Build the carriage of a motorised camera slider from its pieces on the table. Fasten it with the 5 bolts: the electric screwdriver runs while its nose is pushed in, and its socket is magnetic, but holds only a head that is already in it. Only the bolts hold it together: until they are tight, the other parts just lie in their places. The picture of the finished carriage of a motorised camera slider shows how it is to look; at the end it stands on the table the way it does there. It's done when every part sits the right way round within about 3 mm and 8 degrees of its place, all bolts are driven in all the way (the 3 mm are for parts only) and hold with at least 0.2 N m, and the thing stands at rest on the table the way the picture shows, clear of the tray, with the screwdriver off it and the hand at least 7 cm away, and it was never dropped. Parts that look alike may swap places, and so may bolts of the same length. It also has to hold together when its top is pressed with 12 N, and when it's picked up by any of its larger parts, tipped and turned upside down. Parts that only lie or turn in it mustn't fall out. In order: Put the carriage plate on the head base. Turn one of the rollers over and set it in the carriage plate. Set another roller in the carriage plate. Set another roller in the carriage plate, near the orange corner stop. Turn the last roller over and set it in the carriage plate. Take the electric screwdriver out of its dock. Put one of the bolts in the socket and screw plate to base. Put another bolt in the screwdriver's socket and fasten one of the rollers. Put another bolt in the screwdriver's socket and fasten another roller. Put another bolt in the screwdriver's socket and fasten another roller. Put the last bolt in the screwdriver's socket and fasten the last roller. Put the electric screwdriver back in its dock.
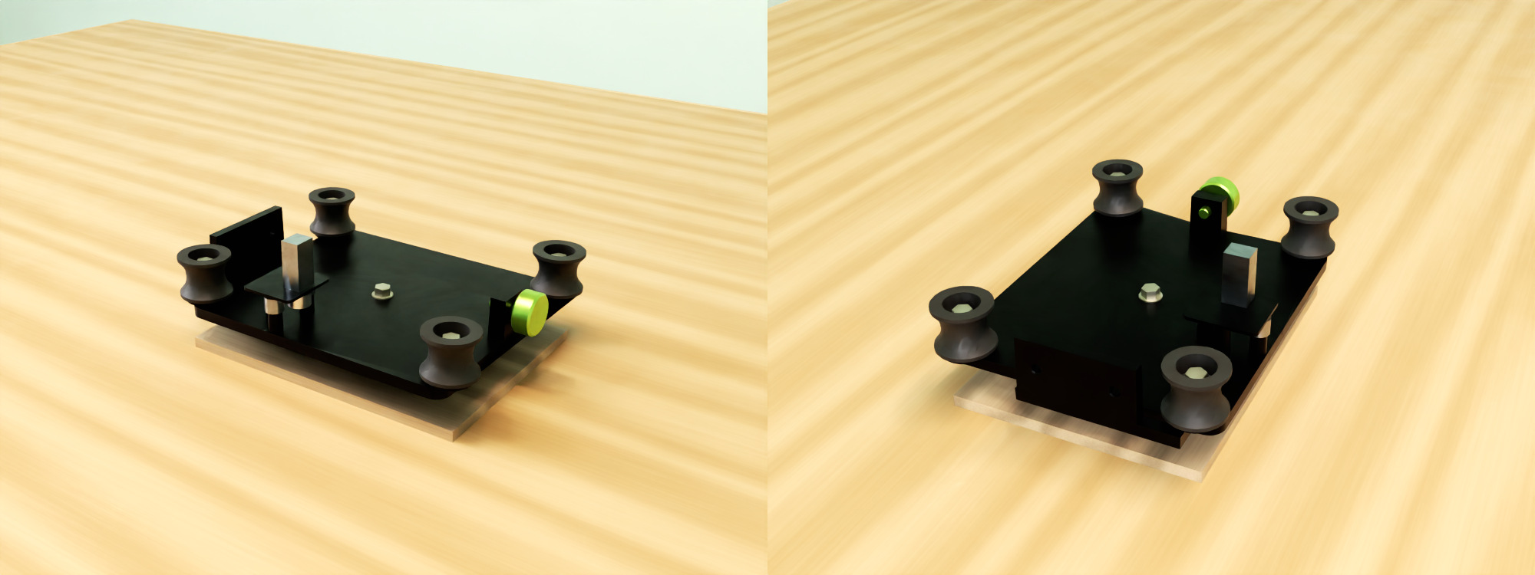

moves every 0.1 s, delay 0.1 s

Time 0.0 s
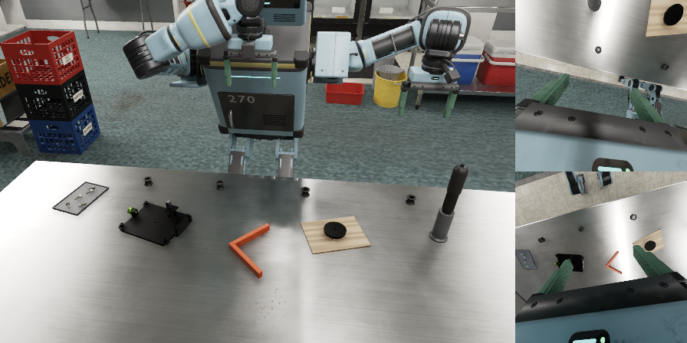C534 R492600503500600500599500487110e424580506 L611619495500600500401500512110e636577567

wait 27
R500501500 L500501500
Le501497500
hold
Re496494500 L500501500e503492500
R500502500e496493500 Le503490500
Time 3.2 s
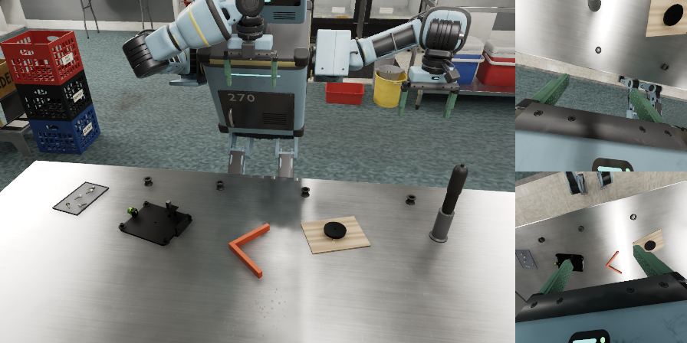C534 R493600503500600499599500487110e424579506 L611619495500600500401500512110e637576567

Re495490501 Le504487500
Re495492501 Le504489499
Re495491502 Le504488499
Re495490503 L500501500e503488499
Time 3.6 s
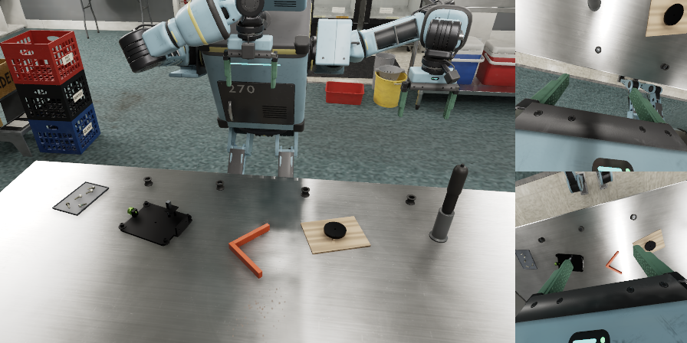C534 R493600504500600500599500488110e422576506 L611620495500600500401500512110e638571567

R500501500e495489504 Le504488499
Re496489504 Le504490498
Re496487506 Le504490498
Re496488506
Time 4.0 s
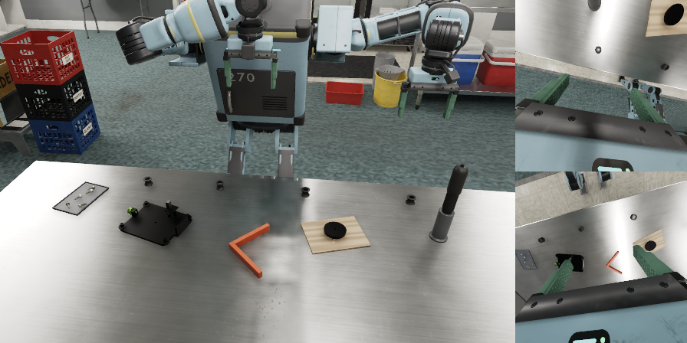C534 R493600503500600500599500487110e420571508 L611620495500600500401500512110e640566566

R500500500e496488507 L500500500
Re497490507 L500500500
R500498500e498489506
L500500500
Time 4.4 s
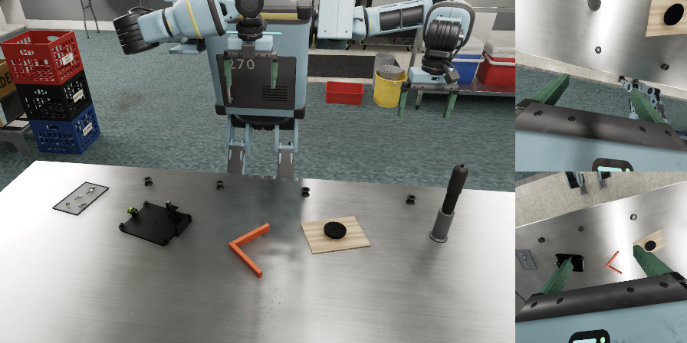C534 R493600503500600500599500488110e419565511 L611620495500600500401500512110e641564566

R500498500e499494504
L500497500
hold
R499504500
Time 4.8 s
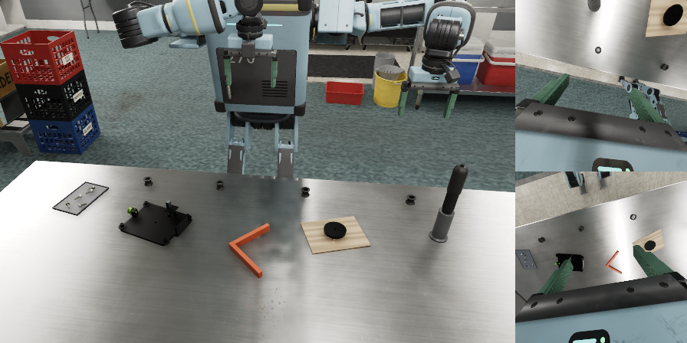C534 R493599503500600499599500488110e418562513 L611619495500600500401500512110e642563566

hold
hold
hold
hold
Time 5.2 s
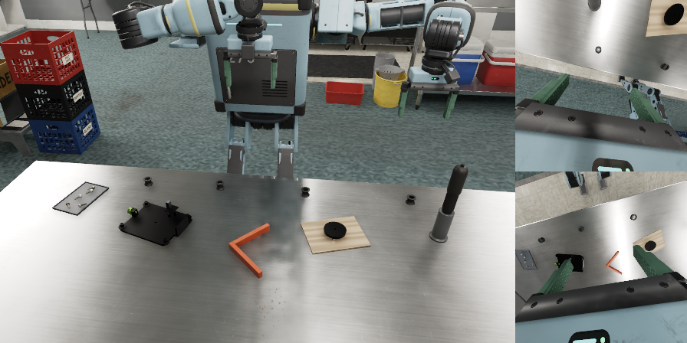C534 R492600503500600500599500487110e418563512 L611620495500600500401500512110e642564566

hold
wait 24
B500502500
B500506500
B500511500
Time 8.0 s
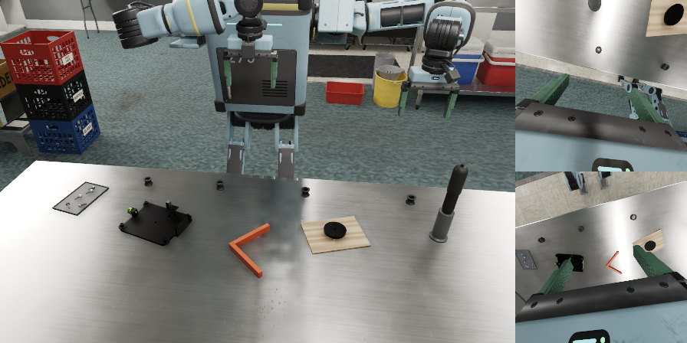C534 R493600503500600500599500487110e418563512 L611619495500600500401500512110e642564566

B500515500
B500519500
B500523500
B500527500
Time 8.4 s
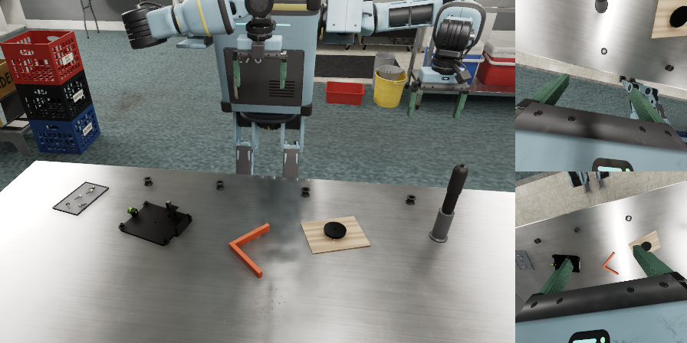C534 R500600502500600500599500487110e424563512 L618619494500600500401500512110e648564565

B500530500
B500532500
B500534500
B500536500
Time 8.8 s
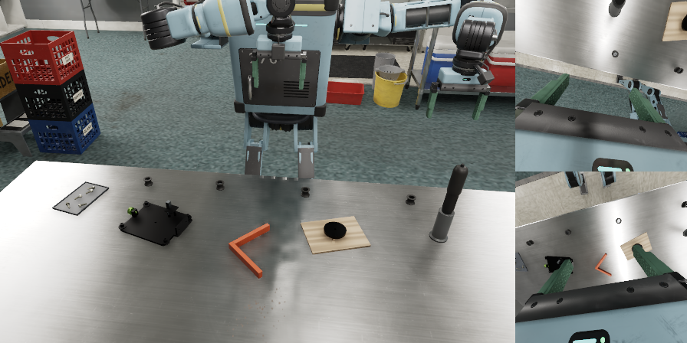C534 R513600501500600500599500487110e437563510 L631619493500600500401500512110e661564563

B500538500
B500538500
B500538500
B500537500
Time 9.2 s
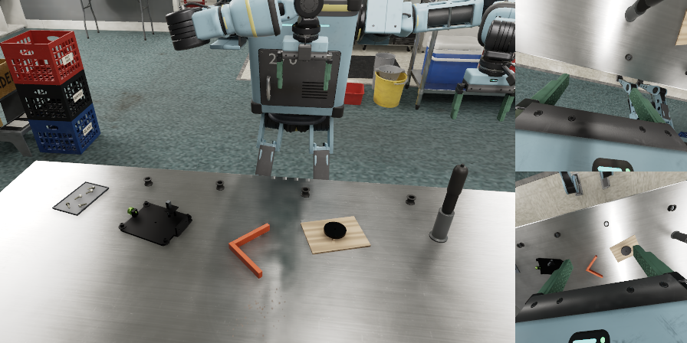C534 R529600499500600500599500487110e453563508 L648620491500600500401500512110e677564561

B500537500
B500535500
B500533500
B500531500
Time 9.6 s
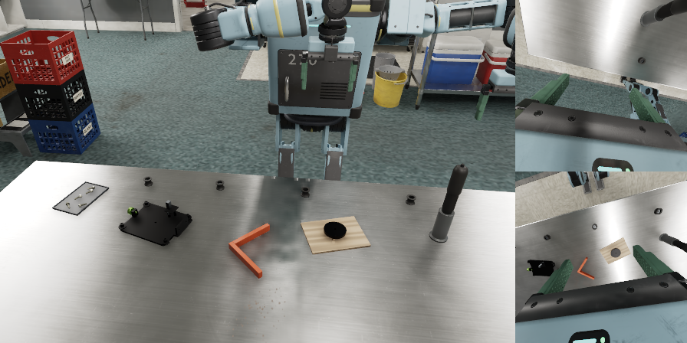C534 R545600497500600500599500487110e469563506 L663620489500600500401500512110e692564559

B500528500
B500525500
B500521500
B500517500
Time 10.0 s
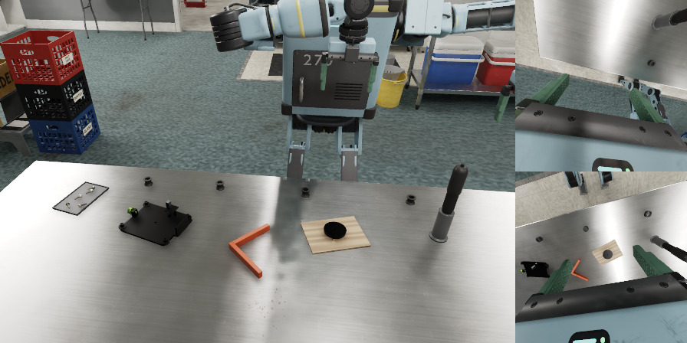C534 R557600495500600500599500487110e481563504 L675620487500600500401500512110e705564558

B500513500
B500508500
B500504500
hold
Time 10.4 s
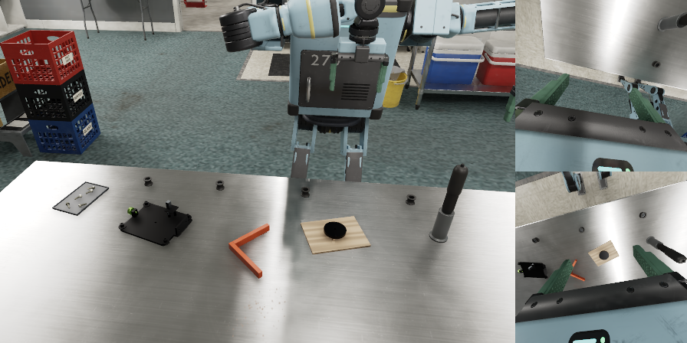C534 R562600495500600500599500487110e487563504 L680620486500600500401500512110e711564557

hold
hold
hold
hold
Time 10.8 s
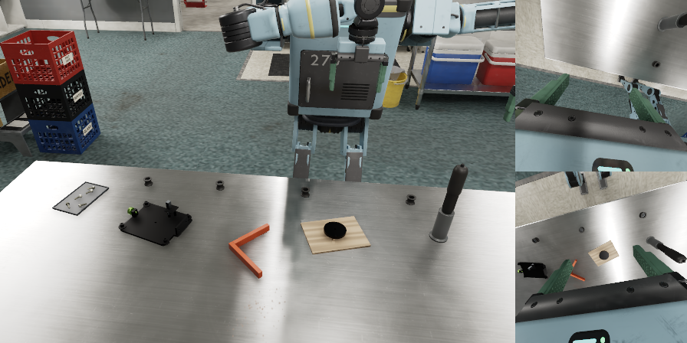C534 R561600495500600500599500487110e487563504 L680619487500600500401500512110e711564557

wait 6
L499501500
L496503500500499501500
L493506499500498503500e501509497
Re500500500 L489508498501497504500
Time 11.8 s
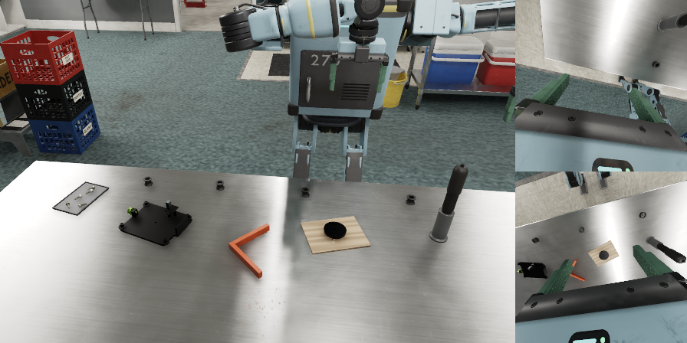C534 R561600495500600500599500487110e487563504 L679620487500600500401500512110e711564557

L486509497501496504500
L481513498502496505500e500519491
L478508496500497506500
L473511496501497506500
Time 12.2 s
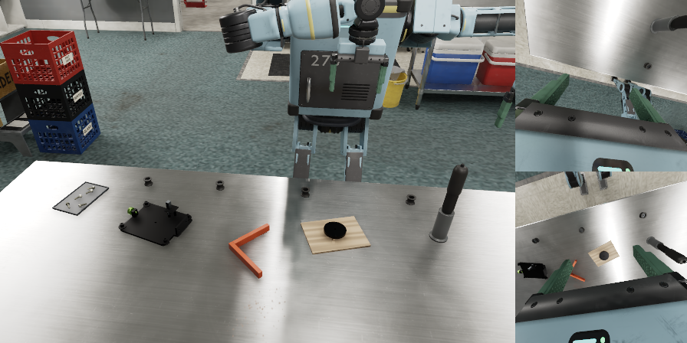C534 R561600495500600500599500487110e487563504 L673624485493600501400493506110e711571554

L468512495502497506500e496523481
L465509493502498505500
L461506492502499504500e491518474
L459505493502499503500e489513472
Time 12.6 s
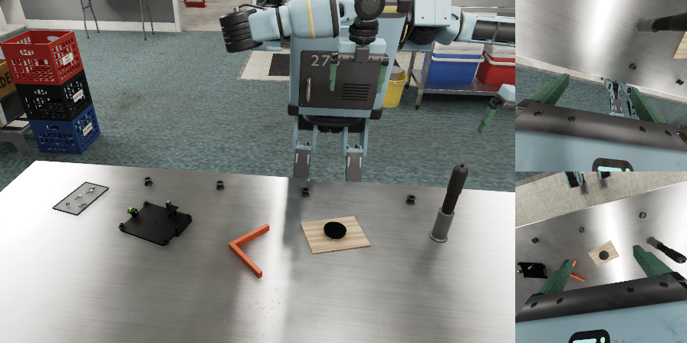C534 R561600495500600500599500487110e487563503 L660629483485599503401485502110e709580546

L459502492501500502500e488509470
L458502494502501501500e486508468
L459497494501501500500e484503468
L462494496500501498500e483497469
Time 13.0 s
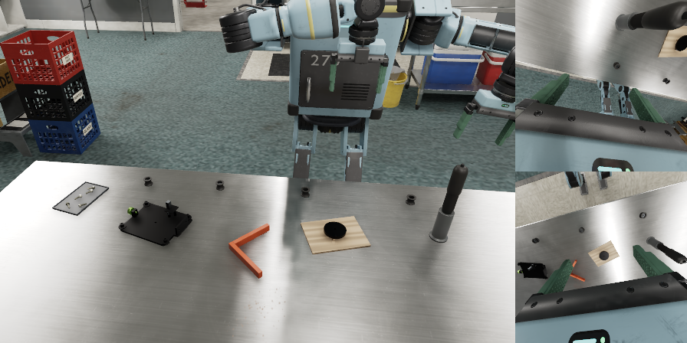C534 R561600495500600500599500487110e487564504 L642630480482598506402482502110e704585533

L465495497500501497500e482495470
L468493497499502496500e482491471
L472493498498502495500e482488474
L477494499498501494500e483487477
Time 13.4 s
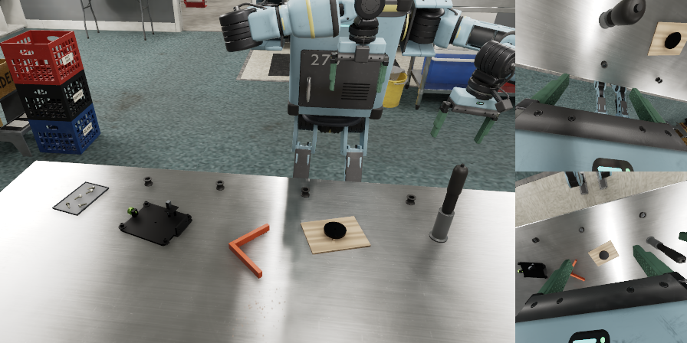C534 R561600495500600500599500487110e487563504 L627627478486599506401486504110e696583520

L481492499498501495500e484485481
L484494500498501495500e486486484
L488494499497500495500
L491496500498500496500e490489490
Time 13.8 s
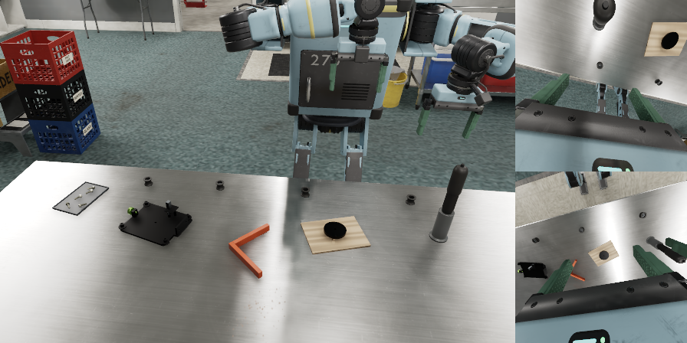C534 R561600495500600500599500487110e487563504 L618624478495600503400495506110e689577511

L494497500499500497500
L497498500499500498500
L499499500
hold
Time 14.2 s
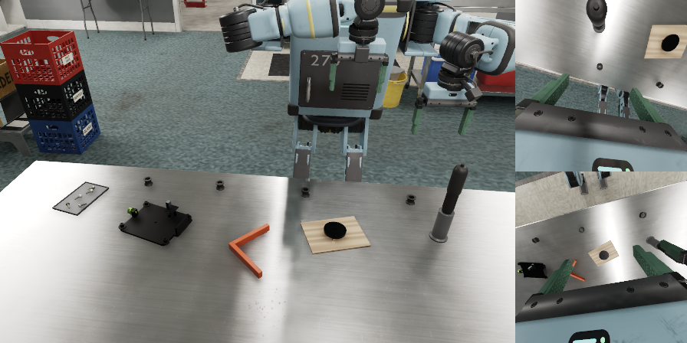C534 R561600495500600500599500487110e487563504 L615623478500600500400500505110e686574508

hold
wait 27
R498501500500501500500
R494504499500503500500e493497502
R487507497500505500500e485493505
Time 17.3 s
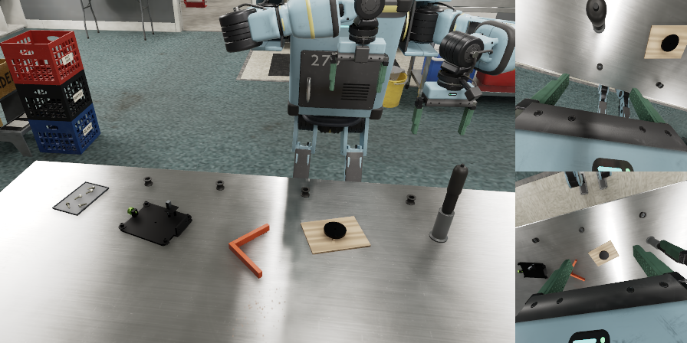C534 R561600495500600500599500487110e487563504 L615623478500600500400500505110e686573508

R477510495500509500500
R467515494500513500500e467503510
R459521493500516500500
R455523493500518500500
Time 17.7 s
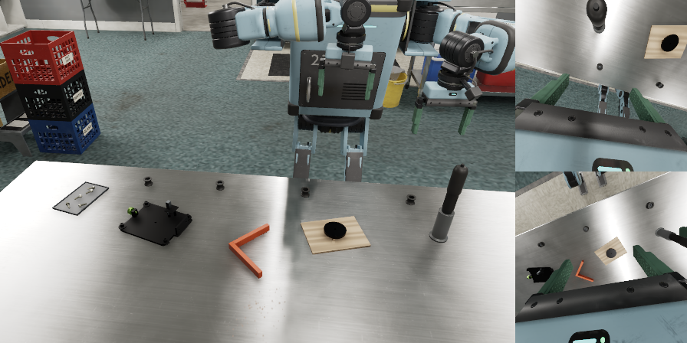C534 R552605493500600500597500474110e477563507 L615623478500600500400500505110e686573508

R454525493500519499500
R454525492500520499460
R454526490500520500460
R453526490500519500460
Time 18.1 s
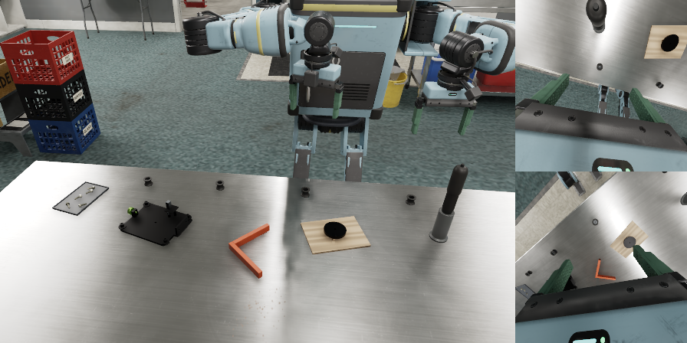C534 R532615489501600500585499448105e459569514 L615623478500600500400500505110e686573508

R452526490500519500460
R451525491500519500460
R453524491500519500473e475508525
R454523491500519500500
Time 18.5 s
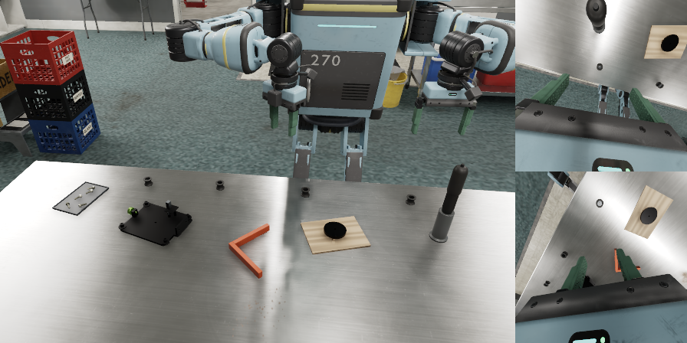C534 R512626485501600500567499426047e445576525 L615623478500600500400500505110e686573508

R453523493500519500500
R451524494500519500500
R451526494500520500500
R452526494500520500500
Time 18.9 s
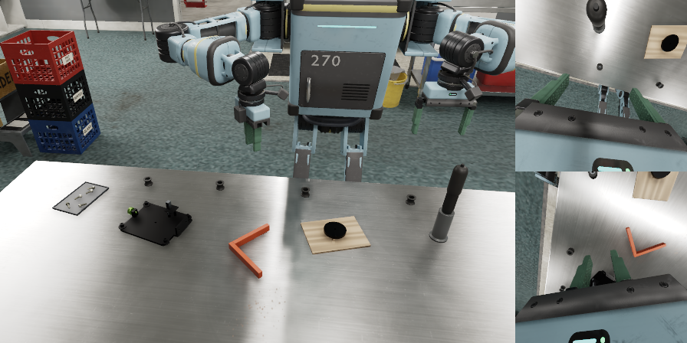C534 R491637482501600500543499410035e436580536 L615623478500600500400500505110e686574508

R454525494500519500500
R453524495500519500500
R451523496500519500500e492503516
R449522495500519500500
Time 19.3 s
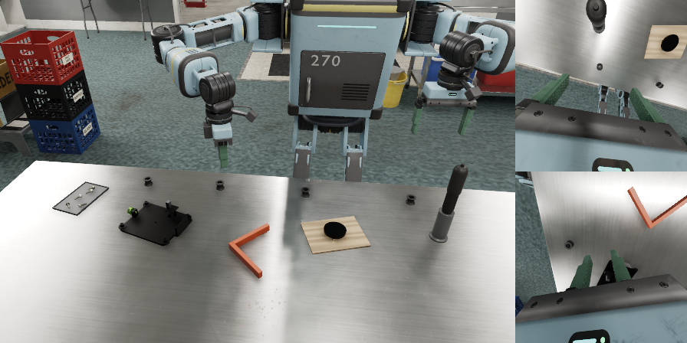C534 R471648479501600500515500401035e431584545 L615623478500600500400500505110e686574508

R450522495500519500500
R452523495500519500500
R454523495500519500500
R457523496500518500500
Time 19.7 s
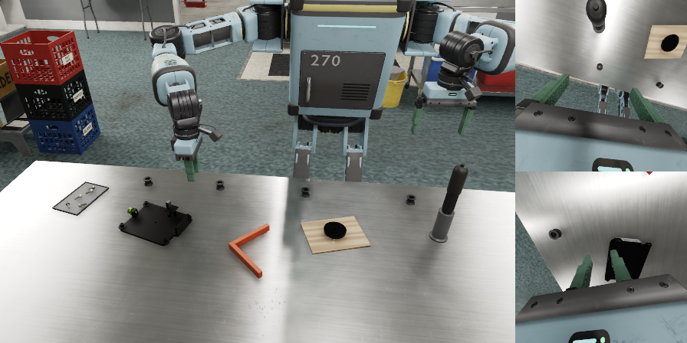C534 R449658477502600500486500401035e429586550 L615623478500600500400500505110e686574508

R462521497500516500500
R470516498500513500500
R481511498499508501500
R490507499499505501500
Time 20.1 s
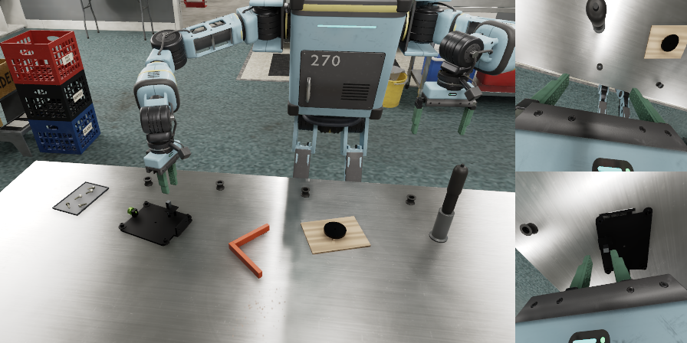C534 R433666475503600500463501407035e429589549 L615623478500600500400500505110e686574508

R496503499
hold
hold
hold
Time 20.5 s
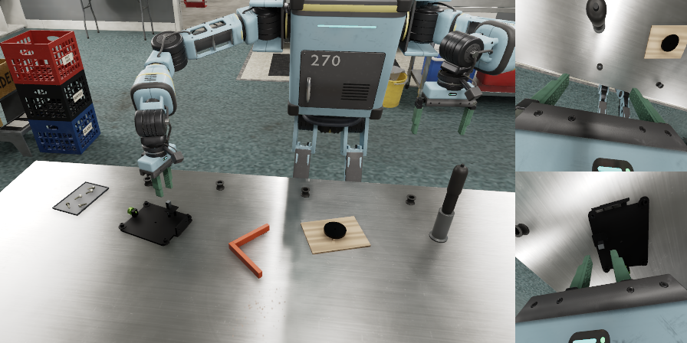C534 R430668475502600499459500409035e430590549 L615623478500600500400500505110e686573508

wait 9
R500502500
R501505499
R502510498
R502514498
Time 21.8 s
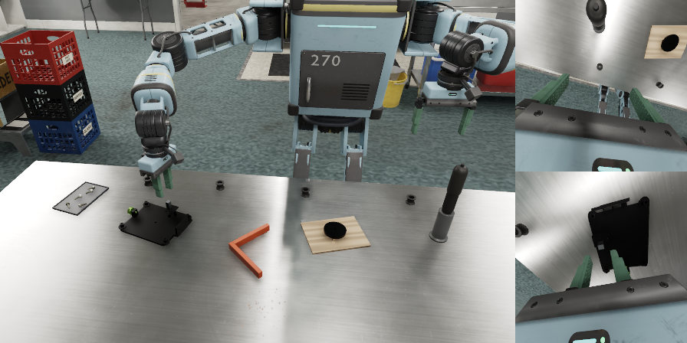C534 R430669475502600499459500409035e430590549 L615623478500600500400500506110e686573508

R502517499
R502517500
R502517500
R501516501
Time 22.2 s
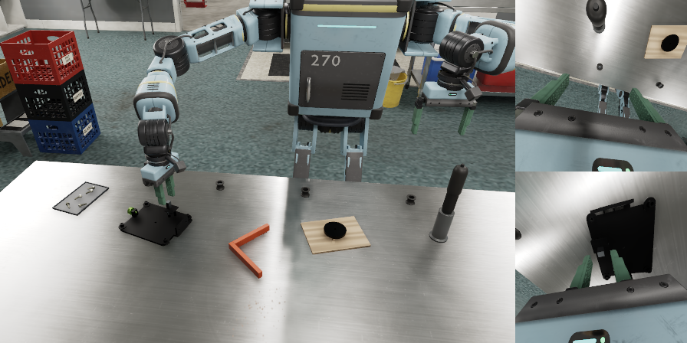C534 R431676474502600499459500409035e431593547 L615623478500600500400500505110e686573508

R500513500
R500509499
R501505499
hold
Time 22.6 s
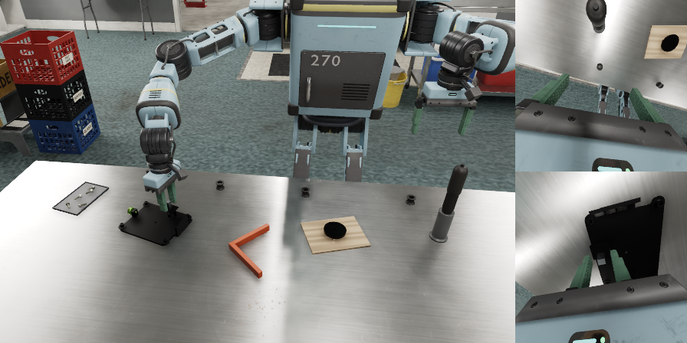C534 R431681474502600499459500409035e433596546 L615623478500600500400500505110e686573508

R500500500
R500500500500500500466
hold
R500500500
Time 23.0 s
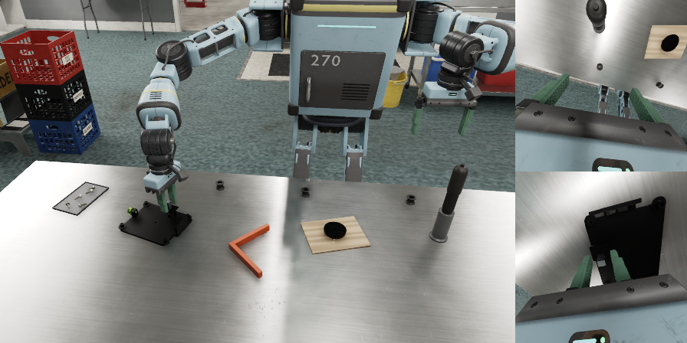C534 R431682474502600499459500409028e433596545 L615623478500600500400500505110e686573508

hold
hold
hold
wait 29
R500497500 L499505501
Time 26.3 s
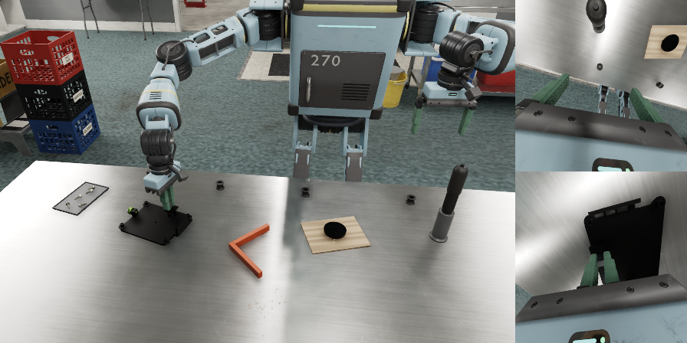C534 R431682474502600499459500409012e433596545 L615623478500600500400500505110e686573508

R500494500 L499511502500500500460
R501487499500500500500e497491500 L499521505500500500460
R502479498 L499529507500500500460e501509501
R507476495499499501500 L498539507500500500460
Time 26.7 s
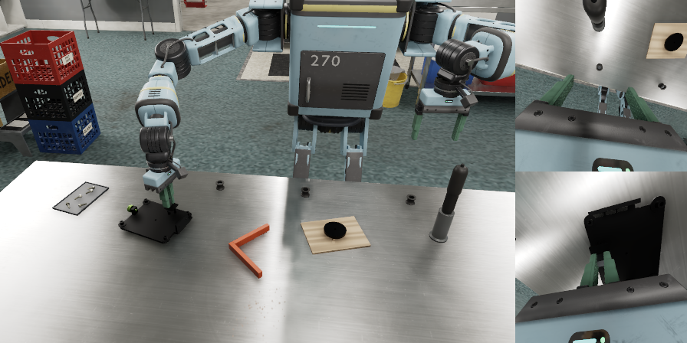C534 R432679474502600500459501409012e433595546 L614630479500600500400500505088e686576508

R513478491499498500500 L497547507500500500466
R521484486500496500500 L498551510
R529489482500496500500 L499549512
R536492479499495501500 L500547512e499518503
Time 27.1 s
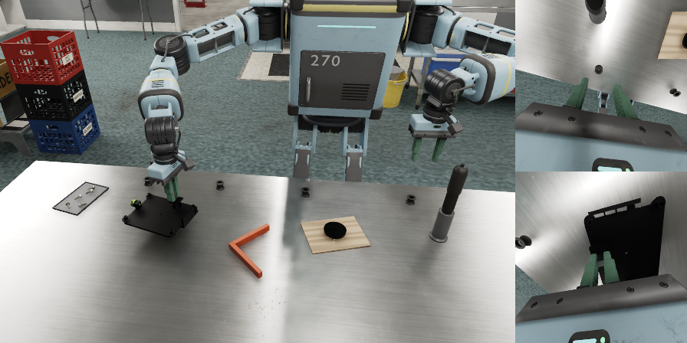C534 R439671470502600500463501407012e433591544 L613650483500600501400500505046e685583508

R539494478499494501500 L502546511
R542494477499494500500 L503541509
R543496479500494500500 L503536507
R542495479499494500500 L501525504
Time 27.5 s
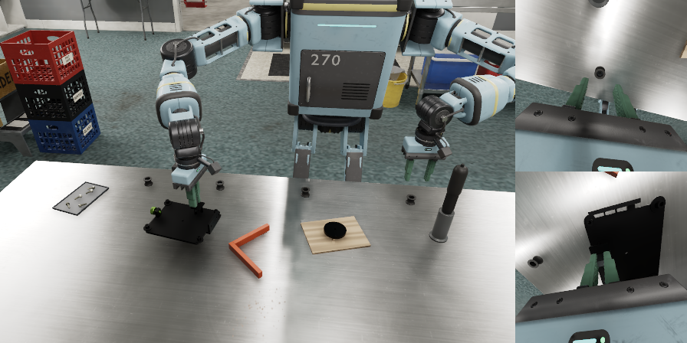C534 R456669461502600500470500404012e439592535 L614669487500600501400500505046e685592509

R541496481499493500500 L500517504499500500500
R540498483499493500500 L500509503
R539498484499494500500 L500503501
R541498486499495501500
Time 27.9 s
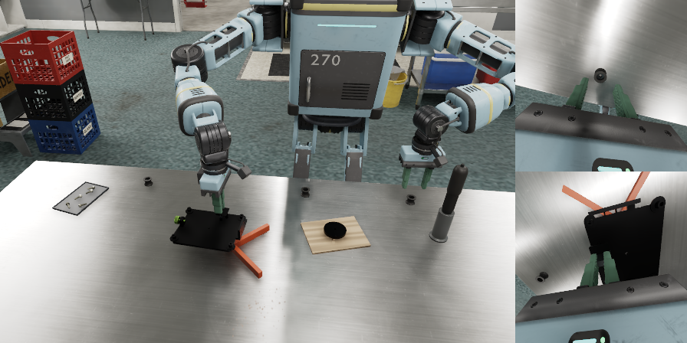C534 R473668453502600500480500402012e448593525 L614675488501600500400501506046e684596510

R544498487500494501500 L500500500
R545497488500494500500
R544496488499494500500
R544496489499494500500
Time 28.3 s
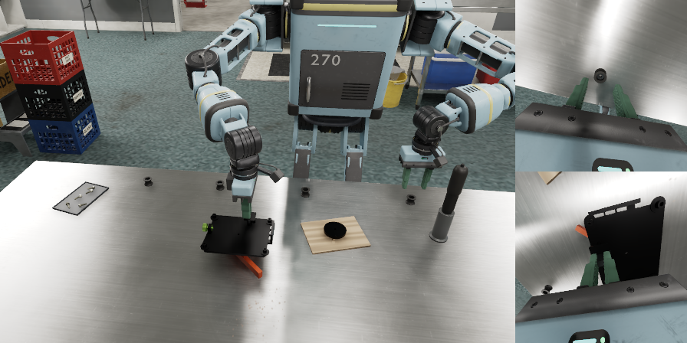C534 R492667447502600500488501401012e459594517 L614675488501600500400501506046e684596510

R545497492499494500500
R545497493499494500500
R544497493499494500500
R543495495499494500500
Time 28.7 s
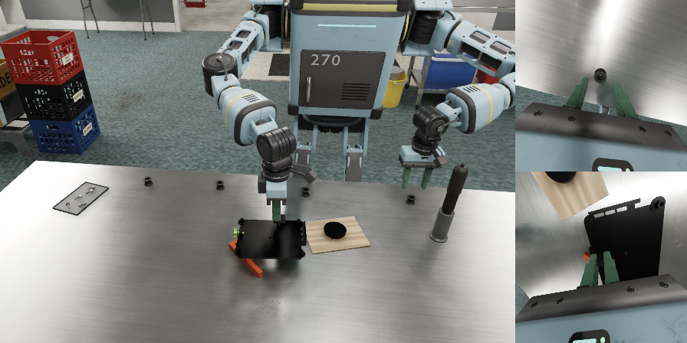C534 R512666444502600500497500400012e472595510 L614675488501600500400501506046e684596510

R543494499499494500500
R543495500499494500500
R544497500500494500500
R545498500500493500500
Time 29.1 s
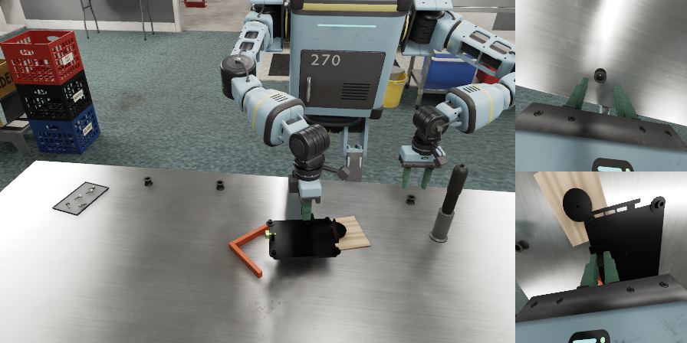C534 R530665443502600500506500400012e484595506 L614675488501600500400501506046e684596510

R546498500499494500500
R541498501499495500500
R534498502499495500500
R524498502
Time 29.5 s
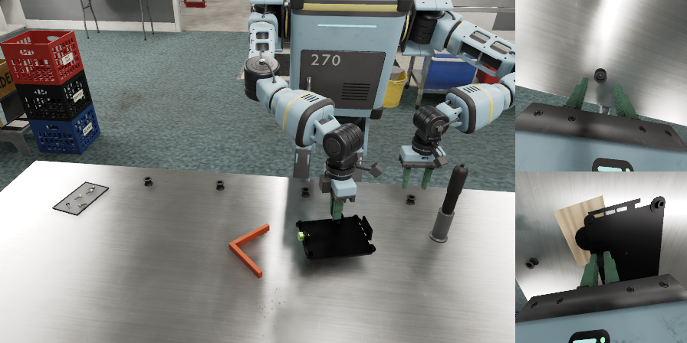C534 R549664444502600501515500401012e500595503 L614675488500600500400500506046e684596510

R517499502499498500500
R508499501
hold
hold
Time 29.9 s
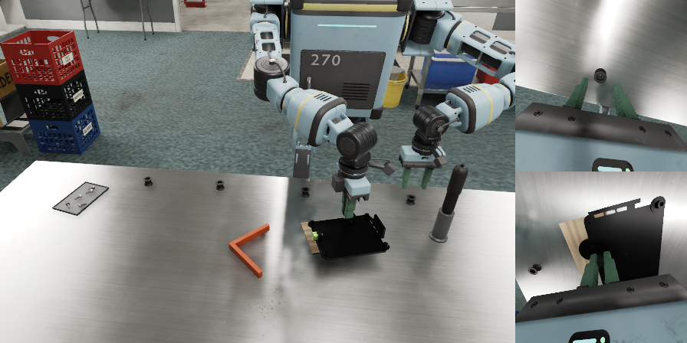C534 R555664444502600500518500402012e506595503 L614675488500600500400500506046e684596510

hold
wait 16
R501500502
R500501506
R499503513
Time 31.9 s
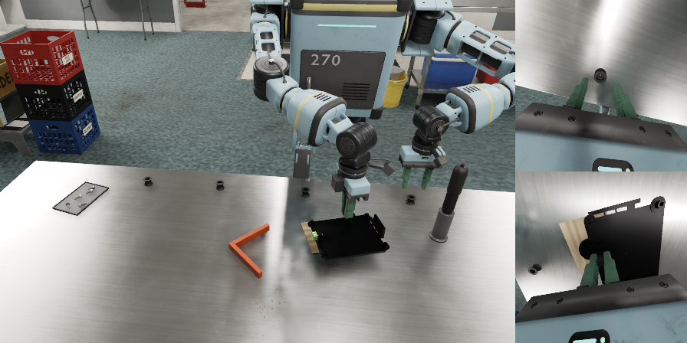C534 R555664445502600500518500402012e506595503 L614675488500600500400500506046e684596510

R497505521
R496507527500500500500e474502501
R495507530
R495506529
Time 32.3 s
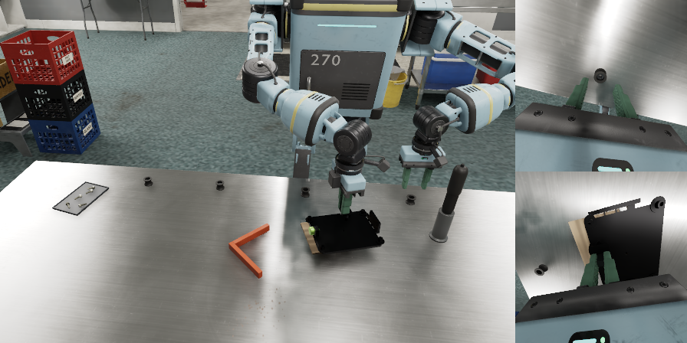C534 R554667453502600500518500402012e497596504 L614675488500600500400500506046e684596510

R496507526
R498509519
R500511511
R501510504500501500500
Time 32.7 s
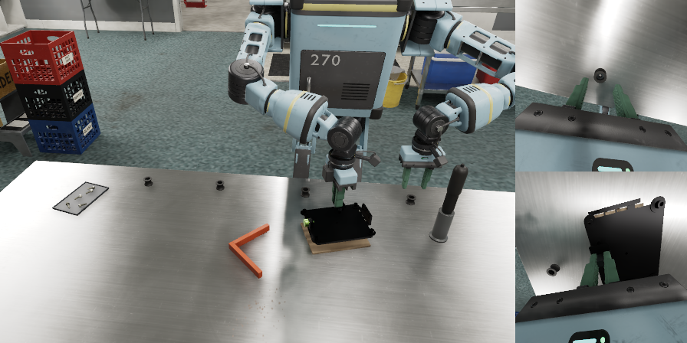C534 R552671464502600500518500402012e489598506 L614675488500600500400500506046e684596510

R500508501
R500505500
R500503500
R500502500
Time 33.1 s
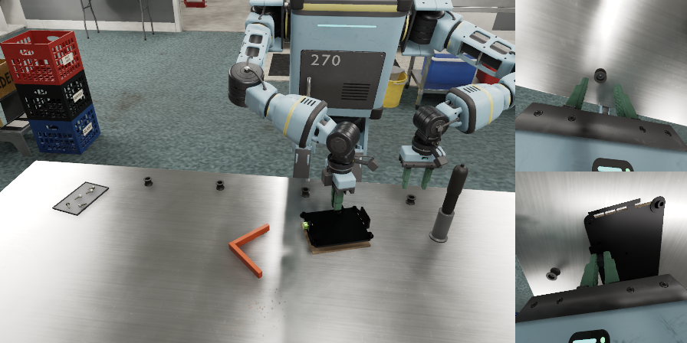C534 R552675465502600501517501401012e489600506 L614675488500600500400500506046e684596510

R500502500
R501502500
hold
R500500500
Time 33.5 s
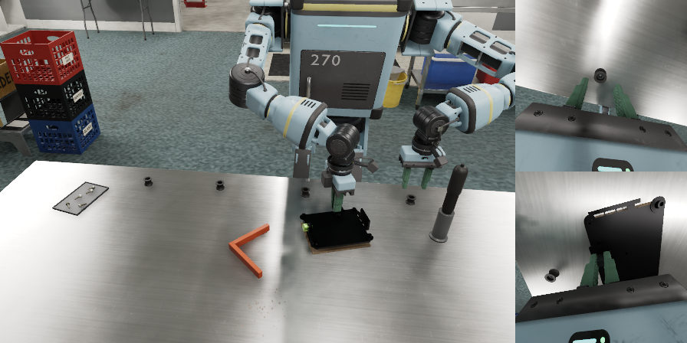C534 R552676465502600501517500401012e489601506 L614675488500600500400500506046e684596510

hold
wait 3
R500501500501499500522
hold
R500501500500500500500
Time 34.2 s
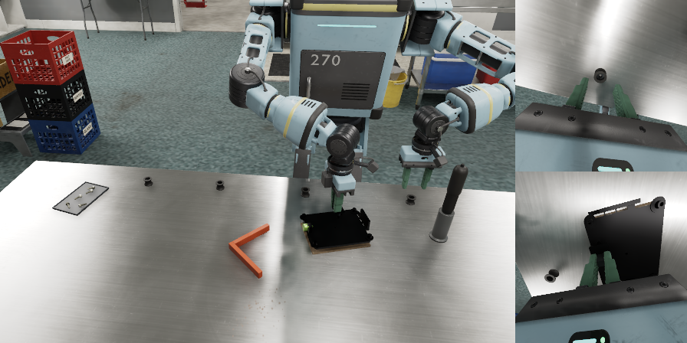C534 R552676465502600501517500401020e489601506 L614675488500600500400500506046e684596510

hold
R500499500
R501496500
R501491500
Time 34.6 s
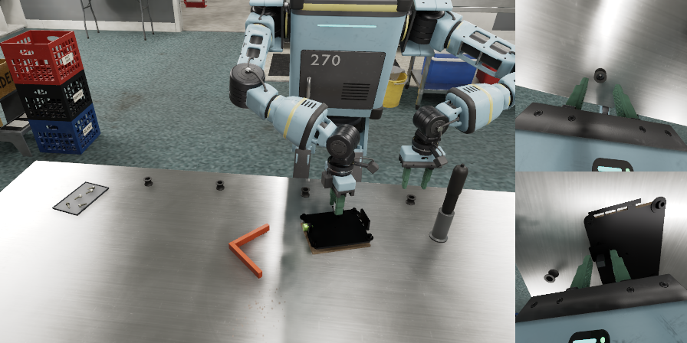C534 R552676465502600501517500401034e490601506 L614675488500600500400500506046e684596510

R500486500
R499483500
R499482501
R500484501
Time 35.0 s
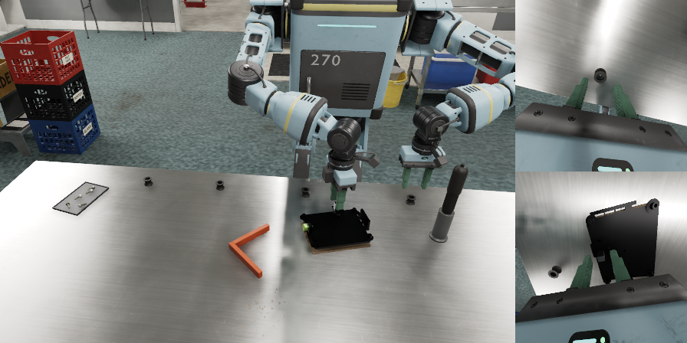C534 R552671465502600501517500401034e488598506 L614675488500600500400500506046e684596510

R500488500
R500491499
hold
hold
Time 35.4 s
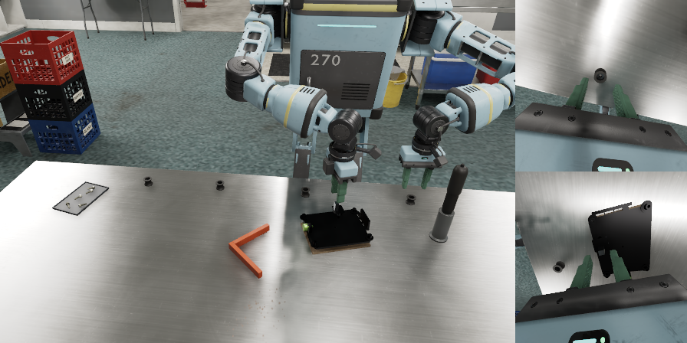C534 R552665465502600501517500401034e487595505 L614675488500600500400500506046e684596510

hold
hold
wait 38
L500503500
L500507500
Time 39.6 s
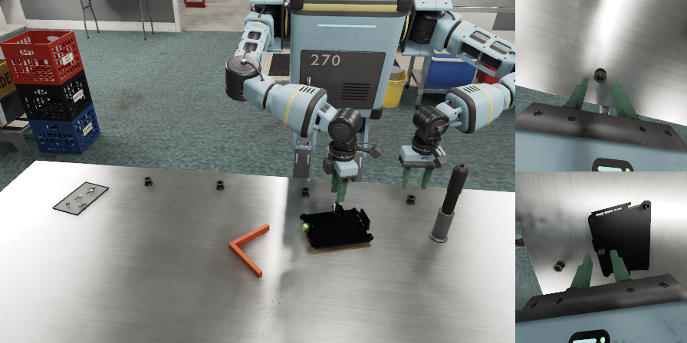C534 R552665465502600501517500401034e487595505 L614675488500600500400500506046e684596510

L501512500e498502498
L502517500
L501520500
L499519500
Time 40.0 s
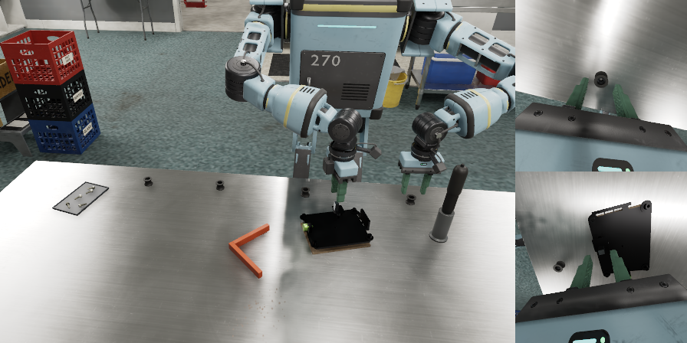C534 R552665465502600501517500401034e487595505 L615681488500600500400501505046e683597509

L499516500
L501514500
L501511500
L501507500
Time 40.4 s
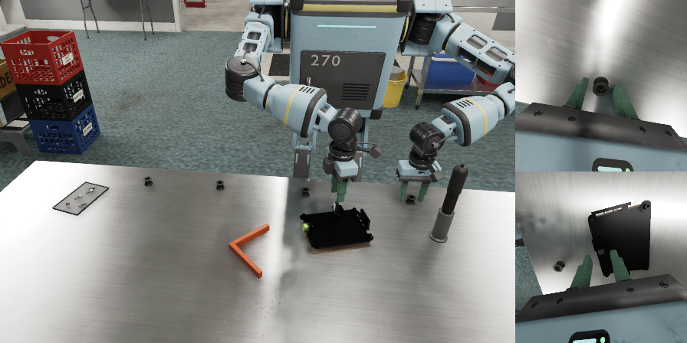C534 R552665465502600501517500401034e487595505 L615688488501600500400501506046e682601509

L500503499
hold
L500501500
L500500500500500500460
L500500500500500500460
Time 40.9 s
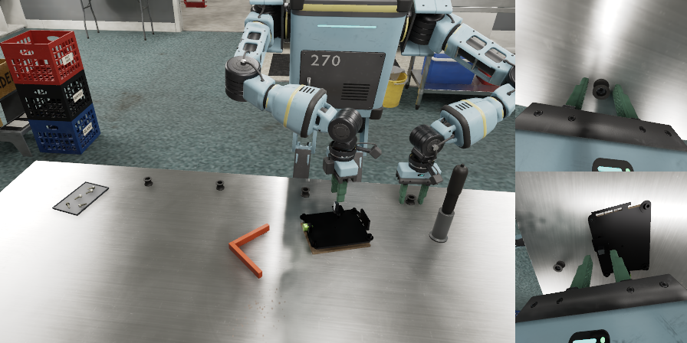C534 R552665465502600501517500401034e487595505 L615689488500600500400500506046e681602509

L500500500500500500461
hold
hold
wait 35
R499499501500499499500 L500497500
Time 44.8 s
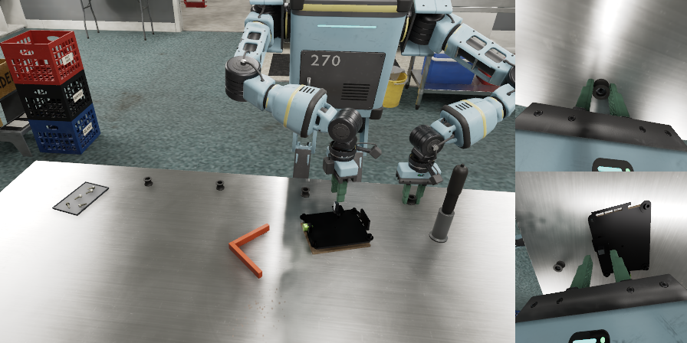C534 R552665465502600501517500401034e487595505 L615690488500600500400500506027e681602509

R498497502501498497500 L500494500
R497493503502496493500 L498488499500500501500
R496490504502493489512 L495482499499501503500
R493486506502490484500 L490479497498501507500
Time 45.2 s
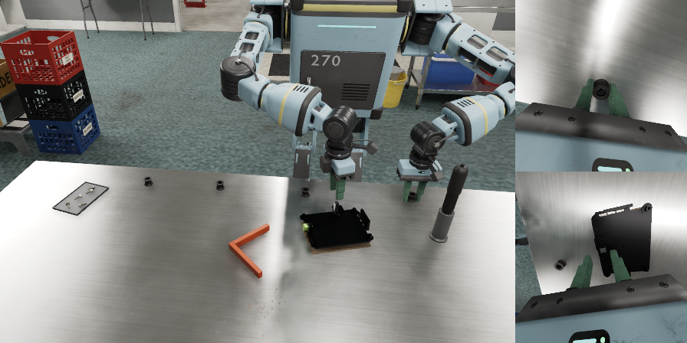C534 R551663466509600503522501402034e484595506 L614686488499600499400499506027e682601509

R492482508502488479500 L485478495497502511500
R491480508502486476500 L477479491495503516500e509492505
R492480508502486475500 L470482488494504520500
R492480509500486474500 L465485488493504523500
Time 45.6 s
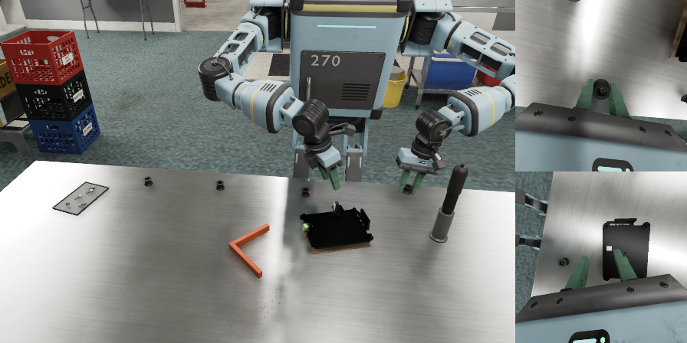C534 R548655469538592510539494408046e469598512 L606677485480598494402481510027e686597511

R490480510499487474500 L464485489492504525500
R490483511498488474500 L464484490490504526500
R491484512496488473500 L465484491490504526500
R492486512495489473500 L465483494490504526500
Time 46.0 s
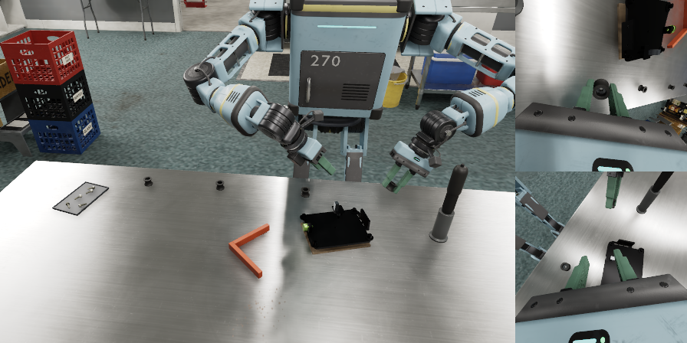C534 R544647474568571518550474417046e458605521 L591670480446583484416450520027e688599515

R493487512495491473500 L465482495490503526500e499510505
R493489511495493475500 L465482497489503525500
R493492509496494479500 L466481497489502525500
R495496507497496485500 L466482500489502525500
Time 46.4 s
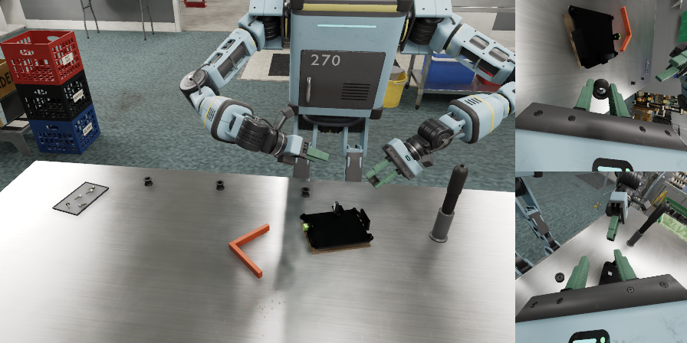C534 R540642478587543523545450426046e453614531 L576662478420555477441427534027e688604517

R498497505498497490500 L467482501489502525500
R499498503499499495500 L467482502488502525500
L468481503488501525500
L469480505489500525500
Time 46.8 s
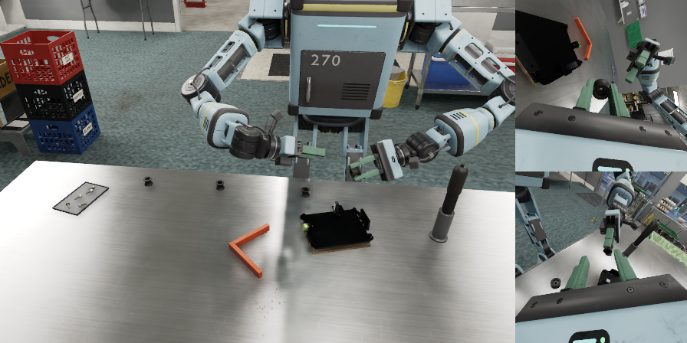C534 R539640480591532525540442429046e453618534 L561654478405518474471418549027e682614517

R500501500500499500500 L471480506489499525500
L475483507490499522500
R500500500 L479486507492499518500
L484490505494500513500
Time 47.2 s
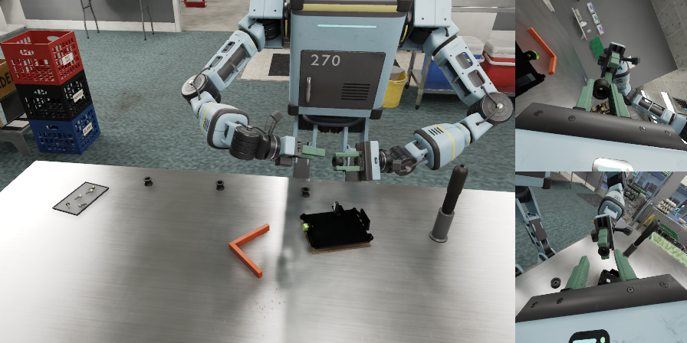C534 R539641480591532526541442429046e453619534 L549646481406481473499421562027e671627518

L490493504496500509500
L495496503498500505500
hold
hold
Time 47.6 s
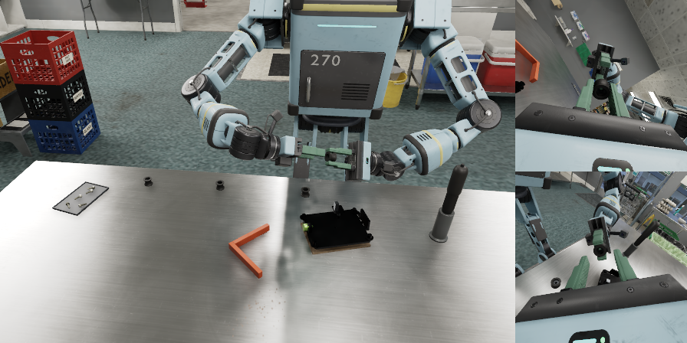C534 R539641480591532526541442429046e453618534 L545644482409468475508425566027e664632519

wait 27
R502501501
R505502502
R509504503
R513505503
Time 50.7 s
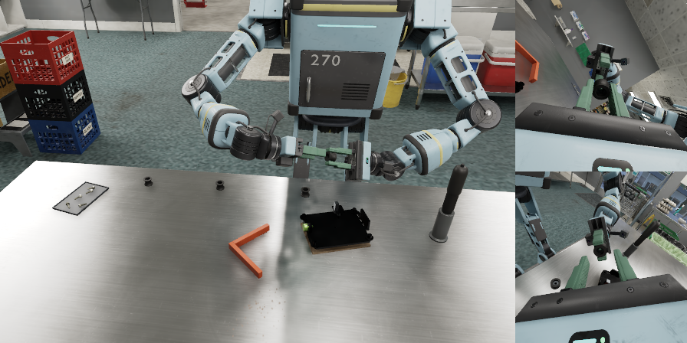C534 R540641481591532526541442429046e453619534 L545644482409469475507425566027e664632519

R515506504
R515506505e503502498
R514505505
R512504503
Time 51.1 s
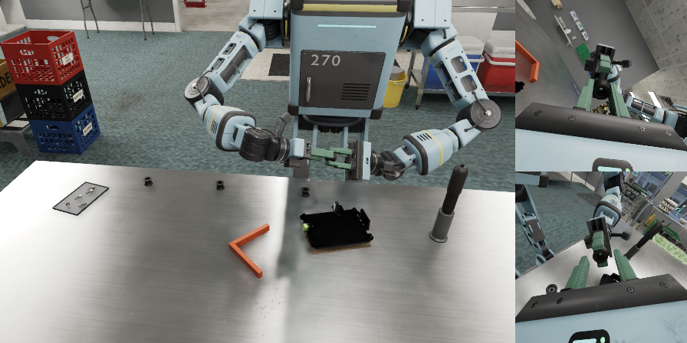C534 R546643482591532526541442429046e455620534 L545644482409469475508425566027e664632518

R509503502
R506502502
R503501502
hold
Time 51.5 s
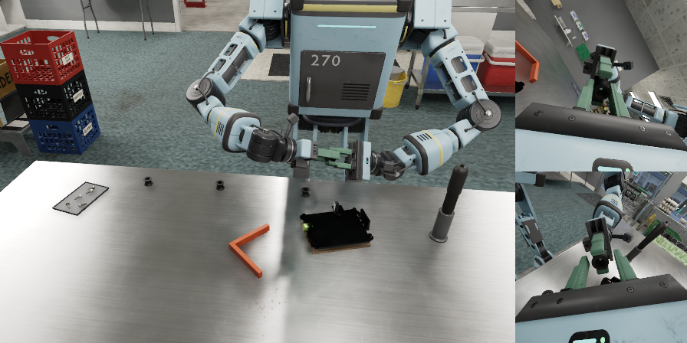C534 R550645484591532526541442429046e457621533 L545643482409469475507425566027e664632518

hold
R500500499500500500460
R500500499500500500460
R500500500500500500460
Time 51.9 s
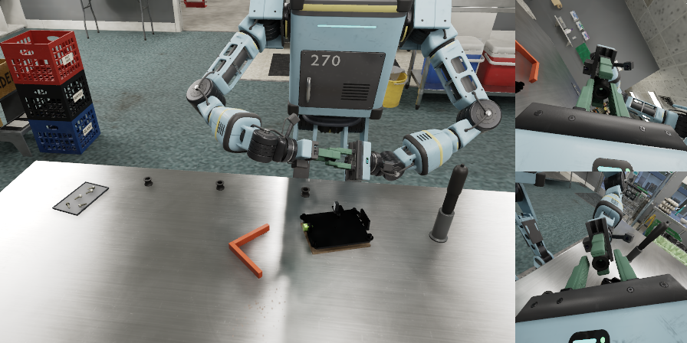C534 R550645484591532526541442429039e457622533 L545644482409469475507425566027e664632518

R500500500500500500469
hold
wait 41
L500500500500500500519
hold
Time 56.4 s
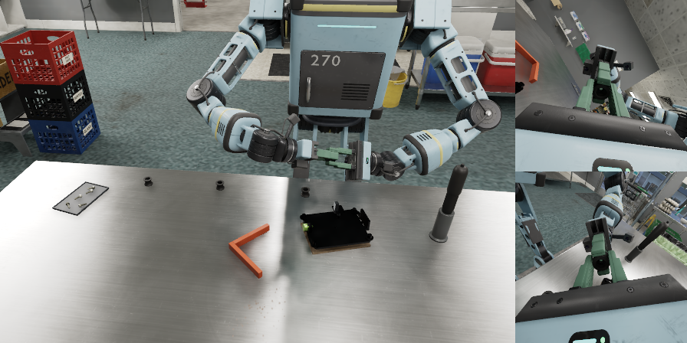C534 R550645484591532526541442429027e457622533 L545643482409468474507425566027e664632519

hold
hold
hold
R497499500 L503501500
R494498498 L506502501
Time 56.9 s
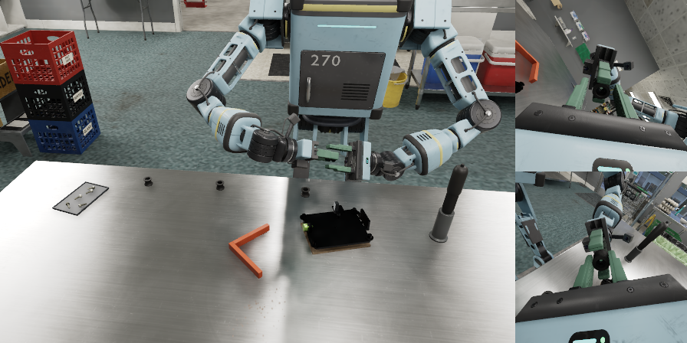C534 R550645484591532526541442429027e457622533 L545643482409468474507425566046e664633519

R492499494498500503500 L508502501
R491501491495499507500 L510502500
R491505488492498512500 L509501499
R491508486490497517500 L507500499
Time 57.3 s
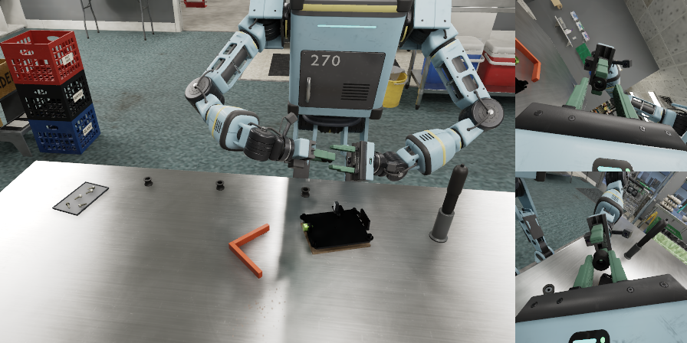C534 R547645481589537525544442432027e456619532 L549644483409468474507425566046e666632519

R492512484487495521500 L504500499
R494515483486494524500
R493518483486494525500
R490518484486493526500
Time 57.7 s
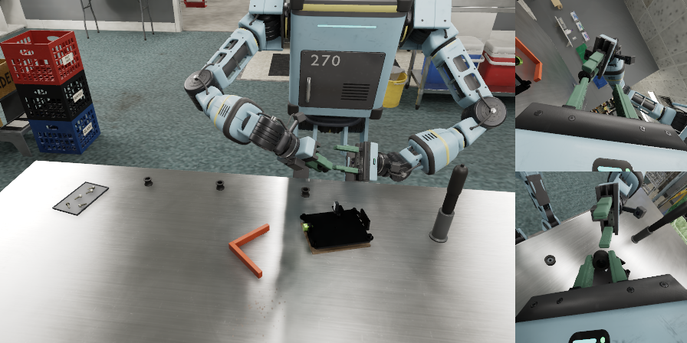C534 R544650475572566521565446445027e458611525 L551644482409468474508425566046e668631519

R487519484486492526500
R485520484487492526500
R482521485489491526500
R480521487490491526500
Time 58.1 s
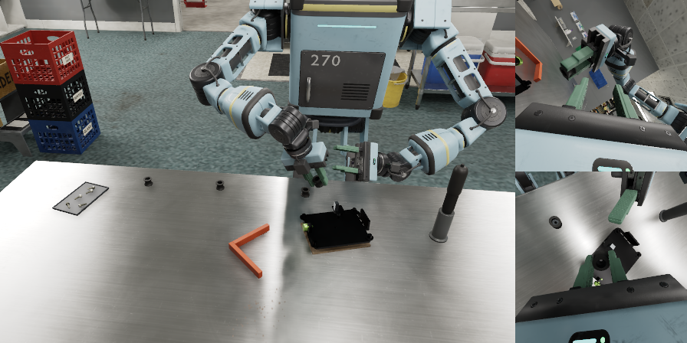C534 R539658468540591512587466463027e463603517 L551644482409468474508425566046e668631519

R481523490492492522500
R485525492493494518500
R490523495495496513500
R493519498497497508500
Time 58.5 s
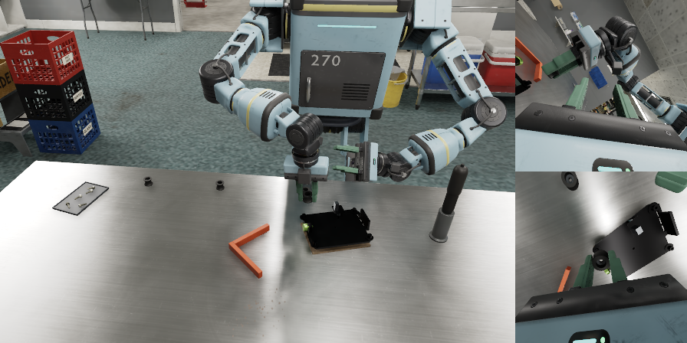C534 R531668463507600502597493477027e470600512 L551644482409468474507425566046e668631519

R496515500499498504500
R498511500
R500506500
hold
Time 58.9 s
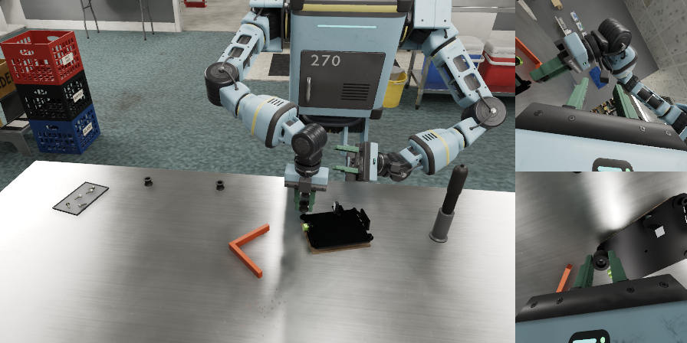C534 R529675462499600500598501480027e473602512 L551644482409468474507425566046e668631519

hold
R500500500
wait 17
R500501500
R501502500
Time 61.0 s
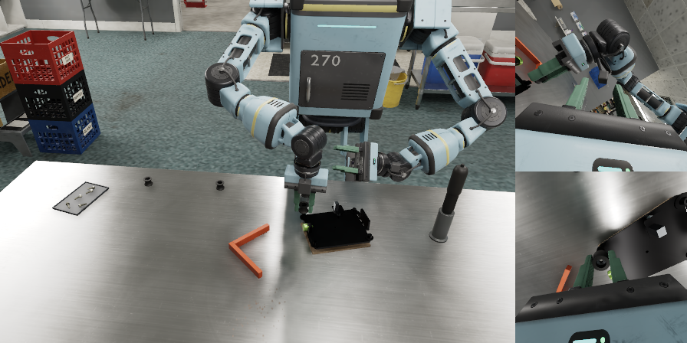C534 R529676462500600500598500480027e473602512 L551644482409468474507425566046e668631519

R502505500
R501506501
R500507501
R500507500
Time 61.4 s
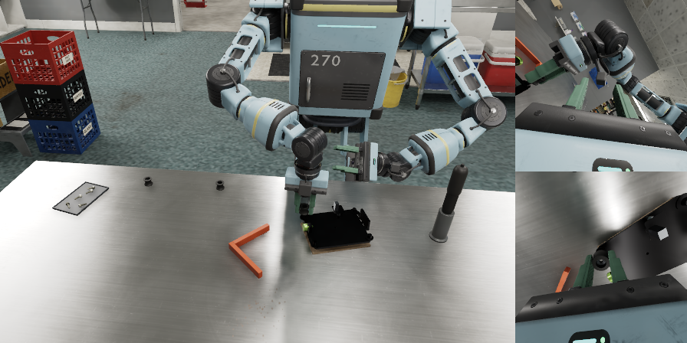C534 R529677463500600500598500480027e473603512 L551644482409468474507425566046e668631519

R500507500
R500507500
R500506501
R500504501
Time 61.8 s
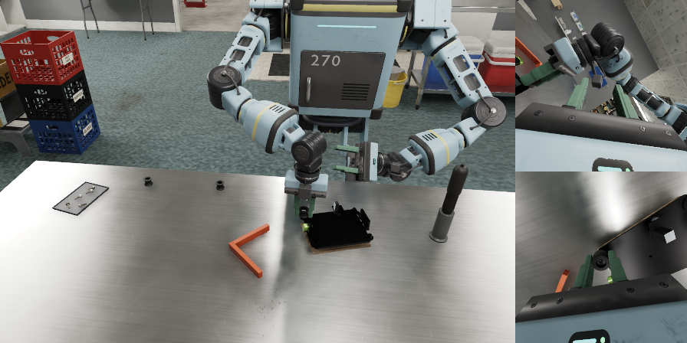C534 R529680463500600500598500480027e474605512 L551644482409468474507425566046e668631519

hold
hold
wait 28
R500500500500500500514
R500500500500500500511
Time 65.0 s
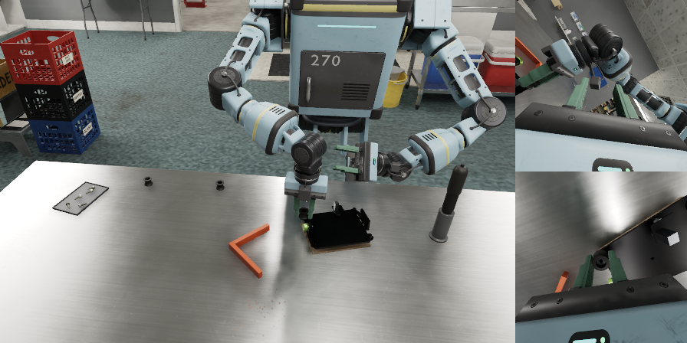C534 R529681463500600500598500480027e474605512 L551644482409468474507425566046e668631519

hold
hold
R500498499
R500495499 L502499499
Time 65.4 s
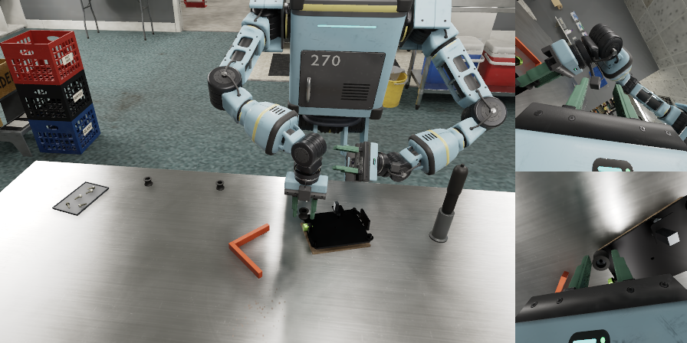C534 R529681463500600500598500480038e474605512 L551644482409468474507425566046e668631519

R500489501 L503498498
R500483504 L503498498
R499481509500500500508 L502499499
R498482516 L502499498
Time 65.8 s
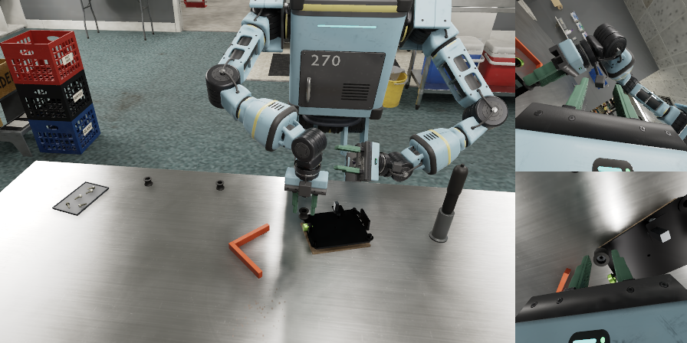C534 R529677463500600500598500480038e473603512 L552644482409468474507425566046e669630519

R498487526
R498495536
R501502544
R506507549
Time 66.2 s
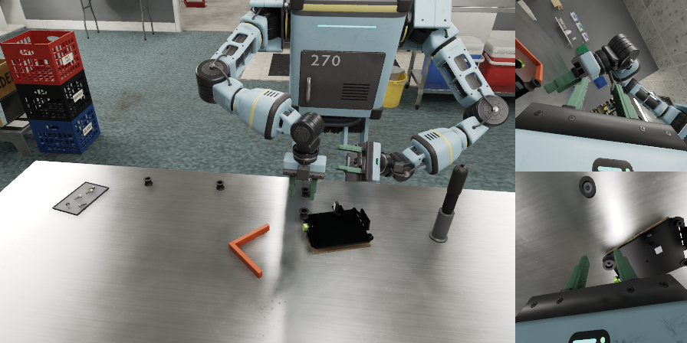C534 R528671474499600499598500480046e465601515 L552644481409468474507425566046e669630519

R510508548e491506508
R510507542
R508505531
R506504520
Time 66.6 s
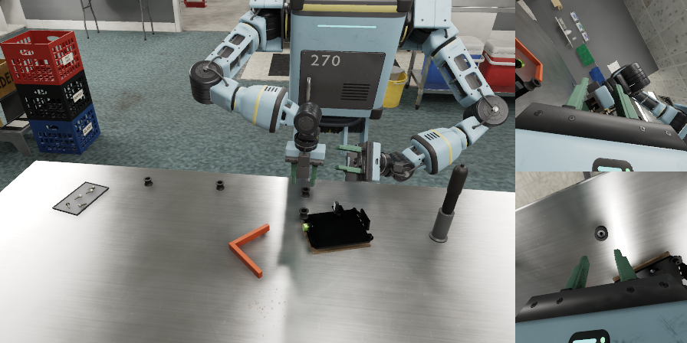C534 R532674494499600499598500480046e461603519 L552644481409468474508425566046e669630519

R504502510
hold
hold
R500501500
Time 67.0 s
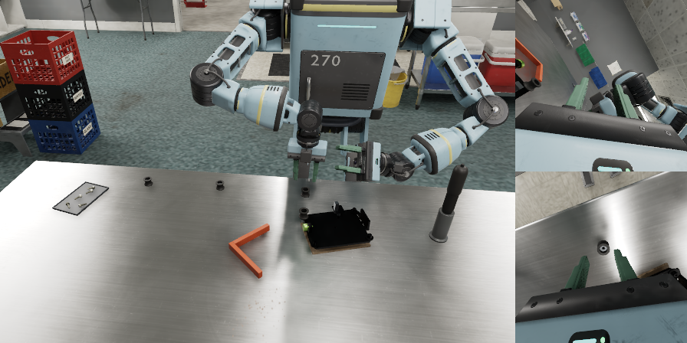C534 R533675499499600499598500480046e461605519 L552644481409468474507425566046e669630519

hold
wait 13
R500501500
R500504499
R501509499
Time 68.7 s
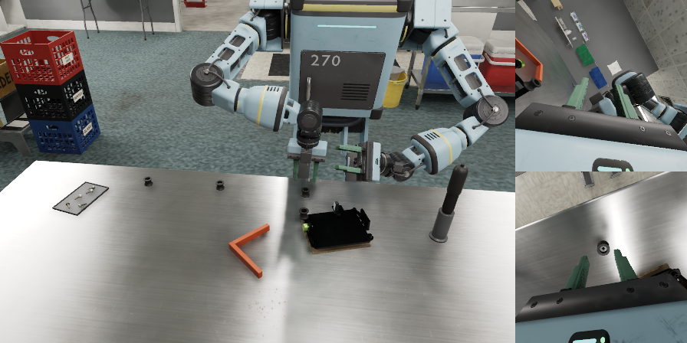C534 R533675499499600500598500480046e461605519 L552644481409468474507425566046e669630519

R502515499
R503519499
R503520498
R502518499
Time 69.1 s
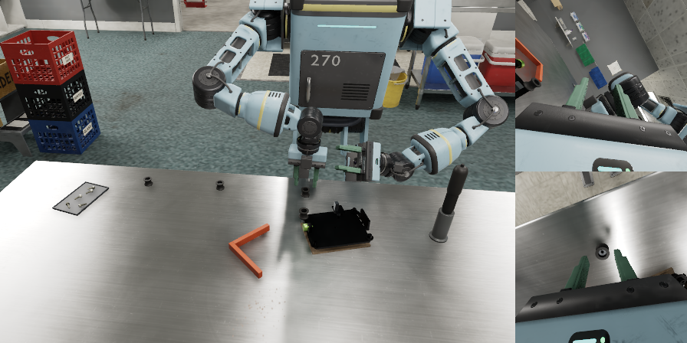C534 R534681499499600500598501480046e462608520 L552644481409468474507425566046e669630519

R501514499
R500510500
R499507500
R499504500
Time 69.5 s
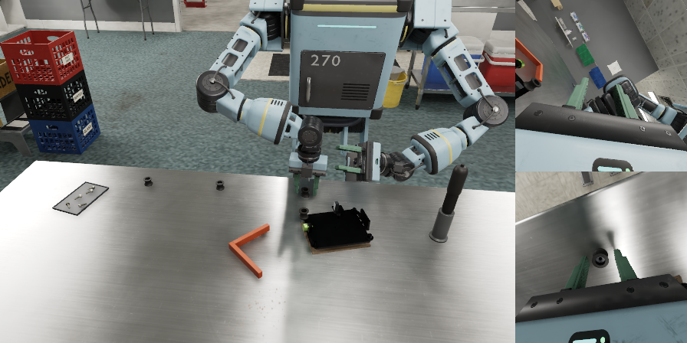C534 R535688499499600500598501480046e464611520 L552644481409468474507425566046e669630519

R500502500
hold
hold
R500500500500500500460
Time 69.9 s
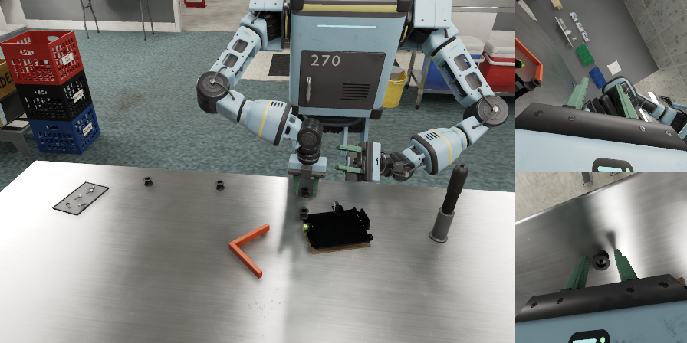C534 R534689499499600500598500480046e464612520 L552644481409468474507425566046e669630519

R500500500500500500460
R500500500500500500460
R500500500500500500472
hold
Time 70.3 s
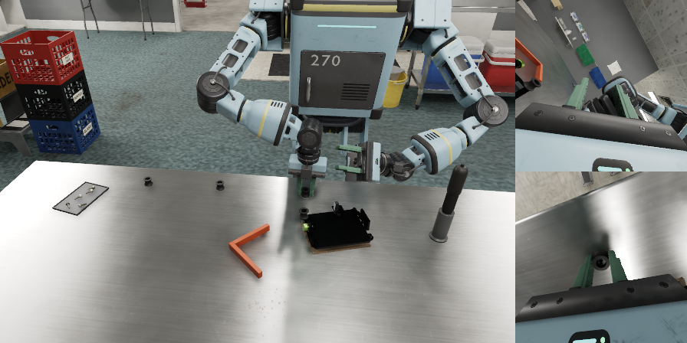C534 R534689499499600500598500480027e464612520 L552644481409468474507425566046e669630519

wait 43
R500499499 L502500499
R500495499 L507500499
R501491499 L514501498
R502486499 L524501496
R505482497500499500500 L534500494
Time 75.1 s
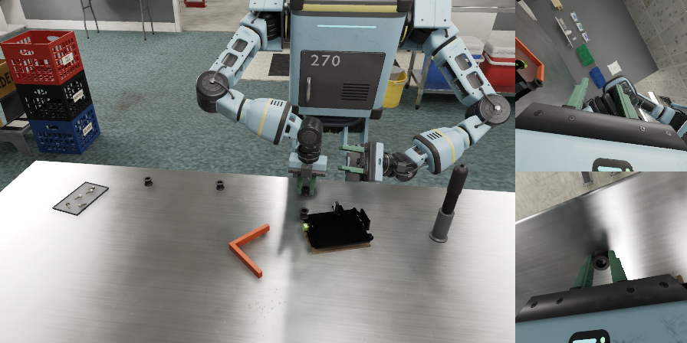C534 R535687498500600500598500480027e464611520 L555644481409469474507425566046e671629520

R510478491500496500500 L544499493
R517478484500493500500 L547499494e527477506
R526481477501491500500 L543499495
R532485471500489500500 L534500496
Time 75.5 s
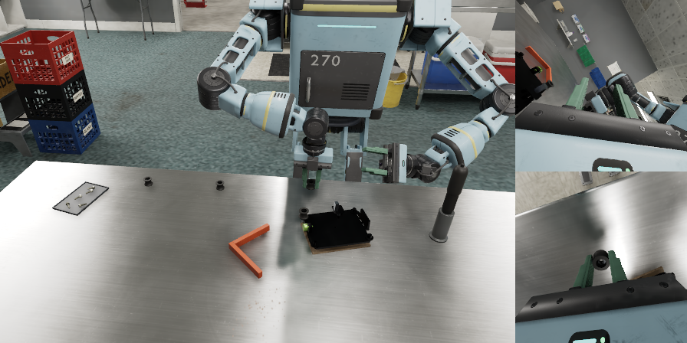C534 R539678495500600499599500486027e467607516 L572643478409469474507425566046e682621522

R533487468500487500500 L523501497
R532487467500486500500 L514500498
R533489467500487500500 L506500499
R533492470499488500500
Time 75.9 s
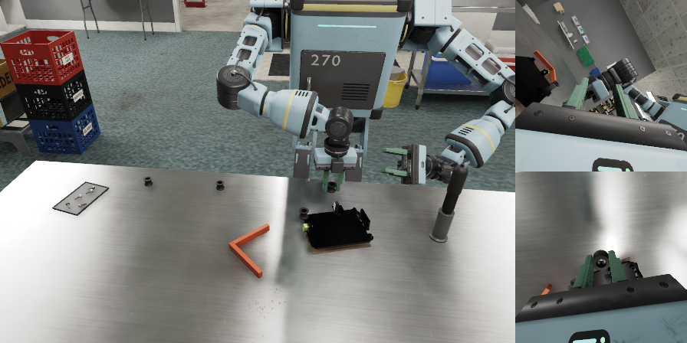C534 R553672481500600500600500504027e482603509 L584644477409469474507425566046e687616524

R528496476499490499500 L500500500
R521501482499492499500
R513507489499495500500
R507511494500497500500
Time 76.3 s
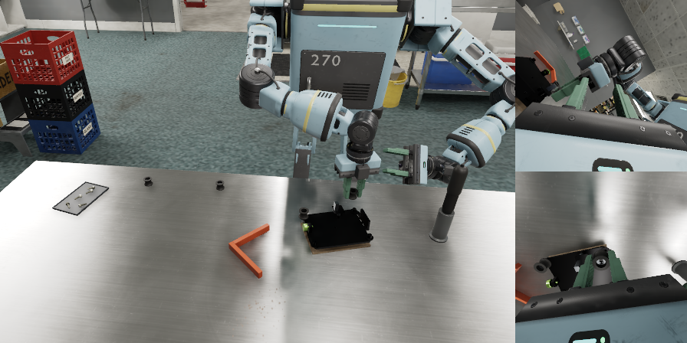C534 R565670471500600500598500519027e497601505 L584644477409468474507425566046e687616525

R503510497
R500508499
hold
hold
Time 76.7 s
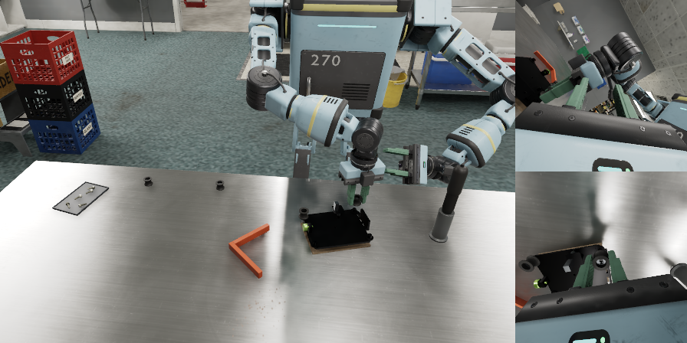C534 R567674469500600500598500522027e501603506 L584644477409468474507425566046e687616525

hold
R500500500
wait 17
R500501500
R500502499
R500504499
R499506500
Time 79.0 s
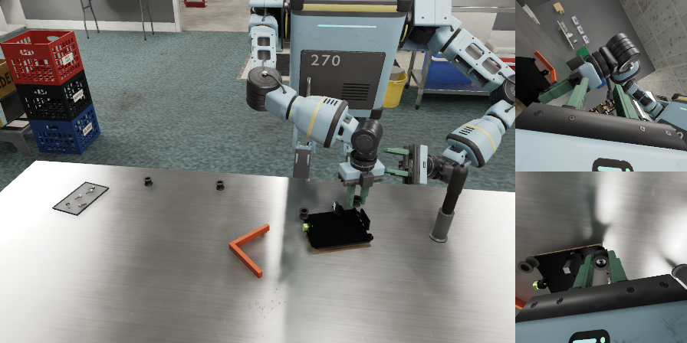C534 R566675469500600500598500522027e501603506 L584644477409468474507425566046e687616525

R499508500
R500509499
R501508500
R500508500
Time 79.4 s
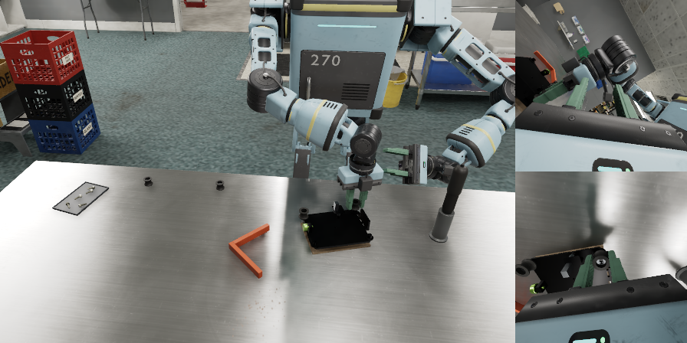C534 R566678469500600500598500522027e502605506 L584644477409468474507425566046e687616525

R500506500
R500504500
R500502500
hold
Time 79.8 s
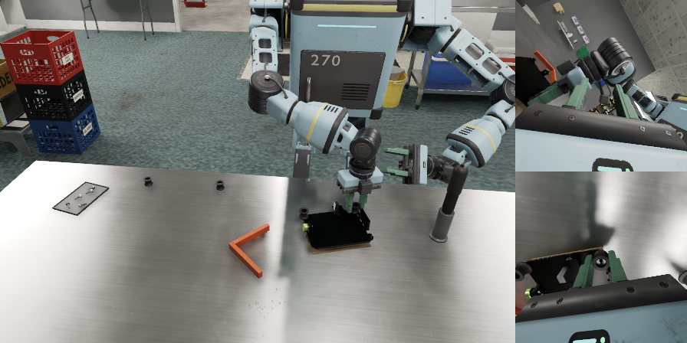C534 R566681469500600500598500522027e503606507 L584644477409468474507425566046e687616525

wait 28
R499501499500500500514
R499501499500500500511
R500501500
hold
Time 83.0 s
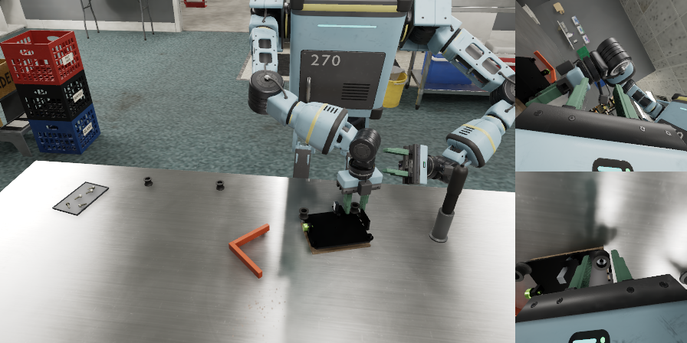C534 R566681469500600500598500522038e503606507 L584644477409468474507425566046e687616525

R501498500
R500495499
R500491499
R499486500
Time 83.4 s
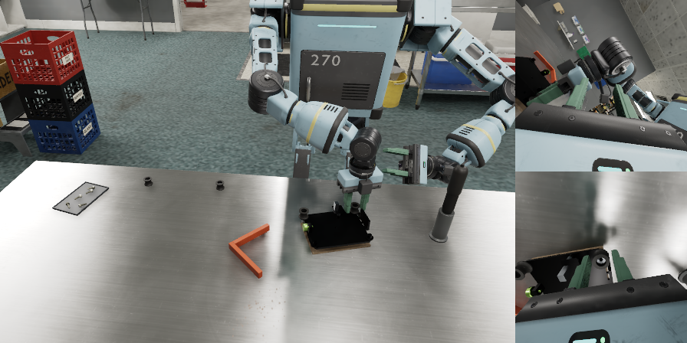C534 R566680468500600500598500522038e502606507 L584643477409468474507425566046e687616525

R496482502
R490480505500501500500
R483482509500502500500
R474488514500503500500
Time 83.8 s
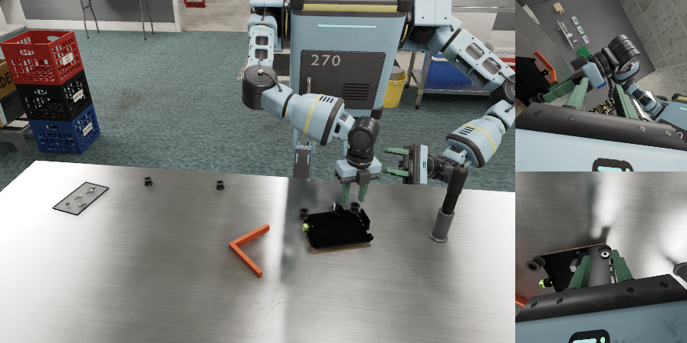C534 R563672470500600500598500521038e498602505 L584644477409468474507425566046e687616525

R467494517500504500500
R461499521500504500500
R457502523501504500508
R454504522501505500500
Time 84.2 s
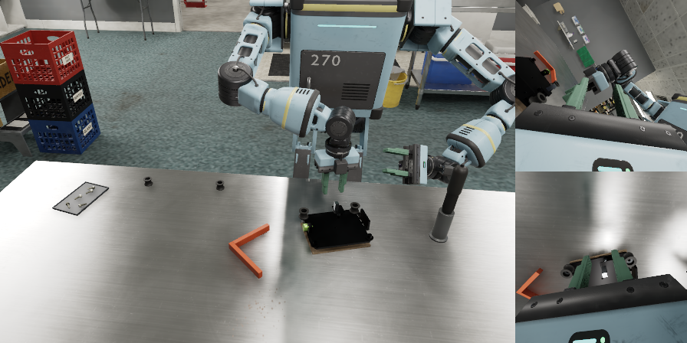C534 R548670478500600499599500516039e482600508 L584644477409468474507425566046e687616525

R452503522501505500500
R453501522501505500500
R454501522500505501500
R455502521500505501500
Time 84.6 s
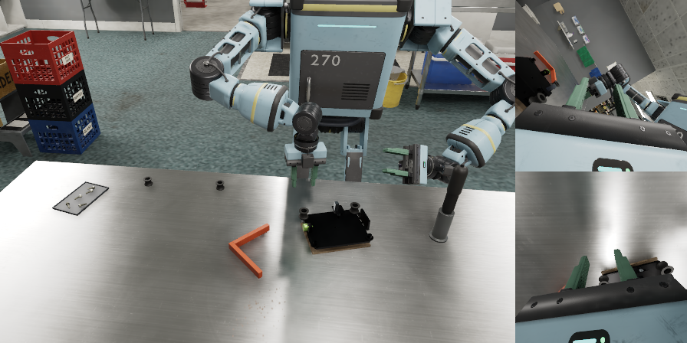C534 R528671487500600500600500508046e461599517 L584644477409468474507425566046e687616525

R455503520501504500500
R455501518501504500500
R454500518500505500500
R453502517500505500500
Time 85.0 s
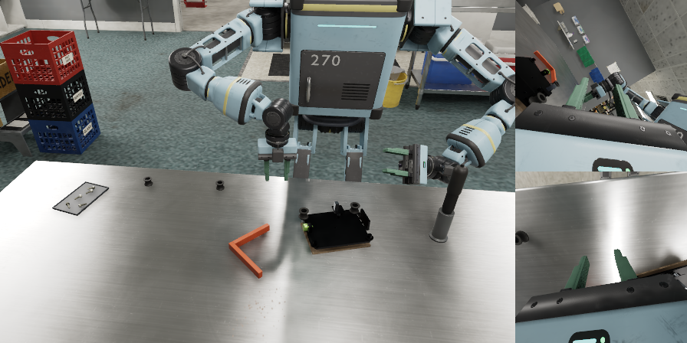C534 R508671495500600500600500501046e445597530 L584644477409468474507425566046e687616525

R451504516500505500500
R450505516500505500500
R451504515500505500500
R454504514501504501500
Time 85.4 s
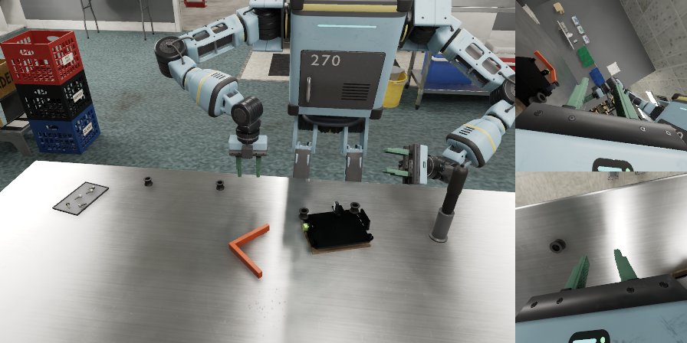C534 R487673503500600499600500494046e432593547 L584644477409468474507425566046e687616525

R457504512501504501500
R463505510500504500500
R471503508500503500500
R479502506500502500500
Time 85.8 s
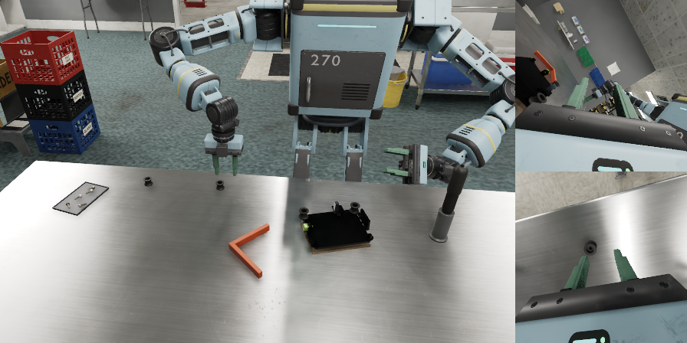C534 R470675507500600500599500488046e425590561 L584644477409468474507425566046e687616525

R487501504
R494501502
hold
hold
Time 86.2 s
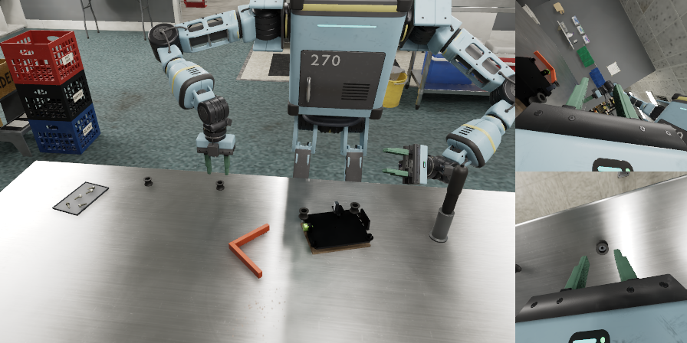C534 R465675509500600500599500487046e424588566 L584644477409468474507425566046e687616525

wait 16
R500503499
R501507499
R501512500
R501517500e502503492
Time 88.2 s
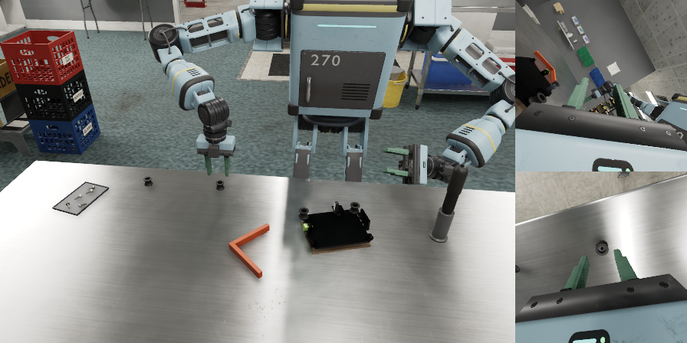C534 R465677509500600500599500487046e424589565 L584644477409468474507425566046e687616525

R501519499
R502518499
R501516500
R501514500
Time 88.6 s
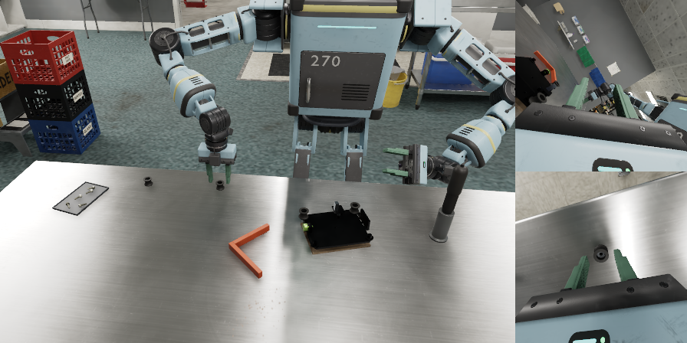C534 R466684508500600500599500486046e425591562 L584643477409468474507425566046e688616524

R500510499
R500506500
R500503500
hold
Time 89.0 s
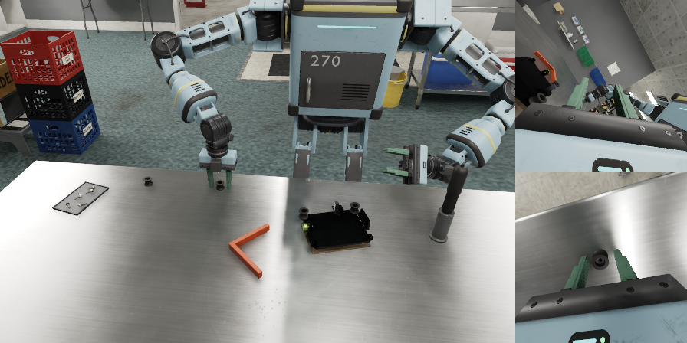C534 R466689508500600500599500487046e426593560 L584644477409468474507425566046e688616524

hold
R499500500500500500460
R499500500500500500460
R500500500500500500460
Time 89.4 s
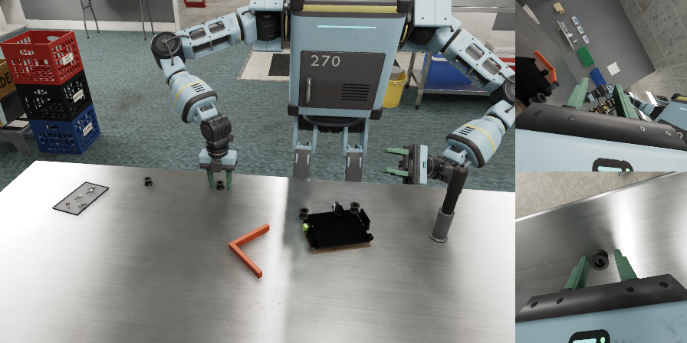C534 R466689508500600500599500487041e426593560 L584644477409468474507425566046e687616524

hold
hold
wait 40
R500499500
R500496500
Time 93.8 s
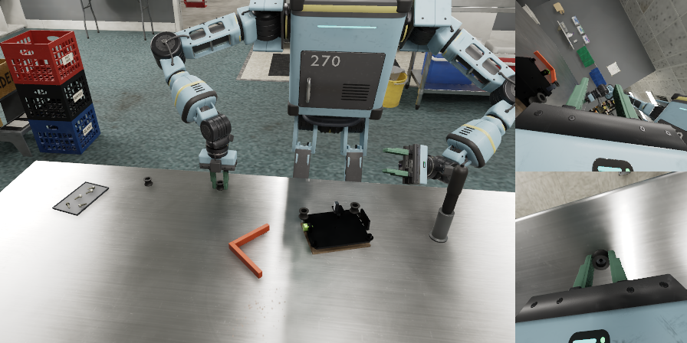C534 R466689508500600500599500487027e426593560 L584644477409468474507425566046e687616524

R499492500
R500487498500501500500
R500482494500503500500
R498477486500507500500
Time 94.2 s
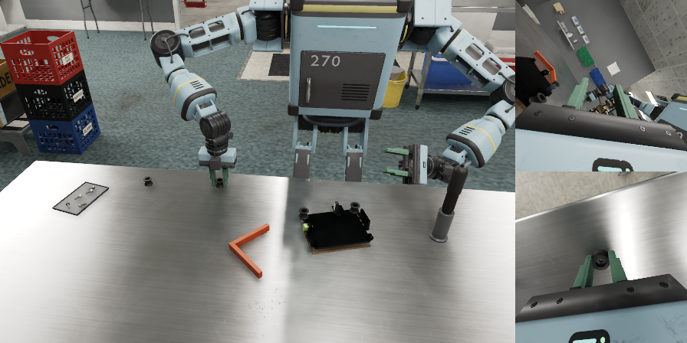C534 R466686508500600500599500486027e425592561 L584644477409468474507425566046e687616524

R496475477500512500500
R496476465501518500500
R498477456500522500500
R502480452500524500500
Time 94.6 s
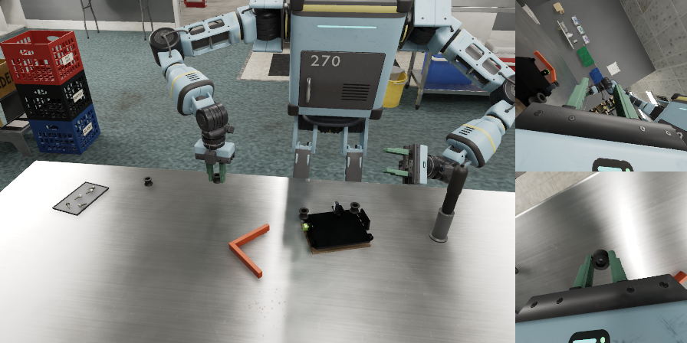C534 R464675498500600500595500469027e426590558 L584643477409468474507425566046e687616524

R505483452500526501500
R508486454500527501500e519499464
R511487456500527500500
R513488457499527500500
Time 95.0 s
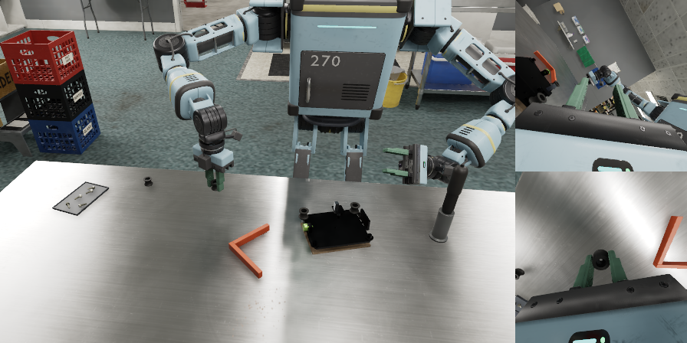C534 R467668478500600501576501435027e433590543 L584643477409468474507425566046e687616525

R515491460500527500500
R517491462499526500500
R519492465499526501500
R522494469500527501500
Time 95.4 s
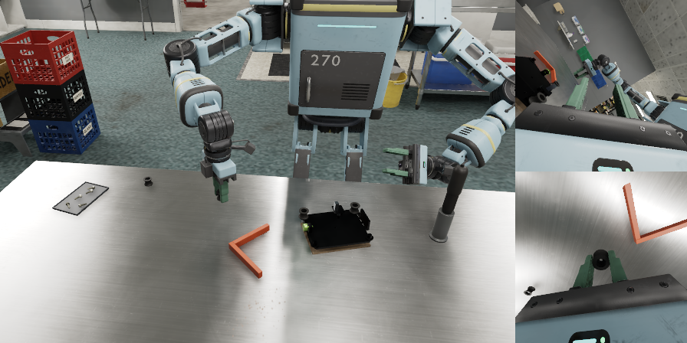C534 R473663460500600501545500411027e444591529 L584644477409468474507425566046e687616525

R525496472500527500500
R527497474499527500500
R530498476499527500500
R533498478500527500500
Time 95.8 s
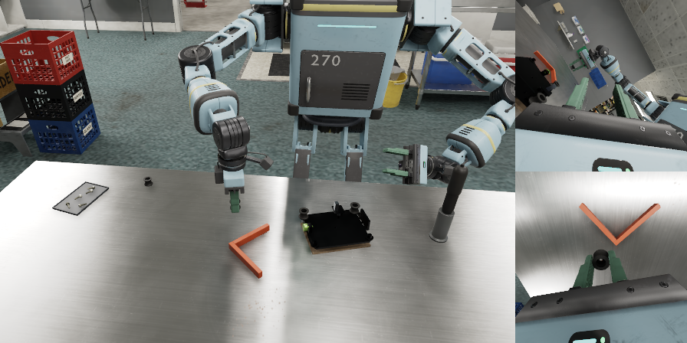C534 R484661448500600501505501400027e456592518 L584644477409468474507425566046e687616525

R536498480500527500500
R540500482500526501500
R543503485499526501500
R545506488499527500500
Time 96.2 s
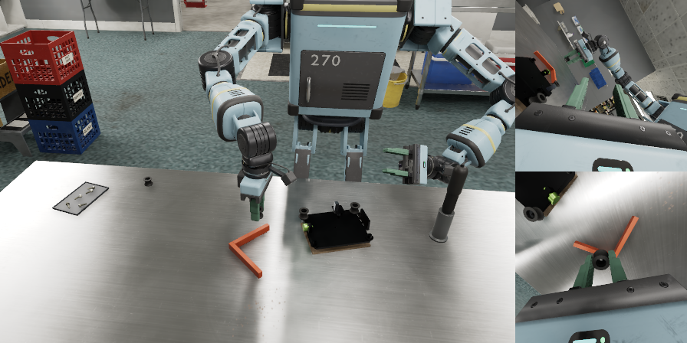C534 R499661439500600501466501406027e472593509 L584644477409468474507425566046e687616525

R545508492500527500500
R546510496500526500500
R545511499499524500500
R539514500499520500500
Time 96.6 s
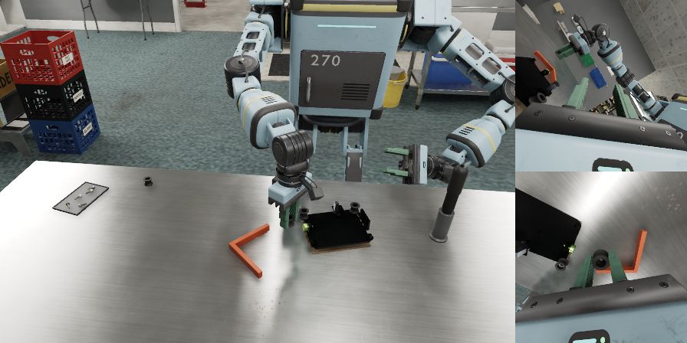C534 R519664435500600501432501427027e489595505 L584644477409468474507425566046e687616525

R532517500500516500500
R521518500500510500500
R512516501500505500500
R504511500
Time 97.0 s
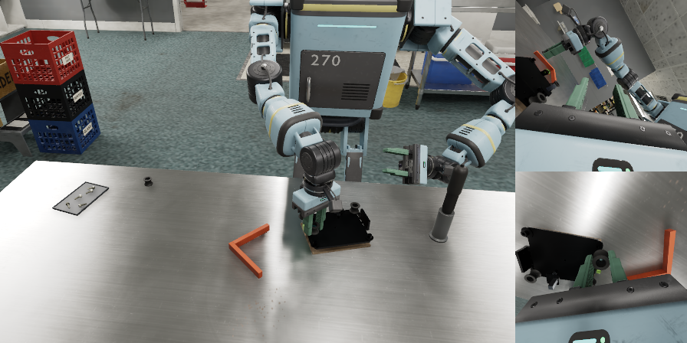C534 R533671435500600501416500445027e503598504 L584644477409468474507425566046e687616525

R501508500
hold
hold
hold
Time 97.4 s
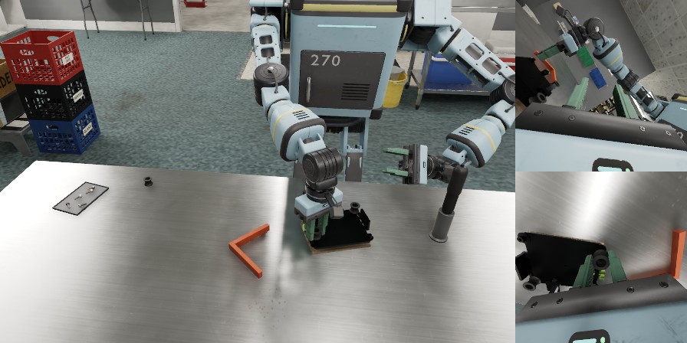C534 R534675435500600501415500447027e507600505 L584644477409468474507425566046e687616525

R500500500
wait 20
R500502500
R501503500
R501506500
R501507500
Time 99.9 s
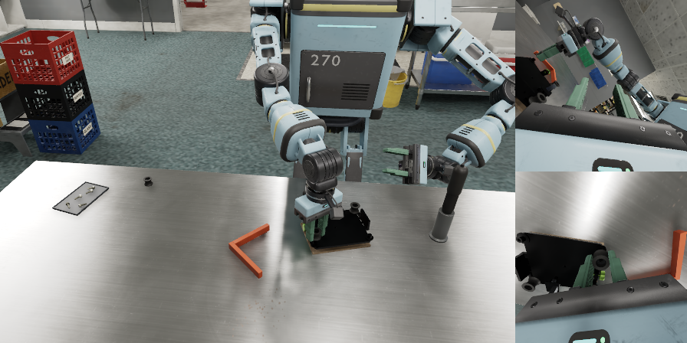C534 R534675435500600501415500447027e507600505 L584644477409468474507425566046e687616525

R500509499
R500509499
R500508500
R499507500
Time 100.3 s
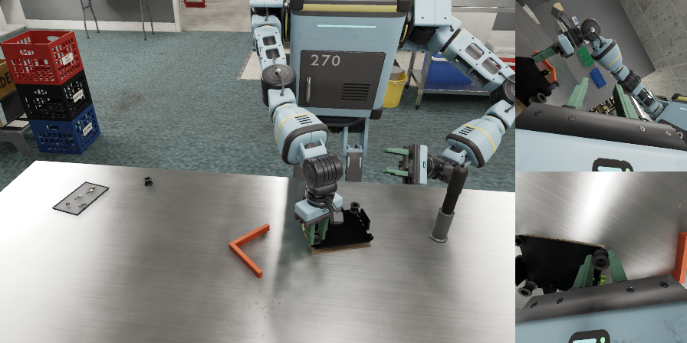C534 R534679435500600501416501447027e512602506 L584644477409468474507425566046e687616525

R499505500
hold
R500501499
hold
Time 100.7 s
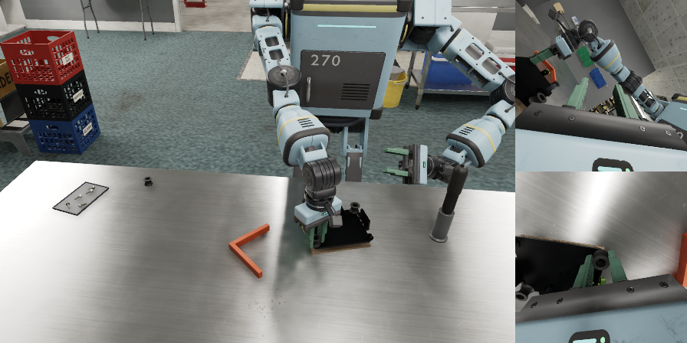C534 R534681435500600501415501447027e515602506 L584644477409468474507425566046e687616525

hold
hold
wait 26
R500500500500500500515
R500500500500500500511
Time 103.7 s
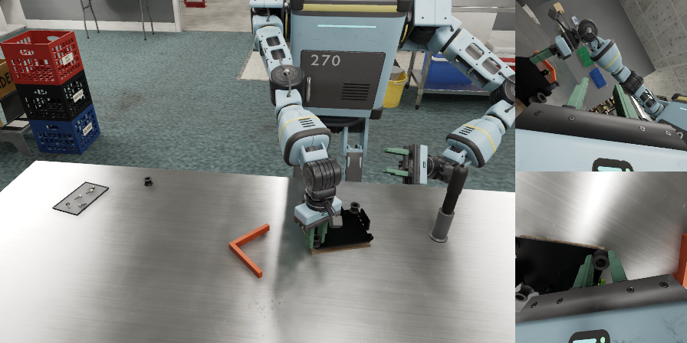C534 R534681435500600500416500447027e517602506 L584644477409468474507425566046e687616525

hold
hold
R500498500
R500495500
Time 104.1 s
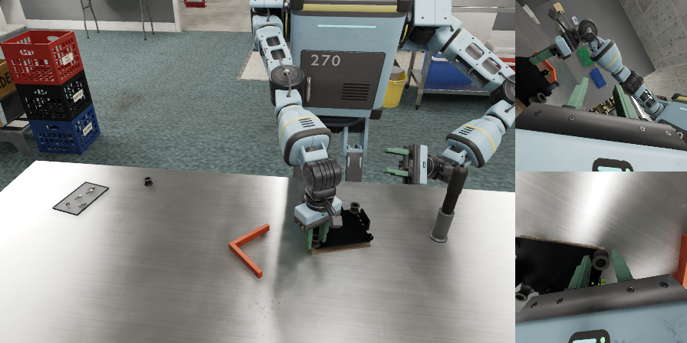C534 R534681435500600501416500447038e517602506 L584644477409468474507425566046e687616525

R499489500
R498483501
R494480503
R485481506
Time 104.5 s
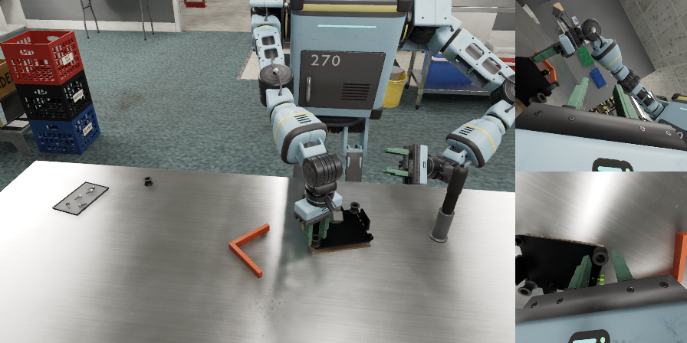C534 R534677435500600500415500447038e508601505 L584644477409468474507425566046e687616525

R474485510
R465491514
R458497517
R453501518
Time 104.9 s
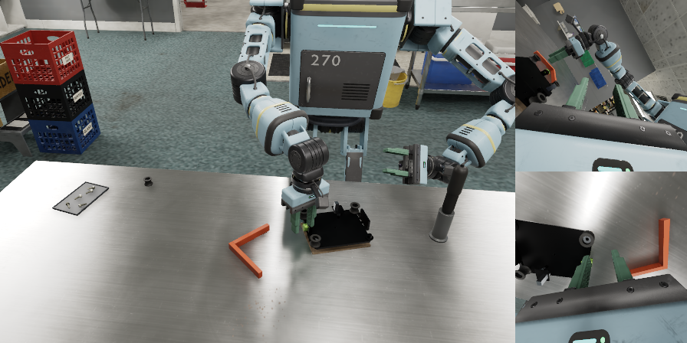C534 R524670439500600500416500446038e488598506 L584644477409468474507425566046e687616525

R451502520
R451501522
R452502524500500500508
R452503525
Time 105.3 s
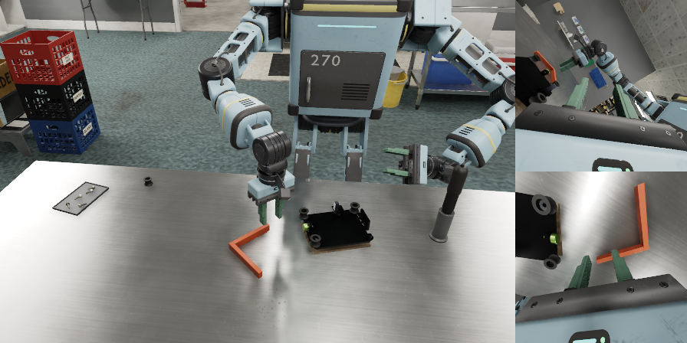C534 R503670447500600500415500447038e466598513 L584644477409468474507425566046e687616525

R453504526
R454503525e466494527
R455503525
R455503525
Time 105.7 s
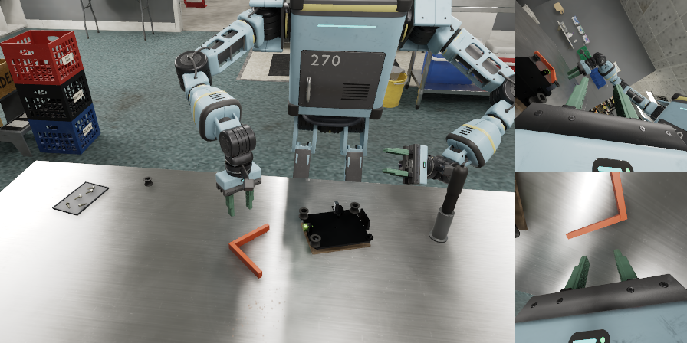C534 R482672458500600500416500447046e449597525 L584643477409468474507425566046e687616525

R455505527
R454503527
R454502528
R454500529
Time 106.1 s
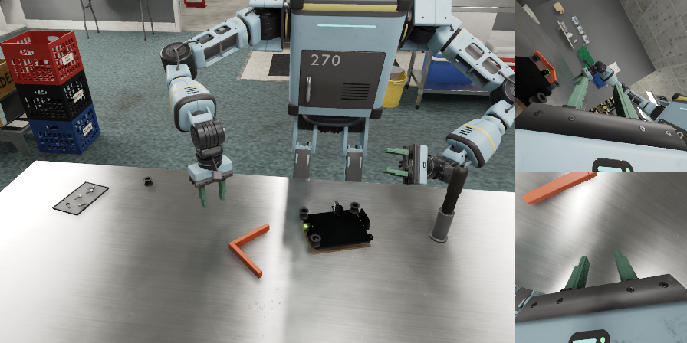C534 R463673470500600500416500446046e437595539 L584644477409468474507425566046e687616525

R456499530
R458500530
R459502531
R459503532
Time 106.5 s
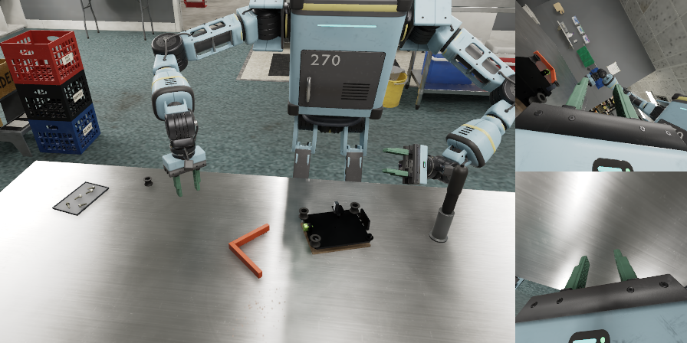C534 R443673482500600500415500447046e428592553 L584644477409468474507425566046e687616525

R459502532
R459502533
R459502534
R458502534
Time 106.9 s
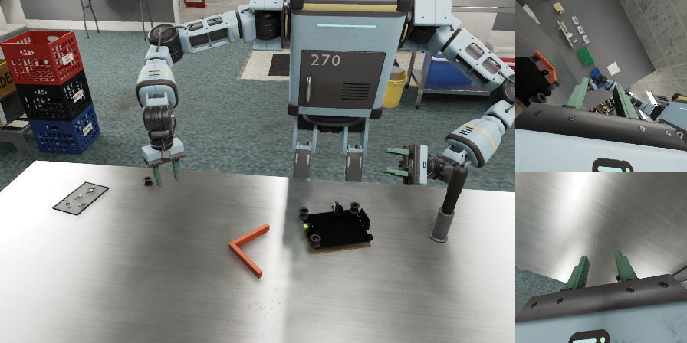C534 R426674496500600500416500446046e423588567 L584644477409468474507425566046e687616525

R462502532
R469501528
R477501521
R484501515
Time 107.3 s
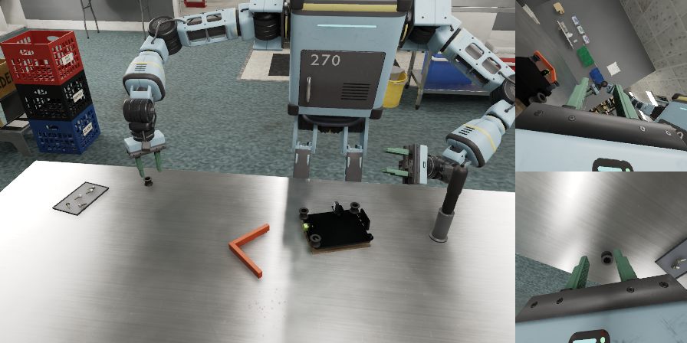C534 R409675510500600500415500447046e421585578 L584644477409468474507425566046e687616525

R490501508
R496501503
hold
hold
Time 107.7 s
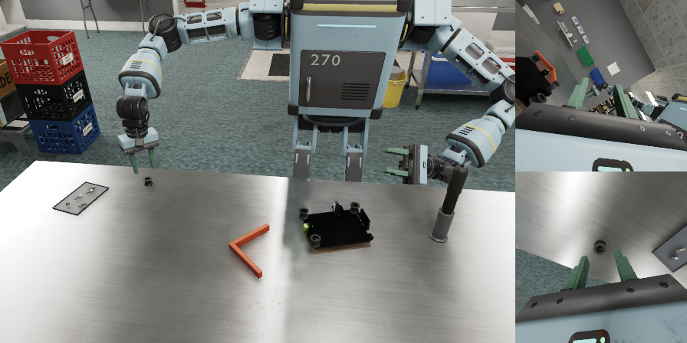C534 R405675514500600500416500446046e421584580 L584644477409468474507425566046e687616525

hold
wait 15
R500502500
R501505500
R501510500
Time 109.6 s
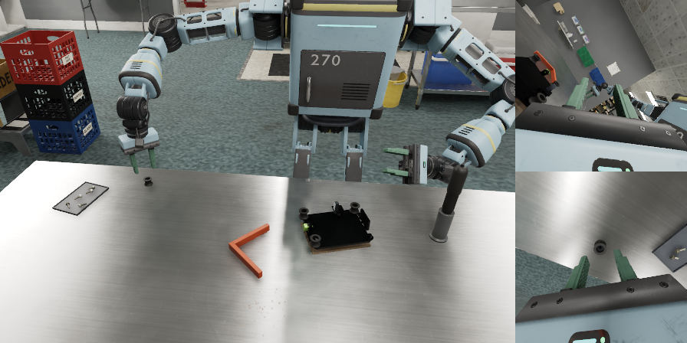C534 R405676514500600500415500447046e421584580 L584644477409468474507425566046e687616525

R500515500
R500519500
R501520500
R501518500
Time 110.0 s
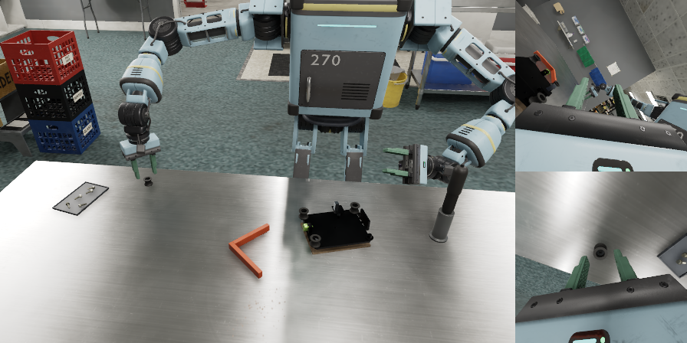C534 R405682514500600500415500447046e422586578 L584644477409468474507425566046e687616525

R501513499e501503492
R500509500
R500506499
R500504501
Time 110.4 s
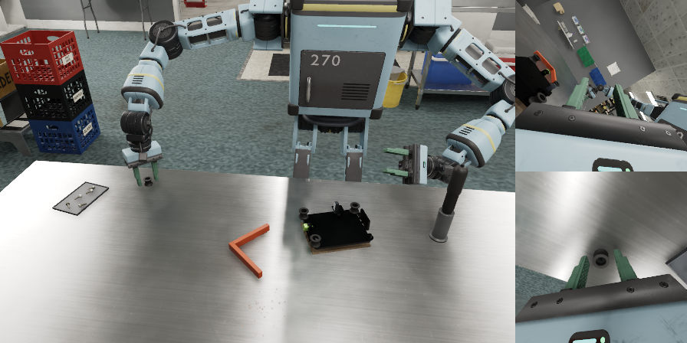C534 R405688514500600500415500447046e422588575 L584644477409468474507425566046e687616525

R500502500
hold
hold
R500500500500500500460
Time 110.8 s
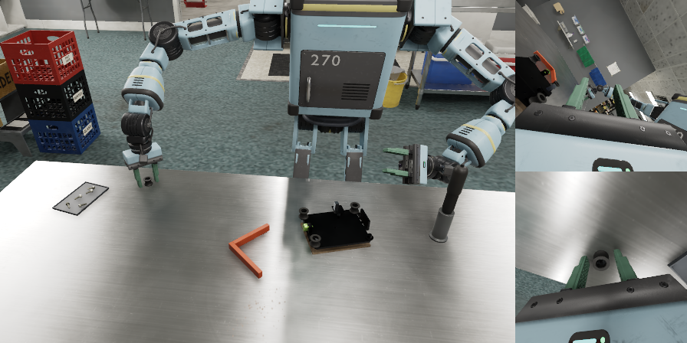C534 R405689514500600500416500447046e422589574 L584643477409468474507425566046e687616525

R500500500500500500460
R500500500500500500464
hold
hold
hold
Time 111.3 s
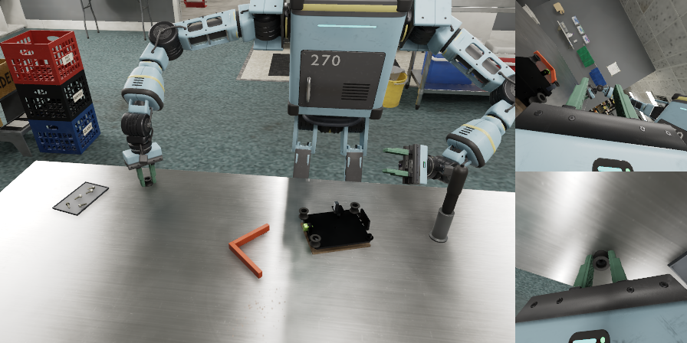C534 R405689514500600500416500447027e422589574 L584644477409468474507425566046e687616525

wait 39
R500496500 L497501501
R501492500 L494501502500500499500
R504486499501502499500 L486502503
R510481498501503497500 L476504505500501498500
R519480496502506493500 L465506508501501497500
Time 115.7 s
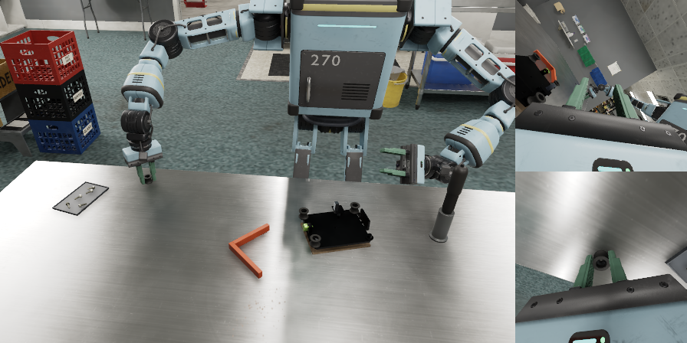C534 R406686514500600500415501447027e422587575 L581644478408469474507425566046e686617524

R528481493504510489500 L458506510501501497500
R540484490506514484500 L454507511501501496500e476517491
R550486488508517481500 L453507511501501496500
R555487488510518480500 L452508512501501496500
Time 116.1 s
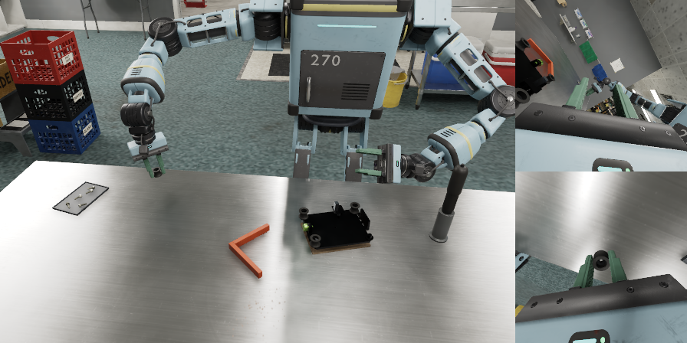C534 R418677511516599504410517461027e422586575 L564647482407474476505424565046e677624521

R557489489511518480500 L453509512501501496500
R557490490512517480500 L453510511501501496500
R557490489514516480500 L453510510501501496500
R556489488516516480500e506509478 L453510510501500496500
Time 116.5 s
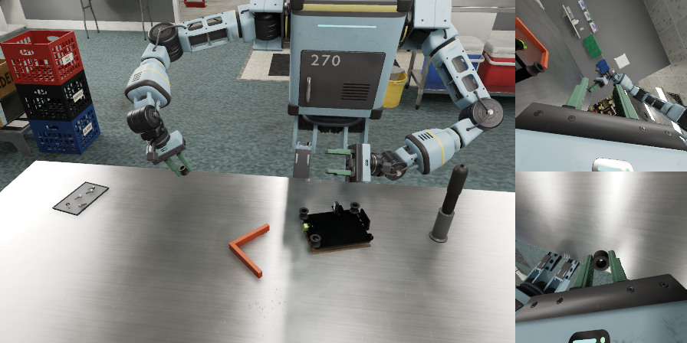C534 R442672506546588512412547490027e423589569 L543650486405479477502423564046e664633519

R556489487517515481500 L454509510501500496500e464516501
R555488486517514482500 L459508510501501496500
R553487486518513482500 L466506508501501497500
R554487487520512481500 L476507507
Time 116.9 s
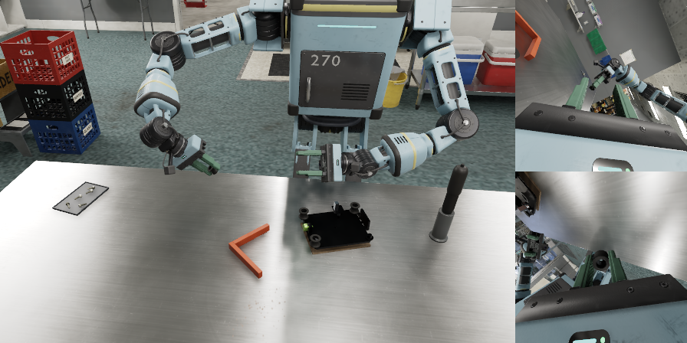C534 R466667501571568518430568523027e426594559 L523654490404484478498423563046e648640519

R555485487520510482500 L485504504500500498500
R555485487521509482500 L493502502
R554485487521508483500
R548487490519506485500
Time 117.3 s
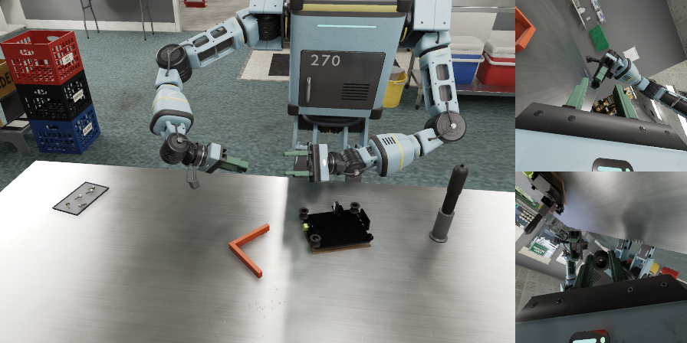C534 R490661495589540522455571554027e432602550 L516656493403487478496422563046e642642520

R539489492516504487500
R528492494512503490500
R518494496508502494500
R509497498504501497500
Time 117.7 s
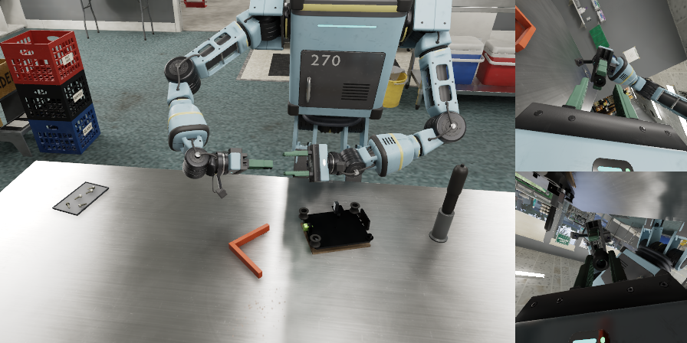C534 R507657491596516522472562573027e439609544 L516656493403487478496422563046e642643520

hold
hold
hold
hold
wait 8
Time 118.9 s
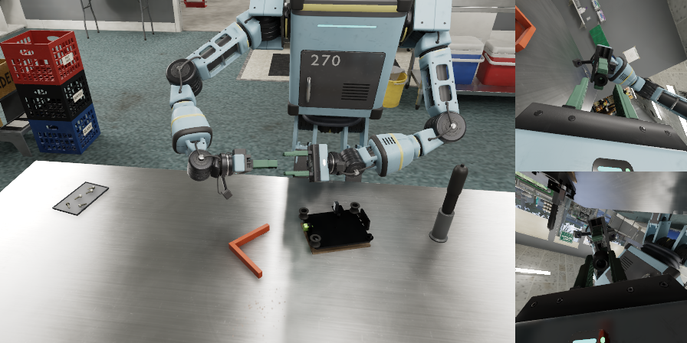C534 R510656491597513522475560575027e440610544 L516656493403487478496422563046e642642520

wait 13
L499500500
L497499499
L493499498
L489499497
L486498497
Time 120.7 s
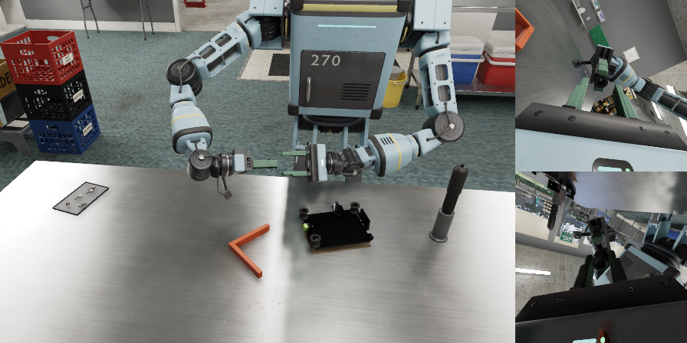C534 R510656491597513522475560575027e440610544 L514656492403487478496422563046e640643520

L485497497
L486498497
L487498498
L490499498
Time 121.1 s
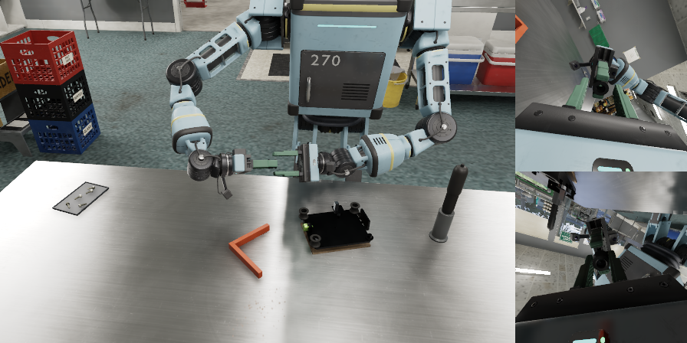C534 R510656491597513522475560575027e440610544 L508655491403487478496422563046e634643519

L493499499
L496500499
hold
hold
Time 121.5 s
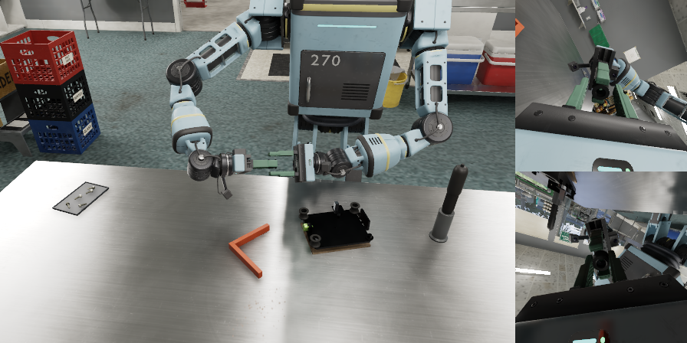C534 R510656491597513522475560575027e440610544 L505655490403487478496422563046e631642519

L500500500501500500460
L500500500501500500460
L500500500500500500460
L500500500500500500472
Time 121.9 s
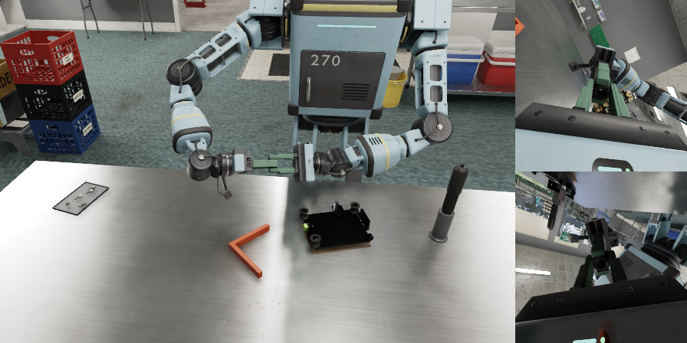C534 R510656491597513522475560575027e440610544 L505655490403487478496422562028e631642519

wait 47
R500500500500500500519
hold
hold
hold
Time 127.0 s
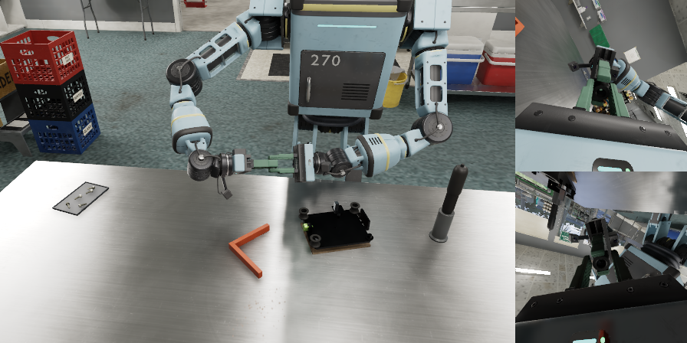C534 R510656491597513522475560575044e440610544 L505655490403487478496422562027e631642519

R498500500 L502501500
R495499499 L505502500
R492499498 L510503498500500498500
R490498498 L513503493501500494500
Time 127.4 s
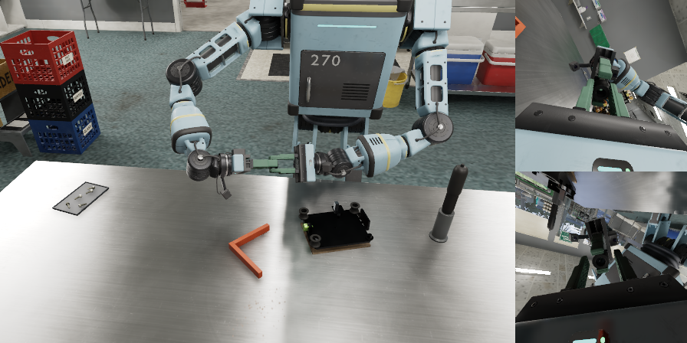C534 R509656491597513522475560576046e440610544 L506655490403487478496422562027e632642519

R489499498 L517506483504500488500
R490499498 L520507473505500483500
R493500498 L521509466506500479500
L520509462508500475500
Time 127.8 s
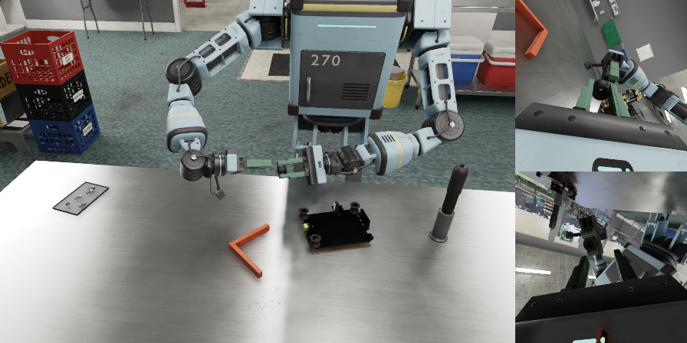C534 R504655490597513522475560576046e439609544 L513657483403504478483421558027e639639516

L522510460508500472500
L525509461508499472500
L530508464508499472500
L533507468508499472500
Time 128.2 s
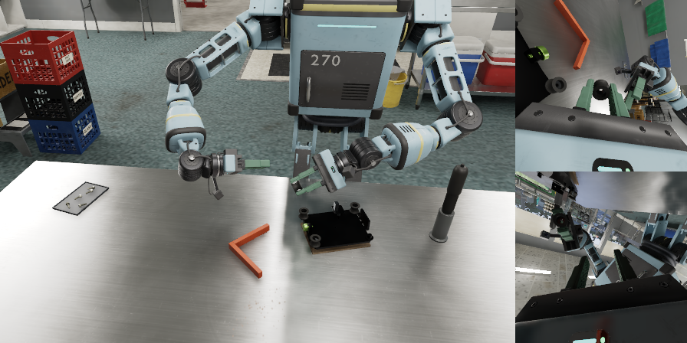C534 R503655490597513522475561575046e439609544 L523661467412543480453427549027e643627505

L536506471508499471500
L539507472508498471500
L541507474508498472500
L542507477508498472500e486470485
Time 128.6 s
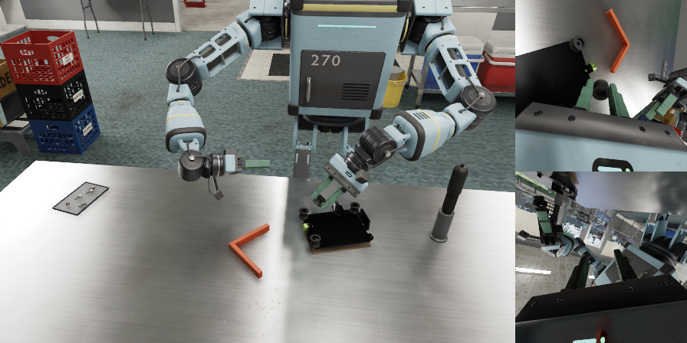C534 R503655490597513522475560575046e439609544 L538664454438577485425447540027e642612495

L543506480507499472500
L545507483507498472500
L543509487506498474500
L538512489505499478500
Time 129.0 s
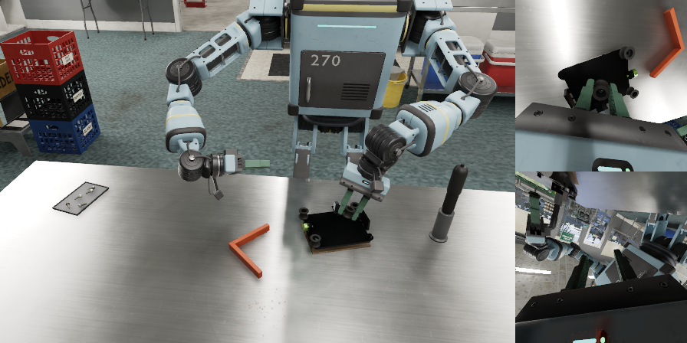C534 R503655490597513522475560575046e439609544 L557667445474596494408477533027e636601490

L529515492503499484500
L518516496502499490500
L509514498501500495500
L503511500
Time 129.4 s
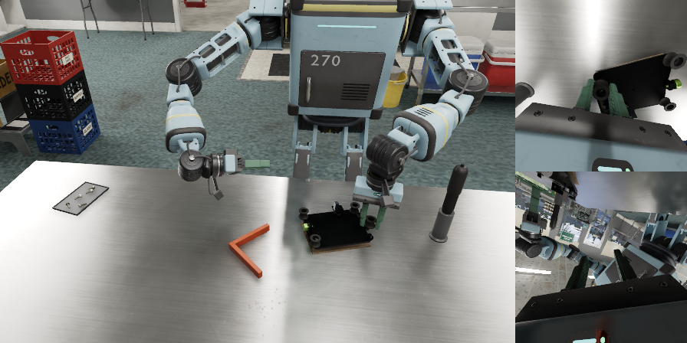C534 R503655490597513522475560575046e439609544 L570672441498600500405499530027e630600489

L500506500
L500502500
hold
hold
hold
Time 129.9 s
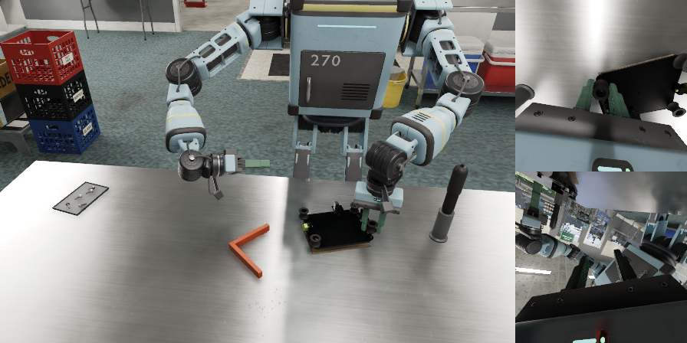C534 R503655490597513522475560575046e439609544 L571675441500600500405500531027e629601489

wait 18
L500501500
L500502500
L500504500
L499506500
L499508500
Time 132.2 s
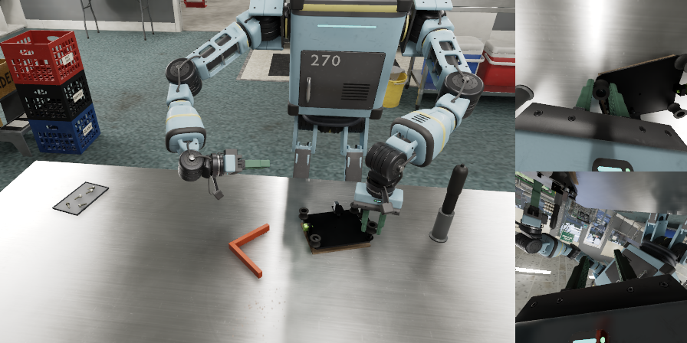C534 R503655490597513522475560575046e439609544 L571677441500600500405500530027e628602489

L499509501
L500508501
L500507500e497500500
L500506500
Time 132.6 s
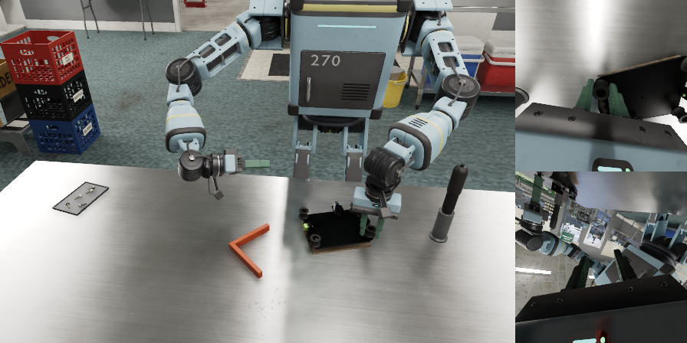C534 R503655490597513522475560575046e439609544 L571680442500600500405500530027e627604490

L500504500
R500500500
hold
hold
hold
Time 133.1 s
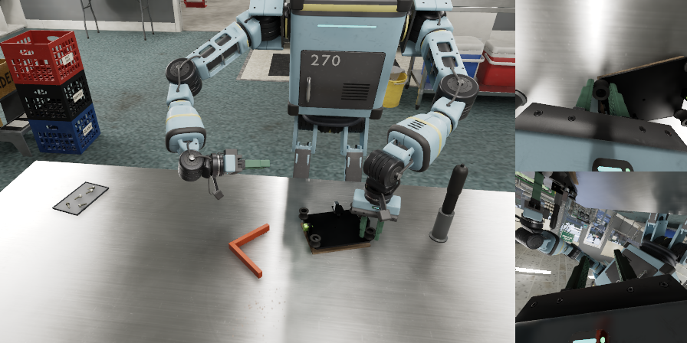C534 R503655490597513522475560575046e439609544 L571682442500600500405500531027e626604490

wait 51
L500500500500500500515
L500500500500500500511
hold
hold
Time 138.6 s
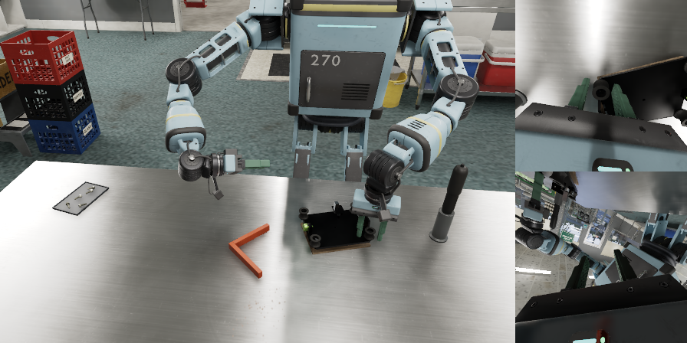C534 R503655490597513522475560575046e439609544 L571682442500600500405500531038e626604490

hold
L500497500
L500494499
L501488499
L502482500
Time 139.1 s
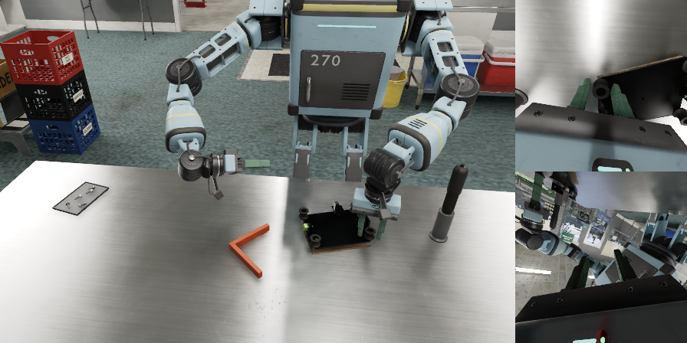C534 R503655490597513522475560575046e439609544 L571680442500600500405500531038e627603490

L507476498
L514474495
L525474491
L534475489
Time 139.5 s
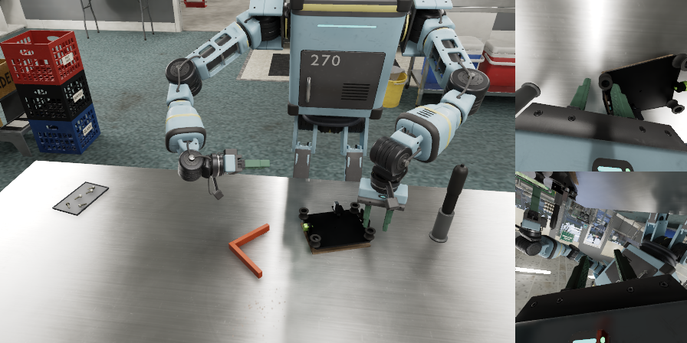C534 R503655490597513522475561575046e439609544 L574671440500600500405500530038e632599489

L541478486e530484499
Re499496498 L545482485500500500518
L546482487
L545481490
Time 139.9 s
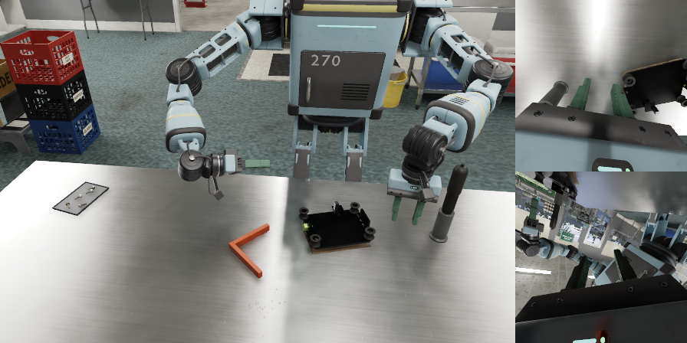C534 R503655490597513522475560576046e439609543 L591661435500600500405500531041e645593488

L543480495
L542480500
L541479503
L541480504
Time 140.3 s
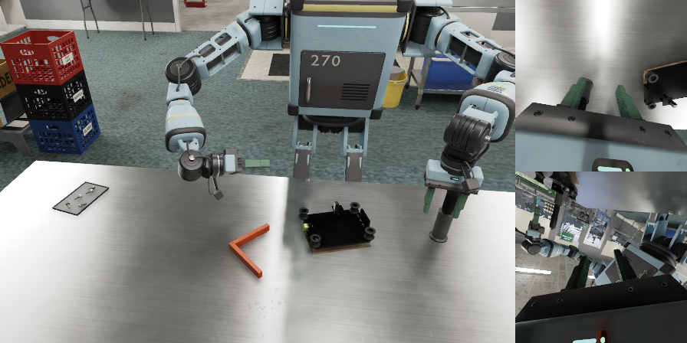C534 R503655490597513522475561575046e439608543 L610653433500600500405500530056e659588492

L540480508e531487514
L539480511
L539480514
L541481516
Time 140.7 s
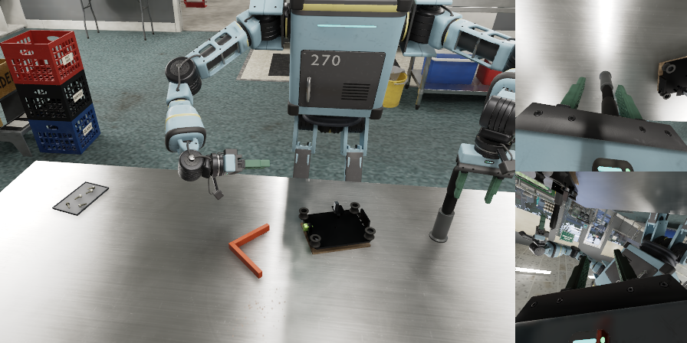C534 R503655490597513522475561575046e439608543 L627644436500600499405500530056e673583498

L541480517
L540479519
L537480522
L535482524
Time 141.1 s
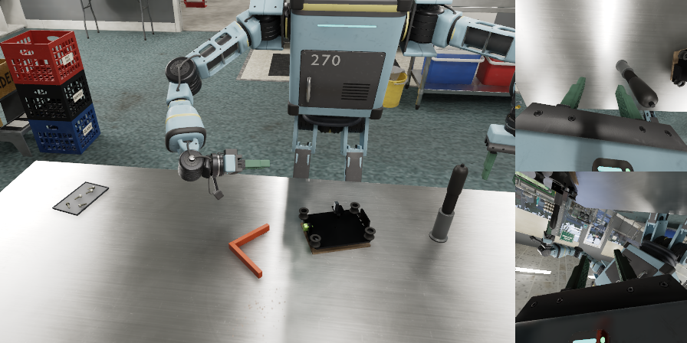C534 R503655490597513522475560575046e439608543 L645635444500600499405500530056e687580509

L535483526e526490530
L534481528
L529483529
L523487526
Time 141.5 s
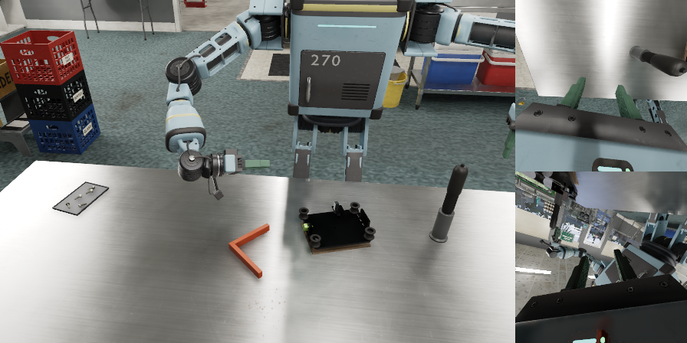C534 R503655490597513522475560576046e439608543 L660627455500600499405500530056e698576522

L516490520
L510492513
L505496507
hold
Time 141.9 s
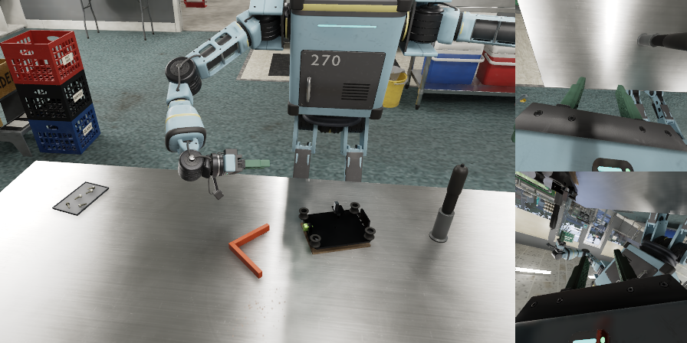C534 R503655490597513522475561575046e439608543 L667622464500600500405500530056e704575532

L500500500
hold
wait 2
B501497500
B504492500
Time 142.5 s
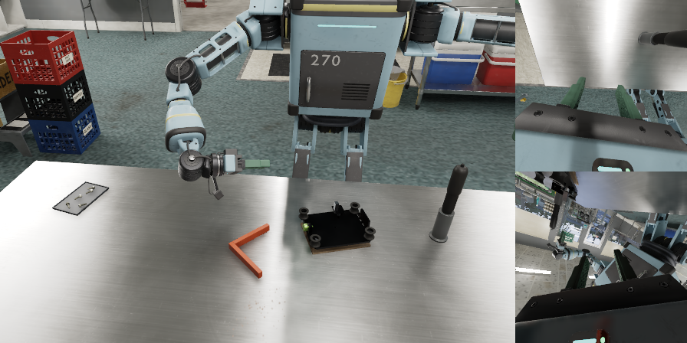C534 R503655490597513522475560575046e439608543 L668622465500600500405500530056e704575532

B507486500
B510480500
B512474500
B514470499
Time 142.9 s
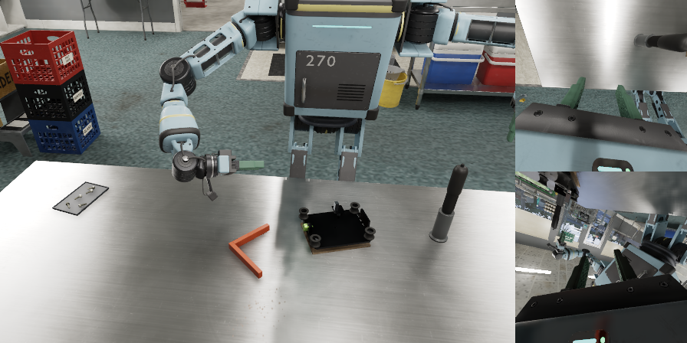C534 R498655488597513522475560575046e434608541 L662622463499600500405499530056e698575530

B516468499
B517466500
B517465500
B517465500
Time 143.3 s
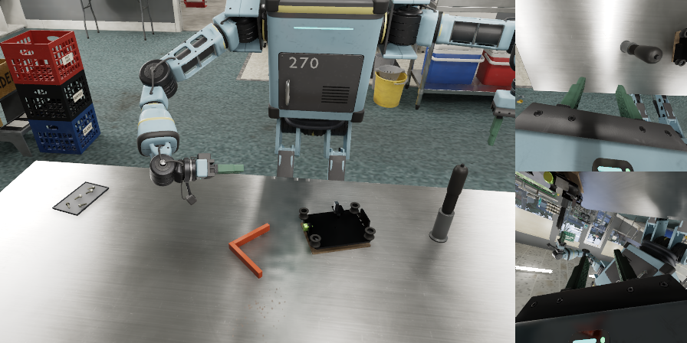C534 R483655483597513522475560575046e419608536 L647622458500600500405500531056e684575525

B517466499
B515469499
B513473500
B511477500
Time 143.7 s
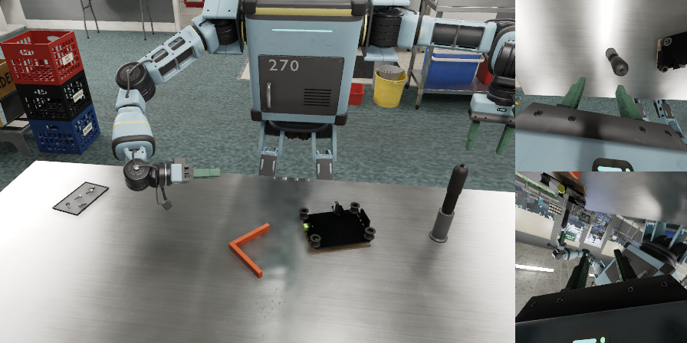C534 R467655478597513522475560576046e404608531 L631622452500600500405500531056e668575520

B509482500
B506488500
B503494500
L502500501500500500500
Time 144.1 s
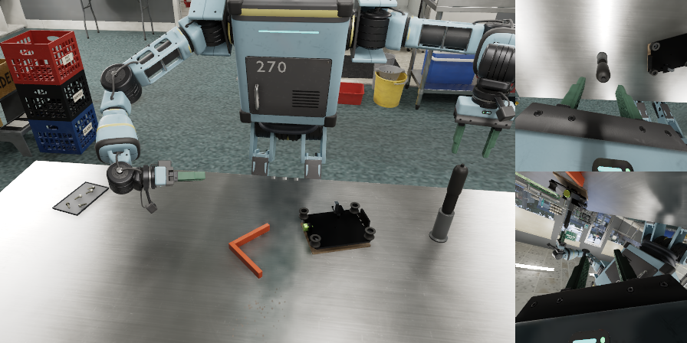C534 R458655475597513522475560576046e395608528 L622622449500600500405500531056e660575517

L502500501
hold
hold
hold
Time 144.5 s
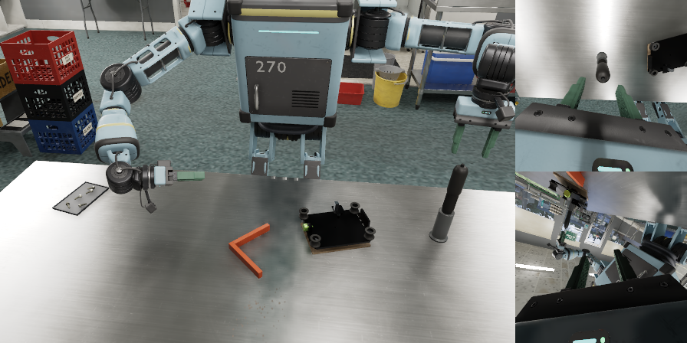C534 R459655475597513522475561576046e395608528 L623622449500600500405500531056e659575517

hold
hold
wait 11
L500501500
L500504501
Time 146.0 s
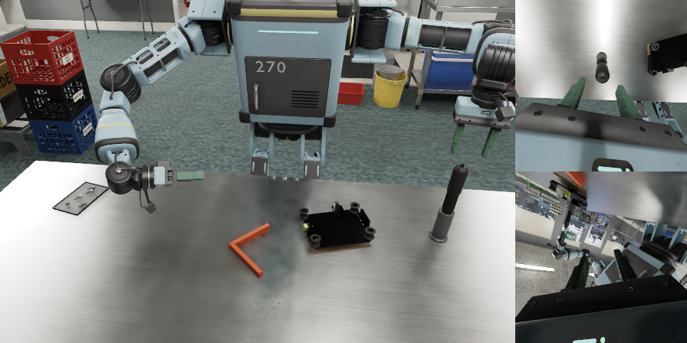C534 R458655475597513522475560576046e395608528 L623622449500600500405500531056e659575517

L499509501
L499515501
L499521502
L498526502
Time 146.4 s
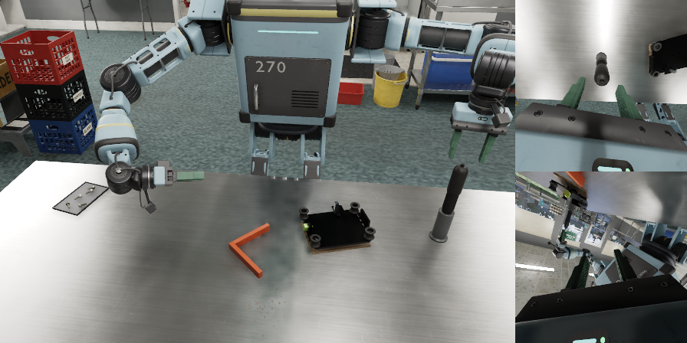C534 R458655475597513522475560576046e395608528 L622627450500600500405500531056e659576517

L498529501
L500530500
L501529501
L501527500
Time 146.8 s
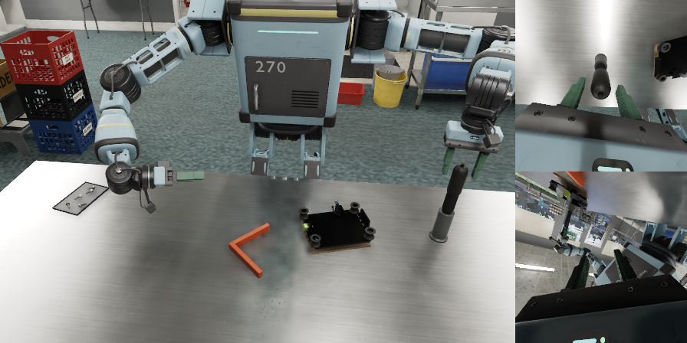C534 R458655475597513522475560576046e395608528 L622639450500600500405500531056e659579517

L500523499
L500517499
L500511500
hold
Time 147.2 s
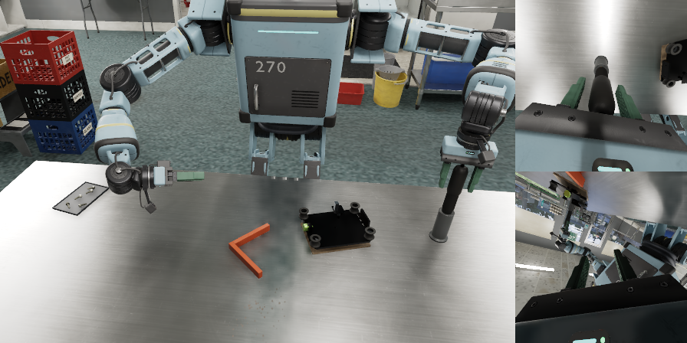C534 R458655475597513522475560576046e395608528 L622648450500600500405500531056e659581516

hold
L499500500500500500460
L499500500500500500460
L500500500500500500460
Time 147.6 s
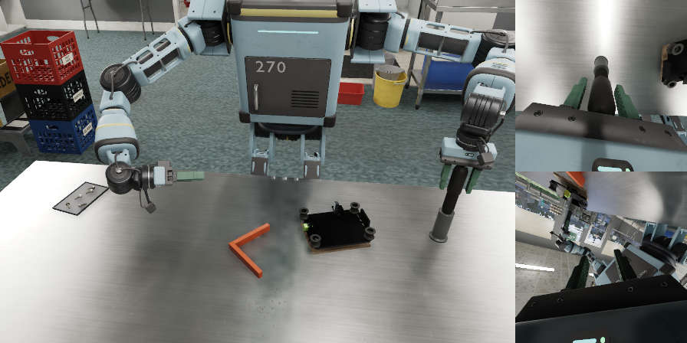C534 R458655475597513522475561576046e395608528 L622649450500600500405500531044e659582516

L500500500500500500464
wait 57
R497500501498500501500 L500499500
R493501501495499501500 L500498500
R488502503489498502500 L500494501
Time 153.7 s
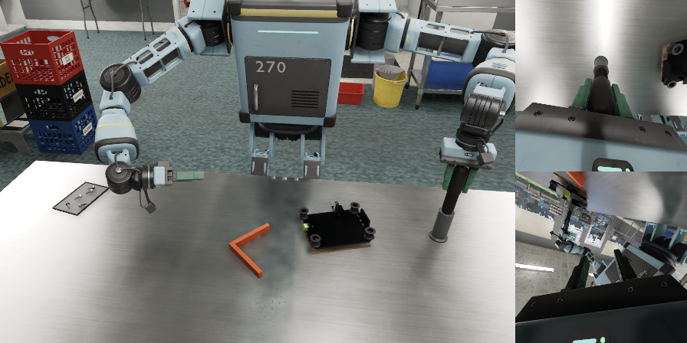C534 R458655475597514522475561575046e394608528 L622649450500600500405500531035e659582516

R483504505483496504500 L500488501
R476506507477495506500 L499481501
R470508507473493507500 L499473500
R466509508470491508500 L499464500
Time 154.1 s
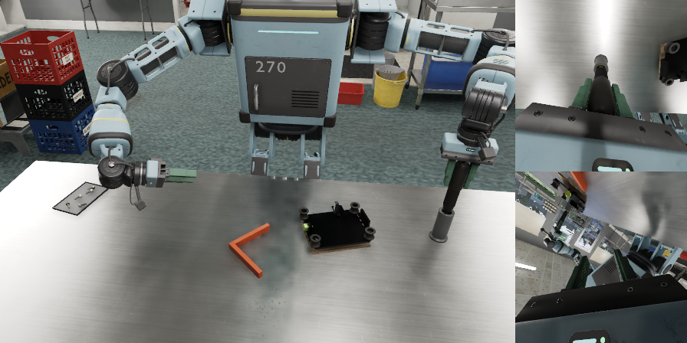C534 R451657477594524522467576557046e391605532 L622645450500600500405500531035e659581517

R465508508469489508468 L500459500
R464508510470488509500 L500457500e500488500
R463508511471486509500 L499456500
R463508510471484509500 L494460499
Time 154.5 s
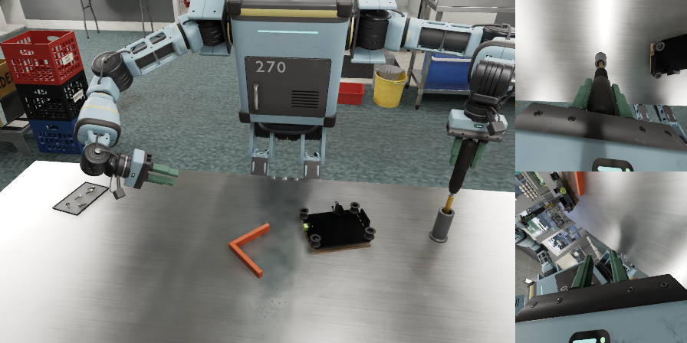C534 R436660480587545520452587513023e386601538 L622628450500600500405500531035e660577517

R464509510472483509500 L486469497
R464507509473482509500 L476478494
R463508510475480510500 L467487493
R462508509476479510500 L459494493e484496475
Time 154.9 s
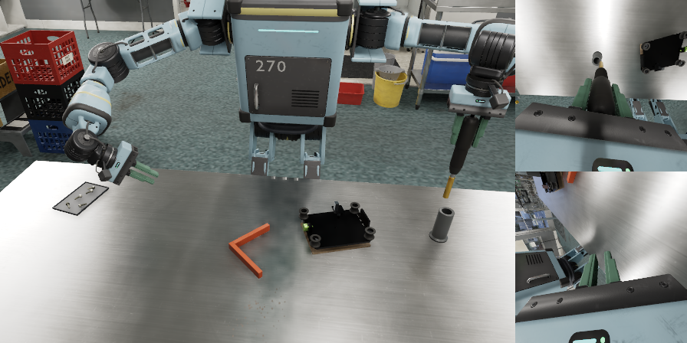C534 R420663484575564517444575465014e383596545 L616614449500600500405500531035e657574513

R462507508476478510500 L453499493
R462508508478476510500 L450500494
R462508508479475510500 L450500494
R462508507480474511500 L450498494e473496471
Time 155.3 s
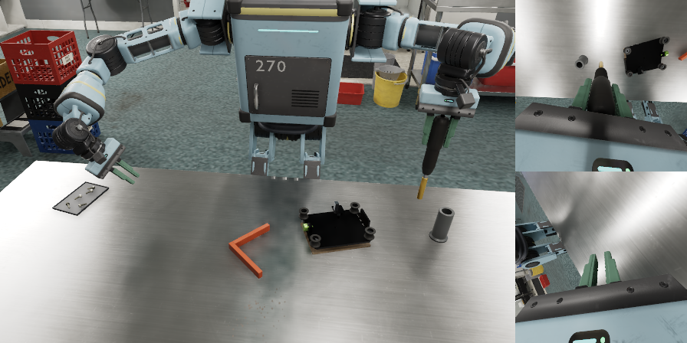C534 R404667488559580514454548425014e380593551 L597613446500600500405500531035e649573501

R463509508482474512500 L450497495
R463509509484473512500 L450496496
R462508510485472512500 L449496496
R461508510487471512500 L448498497e464495475
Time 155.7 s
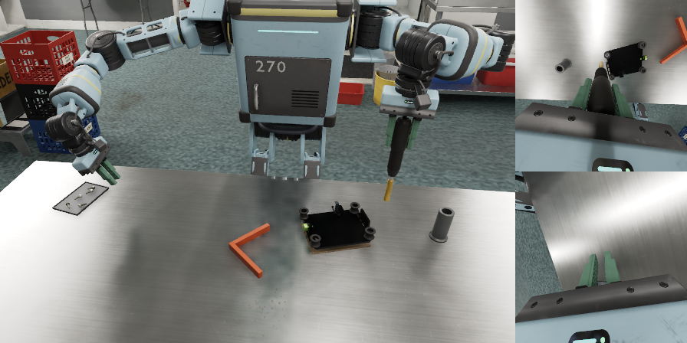C534 R387670492540591510483518403014e378590556 L575613443500600500405500531035e636572488

R462509509488471512500e497492509 L448499500
R463509508489471512500 L449498501
R462506507491471513500 L448496500
R466507508494473513500 L449498501
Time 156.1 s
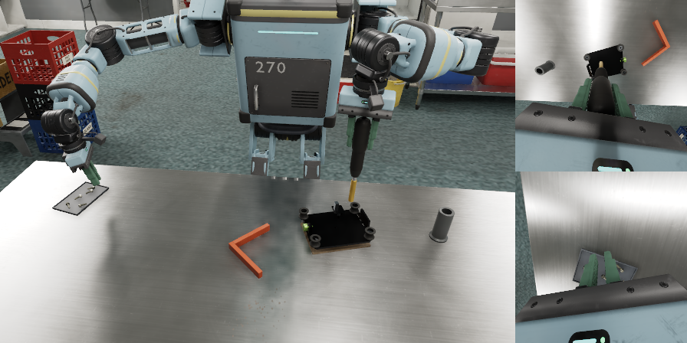C534 R371674495519598505525500403014e377587560 L552612443500600500405500531035e620570478

R472506507495477511500 L449498504
R480504505496483508500 L449498507e457495490
R487503503498489505500 L449498508
R493502502499494503500 L453498507
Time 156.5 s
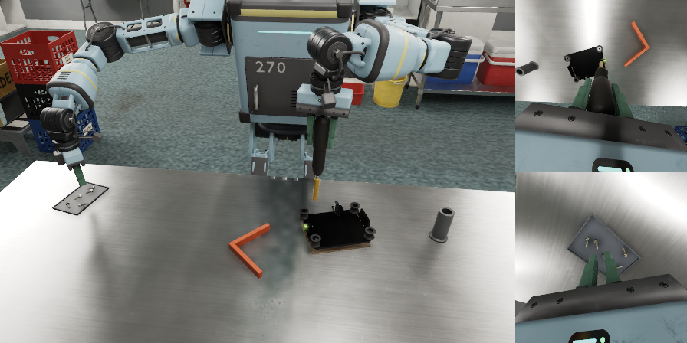C534 R359677498503600501556499417014e377586563 L530612444500600500405500531035e601569472

L461500508
L472499507
R500499500 L482498506
L491497503
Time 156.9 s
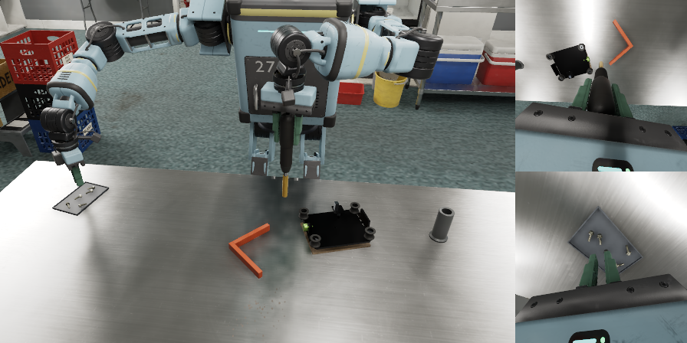C534 R357677499500600500561500421014e377586564 L513612447500600500405500531035e586569470

hold
L500499500
hold
hold
hold
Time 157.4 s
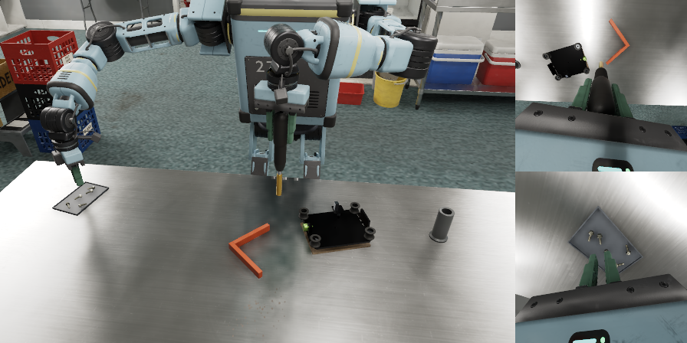C534 R357677499500600500561500421014e377586564 L510611448500600500405500531035e583569470

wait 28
R501502501500501500500
R502506501500503500500
R503511502500505500500
R504515502500507500500
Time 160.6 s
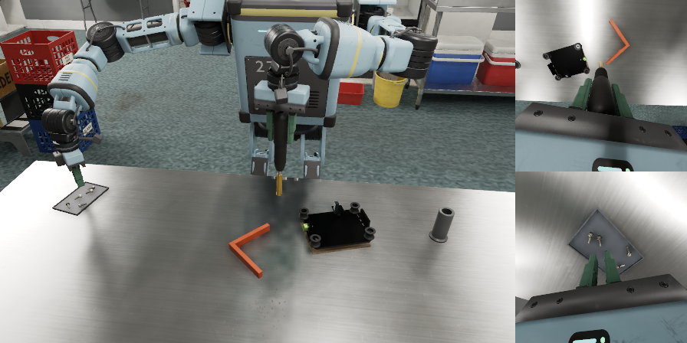C534 R357679499500600500558500419014e377586563 L511611448500600500405500531035e584569470

R504517502500507500500
R504517503500506500500
R502514502
R501510501500501500500
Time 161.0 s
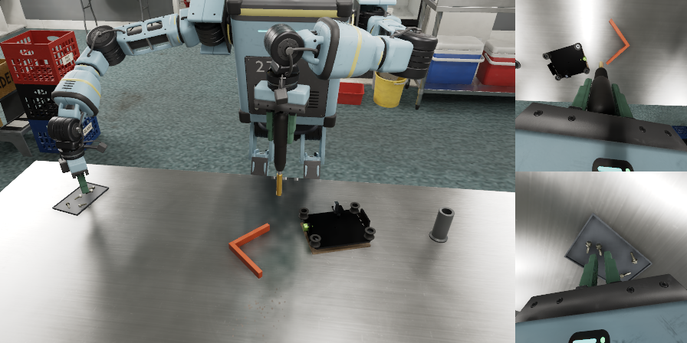C534 R359686500500600500551500414014e377589562 L510611448500600500405500531035e584569470

R500506500
R500504501
hold
hold
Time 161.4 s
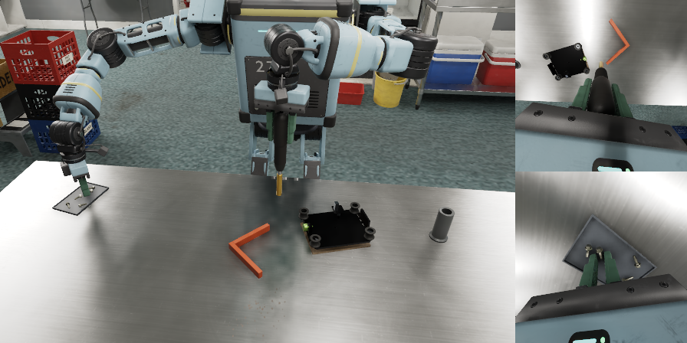C534 R359689500500600500550500414014e378590561 L511611448500600500405500531035e584569470

R500500500500500500486
hold
hold
hold
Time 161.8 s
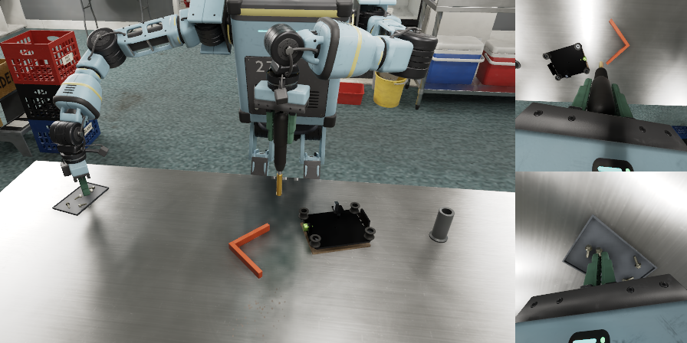C534 R359689500500600500550500413004e378590561 L511611448500600500405500531035e584569470

hold
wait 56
R500497500
R500494500
R502490499
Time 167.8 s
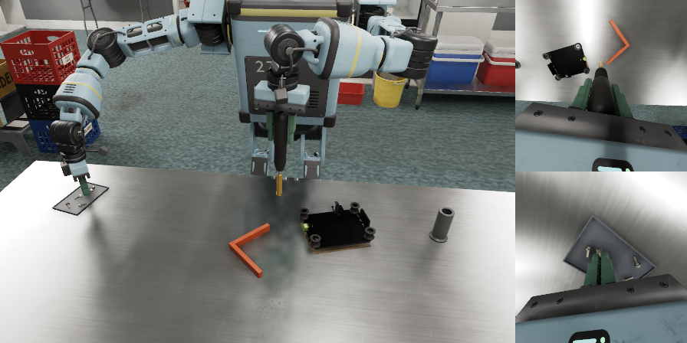C534 R359688500500600500550500414004e378590561 L510611448500600500405500531035e584569470

R506487497500501498500
R515485493501502496500
R525485489501502494500
R536488483501502491500
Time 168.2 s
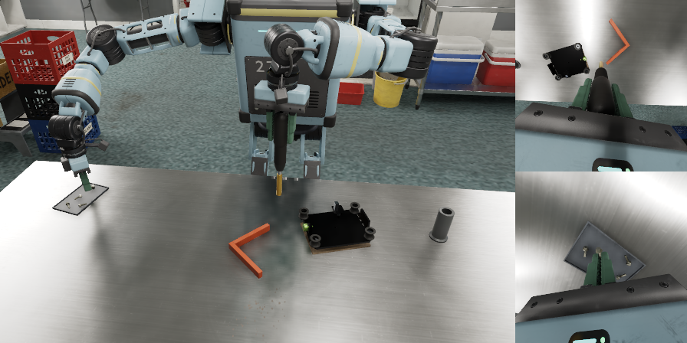C534 R363682498504600501549499413004e377588562 L510611448500600500405500531035e584569470

R545493479501503488500
R548495477502504487500
R547495477502505487500
R548494477502504486500
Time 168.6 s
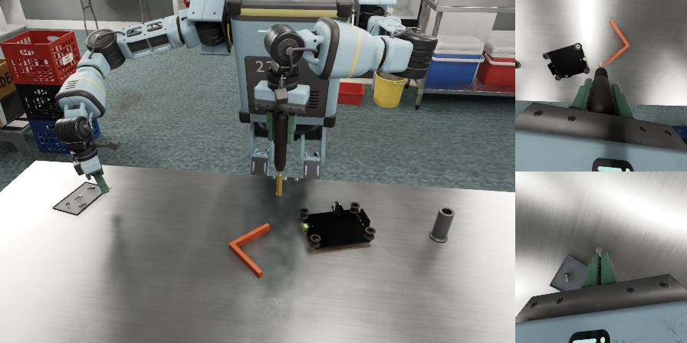C534 R382679489521598502543493410004e378590558 L511611448500600500405500531035e584569470

R550494480502504486500e505507481
R551494480503504486500
R552495480503504486500
R553496480503504487500
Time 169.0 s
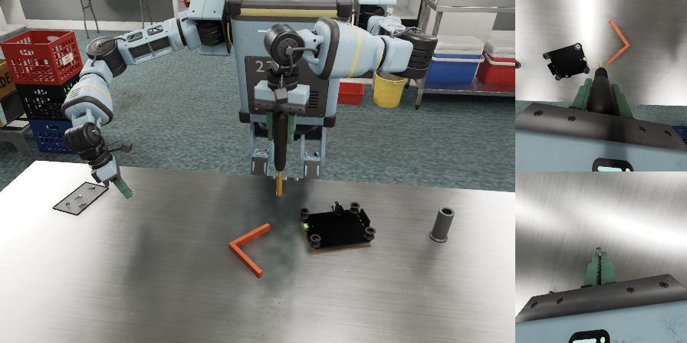C534 R404676480540591504536488407004e381594549 L511611448500600500405500531035e584569470

R552495479503504487500
R553494479503504486500
R553492480503504486500
R553492483503503487500e512511480
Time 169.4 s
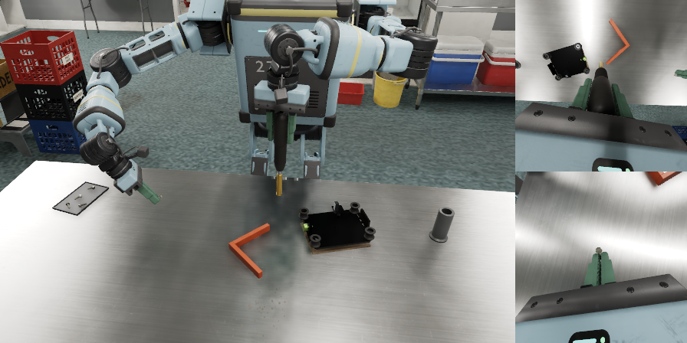C534 R427674471558581505528487405004e385600540 L510611448500600500405500531035e584569470

R552493484503503487500
R553494485504503487500
R553494486504503486500
R553493487504503486500
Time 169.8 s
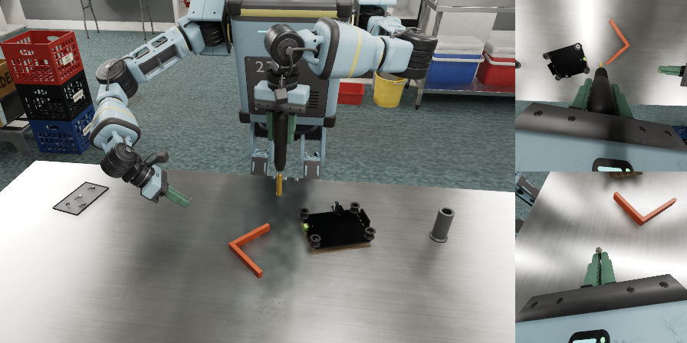C534 R450671465573568507521488403004e391606532 L510611448500600500405500531035e584569470

R552492489504503487500
R551491489505503487500
R552491488505503487500e523514482
R553493486504502487500
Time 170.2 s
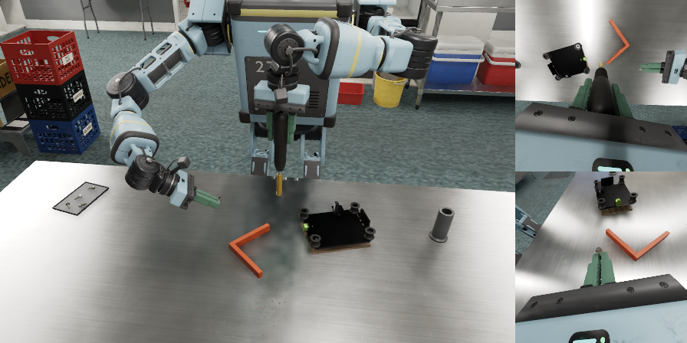C534 R473667459585552508515491401004e400613525 L510611448500600500405500531035e584569470

R554494485504502487500
R554495487505502487500
R552493489505502487500
R546493491504502488500
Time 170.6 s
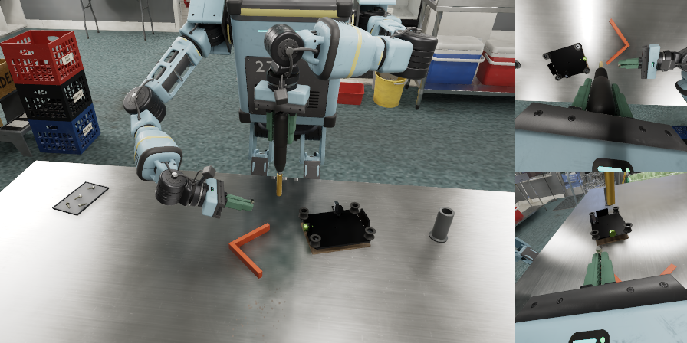C534 R496665454594534509511496401004e413621517 L511611448500600500405500531035e584569470

R539493492504501490500
R529494494503501493500
R519496497502501495500
R509499499
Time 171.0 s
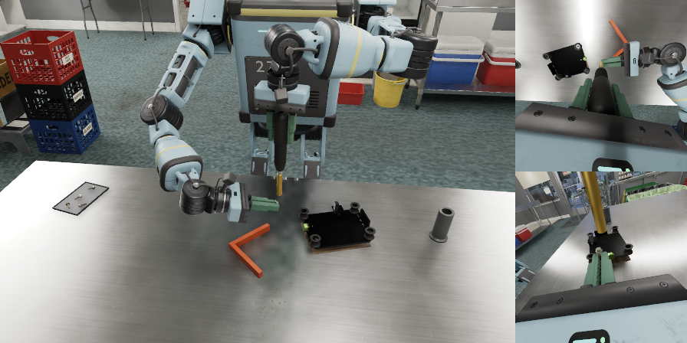C534 R511662451597520509509500400004e426626512 L511611448500600500405500531035e584569470

R503500500500500499500
hold
hold
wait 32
L500501502
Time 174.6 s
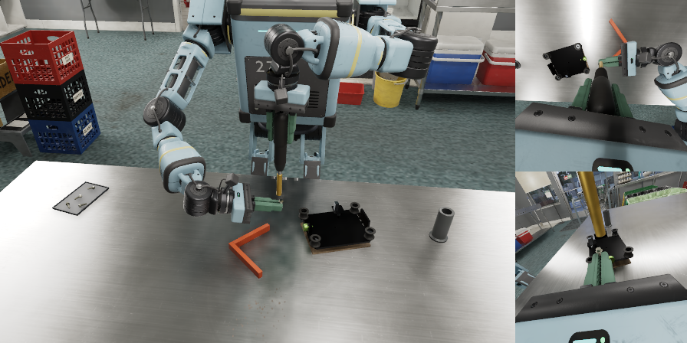C534 R513662451598519509509500400004e428627512 L511611448500600500405500531035e584569470

L501504503
L503507504
L504508505e506501500
L503508506
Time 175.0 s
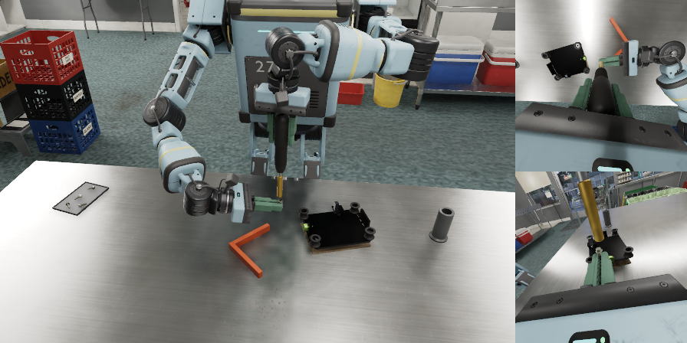C534 R513662451598519509509500400004e428627512 L511614449500600500405500531035e585570470

L501507505
L501506503
L501504501
R500499500 L501503500
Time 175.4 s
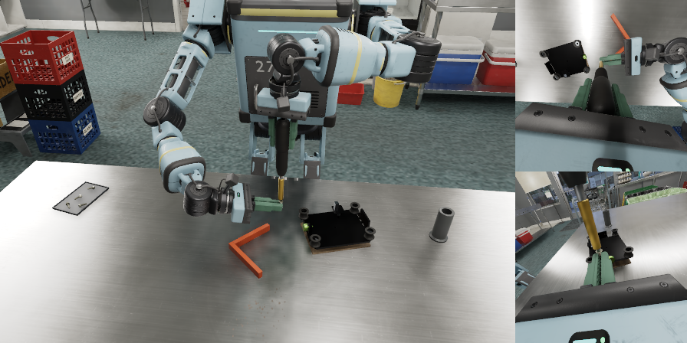C534 R513662451598519509509500400004e428627512 L512617451500600500405500531035e586571470

L501504500
L500504500
R500498500 L500505500
L500505501
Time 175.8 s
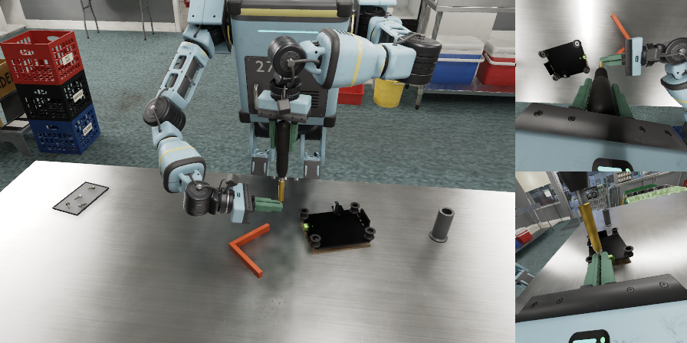C534 R512662451598519509509500400004e428627512 L512618451500600500405500531035e587572470

L500505501
hold
L500504500
L501504500
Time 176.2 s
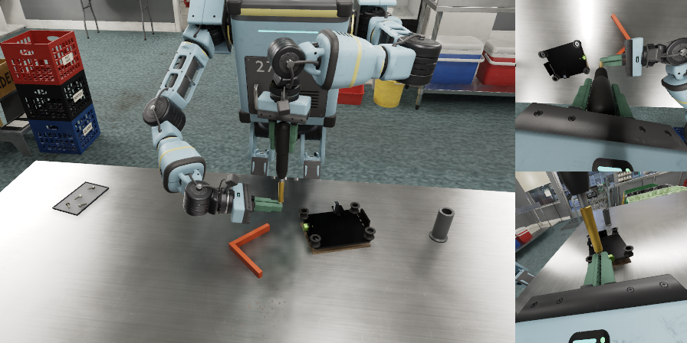C534 R512662451598519509509500400004e428627512 L512619451500600499405500531035e587572470

hold
hold
L500503501
L500504500
L500504500
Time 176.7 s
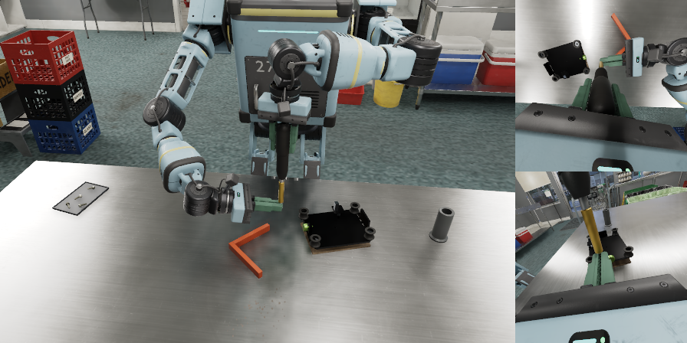C534 R513662451598519509509500400004e428627512 L512620451500600500405500531035e587572470

L500504500
hold
hold
hold
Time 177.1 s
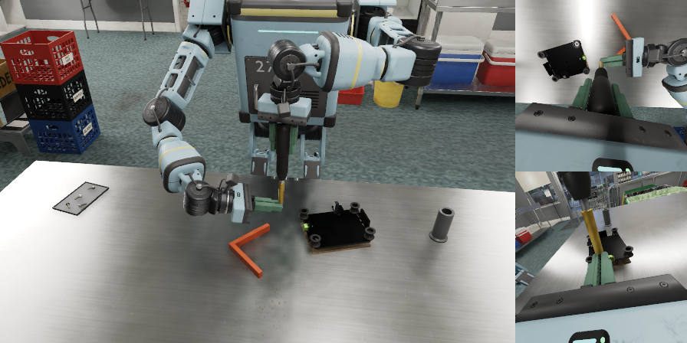C534 R513662451598519509509500400004e428627512 L512620451500600500405500531035e587573470

L500501500
L500500500
L500499500
hold
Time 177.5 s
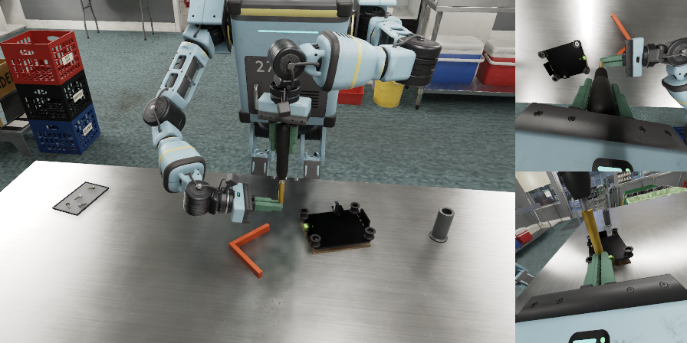C534 R513662451598519509509500400004e428627512 L512620451500600500405500531035e587573470

L500500500
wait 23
L500501500
hold
L500503500
L500503500
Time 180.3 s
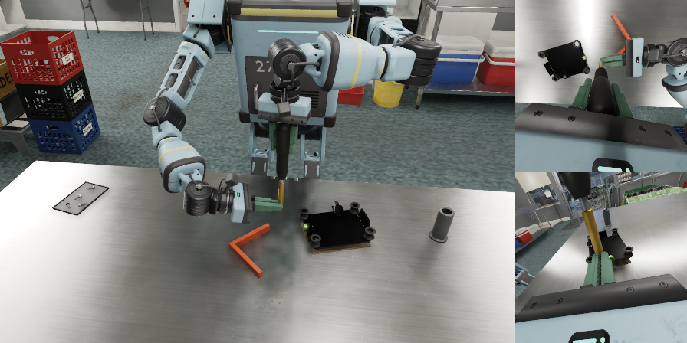C534 R512662451598519509509500400004e428627512 L512620451500600500405500531035e587573470

L500504500
L500504500
L500504500
hold
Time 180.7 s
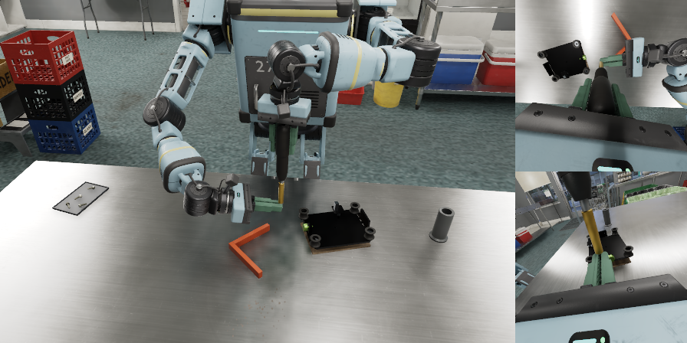C534 R512662451598519509509500400004e428627512 L512620451500600500405500531035e587573470

L499503500
L499503501
L500502500
L500501500
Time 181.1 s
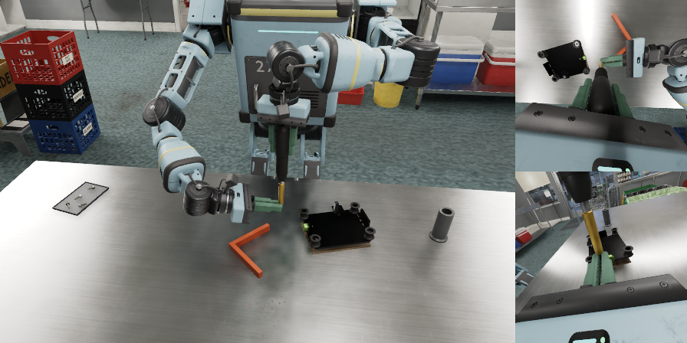C534 R512662451598519508509500400005e428627512 L512621451500600500405500530035e586573470

L500499500
L499498501
L500498501
L500499501
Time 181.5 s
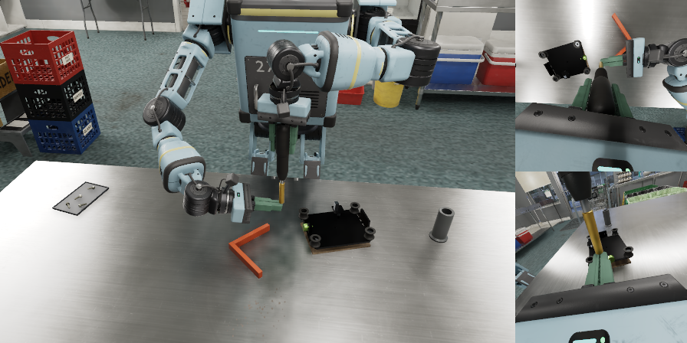C534 R512662451598519509509500400002e428627512 L512620451501600500405501531035e586573470

L500499500
hold
hold
hold
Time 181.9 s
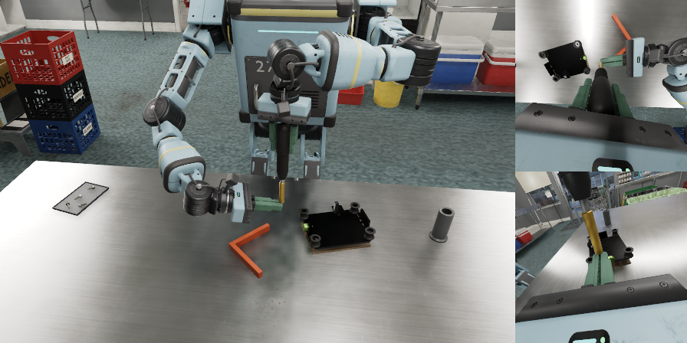C534 R513662451598519509509500400003e428627512 L512620450500600500405500531035e586573470

hold
hold
hold
hold
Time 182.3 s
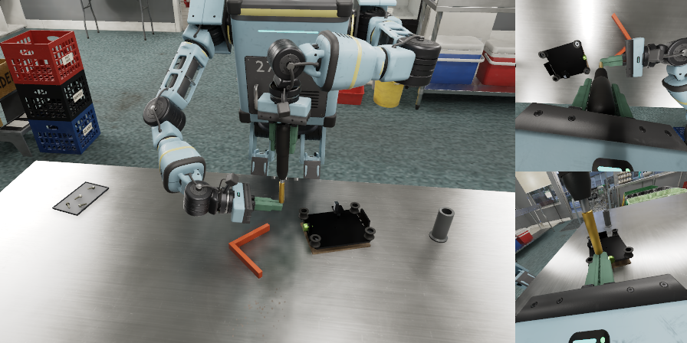C534 R513662451598519509509500400002e428627512 L512620451500600500405500531035e586573470

hold
hold
hold
hold
hold
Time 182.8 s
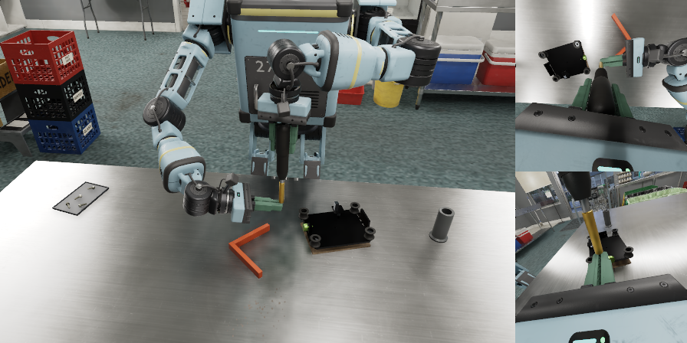C534 R512662451598519509509500400003e428627512 L512620451500600500405500531035e586573470

hold
hold
hold
hold
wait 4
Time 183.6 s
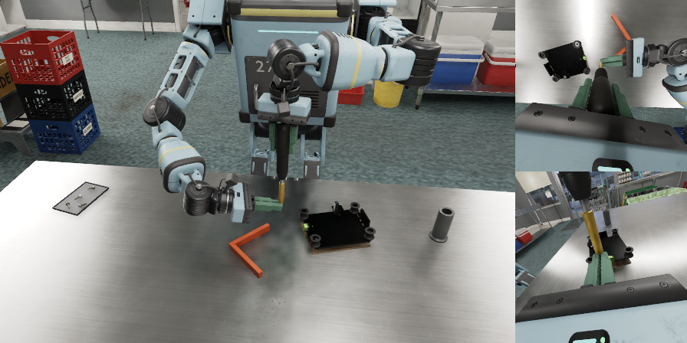C534 R512662451598519509509500400003e428627512 L512620451500600500405500531035e586573470

hold
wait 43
R500500500500500500515
hold
hold
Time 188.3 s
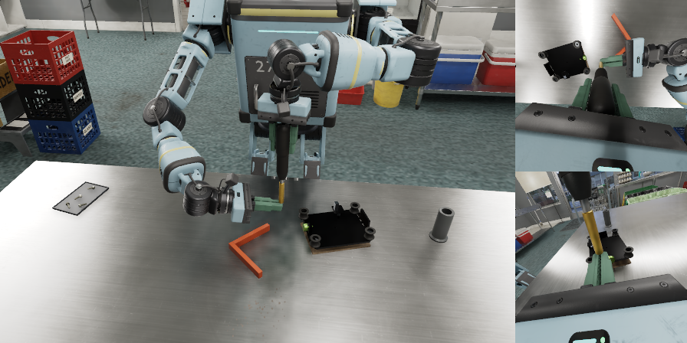C534 R512662451598519509509500400006e428627512 L512620451500600500405500531035e586573470

hold
R499500500 L500498500
R497500500 L500495500
R495499499 L501491500
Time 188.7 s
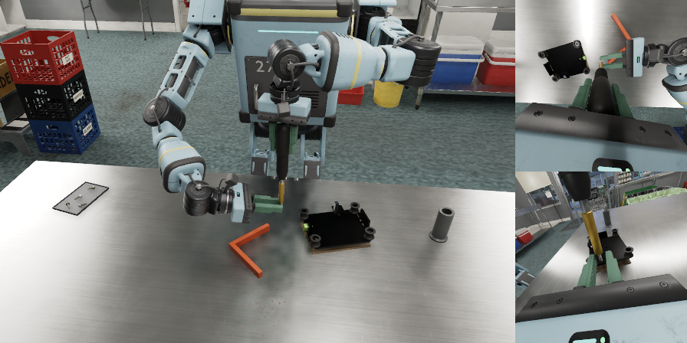C534 R512662451598519509509500400018e428627512 L512620451500600500405500531035e586573470

R493498499500500501500 L503488500
R495498499500500502482 L508489500
R503500500500499504500 L517492501
R513502501499498507500 L527498500
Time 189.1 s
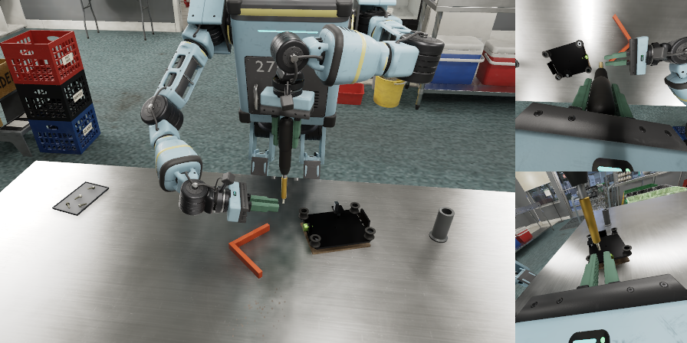C534 R510661450597521509509500400004e426626512 L514616451500600500405500531035e588571470

R525505502499497509500e507491488 L537506498e535502504
R533509504499497511500 L543512498
R539512507499497512500 L547514499
R541514509499497512500 L547514500
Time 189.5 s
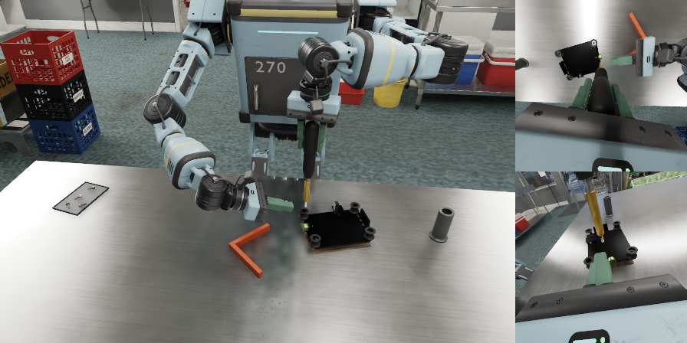C534 R522664451593535513513501401000e430623507 L531619450500600500405500531035e602572472

R541519512500497512500 L542517502
R538520512499497512500 L533519502
R531518511499498510500 L522518502e519506509
R523514509499498507500 L512514501
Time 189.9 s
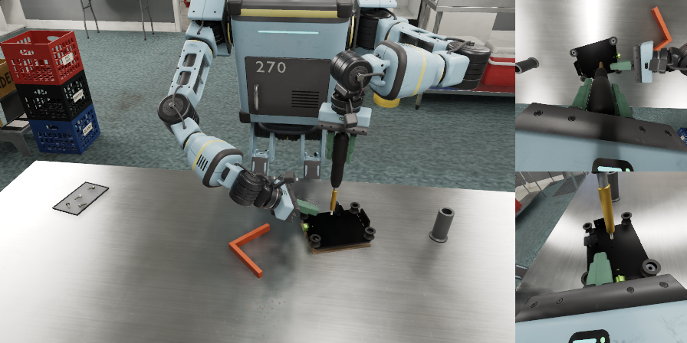C534 R539672456585550516518502402000e441621502 L547627451500600500405500531035e619577477

R515510507500499505500 L505510500
R509507504500499504500 L501507500
L500502499
hold
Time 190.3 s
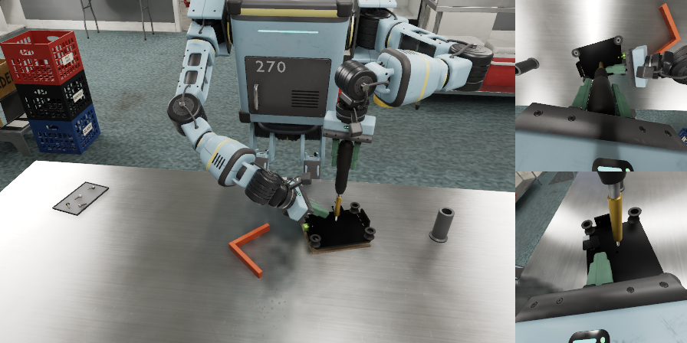C534 R545676459581556518519503402000e448620500 L550631451500600500405500531035e622579479

hold
hold
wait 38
L500501501
L500504501
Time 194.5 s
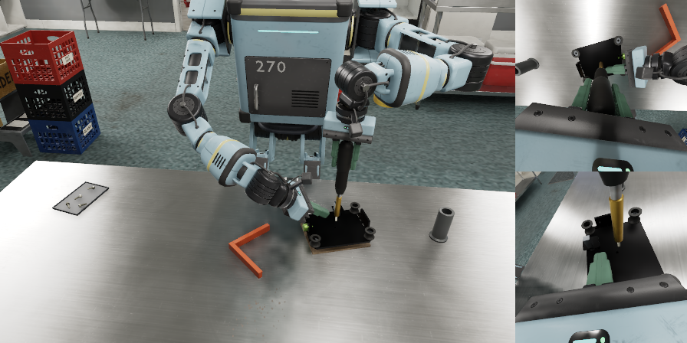C534 R545676459581556518519503402000e448620500 L550631451500600500405500531035e622579479

L501505502
L502504502
L502503502
L501504501
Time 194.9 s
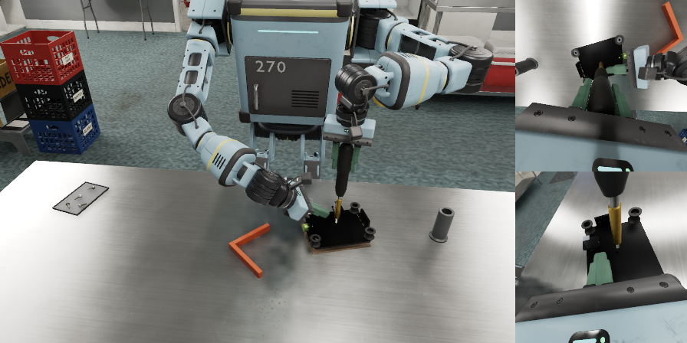C534 R545676459581556518519503402000e448620500 L550634451500600500405500531035e622580479

L500504501
L499504500
L499504500
L499504501
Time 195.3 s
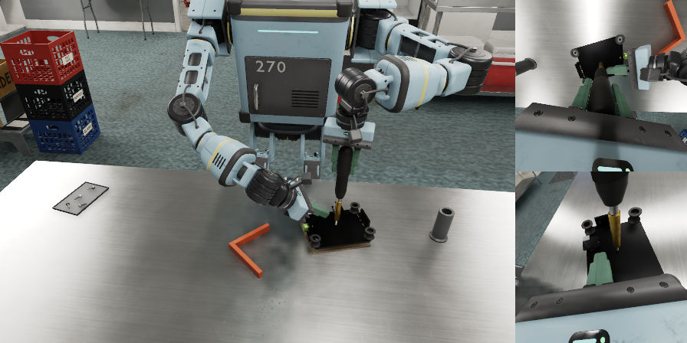C534 R545676459581556518519503402000e448620500 L550636451500600500405500531035e622581479

L500504501
L500504501
L500502500
L500500500
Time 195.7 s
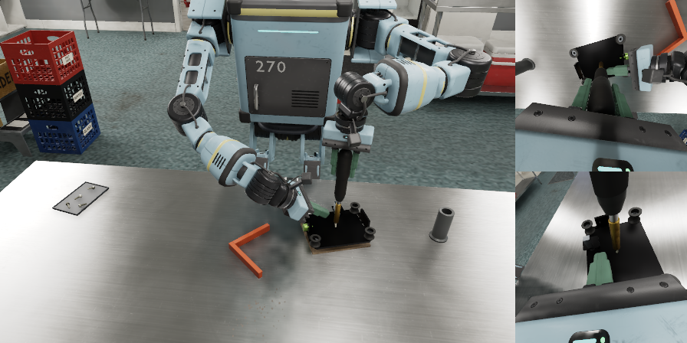C534 R545676459581556518519503402000e448620500 L550638452500600500405500531035e622583479

hold
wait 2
L499500500
hold
L500500500
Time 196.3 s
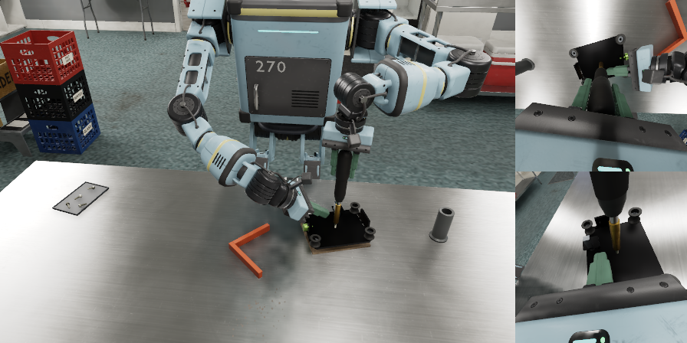C534 R545676459581556518519503402000e448620500 L550639452500600500405500531035e622583479

L500500500
L500501501
L500501501
hold
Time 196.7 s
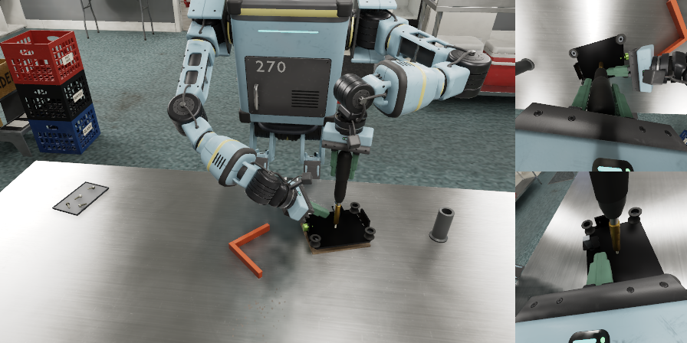C534 R545676459581556518519503402000e448620500 L550639452500600500405500531035e622583479

L500500500
L500500500
L500501500
hold
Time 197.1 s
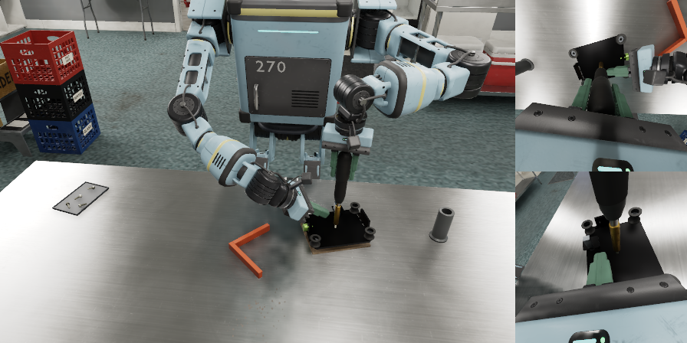C534 R545676459581556518519503402000e448620500 L550640452500600500405500531035e622583479

L501500500
L501500500
L500501500
L500501500
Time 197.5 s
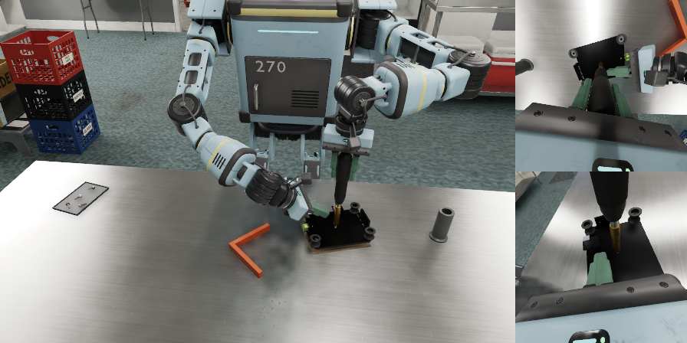C534 R545676459581556518519503402000e448620500 L550640452500600500405500531035e622584480

L500501500
hold
L499500500
L499500500
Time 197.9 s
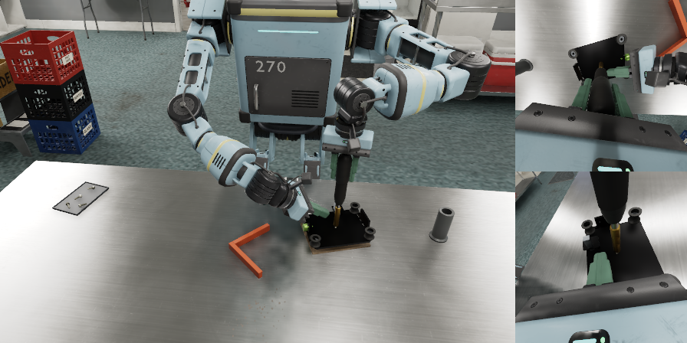C534 R545676459581556518519503402000e448620500 L550641452500600500405500531035e622584480

L500501501
hold
L500501500
L500501500
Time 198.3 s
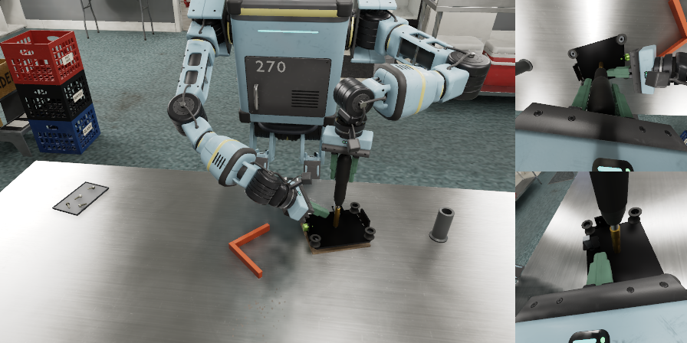C534 R545676459581556518519503402000e448620500 L550641452500600500405500531035e622584480

L500499500
hold
hold
hold
hold
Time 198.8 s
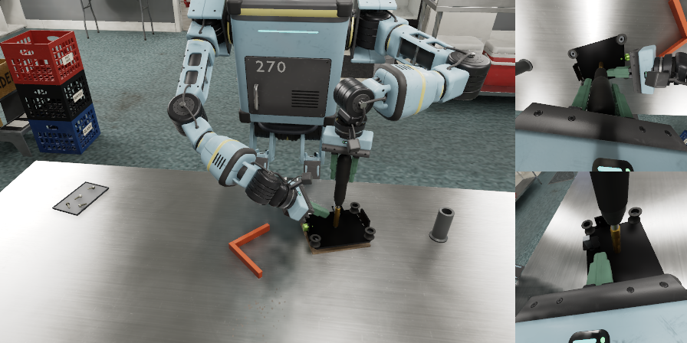C534 R545676459581556518519503402000e448620500 L550641452500600500405500531035e622584480

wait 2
L500500501
L500502501
L500504501
L500505500
L500505500
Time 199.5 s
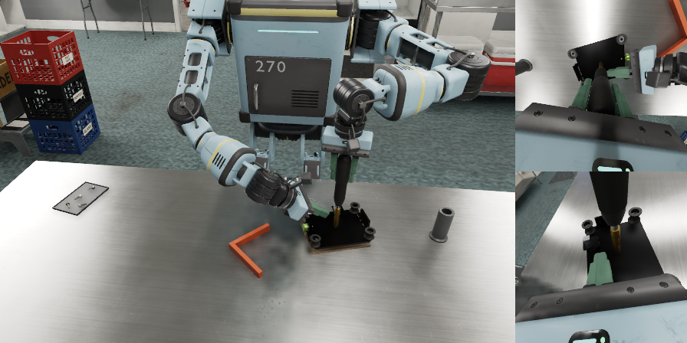C534 R545676459581556518519503402000e448620500 L550642452500600499405500531035e622585480

L500505501
L500505501
hold
L500505500
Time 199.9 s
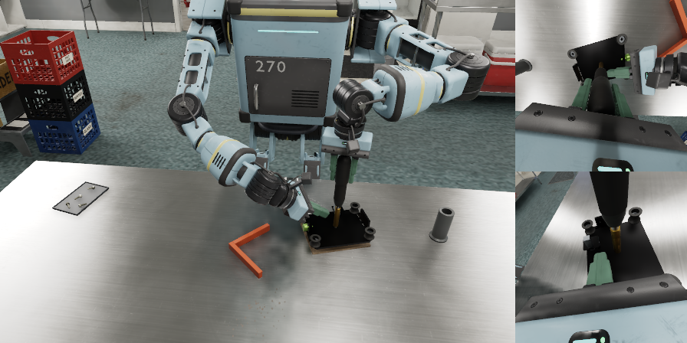C534 R545676459581556518519503402000e448620500 L550642452500600499405500531035e622585480

hold
hold
L500505500
hold
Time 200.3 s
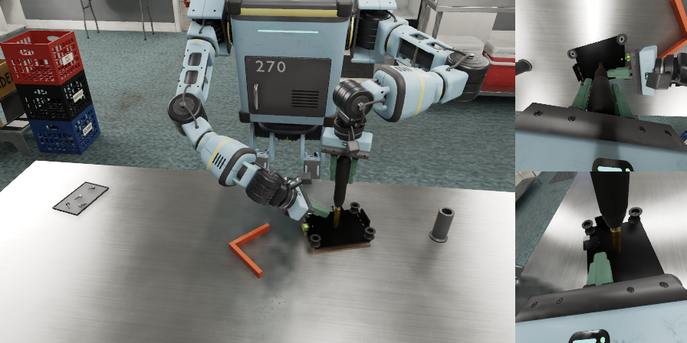C534 R545676459581556518519503402000e448620500 L550643452500600500405500531035e622585480

L500505500
hold
hold
L500505500
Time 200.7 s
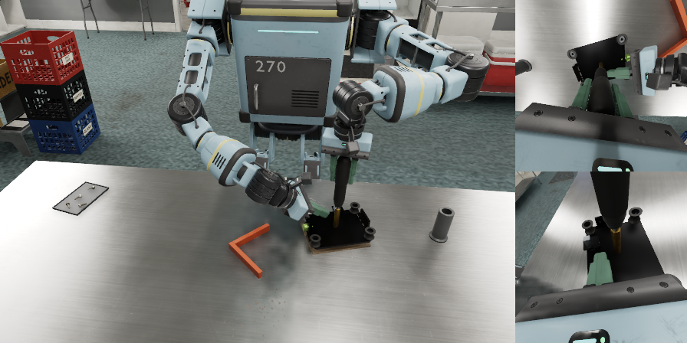C534 R545676459581556518519503402000e448620500 L550643452500600500405500531035e622585480

L500506500
hold
hold
hold
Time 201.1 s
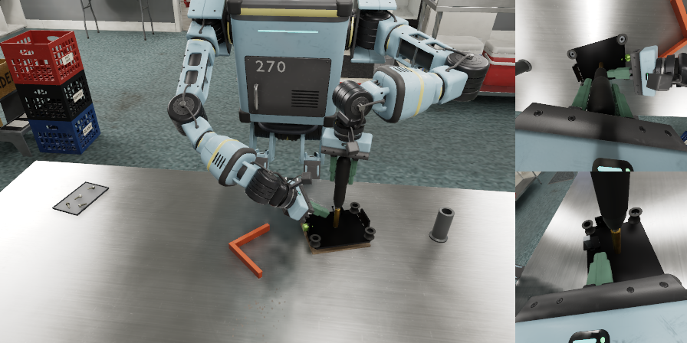C534 R545676459581556518519503402000e448620500 L550643452500600500405500531035e622585480

L501506500
hold
hold
hold
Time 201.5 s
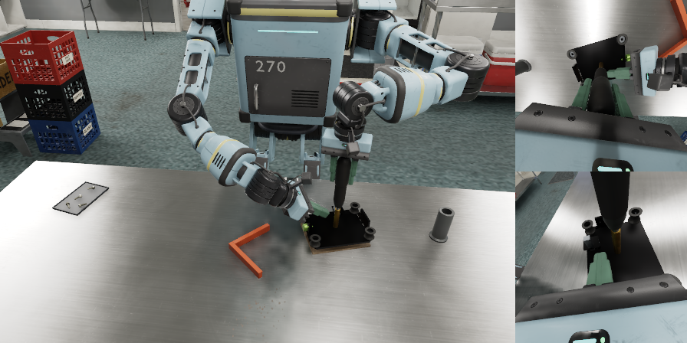C534 R545676459581556518519503402000e448620500 L550643452500600500405500531035e622586480

L500505500
R500502499
R500504500 L500506500
R501505500
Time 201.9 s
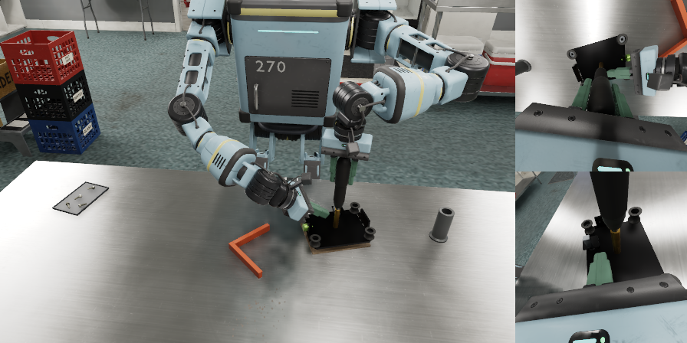C534 R545676459581556518519503402000e448620500 L550644452500600500405500531035e622586480

R501505499 L500507500
R500505499
R500505499
R500505499
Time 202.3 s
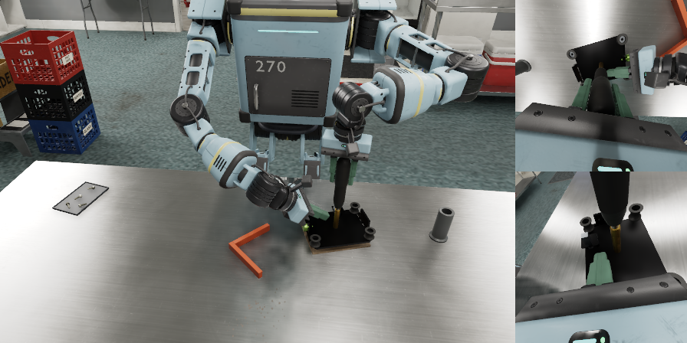C534 R545678459581556518519503402000e449621500 L550644452500600500405500531035e622586480

R500505499
R501505499
R501504499
R500504499 L500504500
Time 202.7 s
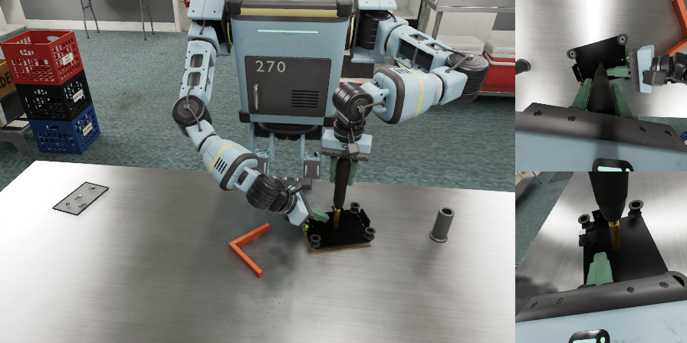C534 R545680459581556518519503402000e451622501 L550644452500600500405500530035e622586480

L500502501
L500500500
L500499500
hold
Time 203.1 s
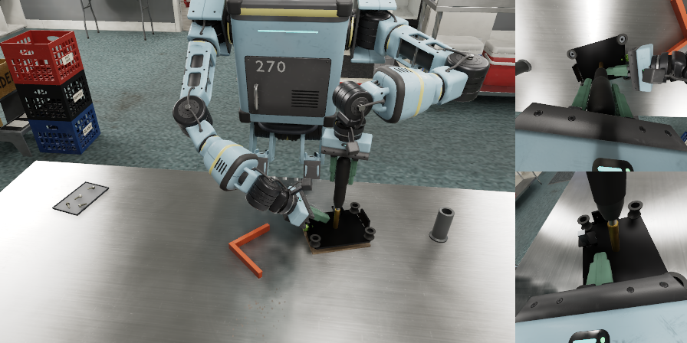C534 R545680458581555518519503402000e451622501 L550643452500600500405500531035e622586480

L500501500
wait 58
L500501500
L500500500
L500498500
L501495499
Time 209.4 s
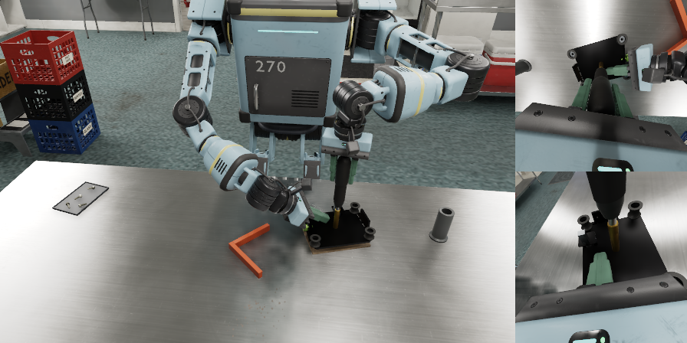C534 R545680458581555518519503402000e451622501 L550643452500600499405500531035e622585480

L500489499
L500483500
R497502501 L499480500
R496498500 L499479500
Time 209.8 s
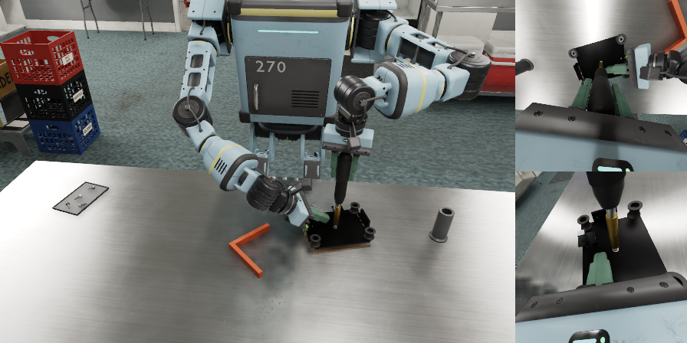C534 R545680458581556518519503402000e451622501 L550639452500600500405500531035e622584480

R493491498 L499480500
R490482497 L500483501
R481479497499500502500 L500488502
R472480497498499503500 L500493500
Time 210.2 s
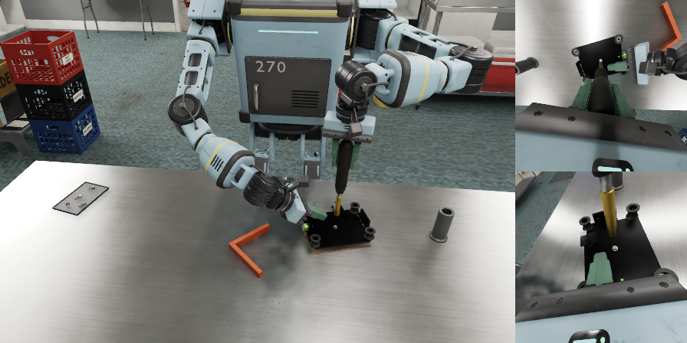C534 R542676457581556517519503402000e447620500 L550631452500600500405500531035e622580479

R463482498497498504500
R455487501497498505500
R450491503497498506500
R447493503496497507500
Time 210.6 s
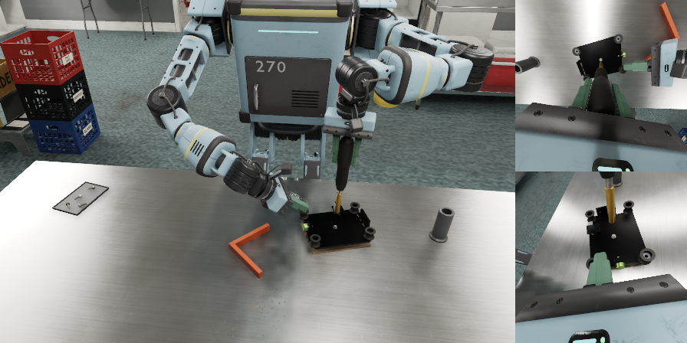C534 R527668457577562516521500402000e432613500 L550629452500600500405500531035e622580479

R446494503496497507500
R446494504496497507500e465480512
R446495505496496507500 L496498501
R447496505496496507500 L490495501
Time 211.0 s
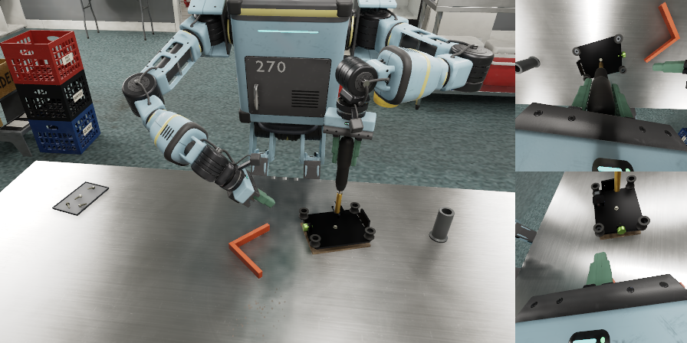C534 R504666458569570515525496403000e416605505 L550630452500600500405500531035e622580479

R447499505496497507514 L481493502e484494492
R446500504496497508500 L472490503
R445500505496497508500 L464488504
R446499506497496507500 L458487505
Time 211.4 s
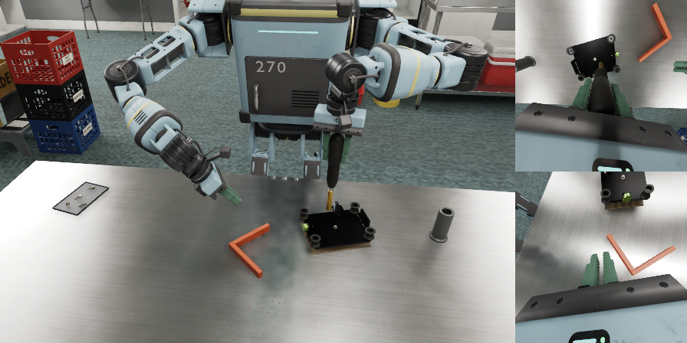C534 R481664460561578513530493405014e403599512 L542627453500600500405500531035e616578476

R446499507497496507500e480486519 L455487507
R446500507496497507500 L454487507
R447501508496497508500 L458488507499500500500
R448502509497496508500 L464492507
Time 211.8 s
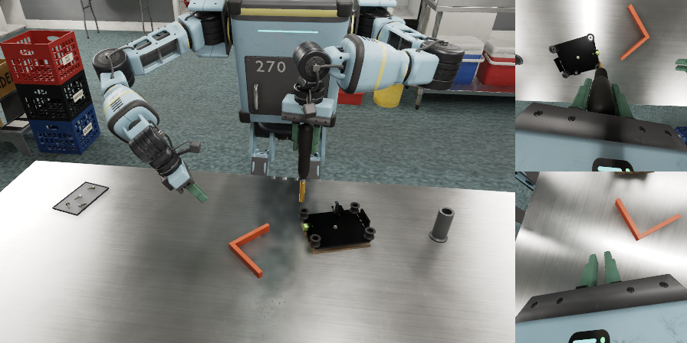C534 R457664462551585511535490407014e394594521 L523621455500600500405500531035e598575471

R450501509497496508500 L472493505e474493498
R450501510497497507500 L481494502
R448501511497497507500 L490496501
R445503511497496508500
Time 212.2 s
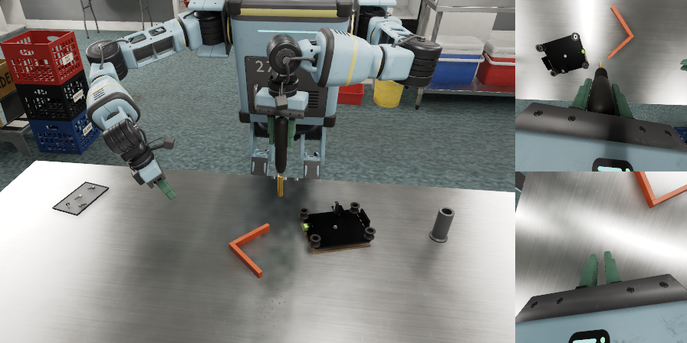C534 R435665466541591509541490409014e387590530 L511619457500600499405501531035e586573470

R445505512497496508500e490491519 L500499500
R445506514498496508500
R445506514498496508500
R445507515497496508500
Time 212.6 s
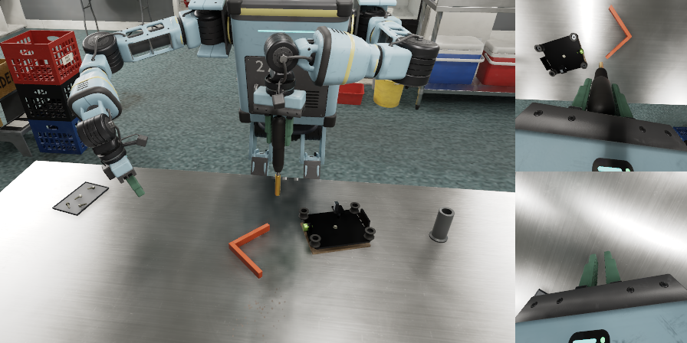C534 R411666471530595507547491412014e383587539 L510618457500600499405500531035e585572470

R445506515497497508500
R445506516498497508500
R447507517498496508500
R449510518498496508500
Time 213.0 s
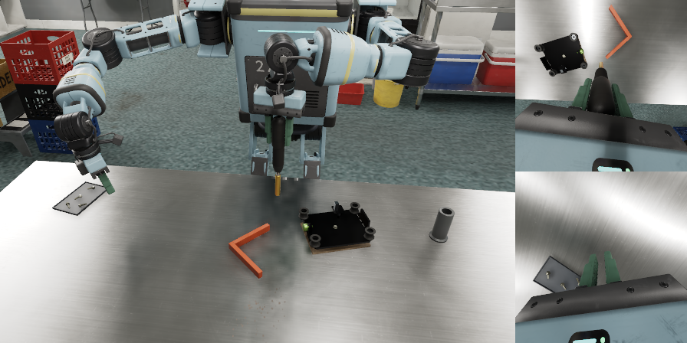C534 R387669478519598504553494415014e380586547 L510618457500600499405500531035e585573470

R451511519498496508500
R452511519498496508500
R455510518498496507500
R462510516498497506500
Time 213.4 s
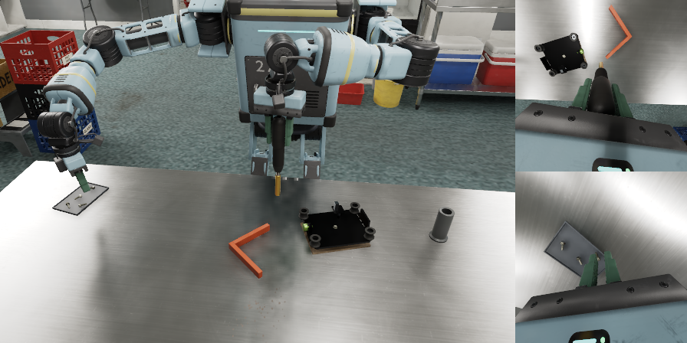C534 R365673486507600502559497419014e378586552 L510618457500600499405500531035e586573470

R470508512499498505500e499498503
R480505508499498504500
R489502503 L500499500
R495500501500500501500
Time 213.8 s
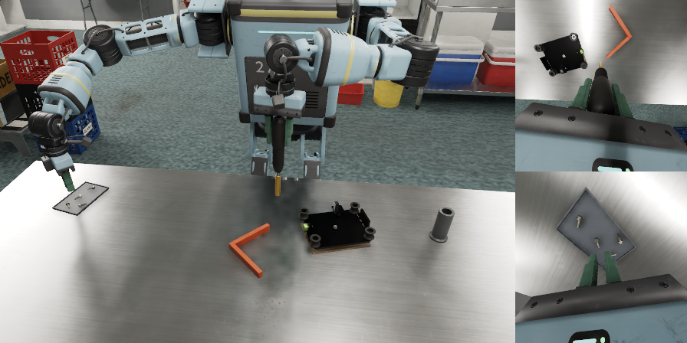C534 R352677491500600500562500422014e378586554 L510619457500600499405500531035e585573470

hold
hold
hold
hold
hold
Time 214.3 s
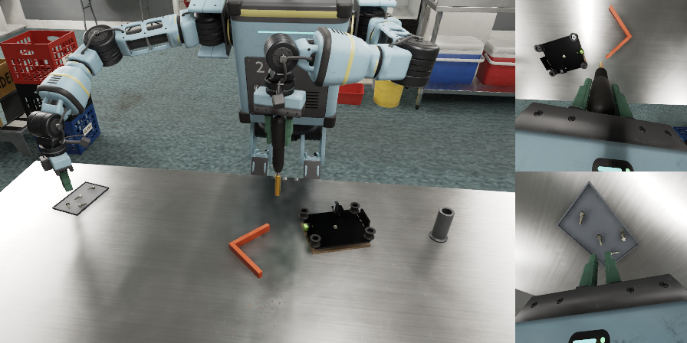C534 R351677491499600500562501422014e378586554 L510618457500600499405500531035e585573470

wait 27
R501502501
R502506501
R503511502500501500500
R504515501500502500500
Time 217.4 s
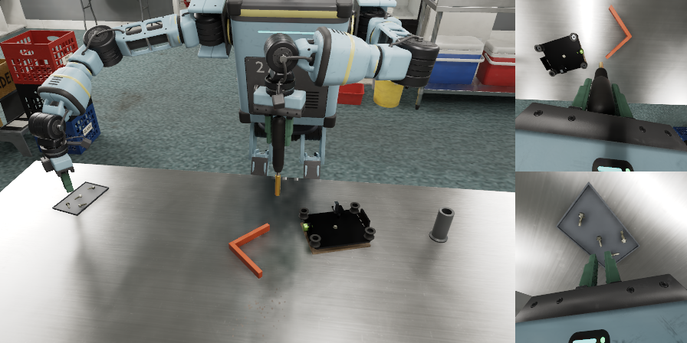C534 R351679492499600500562501422014e378587554 L510618457500600499405500531035e585573470

R504517501500502500500
R503517502
R502515502
R501511501
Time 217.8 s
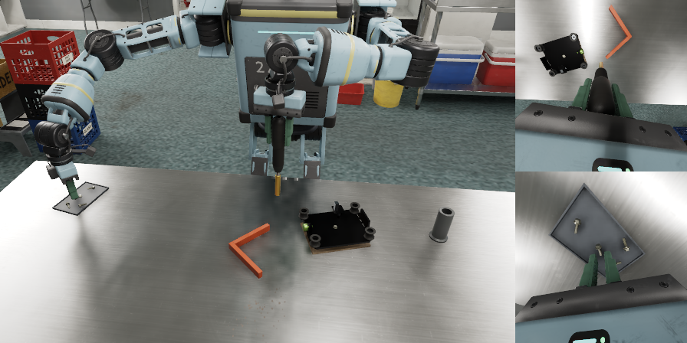C534 R353686492499600500560501420014e379589552 L510618457500600499405500531035e585573470

R500508501
R500505501
R500503501
hold
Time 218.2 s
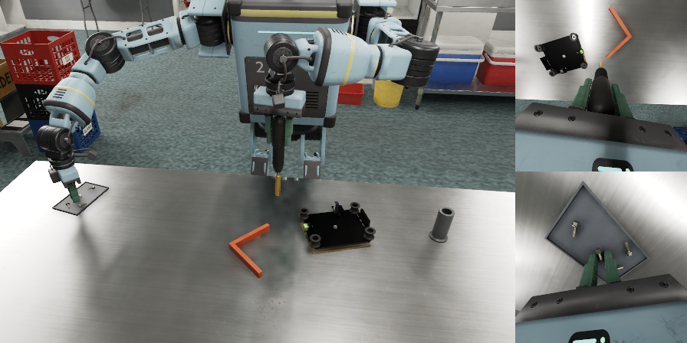C534 R353689493499600500560500420014e379591551 L510618457500600499405500531035e585573470

hold
R500502500500501500486
hold
hold
hold
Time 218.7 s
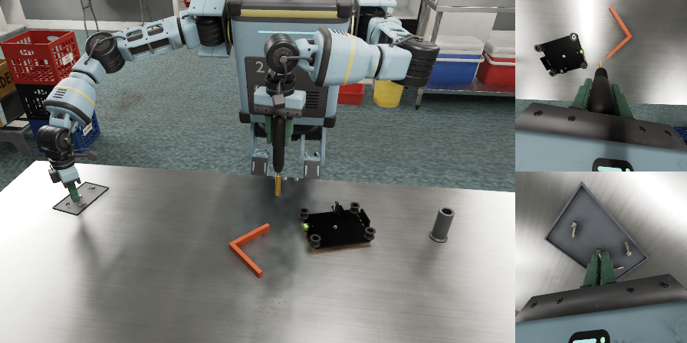C534 R353689492500600500560500420004e379591551 L510618457500600499405500531035e585573470

hold
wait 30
R499499501
R499496502
R502490500500500499500
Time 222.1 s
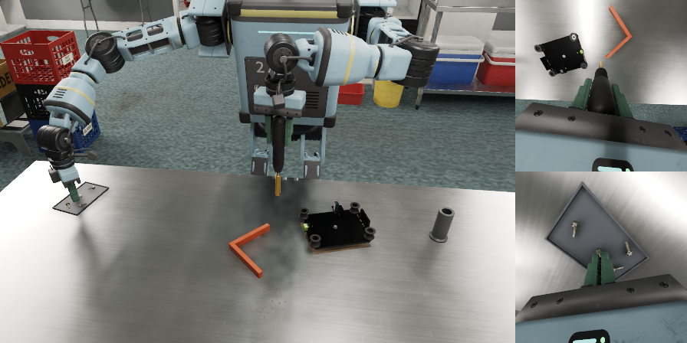C534 R353688493499600500560500420004e379591551 L510618457500600499405500531035e585573470

R507485497500500498500
R517484492501501496500
R527486487502502493500
R537489482502503490500
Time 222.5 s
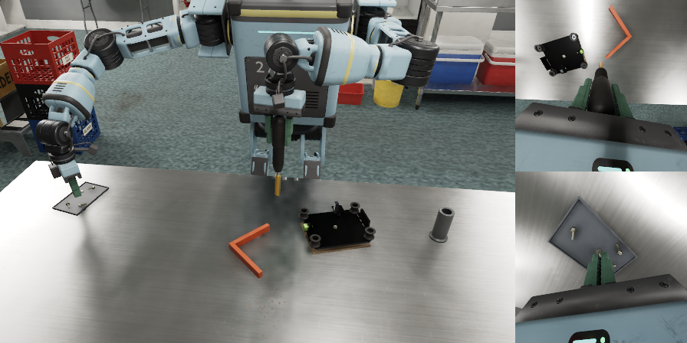C534 R358683491504600501559498419004e379589553 L510618457500600499405500531035e585573470

R545493479502504488500
R549497478503505487500
R551498478503505487500e507505479
R552498479503505487500
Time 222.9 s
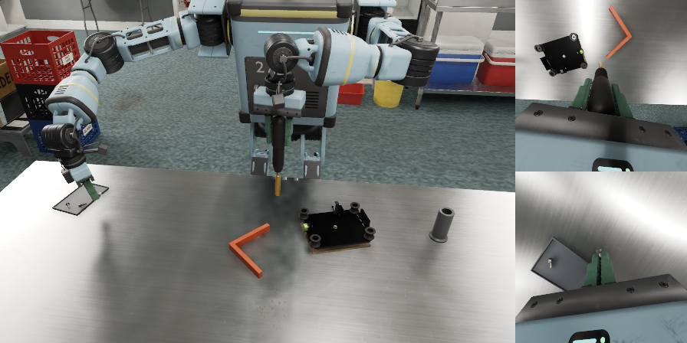C534 R377680482521598504552492415004e380590547 L510618457500600499405500531035e585573470

R552496480503505487500
R552496482503505487500
R553494482503504486500
R554495484504504486500
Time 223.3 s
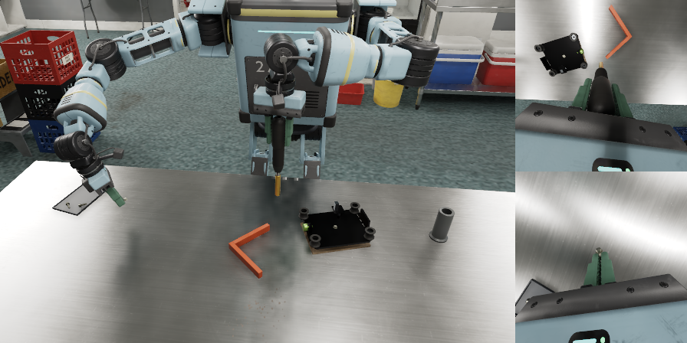C534 R400678473540592506544487411004e383593539 L510618457500600499405500531035e585573470

R554495485504504487500e511507482
R554494487504504487500
R553493488505504487500
R553497490505504487500
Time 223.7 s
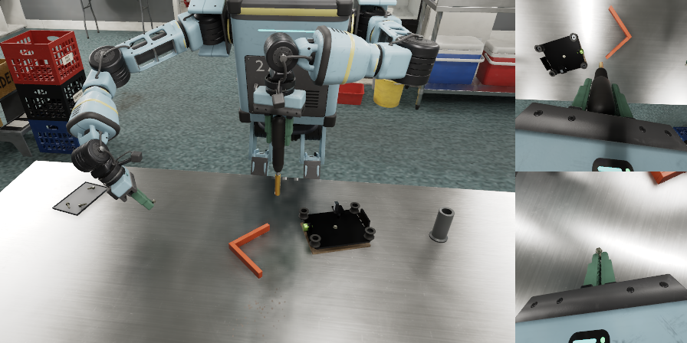C534 R423675467557581509536485408004e388596532 L510618457500600499405500531035e585572470

R553496488505504487500
R554496489505504487500
R554495490505504487500e515512484
R553495491505503487500
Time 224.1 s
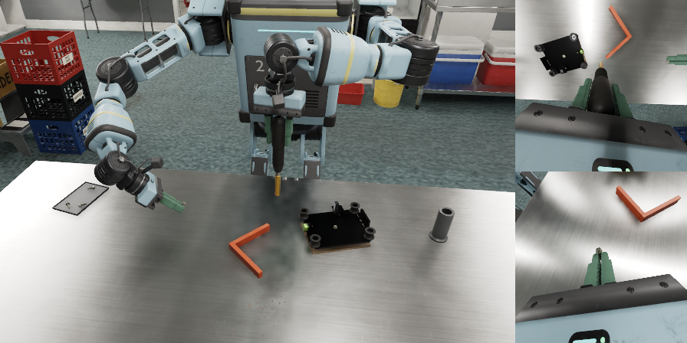C534 R447674462572568511528486405004e394602525 L510618457500600499405500531035e585572470

R552494491505503487500
R552495492506503487500
R552496494506503487500
R554497496506503487500
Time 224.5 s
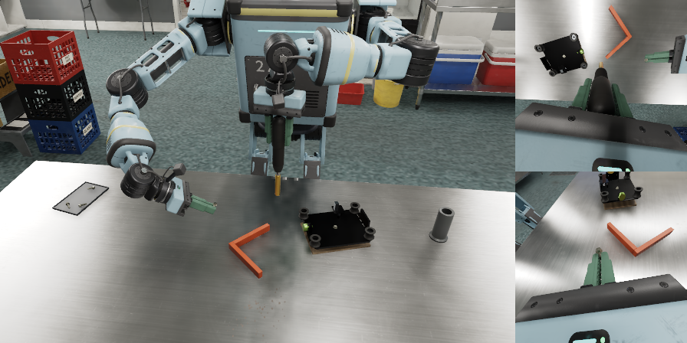C534 R470671459585552513521490403004e402609519 L510618457500600499405500531035e585573470

R554497498506502487500e523517489
R555496501505502487500
R555496503506502488500
R550495503506502489500
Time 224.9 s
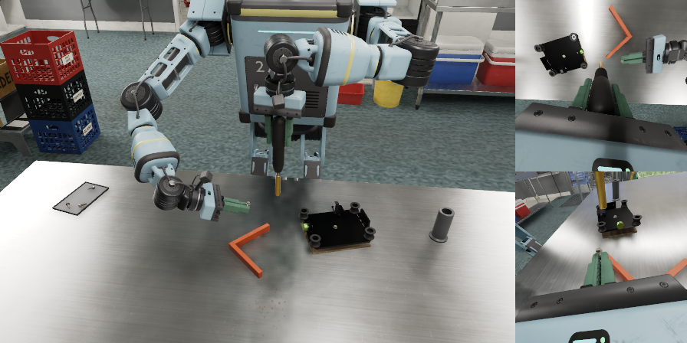C534 R493670459593533514517495402004e412617514 L510618457500600499405500531035e585573470

R542496501505501491500
R530497500503501493500
R519497500502501495500
R509499500
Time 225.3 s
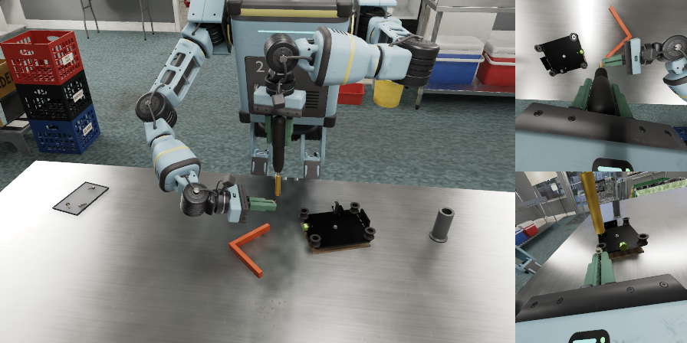C534 R510668459597520514515500401004e422624512 L510618457500600499405500531035e585573470

hold
hold
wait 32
L500500501
L500501501
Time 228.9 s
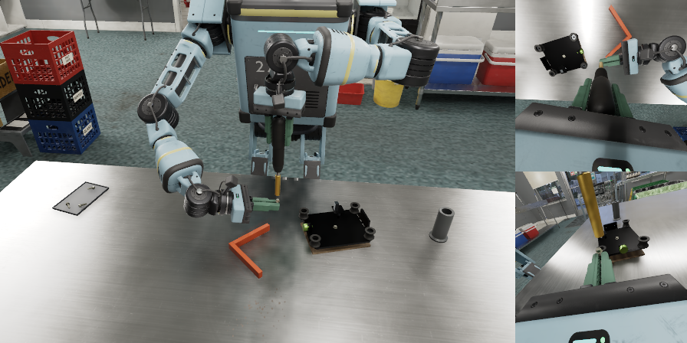C534 R511668459597519514514500401004e424625512 L510618457500600499405500531035e585573470

L500504502
L500507504
L501508505
L501507505
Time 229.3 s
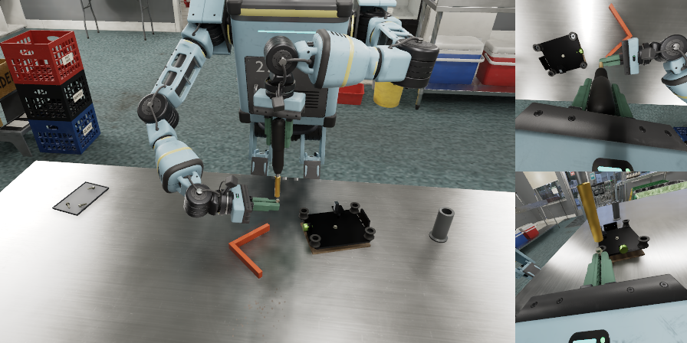C534 R511668459597519514514500401004e424625512 L510621458500600499405500531035e586574470

L501506503
R500499500 L501506502
L501505501
L501504500
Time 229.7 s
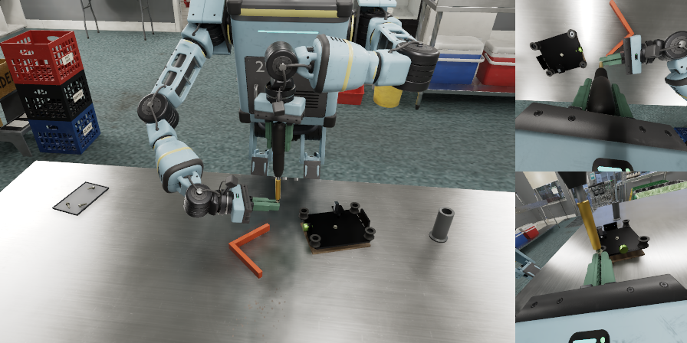C534 R511668459597519514514500401004e424624512 L510624459500600499405500531035e586576470

L500505500
L500506500
L500506500
L501505500
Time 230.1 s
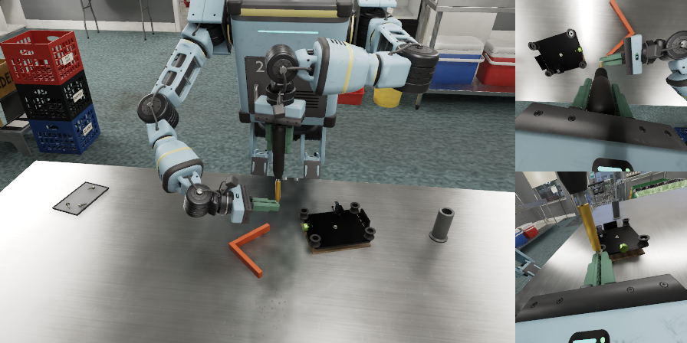C534 R511669459597520514514500401004e424624512 L510625459500600499405500531035e587577470

L501505500
L501505500
hold
hold
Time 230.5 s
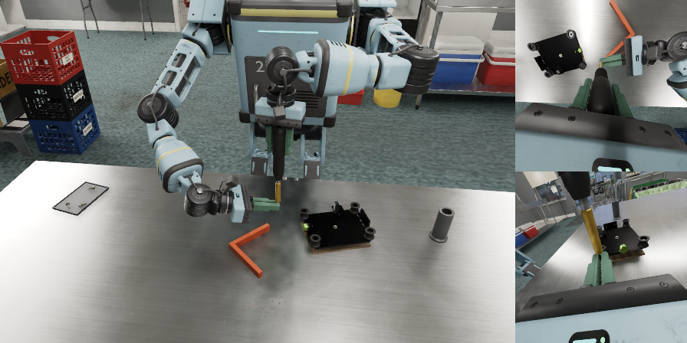C534 R511668459597520514514500401004e424624512 L510626459500600499405500531035e587577470

L500503501
L500504501
L501504501
hold
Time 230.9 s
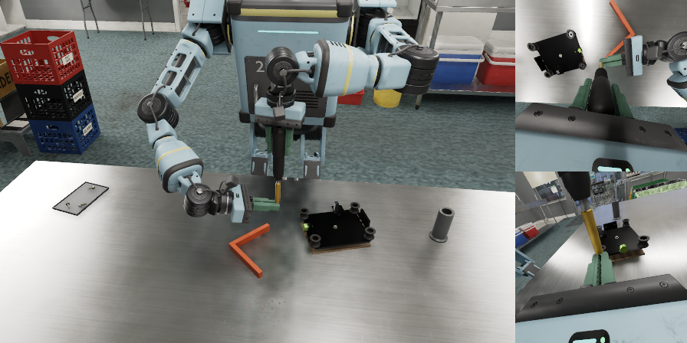C534 R511668459597520514514500401004e424624512 L510626459500600499405500531035e587577470

L501504501
hold
L500504500
hold
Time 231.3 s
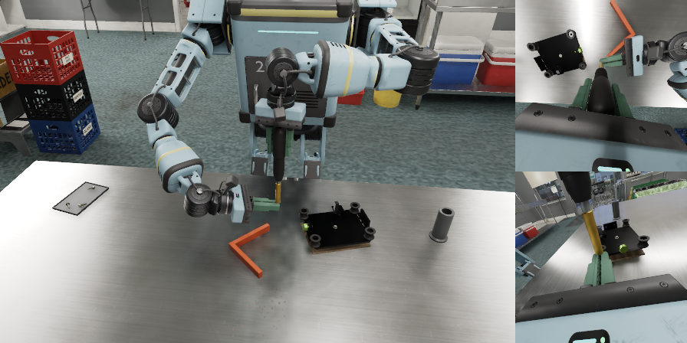C534 R511668459597520514514500401004e424624512 L511627459500600499405500530035e587578470

L500504500
L500505501
L500503501
hold
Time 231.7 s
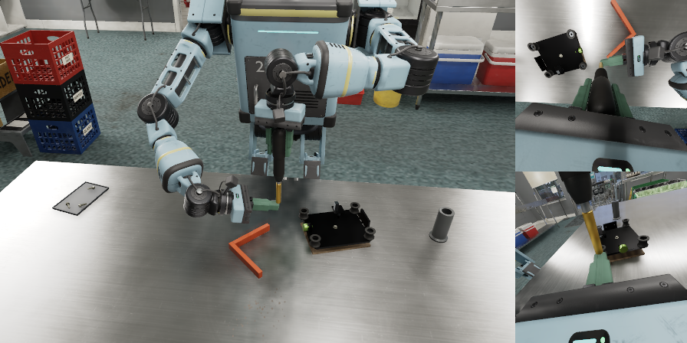C534 R511669459597520514514500401000e424624512 L510627459500600499405501531034e587578470

L499500501
hold
L499500500
L499500499
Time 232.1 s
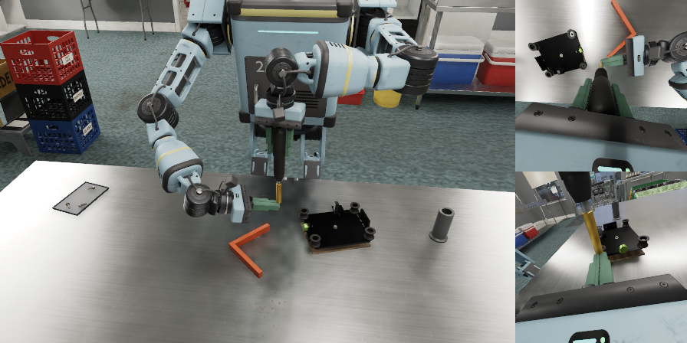C534 R511668459597520514514500401002e424624512 L510627459501600499405501530035e586578470

hold
hold
hold
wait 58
R501499501500500499514
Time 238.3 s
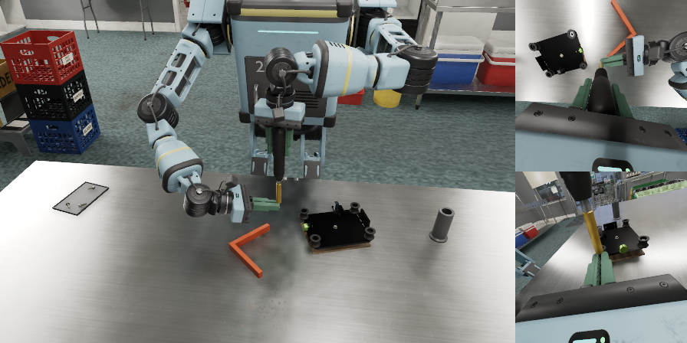C534 R511668459597520514514500401004e424624512 L510626459501600500405501531035e586577470

hold
hold
R499501500 L500499500
R498502500 L500497500
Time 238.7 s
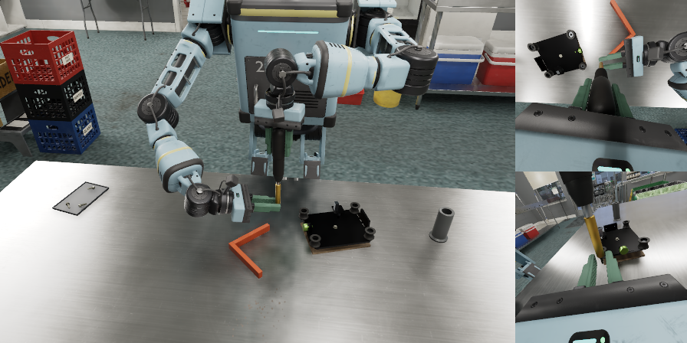C534 R511668459597519514515500401018e424624512 L510627459500600499405501531035e586578470

R496500499 L500495500
R495499498 L501491500
R494498496499500501500 L503487499
R496498493497500502500 L508485498e507489501
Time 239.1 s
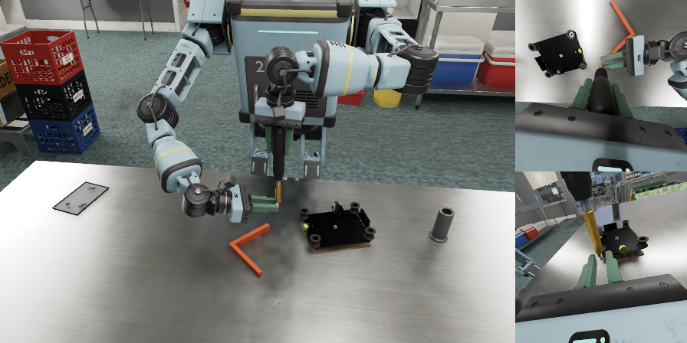C534 R510668459597519514514500401018e423624512 L510625459500600499405500531035e587577470

R501497487494500503500 L516486496
R510497481490500504482 L527489494
R520499476487500506500 L539495490
R529498473485500508500 L546497485
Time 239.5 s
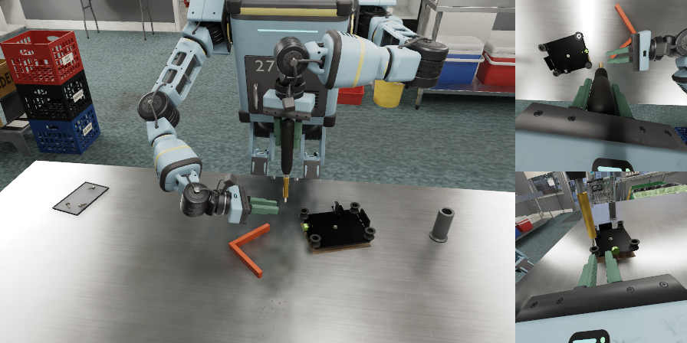C534 R510667453596524512515492401010e426622509 L517620457500600499405500531035e593574471

R536500477484500509500 L549499483
R539502483483500509500e523490483 L550500483e542499511
R539503487483499510500 L551501484
R539504491483498510500 L552501485
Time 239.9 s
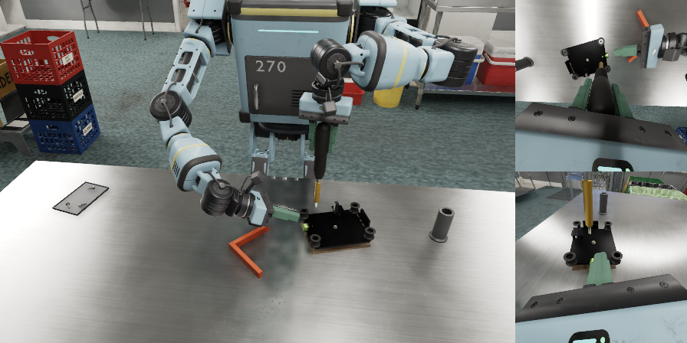C534 R525667444592538505517471406000e437618502 L538620450500600499405500531035e611575474

R540506497483498510500 L551502485
R541509503484497511500 L548503486
R542510509485497511500 L542506487
R540511512486497510500 L534509490e521501513
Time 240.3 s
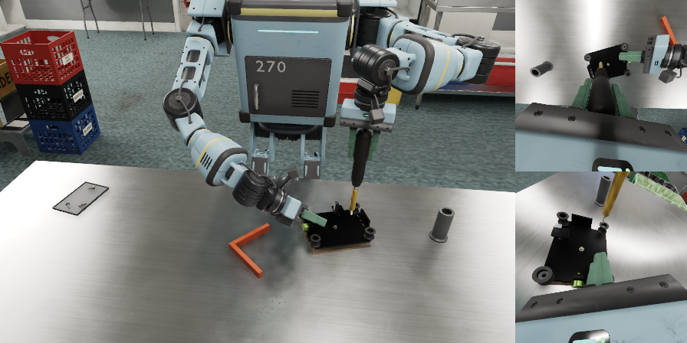C534 R542670442585552498527452417000e447615497 L560621444500600499405500531035e627576482

R533512512488497508500 L523511493
R525510510490497507500 L513510495
R516507508493498505500 L505509498
R510503505496499503500 L501505500
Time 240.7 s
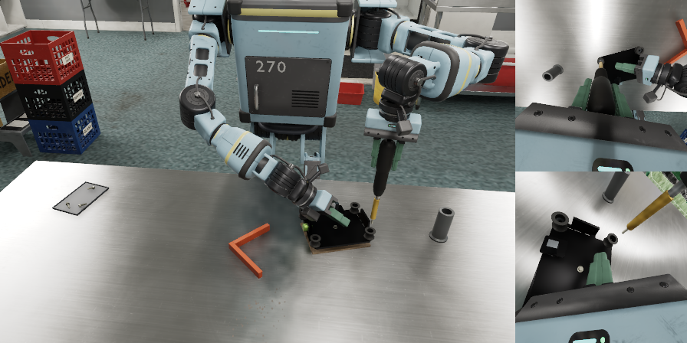C534 R557675447579561491538442428000e457611494 L571626441500600499405500531035e633577486

hold
L500500500
hold
L500499500
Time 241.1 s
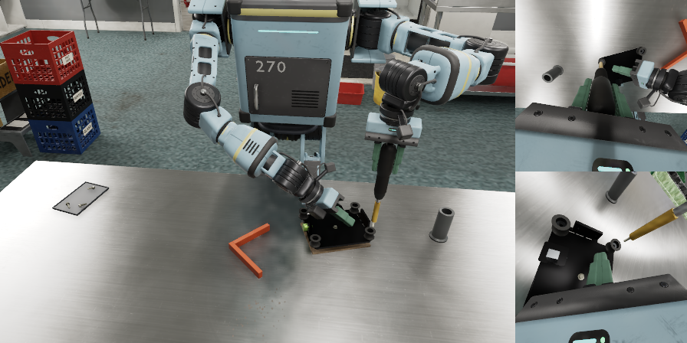C534 R560675448577563490540440431000e459609493 L571628441500600499405500531035e634578486

R500500500
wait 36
L499500500
L499500501
L499501502
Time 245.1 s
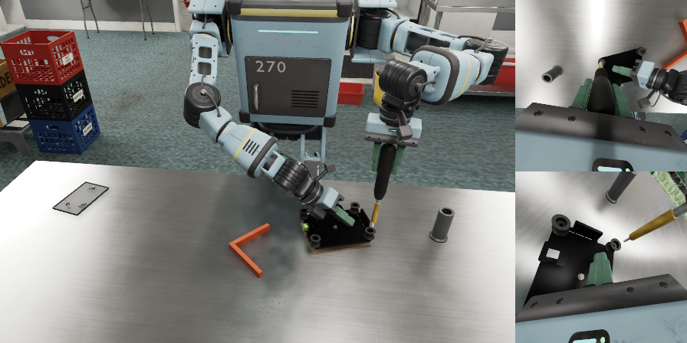C534 R560675448577563490540440430000e459610493 L571628440500600499405500531035e633578486

L499502502
L500504502
L500504502
L500504502
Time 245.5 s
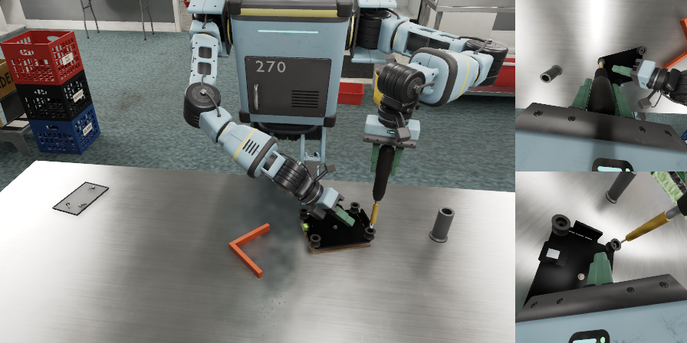C534 R560675448577563490540440430000e459610493 L571630441500600499405500531035e634579486

L500503501
L500503501
L500503501
L500504501
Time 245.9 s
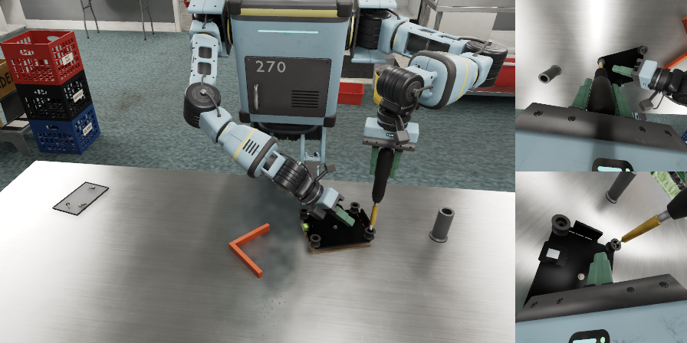C534 R560675448577563490540440430000e459610493 L571632442500600499405500531035e634580486

L500505500
L499505500
L499504500
L499502500
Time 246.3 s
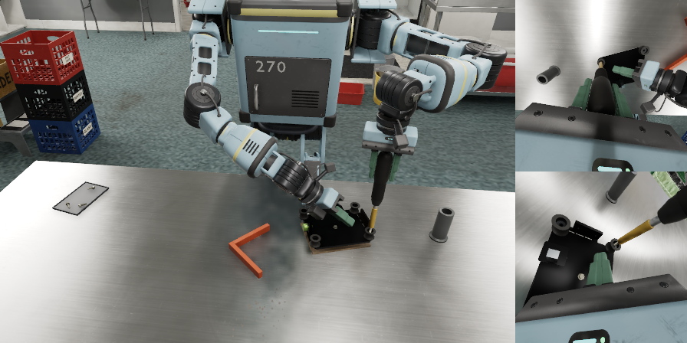C534 R560675448577563490540440430000e459610493 L571634442500600499405500531035e634581486

L500502500
L500502500
L500502500
L500501500
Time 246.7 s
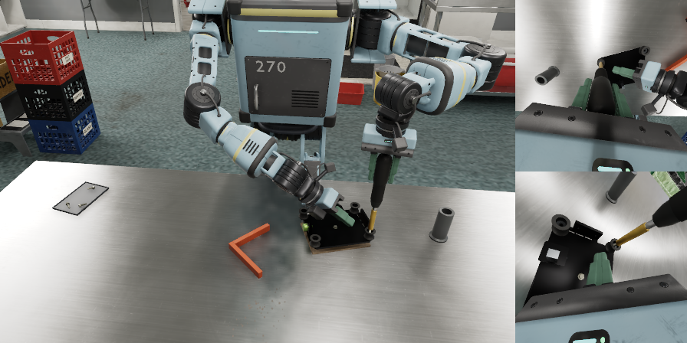C534 R560675448577563490540440430000e459610493 L571635442500600499405500531035e634582486

L500501501
hold
L500500500
hold
hold
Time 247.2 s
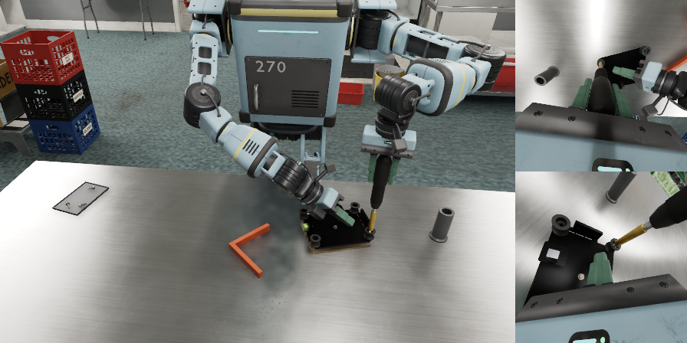C534 R560675448577563490540440430000e459610493 L571636442500600499405500531035e634582487

L500499500
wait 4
L499499500
hold
L500499499
hold
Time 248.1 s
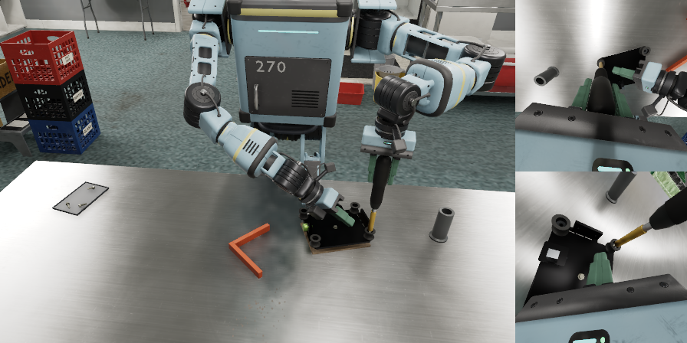C534 R560675448577563490540440430000e459610493 L570636442500600499405500531035e634582486

hold
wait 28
L500499500
L501500500
L501501500
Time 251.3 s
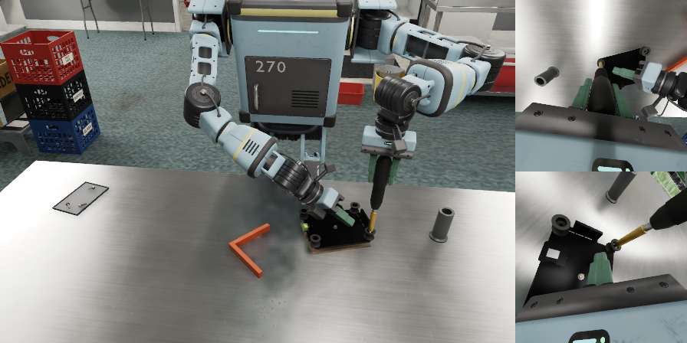C534 R560675448577563490540440430000e459610493 L571636441500600499405500531035e634582486

hold
L500500500
hold
L500500500
L500500500
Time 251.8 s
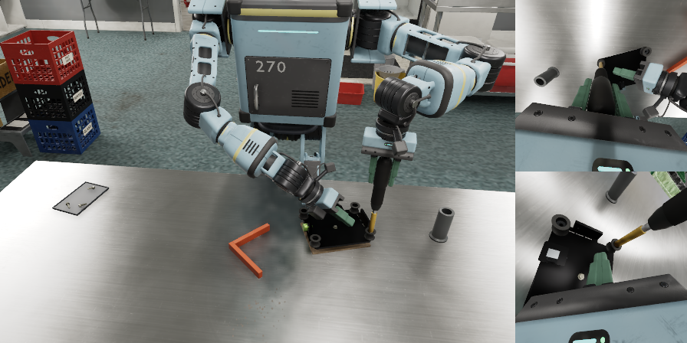C534 R560675448577563490540440430000e459610493 L571637441500600499405500531035e634582486

hold
L500500500
hold
hold
L500500500
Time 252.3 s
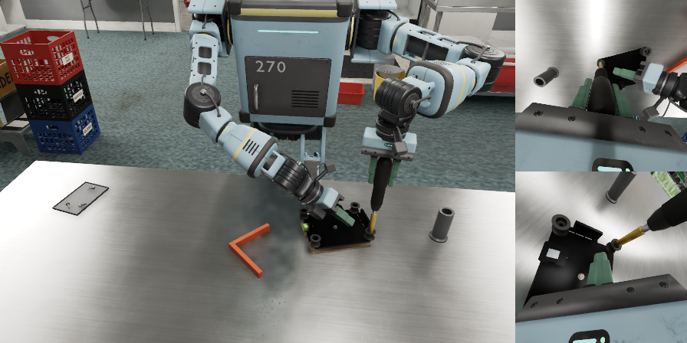C534 R560675448577563490540440430000e459610493 L571637441500600499405500531035e634583486

L500501500
hold
L500499500
hold
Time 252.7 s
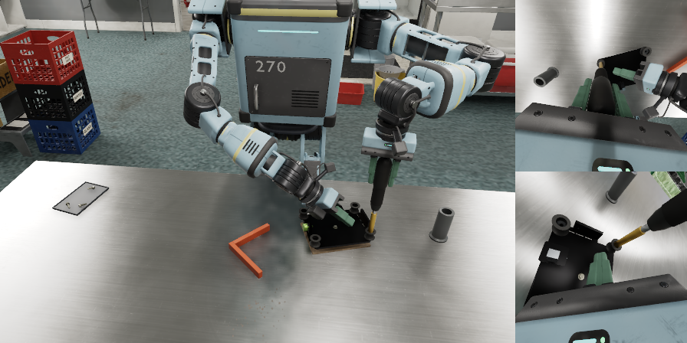C534 R560675448577563490540440430000e459610493 L571637441500600499405500531035e634583486

hold
hold
hold
hold
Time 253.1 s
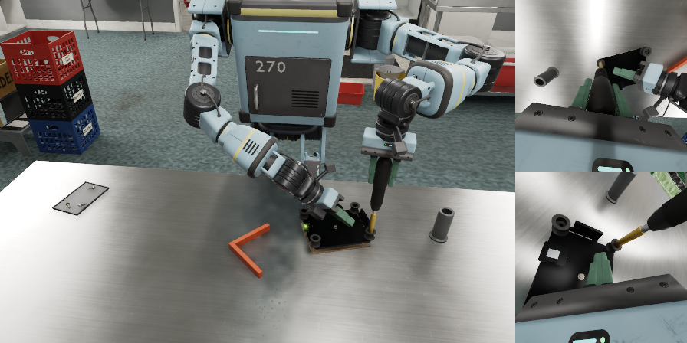C534 R560675448577563490540440430000e459610493 L571637441500600499405500531035e634583486

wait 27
L500500500
L500502500
L500504500
L500506500
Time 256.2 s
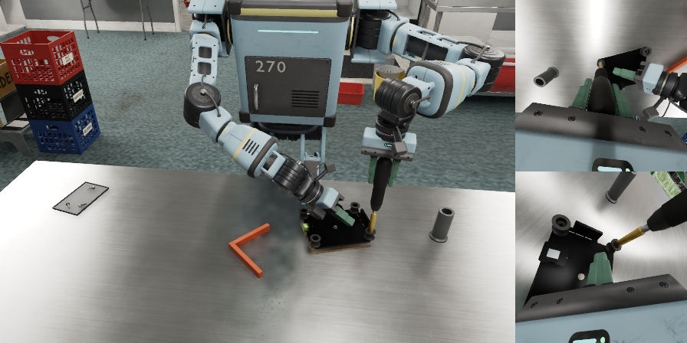C534 R560675448577563490540440431000e459610493 L571637441500600499405500531035e634583486

L501506500
L501506500
hold
hold
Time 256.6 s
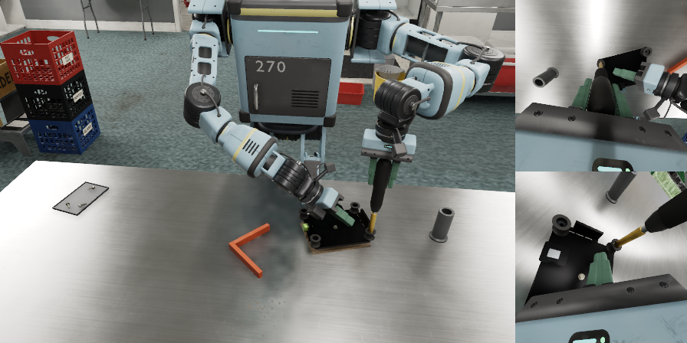C534 R560675448577563490540440430000e459610493 L571638441500600499405500531035e634583487

hold
L500505500
hold
hold
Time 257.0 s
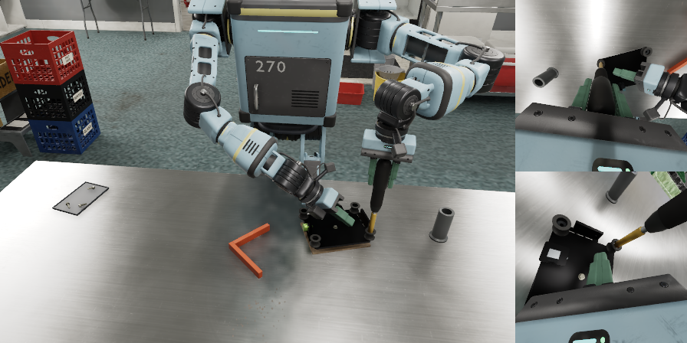C534 R560675448577563490540440430000e459610493 L571639441500600499405500531035e634583486

L500505500
hold
hold
hold
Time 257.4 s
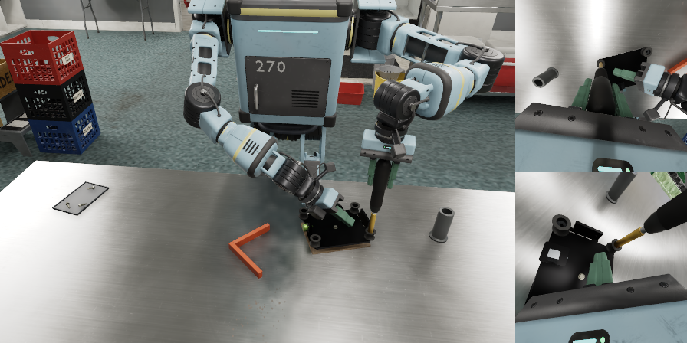C534 R560675448577563490540440430000e459610493 L571639441500600499405501531035e633583486

L500505501
hold
hold
L501505500
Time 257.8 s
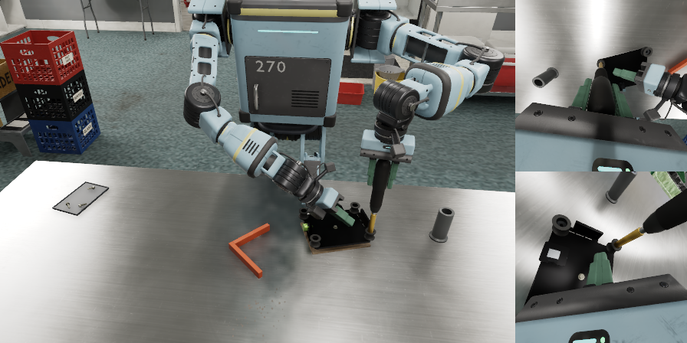C534 R560675448577563490540440431000e459610493 L571639442501600499405501531035e633583486

hold
L501505500
hold
L500506500
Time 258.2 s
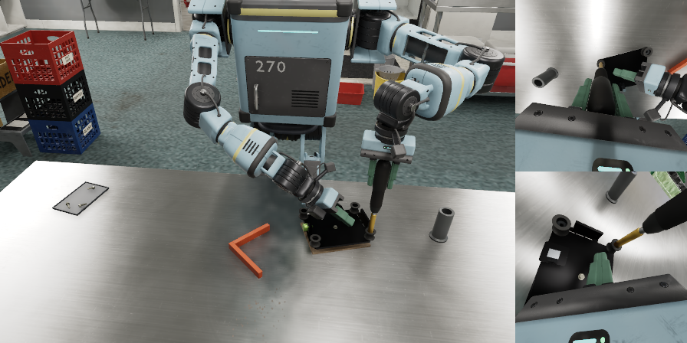C534 R560675448577563490540440431000e459610493 L571639441500600499405500531035e634584486

hold
R500501500
R499503500
R499505499 L501506500
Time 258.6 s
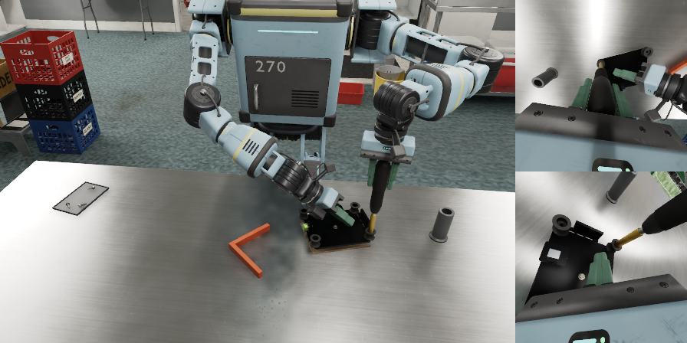C534 R560676449577563490540440431000e459610493 L571640441500600499405501531035e633584486

R499506499
R500506500
R501505500
R501504500
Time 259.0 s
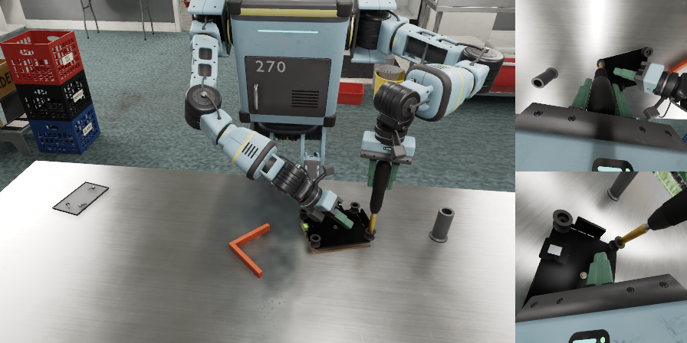C534 R559678448577563490540440431000e460612494 L571640441500600499405500531035e633584486

R501504500
R500505499 L501505501
R500505499 L501505500
R500504500
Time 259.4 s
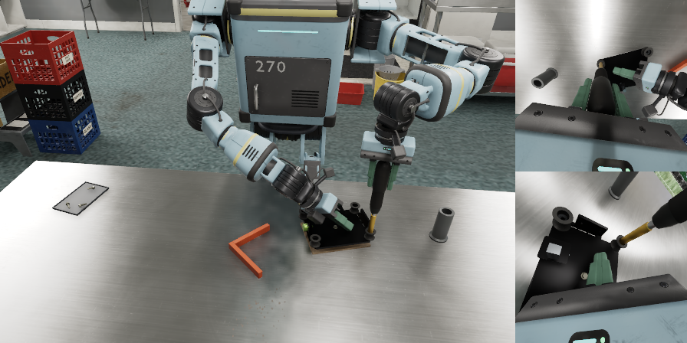C534 R560680448577563490540440431000e461613495 L571640441500600499405500531035e634584487

L500503500
L500501500
L500500500
L501500500
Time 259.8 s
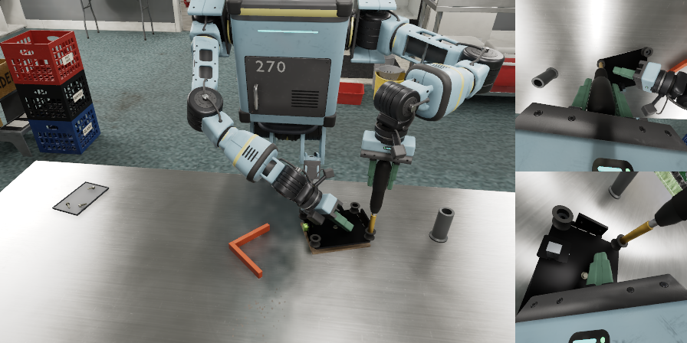C534 R560680448577563490539440431000e461614495 L571639441500600499405500531035e634584487

L501500500
hold
hold
hold
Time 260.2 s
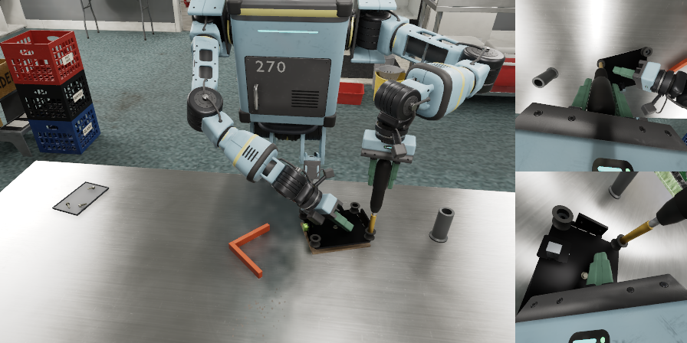C534 R560680448577563490539440431000e461614495 L571639441500600499405500531035e634584487

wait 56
L500500500
L500499500
L500497500
L499494500
L499487500
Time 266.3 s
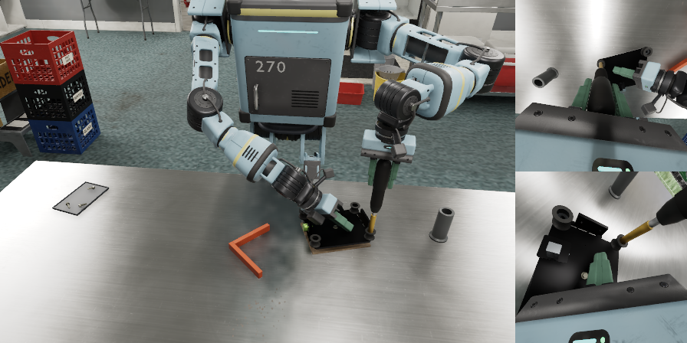C534 R560680448577563490539440431000e461614495 L571639442500600499405500531035e634584487

L499480499
R499499500 L500478499
R497494501 L500478499
R492487501 L501480500
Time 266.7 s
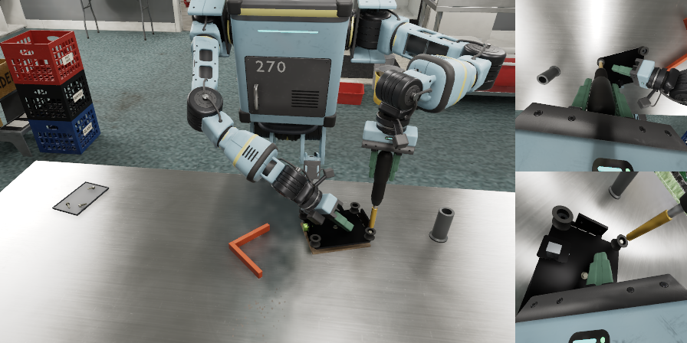C534 R560680448577563490540440431000e461613495 L571632441500600499405500531035e633581486

R487481501 L500484500
R479480499501501502500 L500489500
R471481498502501503500 L500495500
R461486495504502504500
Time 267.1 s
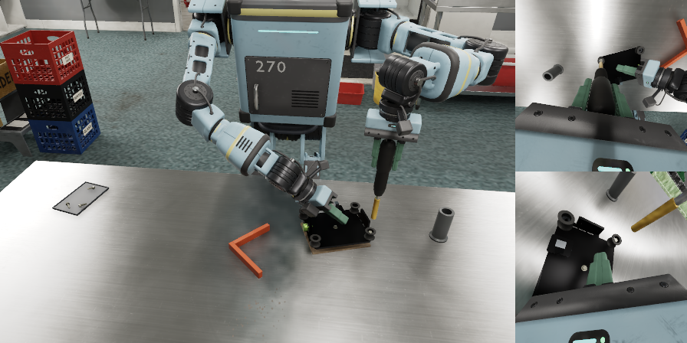C534 R554673448576564489540441430000e453606492 L571625441500600499405500531035e633578486

R452493493504503504500
R447495494504503505500
R444496498505503506500e463481505
R445495502505503506500
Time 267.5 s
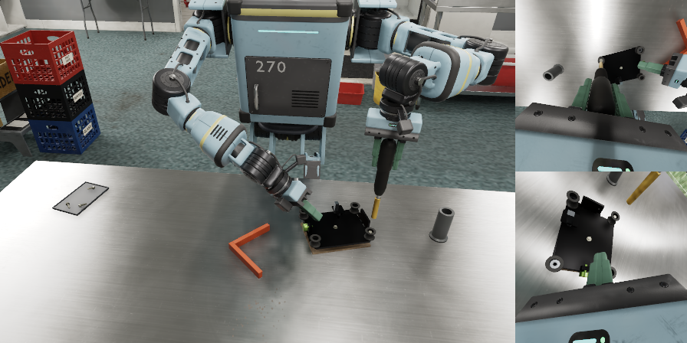C534 R534668446571569490541447425000e438598492 L571625441500600499405500531035e633578486

R447496504505503506500 L500499501
R448497503504503506500 L495499501
R449498502504504506500 L489499502
R448500504505504506500e473486513 L478498504e487496491
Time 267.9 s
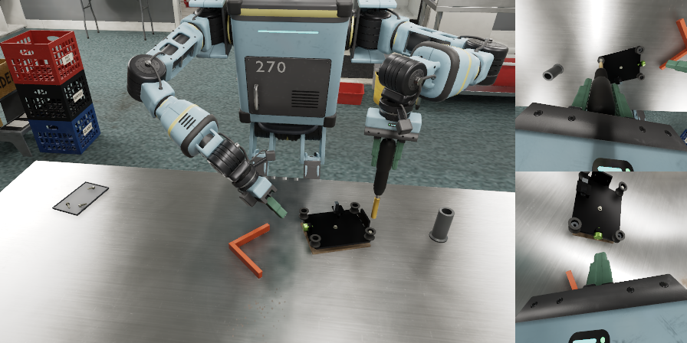C534 R511666447565576491541456420000e423591496 L570625441500600499405500531035e633578486

R447500505504504506514 L469495506
R446500506504504506500 L461495508
R446500507504503506500 L457496510
R447498508504503506500 L453495512
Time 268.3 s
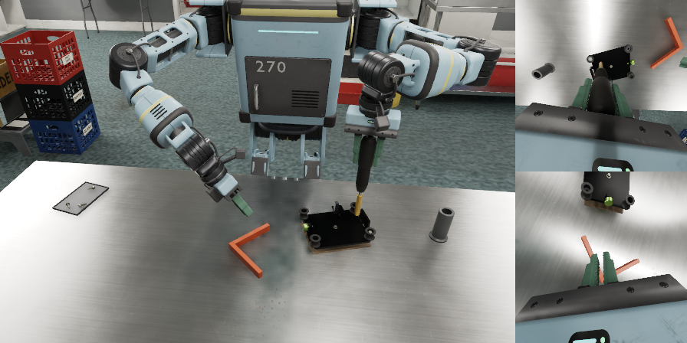C534 R488666449557582492539464415014e410585503 L558624444500600499405500531035e625577481

R448498509504504506500e478486518 L450491513e463494485
R449500510504505506500 L450490515
R449500510503505506500 L452491517
R450503512504504507500 L453493519500499501500
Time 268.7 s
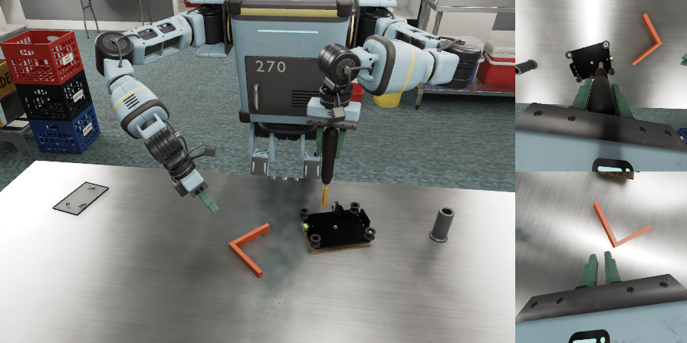C534 R465665452549587493536472411014e400580511 L537621449500600499405501531035e609576474

R452503512503504507500 L454492520
R453503514503504506500 L460494517e466493495
R452502516503505506500 L468495514
R453502517503505507500e486492521 L478496510
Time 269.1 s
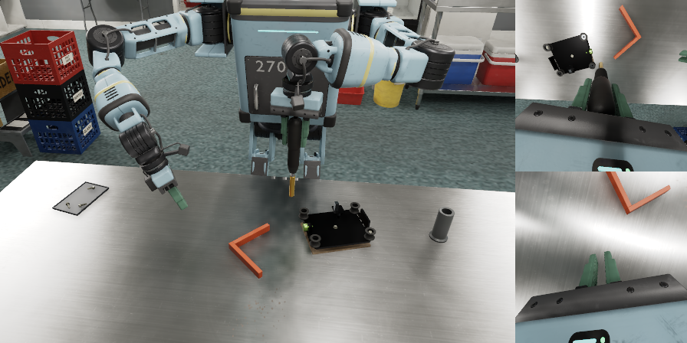C534 R444667457540591494533480408014e392578520 L517619457500600499405500530035e593574470

R454503518503504507500 L486497507
R453503518503504506500e486502525 L493498504
R451505520503505506500
R450505521502505506500
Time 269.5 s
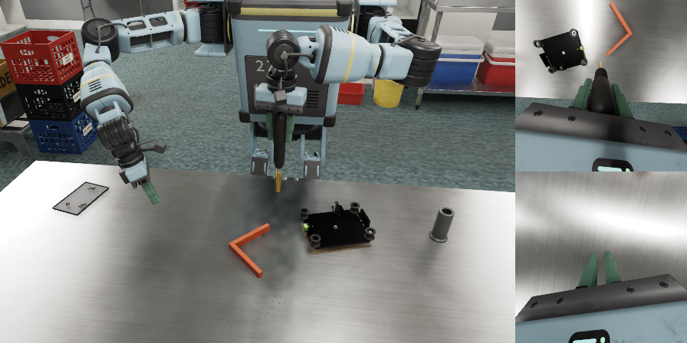C534 R424668465531595496528487405014e386577530 L510618460500600499405500530035e587573470

R451504522502505507500
R450505523503505507500
R449505524502505506500
R450507527502505506500
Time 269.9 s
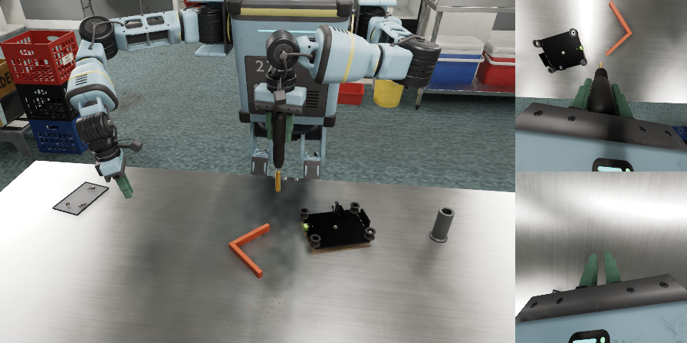C534 R402670474522598497522492403014e381577542 L510618460500600499405500530035e587573470

R453508529502505507500
R455508530502505507500
R455507531502505506500
R456506532501505506500
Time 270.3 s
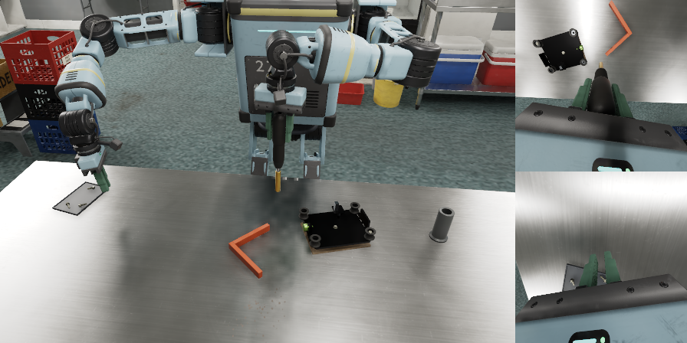C534 R381673486512599498515497401014e378578553 L510618460500600499405500530035e587573470

R457505533501505507500
R461505531501504506500
R467504526501503505500
R476503519501503504500
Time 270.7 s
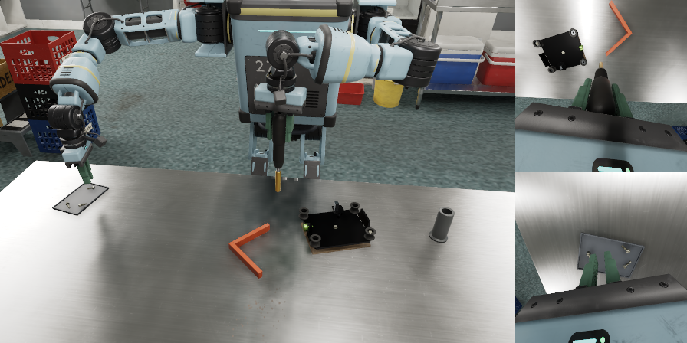C534 R363675500504600499508499400014e376579564 L510618460500600499405500530035e587573470

R485503513
R493502507500501501500
hold
R500500500
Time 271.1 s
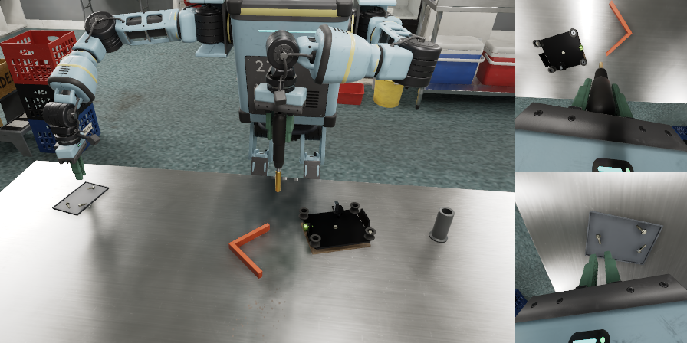C534 R355676506500600500505500400014e376580567 L510618460500600499405500530035e587573470

R500500500
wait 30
R501503500
R503507500500499500500
R505512500
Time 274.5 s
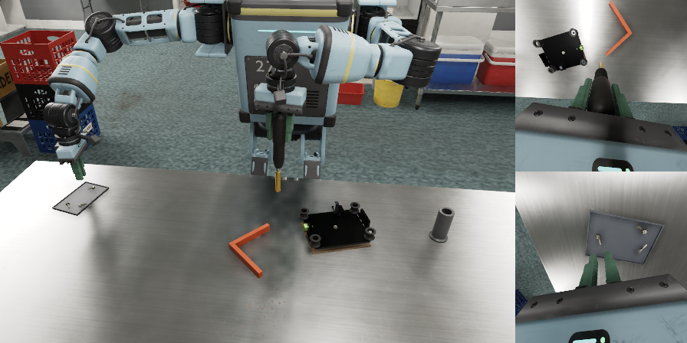C534 R356677506500600500505500400014e376580567 L510618460500600499405500530035e587573470

R506515500500498500500
R506516500
R505515500500499500500
R504514501500499500500
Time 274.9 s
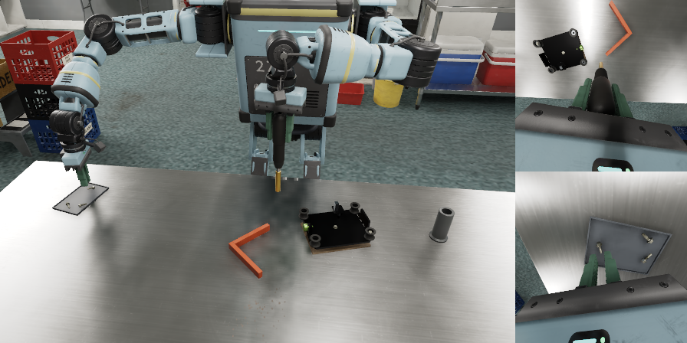C534 R358684506500600500507500400014e376581564 L510618460500600499405500530035e587573470

R502511501
R501508501
hold
R500502500
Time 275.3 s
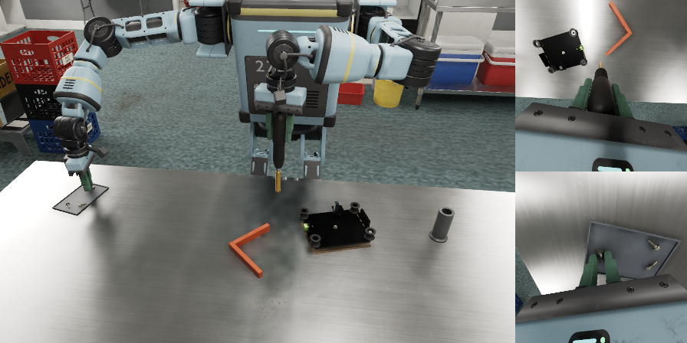C534 R359688506500600500508500400014e377582562 L510618460500600499405500530035e587573470

R500501500500500500486
hold
hold
hold
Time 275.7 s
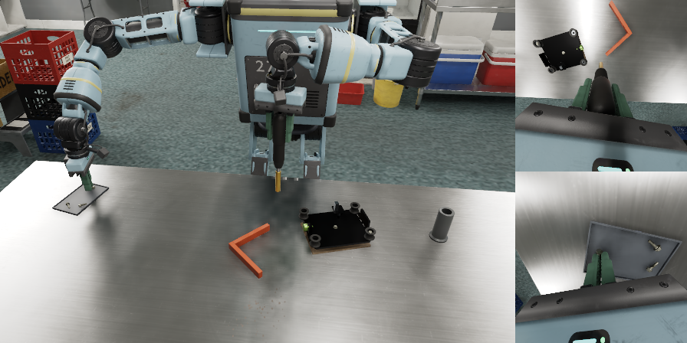C534 R359688506500600500508500400004e377582561 L510618460500600499405500530035e587573470

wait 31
R500497500
R500494500
R502491498
R505487496500500499500
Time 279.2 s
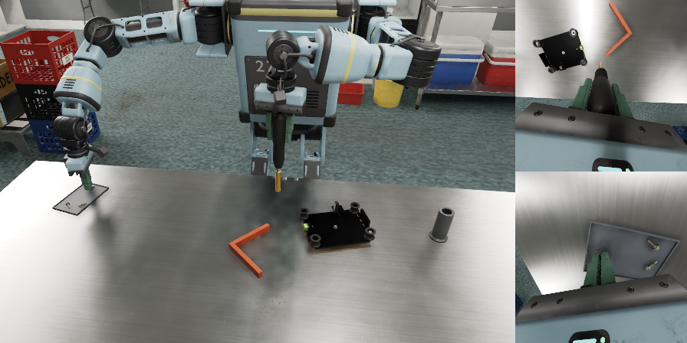C534 R359687506500600500508500400004e377582562 L510618460500600499405500530035e587573470

R513485491500500496500
R522485487501500494500
R532488483501500491500
R540492478501500489500
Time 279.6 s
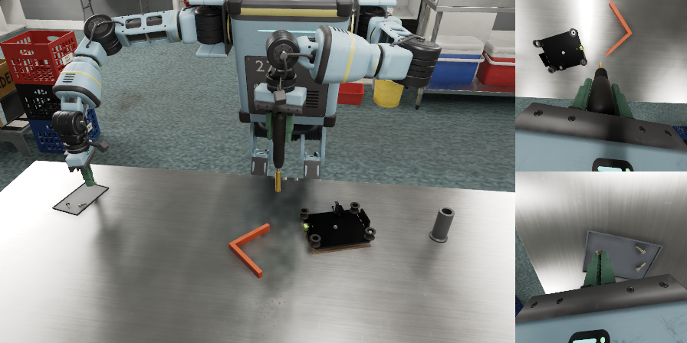C534 R364681503505600500508500400004e376581563 L510618460500600499405500530035e587573470

R545495476501500487500
R548497475501500486500
R549498476501500486500
R551497477501500486500
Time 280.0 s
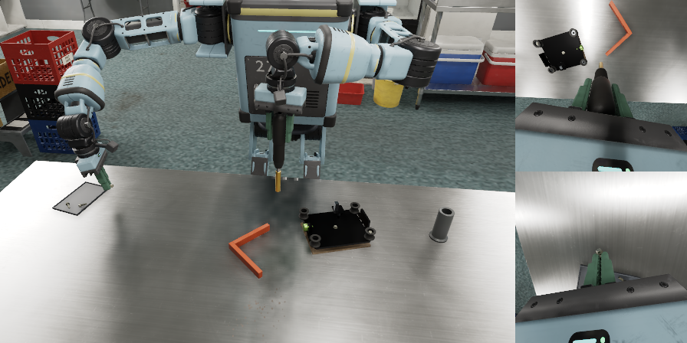C534 R383679493522597502508500400004e377582555 L510618460500600499405500530035e587573470

R551497479501500486500e506503477
R549498480500500486500
R549497481500500486500
R551496483501500486500
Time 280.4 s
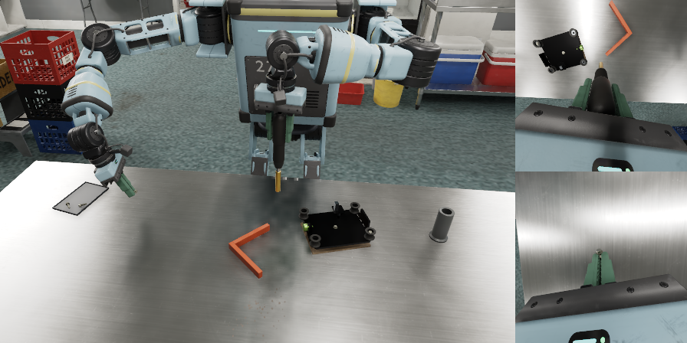C534 R405678484542591503508500400004e380584545 L510618460500600499405500530035e587573470

R552496483501500487500
R553496483501500487500e510509478
R553495484501501486500
R552494484501501486500
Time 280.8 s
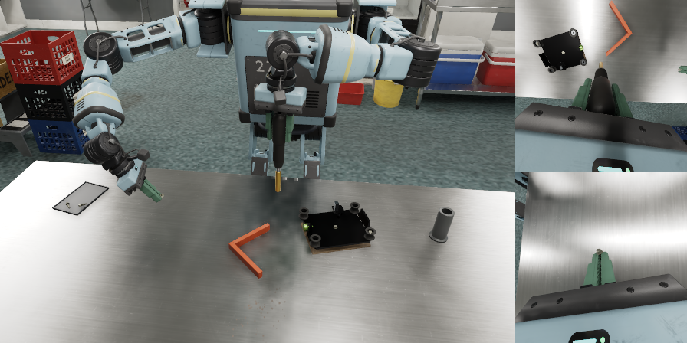C534 R427676476559581505508500400004e384588536 L510618460500600499405500530035e587573470

R552494484500500486500
R552495484500500486500e516514479
R552494486501500486500
R553493488501500487500
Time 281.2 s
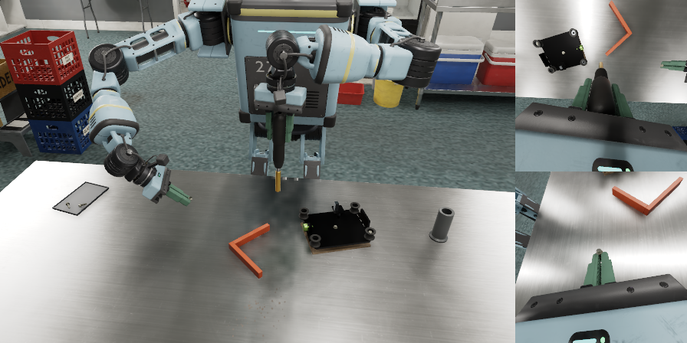C534 R450674469574566506508500400004e390594527 L510618460500600499405500530035e587573470

R554494491501500487500
R553493493500501486500
R553494494501501486500e519520487
R554495494501500486500
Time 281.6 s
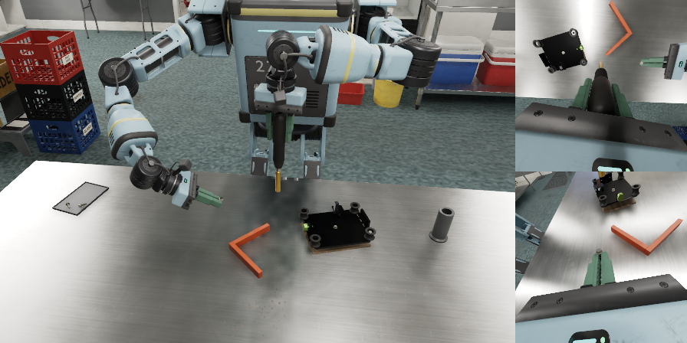C534 R473671465586550507508500400004e398602520 L510618460500600499405500530035e587573470

R554495494501500487500
R553495496501501487500
R549495498500501488500
R542496499500500490500e523518492
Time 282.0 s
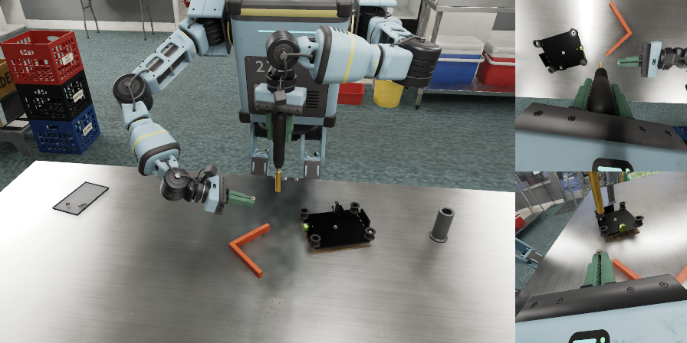C534 R497668463595532507508501400004e408612515 L510618460500600499405500530035e587573470

R531496499500500492500
R521498499501500494500
R511499499
hold
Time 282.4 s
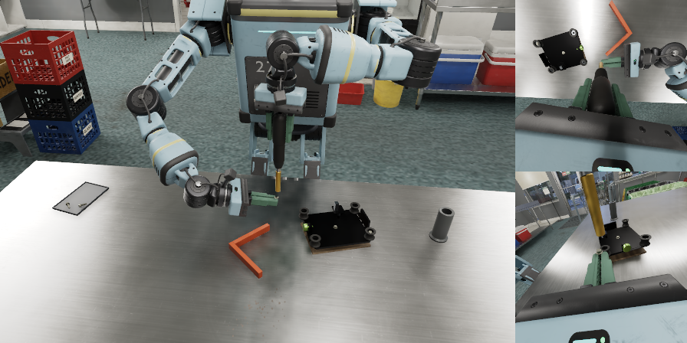C534 R511667462598520508508500400004e417619512 L510618460500600499405500530035e587573470

hold
hold
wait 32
L501501501
L501503502
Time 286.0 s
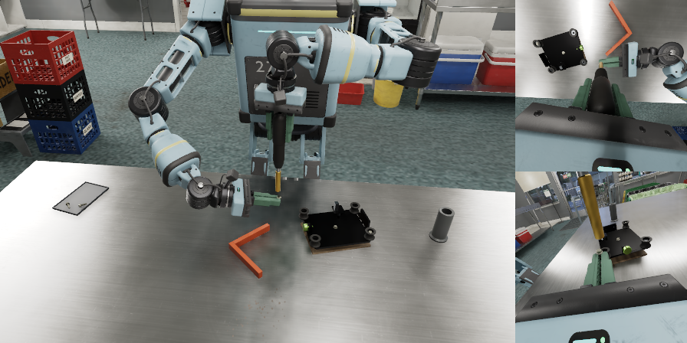C534 R512667462598519508508500400004e417620512 L510618460500600499405500530035e587573470

L502506504
L503508506
L503509506
L502508505
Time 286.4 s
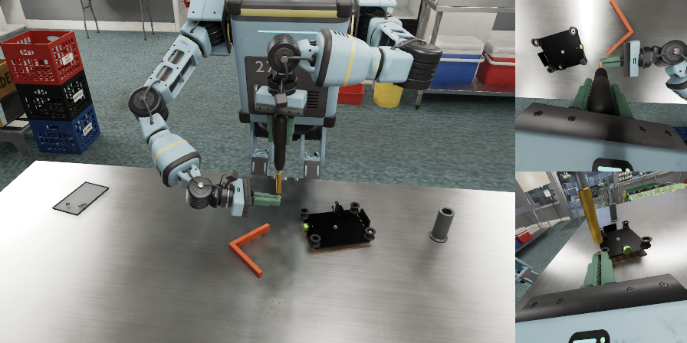C534 R512667462598519508508500400004e417620512 L511620462499600499405500530035e588575470

R500499500 L501506502
L500504500
L500504500
L500504500
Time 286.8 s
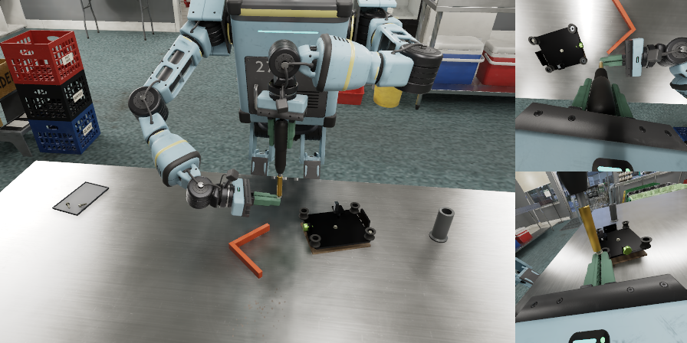C534 R512667462598519508508500400004e417619512 L512624463500600499405500530035e588577470

L500505500
L500506500
L500506500
hold
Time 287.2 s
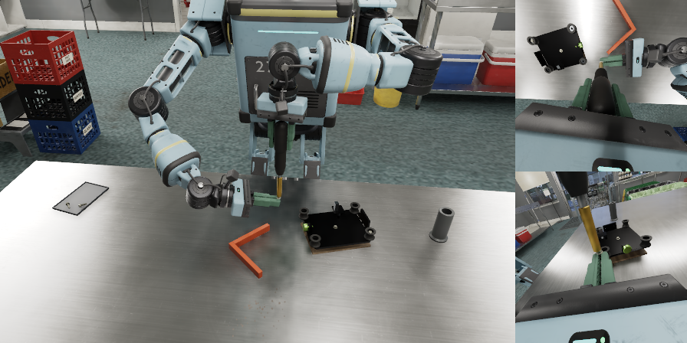C534 R512668462598520507507501400004e417619512 L512625463499600499405500530035e588578470

L500505501
hold
hold
L500503501
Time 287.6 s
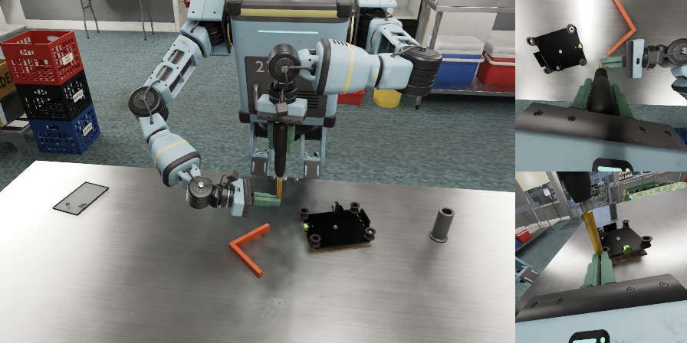C534 R512667462598520507508500400004e417619512 L511626463499600499405500530035e589578470

R500498500500500499500
hold
hold
L500503501
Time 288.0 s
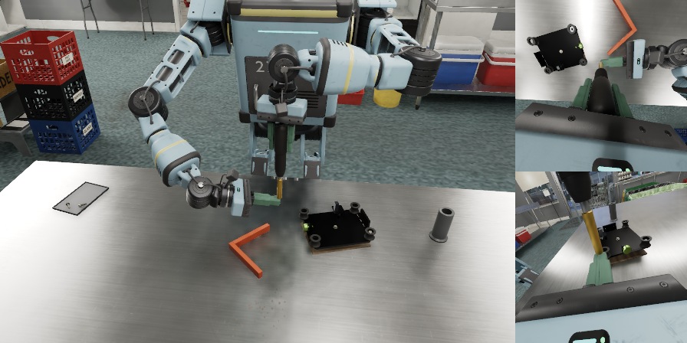C534 R512667462598520507507500400000e417620512 L512626463500600499404500530035e588578470

hold
hold
hold
L499502500
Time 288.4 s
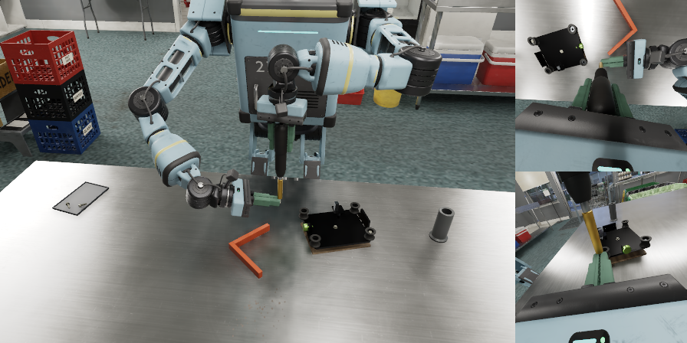C534 R512667462598520507507500400003e417619512 L512626463501600499404501530035e588578470

L499501500
L499499500
L500499501
hold
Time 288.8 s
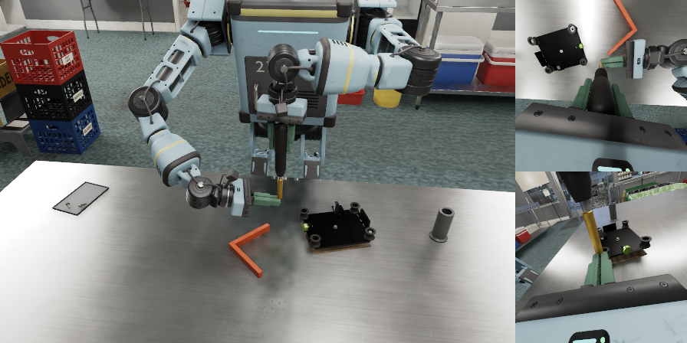C534 R512667462598520507507500400004e417619512 L512625462500600499404501530035e588578470

hold
hold
hold
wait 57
R500499500500500499514
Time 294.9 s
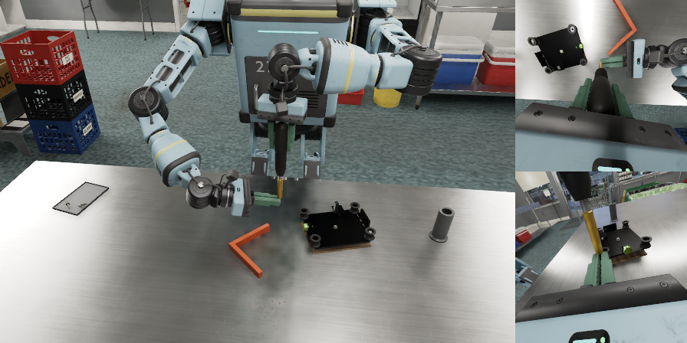C534 R512667462598519507507500400004e417619512 L512625463500600499405500530035e588578470

hold
L500500500
R500499501500500500500
R499501500
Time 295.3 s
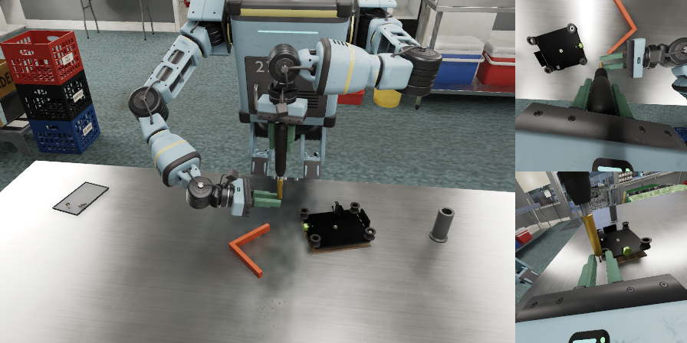C534 R512667462598519507508500400018e417620512 L512626463500600499405500530035e588578470

R497501500 L500496500
R495500500 L500493500
R493499499500501501500 L501487498
R493497499500502502482 L502483496
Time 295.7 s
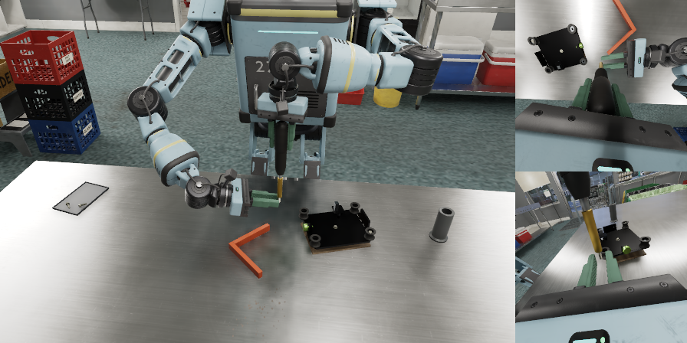C534 R510667462598519507507500400018e417619513 L512624463500600499405500530035e589578470

R499495500501503504500 L507480489
R508494500502504507500 L513479482
R520494499502506510500 L520482474e515488502
R531496498503509513500 L526489468
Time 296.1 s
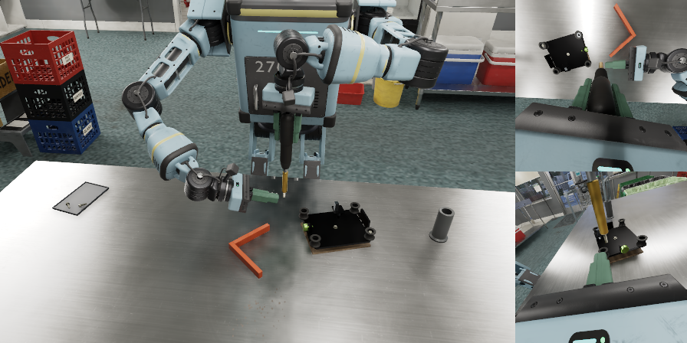C534 R512665462596527502502502400000e414616513 L516616457500600499405500530035e591574470

R538502496503510514500 L529499463499500500500
R539508493503511515500 L529509463
R540515490503512515500 L525516467
R538520487503512514500 L520520472
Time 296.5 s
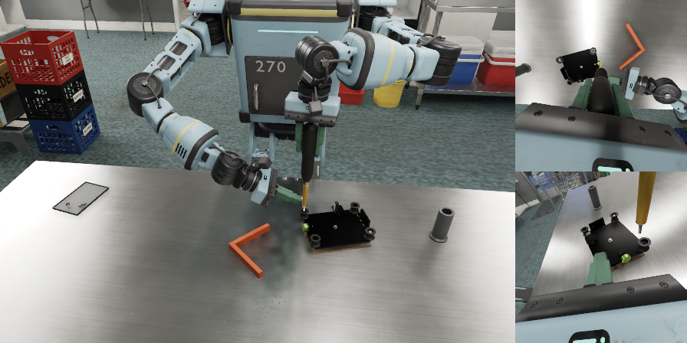C534 R528666460588547490486506401000e420606503 L528617441499600499405500530035e598573471

R533521488502510512500 L515522480
R526517489501508510500 L510520488
R518512493501506507500 L504514495
R511508496501504505500 L500508499
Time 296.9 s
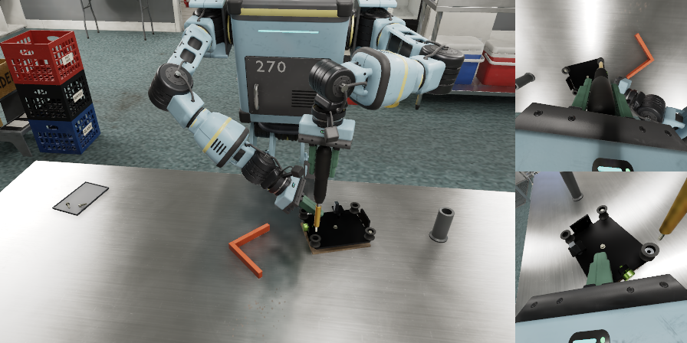C534 R541675455577560480471505404000e440596491 L534626434500600499405500530035e601578472

L499503500
R501501500
hold
hold
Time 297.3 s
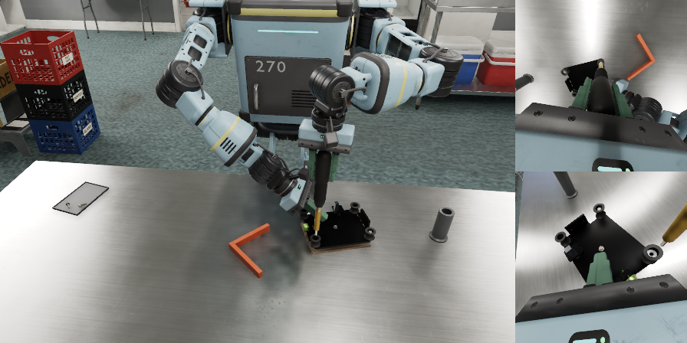C534 R543676454575563479469505405000e447593489 L534628434500600499405500530035e601579472

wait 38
L500500501
L500501502
L500503503
L500504503
L500503503e501499500
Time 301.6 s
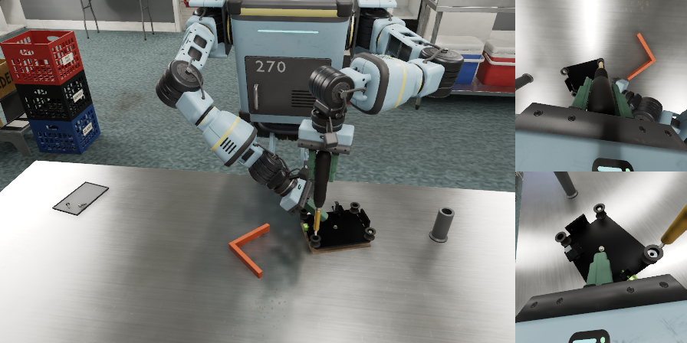C534 R543676454575563479469505405000e447593489 L534629434500600499405500530035e602580472

L500503503
L499503502
L500504501
L500504500
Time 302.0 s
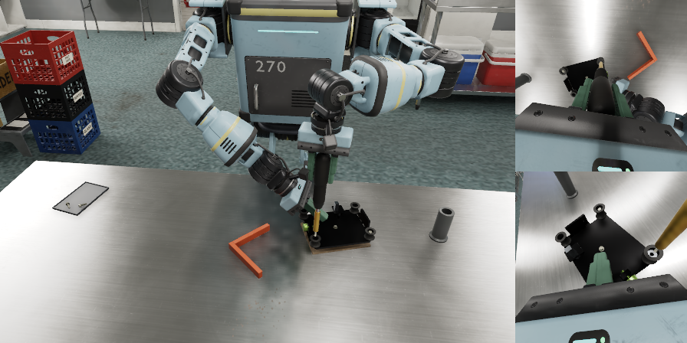C534 R543676454575563479469505405000e447593489 L534631435500600499405500530035e602580472

L501504500
L500504500
L500503500
L499503500
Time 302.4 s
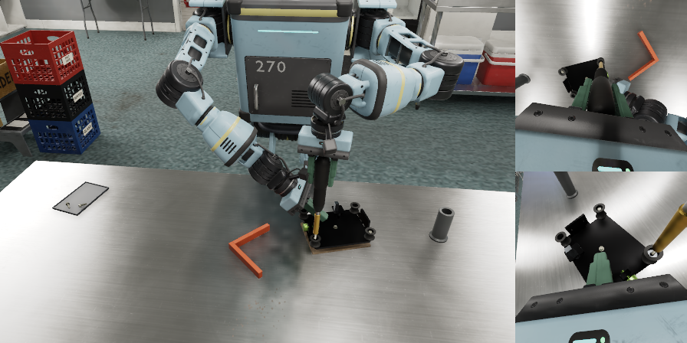C534 R543676454575563479469505405000e447593489 L534633435500600499405500530035e602581472

L500502500
L500502500
L500502501
L500502501
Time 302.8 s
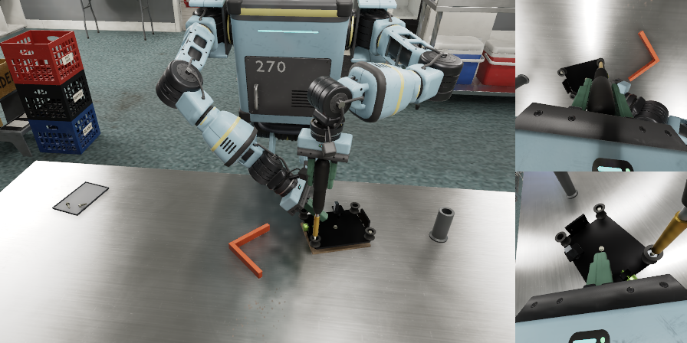C534 R543676454575563479469505405000e447593489 L534635435500600499405500530035e602582472

L500504501
L501505500
L501505500
hold
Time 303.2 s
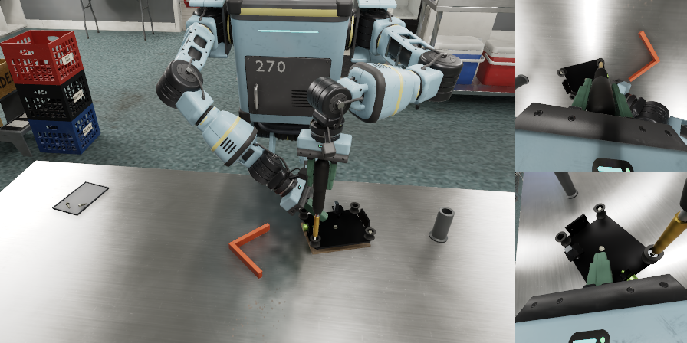C534 R543676454575563479469505405000e447593489 L534635435500600498405500530035e602582472

L501504501
hold
hold
L499497501
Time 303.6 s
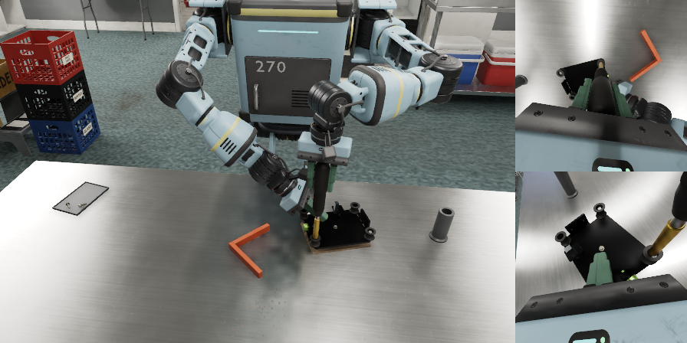C534 R543676454575563479469505405000e447593489 L534637436500600499405500530035e603583472

hold
L499498500
L500498499
L500498498
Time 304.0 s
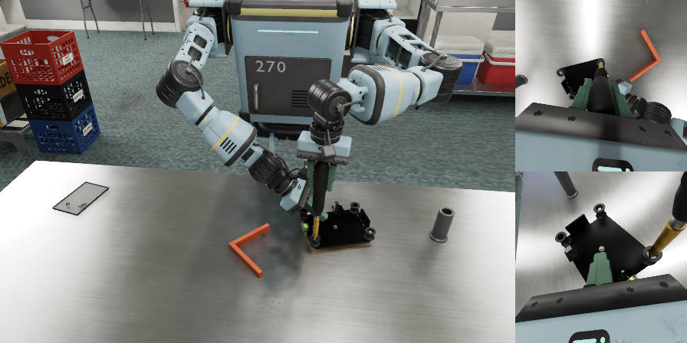C534 R543676454575563479469505405000e447593489 L534636436500600499405500530035e602583472

hold
L501499500
L501499501
hold
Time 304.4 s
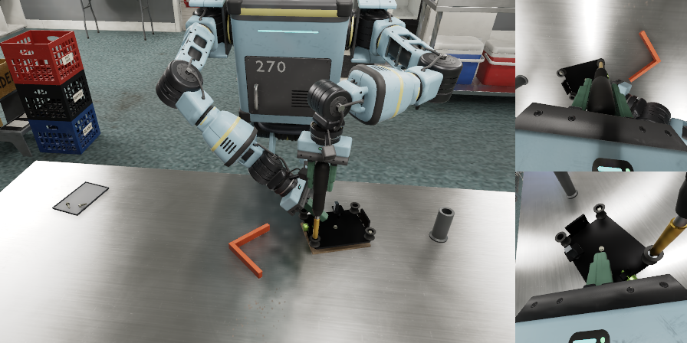C534 R543676454575563479469505405000e447593489 L534636435500600499405500530035e602583472

hold
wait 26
L500500501
L500501501
L500501500
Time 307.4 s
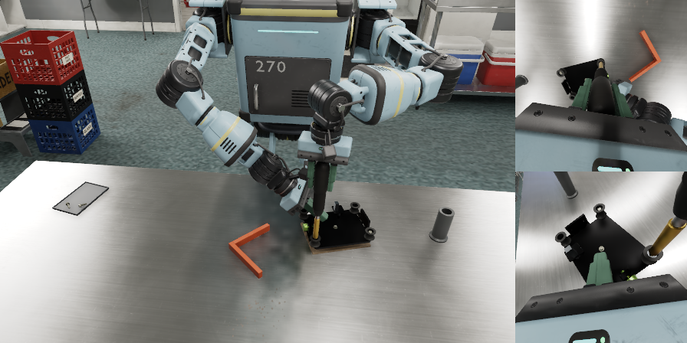C534 R543676454575563479469505405000e447593489 L534637436500600499405500530035e602583472

L500500499
L500500500
hold
L501500501
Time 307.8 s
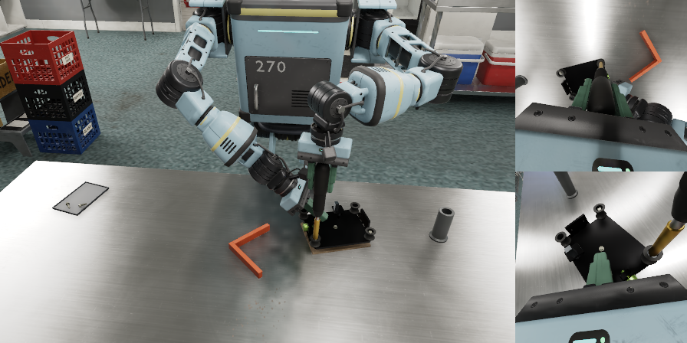C534 R543676454575563479469505405000e447593489 L534637435500600499405500530035e602584472

hold
L500501500
hold
L500501500
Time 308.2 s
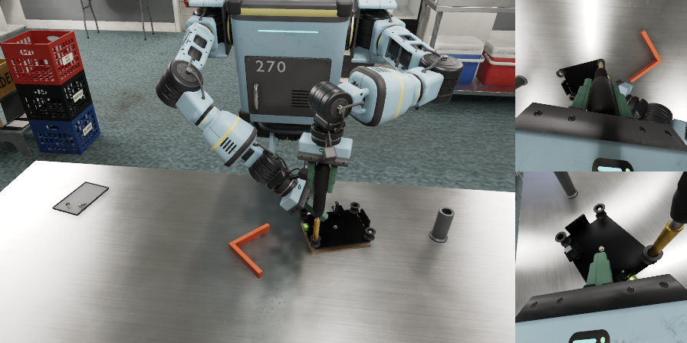C534 R543676454575563479469505405000e447593489 L534637435499600498405500530035e603584473

L500499500
hold
hold
hold
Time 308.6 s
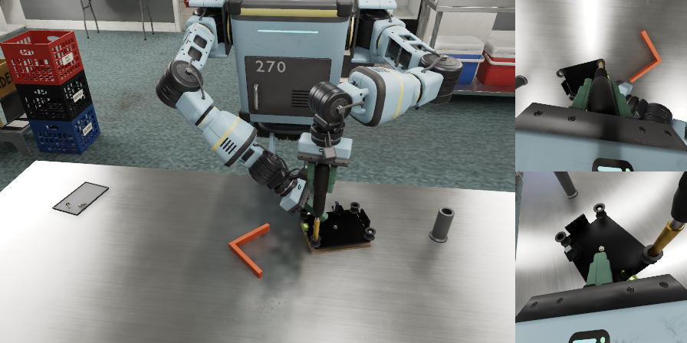C534 R543676454575563479469505405000e447593489 L534637435500600499405500530035e603584472

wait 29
L500500500
L500501500
L500502501
L501504501
L501505501
L500505500
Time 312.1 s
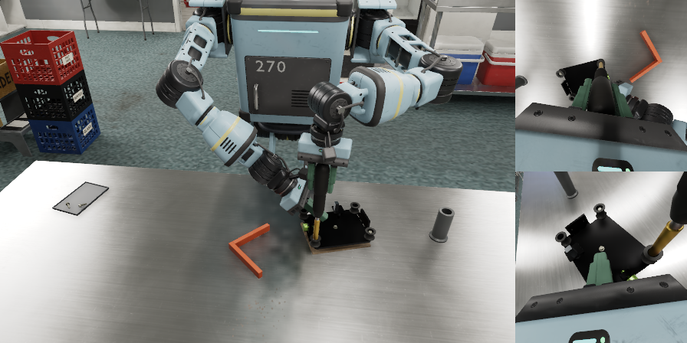C534 R543676454575563479469505405000e447593489 L534638436499600498405500530035e603584473

L500505500
L500505500
hold
L500504500501500500500
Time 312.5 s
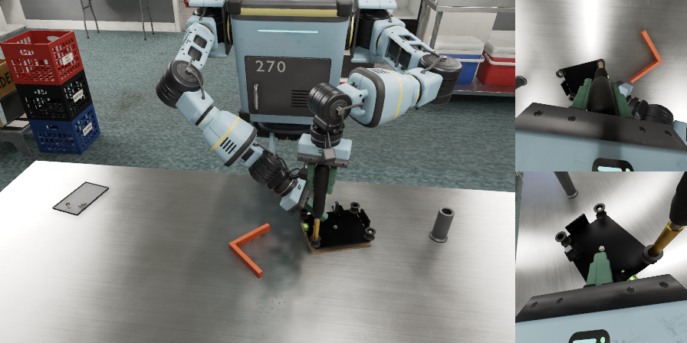C534 R543676454575563479469505405000e447593489 L534638435500600498405500530035e602584473

L501504500
hold
L501505500
L500505500
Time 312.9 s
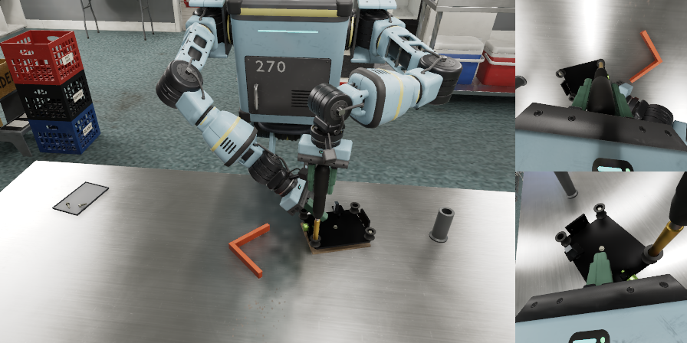C534 R543676454575563479469505405000e447593489 L534638435499600499405500530035e602584473

hold
L500505501
hold
hold
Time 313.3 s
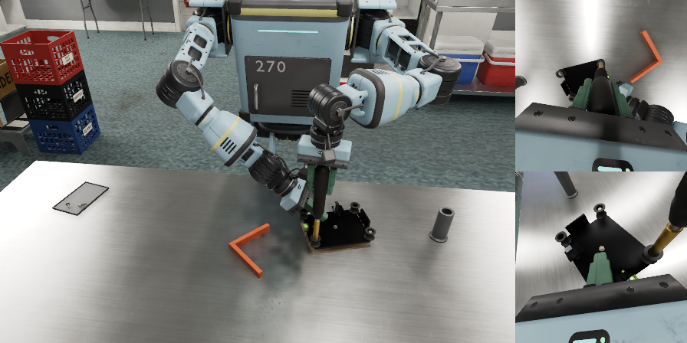C534 R543676454575563479469505405000e447593489 L534639435500600499405500530035e602585472

hold
L500505501
hold
L500506501
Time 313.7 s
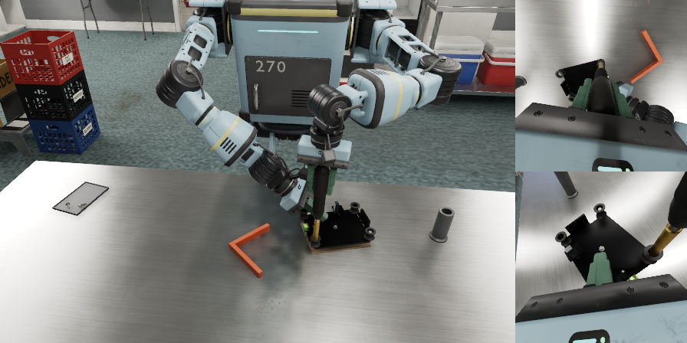C534 R543676454575563479469505405000e447593489 L534639435500600499405500530035e602585473

hold
L500506501
hold
L501506501
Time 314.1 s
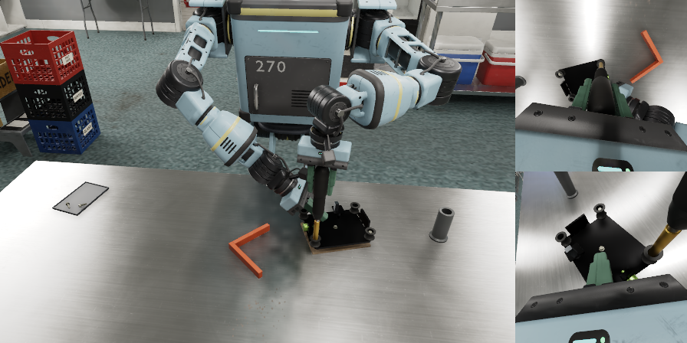C534 R543676454575563479469505405000e447593489 L534639435500600498405500530035e602585473

R500502499
R500504500
R500506500
R500506499
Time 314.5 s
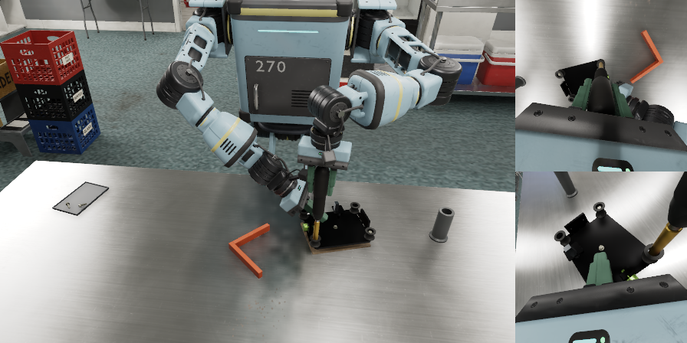C534 R543677454575563479469505405000e447594489 L534640435500600498405500530035e602585473

R499505499 L500505500
R499503500
R500504500
R500505500 L500505501
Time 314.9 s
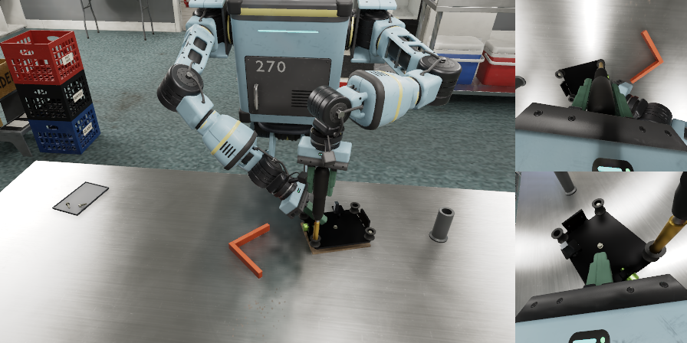C534 R543679454575563479469505405000e447596490 L534640435500600499405500530035e602585473

R500505500
R499504499
L500503501
R499504500 L500502501
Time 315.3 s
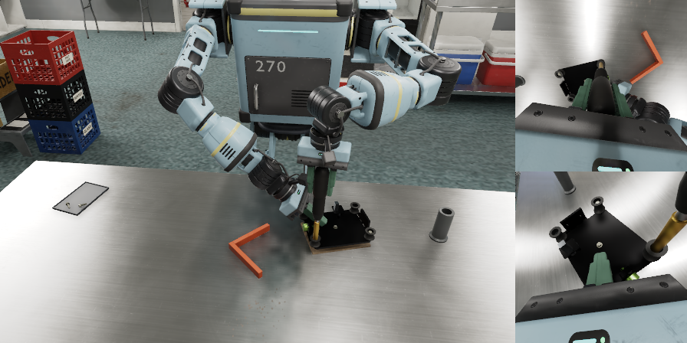C534 R543680454575563478469504405000e447598490 L534640435500600498404500529035e602585473

L500500500
L500499500
L500499500
hold
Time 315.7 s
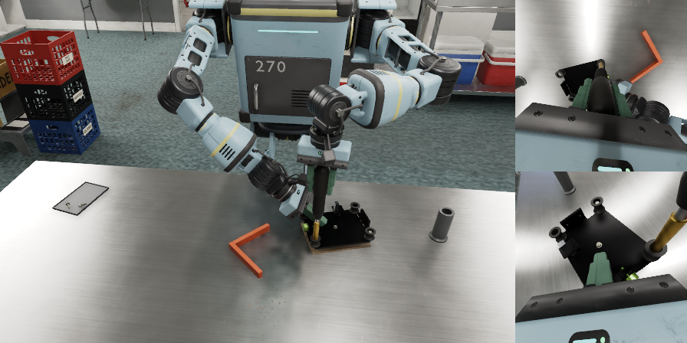C534 R543680454575562478469504405000e447598490 L534639435500600498405500530035e602585473

hold
hold
hold
hold
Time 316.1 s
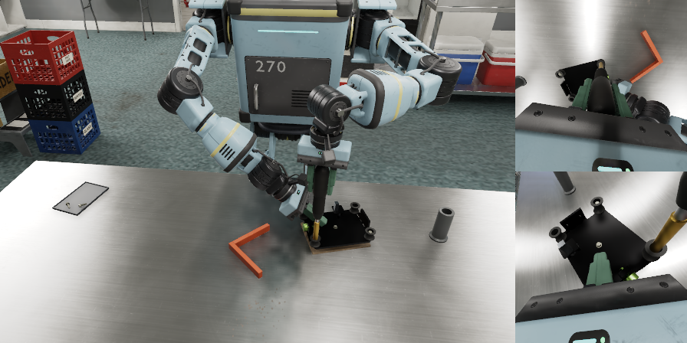C534 R543680454575562478469504405000e447598490 L534639435500600499405500530035e602585473

R500504501
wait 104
L500499500
L500497500
L500494500
L500490501
L500486501
R499503501 L500484500
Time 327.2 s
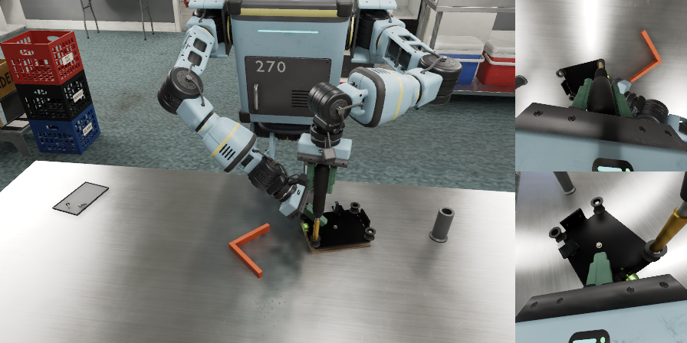C534 R543680454575562478469504405000e447598490 L534637436500600499405500530035e602584472

R498499502 L499481499
R496494502 L499479499
R493485502500501499500 L499481499
R488479503501502498500 L500484500
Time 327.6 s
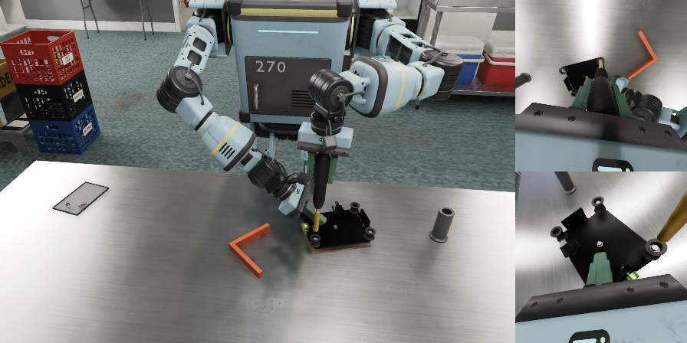C534 R542679454575563479469505405000e446596490 L534630435500600499405500530035e602581472

R480476504503505494500 L498489501
R471476505504507490517 L494490502
R462479507506510485500 L487489506
R456480508507512481500 L480484510e486489498
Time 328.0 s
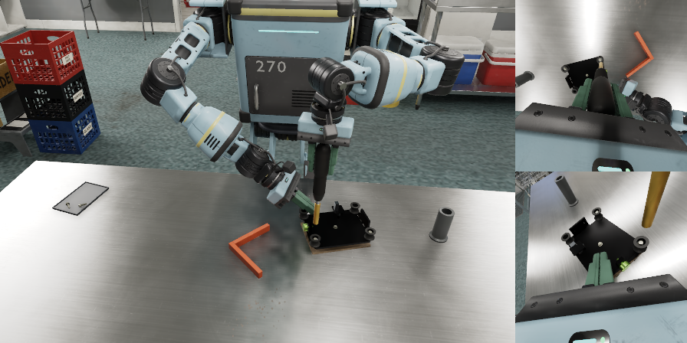C534 R534669456578557475463511408008e433593492 L533624436499600499405500530035e601578472

R452482507508513478500 L474481516
R451482505509513477500 L470479520
R450485506509512476500 L469482524
R450484507509511476500 L471483525
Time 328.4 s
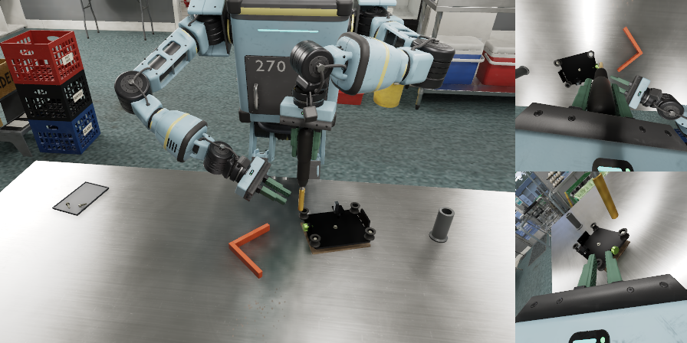C534 R515661459587536466453534419017e407610515 L522617442500600499405500530035e593574471

R448487508511510477500 L476487524
R447489507512509478500 L482490520
R449495506516508481500 L488496515
R451500505521507485500e481487523 L492498509
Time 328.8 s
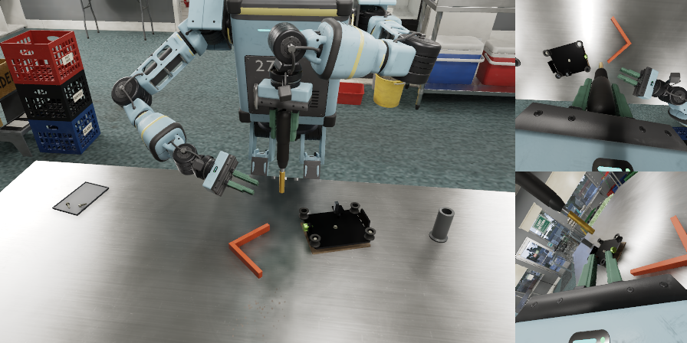C534 R493655461589513456458561433017e397622541 L511611452500600499405500530035e585571470

R451504503527506491500 L496499504e497496500
R450508503531506495500
R451509506532507498500 L500499500
R452511510533508500500
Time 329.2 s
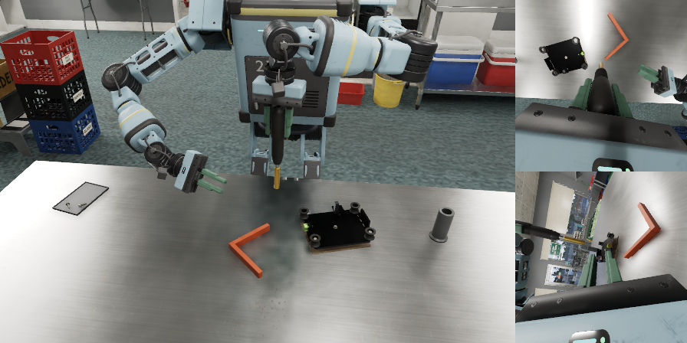C534 R471656463586518453464587466017e388612548 L509611454500600499405500530035e584570470

R451510509534509500500
R451511507534511500500
R451511507533513501500
R452510508532514501500
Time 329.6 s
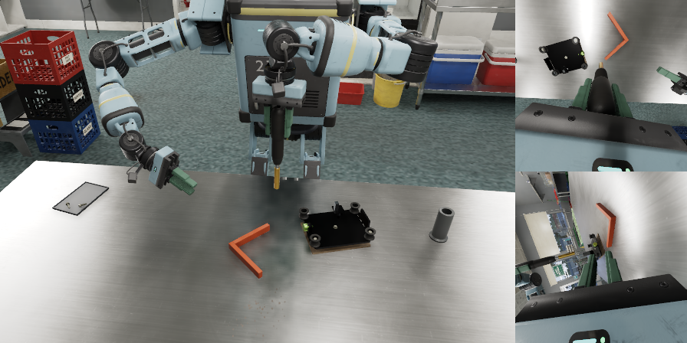C534 R450661466580541456463591517017e381596550 L509611454500600499405500530035e584570470

R452508509531516502500
R452507509530518503500
R451508508529520503500
R451509507529521503500
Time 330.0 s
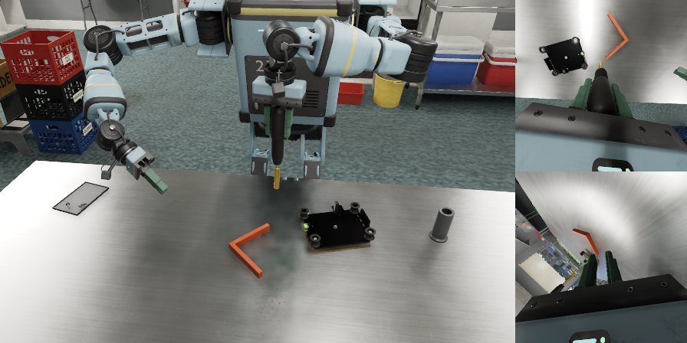C534 R429664470568562462470571563017e378585553 L509611454500600499405500530035e584570470

R450509508527523504500
R450508508526524505500
R449509509524525506500
R448509508523526507500
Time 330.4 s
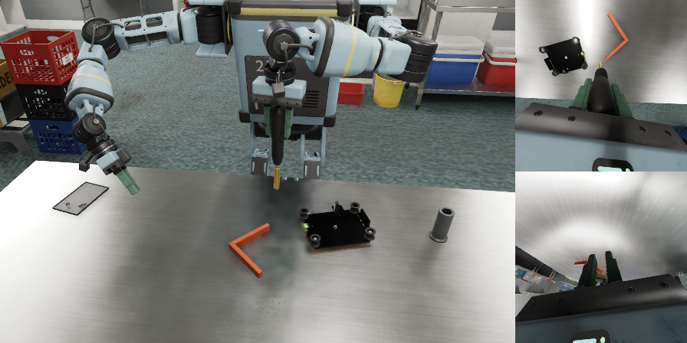C534 R407668474553580470494538592017e378581554 L509611454500600499405500530035e584570470

R448509509521527507500
R448509509520528508500
R447510511518529509500e501502493
R448509511516530510500
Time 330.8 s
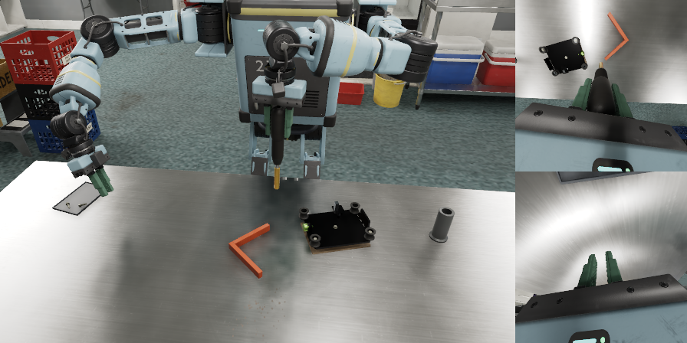C534 R384672478533592481530509595017e378579552 L509611454500600499405500530035e584570470

R449509510515530511500
R453507507513529511500
R459508506510525511500e505507485
R467507505508521509500
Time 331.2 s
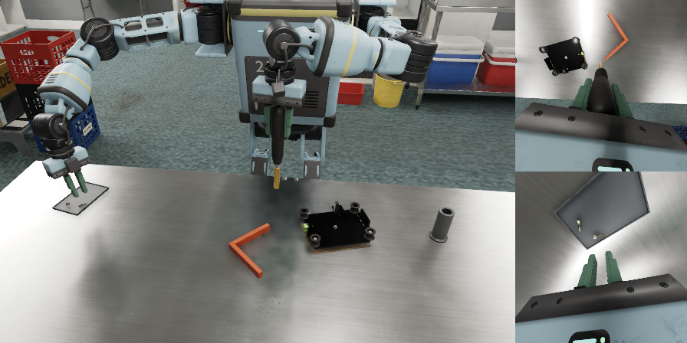C534 R362675482512599492568497573017e379580547 L509611454500600499405500530035e584571470

R476504504505515507500
R485502503503509504500
R493500501501504502500
hold
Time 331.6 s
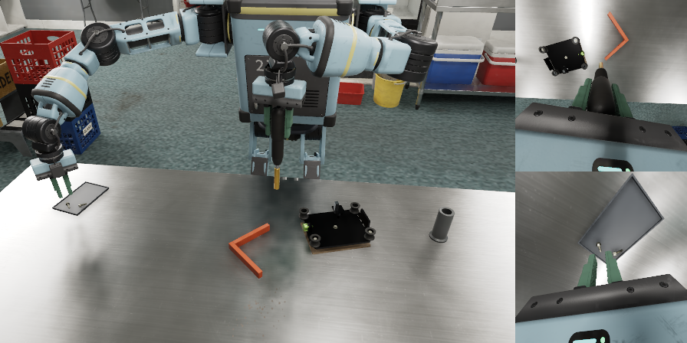C534 R351677484501600499584500555017e381582543 L509611454500600499405500530035e584570470

hold
hold
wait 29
R500501500
R499504501
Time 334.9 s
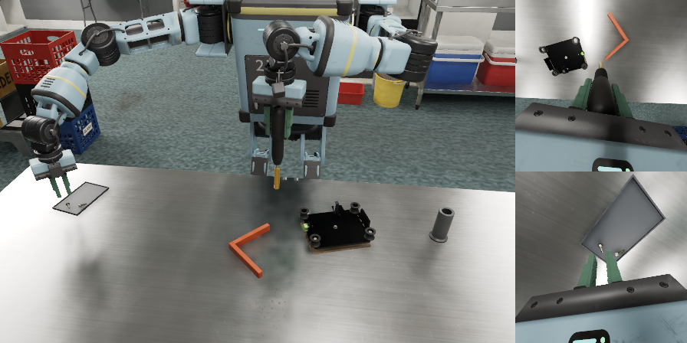C534 R351677484500600499584500554017e381582543 L509611454500600499405500530035e584570470

R499507503
R499513504500499500500
R498517504
R498518504500499500500
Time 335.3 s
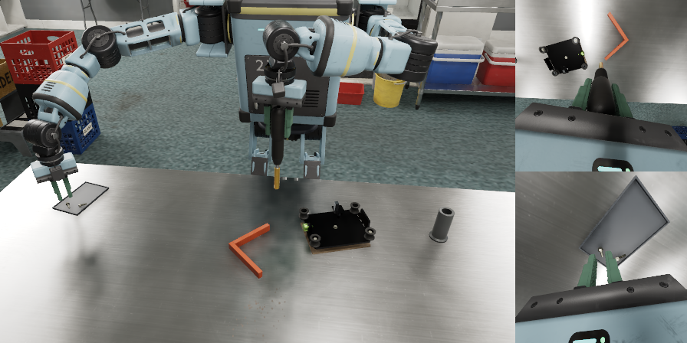C534 R350682485500600499584500555017e381584542 L509611454500600499405500530035e584570470

R497515503
R498512501500499500500
R499509500
R500506500
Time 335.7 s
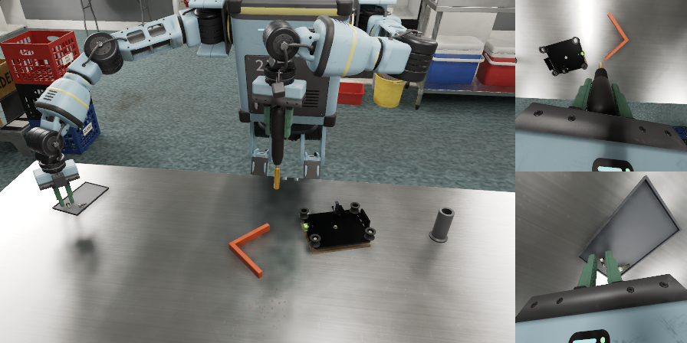C534 R349688486501600499583500556017e383588540 L509611454500600499405500530035e584570470

R499504501
hold
hold
hold
R499502501500500500483
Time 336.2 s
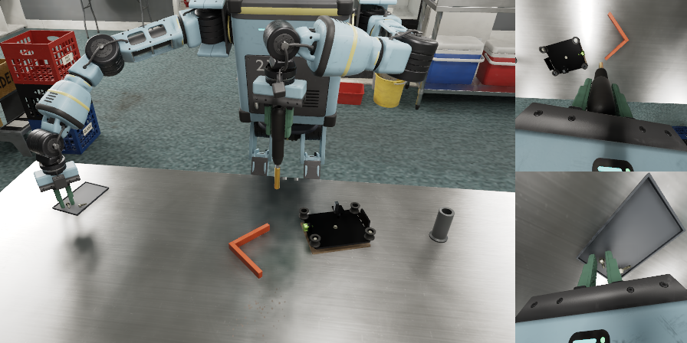C534 R349689486500600499583500556017e383590539 L509611454500600499405500530035e584570470

hold
hold
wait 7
R500502502
R500502503
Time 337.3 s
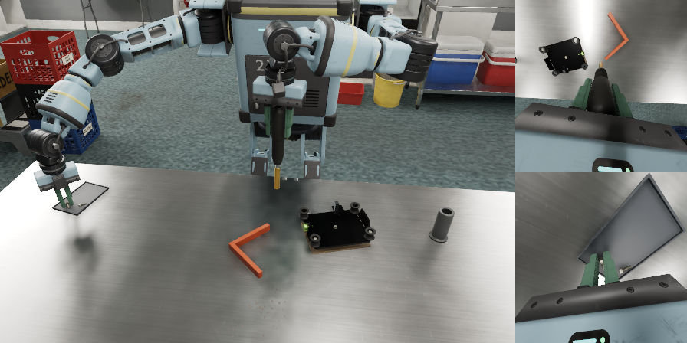C534 R349689486501600499583500556011e383590539 L509611454500600499405500530035e584570470

R500502507
R499502510
R499502511
R499502508501500500514
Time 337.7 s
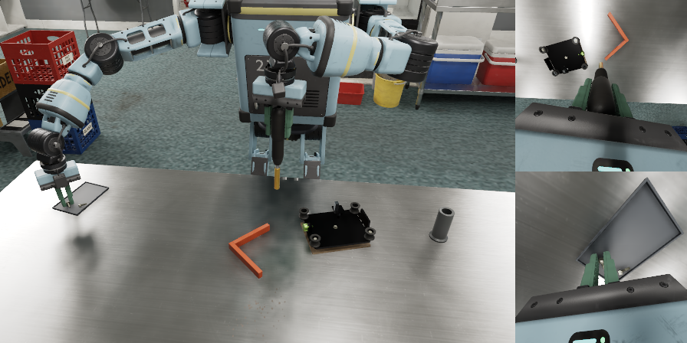C534 R349689487500600499583500556011e382589541 L509611454500600499405500530035e584570470

R499502505501500500506
hold
R500502502
hold
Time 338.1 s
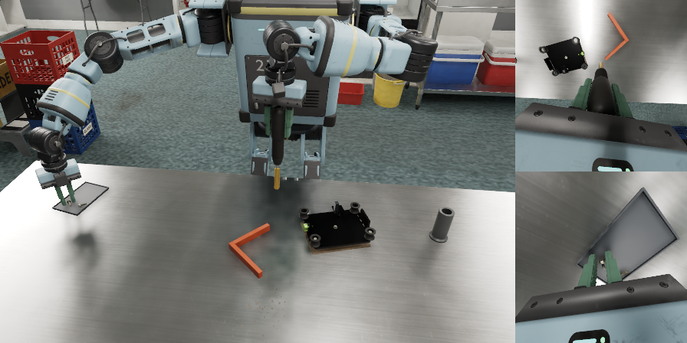C534 R349689489501600499583500556017e382588542 L509611454500600499405500530035e584570470

hold
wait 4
R500500501
R500496501
R501490498
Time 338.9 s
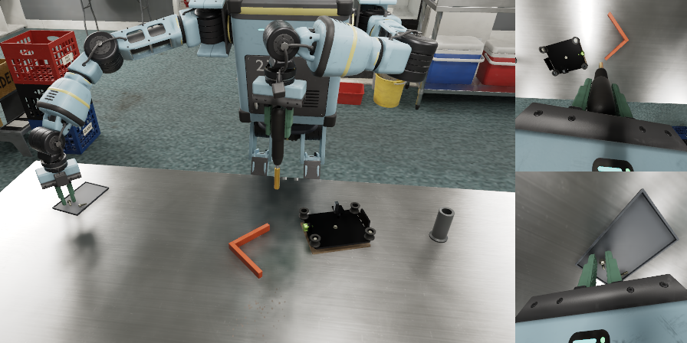C534 R349689489500600500583500556017e382588542 L509611454500600499405500530035e584570470

R503483494
R507481490
R509482487
R509485488
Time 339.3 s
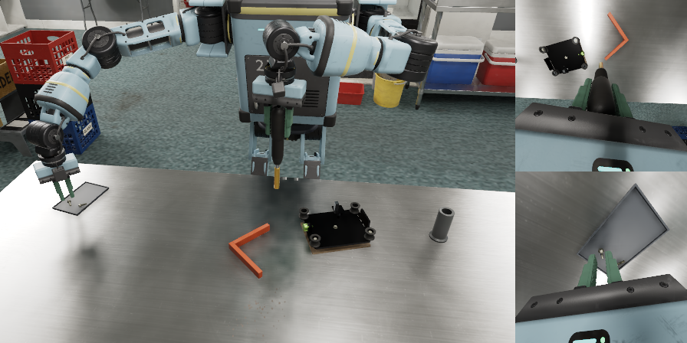C534 R351682486500600499583500556017e381585544 L509611454500600499405500530035e584570470

R508490491 L500499500
R505494495
hold
hold
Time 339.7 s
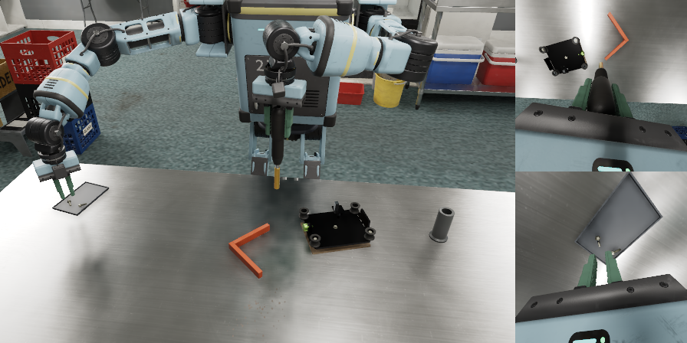C534 R353678483500600500583500556017e381583543 L509611454500600499405500530035e584570470

hold
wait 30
R500502501
R499505501500501500500
R498509502
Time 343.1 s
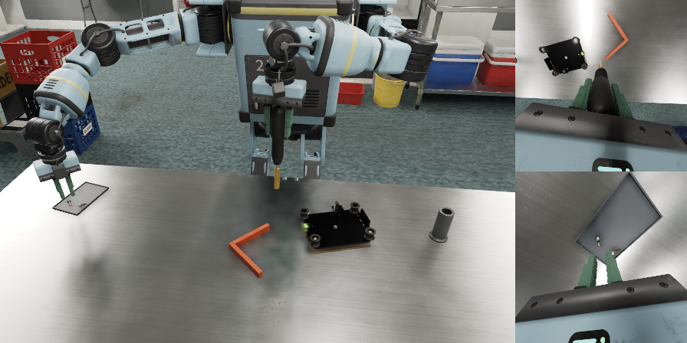C534 R353678483500600500583500556017e381583543 L509611454500600499405500530035e584570470

R497513503500502501500
R497516504
R498515503500501500500
R498513502
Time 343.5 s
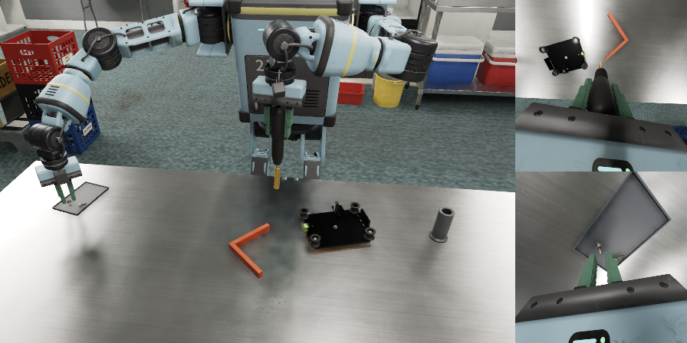C534 R352684484500600500584500554017e382585541 L509611454500600499405500530035e584570470

R499511500
R500508499
R500506500
R500503501
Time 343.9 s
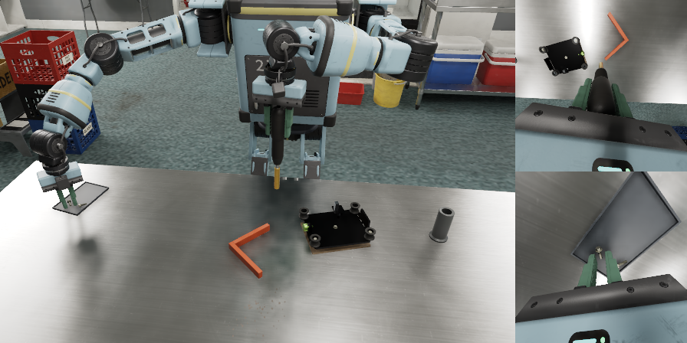C534 R352688485500600500584500554017e383589539 L509611454500600499405500530035e584570470

hold
hold
R500501501500500500484
hold
hold
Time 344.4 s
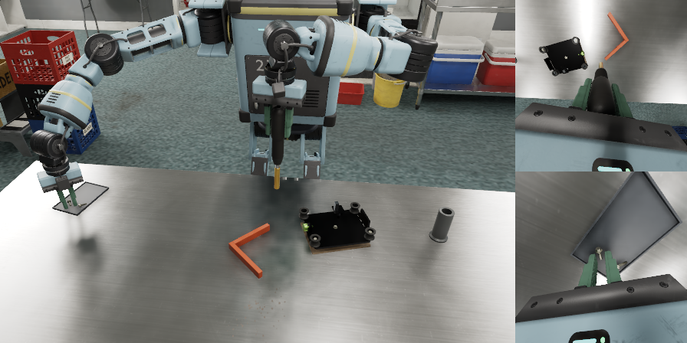C534 R352689485500600499584500554008e383589539 L509611454500600499405500530035e584570470

hold
hold
hold
hold
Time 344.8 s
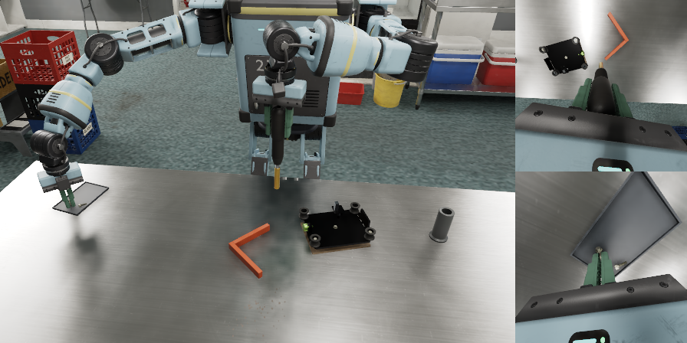C534 R352689485500600499584500554004e383589539 L509611454500600499405500530035e584570470

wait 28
R500499500
R500495500
R502490499500499499500
R505486498500497498500
R512485495499491497500
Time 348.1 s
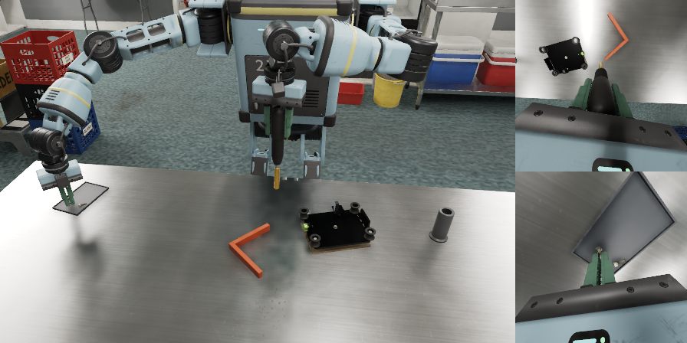C534 R353686485501600499584500555004e382588540 L509611454500600499405500530035e584570470

R520486492498485495500
R530489488497478493500
R538492484496472491500
R543494482494468490500
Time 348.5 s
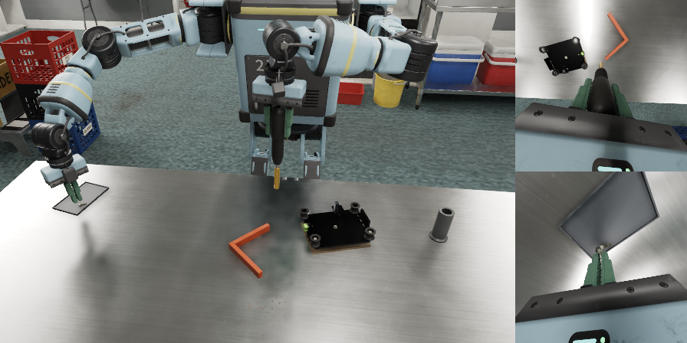C534 R363680480509600497566496575004e381585543 L509611454500600499405500530035e584570470

R547496481493467489500
R548496482491467489500
R547496484490467490500
R546496487488467490500
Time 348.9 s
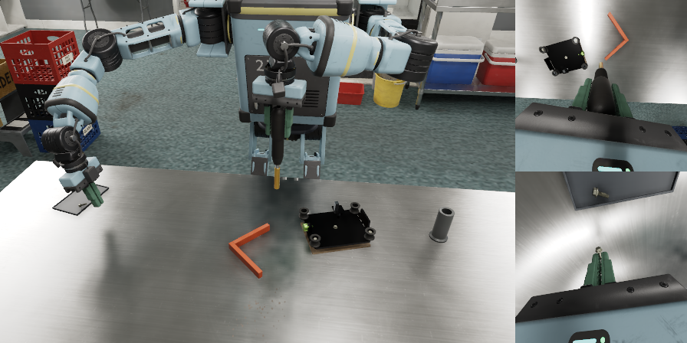C534 R383679472527596495522499598004e382586540 L509611454500600499405500530035e584570470

R547495488486468490500e502503494
R547495488485469490500
R548495488484469491500
R547495489483470491500
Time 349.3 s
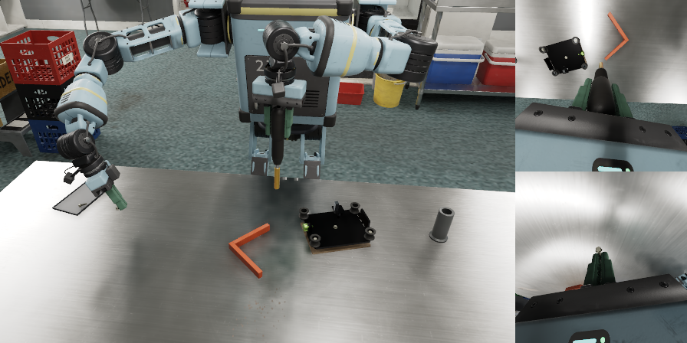C534 R403677467543590493476519595004e383588538 L509611454500600499405500530035e584570470

R546494489481470491500
R546494489479471491500
R547494491478472492500
R548494492478473492500
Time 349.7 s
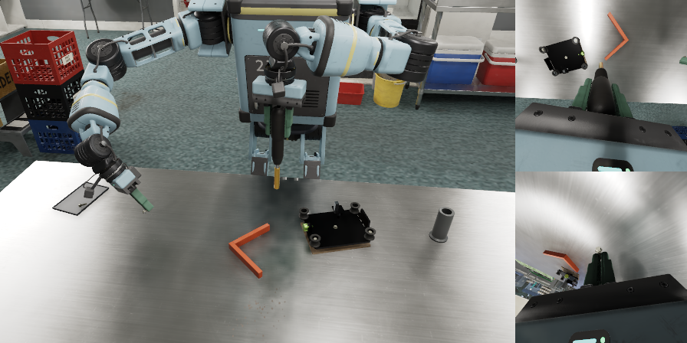C534 R423674462558581491443549567004e385592535 L509611454500600499405500530035e584570470

R549493492477474492500
R548494493475475492500
R546493494474476492500e507513493
R546493494473477492500
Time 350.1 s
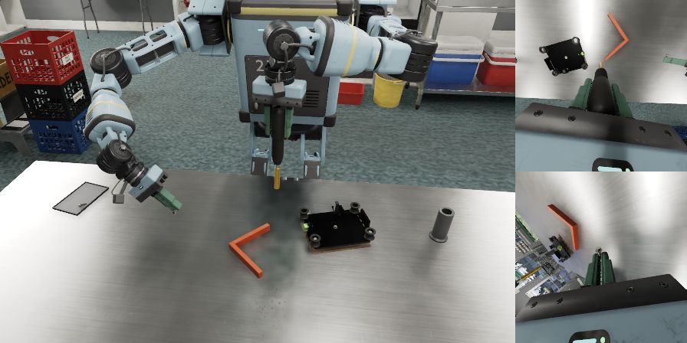C534 R445671459571569489433572520004e388598533 L509611454500600499405500530035e584570470

R546492494472478492500
R547493495471480493500
R547495495470481493500
R548495496469482493500
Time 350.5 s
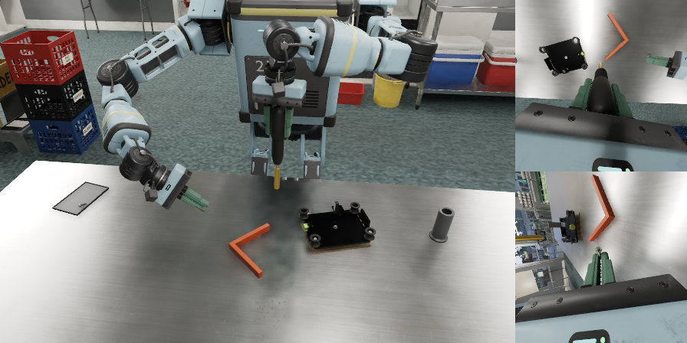C534 R465668457582556487444576468004e393605530 L509611454500600499405500530035e584570470

R548494496469484493500
R549493498468485493500
R549494499467486493500
R547493500467488494500
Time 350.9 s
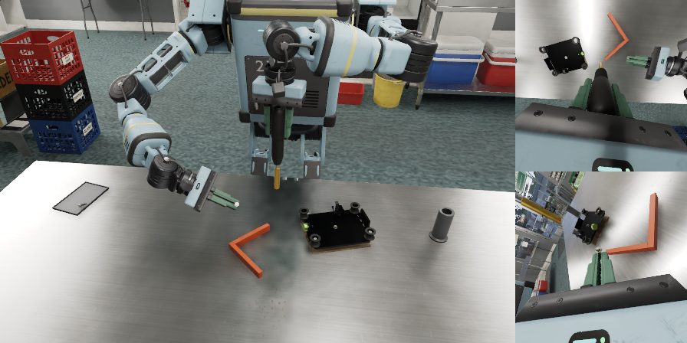C534 R486666456591540486464555424004e400616527 L509611454500600499405500530035e584570470

R545491500467489494500e523524497
R541491501469491494500
R536493502474493495500
R526496502481495497500
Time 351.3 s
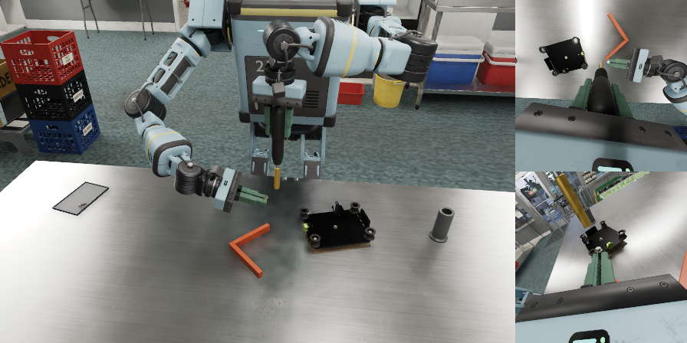C534 R505662456596525485481516403004e410627526 L509611454500600499405500530035e584570470

R517498500487497498500
R509500500493499498500
hold
R500500501500500500500
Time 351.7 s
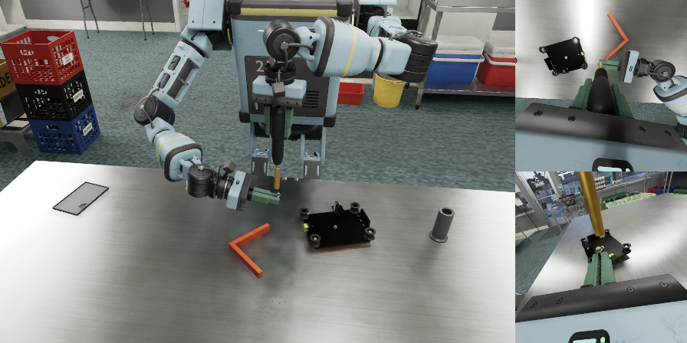C534 R511661456597519485485500401004e416632527 L509611454500600499405500530035e584570470

hold
R500500500
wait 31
L501500501
L502502502
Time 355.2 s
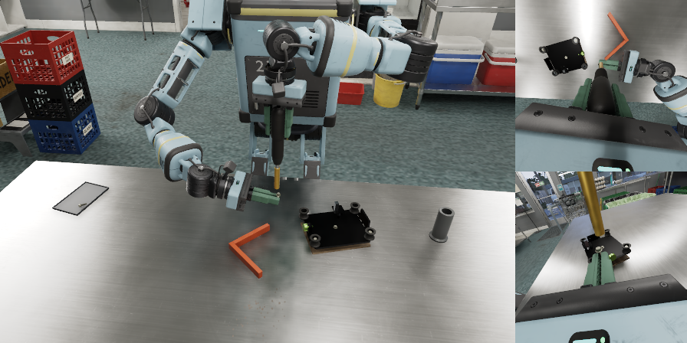C534 R511661456597519485485500401004e416632527 L509611454500600499405500530035e584570470

L502505503
L502507505
L502508505
L502508504
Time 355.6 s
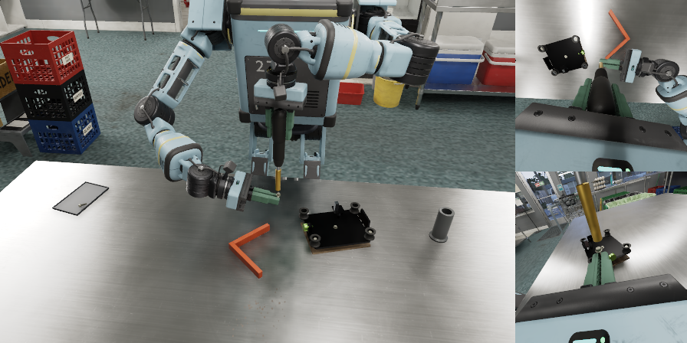C534 R511661456597519485485500401004e416632527 L510614456500600499405500530035e585572470

L501507503
R500499500 L501505501
L500504500
L500504500
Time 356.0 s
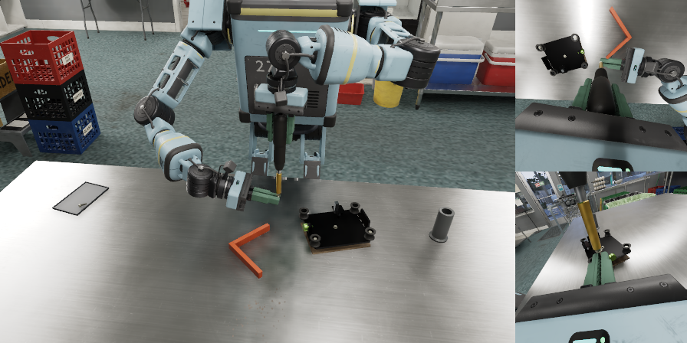C534 R511661456597519485485500401004e416632527 L511617457500600499405500530035e586574470

L500504501
L500505501
L500505500
L500505500
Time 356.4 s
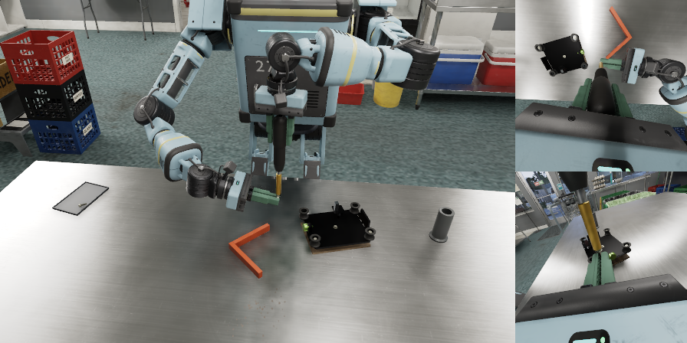C534 R511662456597520485485501401004e416632527 L511618457500600499405500530035e586575470

L500505501
L500504501
hold
L500504501
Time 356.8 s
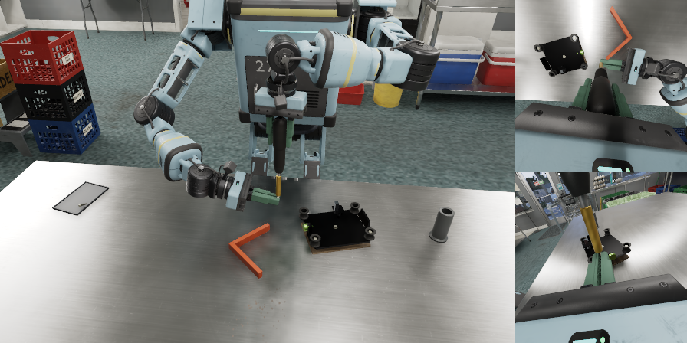C534 R511662456597520485485500401003e416632527 L510619457500600499405500530035e586575470

L501504501
hold
L501503501
L501504501
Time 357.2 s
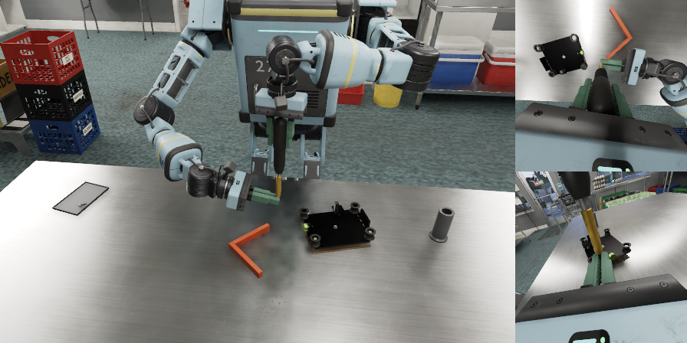C534 R511662456597520485485500401004e416632527 L511619457499600498405500530035e586576470

L501505500
hold
hold
L500503501
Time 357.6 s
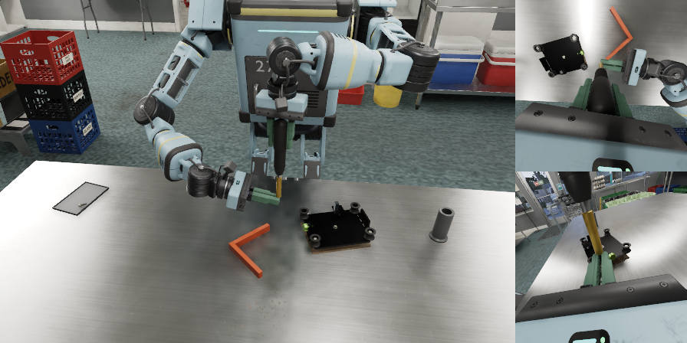C534 R511662456597520485485500401005e416632527 L511620456499600499404500530035e587576470

L500501501
L500499501
L500499500
L499500500
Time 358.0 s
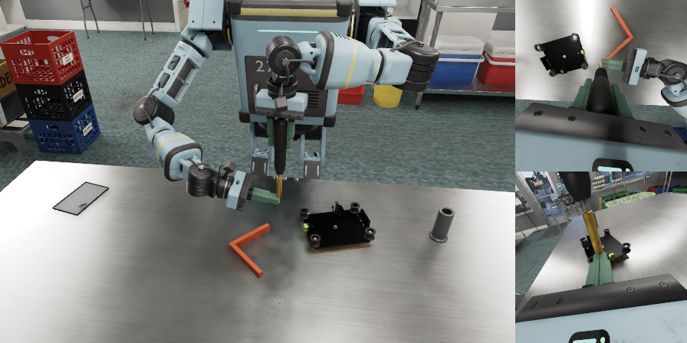C534 R511661456597520485485500401002e416632527 L511620456500600499405500530034e586576470

hold
hold
hold
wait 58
R500499501500500500515
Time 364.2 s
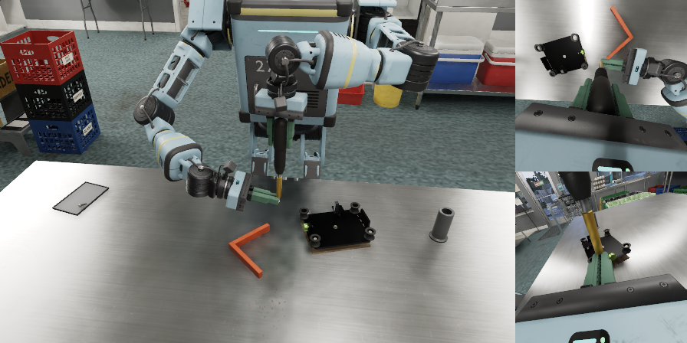C534 R511661456597519485485500401004e416632527 L511619456500600499405500530034e586576470

hold
hold
hold
hold
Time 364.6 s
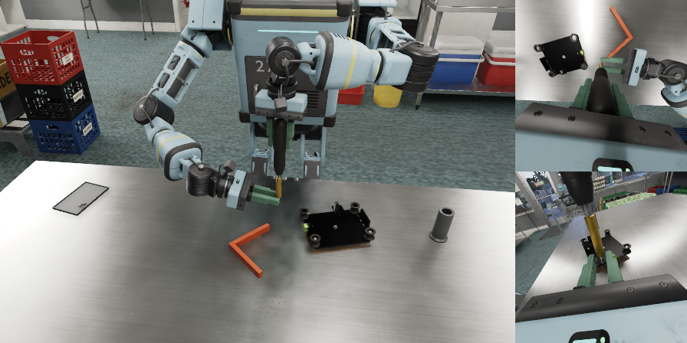C534 R511661456597519485485500401019e416632527 L511620456500600499405500530034e586576470

R498501500 L500496500
R496500500 L501493500
R494499500 L502489500
R494499500500500501500 L504486498
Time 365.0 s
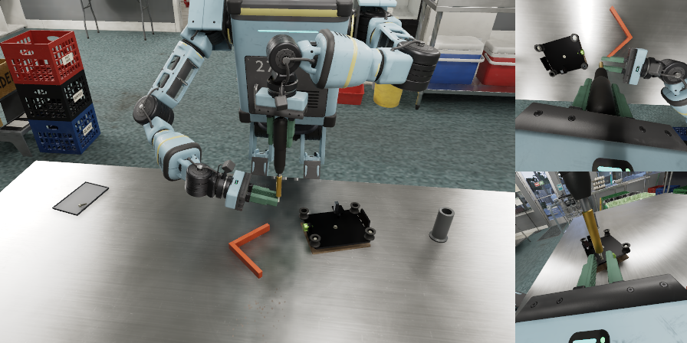C534 R510661456597519485485500401019e416632527 L511618456500600499405500530034e586575470

R501501499499499503500 L511485496
R512503496499499505481 L519485495
R527506492499499507500 L531489494e527493502
R540510490499499508500 L541494493
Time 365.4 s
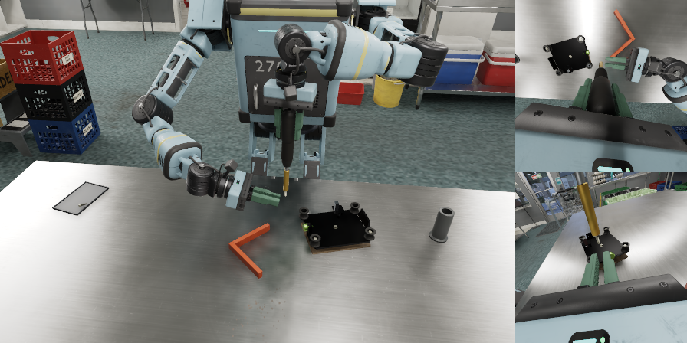C534 R512662455596524486486498401003e416631525 L517613455500600499405500530034e590573470

R548512491499499509500 L546499495
R549513491499499510500 L546502499
R547512494498498510500 L545504504
R545512497498498510500 L544506508
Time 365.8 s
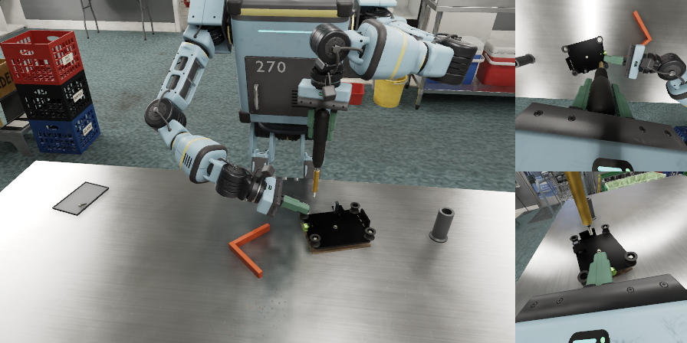C534 R533667451592537488489495401000e428629513 L537613453499600499405500530034e608573473

R545511501499498511500e535482473 L544509514e543504519
R546511503499498511500 L545512520
R543511504499499509500 L541514522
R536512506499499507500 L535517521
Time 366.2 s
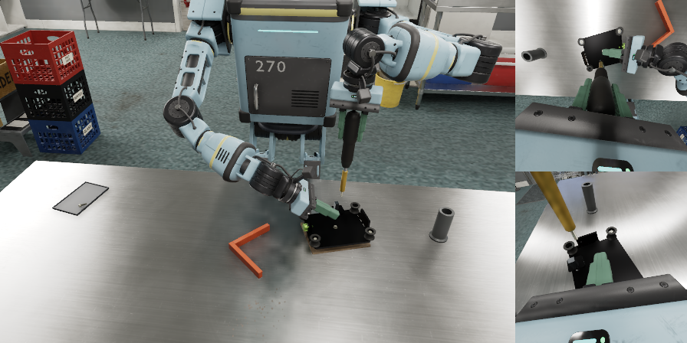C534 R553672452586550490493492401000e444622503 L556617460499600499405500530034e627576482

R526508505499499506500 L524517517
R517505504499499504500 L515517513
R508502502 L508513508
R503501501 L504509503
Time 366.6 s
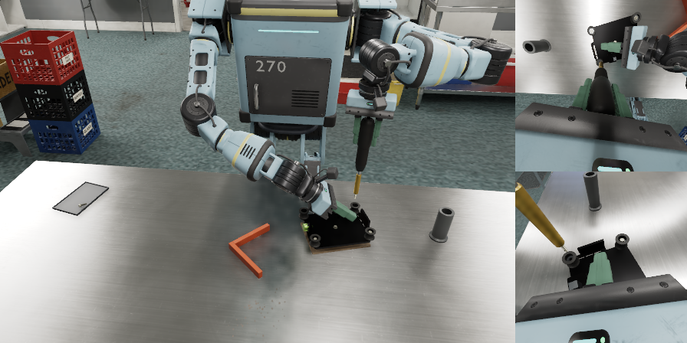C534 R563675454582556490495490401000e456619499 L565625467500600499405500530034e638580490

R500500500
L500501500
hold
hold
hold
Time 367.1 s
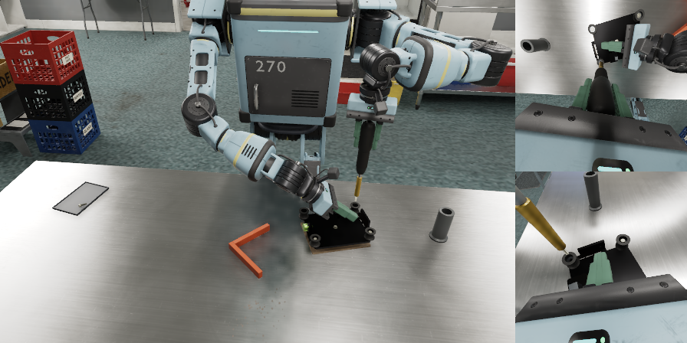C534 R563675454582556490495490401000e457619499 L566627467500600499405500530034e639581491

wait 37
L500500501
L500501501
L501502502
L501504502
L501504502
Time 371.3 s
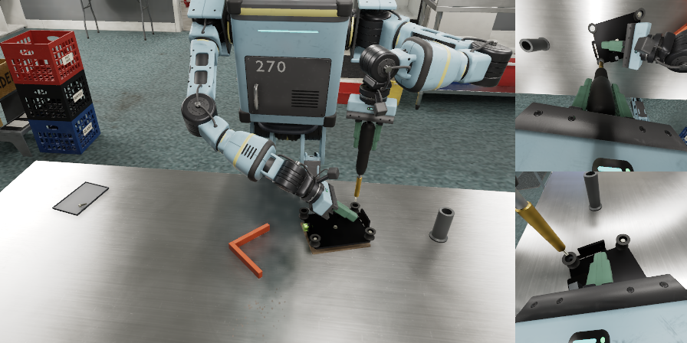C534 R563675454582556490495490401000e457619499 L566628468500600499405500530034e640581491

L500504503
L500504502
L500504502
L500504501
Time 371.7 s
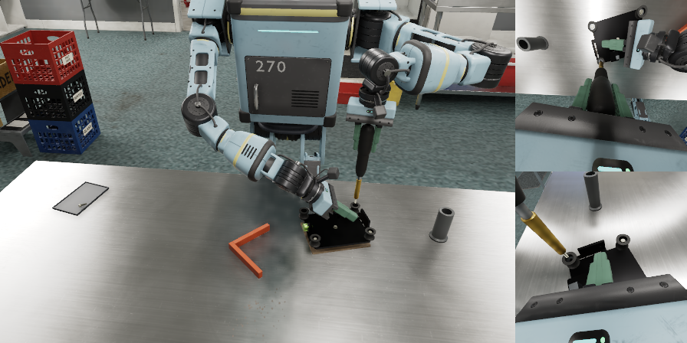C534 R563675454582556490495490401000e457619499 L566631469500600499405500530034e640582492

L500504501
L500505500
L500505500
L500504500
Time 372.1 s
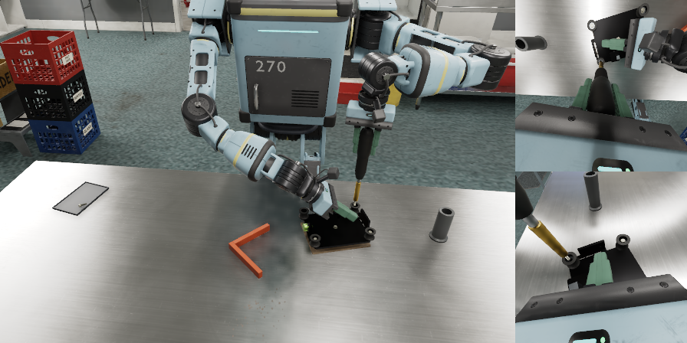C534 R563675454582556490495490401000e457619499 L566633469500600499405500530034e640584492

L500503500
L500502500
L500502501
L500502500
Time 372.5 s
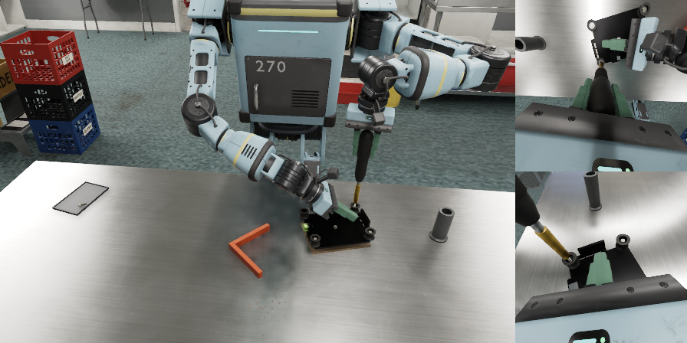C534 R563675454582556490495490401000e457619499 L566635469500600499405500530034e640584492

L500503500
L500504500
L501504500
hold
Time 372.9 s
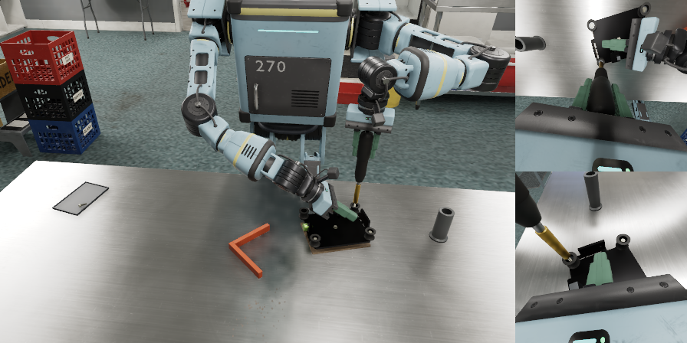C534 R563675454582556490495490401000e457619499 L566635469500600499405500530034e640585492

L500503500
hold
hold
hold
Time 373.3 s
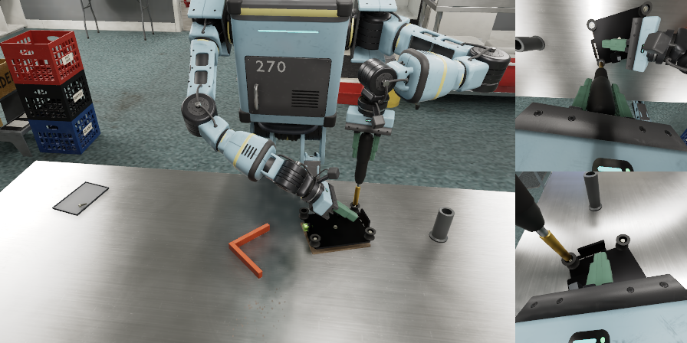C534 R563675454582556490495490401000e457619499 L566636469500600499405500530034e640585492

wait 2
L501499500
hold
L500499500
L499499500
Le499496498
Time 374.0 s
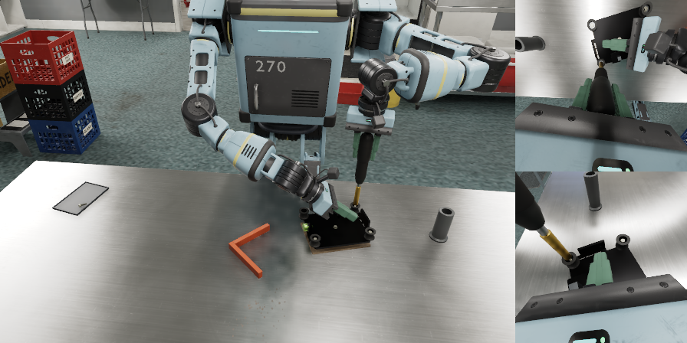C534 R563675454582556490495490401000e457619499 L567636469500600499405500530034e640585493

hold
hold
hold
hold
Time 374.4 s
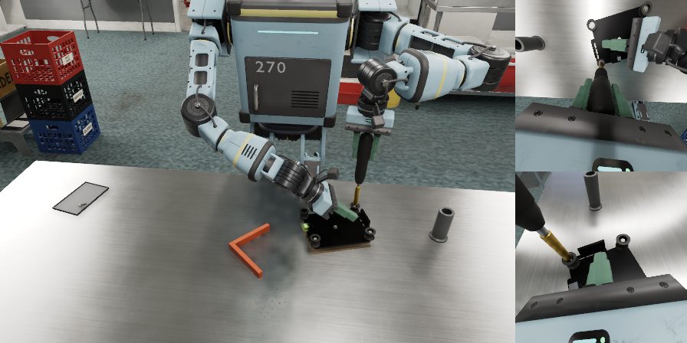C534 R563675454582556490495490401000e457620498 L566636469500600499405500530034e640584492

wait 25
L499500500
hold
L499500500
L500500500
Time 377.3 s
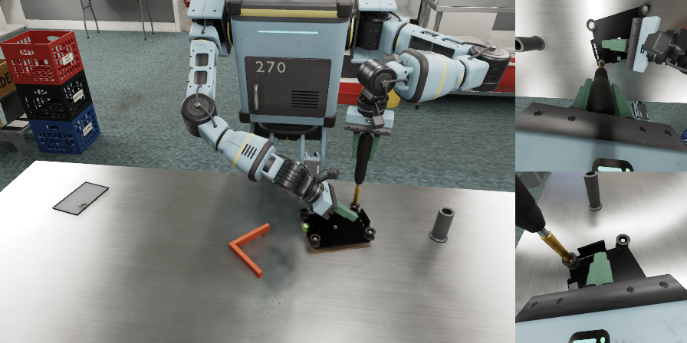C534 R563675454582556490495490401000e457620499 L566637469500600499405500530034e640584492

hold
L500500500
L500500500
hold
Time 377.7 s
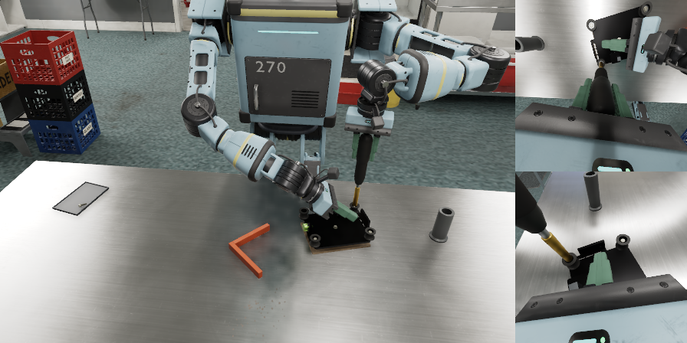C534 R563675454582556490495490401000e457620499 L566637469500600499405500530034e640585492

L500500501
L500501500
L500501500
L500499500
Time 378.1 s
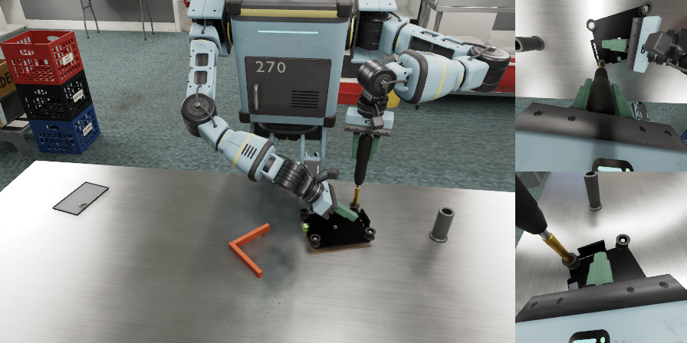C534 R563675454582556490495490401000e457620499 L566637469500600499405500530034e640585492

hold
hold
hold
hold
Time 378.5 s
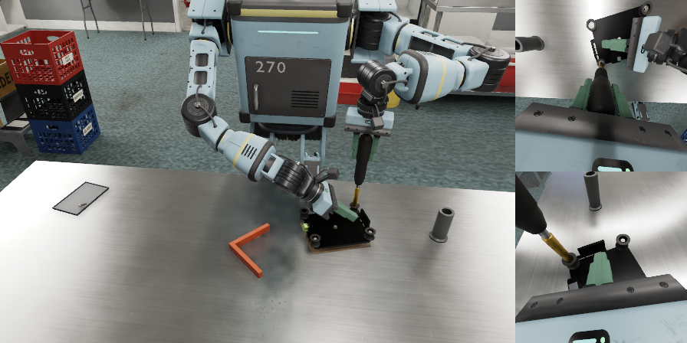C534 R563675454582556490495490401000e457620499 L566637469500600499405500530034e640585492

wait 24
L500498500
L500497500
hold
L500499500
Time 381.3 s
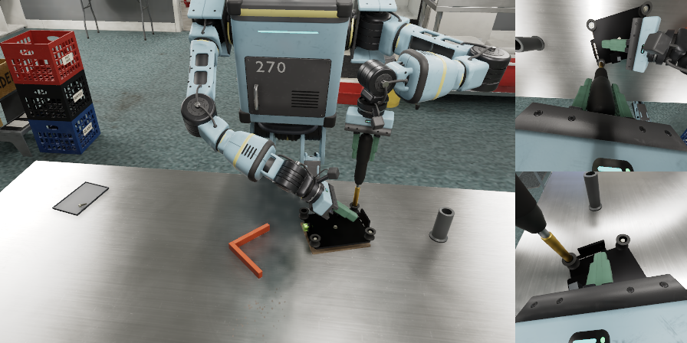C534 R563675454582556490495490401000e457620499 L566637469500600499405500530034e640585492

L500500500
hold
L500500500
hold
L501500500
L501500499
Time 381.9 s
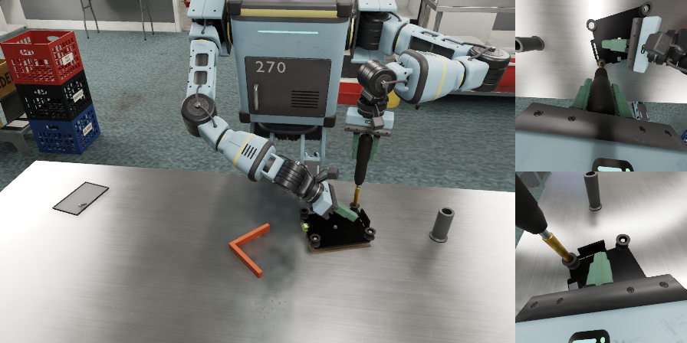C534 R563675454582556490495490401000e457620499 L566637469500600499405500530034e640585492

hold
L500500500
L499500500
L499501501
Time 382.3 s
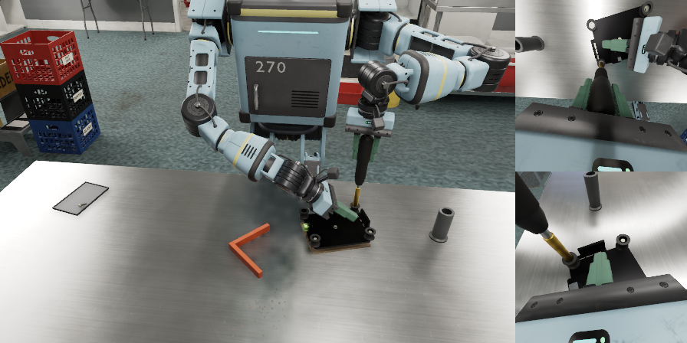C534 R563675454582556490495490401000e457620499 L567637469500600500405500530034e640585492

hold
L500499500
hold
hold
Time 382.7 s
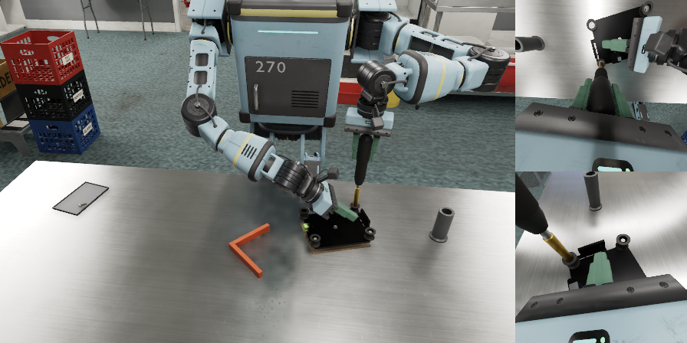C534 R563675454582556490495490401000e457620499 L566637469500600499405500530034e640585492

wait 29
L500501501
L500502501
L499504501
L499505500
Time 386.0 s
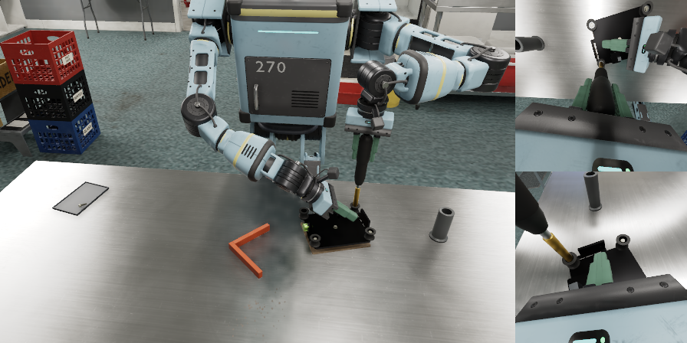C534 R563675454582556490495490401000e457620499 L566637469500600499405500530034e640585492

L500505500
L500505500
hold
hold
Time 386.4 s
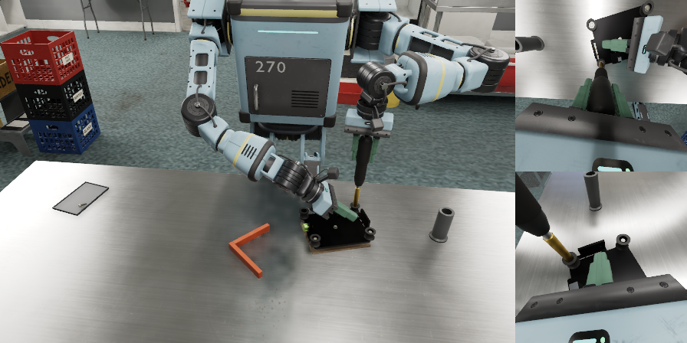C534 R563675454582556490495490401000e457620499 L566638469500600499405500530034e640585492

L500504500
hold
hold
L500505501
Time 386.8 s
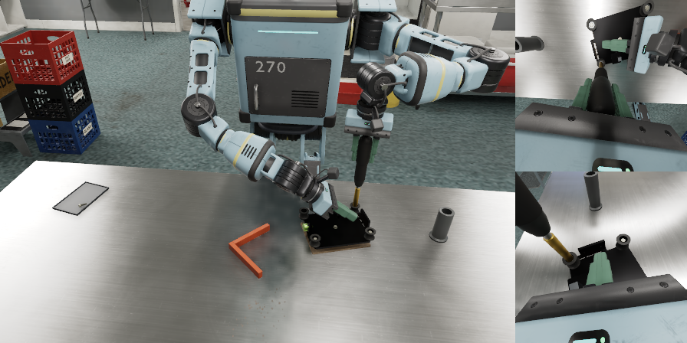C534 R563675454582556490495490401000e457620499 L566638469500600499405500530034e640586492

hold
hold
L500504500
hold
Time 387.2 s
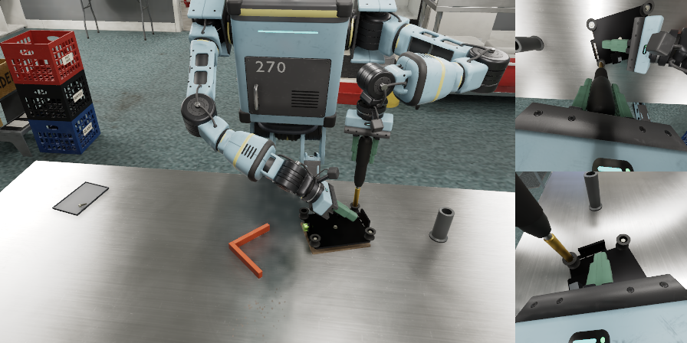C534 R563675454582556490495490401000e457620499 L566639469500600499405500530034e640586492

L501504500
hold
L500505500
hold
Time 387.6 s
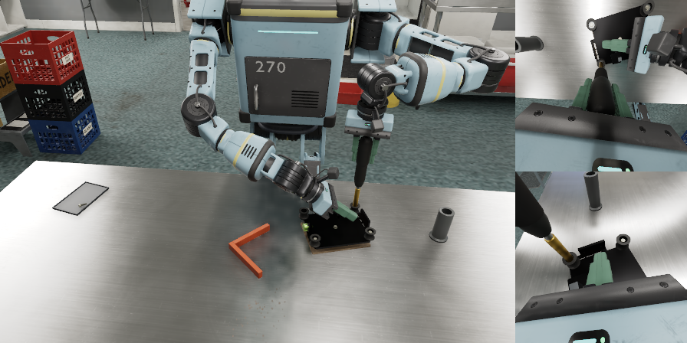C534 R563675454582556490495490401000e457620499 L566639469500600499405500530034e640586492

L500505500
hold
L500505500
hold
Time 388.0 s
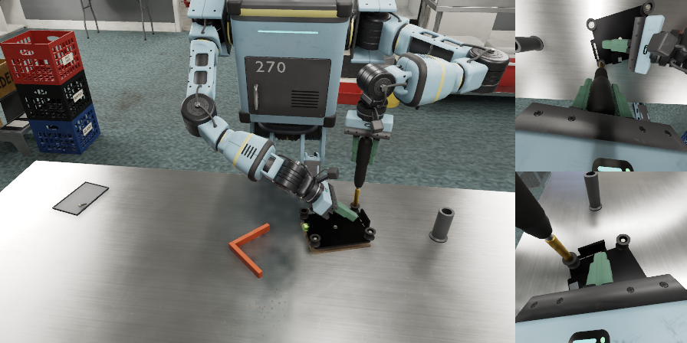C534 R563675454582556490495490401000e457620499 L566639469500600499405500530034e640586492

L500505500
R500502500
R500503500 L501505500
R500504500
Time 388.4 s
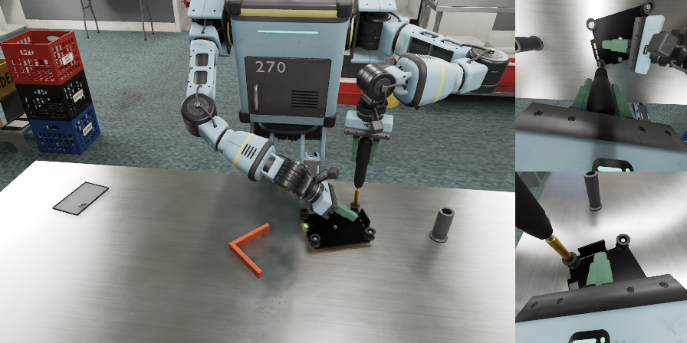C534 R563676454582556490495490401000e457620499 L566640469500600499405500530034e640586492

R500505499 L500505500
R500505499 L500506500
R500505499
R500505499
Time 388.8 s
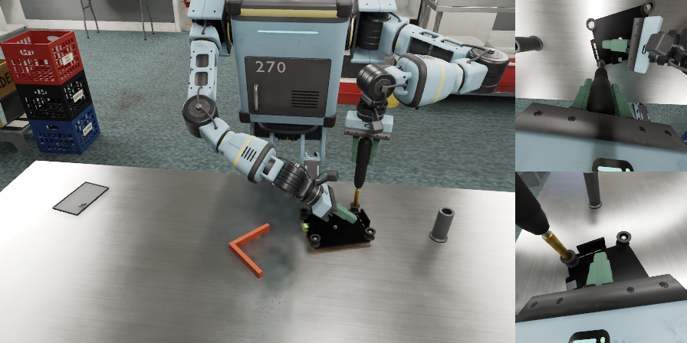C534 R563678454582556490495490401000e457621500 L566640469500600499405500530034e640586492

R501506499
R501505499
R500504499
R500503500 L500504500
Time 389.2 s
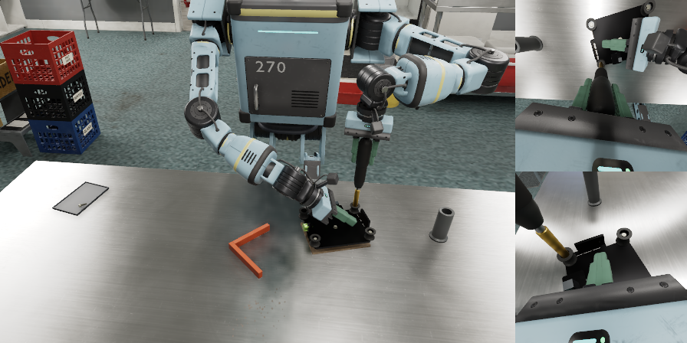C534 R563680454582556490495490401000e459623501 L566640469500600499404500529034e640586492

R500502500 L500502500
L500501500
L501500500
L501499500
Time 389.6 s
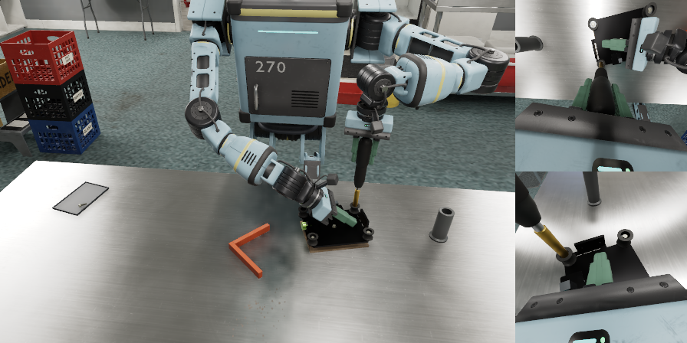C534 R563680454583556490495490401000e459623501 L566640469500600499405500530034e640586492

hold
hold
hold
hold
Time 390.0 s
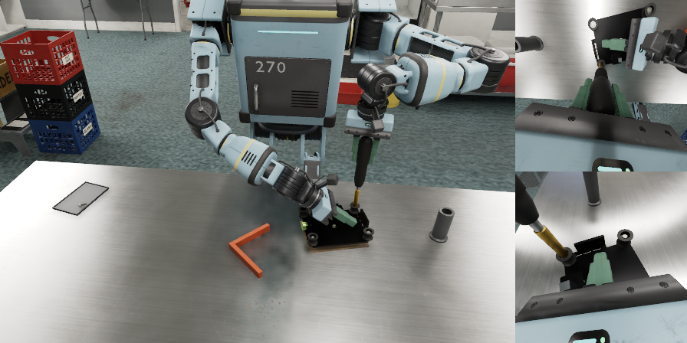C534 R563680454583556490495490401000e459623501 L566639469500600499405500530034e640586492

hold
hold
hold
hold
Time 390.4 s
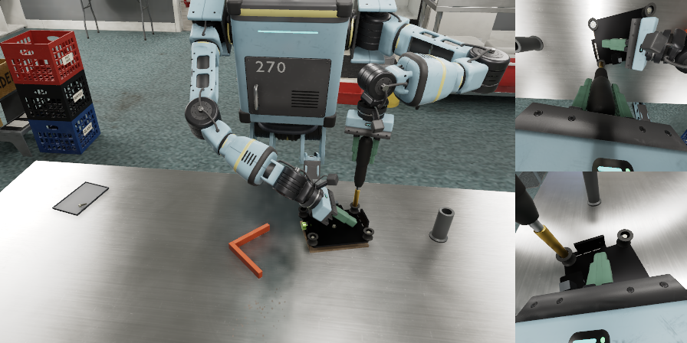C534 R563680454583556490495490401000e459623501 L566639469499600499405500530034e640586492

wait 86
L500500500
L500498500
L500495500
L500491500
L500485500
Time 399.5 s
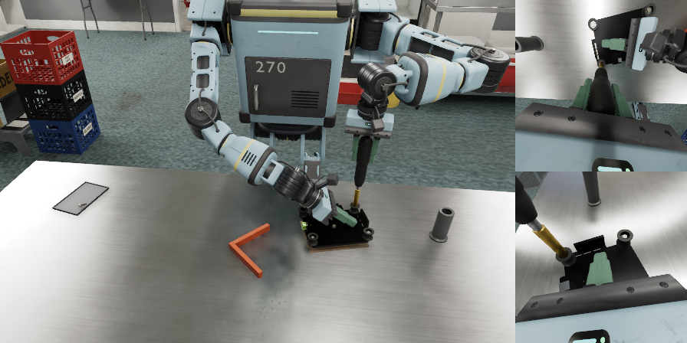C534 R563680454583555490495490401000e459623501 L566638469499600499405500530034e641586492

R499500501 L499482500
R497497501 L497480499
R495492501 L493478498
R491485500501501500500 L485478498
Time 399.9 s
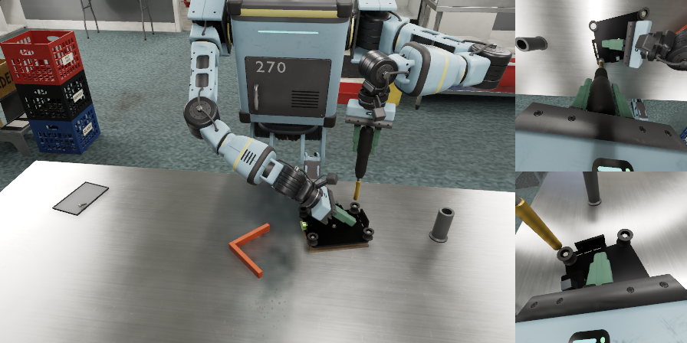C534 R563679454582556490495490401000e458623500 L566630469500600499405500530034e640583491

R484481499503502501517 L476481497
R475481497506503502500 L466487495
R466483493509506502500 L458490493e462493475
R459486489512509503500 L453492494
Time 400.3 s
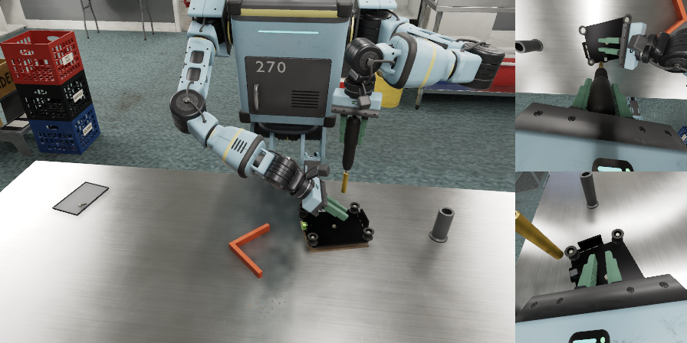C534 R554671453581558490491496400017e449616497 L554623467500600499405500530034e631580484

R454489486514510504500 L452492494
R452493484516511505500 L453493494
R450496484517513505500 L453494494
R450497486517514505500 L453494495
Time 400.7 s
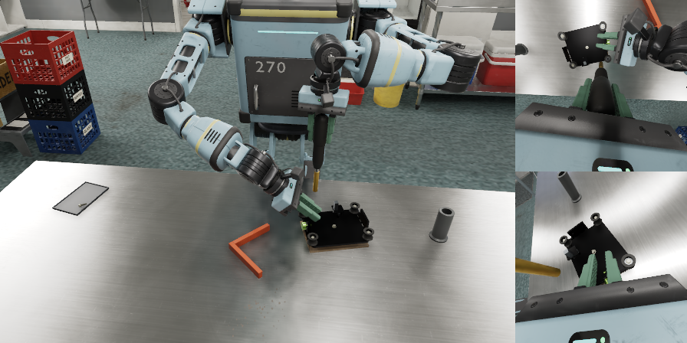C534 R534667446575565491474516405017e436608496 L533620464500600499405500530034e612578474

R449499490516514505500 L454495495e455493491
R448500495516514505500 L460496495
R448501500516515505500e472481508 L468497495
R448502505515516506500 L478497496
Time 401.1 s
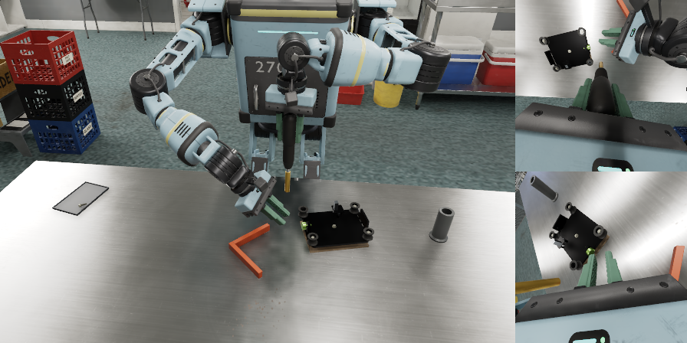C534 R512667443568573492453535419017e425601498 L515619462500600499405500530034e593576470

R448503507515517506500 L487498498500500500500
R448505510515517506500 L495499499
R447504511515517506500
R445504511514518506500
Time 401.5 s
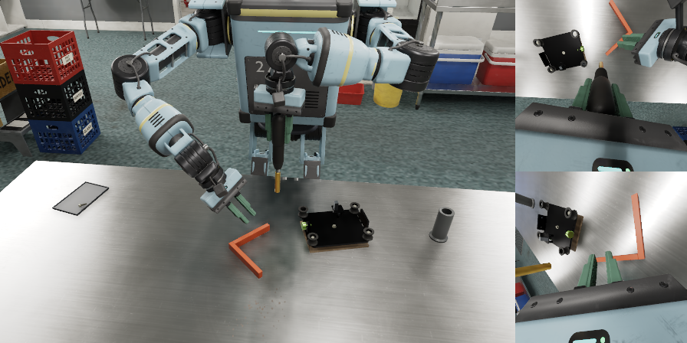C534 R489668446560580493431546443017e412594503 L510619461500600499405500530034e586576470

R445504511513519506500
R446504512513519506500
R447504513513519506500
R448504514512519506500e482486517
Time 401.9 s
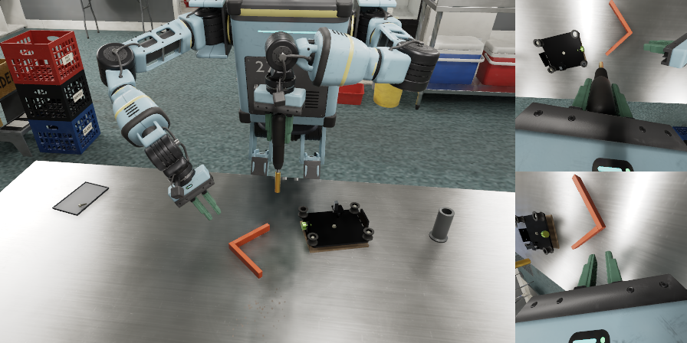C534 R465670451550586493416547475017e401588511 L510619461500600499405500530034e586575470

R449504515511519506500
R449504516511520506500
R448506516511520507500
R448505513510520507500
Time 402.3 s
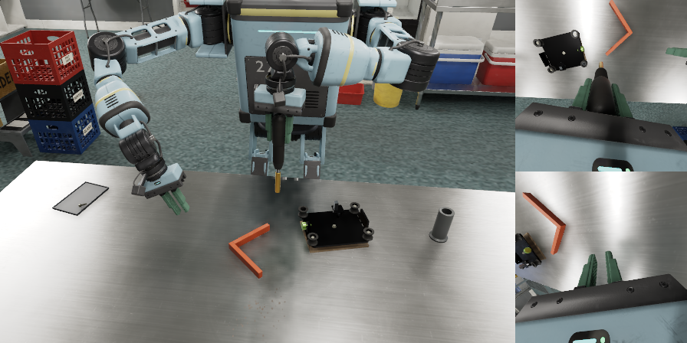C534 R443672457540591495409541509017e393583520 L510619461500600499405500530034e586575470

R449506511509521507500
R448505512508521507500e490493515
R447505515508521507500
R449505518507521506500
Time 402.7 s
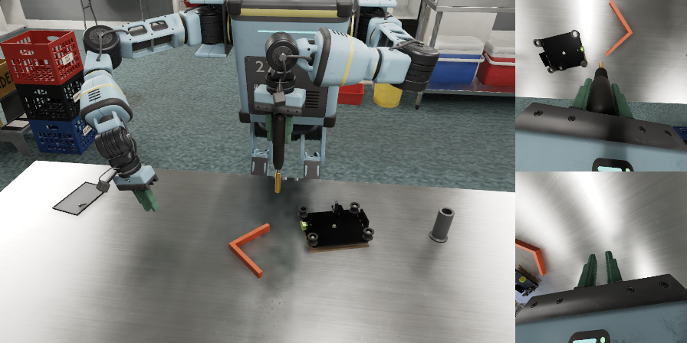C534 R420674462529596496414528542017e388580527 L510619461500600499405500530034e586575470

R450506520507521507500e489502521
R450504517506522507500
R449502516505522507500
R448501516505522507500
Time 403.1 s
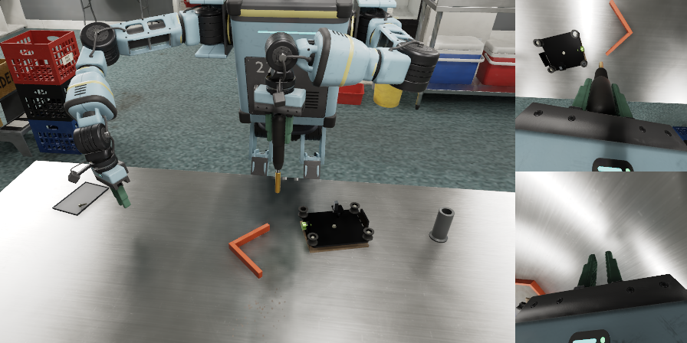C534 R398676470519598497430515570017e383580535 L510619461500600499405500530034e586576470

R448502518505522507500
R449502519503522508500
R451502520503521508500
R457501518502518506500
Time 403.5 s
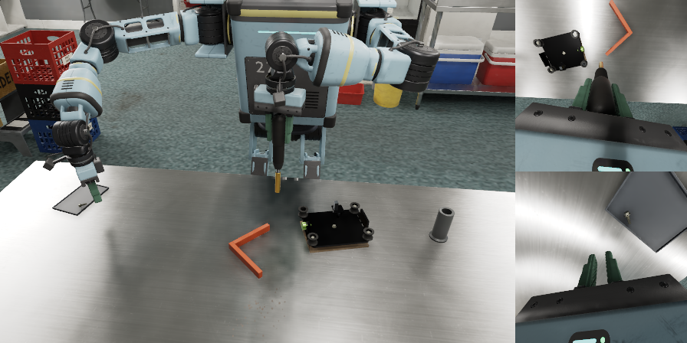C534 R376677478507600499456505590017e381580542 L510619461500600499405500530034e586576470

R466501514501515505500
R476501509501510504500
R485501505501506503500
R493501502
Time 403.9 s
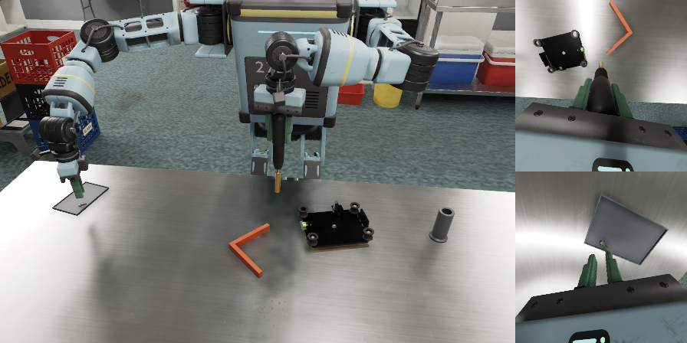C534 R363677483501600500474500597017e379581546 L510619461500600499405500530034e586576470

hold
R500500500500500500500
hold
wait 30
R499503500500502500500
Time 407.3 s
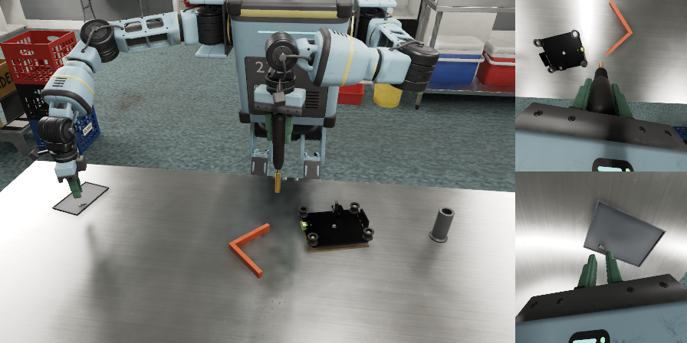C534 R361677483500600500476500597017e379581546 L510619461500600499405500530034e586576470

R498506500500504500500
R497511500500506500500
R496515500500508500500
R497517500500507500500
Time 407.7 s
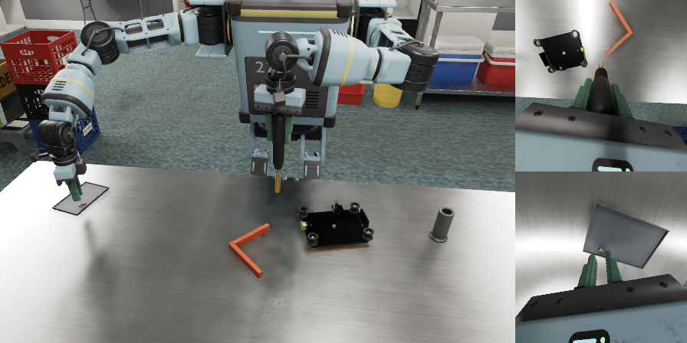C534 R360681483500600500482500598017e380582545 L510619461500600499405500530034e586576470

R498515500500506500500
R499512500
R499510500
R500507499
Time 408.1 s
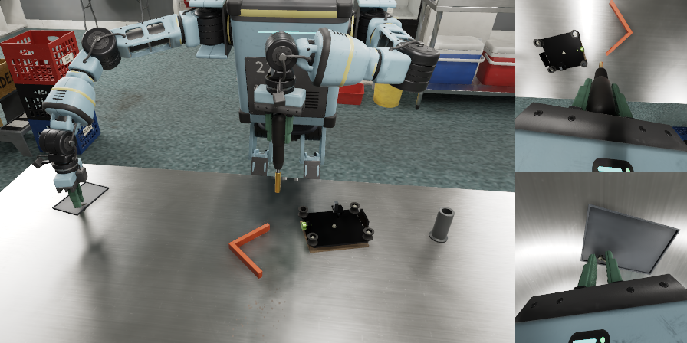C534 R360687483500600500489500599017e381585541 L510619461500600499405500530034e586576470

R500504499
R500502499
hold
hold
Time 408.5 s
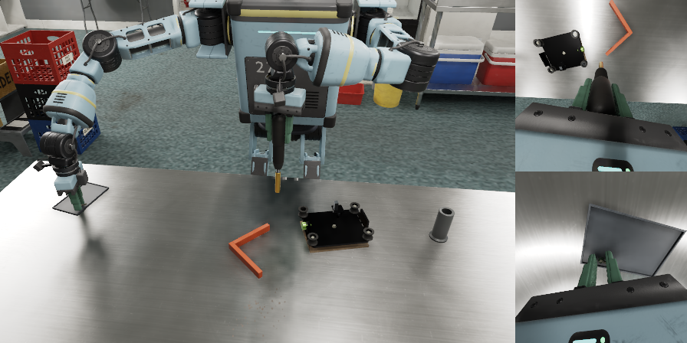C534 R360689483500600500489500599017e382587540 L510619461500600499405500530034e586576470

R500500501500500500483
hold
R500499500
hold
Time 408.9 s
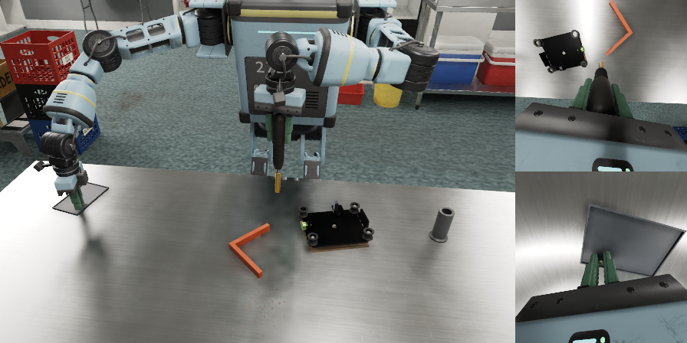C534 R360689483500600500489500599011e382587540 L510619461500600499405500530034e586576470

R500500500
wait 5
R499500500
R497500501
R495500501
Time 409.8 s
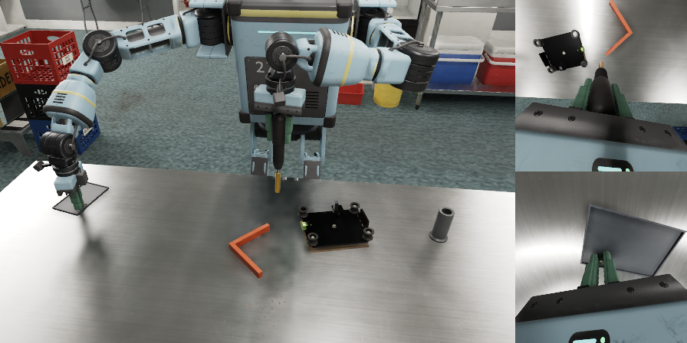C534 R359689483500600500489500599011e382587540 L510619461500600499405500530034e586576470

R493499501
R492499501
R492500501
R493501501
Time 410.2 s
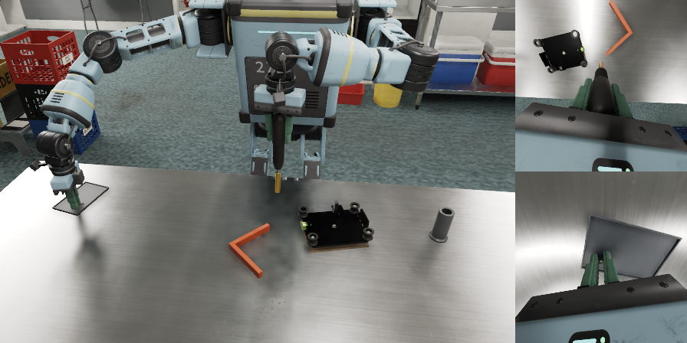C534 R356688484500600500489500599011e382587540 L510619461500600499405500530034e586576470

R494500501
R496500501500500500515
R498500501500500500507
hold
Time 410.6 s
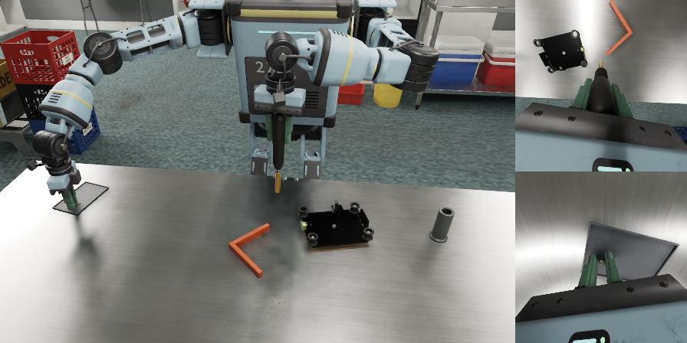C534 R354689484500600500489500599023e382588540 L510619461500600499405500530034e586576470

hold
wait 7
R500499500
R500496500
R500492501500497500500
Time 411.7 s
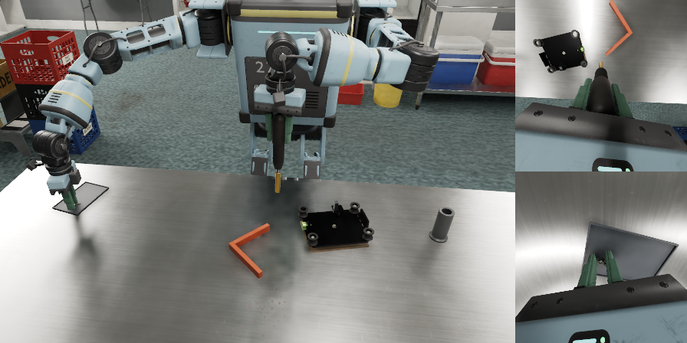C534 R354688484500600500489500599018e382588540 L510619461500600499405500530034e586576470

R502489502500492500500
R505487503500484500500
R507485505500475500500
R509485507500469500500
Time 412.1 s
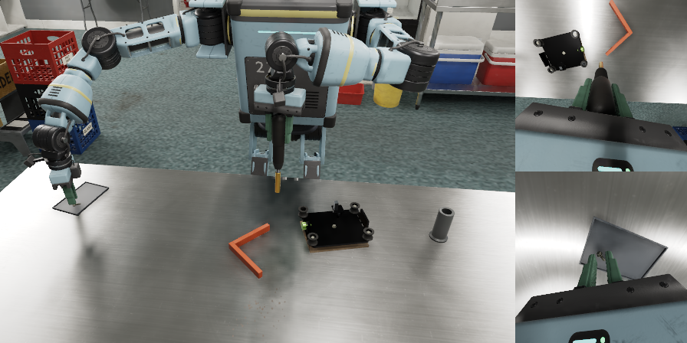C534 R356683485500600500472500596018e381585543 L510619461500600499405500530034e586576470

R510487508500468500500
R509490507500471500500
R506493505500479500500
R503495503500488499500
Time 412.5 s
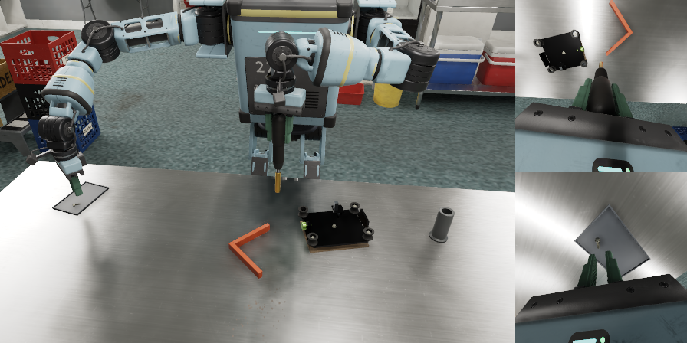C534 R359678488500600500433500574018e378582550 L510619461500600499405500530034e586576470

R502498501500495499500
hold
hold
hold
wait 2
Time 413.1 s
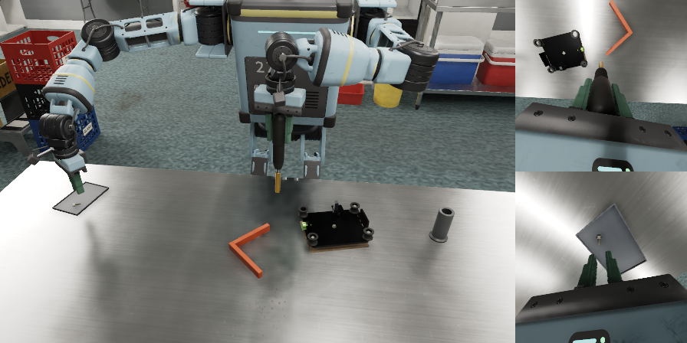C534 R360677488500600500428500570018e378582552 L510619461500600499405500530034e586576470

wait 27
R499501500
R499504500500503500500
R498508499500508500500
R498512496500512500500
R498515494500514500500
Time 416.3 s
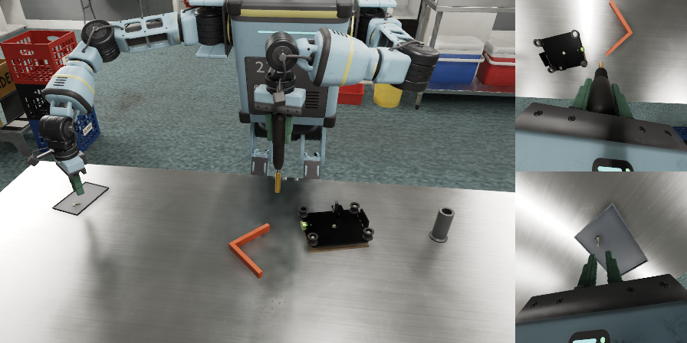C534 R359679488500600500432500573018e378582550 L510619461500600499405500530034e586576470

R498516495500512500500
R499515497500509501500
R500512499
R500510499500502500500
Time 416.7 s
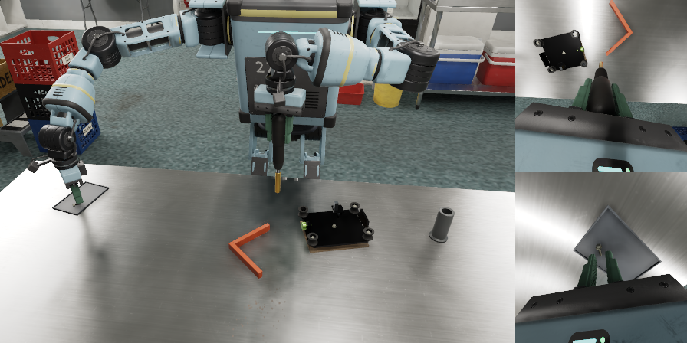C534 R359686486500600500446500584018e380586545 L510619461500600499405500530034e586576470

R500506499
R501504499
hold
R500501500500499500483
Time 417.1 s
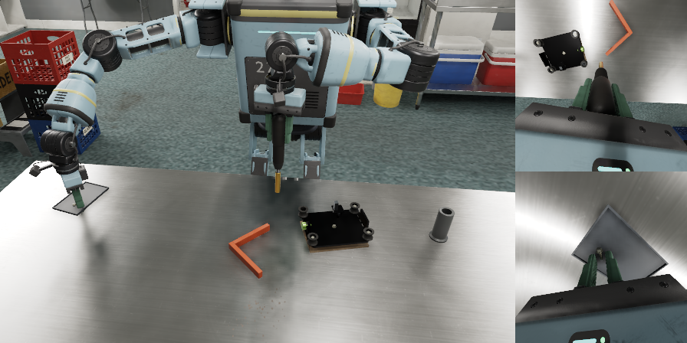C534 R359689486500600500448500585017e381587543 L510619461500600499405500530034e586576470

hold
R500501500500500500500
R500501501e500497498
hold
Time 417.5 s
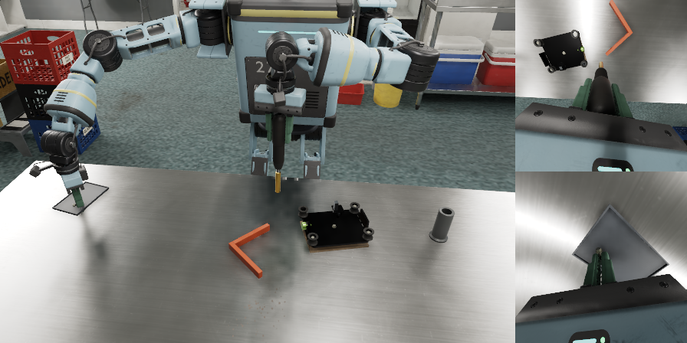C534 R359689486500600500447500585004e381587543 L510619461500600499405500530034e586576470

hold
hold
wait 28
R500500501
R500497501
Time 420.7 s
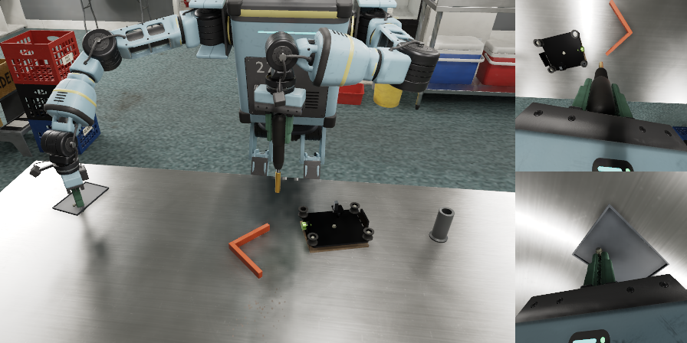C534 R359689486500600500447500585004e381587543 L510619461500600499405500530034e586576470

R501493500
R504488498500498499500
R509485496500495497500
R518485492500491495500
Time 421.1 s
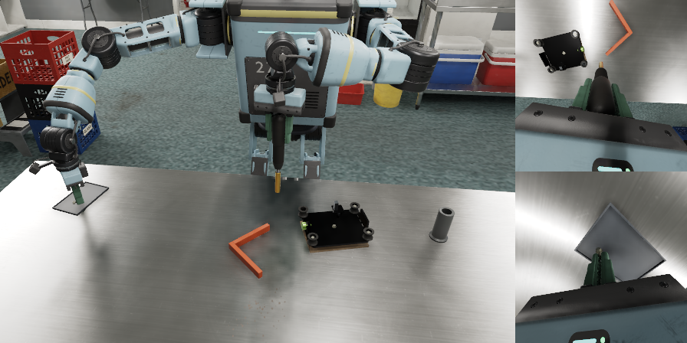C534 R360685485501600500445501584004e380585544 L510619461500600499405500530034e586576470

R527487489499486493500
R537489484498481490500
R545493482498477488500
R551497481497475486500
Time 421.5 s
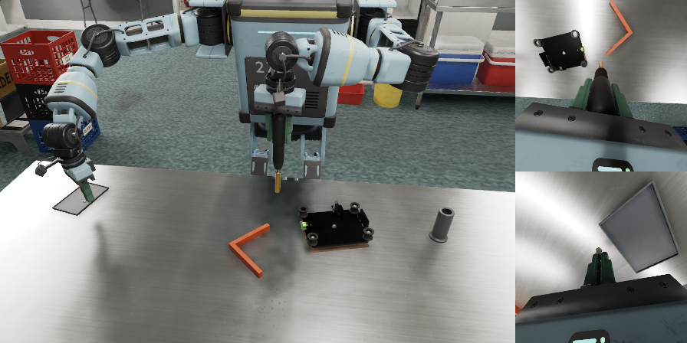C534 R373680480513599500428510569004e380584544 L510619461500600499405500530034e586576470

R553498481495475486500
R552497483494475486500
R551496484493475486500e508505485
R550496486491476485500
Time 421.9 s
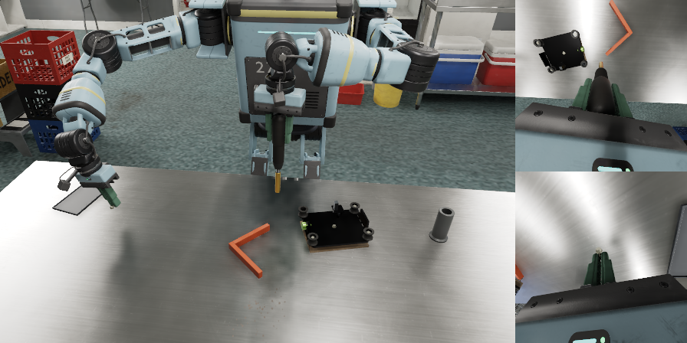C534 R396679472533594502412530536004e383586538 L510619461500600499405500530034e586576470

R550496487490477485500
R551497489489477486500
R553495489487477486500
R554494489486479485500
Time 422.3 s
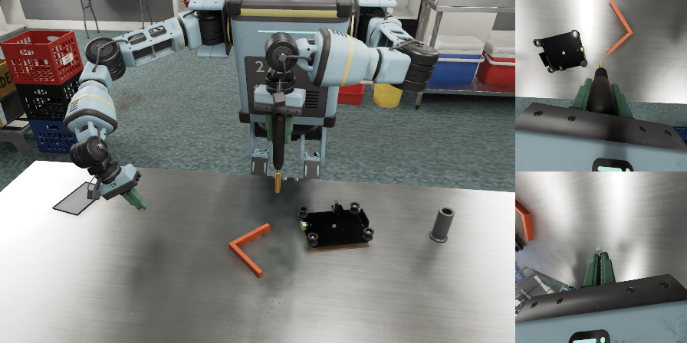C534 R418677466551586503414551498004e386590532 L510619461500600499405500530034e586576470

R555495490486479485500e510512487
R555495491485480486500
R554495492483481486500
R553495493482482485500
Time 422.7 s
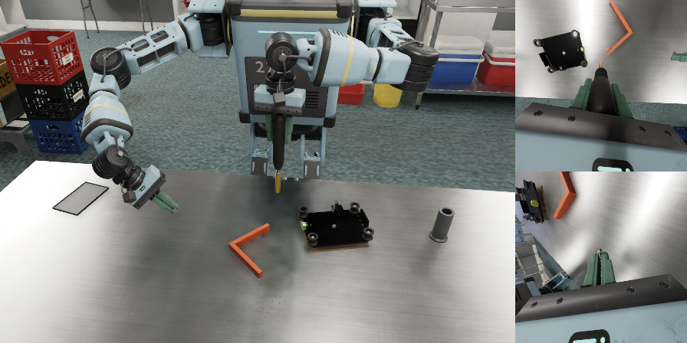C534 R442675462568574504433564461004e390596527 L510619460500600499405500530034e586576470

R552496495482483485500
R552495497481484485500
R551493498480485485500
R552493499479486485500e516520493
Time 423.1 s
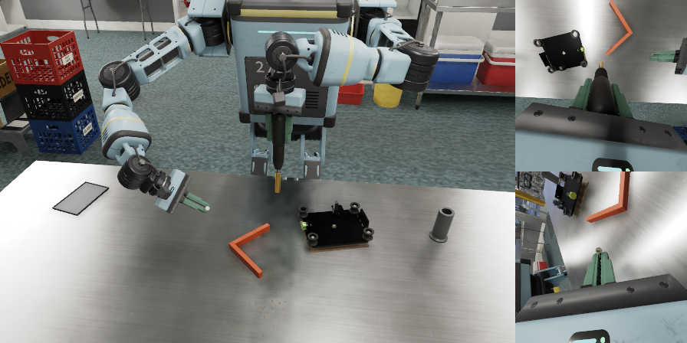C534 R465672461581558505462560430004e396605523 L510619461500600499405500530034e586576470

R552494500478487485500
R551495500477488485500
R550495501477489485500
R551495501477491485500
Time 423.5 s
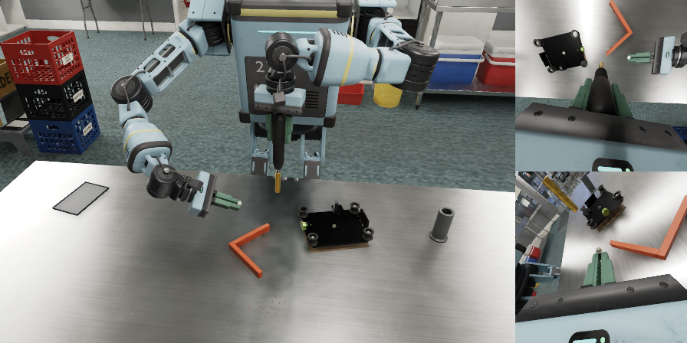C534 R487670461591540506489538408004e404614521 L510619461500600499405500530034e586576470

R550495501478492486500
R543495502480494488500
R534496502484496490500e520515498
R523498503489498493500
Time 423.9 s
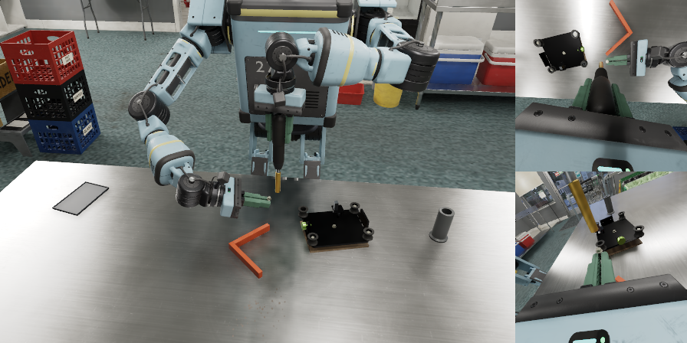C534 R507668462597523506504509400004e415626519 L510619461500600499405500530034e586576470

R513499502493499496500
R505500501497499498500
hold
hold
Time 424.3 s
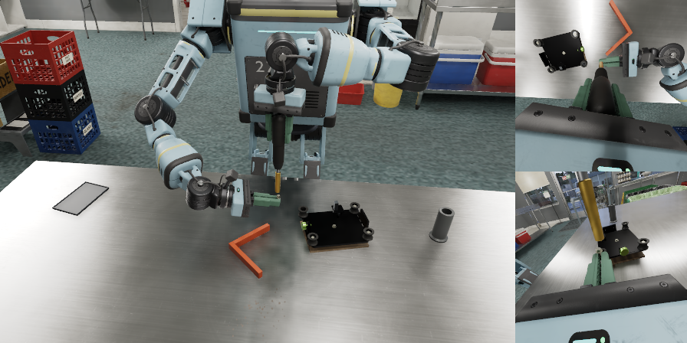C534 R512667462598518507507500400004e419629519 L510619461500600499405500530034e586575470

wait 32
L500500501
L501501502
L502504503
L503506504
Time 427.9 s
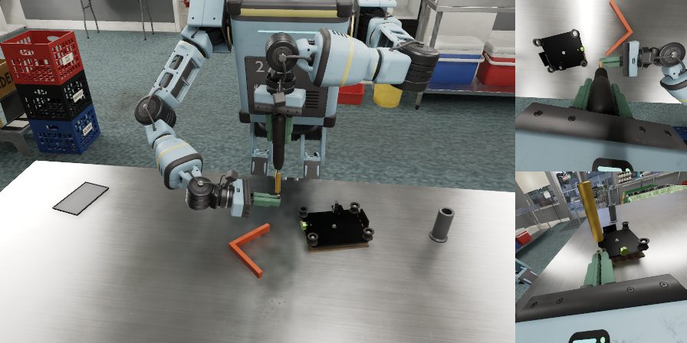C534 R512667462598518507507500400004e420629519 L510619461500600499405500530034e586576470

L502507505
L501506504
L501505502
L500504501
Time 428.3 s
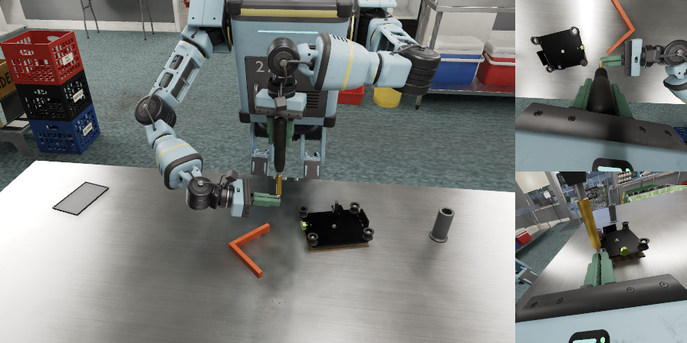C534 R512667462598518507507500400004e420629519 L511622463500600499405500530034e587578470

L500503500
L500503500
L500504500
R501497500 L501504500
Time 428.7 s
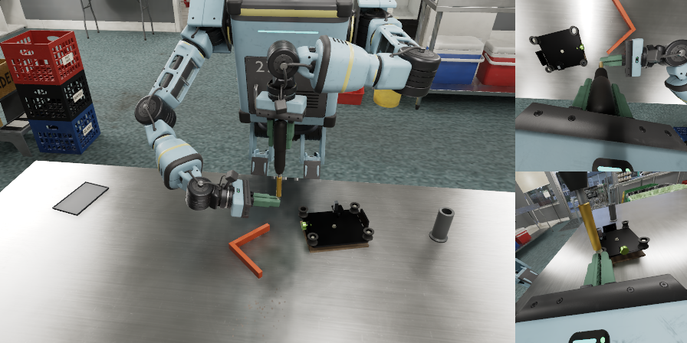C534 R512668462598519507507500400004e420629519 L511624463500600500405500530034e588579470

R501497500 L500504500
L500505500
L500505500
L500503500
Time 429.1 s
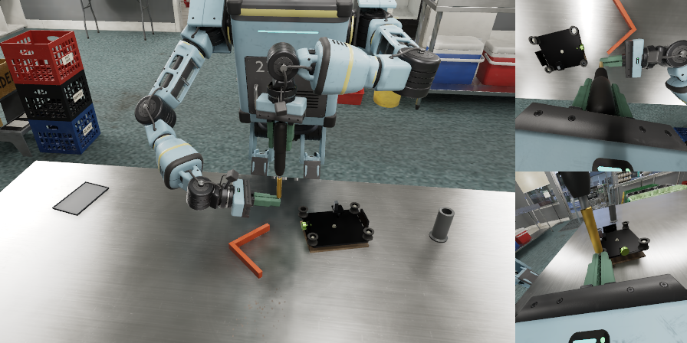C534 R512668462598519507507500400003e420629519 L511625463500600499405500530034e588579470

L500503500
L500504500
hold
hold
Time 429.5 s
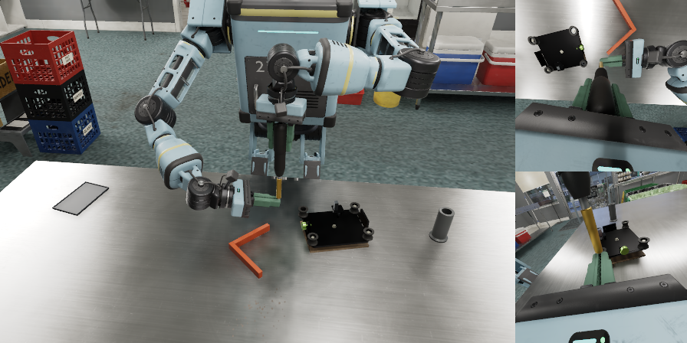C534 R512668462598519507507500400004e420629519 L511625462500600500405500530034e588580470

L500503500
L500504500
hold
L500504501
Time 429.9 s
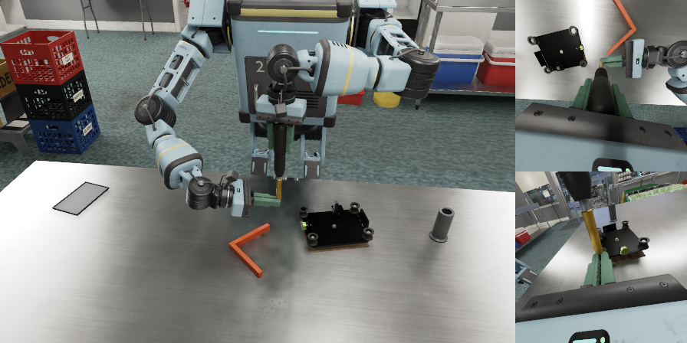C534 R512668462598519507507500400004e420629519 L511626462500600500405500530034e588580470

hold
L500503500
L500501499
L500500499
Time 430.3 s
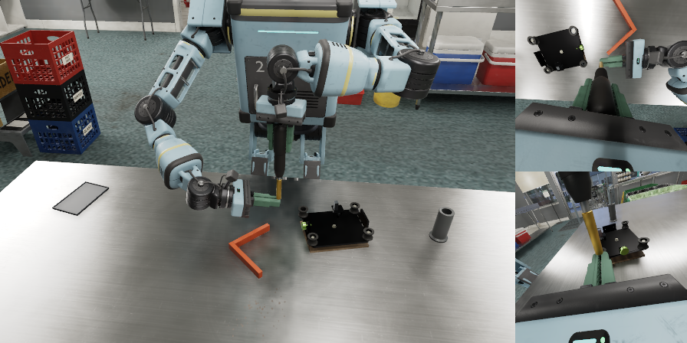C534 R512668462598519506506500400004e419629519 L511626462500600500404500530034e588580470

L499498499
hold
hold
hold
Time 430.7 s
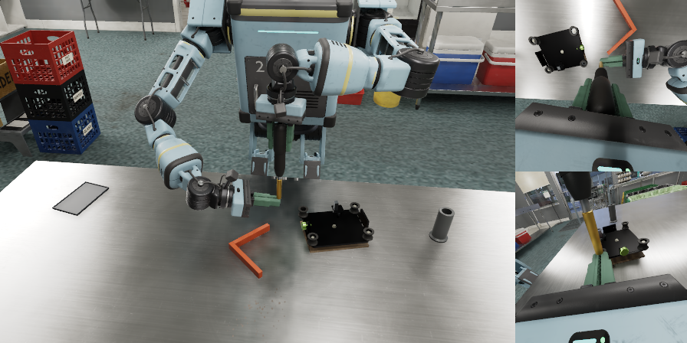C534 R512667462598518507507500400003e420629519 L511625462501600500405501530034e587579470

hold
hold
hold
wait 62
R500499500500500500515
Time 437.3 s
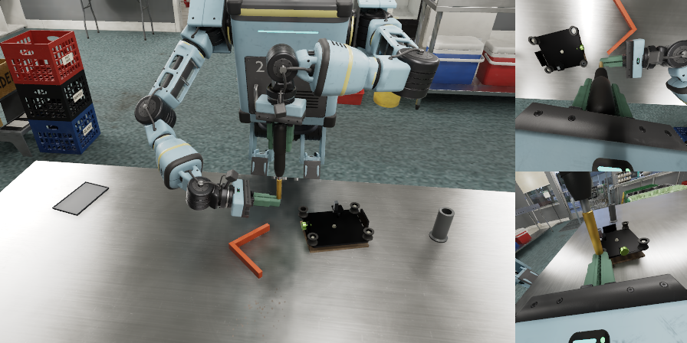C534 R512667462598518507507500400003e420629519 L511625462501600500405500530034e587580470

hold
hold
R500500500
hold
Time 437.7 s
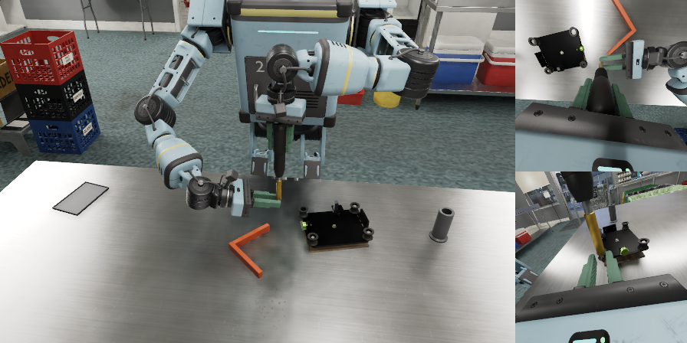C534 R512667462598518507507500400018e419629519 L511626462500600499405500530034e587580470

R499500500 L500497500
R496500500 L500494500
R493499498500500501500 L502490500
R492497496499499502482 L504487500
R496494491498498505500 L512487499
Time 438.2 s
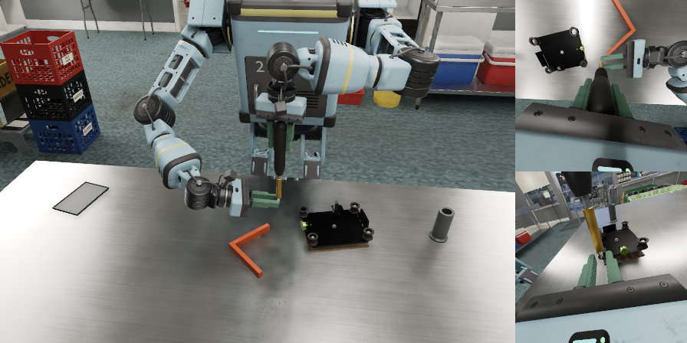C534 R510667462598519507507500400018e419628519 L511624462500600500405500530034e588579470

R501493485497497509500 L521491499
R512493481496496513500 L528498499e527497502
R524495479495494517500 L530505499
R532499480495493519500 L526510499
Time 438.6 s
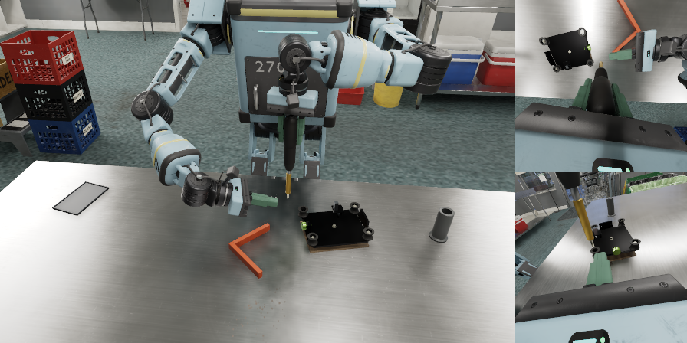C534 R511664456595531510511497401000e420622512 L519620462500600499405500530034e595577471

R536503481494492520500 L520512501
R537510486494492521500 L512512502
R538516490494492520500 L504509502
R535520494495492518500 L500505501
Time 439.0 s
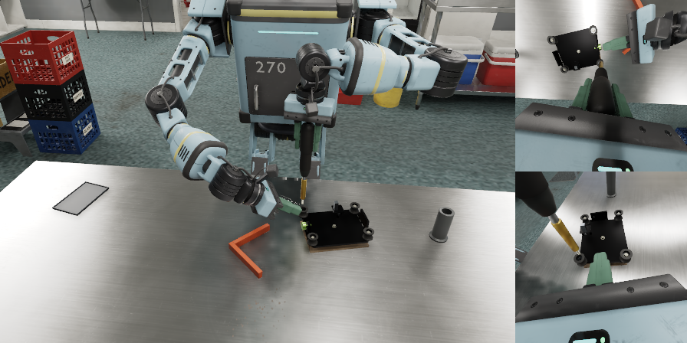C534 R526666449580558516524494403000e437612498 L528626462500600499405500530034e604580472

R531521498496493516500 L499502500
R525517500497495512500
R517513501498497508500
R509508500
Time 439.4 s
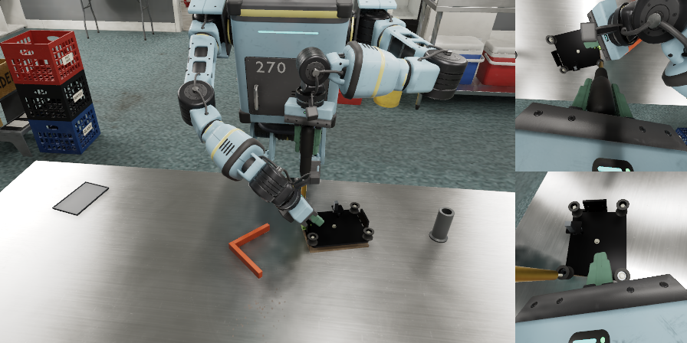C534 R540674447563575520536495407000e459608492 L528627462500600499405500530034e604581472

R503503500499500502500
R501501500
R500500500500500500500
R500500500
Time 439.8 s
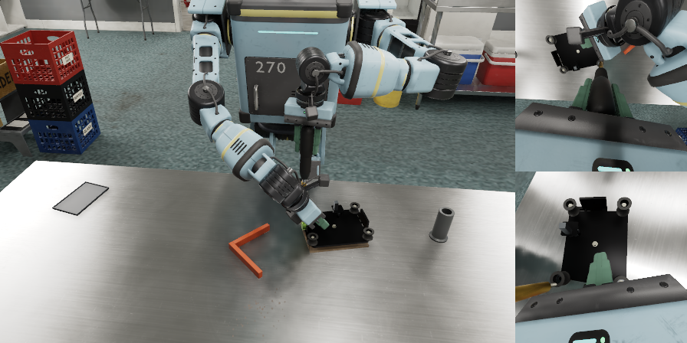C534 R542676447559578520537495407000e463607492 L528627462500600499405500530034e604581472

hold
hold
hold
hold
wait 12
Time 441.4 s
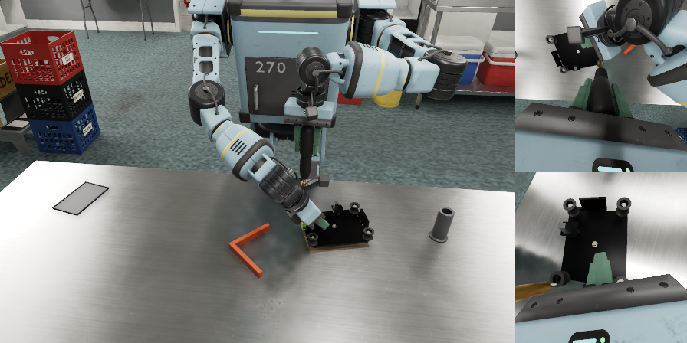C534 R542676447560578520537496407000e463608492 L528627462500600499405500530034e604581472

hold
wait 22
L501500501
L501501502
L501502502
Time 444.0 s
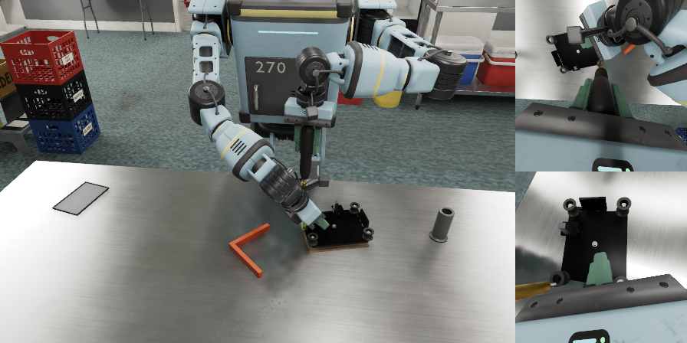C534 R542676447560578520537496407000e463608492 L528627462500600499405500530034e604581472

L501503503
L501503503
L501503503
L501503503
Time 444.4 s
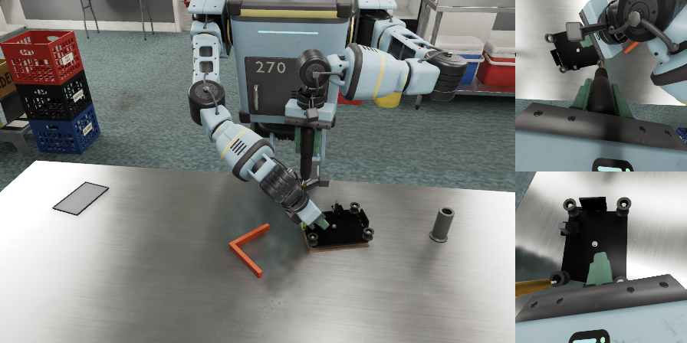C534 R542676447560578520537496407000e463608492 L528629463500600499405500530034e605582473

L501503503
L501504503
L500504502
L500504501
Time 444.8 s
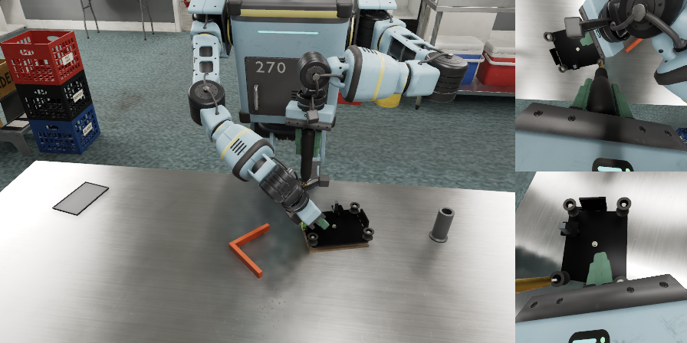C534 R542676447560578520537496407000e463608492 L529631464500600499405500530034e605583473

L500504500
L500504500
L500504500
L500503500
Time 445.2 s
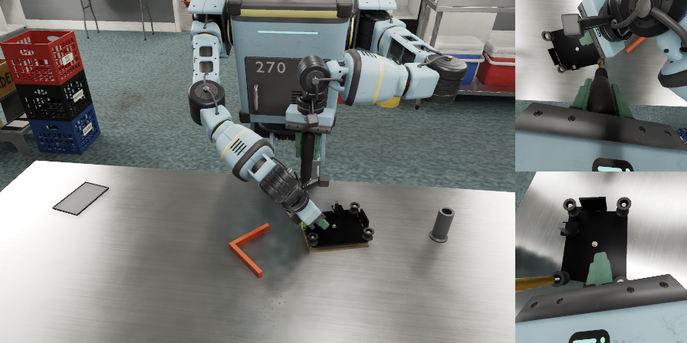C534 R542676447560578520537496407000e463608492 L529633465500600499405500530034e605584473

L500502500
L500501500
L501501500
L501502500
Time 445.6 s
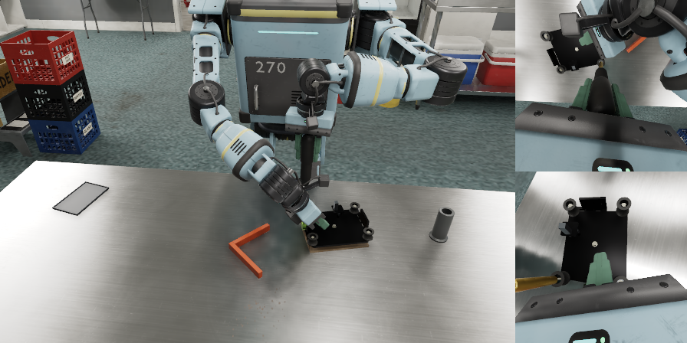C534 R542676447560578520537496407000e463608492 L529635464500600499405500530034e605585473

L501503499
L500504500
L500504500
L500504500
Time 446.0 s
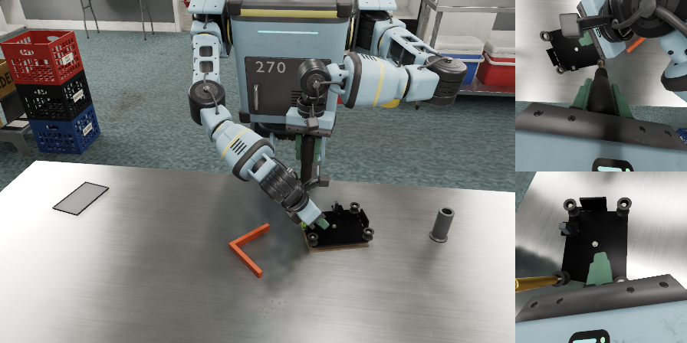C534 R542676447560578520537496407000e463608492 L529635464500600500405500530034e606585473

L500504500
hold
L501503500
hold
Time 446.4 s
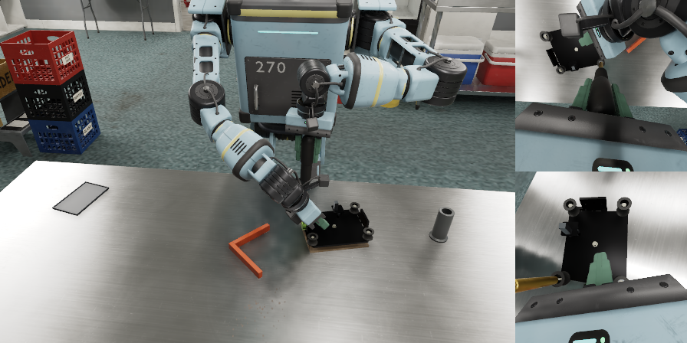C534 R542676447560578520537496407000e463608492 L529635464500600499405500530034e606586473

L501503500
hold
hold
hold
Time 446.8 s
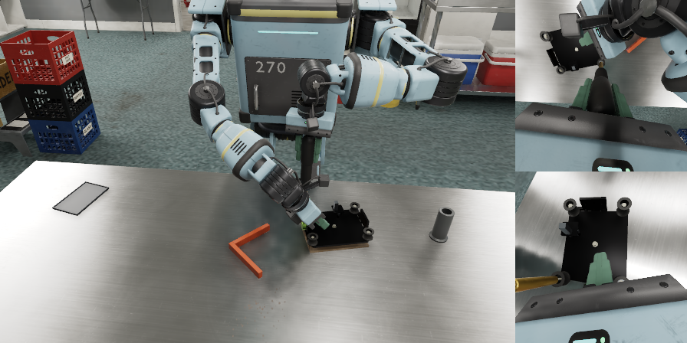C534 R542676447560578520537496407000e463608492 L529635464500600499405500530034e606586473

hold
hold
L500504499
hold
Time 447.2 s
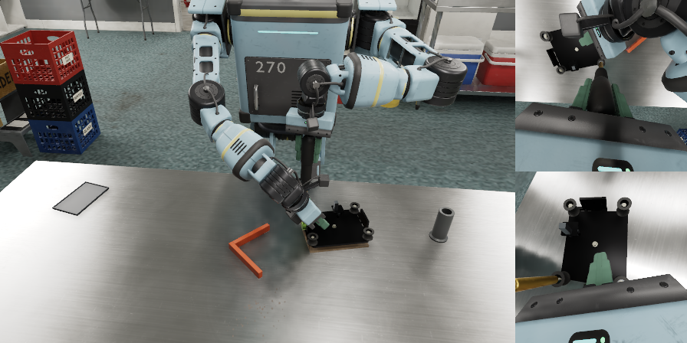C534 R542676447560578520537496407000e463608492 L529635464500600499405500530034e606586473

hold
hold
hold
hold
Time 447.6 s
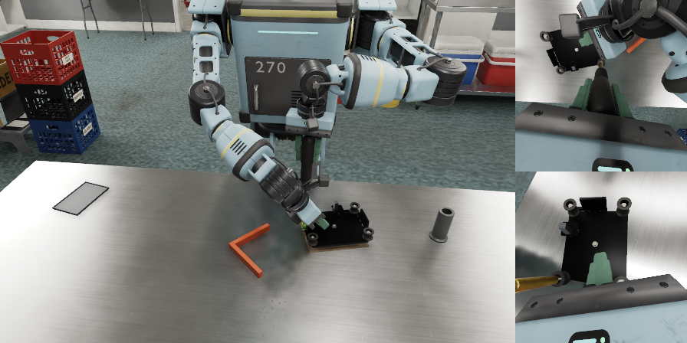C534 R542676447560578520537496407000e463608492 L529635464500600499405500530034e606586473

L501503500
L501501500
L501500499
L501499499
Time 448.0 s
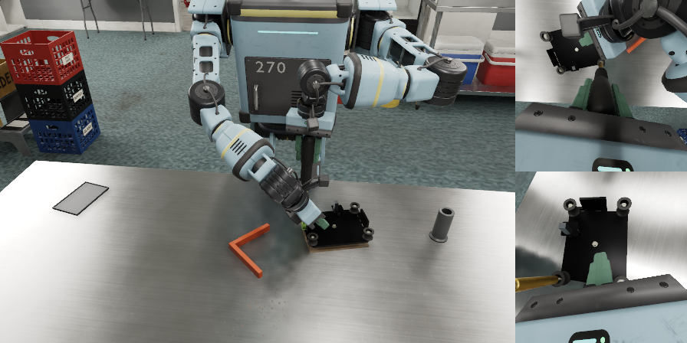C534 R542676447560578520537496407000e463608492 L529635464500600499405500530034e606586473

L500498499
L500497500
L500495500
L500494500
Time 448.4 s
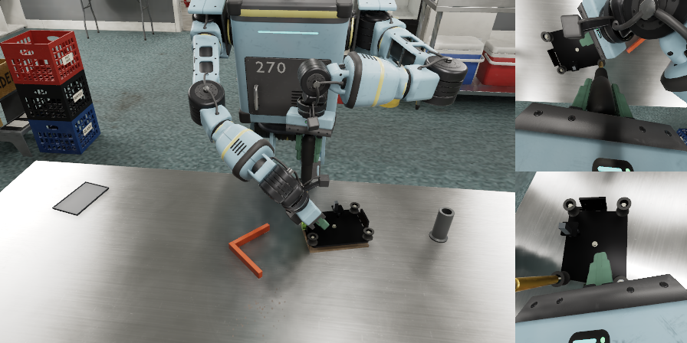C534 R542676447560578520537496407000e463608492 L529634464500600500405500530034e606585473

hold
L499498500
hold
hold
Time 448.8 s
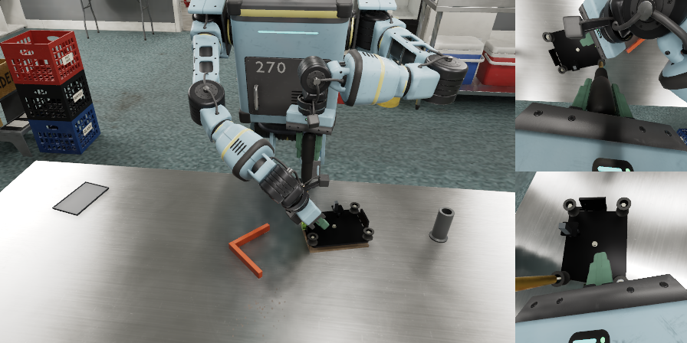C534 R542676447560578520537496407000e463607492 L529633464500600499405500530034e606585473

hold
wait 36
L500499501
L500500502
L500501502
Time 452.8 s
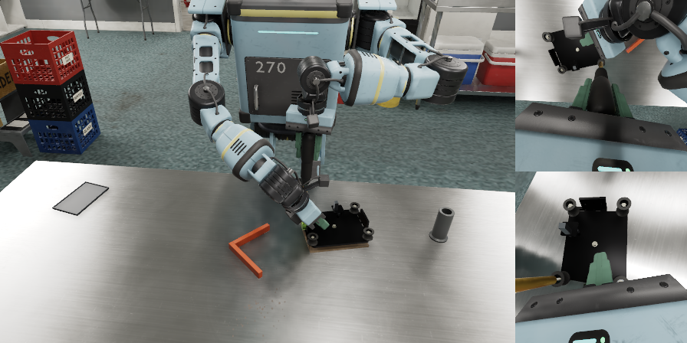C534 R542676447560578520537496407000e463608492 L529633464500600499405500530034e606585473

L500502502
L500502501
L500502501
L501502501
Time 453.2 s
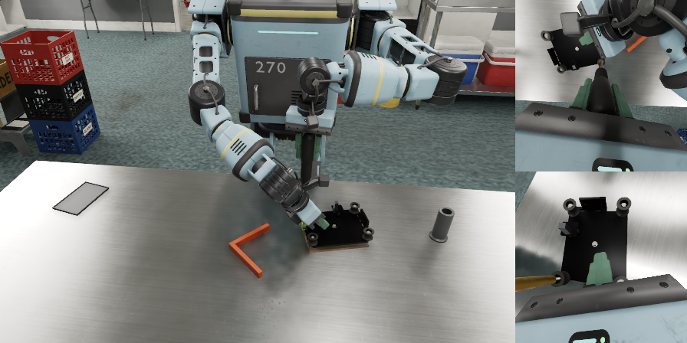C534 R542676447560578520537496407000e463608492 L529634465500600499405500530034e606585473

L501502501
L500502500
L499502500
L499501500
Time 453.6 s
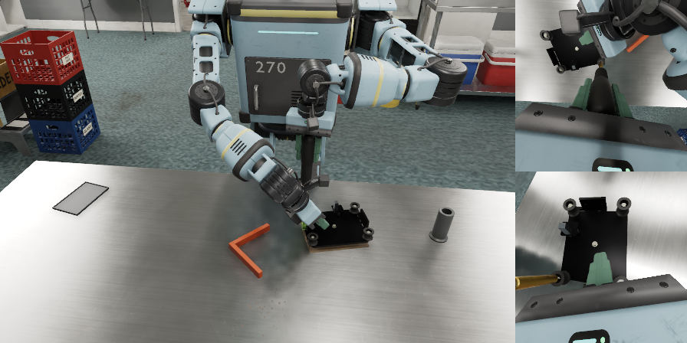C534 R542676447560578520537496407000e463608492 L529635465500600499405500530034e606586473

L500501500
hold
hold
L500499499
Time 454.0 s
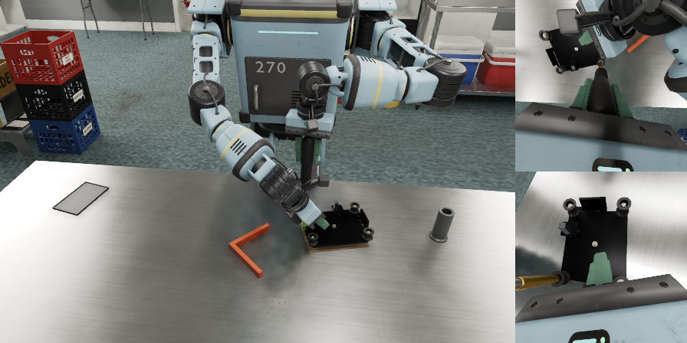C534 R542676447560578520537496407000e463608492 L529636465500600499405500530034e606586473

hold
L501499500
hold
L500498501
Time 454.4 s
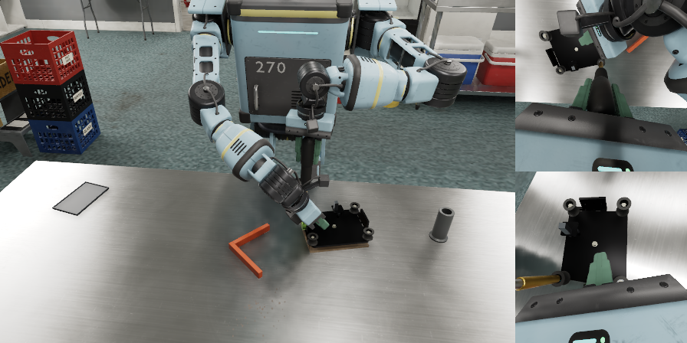C534 R542676447560578520537496407000e463608492 L529636465500600499405500530034e606586473

hold
L498499500
L499499499
L500500499
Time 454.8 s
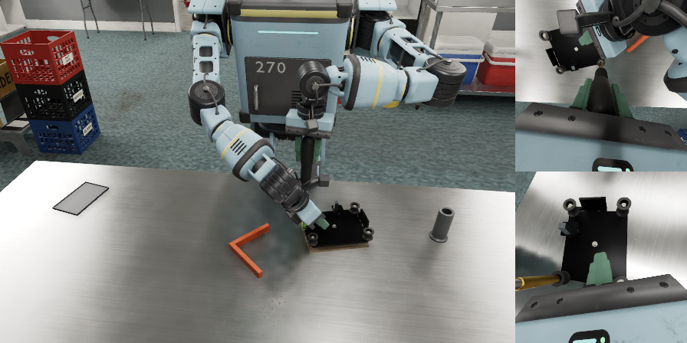C534 R542676447560578520537496407000e463608492 L529636465500600499405500530034e606586473

hold
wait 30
L500499499
L500500498
L501500499
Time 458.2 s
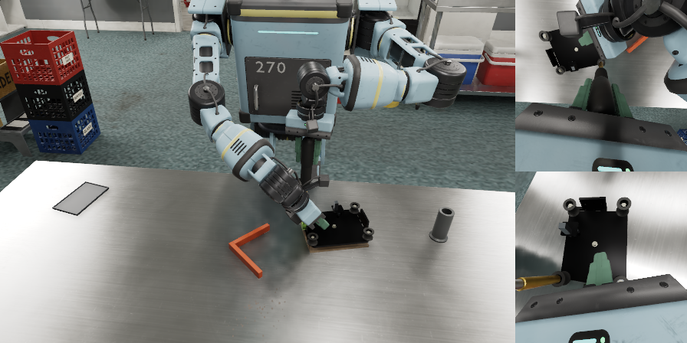C534 R542676447560578520537496407000e463608492 L529637464500600499405500530034e606587473

hold
Le501496500
L500500500
hold
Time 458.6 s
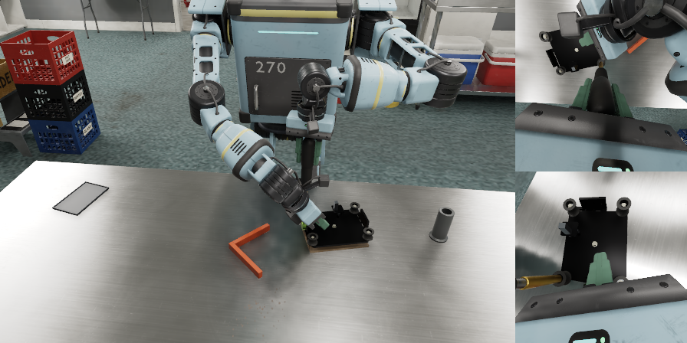C534 R542676447560578520537496407000e463607492 L529637464500600499405500530034e606586473

L500501500
L500500500
L500501500
hold
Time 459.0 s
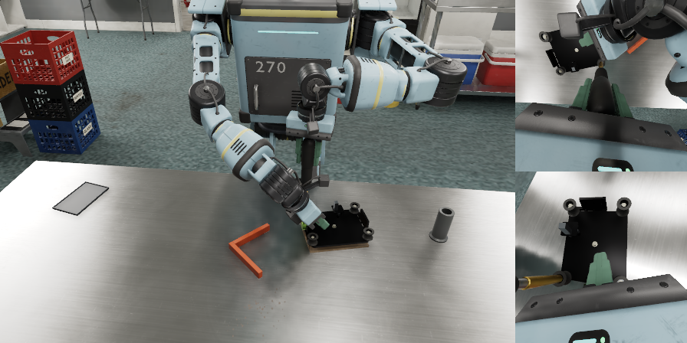C534 R542676447560578520537496407000e463607492 L529637464500600499405500530034e606586473

L500499500
hold
hold
hold
hold
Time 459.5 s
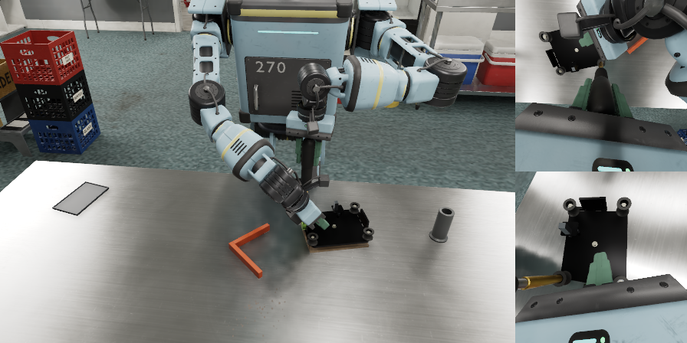C534 R542676447560578520537496407000e463608492 L529637464500600499405500530034e606586473

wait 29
L499498500
hold
hold
hold
hold
L499500500
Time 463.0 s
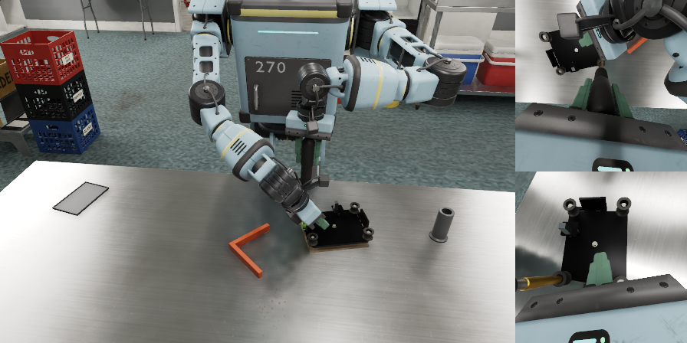C534 R542676447560578520537496407000e463607492 L529637464500600499405500530034e606586473

hold
hold
L500500501
hold
L500501500
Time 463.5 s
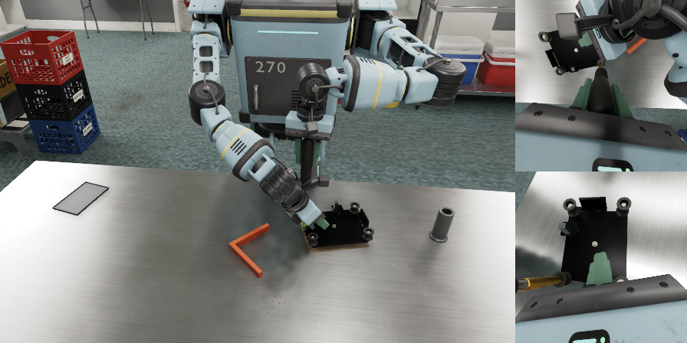C534 R542676447560578520537496407000e463607492 L529637464500600499405500530034e605586473

hold
L500499500
hold
hold
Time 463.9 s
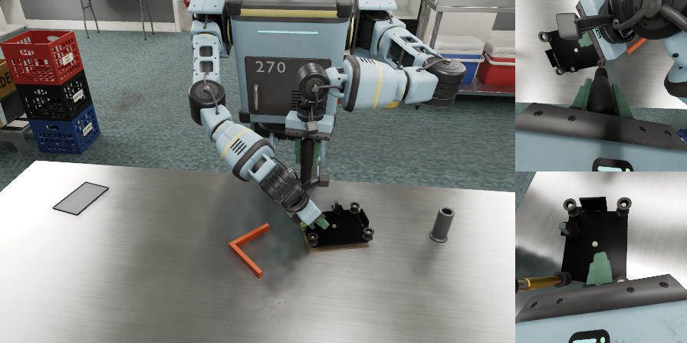C534 R542676447560578520537496407000e463608492 L529637464500600499405500530034e605586473

hold
hold
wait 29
L500498500
hold
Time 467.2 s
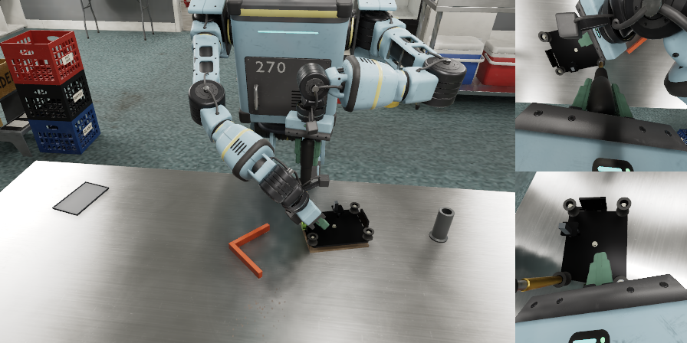C534 R542676447560578520537496407000e463607492 L529637464500600499405500530034e605586473

L501498501
L501499501
hold
L500500500
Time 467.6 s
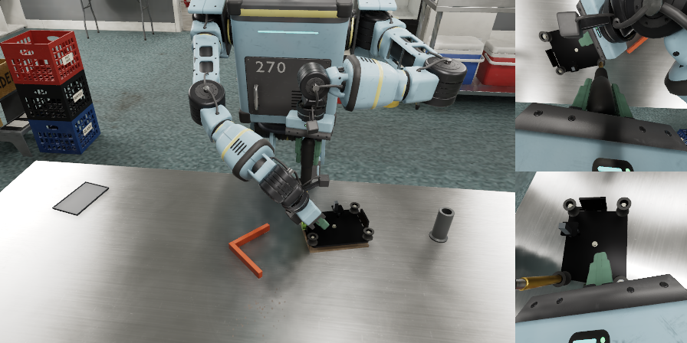C534 R542676447560578520537496407000e463607492 L529637464500600499405500530034e606586473

L500501500
hold
L500500499
L500499500
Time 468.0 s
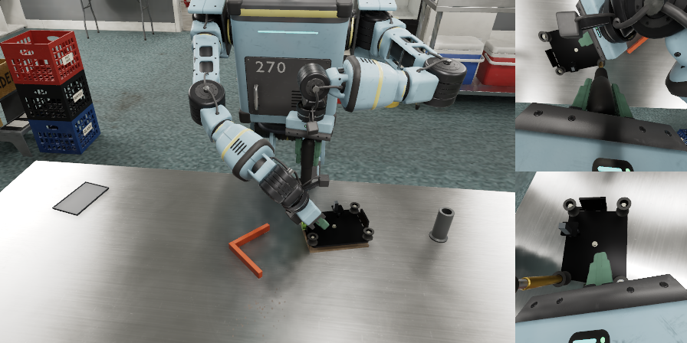C534 R542676447560578520537496407000e463607492 L529637464500600499405500530034e606586473

L500499500
hold
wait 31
L500501500
L500502500
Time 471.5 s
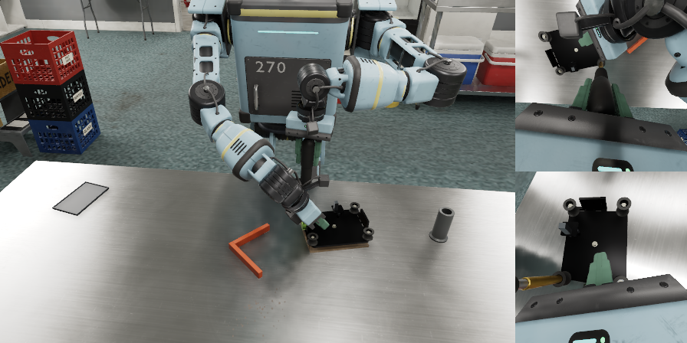C534 R542676447560578520537496407000e463607492 L529637464500600500405500530034e606586473

L500504500
L500506500
L500506500
hold
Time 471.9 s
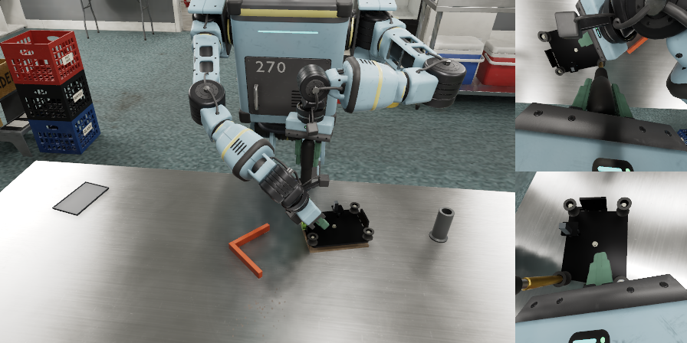C534 R542676447560578520537496407000e463607492 L529638464500600499405500530034e606587473

L500505500
hold
hold
L501505500
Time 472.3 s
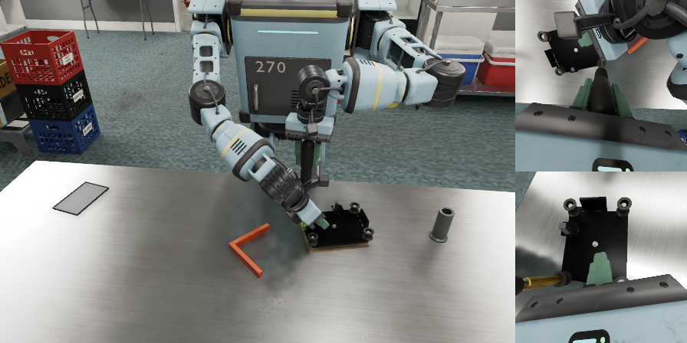C534 R542676447560578520537496407000e464608492 L529638464500600499405500530034e606587473

hold
hold
L500505500
hold
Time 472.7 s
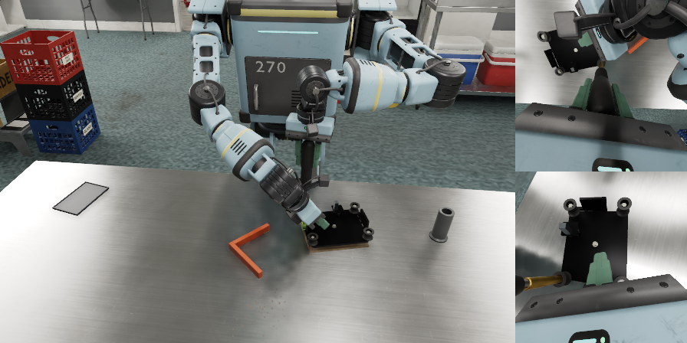C534 R542676447560578520537496407000e464608492 L529639464500600499405500530034e606587473

hold
L500505500
L501505500
L501505500
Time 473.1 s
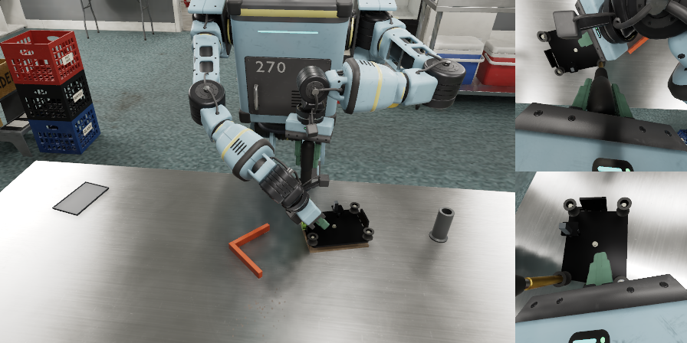C534 R542676447560578520537496407000e463608492 L529639464500600499405500530034e606587473

L501506499
hold
L500506500
hold
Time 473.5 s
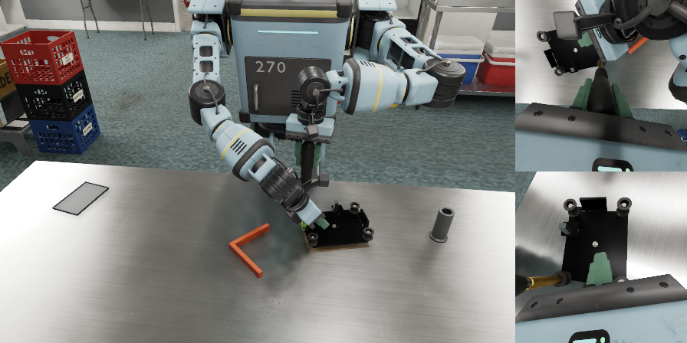C534 R542676447560578520537496407000e463607492 L529639464500600500405500530034e606587474

hold
hold
R500501499
hold
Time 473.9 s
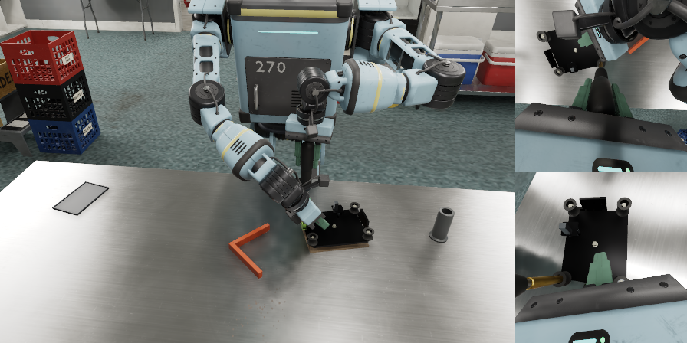C534 R542676447560578520537496407000e463608492 L529639464500600500405500530034e606587473

R500503500
R499504500
R500505500 L501505500
R501505500
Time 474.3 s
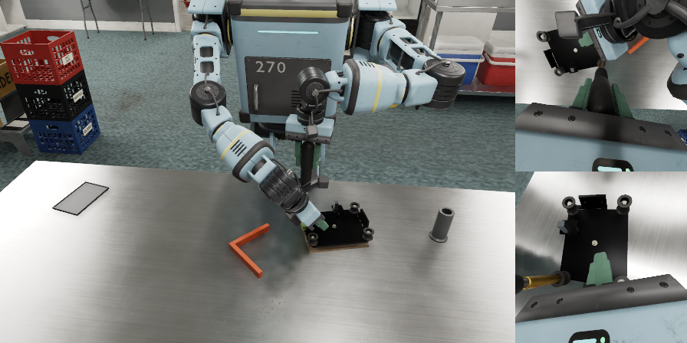C534 R542678447560578520537496407000e464608493 L529640464500600500405500530034e606588473

R501505500
R500505500
R501505500
R501505500
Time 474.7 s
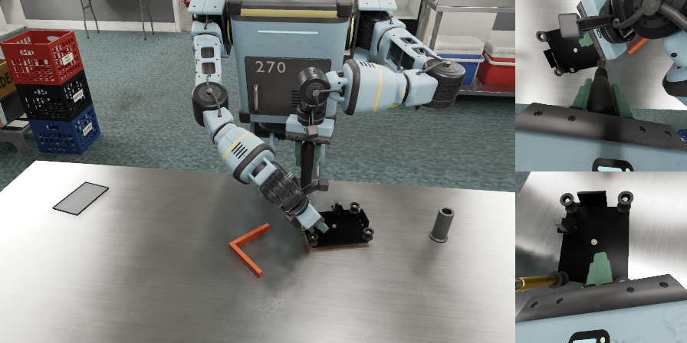C534 R542680447560578520537496407000e465609493 L529640464500600499405500530034e606588474

R500504499
R499504499
L500503500
L500501500
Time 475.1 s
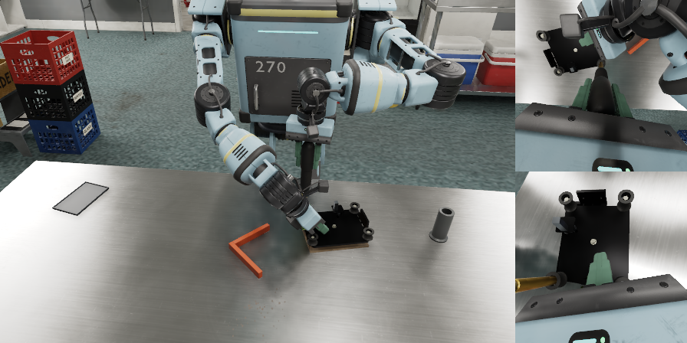C534 R542681447560578520537496407000e467610494 L529640464500600499404500529034e606588474

L500499499
L500499499
hold
hold
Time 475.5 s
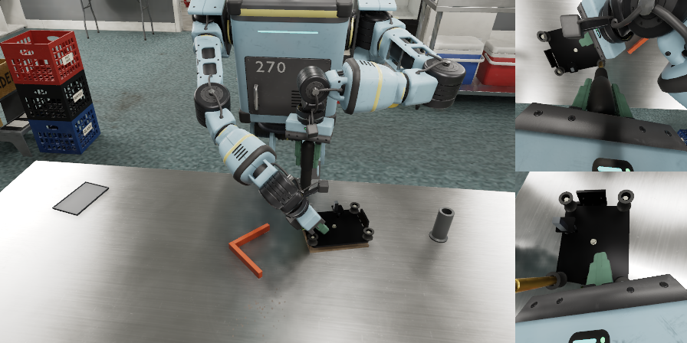C534 R542681447560577520537496407000e467610494 L529639464500600500405500530034e606587473

hold
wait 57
L501499500
L501498500
L501495499
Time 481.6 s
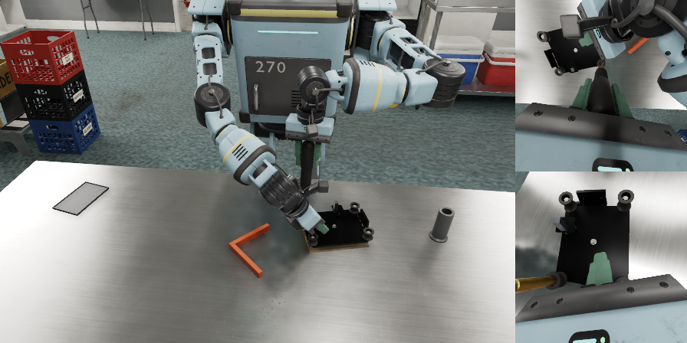C534 R542681447560577520537496407000e467610494 L529639464500600499405500530034e606587474

L501492499
L500486499
L499482500
R499502499 L504478498
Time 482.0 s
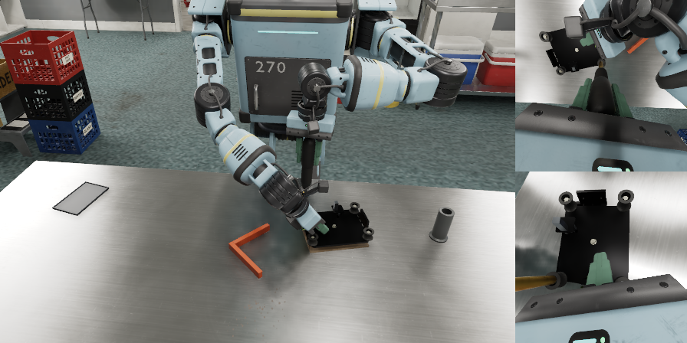C534 R542681447560578520537496407000e467610494 L529636464500600499405500530034e606586473

R498499499 L511477496
R496493498 L521480494
R494486498 L529483493
R489480497 L538488491
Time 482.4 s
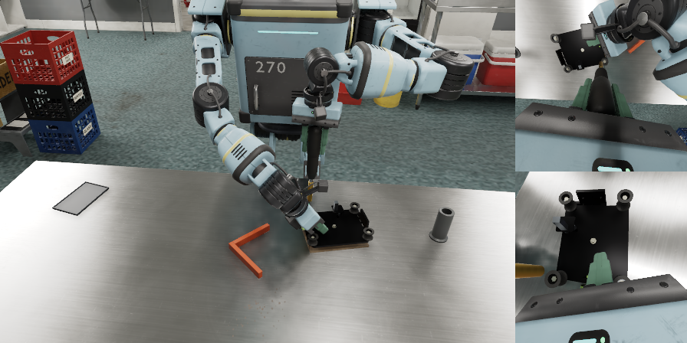C534 R542679447560578520537496407000e465609493 L534627462500600499405500530034e610582474

R483477496500500500530 L545493488e539494516
R476477494 L550495489
R469479493 L551495490
R462481494 L550494491
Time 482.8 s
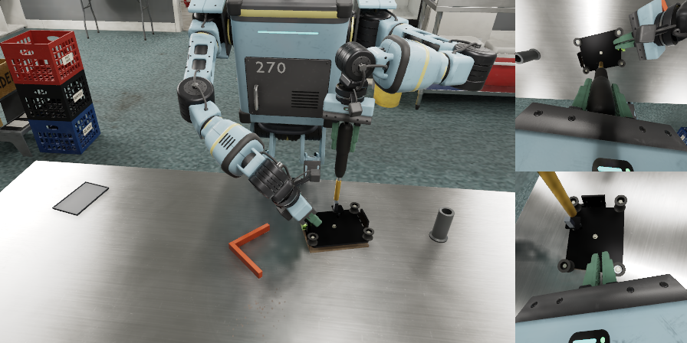C534 R535670445559578520537495407014e455604491 L553623458500600499405500530034e626579481

R457485496 L549493492
R455486497 L549492491e531494526
R454487500 L550493491
R459489503 L549494492
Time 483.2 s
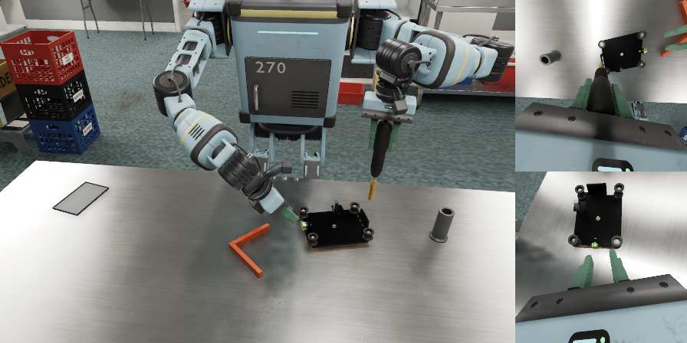C534 R517663443560578519536495407030e440600492 L574621454500600500405500530034e641578492

R466492505 L548495494
R477493504 L549494495
R486495503 L550496497
R494497502 L550497497
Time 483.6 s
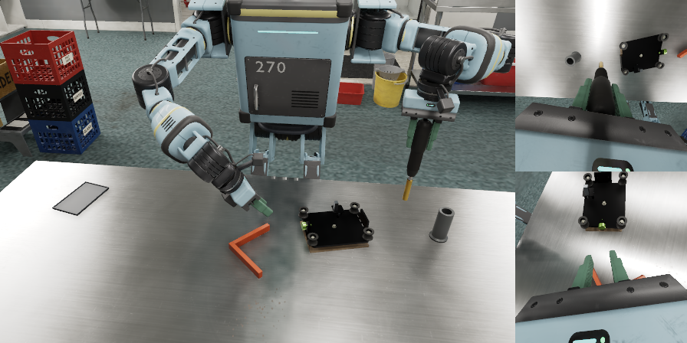C534 R502659444560578519536495407030e428597495 L596618452500600499405500530034e652577504

L548496497
L540499498
L531506499
L520511499
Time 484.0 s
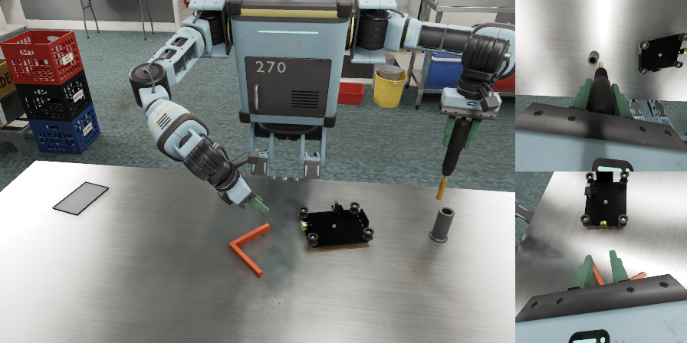C534 R500658444560578520537495407030e426597496 L616618451500600500405500530034e658577514

R500501500 L511514498
L503517498
L500518499e500500500
L500520499
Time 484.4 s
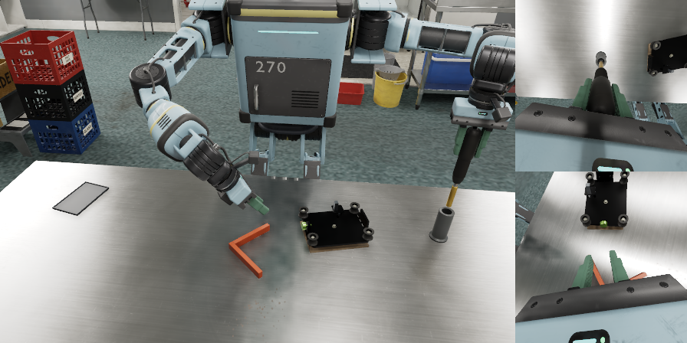C534 R500658444560578520537496407030e426597496 L622624450500600500405500530034e660578517

L500522500
L500525500
L500526500
L500525499
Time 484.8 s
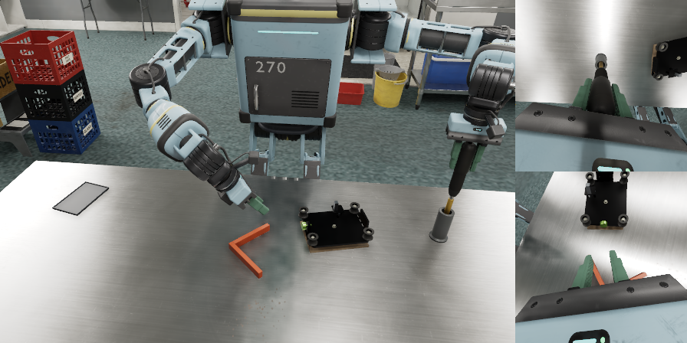C534 R500658444560578520537496407030e426597496 L622634450500600500405500530034e660579517

L500522499
L500515500
L500509501
L499504501
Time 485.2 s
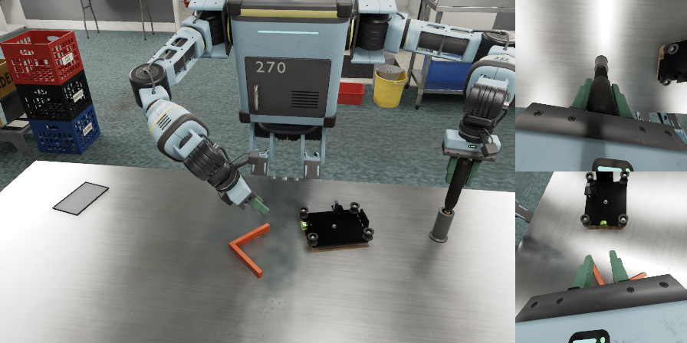C534 R500658444560578520537496407030e426597496 L622644449500600500405500530034e659582517

hold
hold
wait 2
L500500500
L500501500
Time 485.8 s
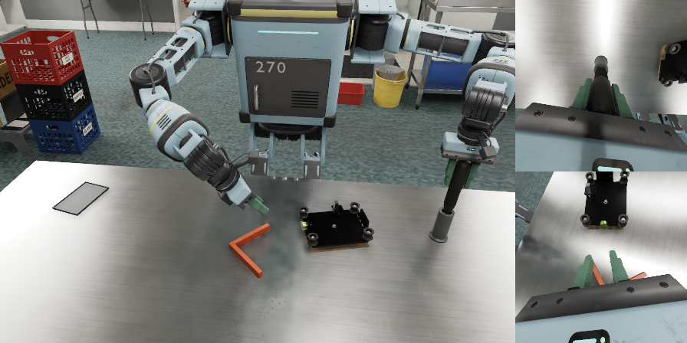C534 R500658444560578520537496407030e426597496 L622645450500600500405500530034e659582517

L500503500
L501504500
L500504500
L500504501
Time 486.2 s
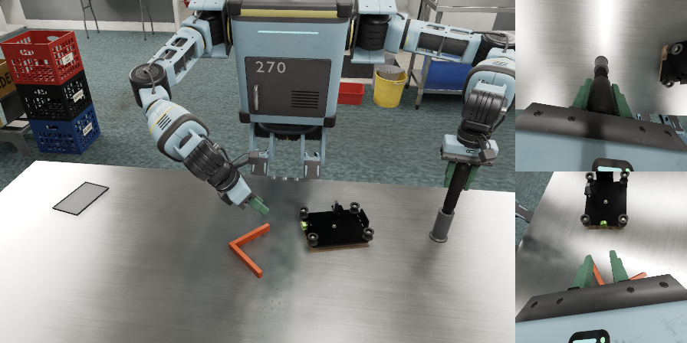C534 R500658444560578520537496407030e426597496 L622647450500600500405500530034e659582517

L499504501
L500503501
L500502501
hold
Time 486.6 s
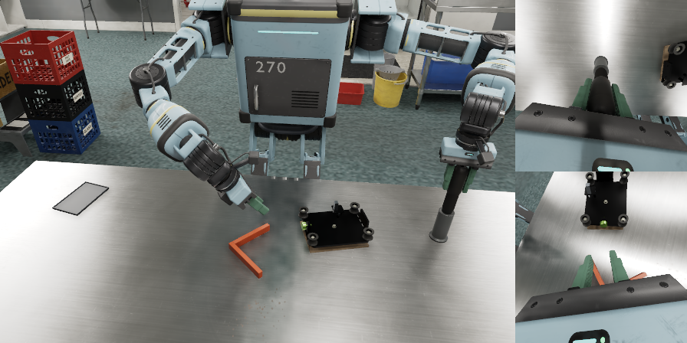C534 R500658444560578520537496407030e426597496 L622649450500600500405500530034e659583517

hold
L500499500
hold
L500500500500500500520
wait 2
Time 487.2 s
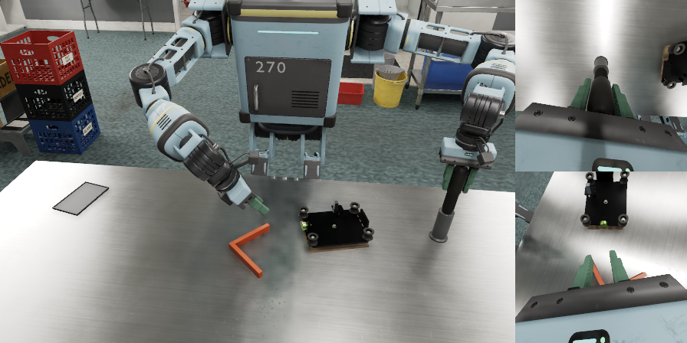C534 R500658444560578520537496407030e426597496 L622649450500600499405500530044e659583517

hold
L500499500
L500495500
L500490500
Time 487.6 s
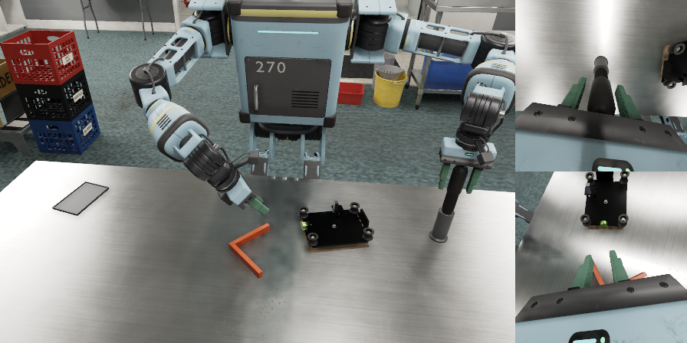C534 R500658444560578520537496407030e426597496 L622649450500600499405500530054e659583517

L500484500
L500477499
L500470499
L499466499
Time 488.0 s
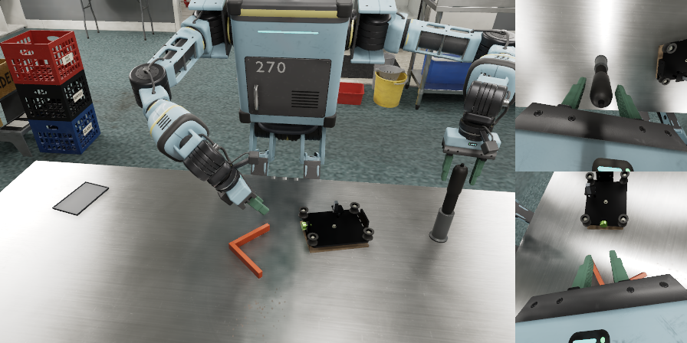C534 R500658444560578520537496407030e426597496 L622640450500600499405500530054e660581517

L500465500
L500467501
L501471501e500491498
Re500497499 L500477501
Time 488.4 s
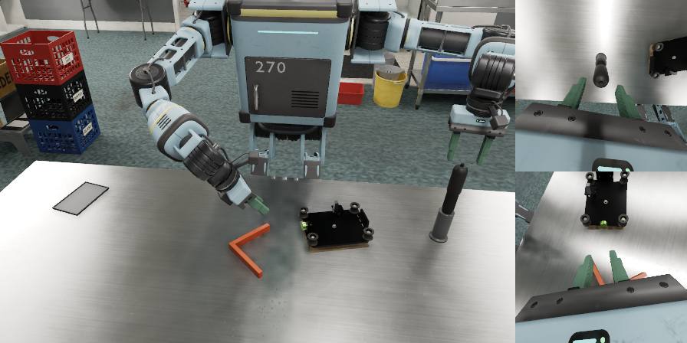C534 R500658444560578520537496407030e426597496 L622626450500600499405500530054e660579517

L500485501
L499490500
hold
L500499499
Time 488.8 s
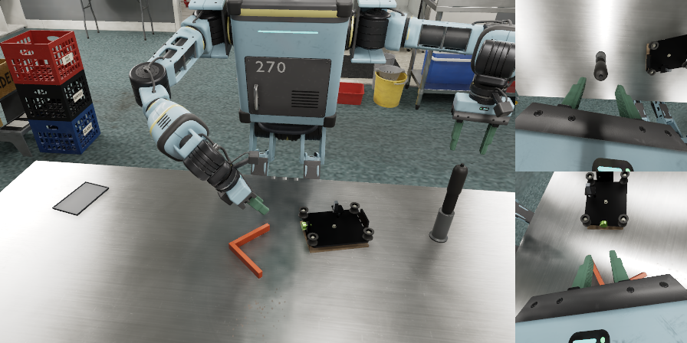C534 R500658444560578520537496407030e426596496 L622620450500600499405500530054e660576517

hold
hold
hold
hold
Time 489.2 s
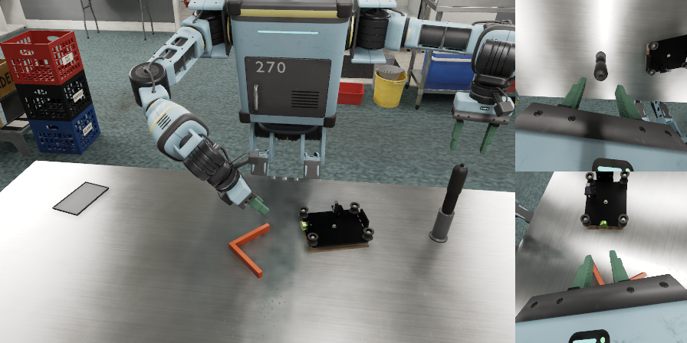C534 R500658444560578520537496407030e426596496 L622620450500600499405500530054e659576517

hold
hold
hold
hold
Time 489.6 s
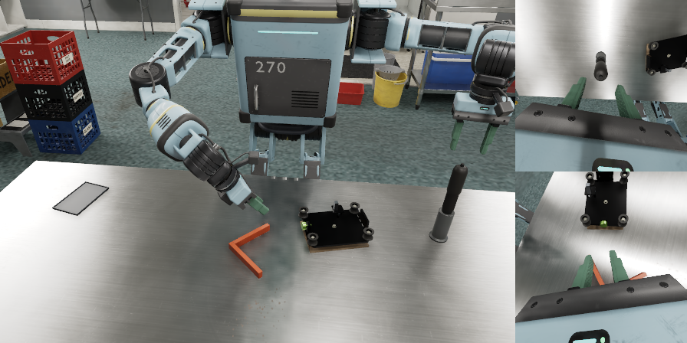C534 R500658444560578520537496407030e426596496 L622620450500600499405500530054e659576517

done
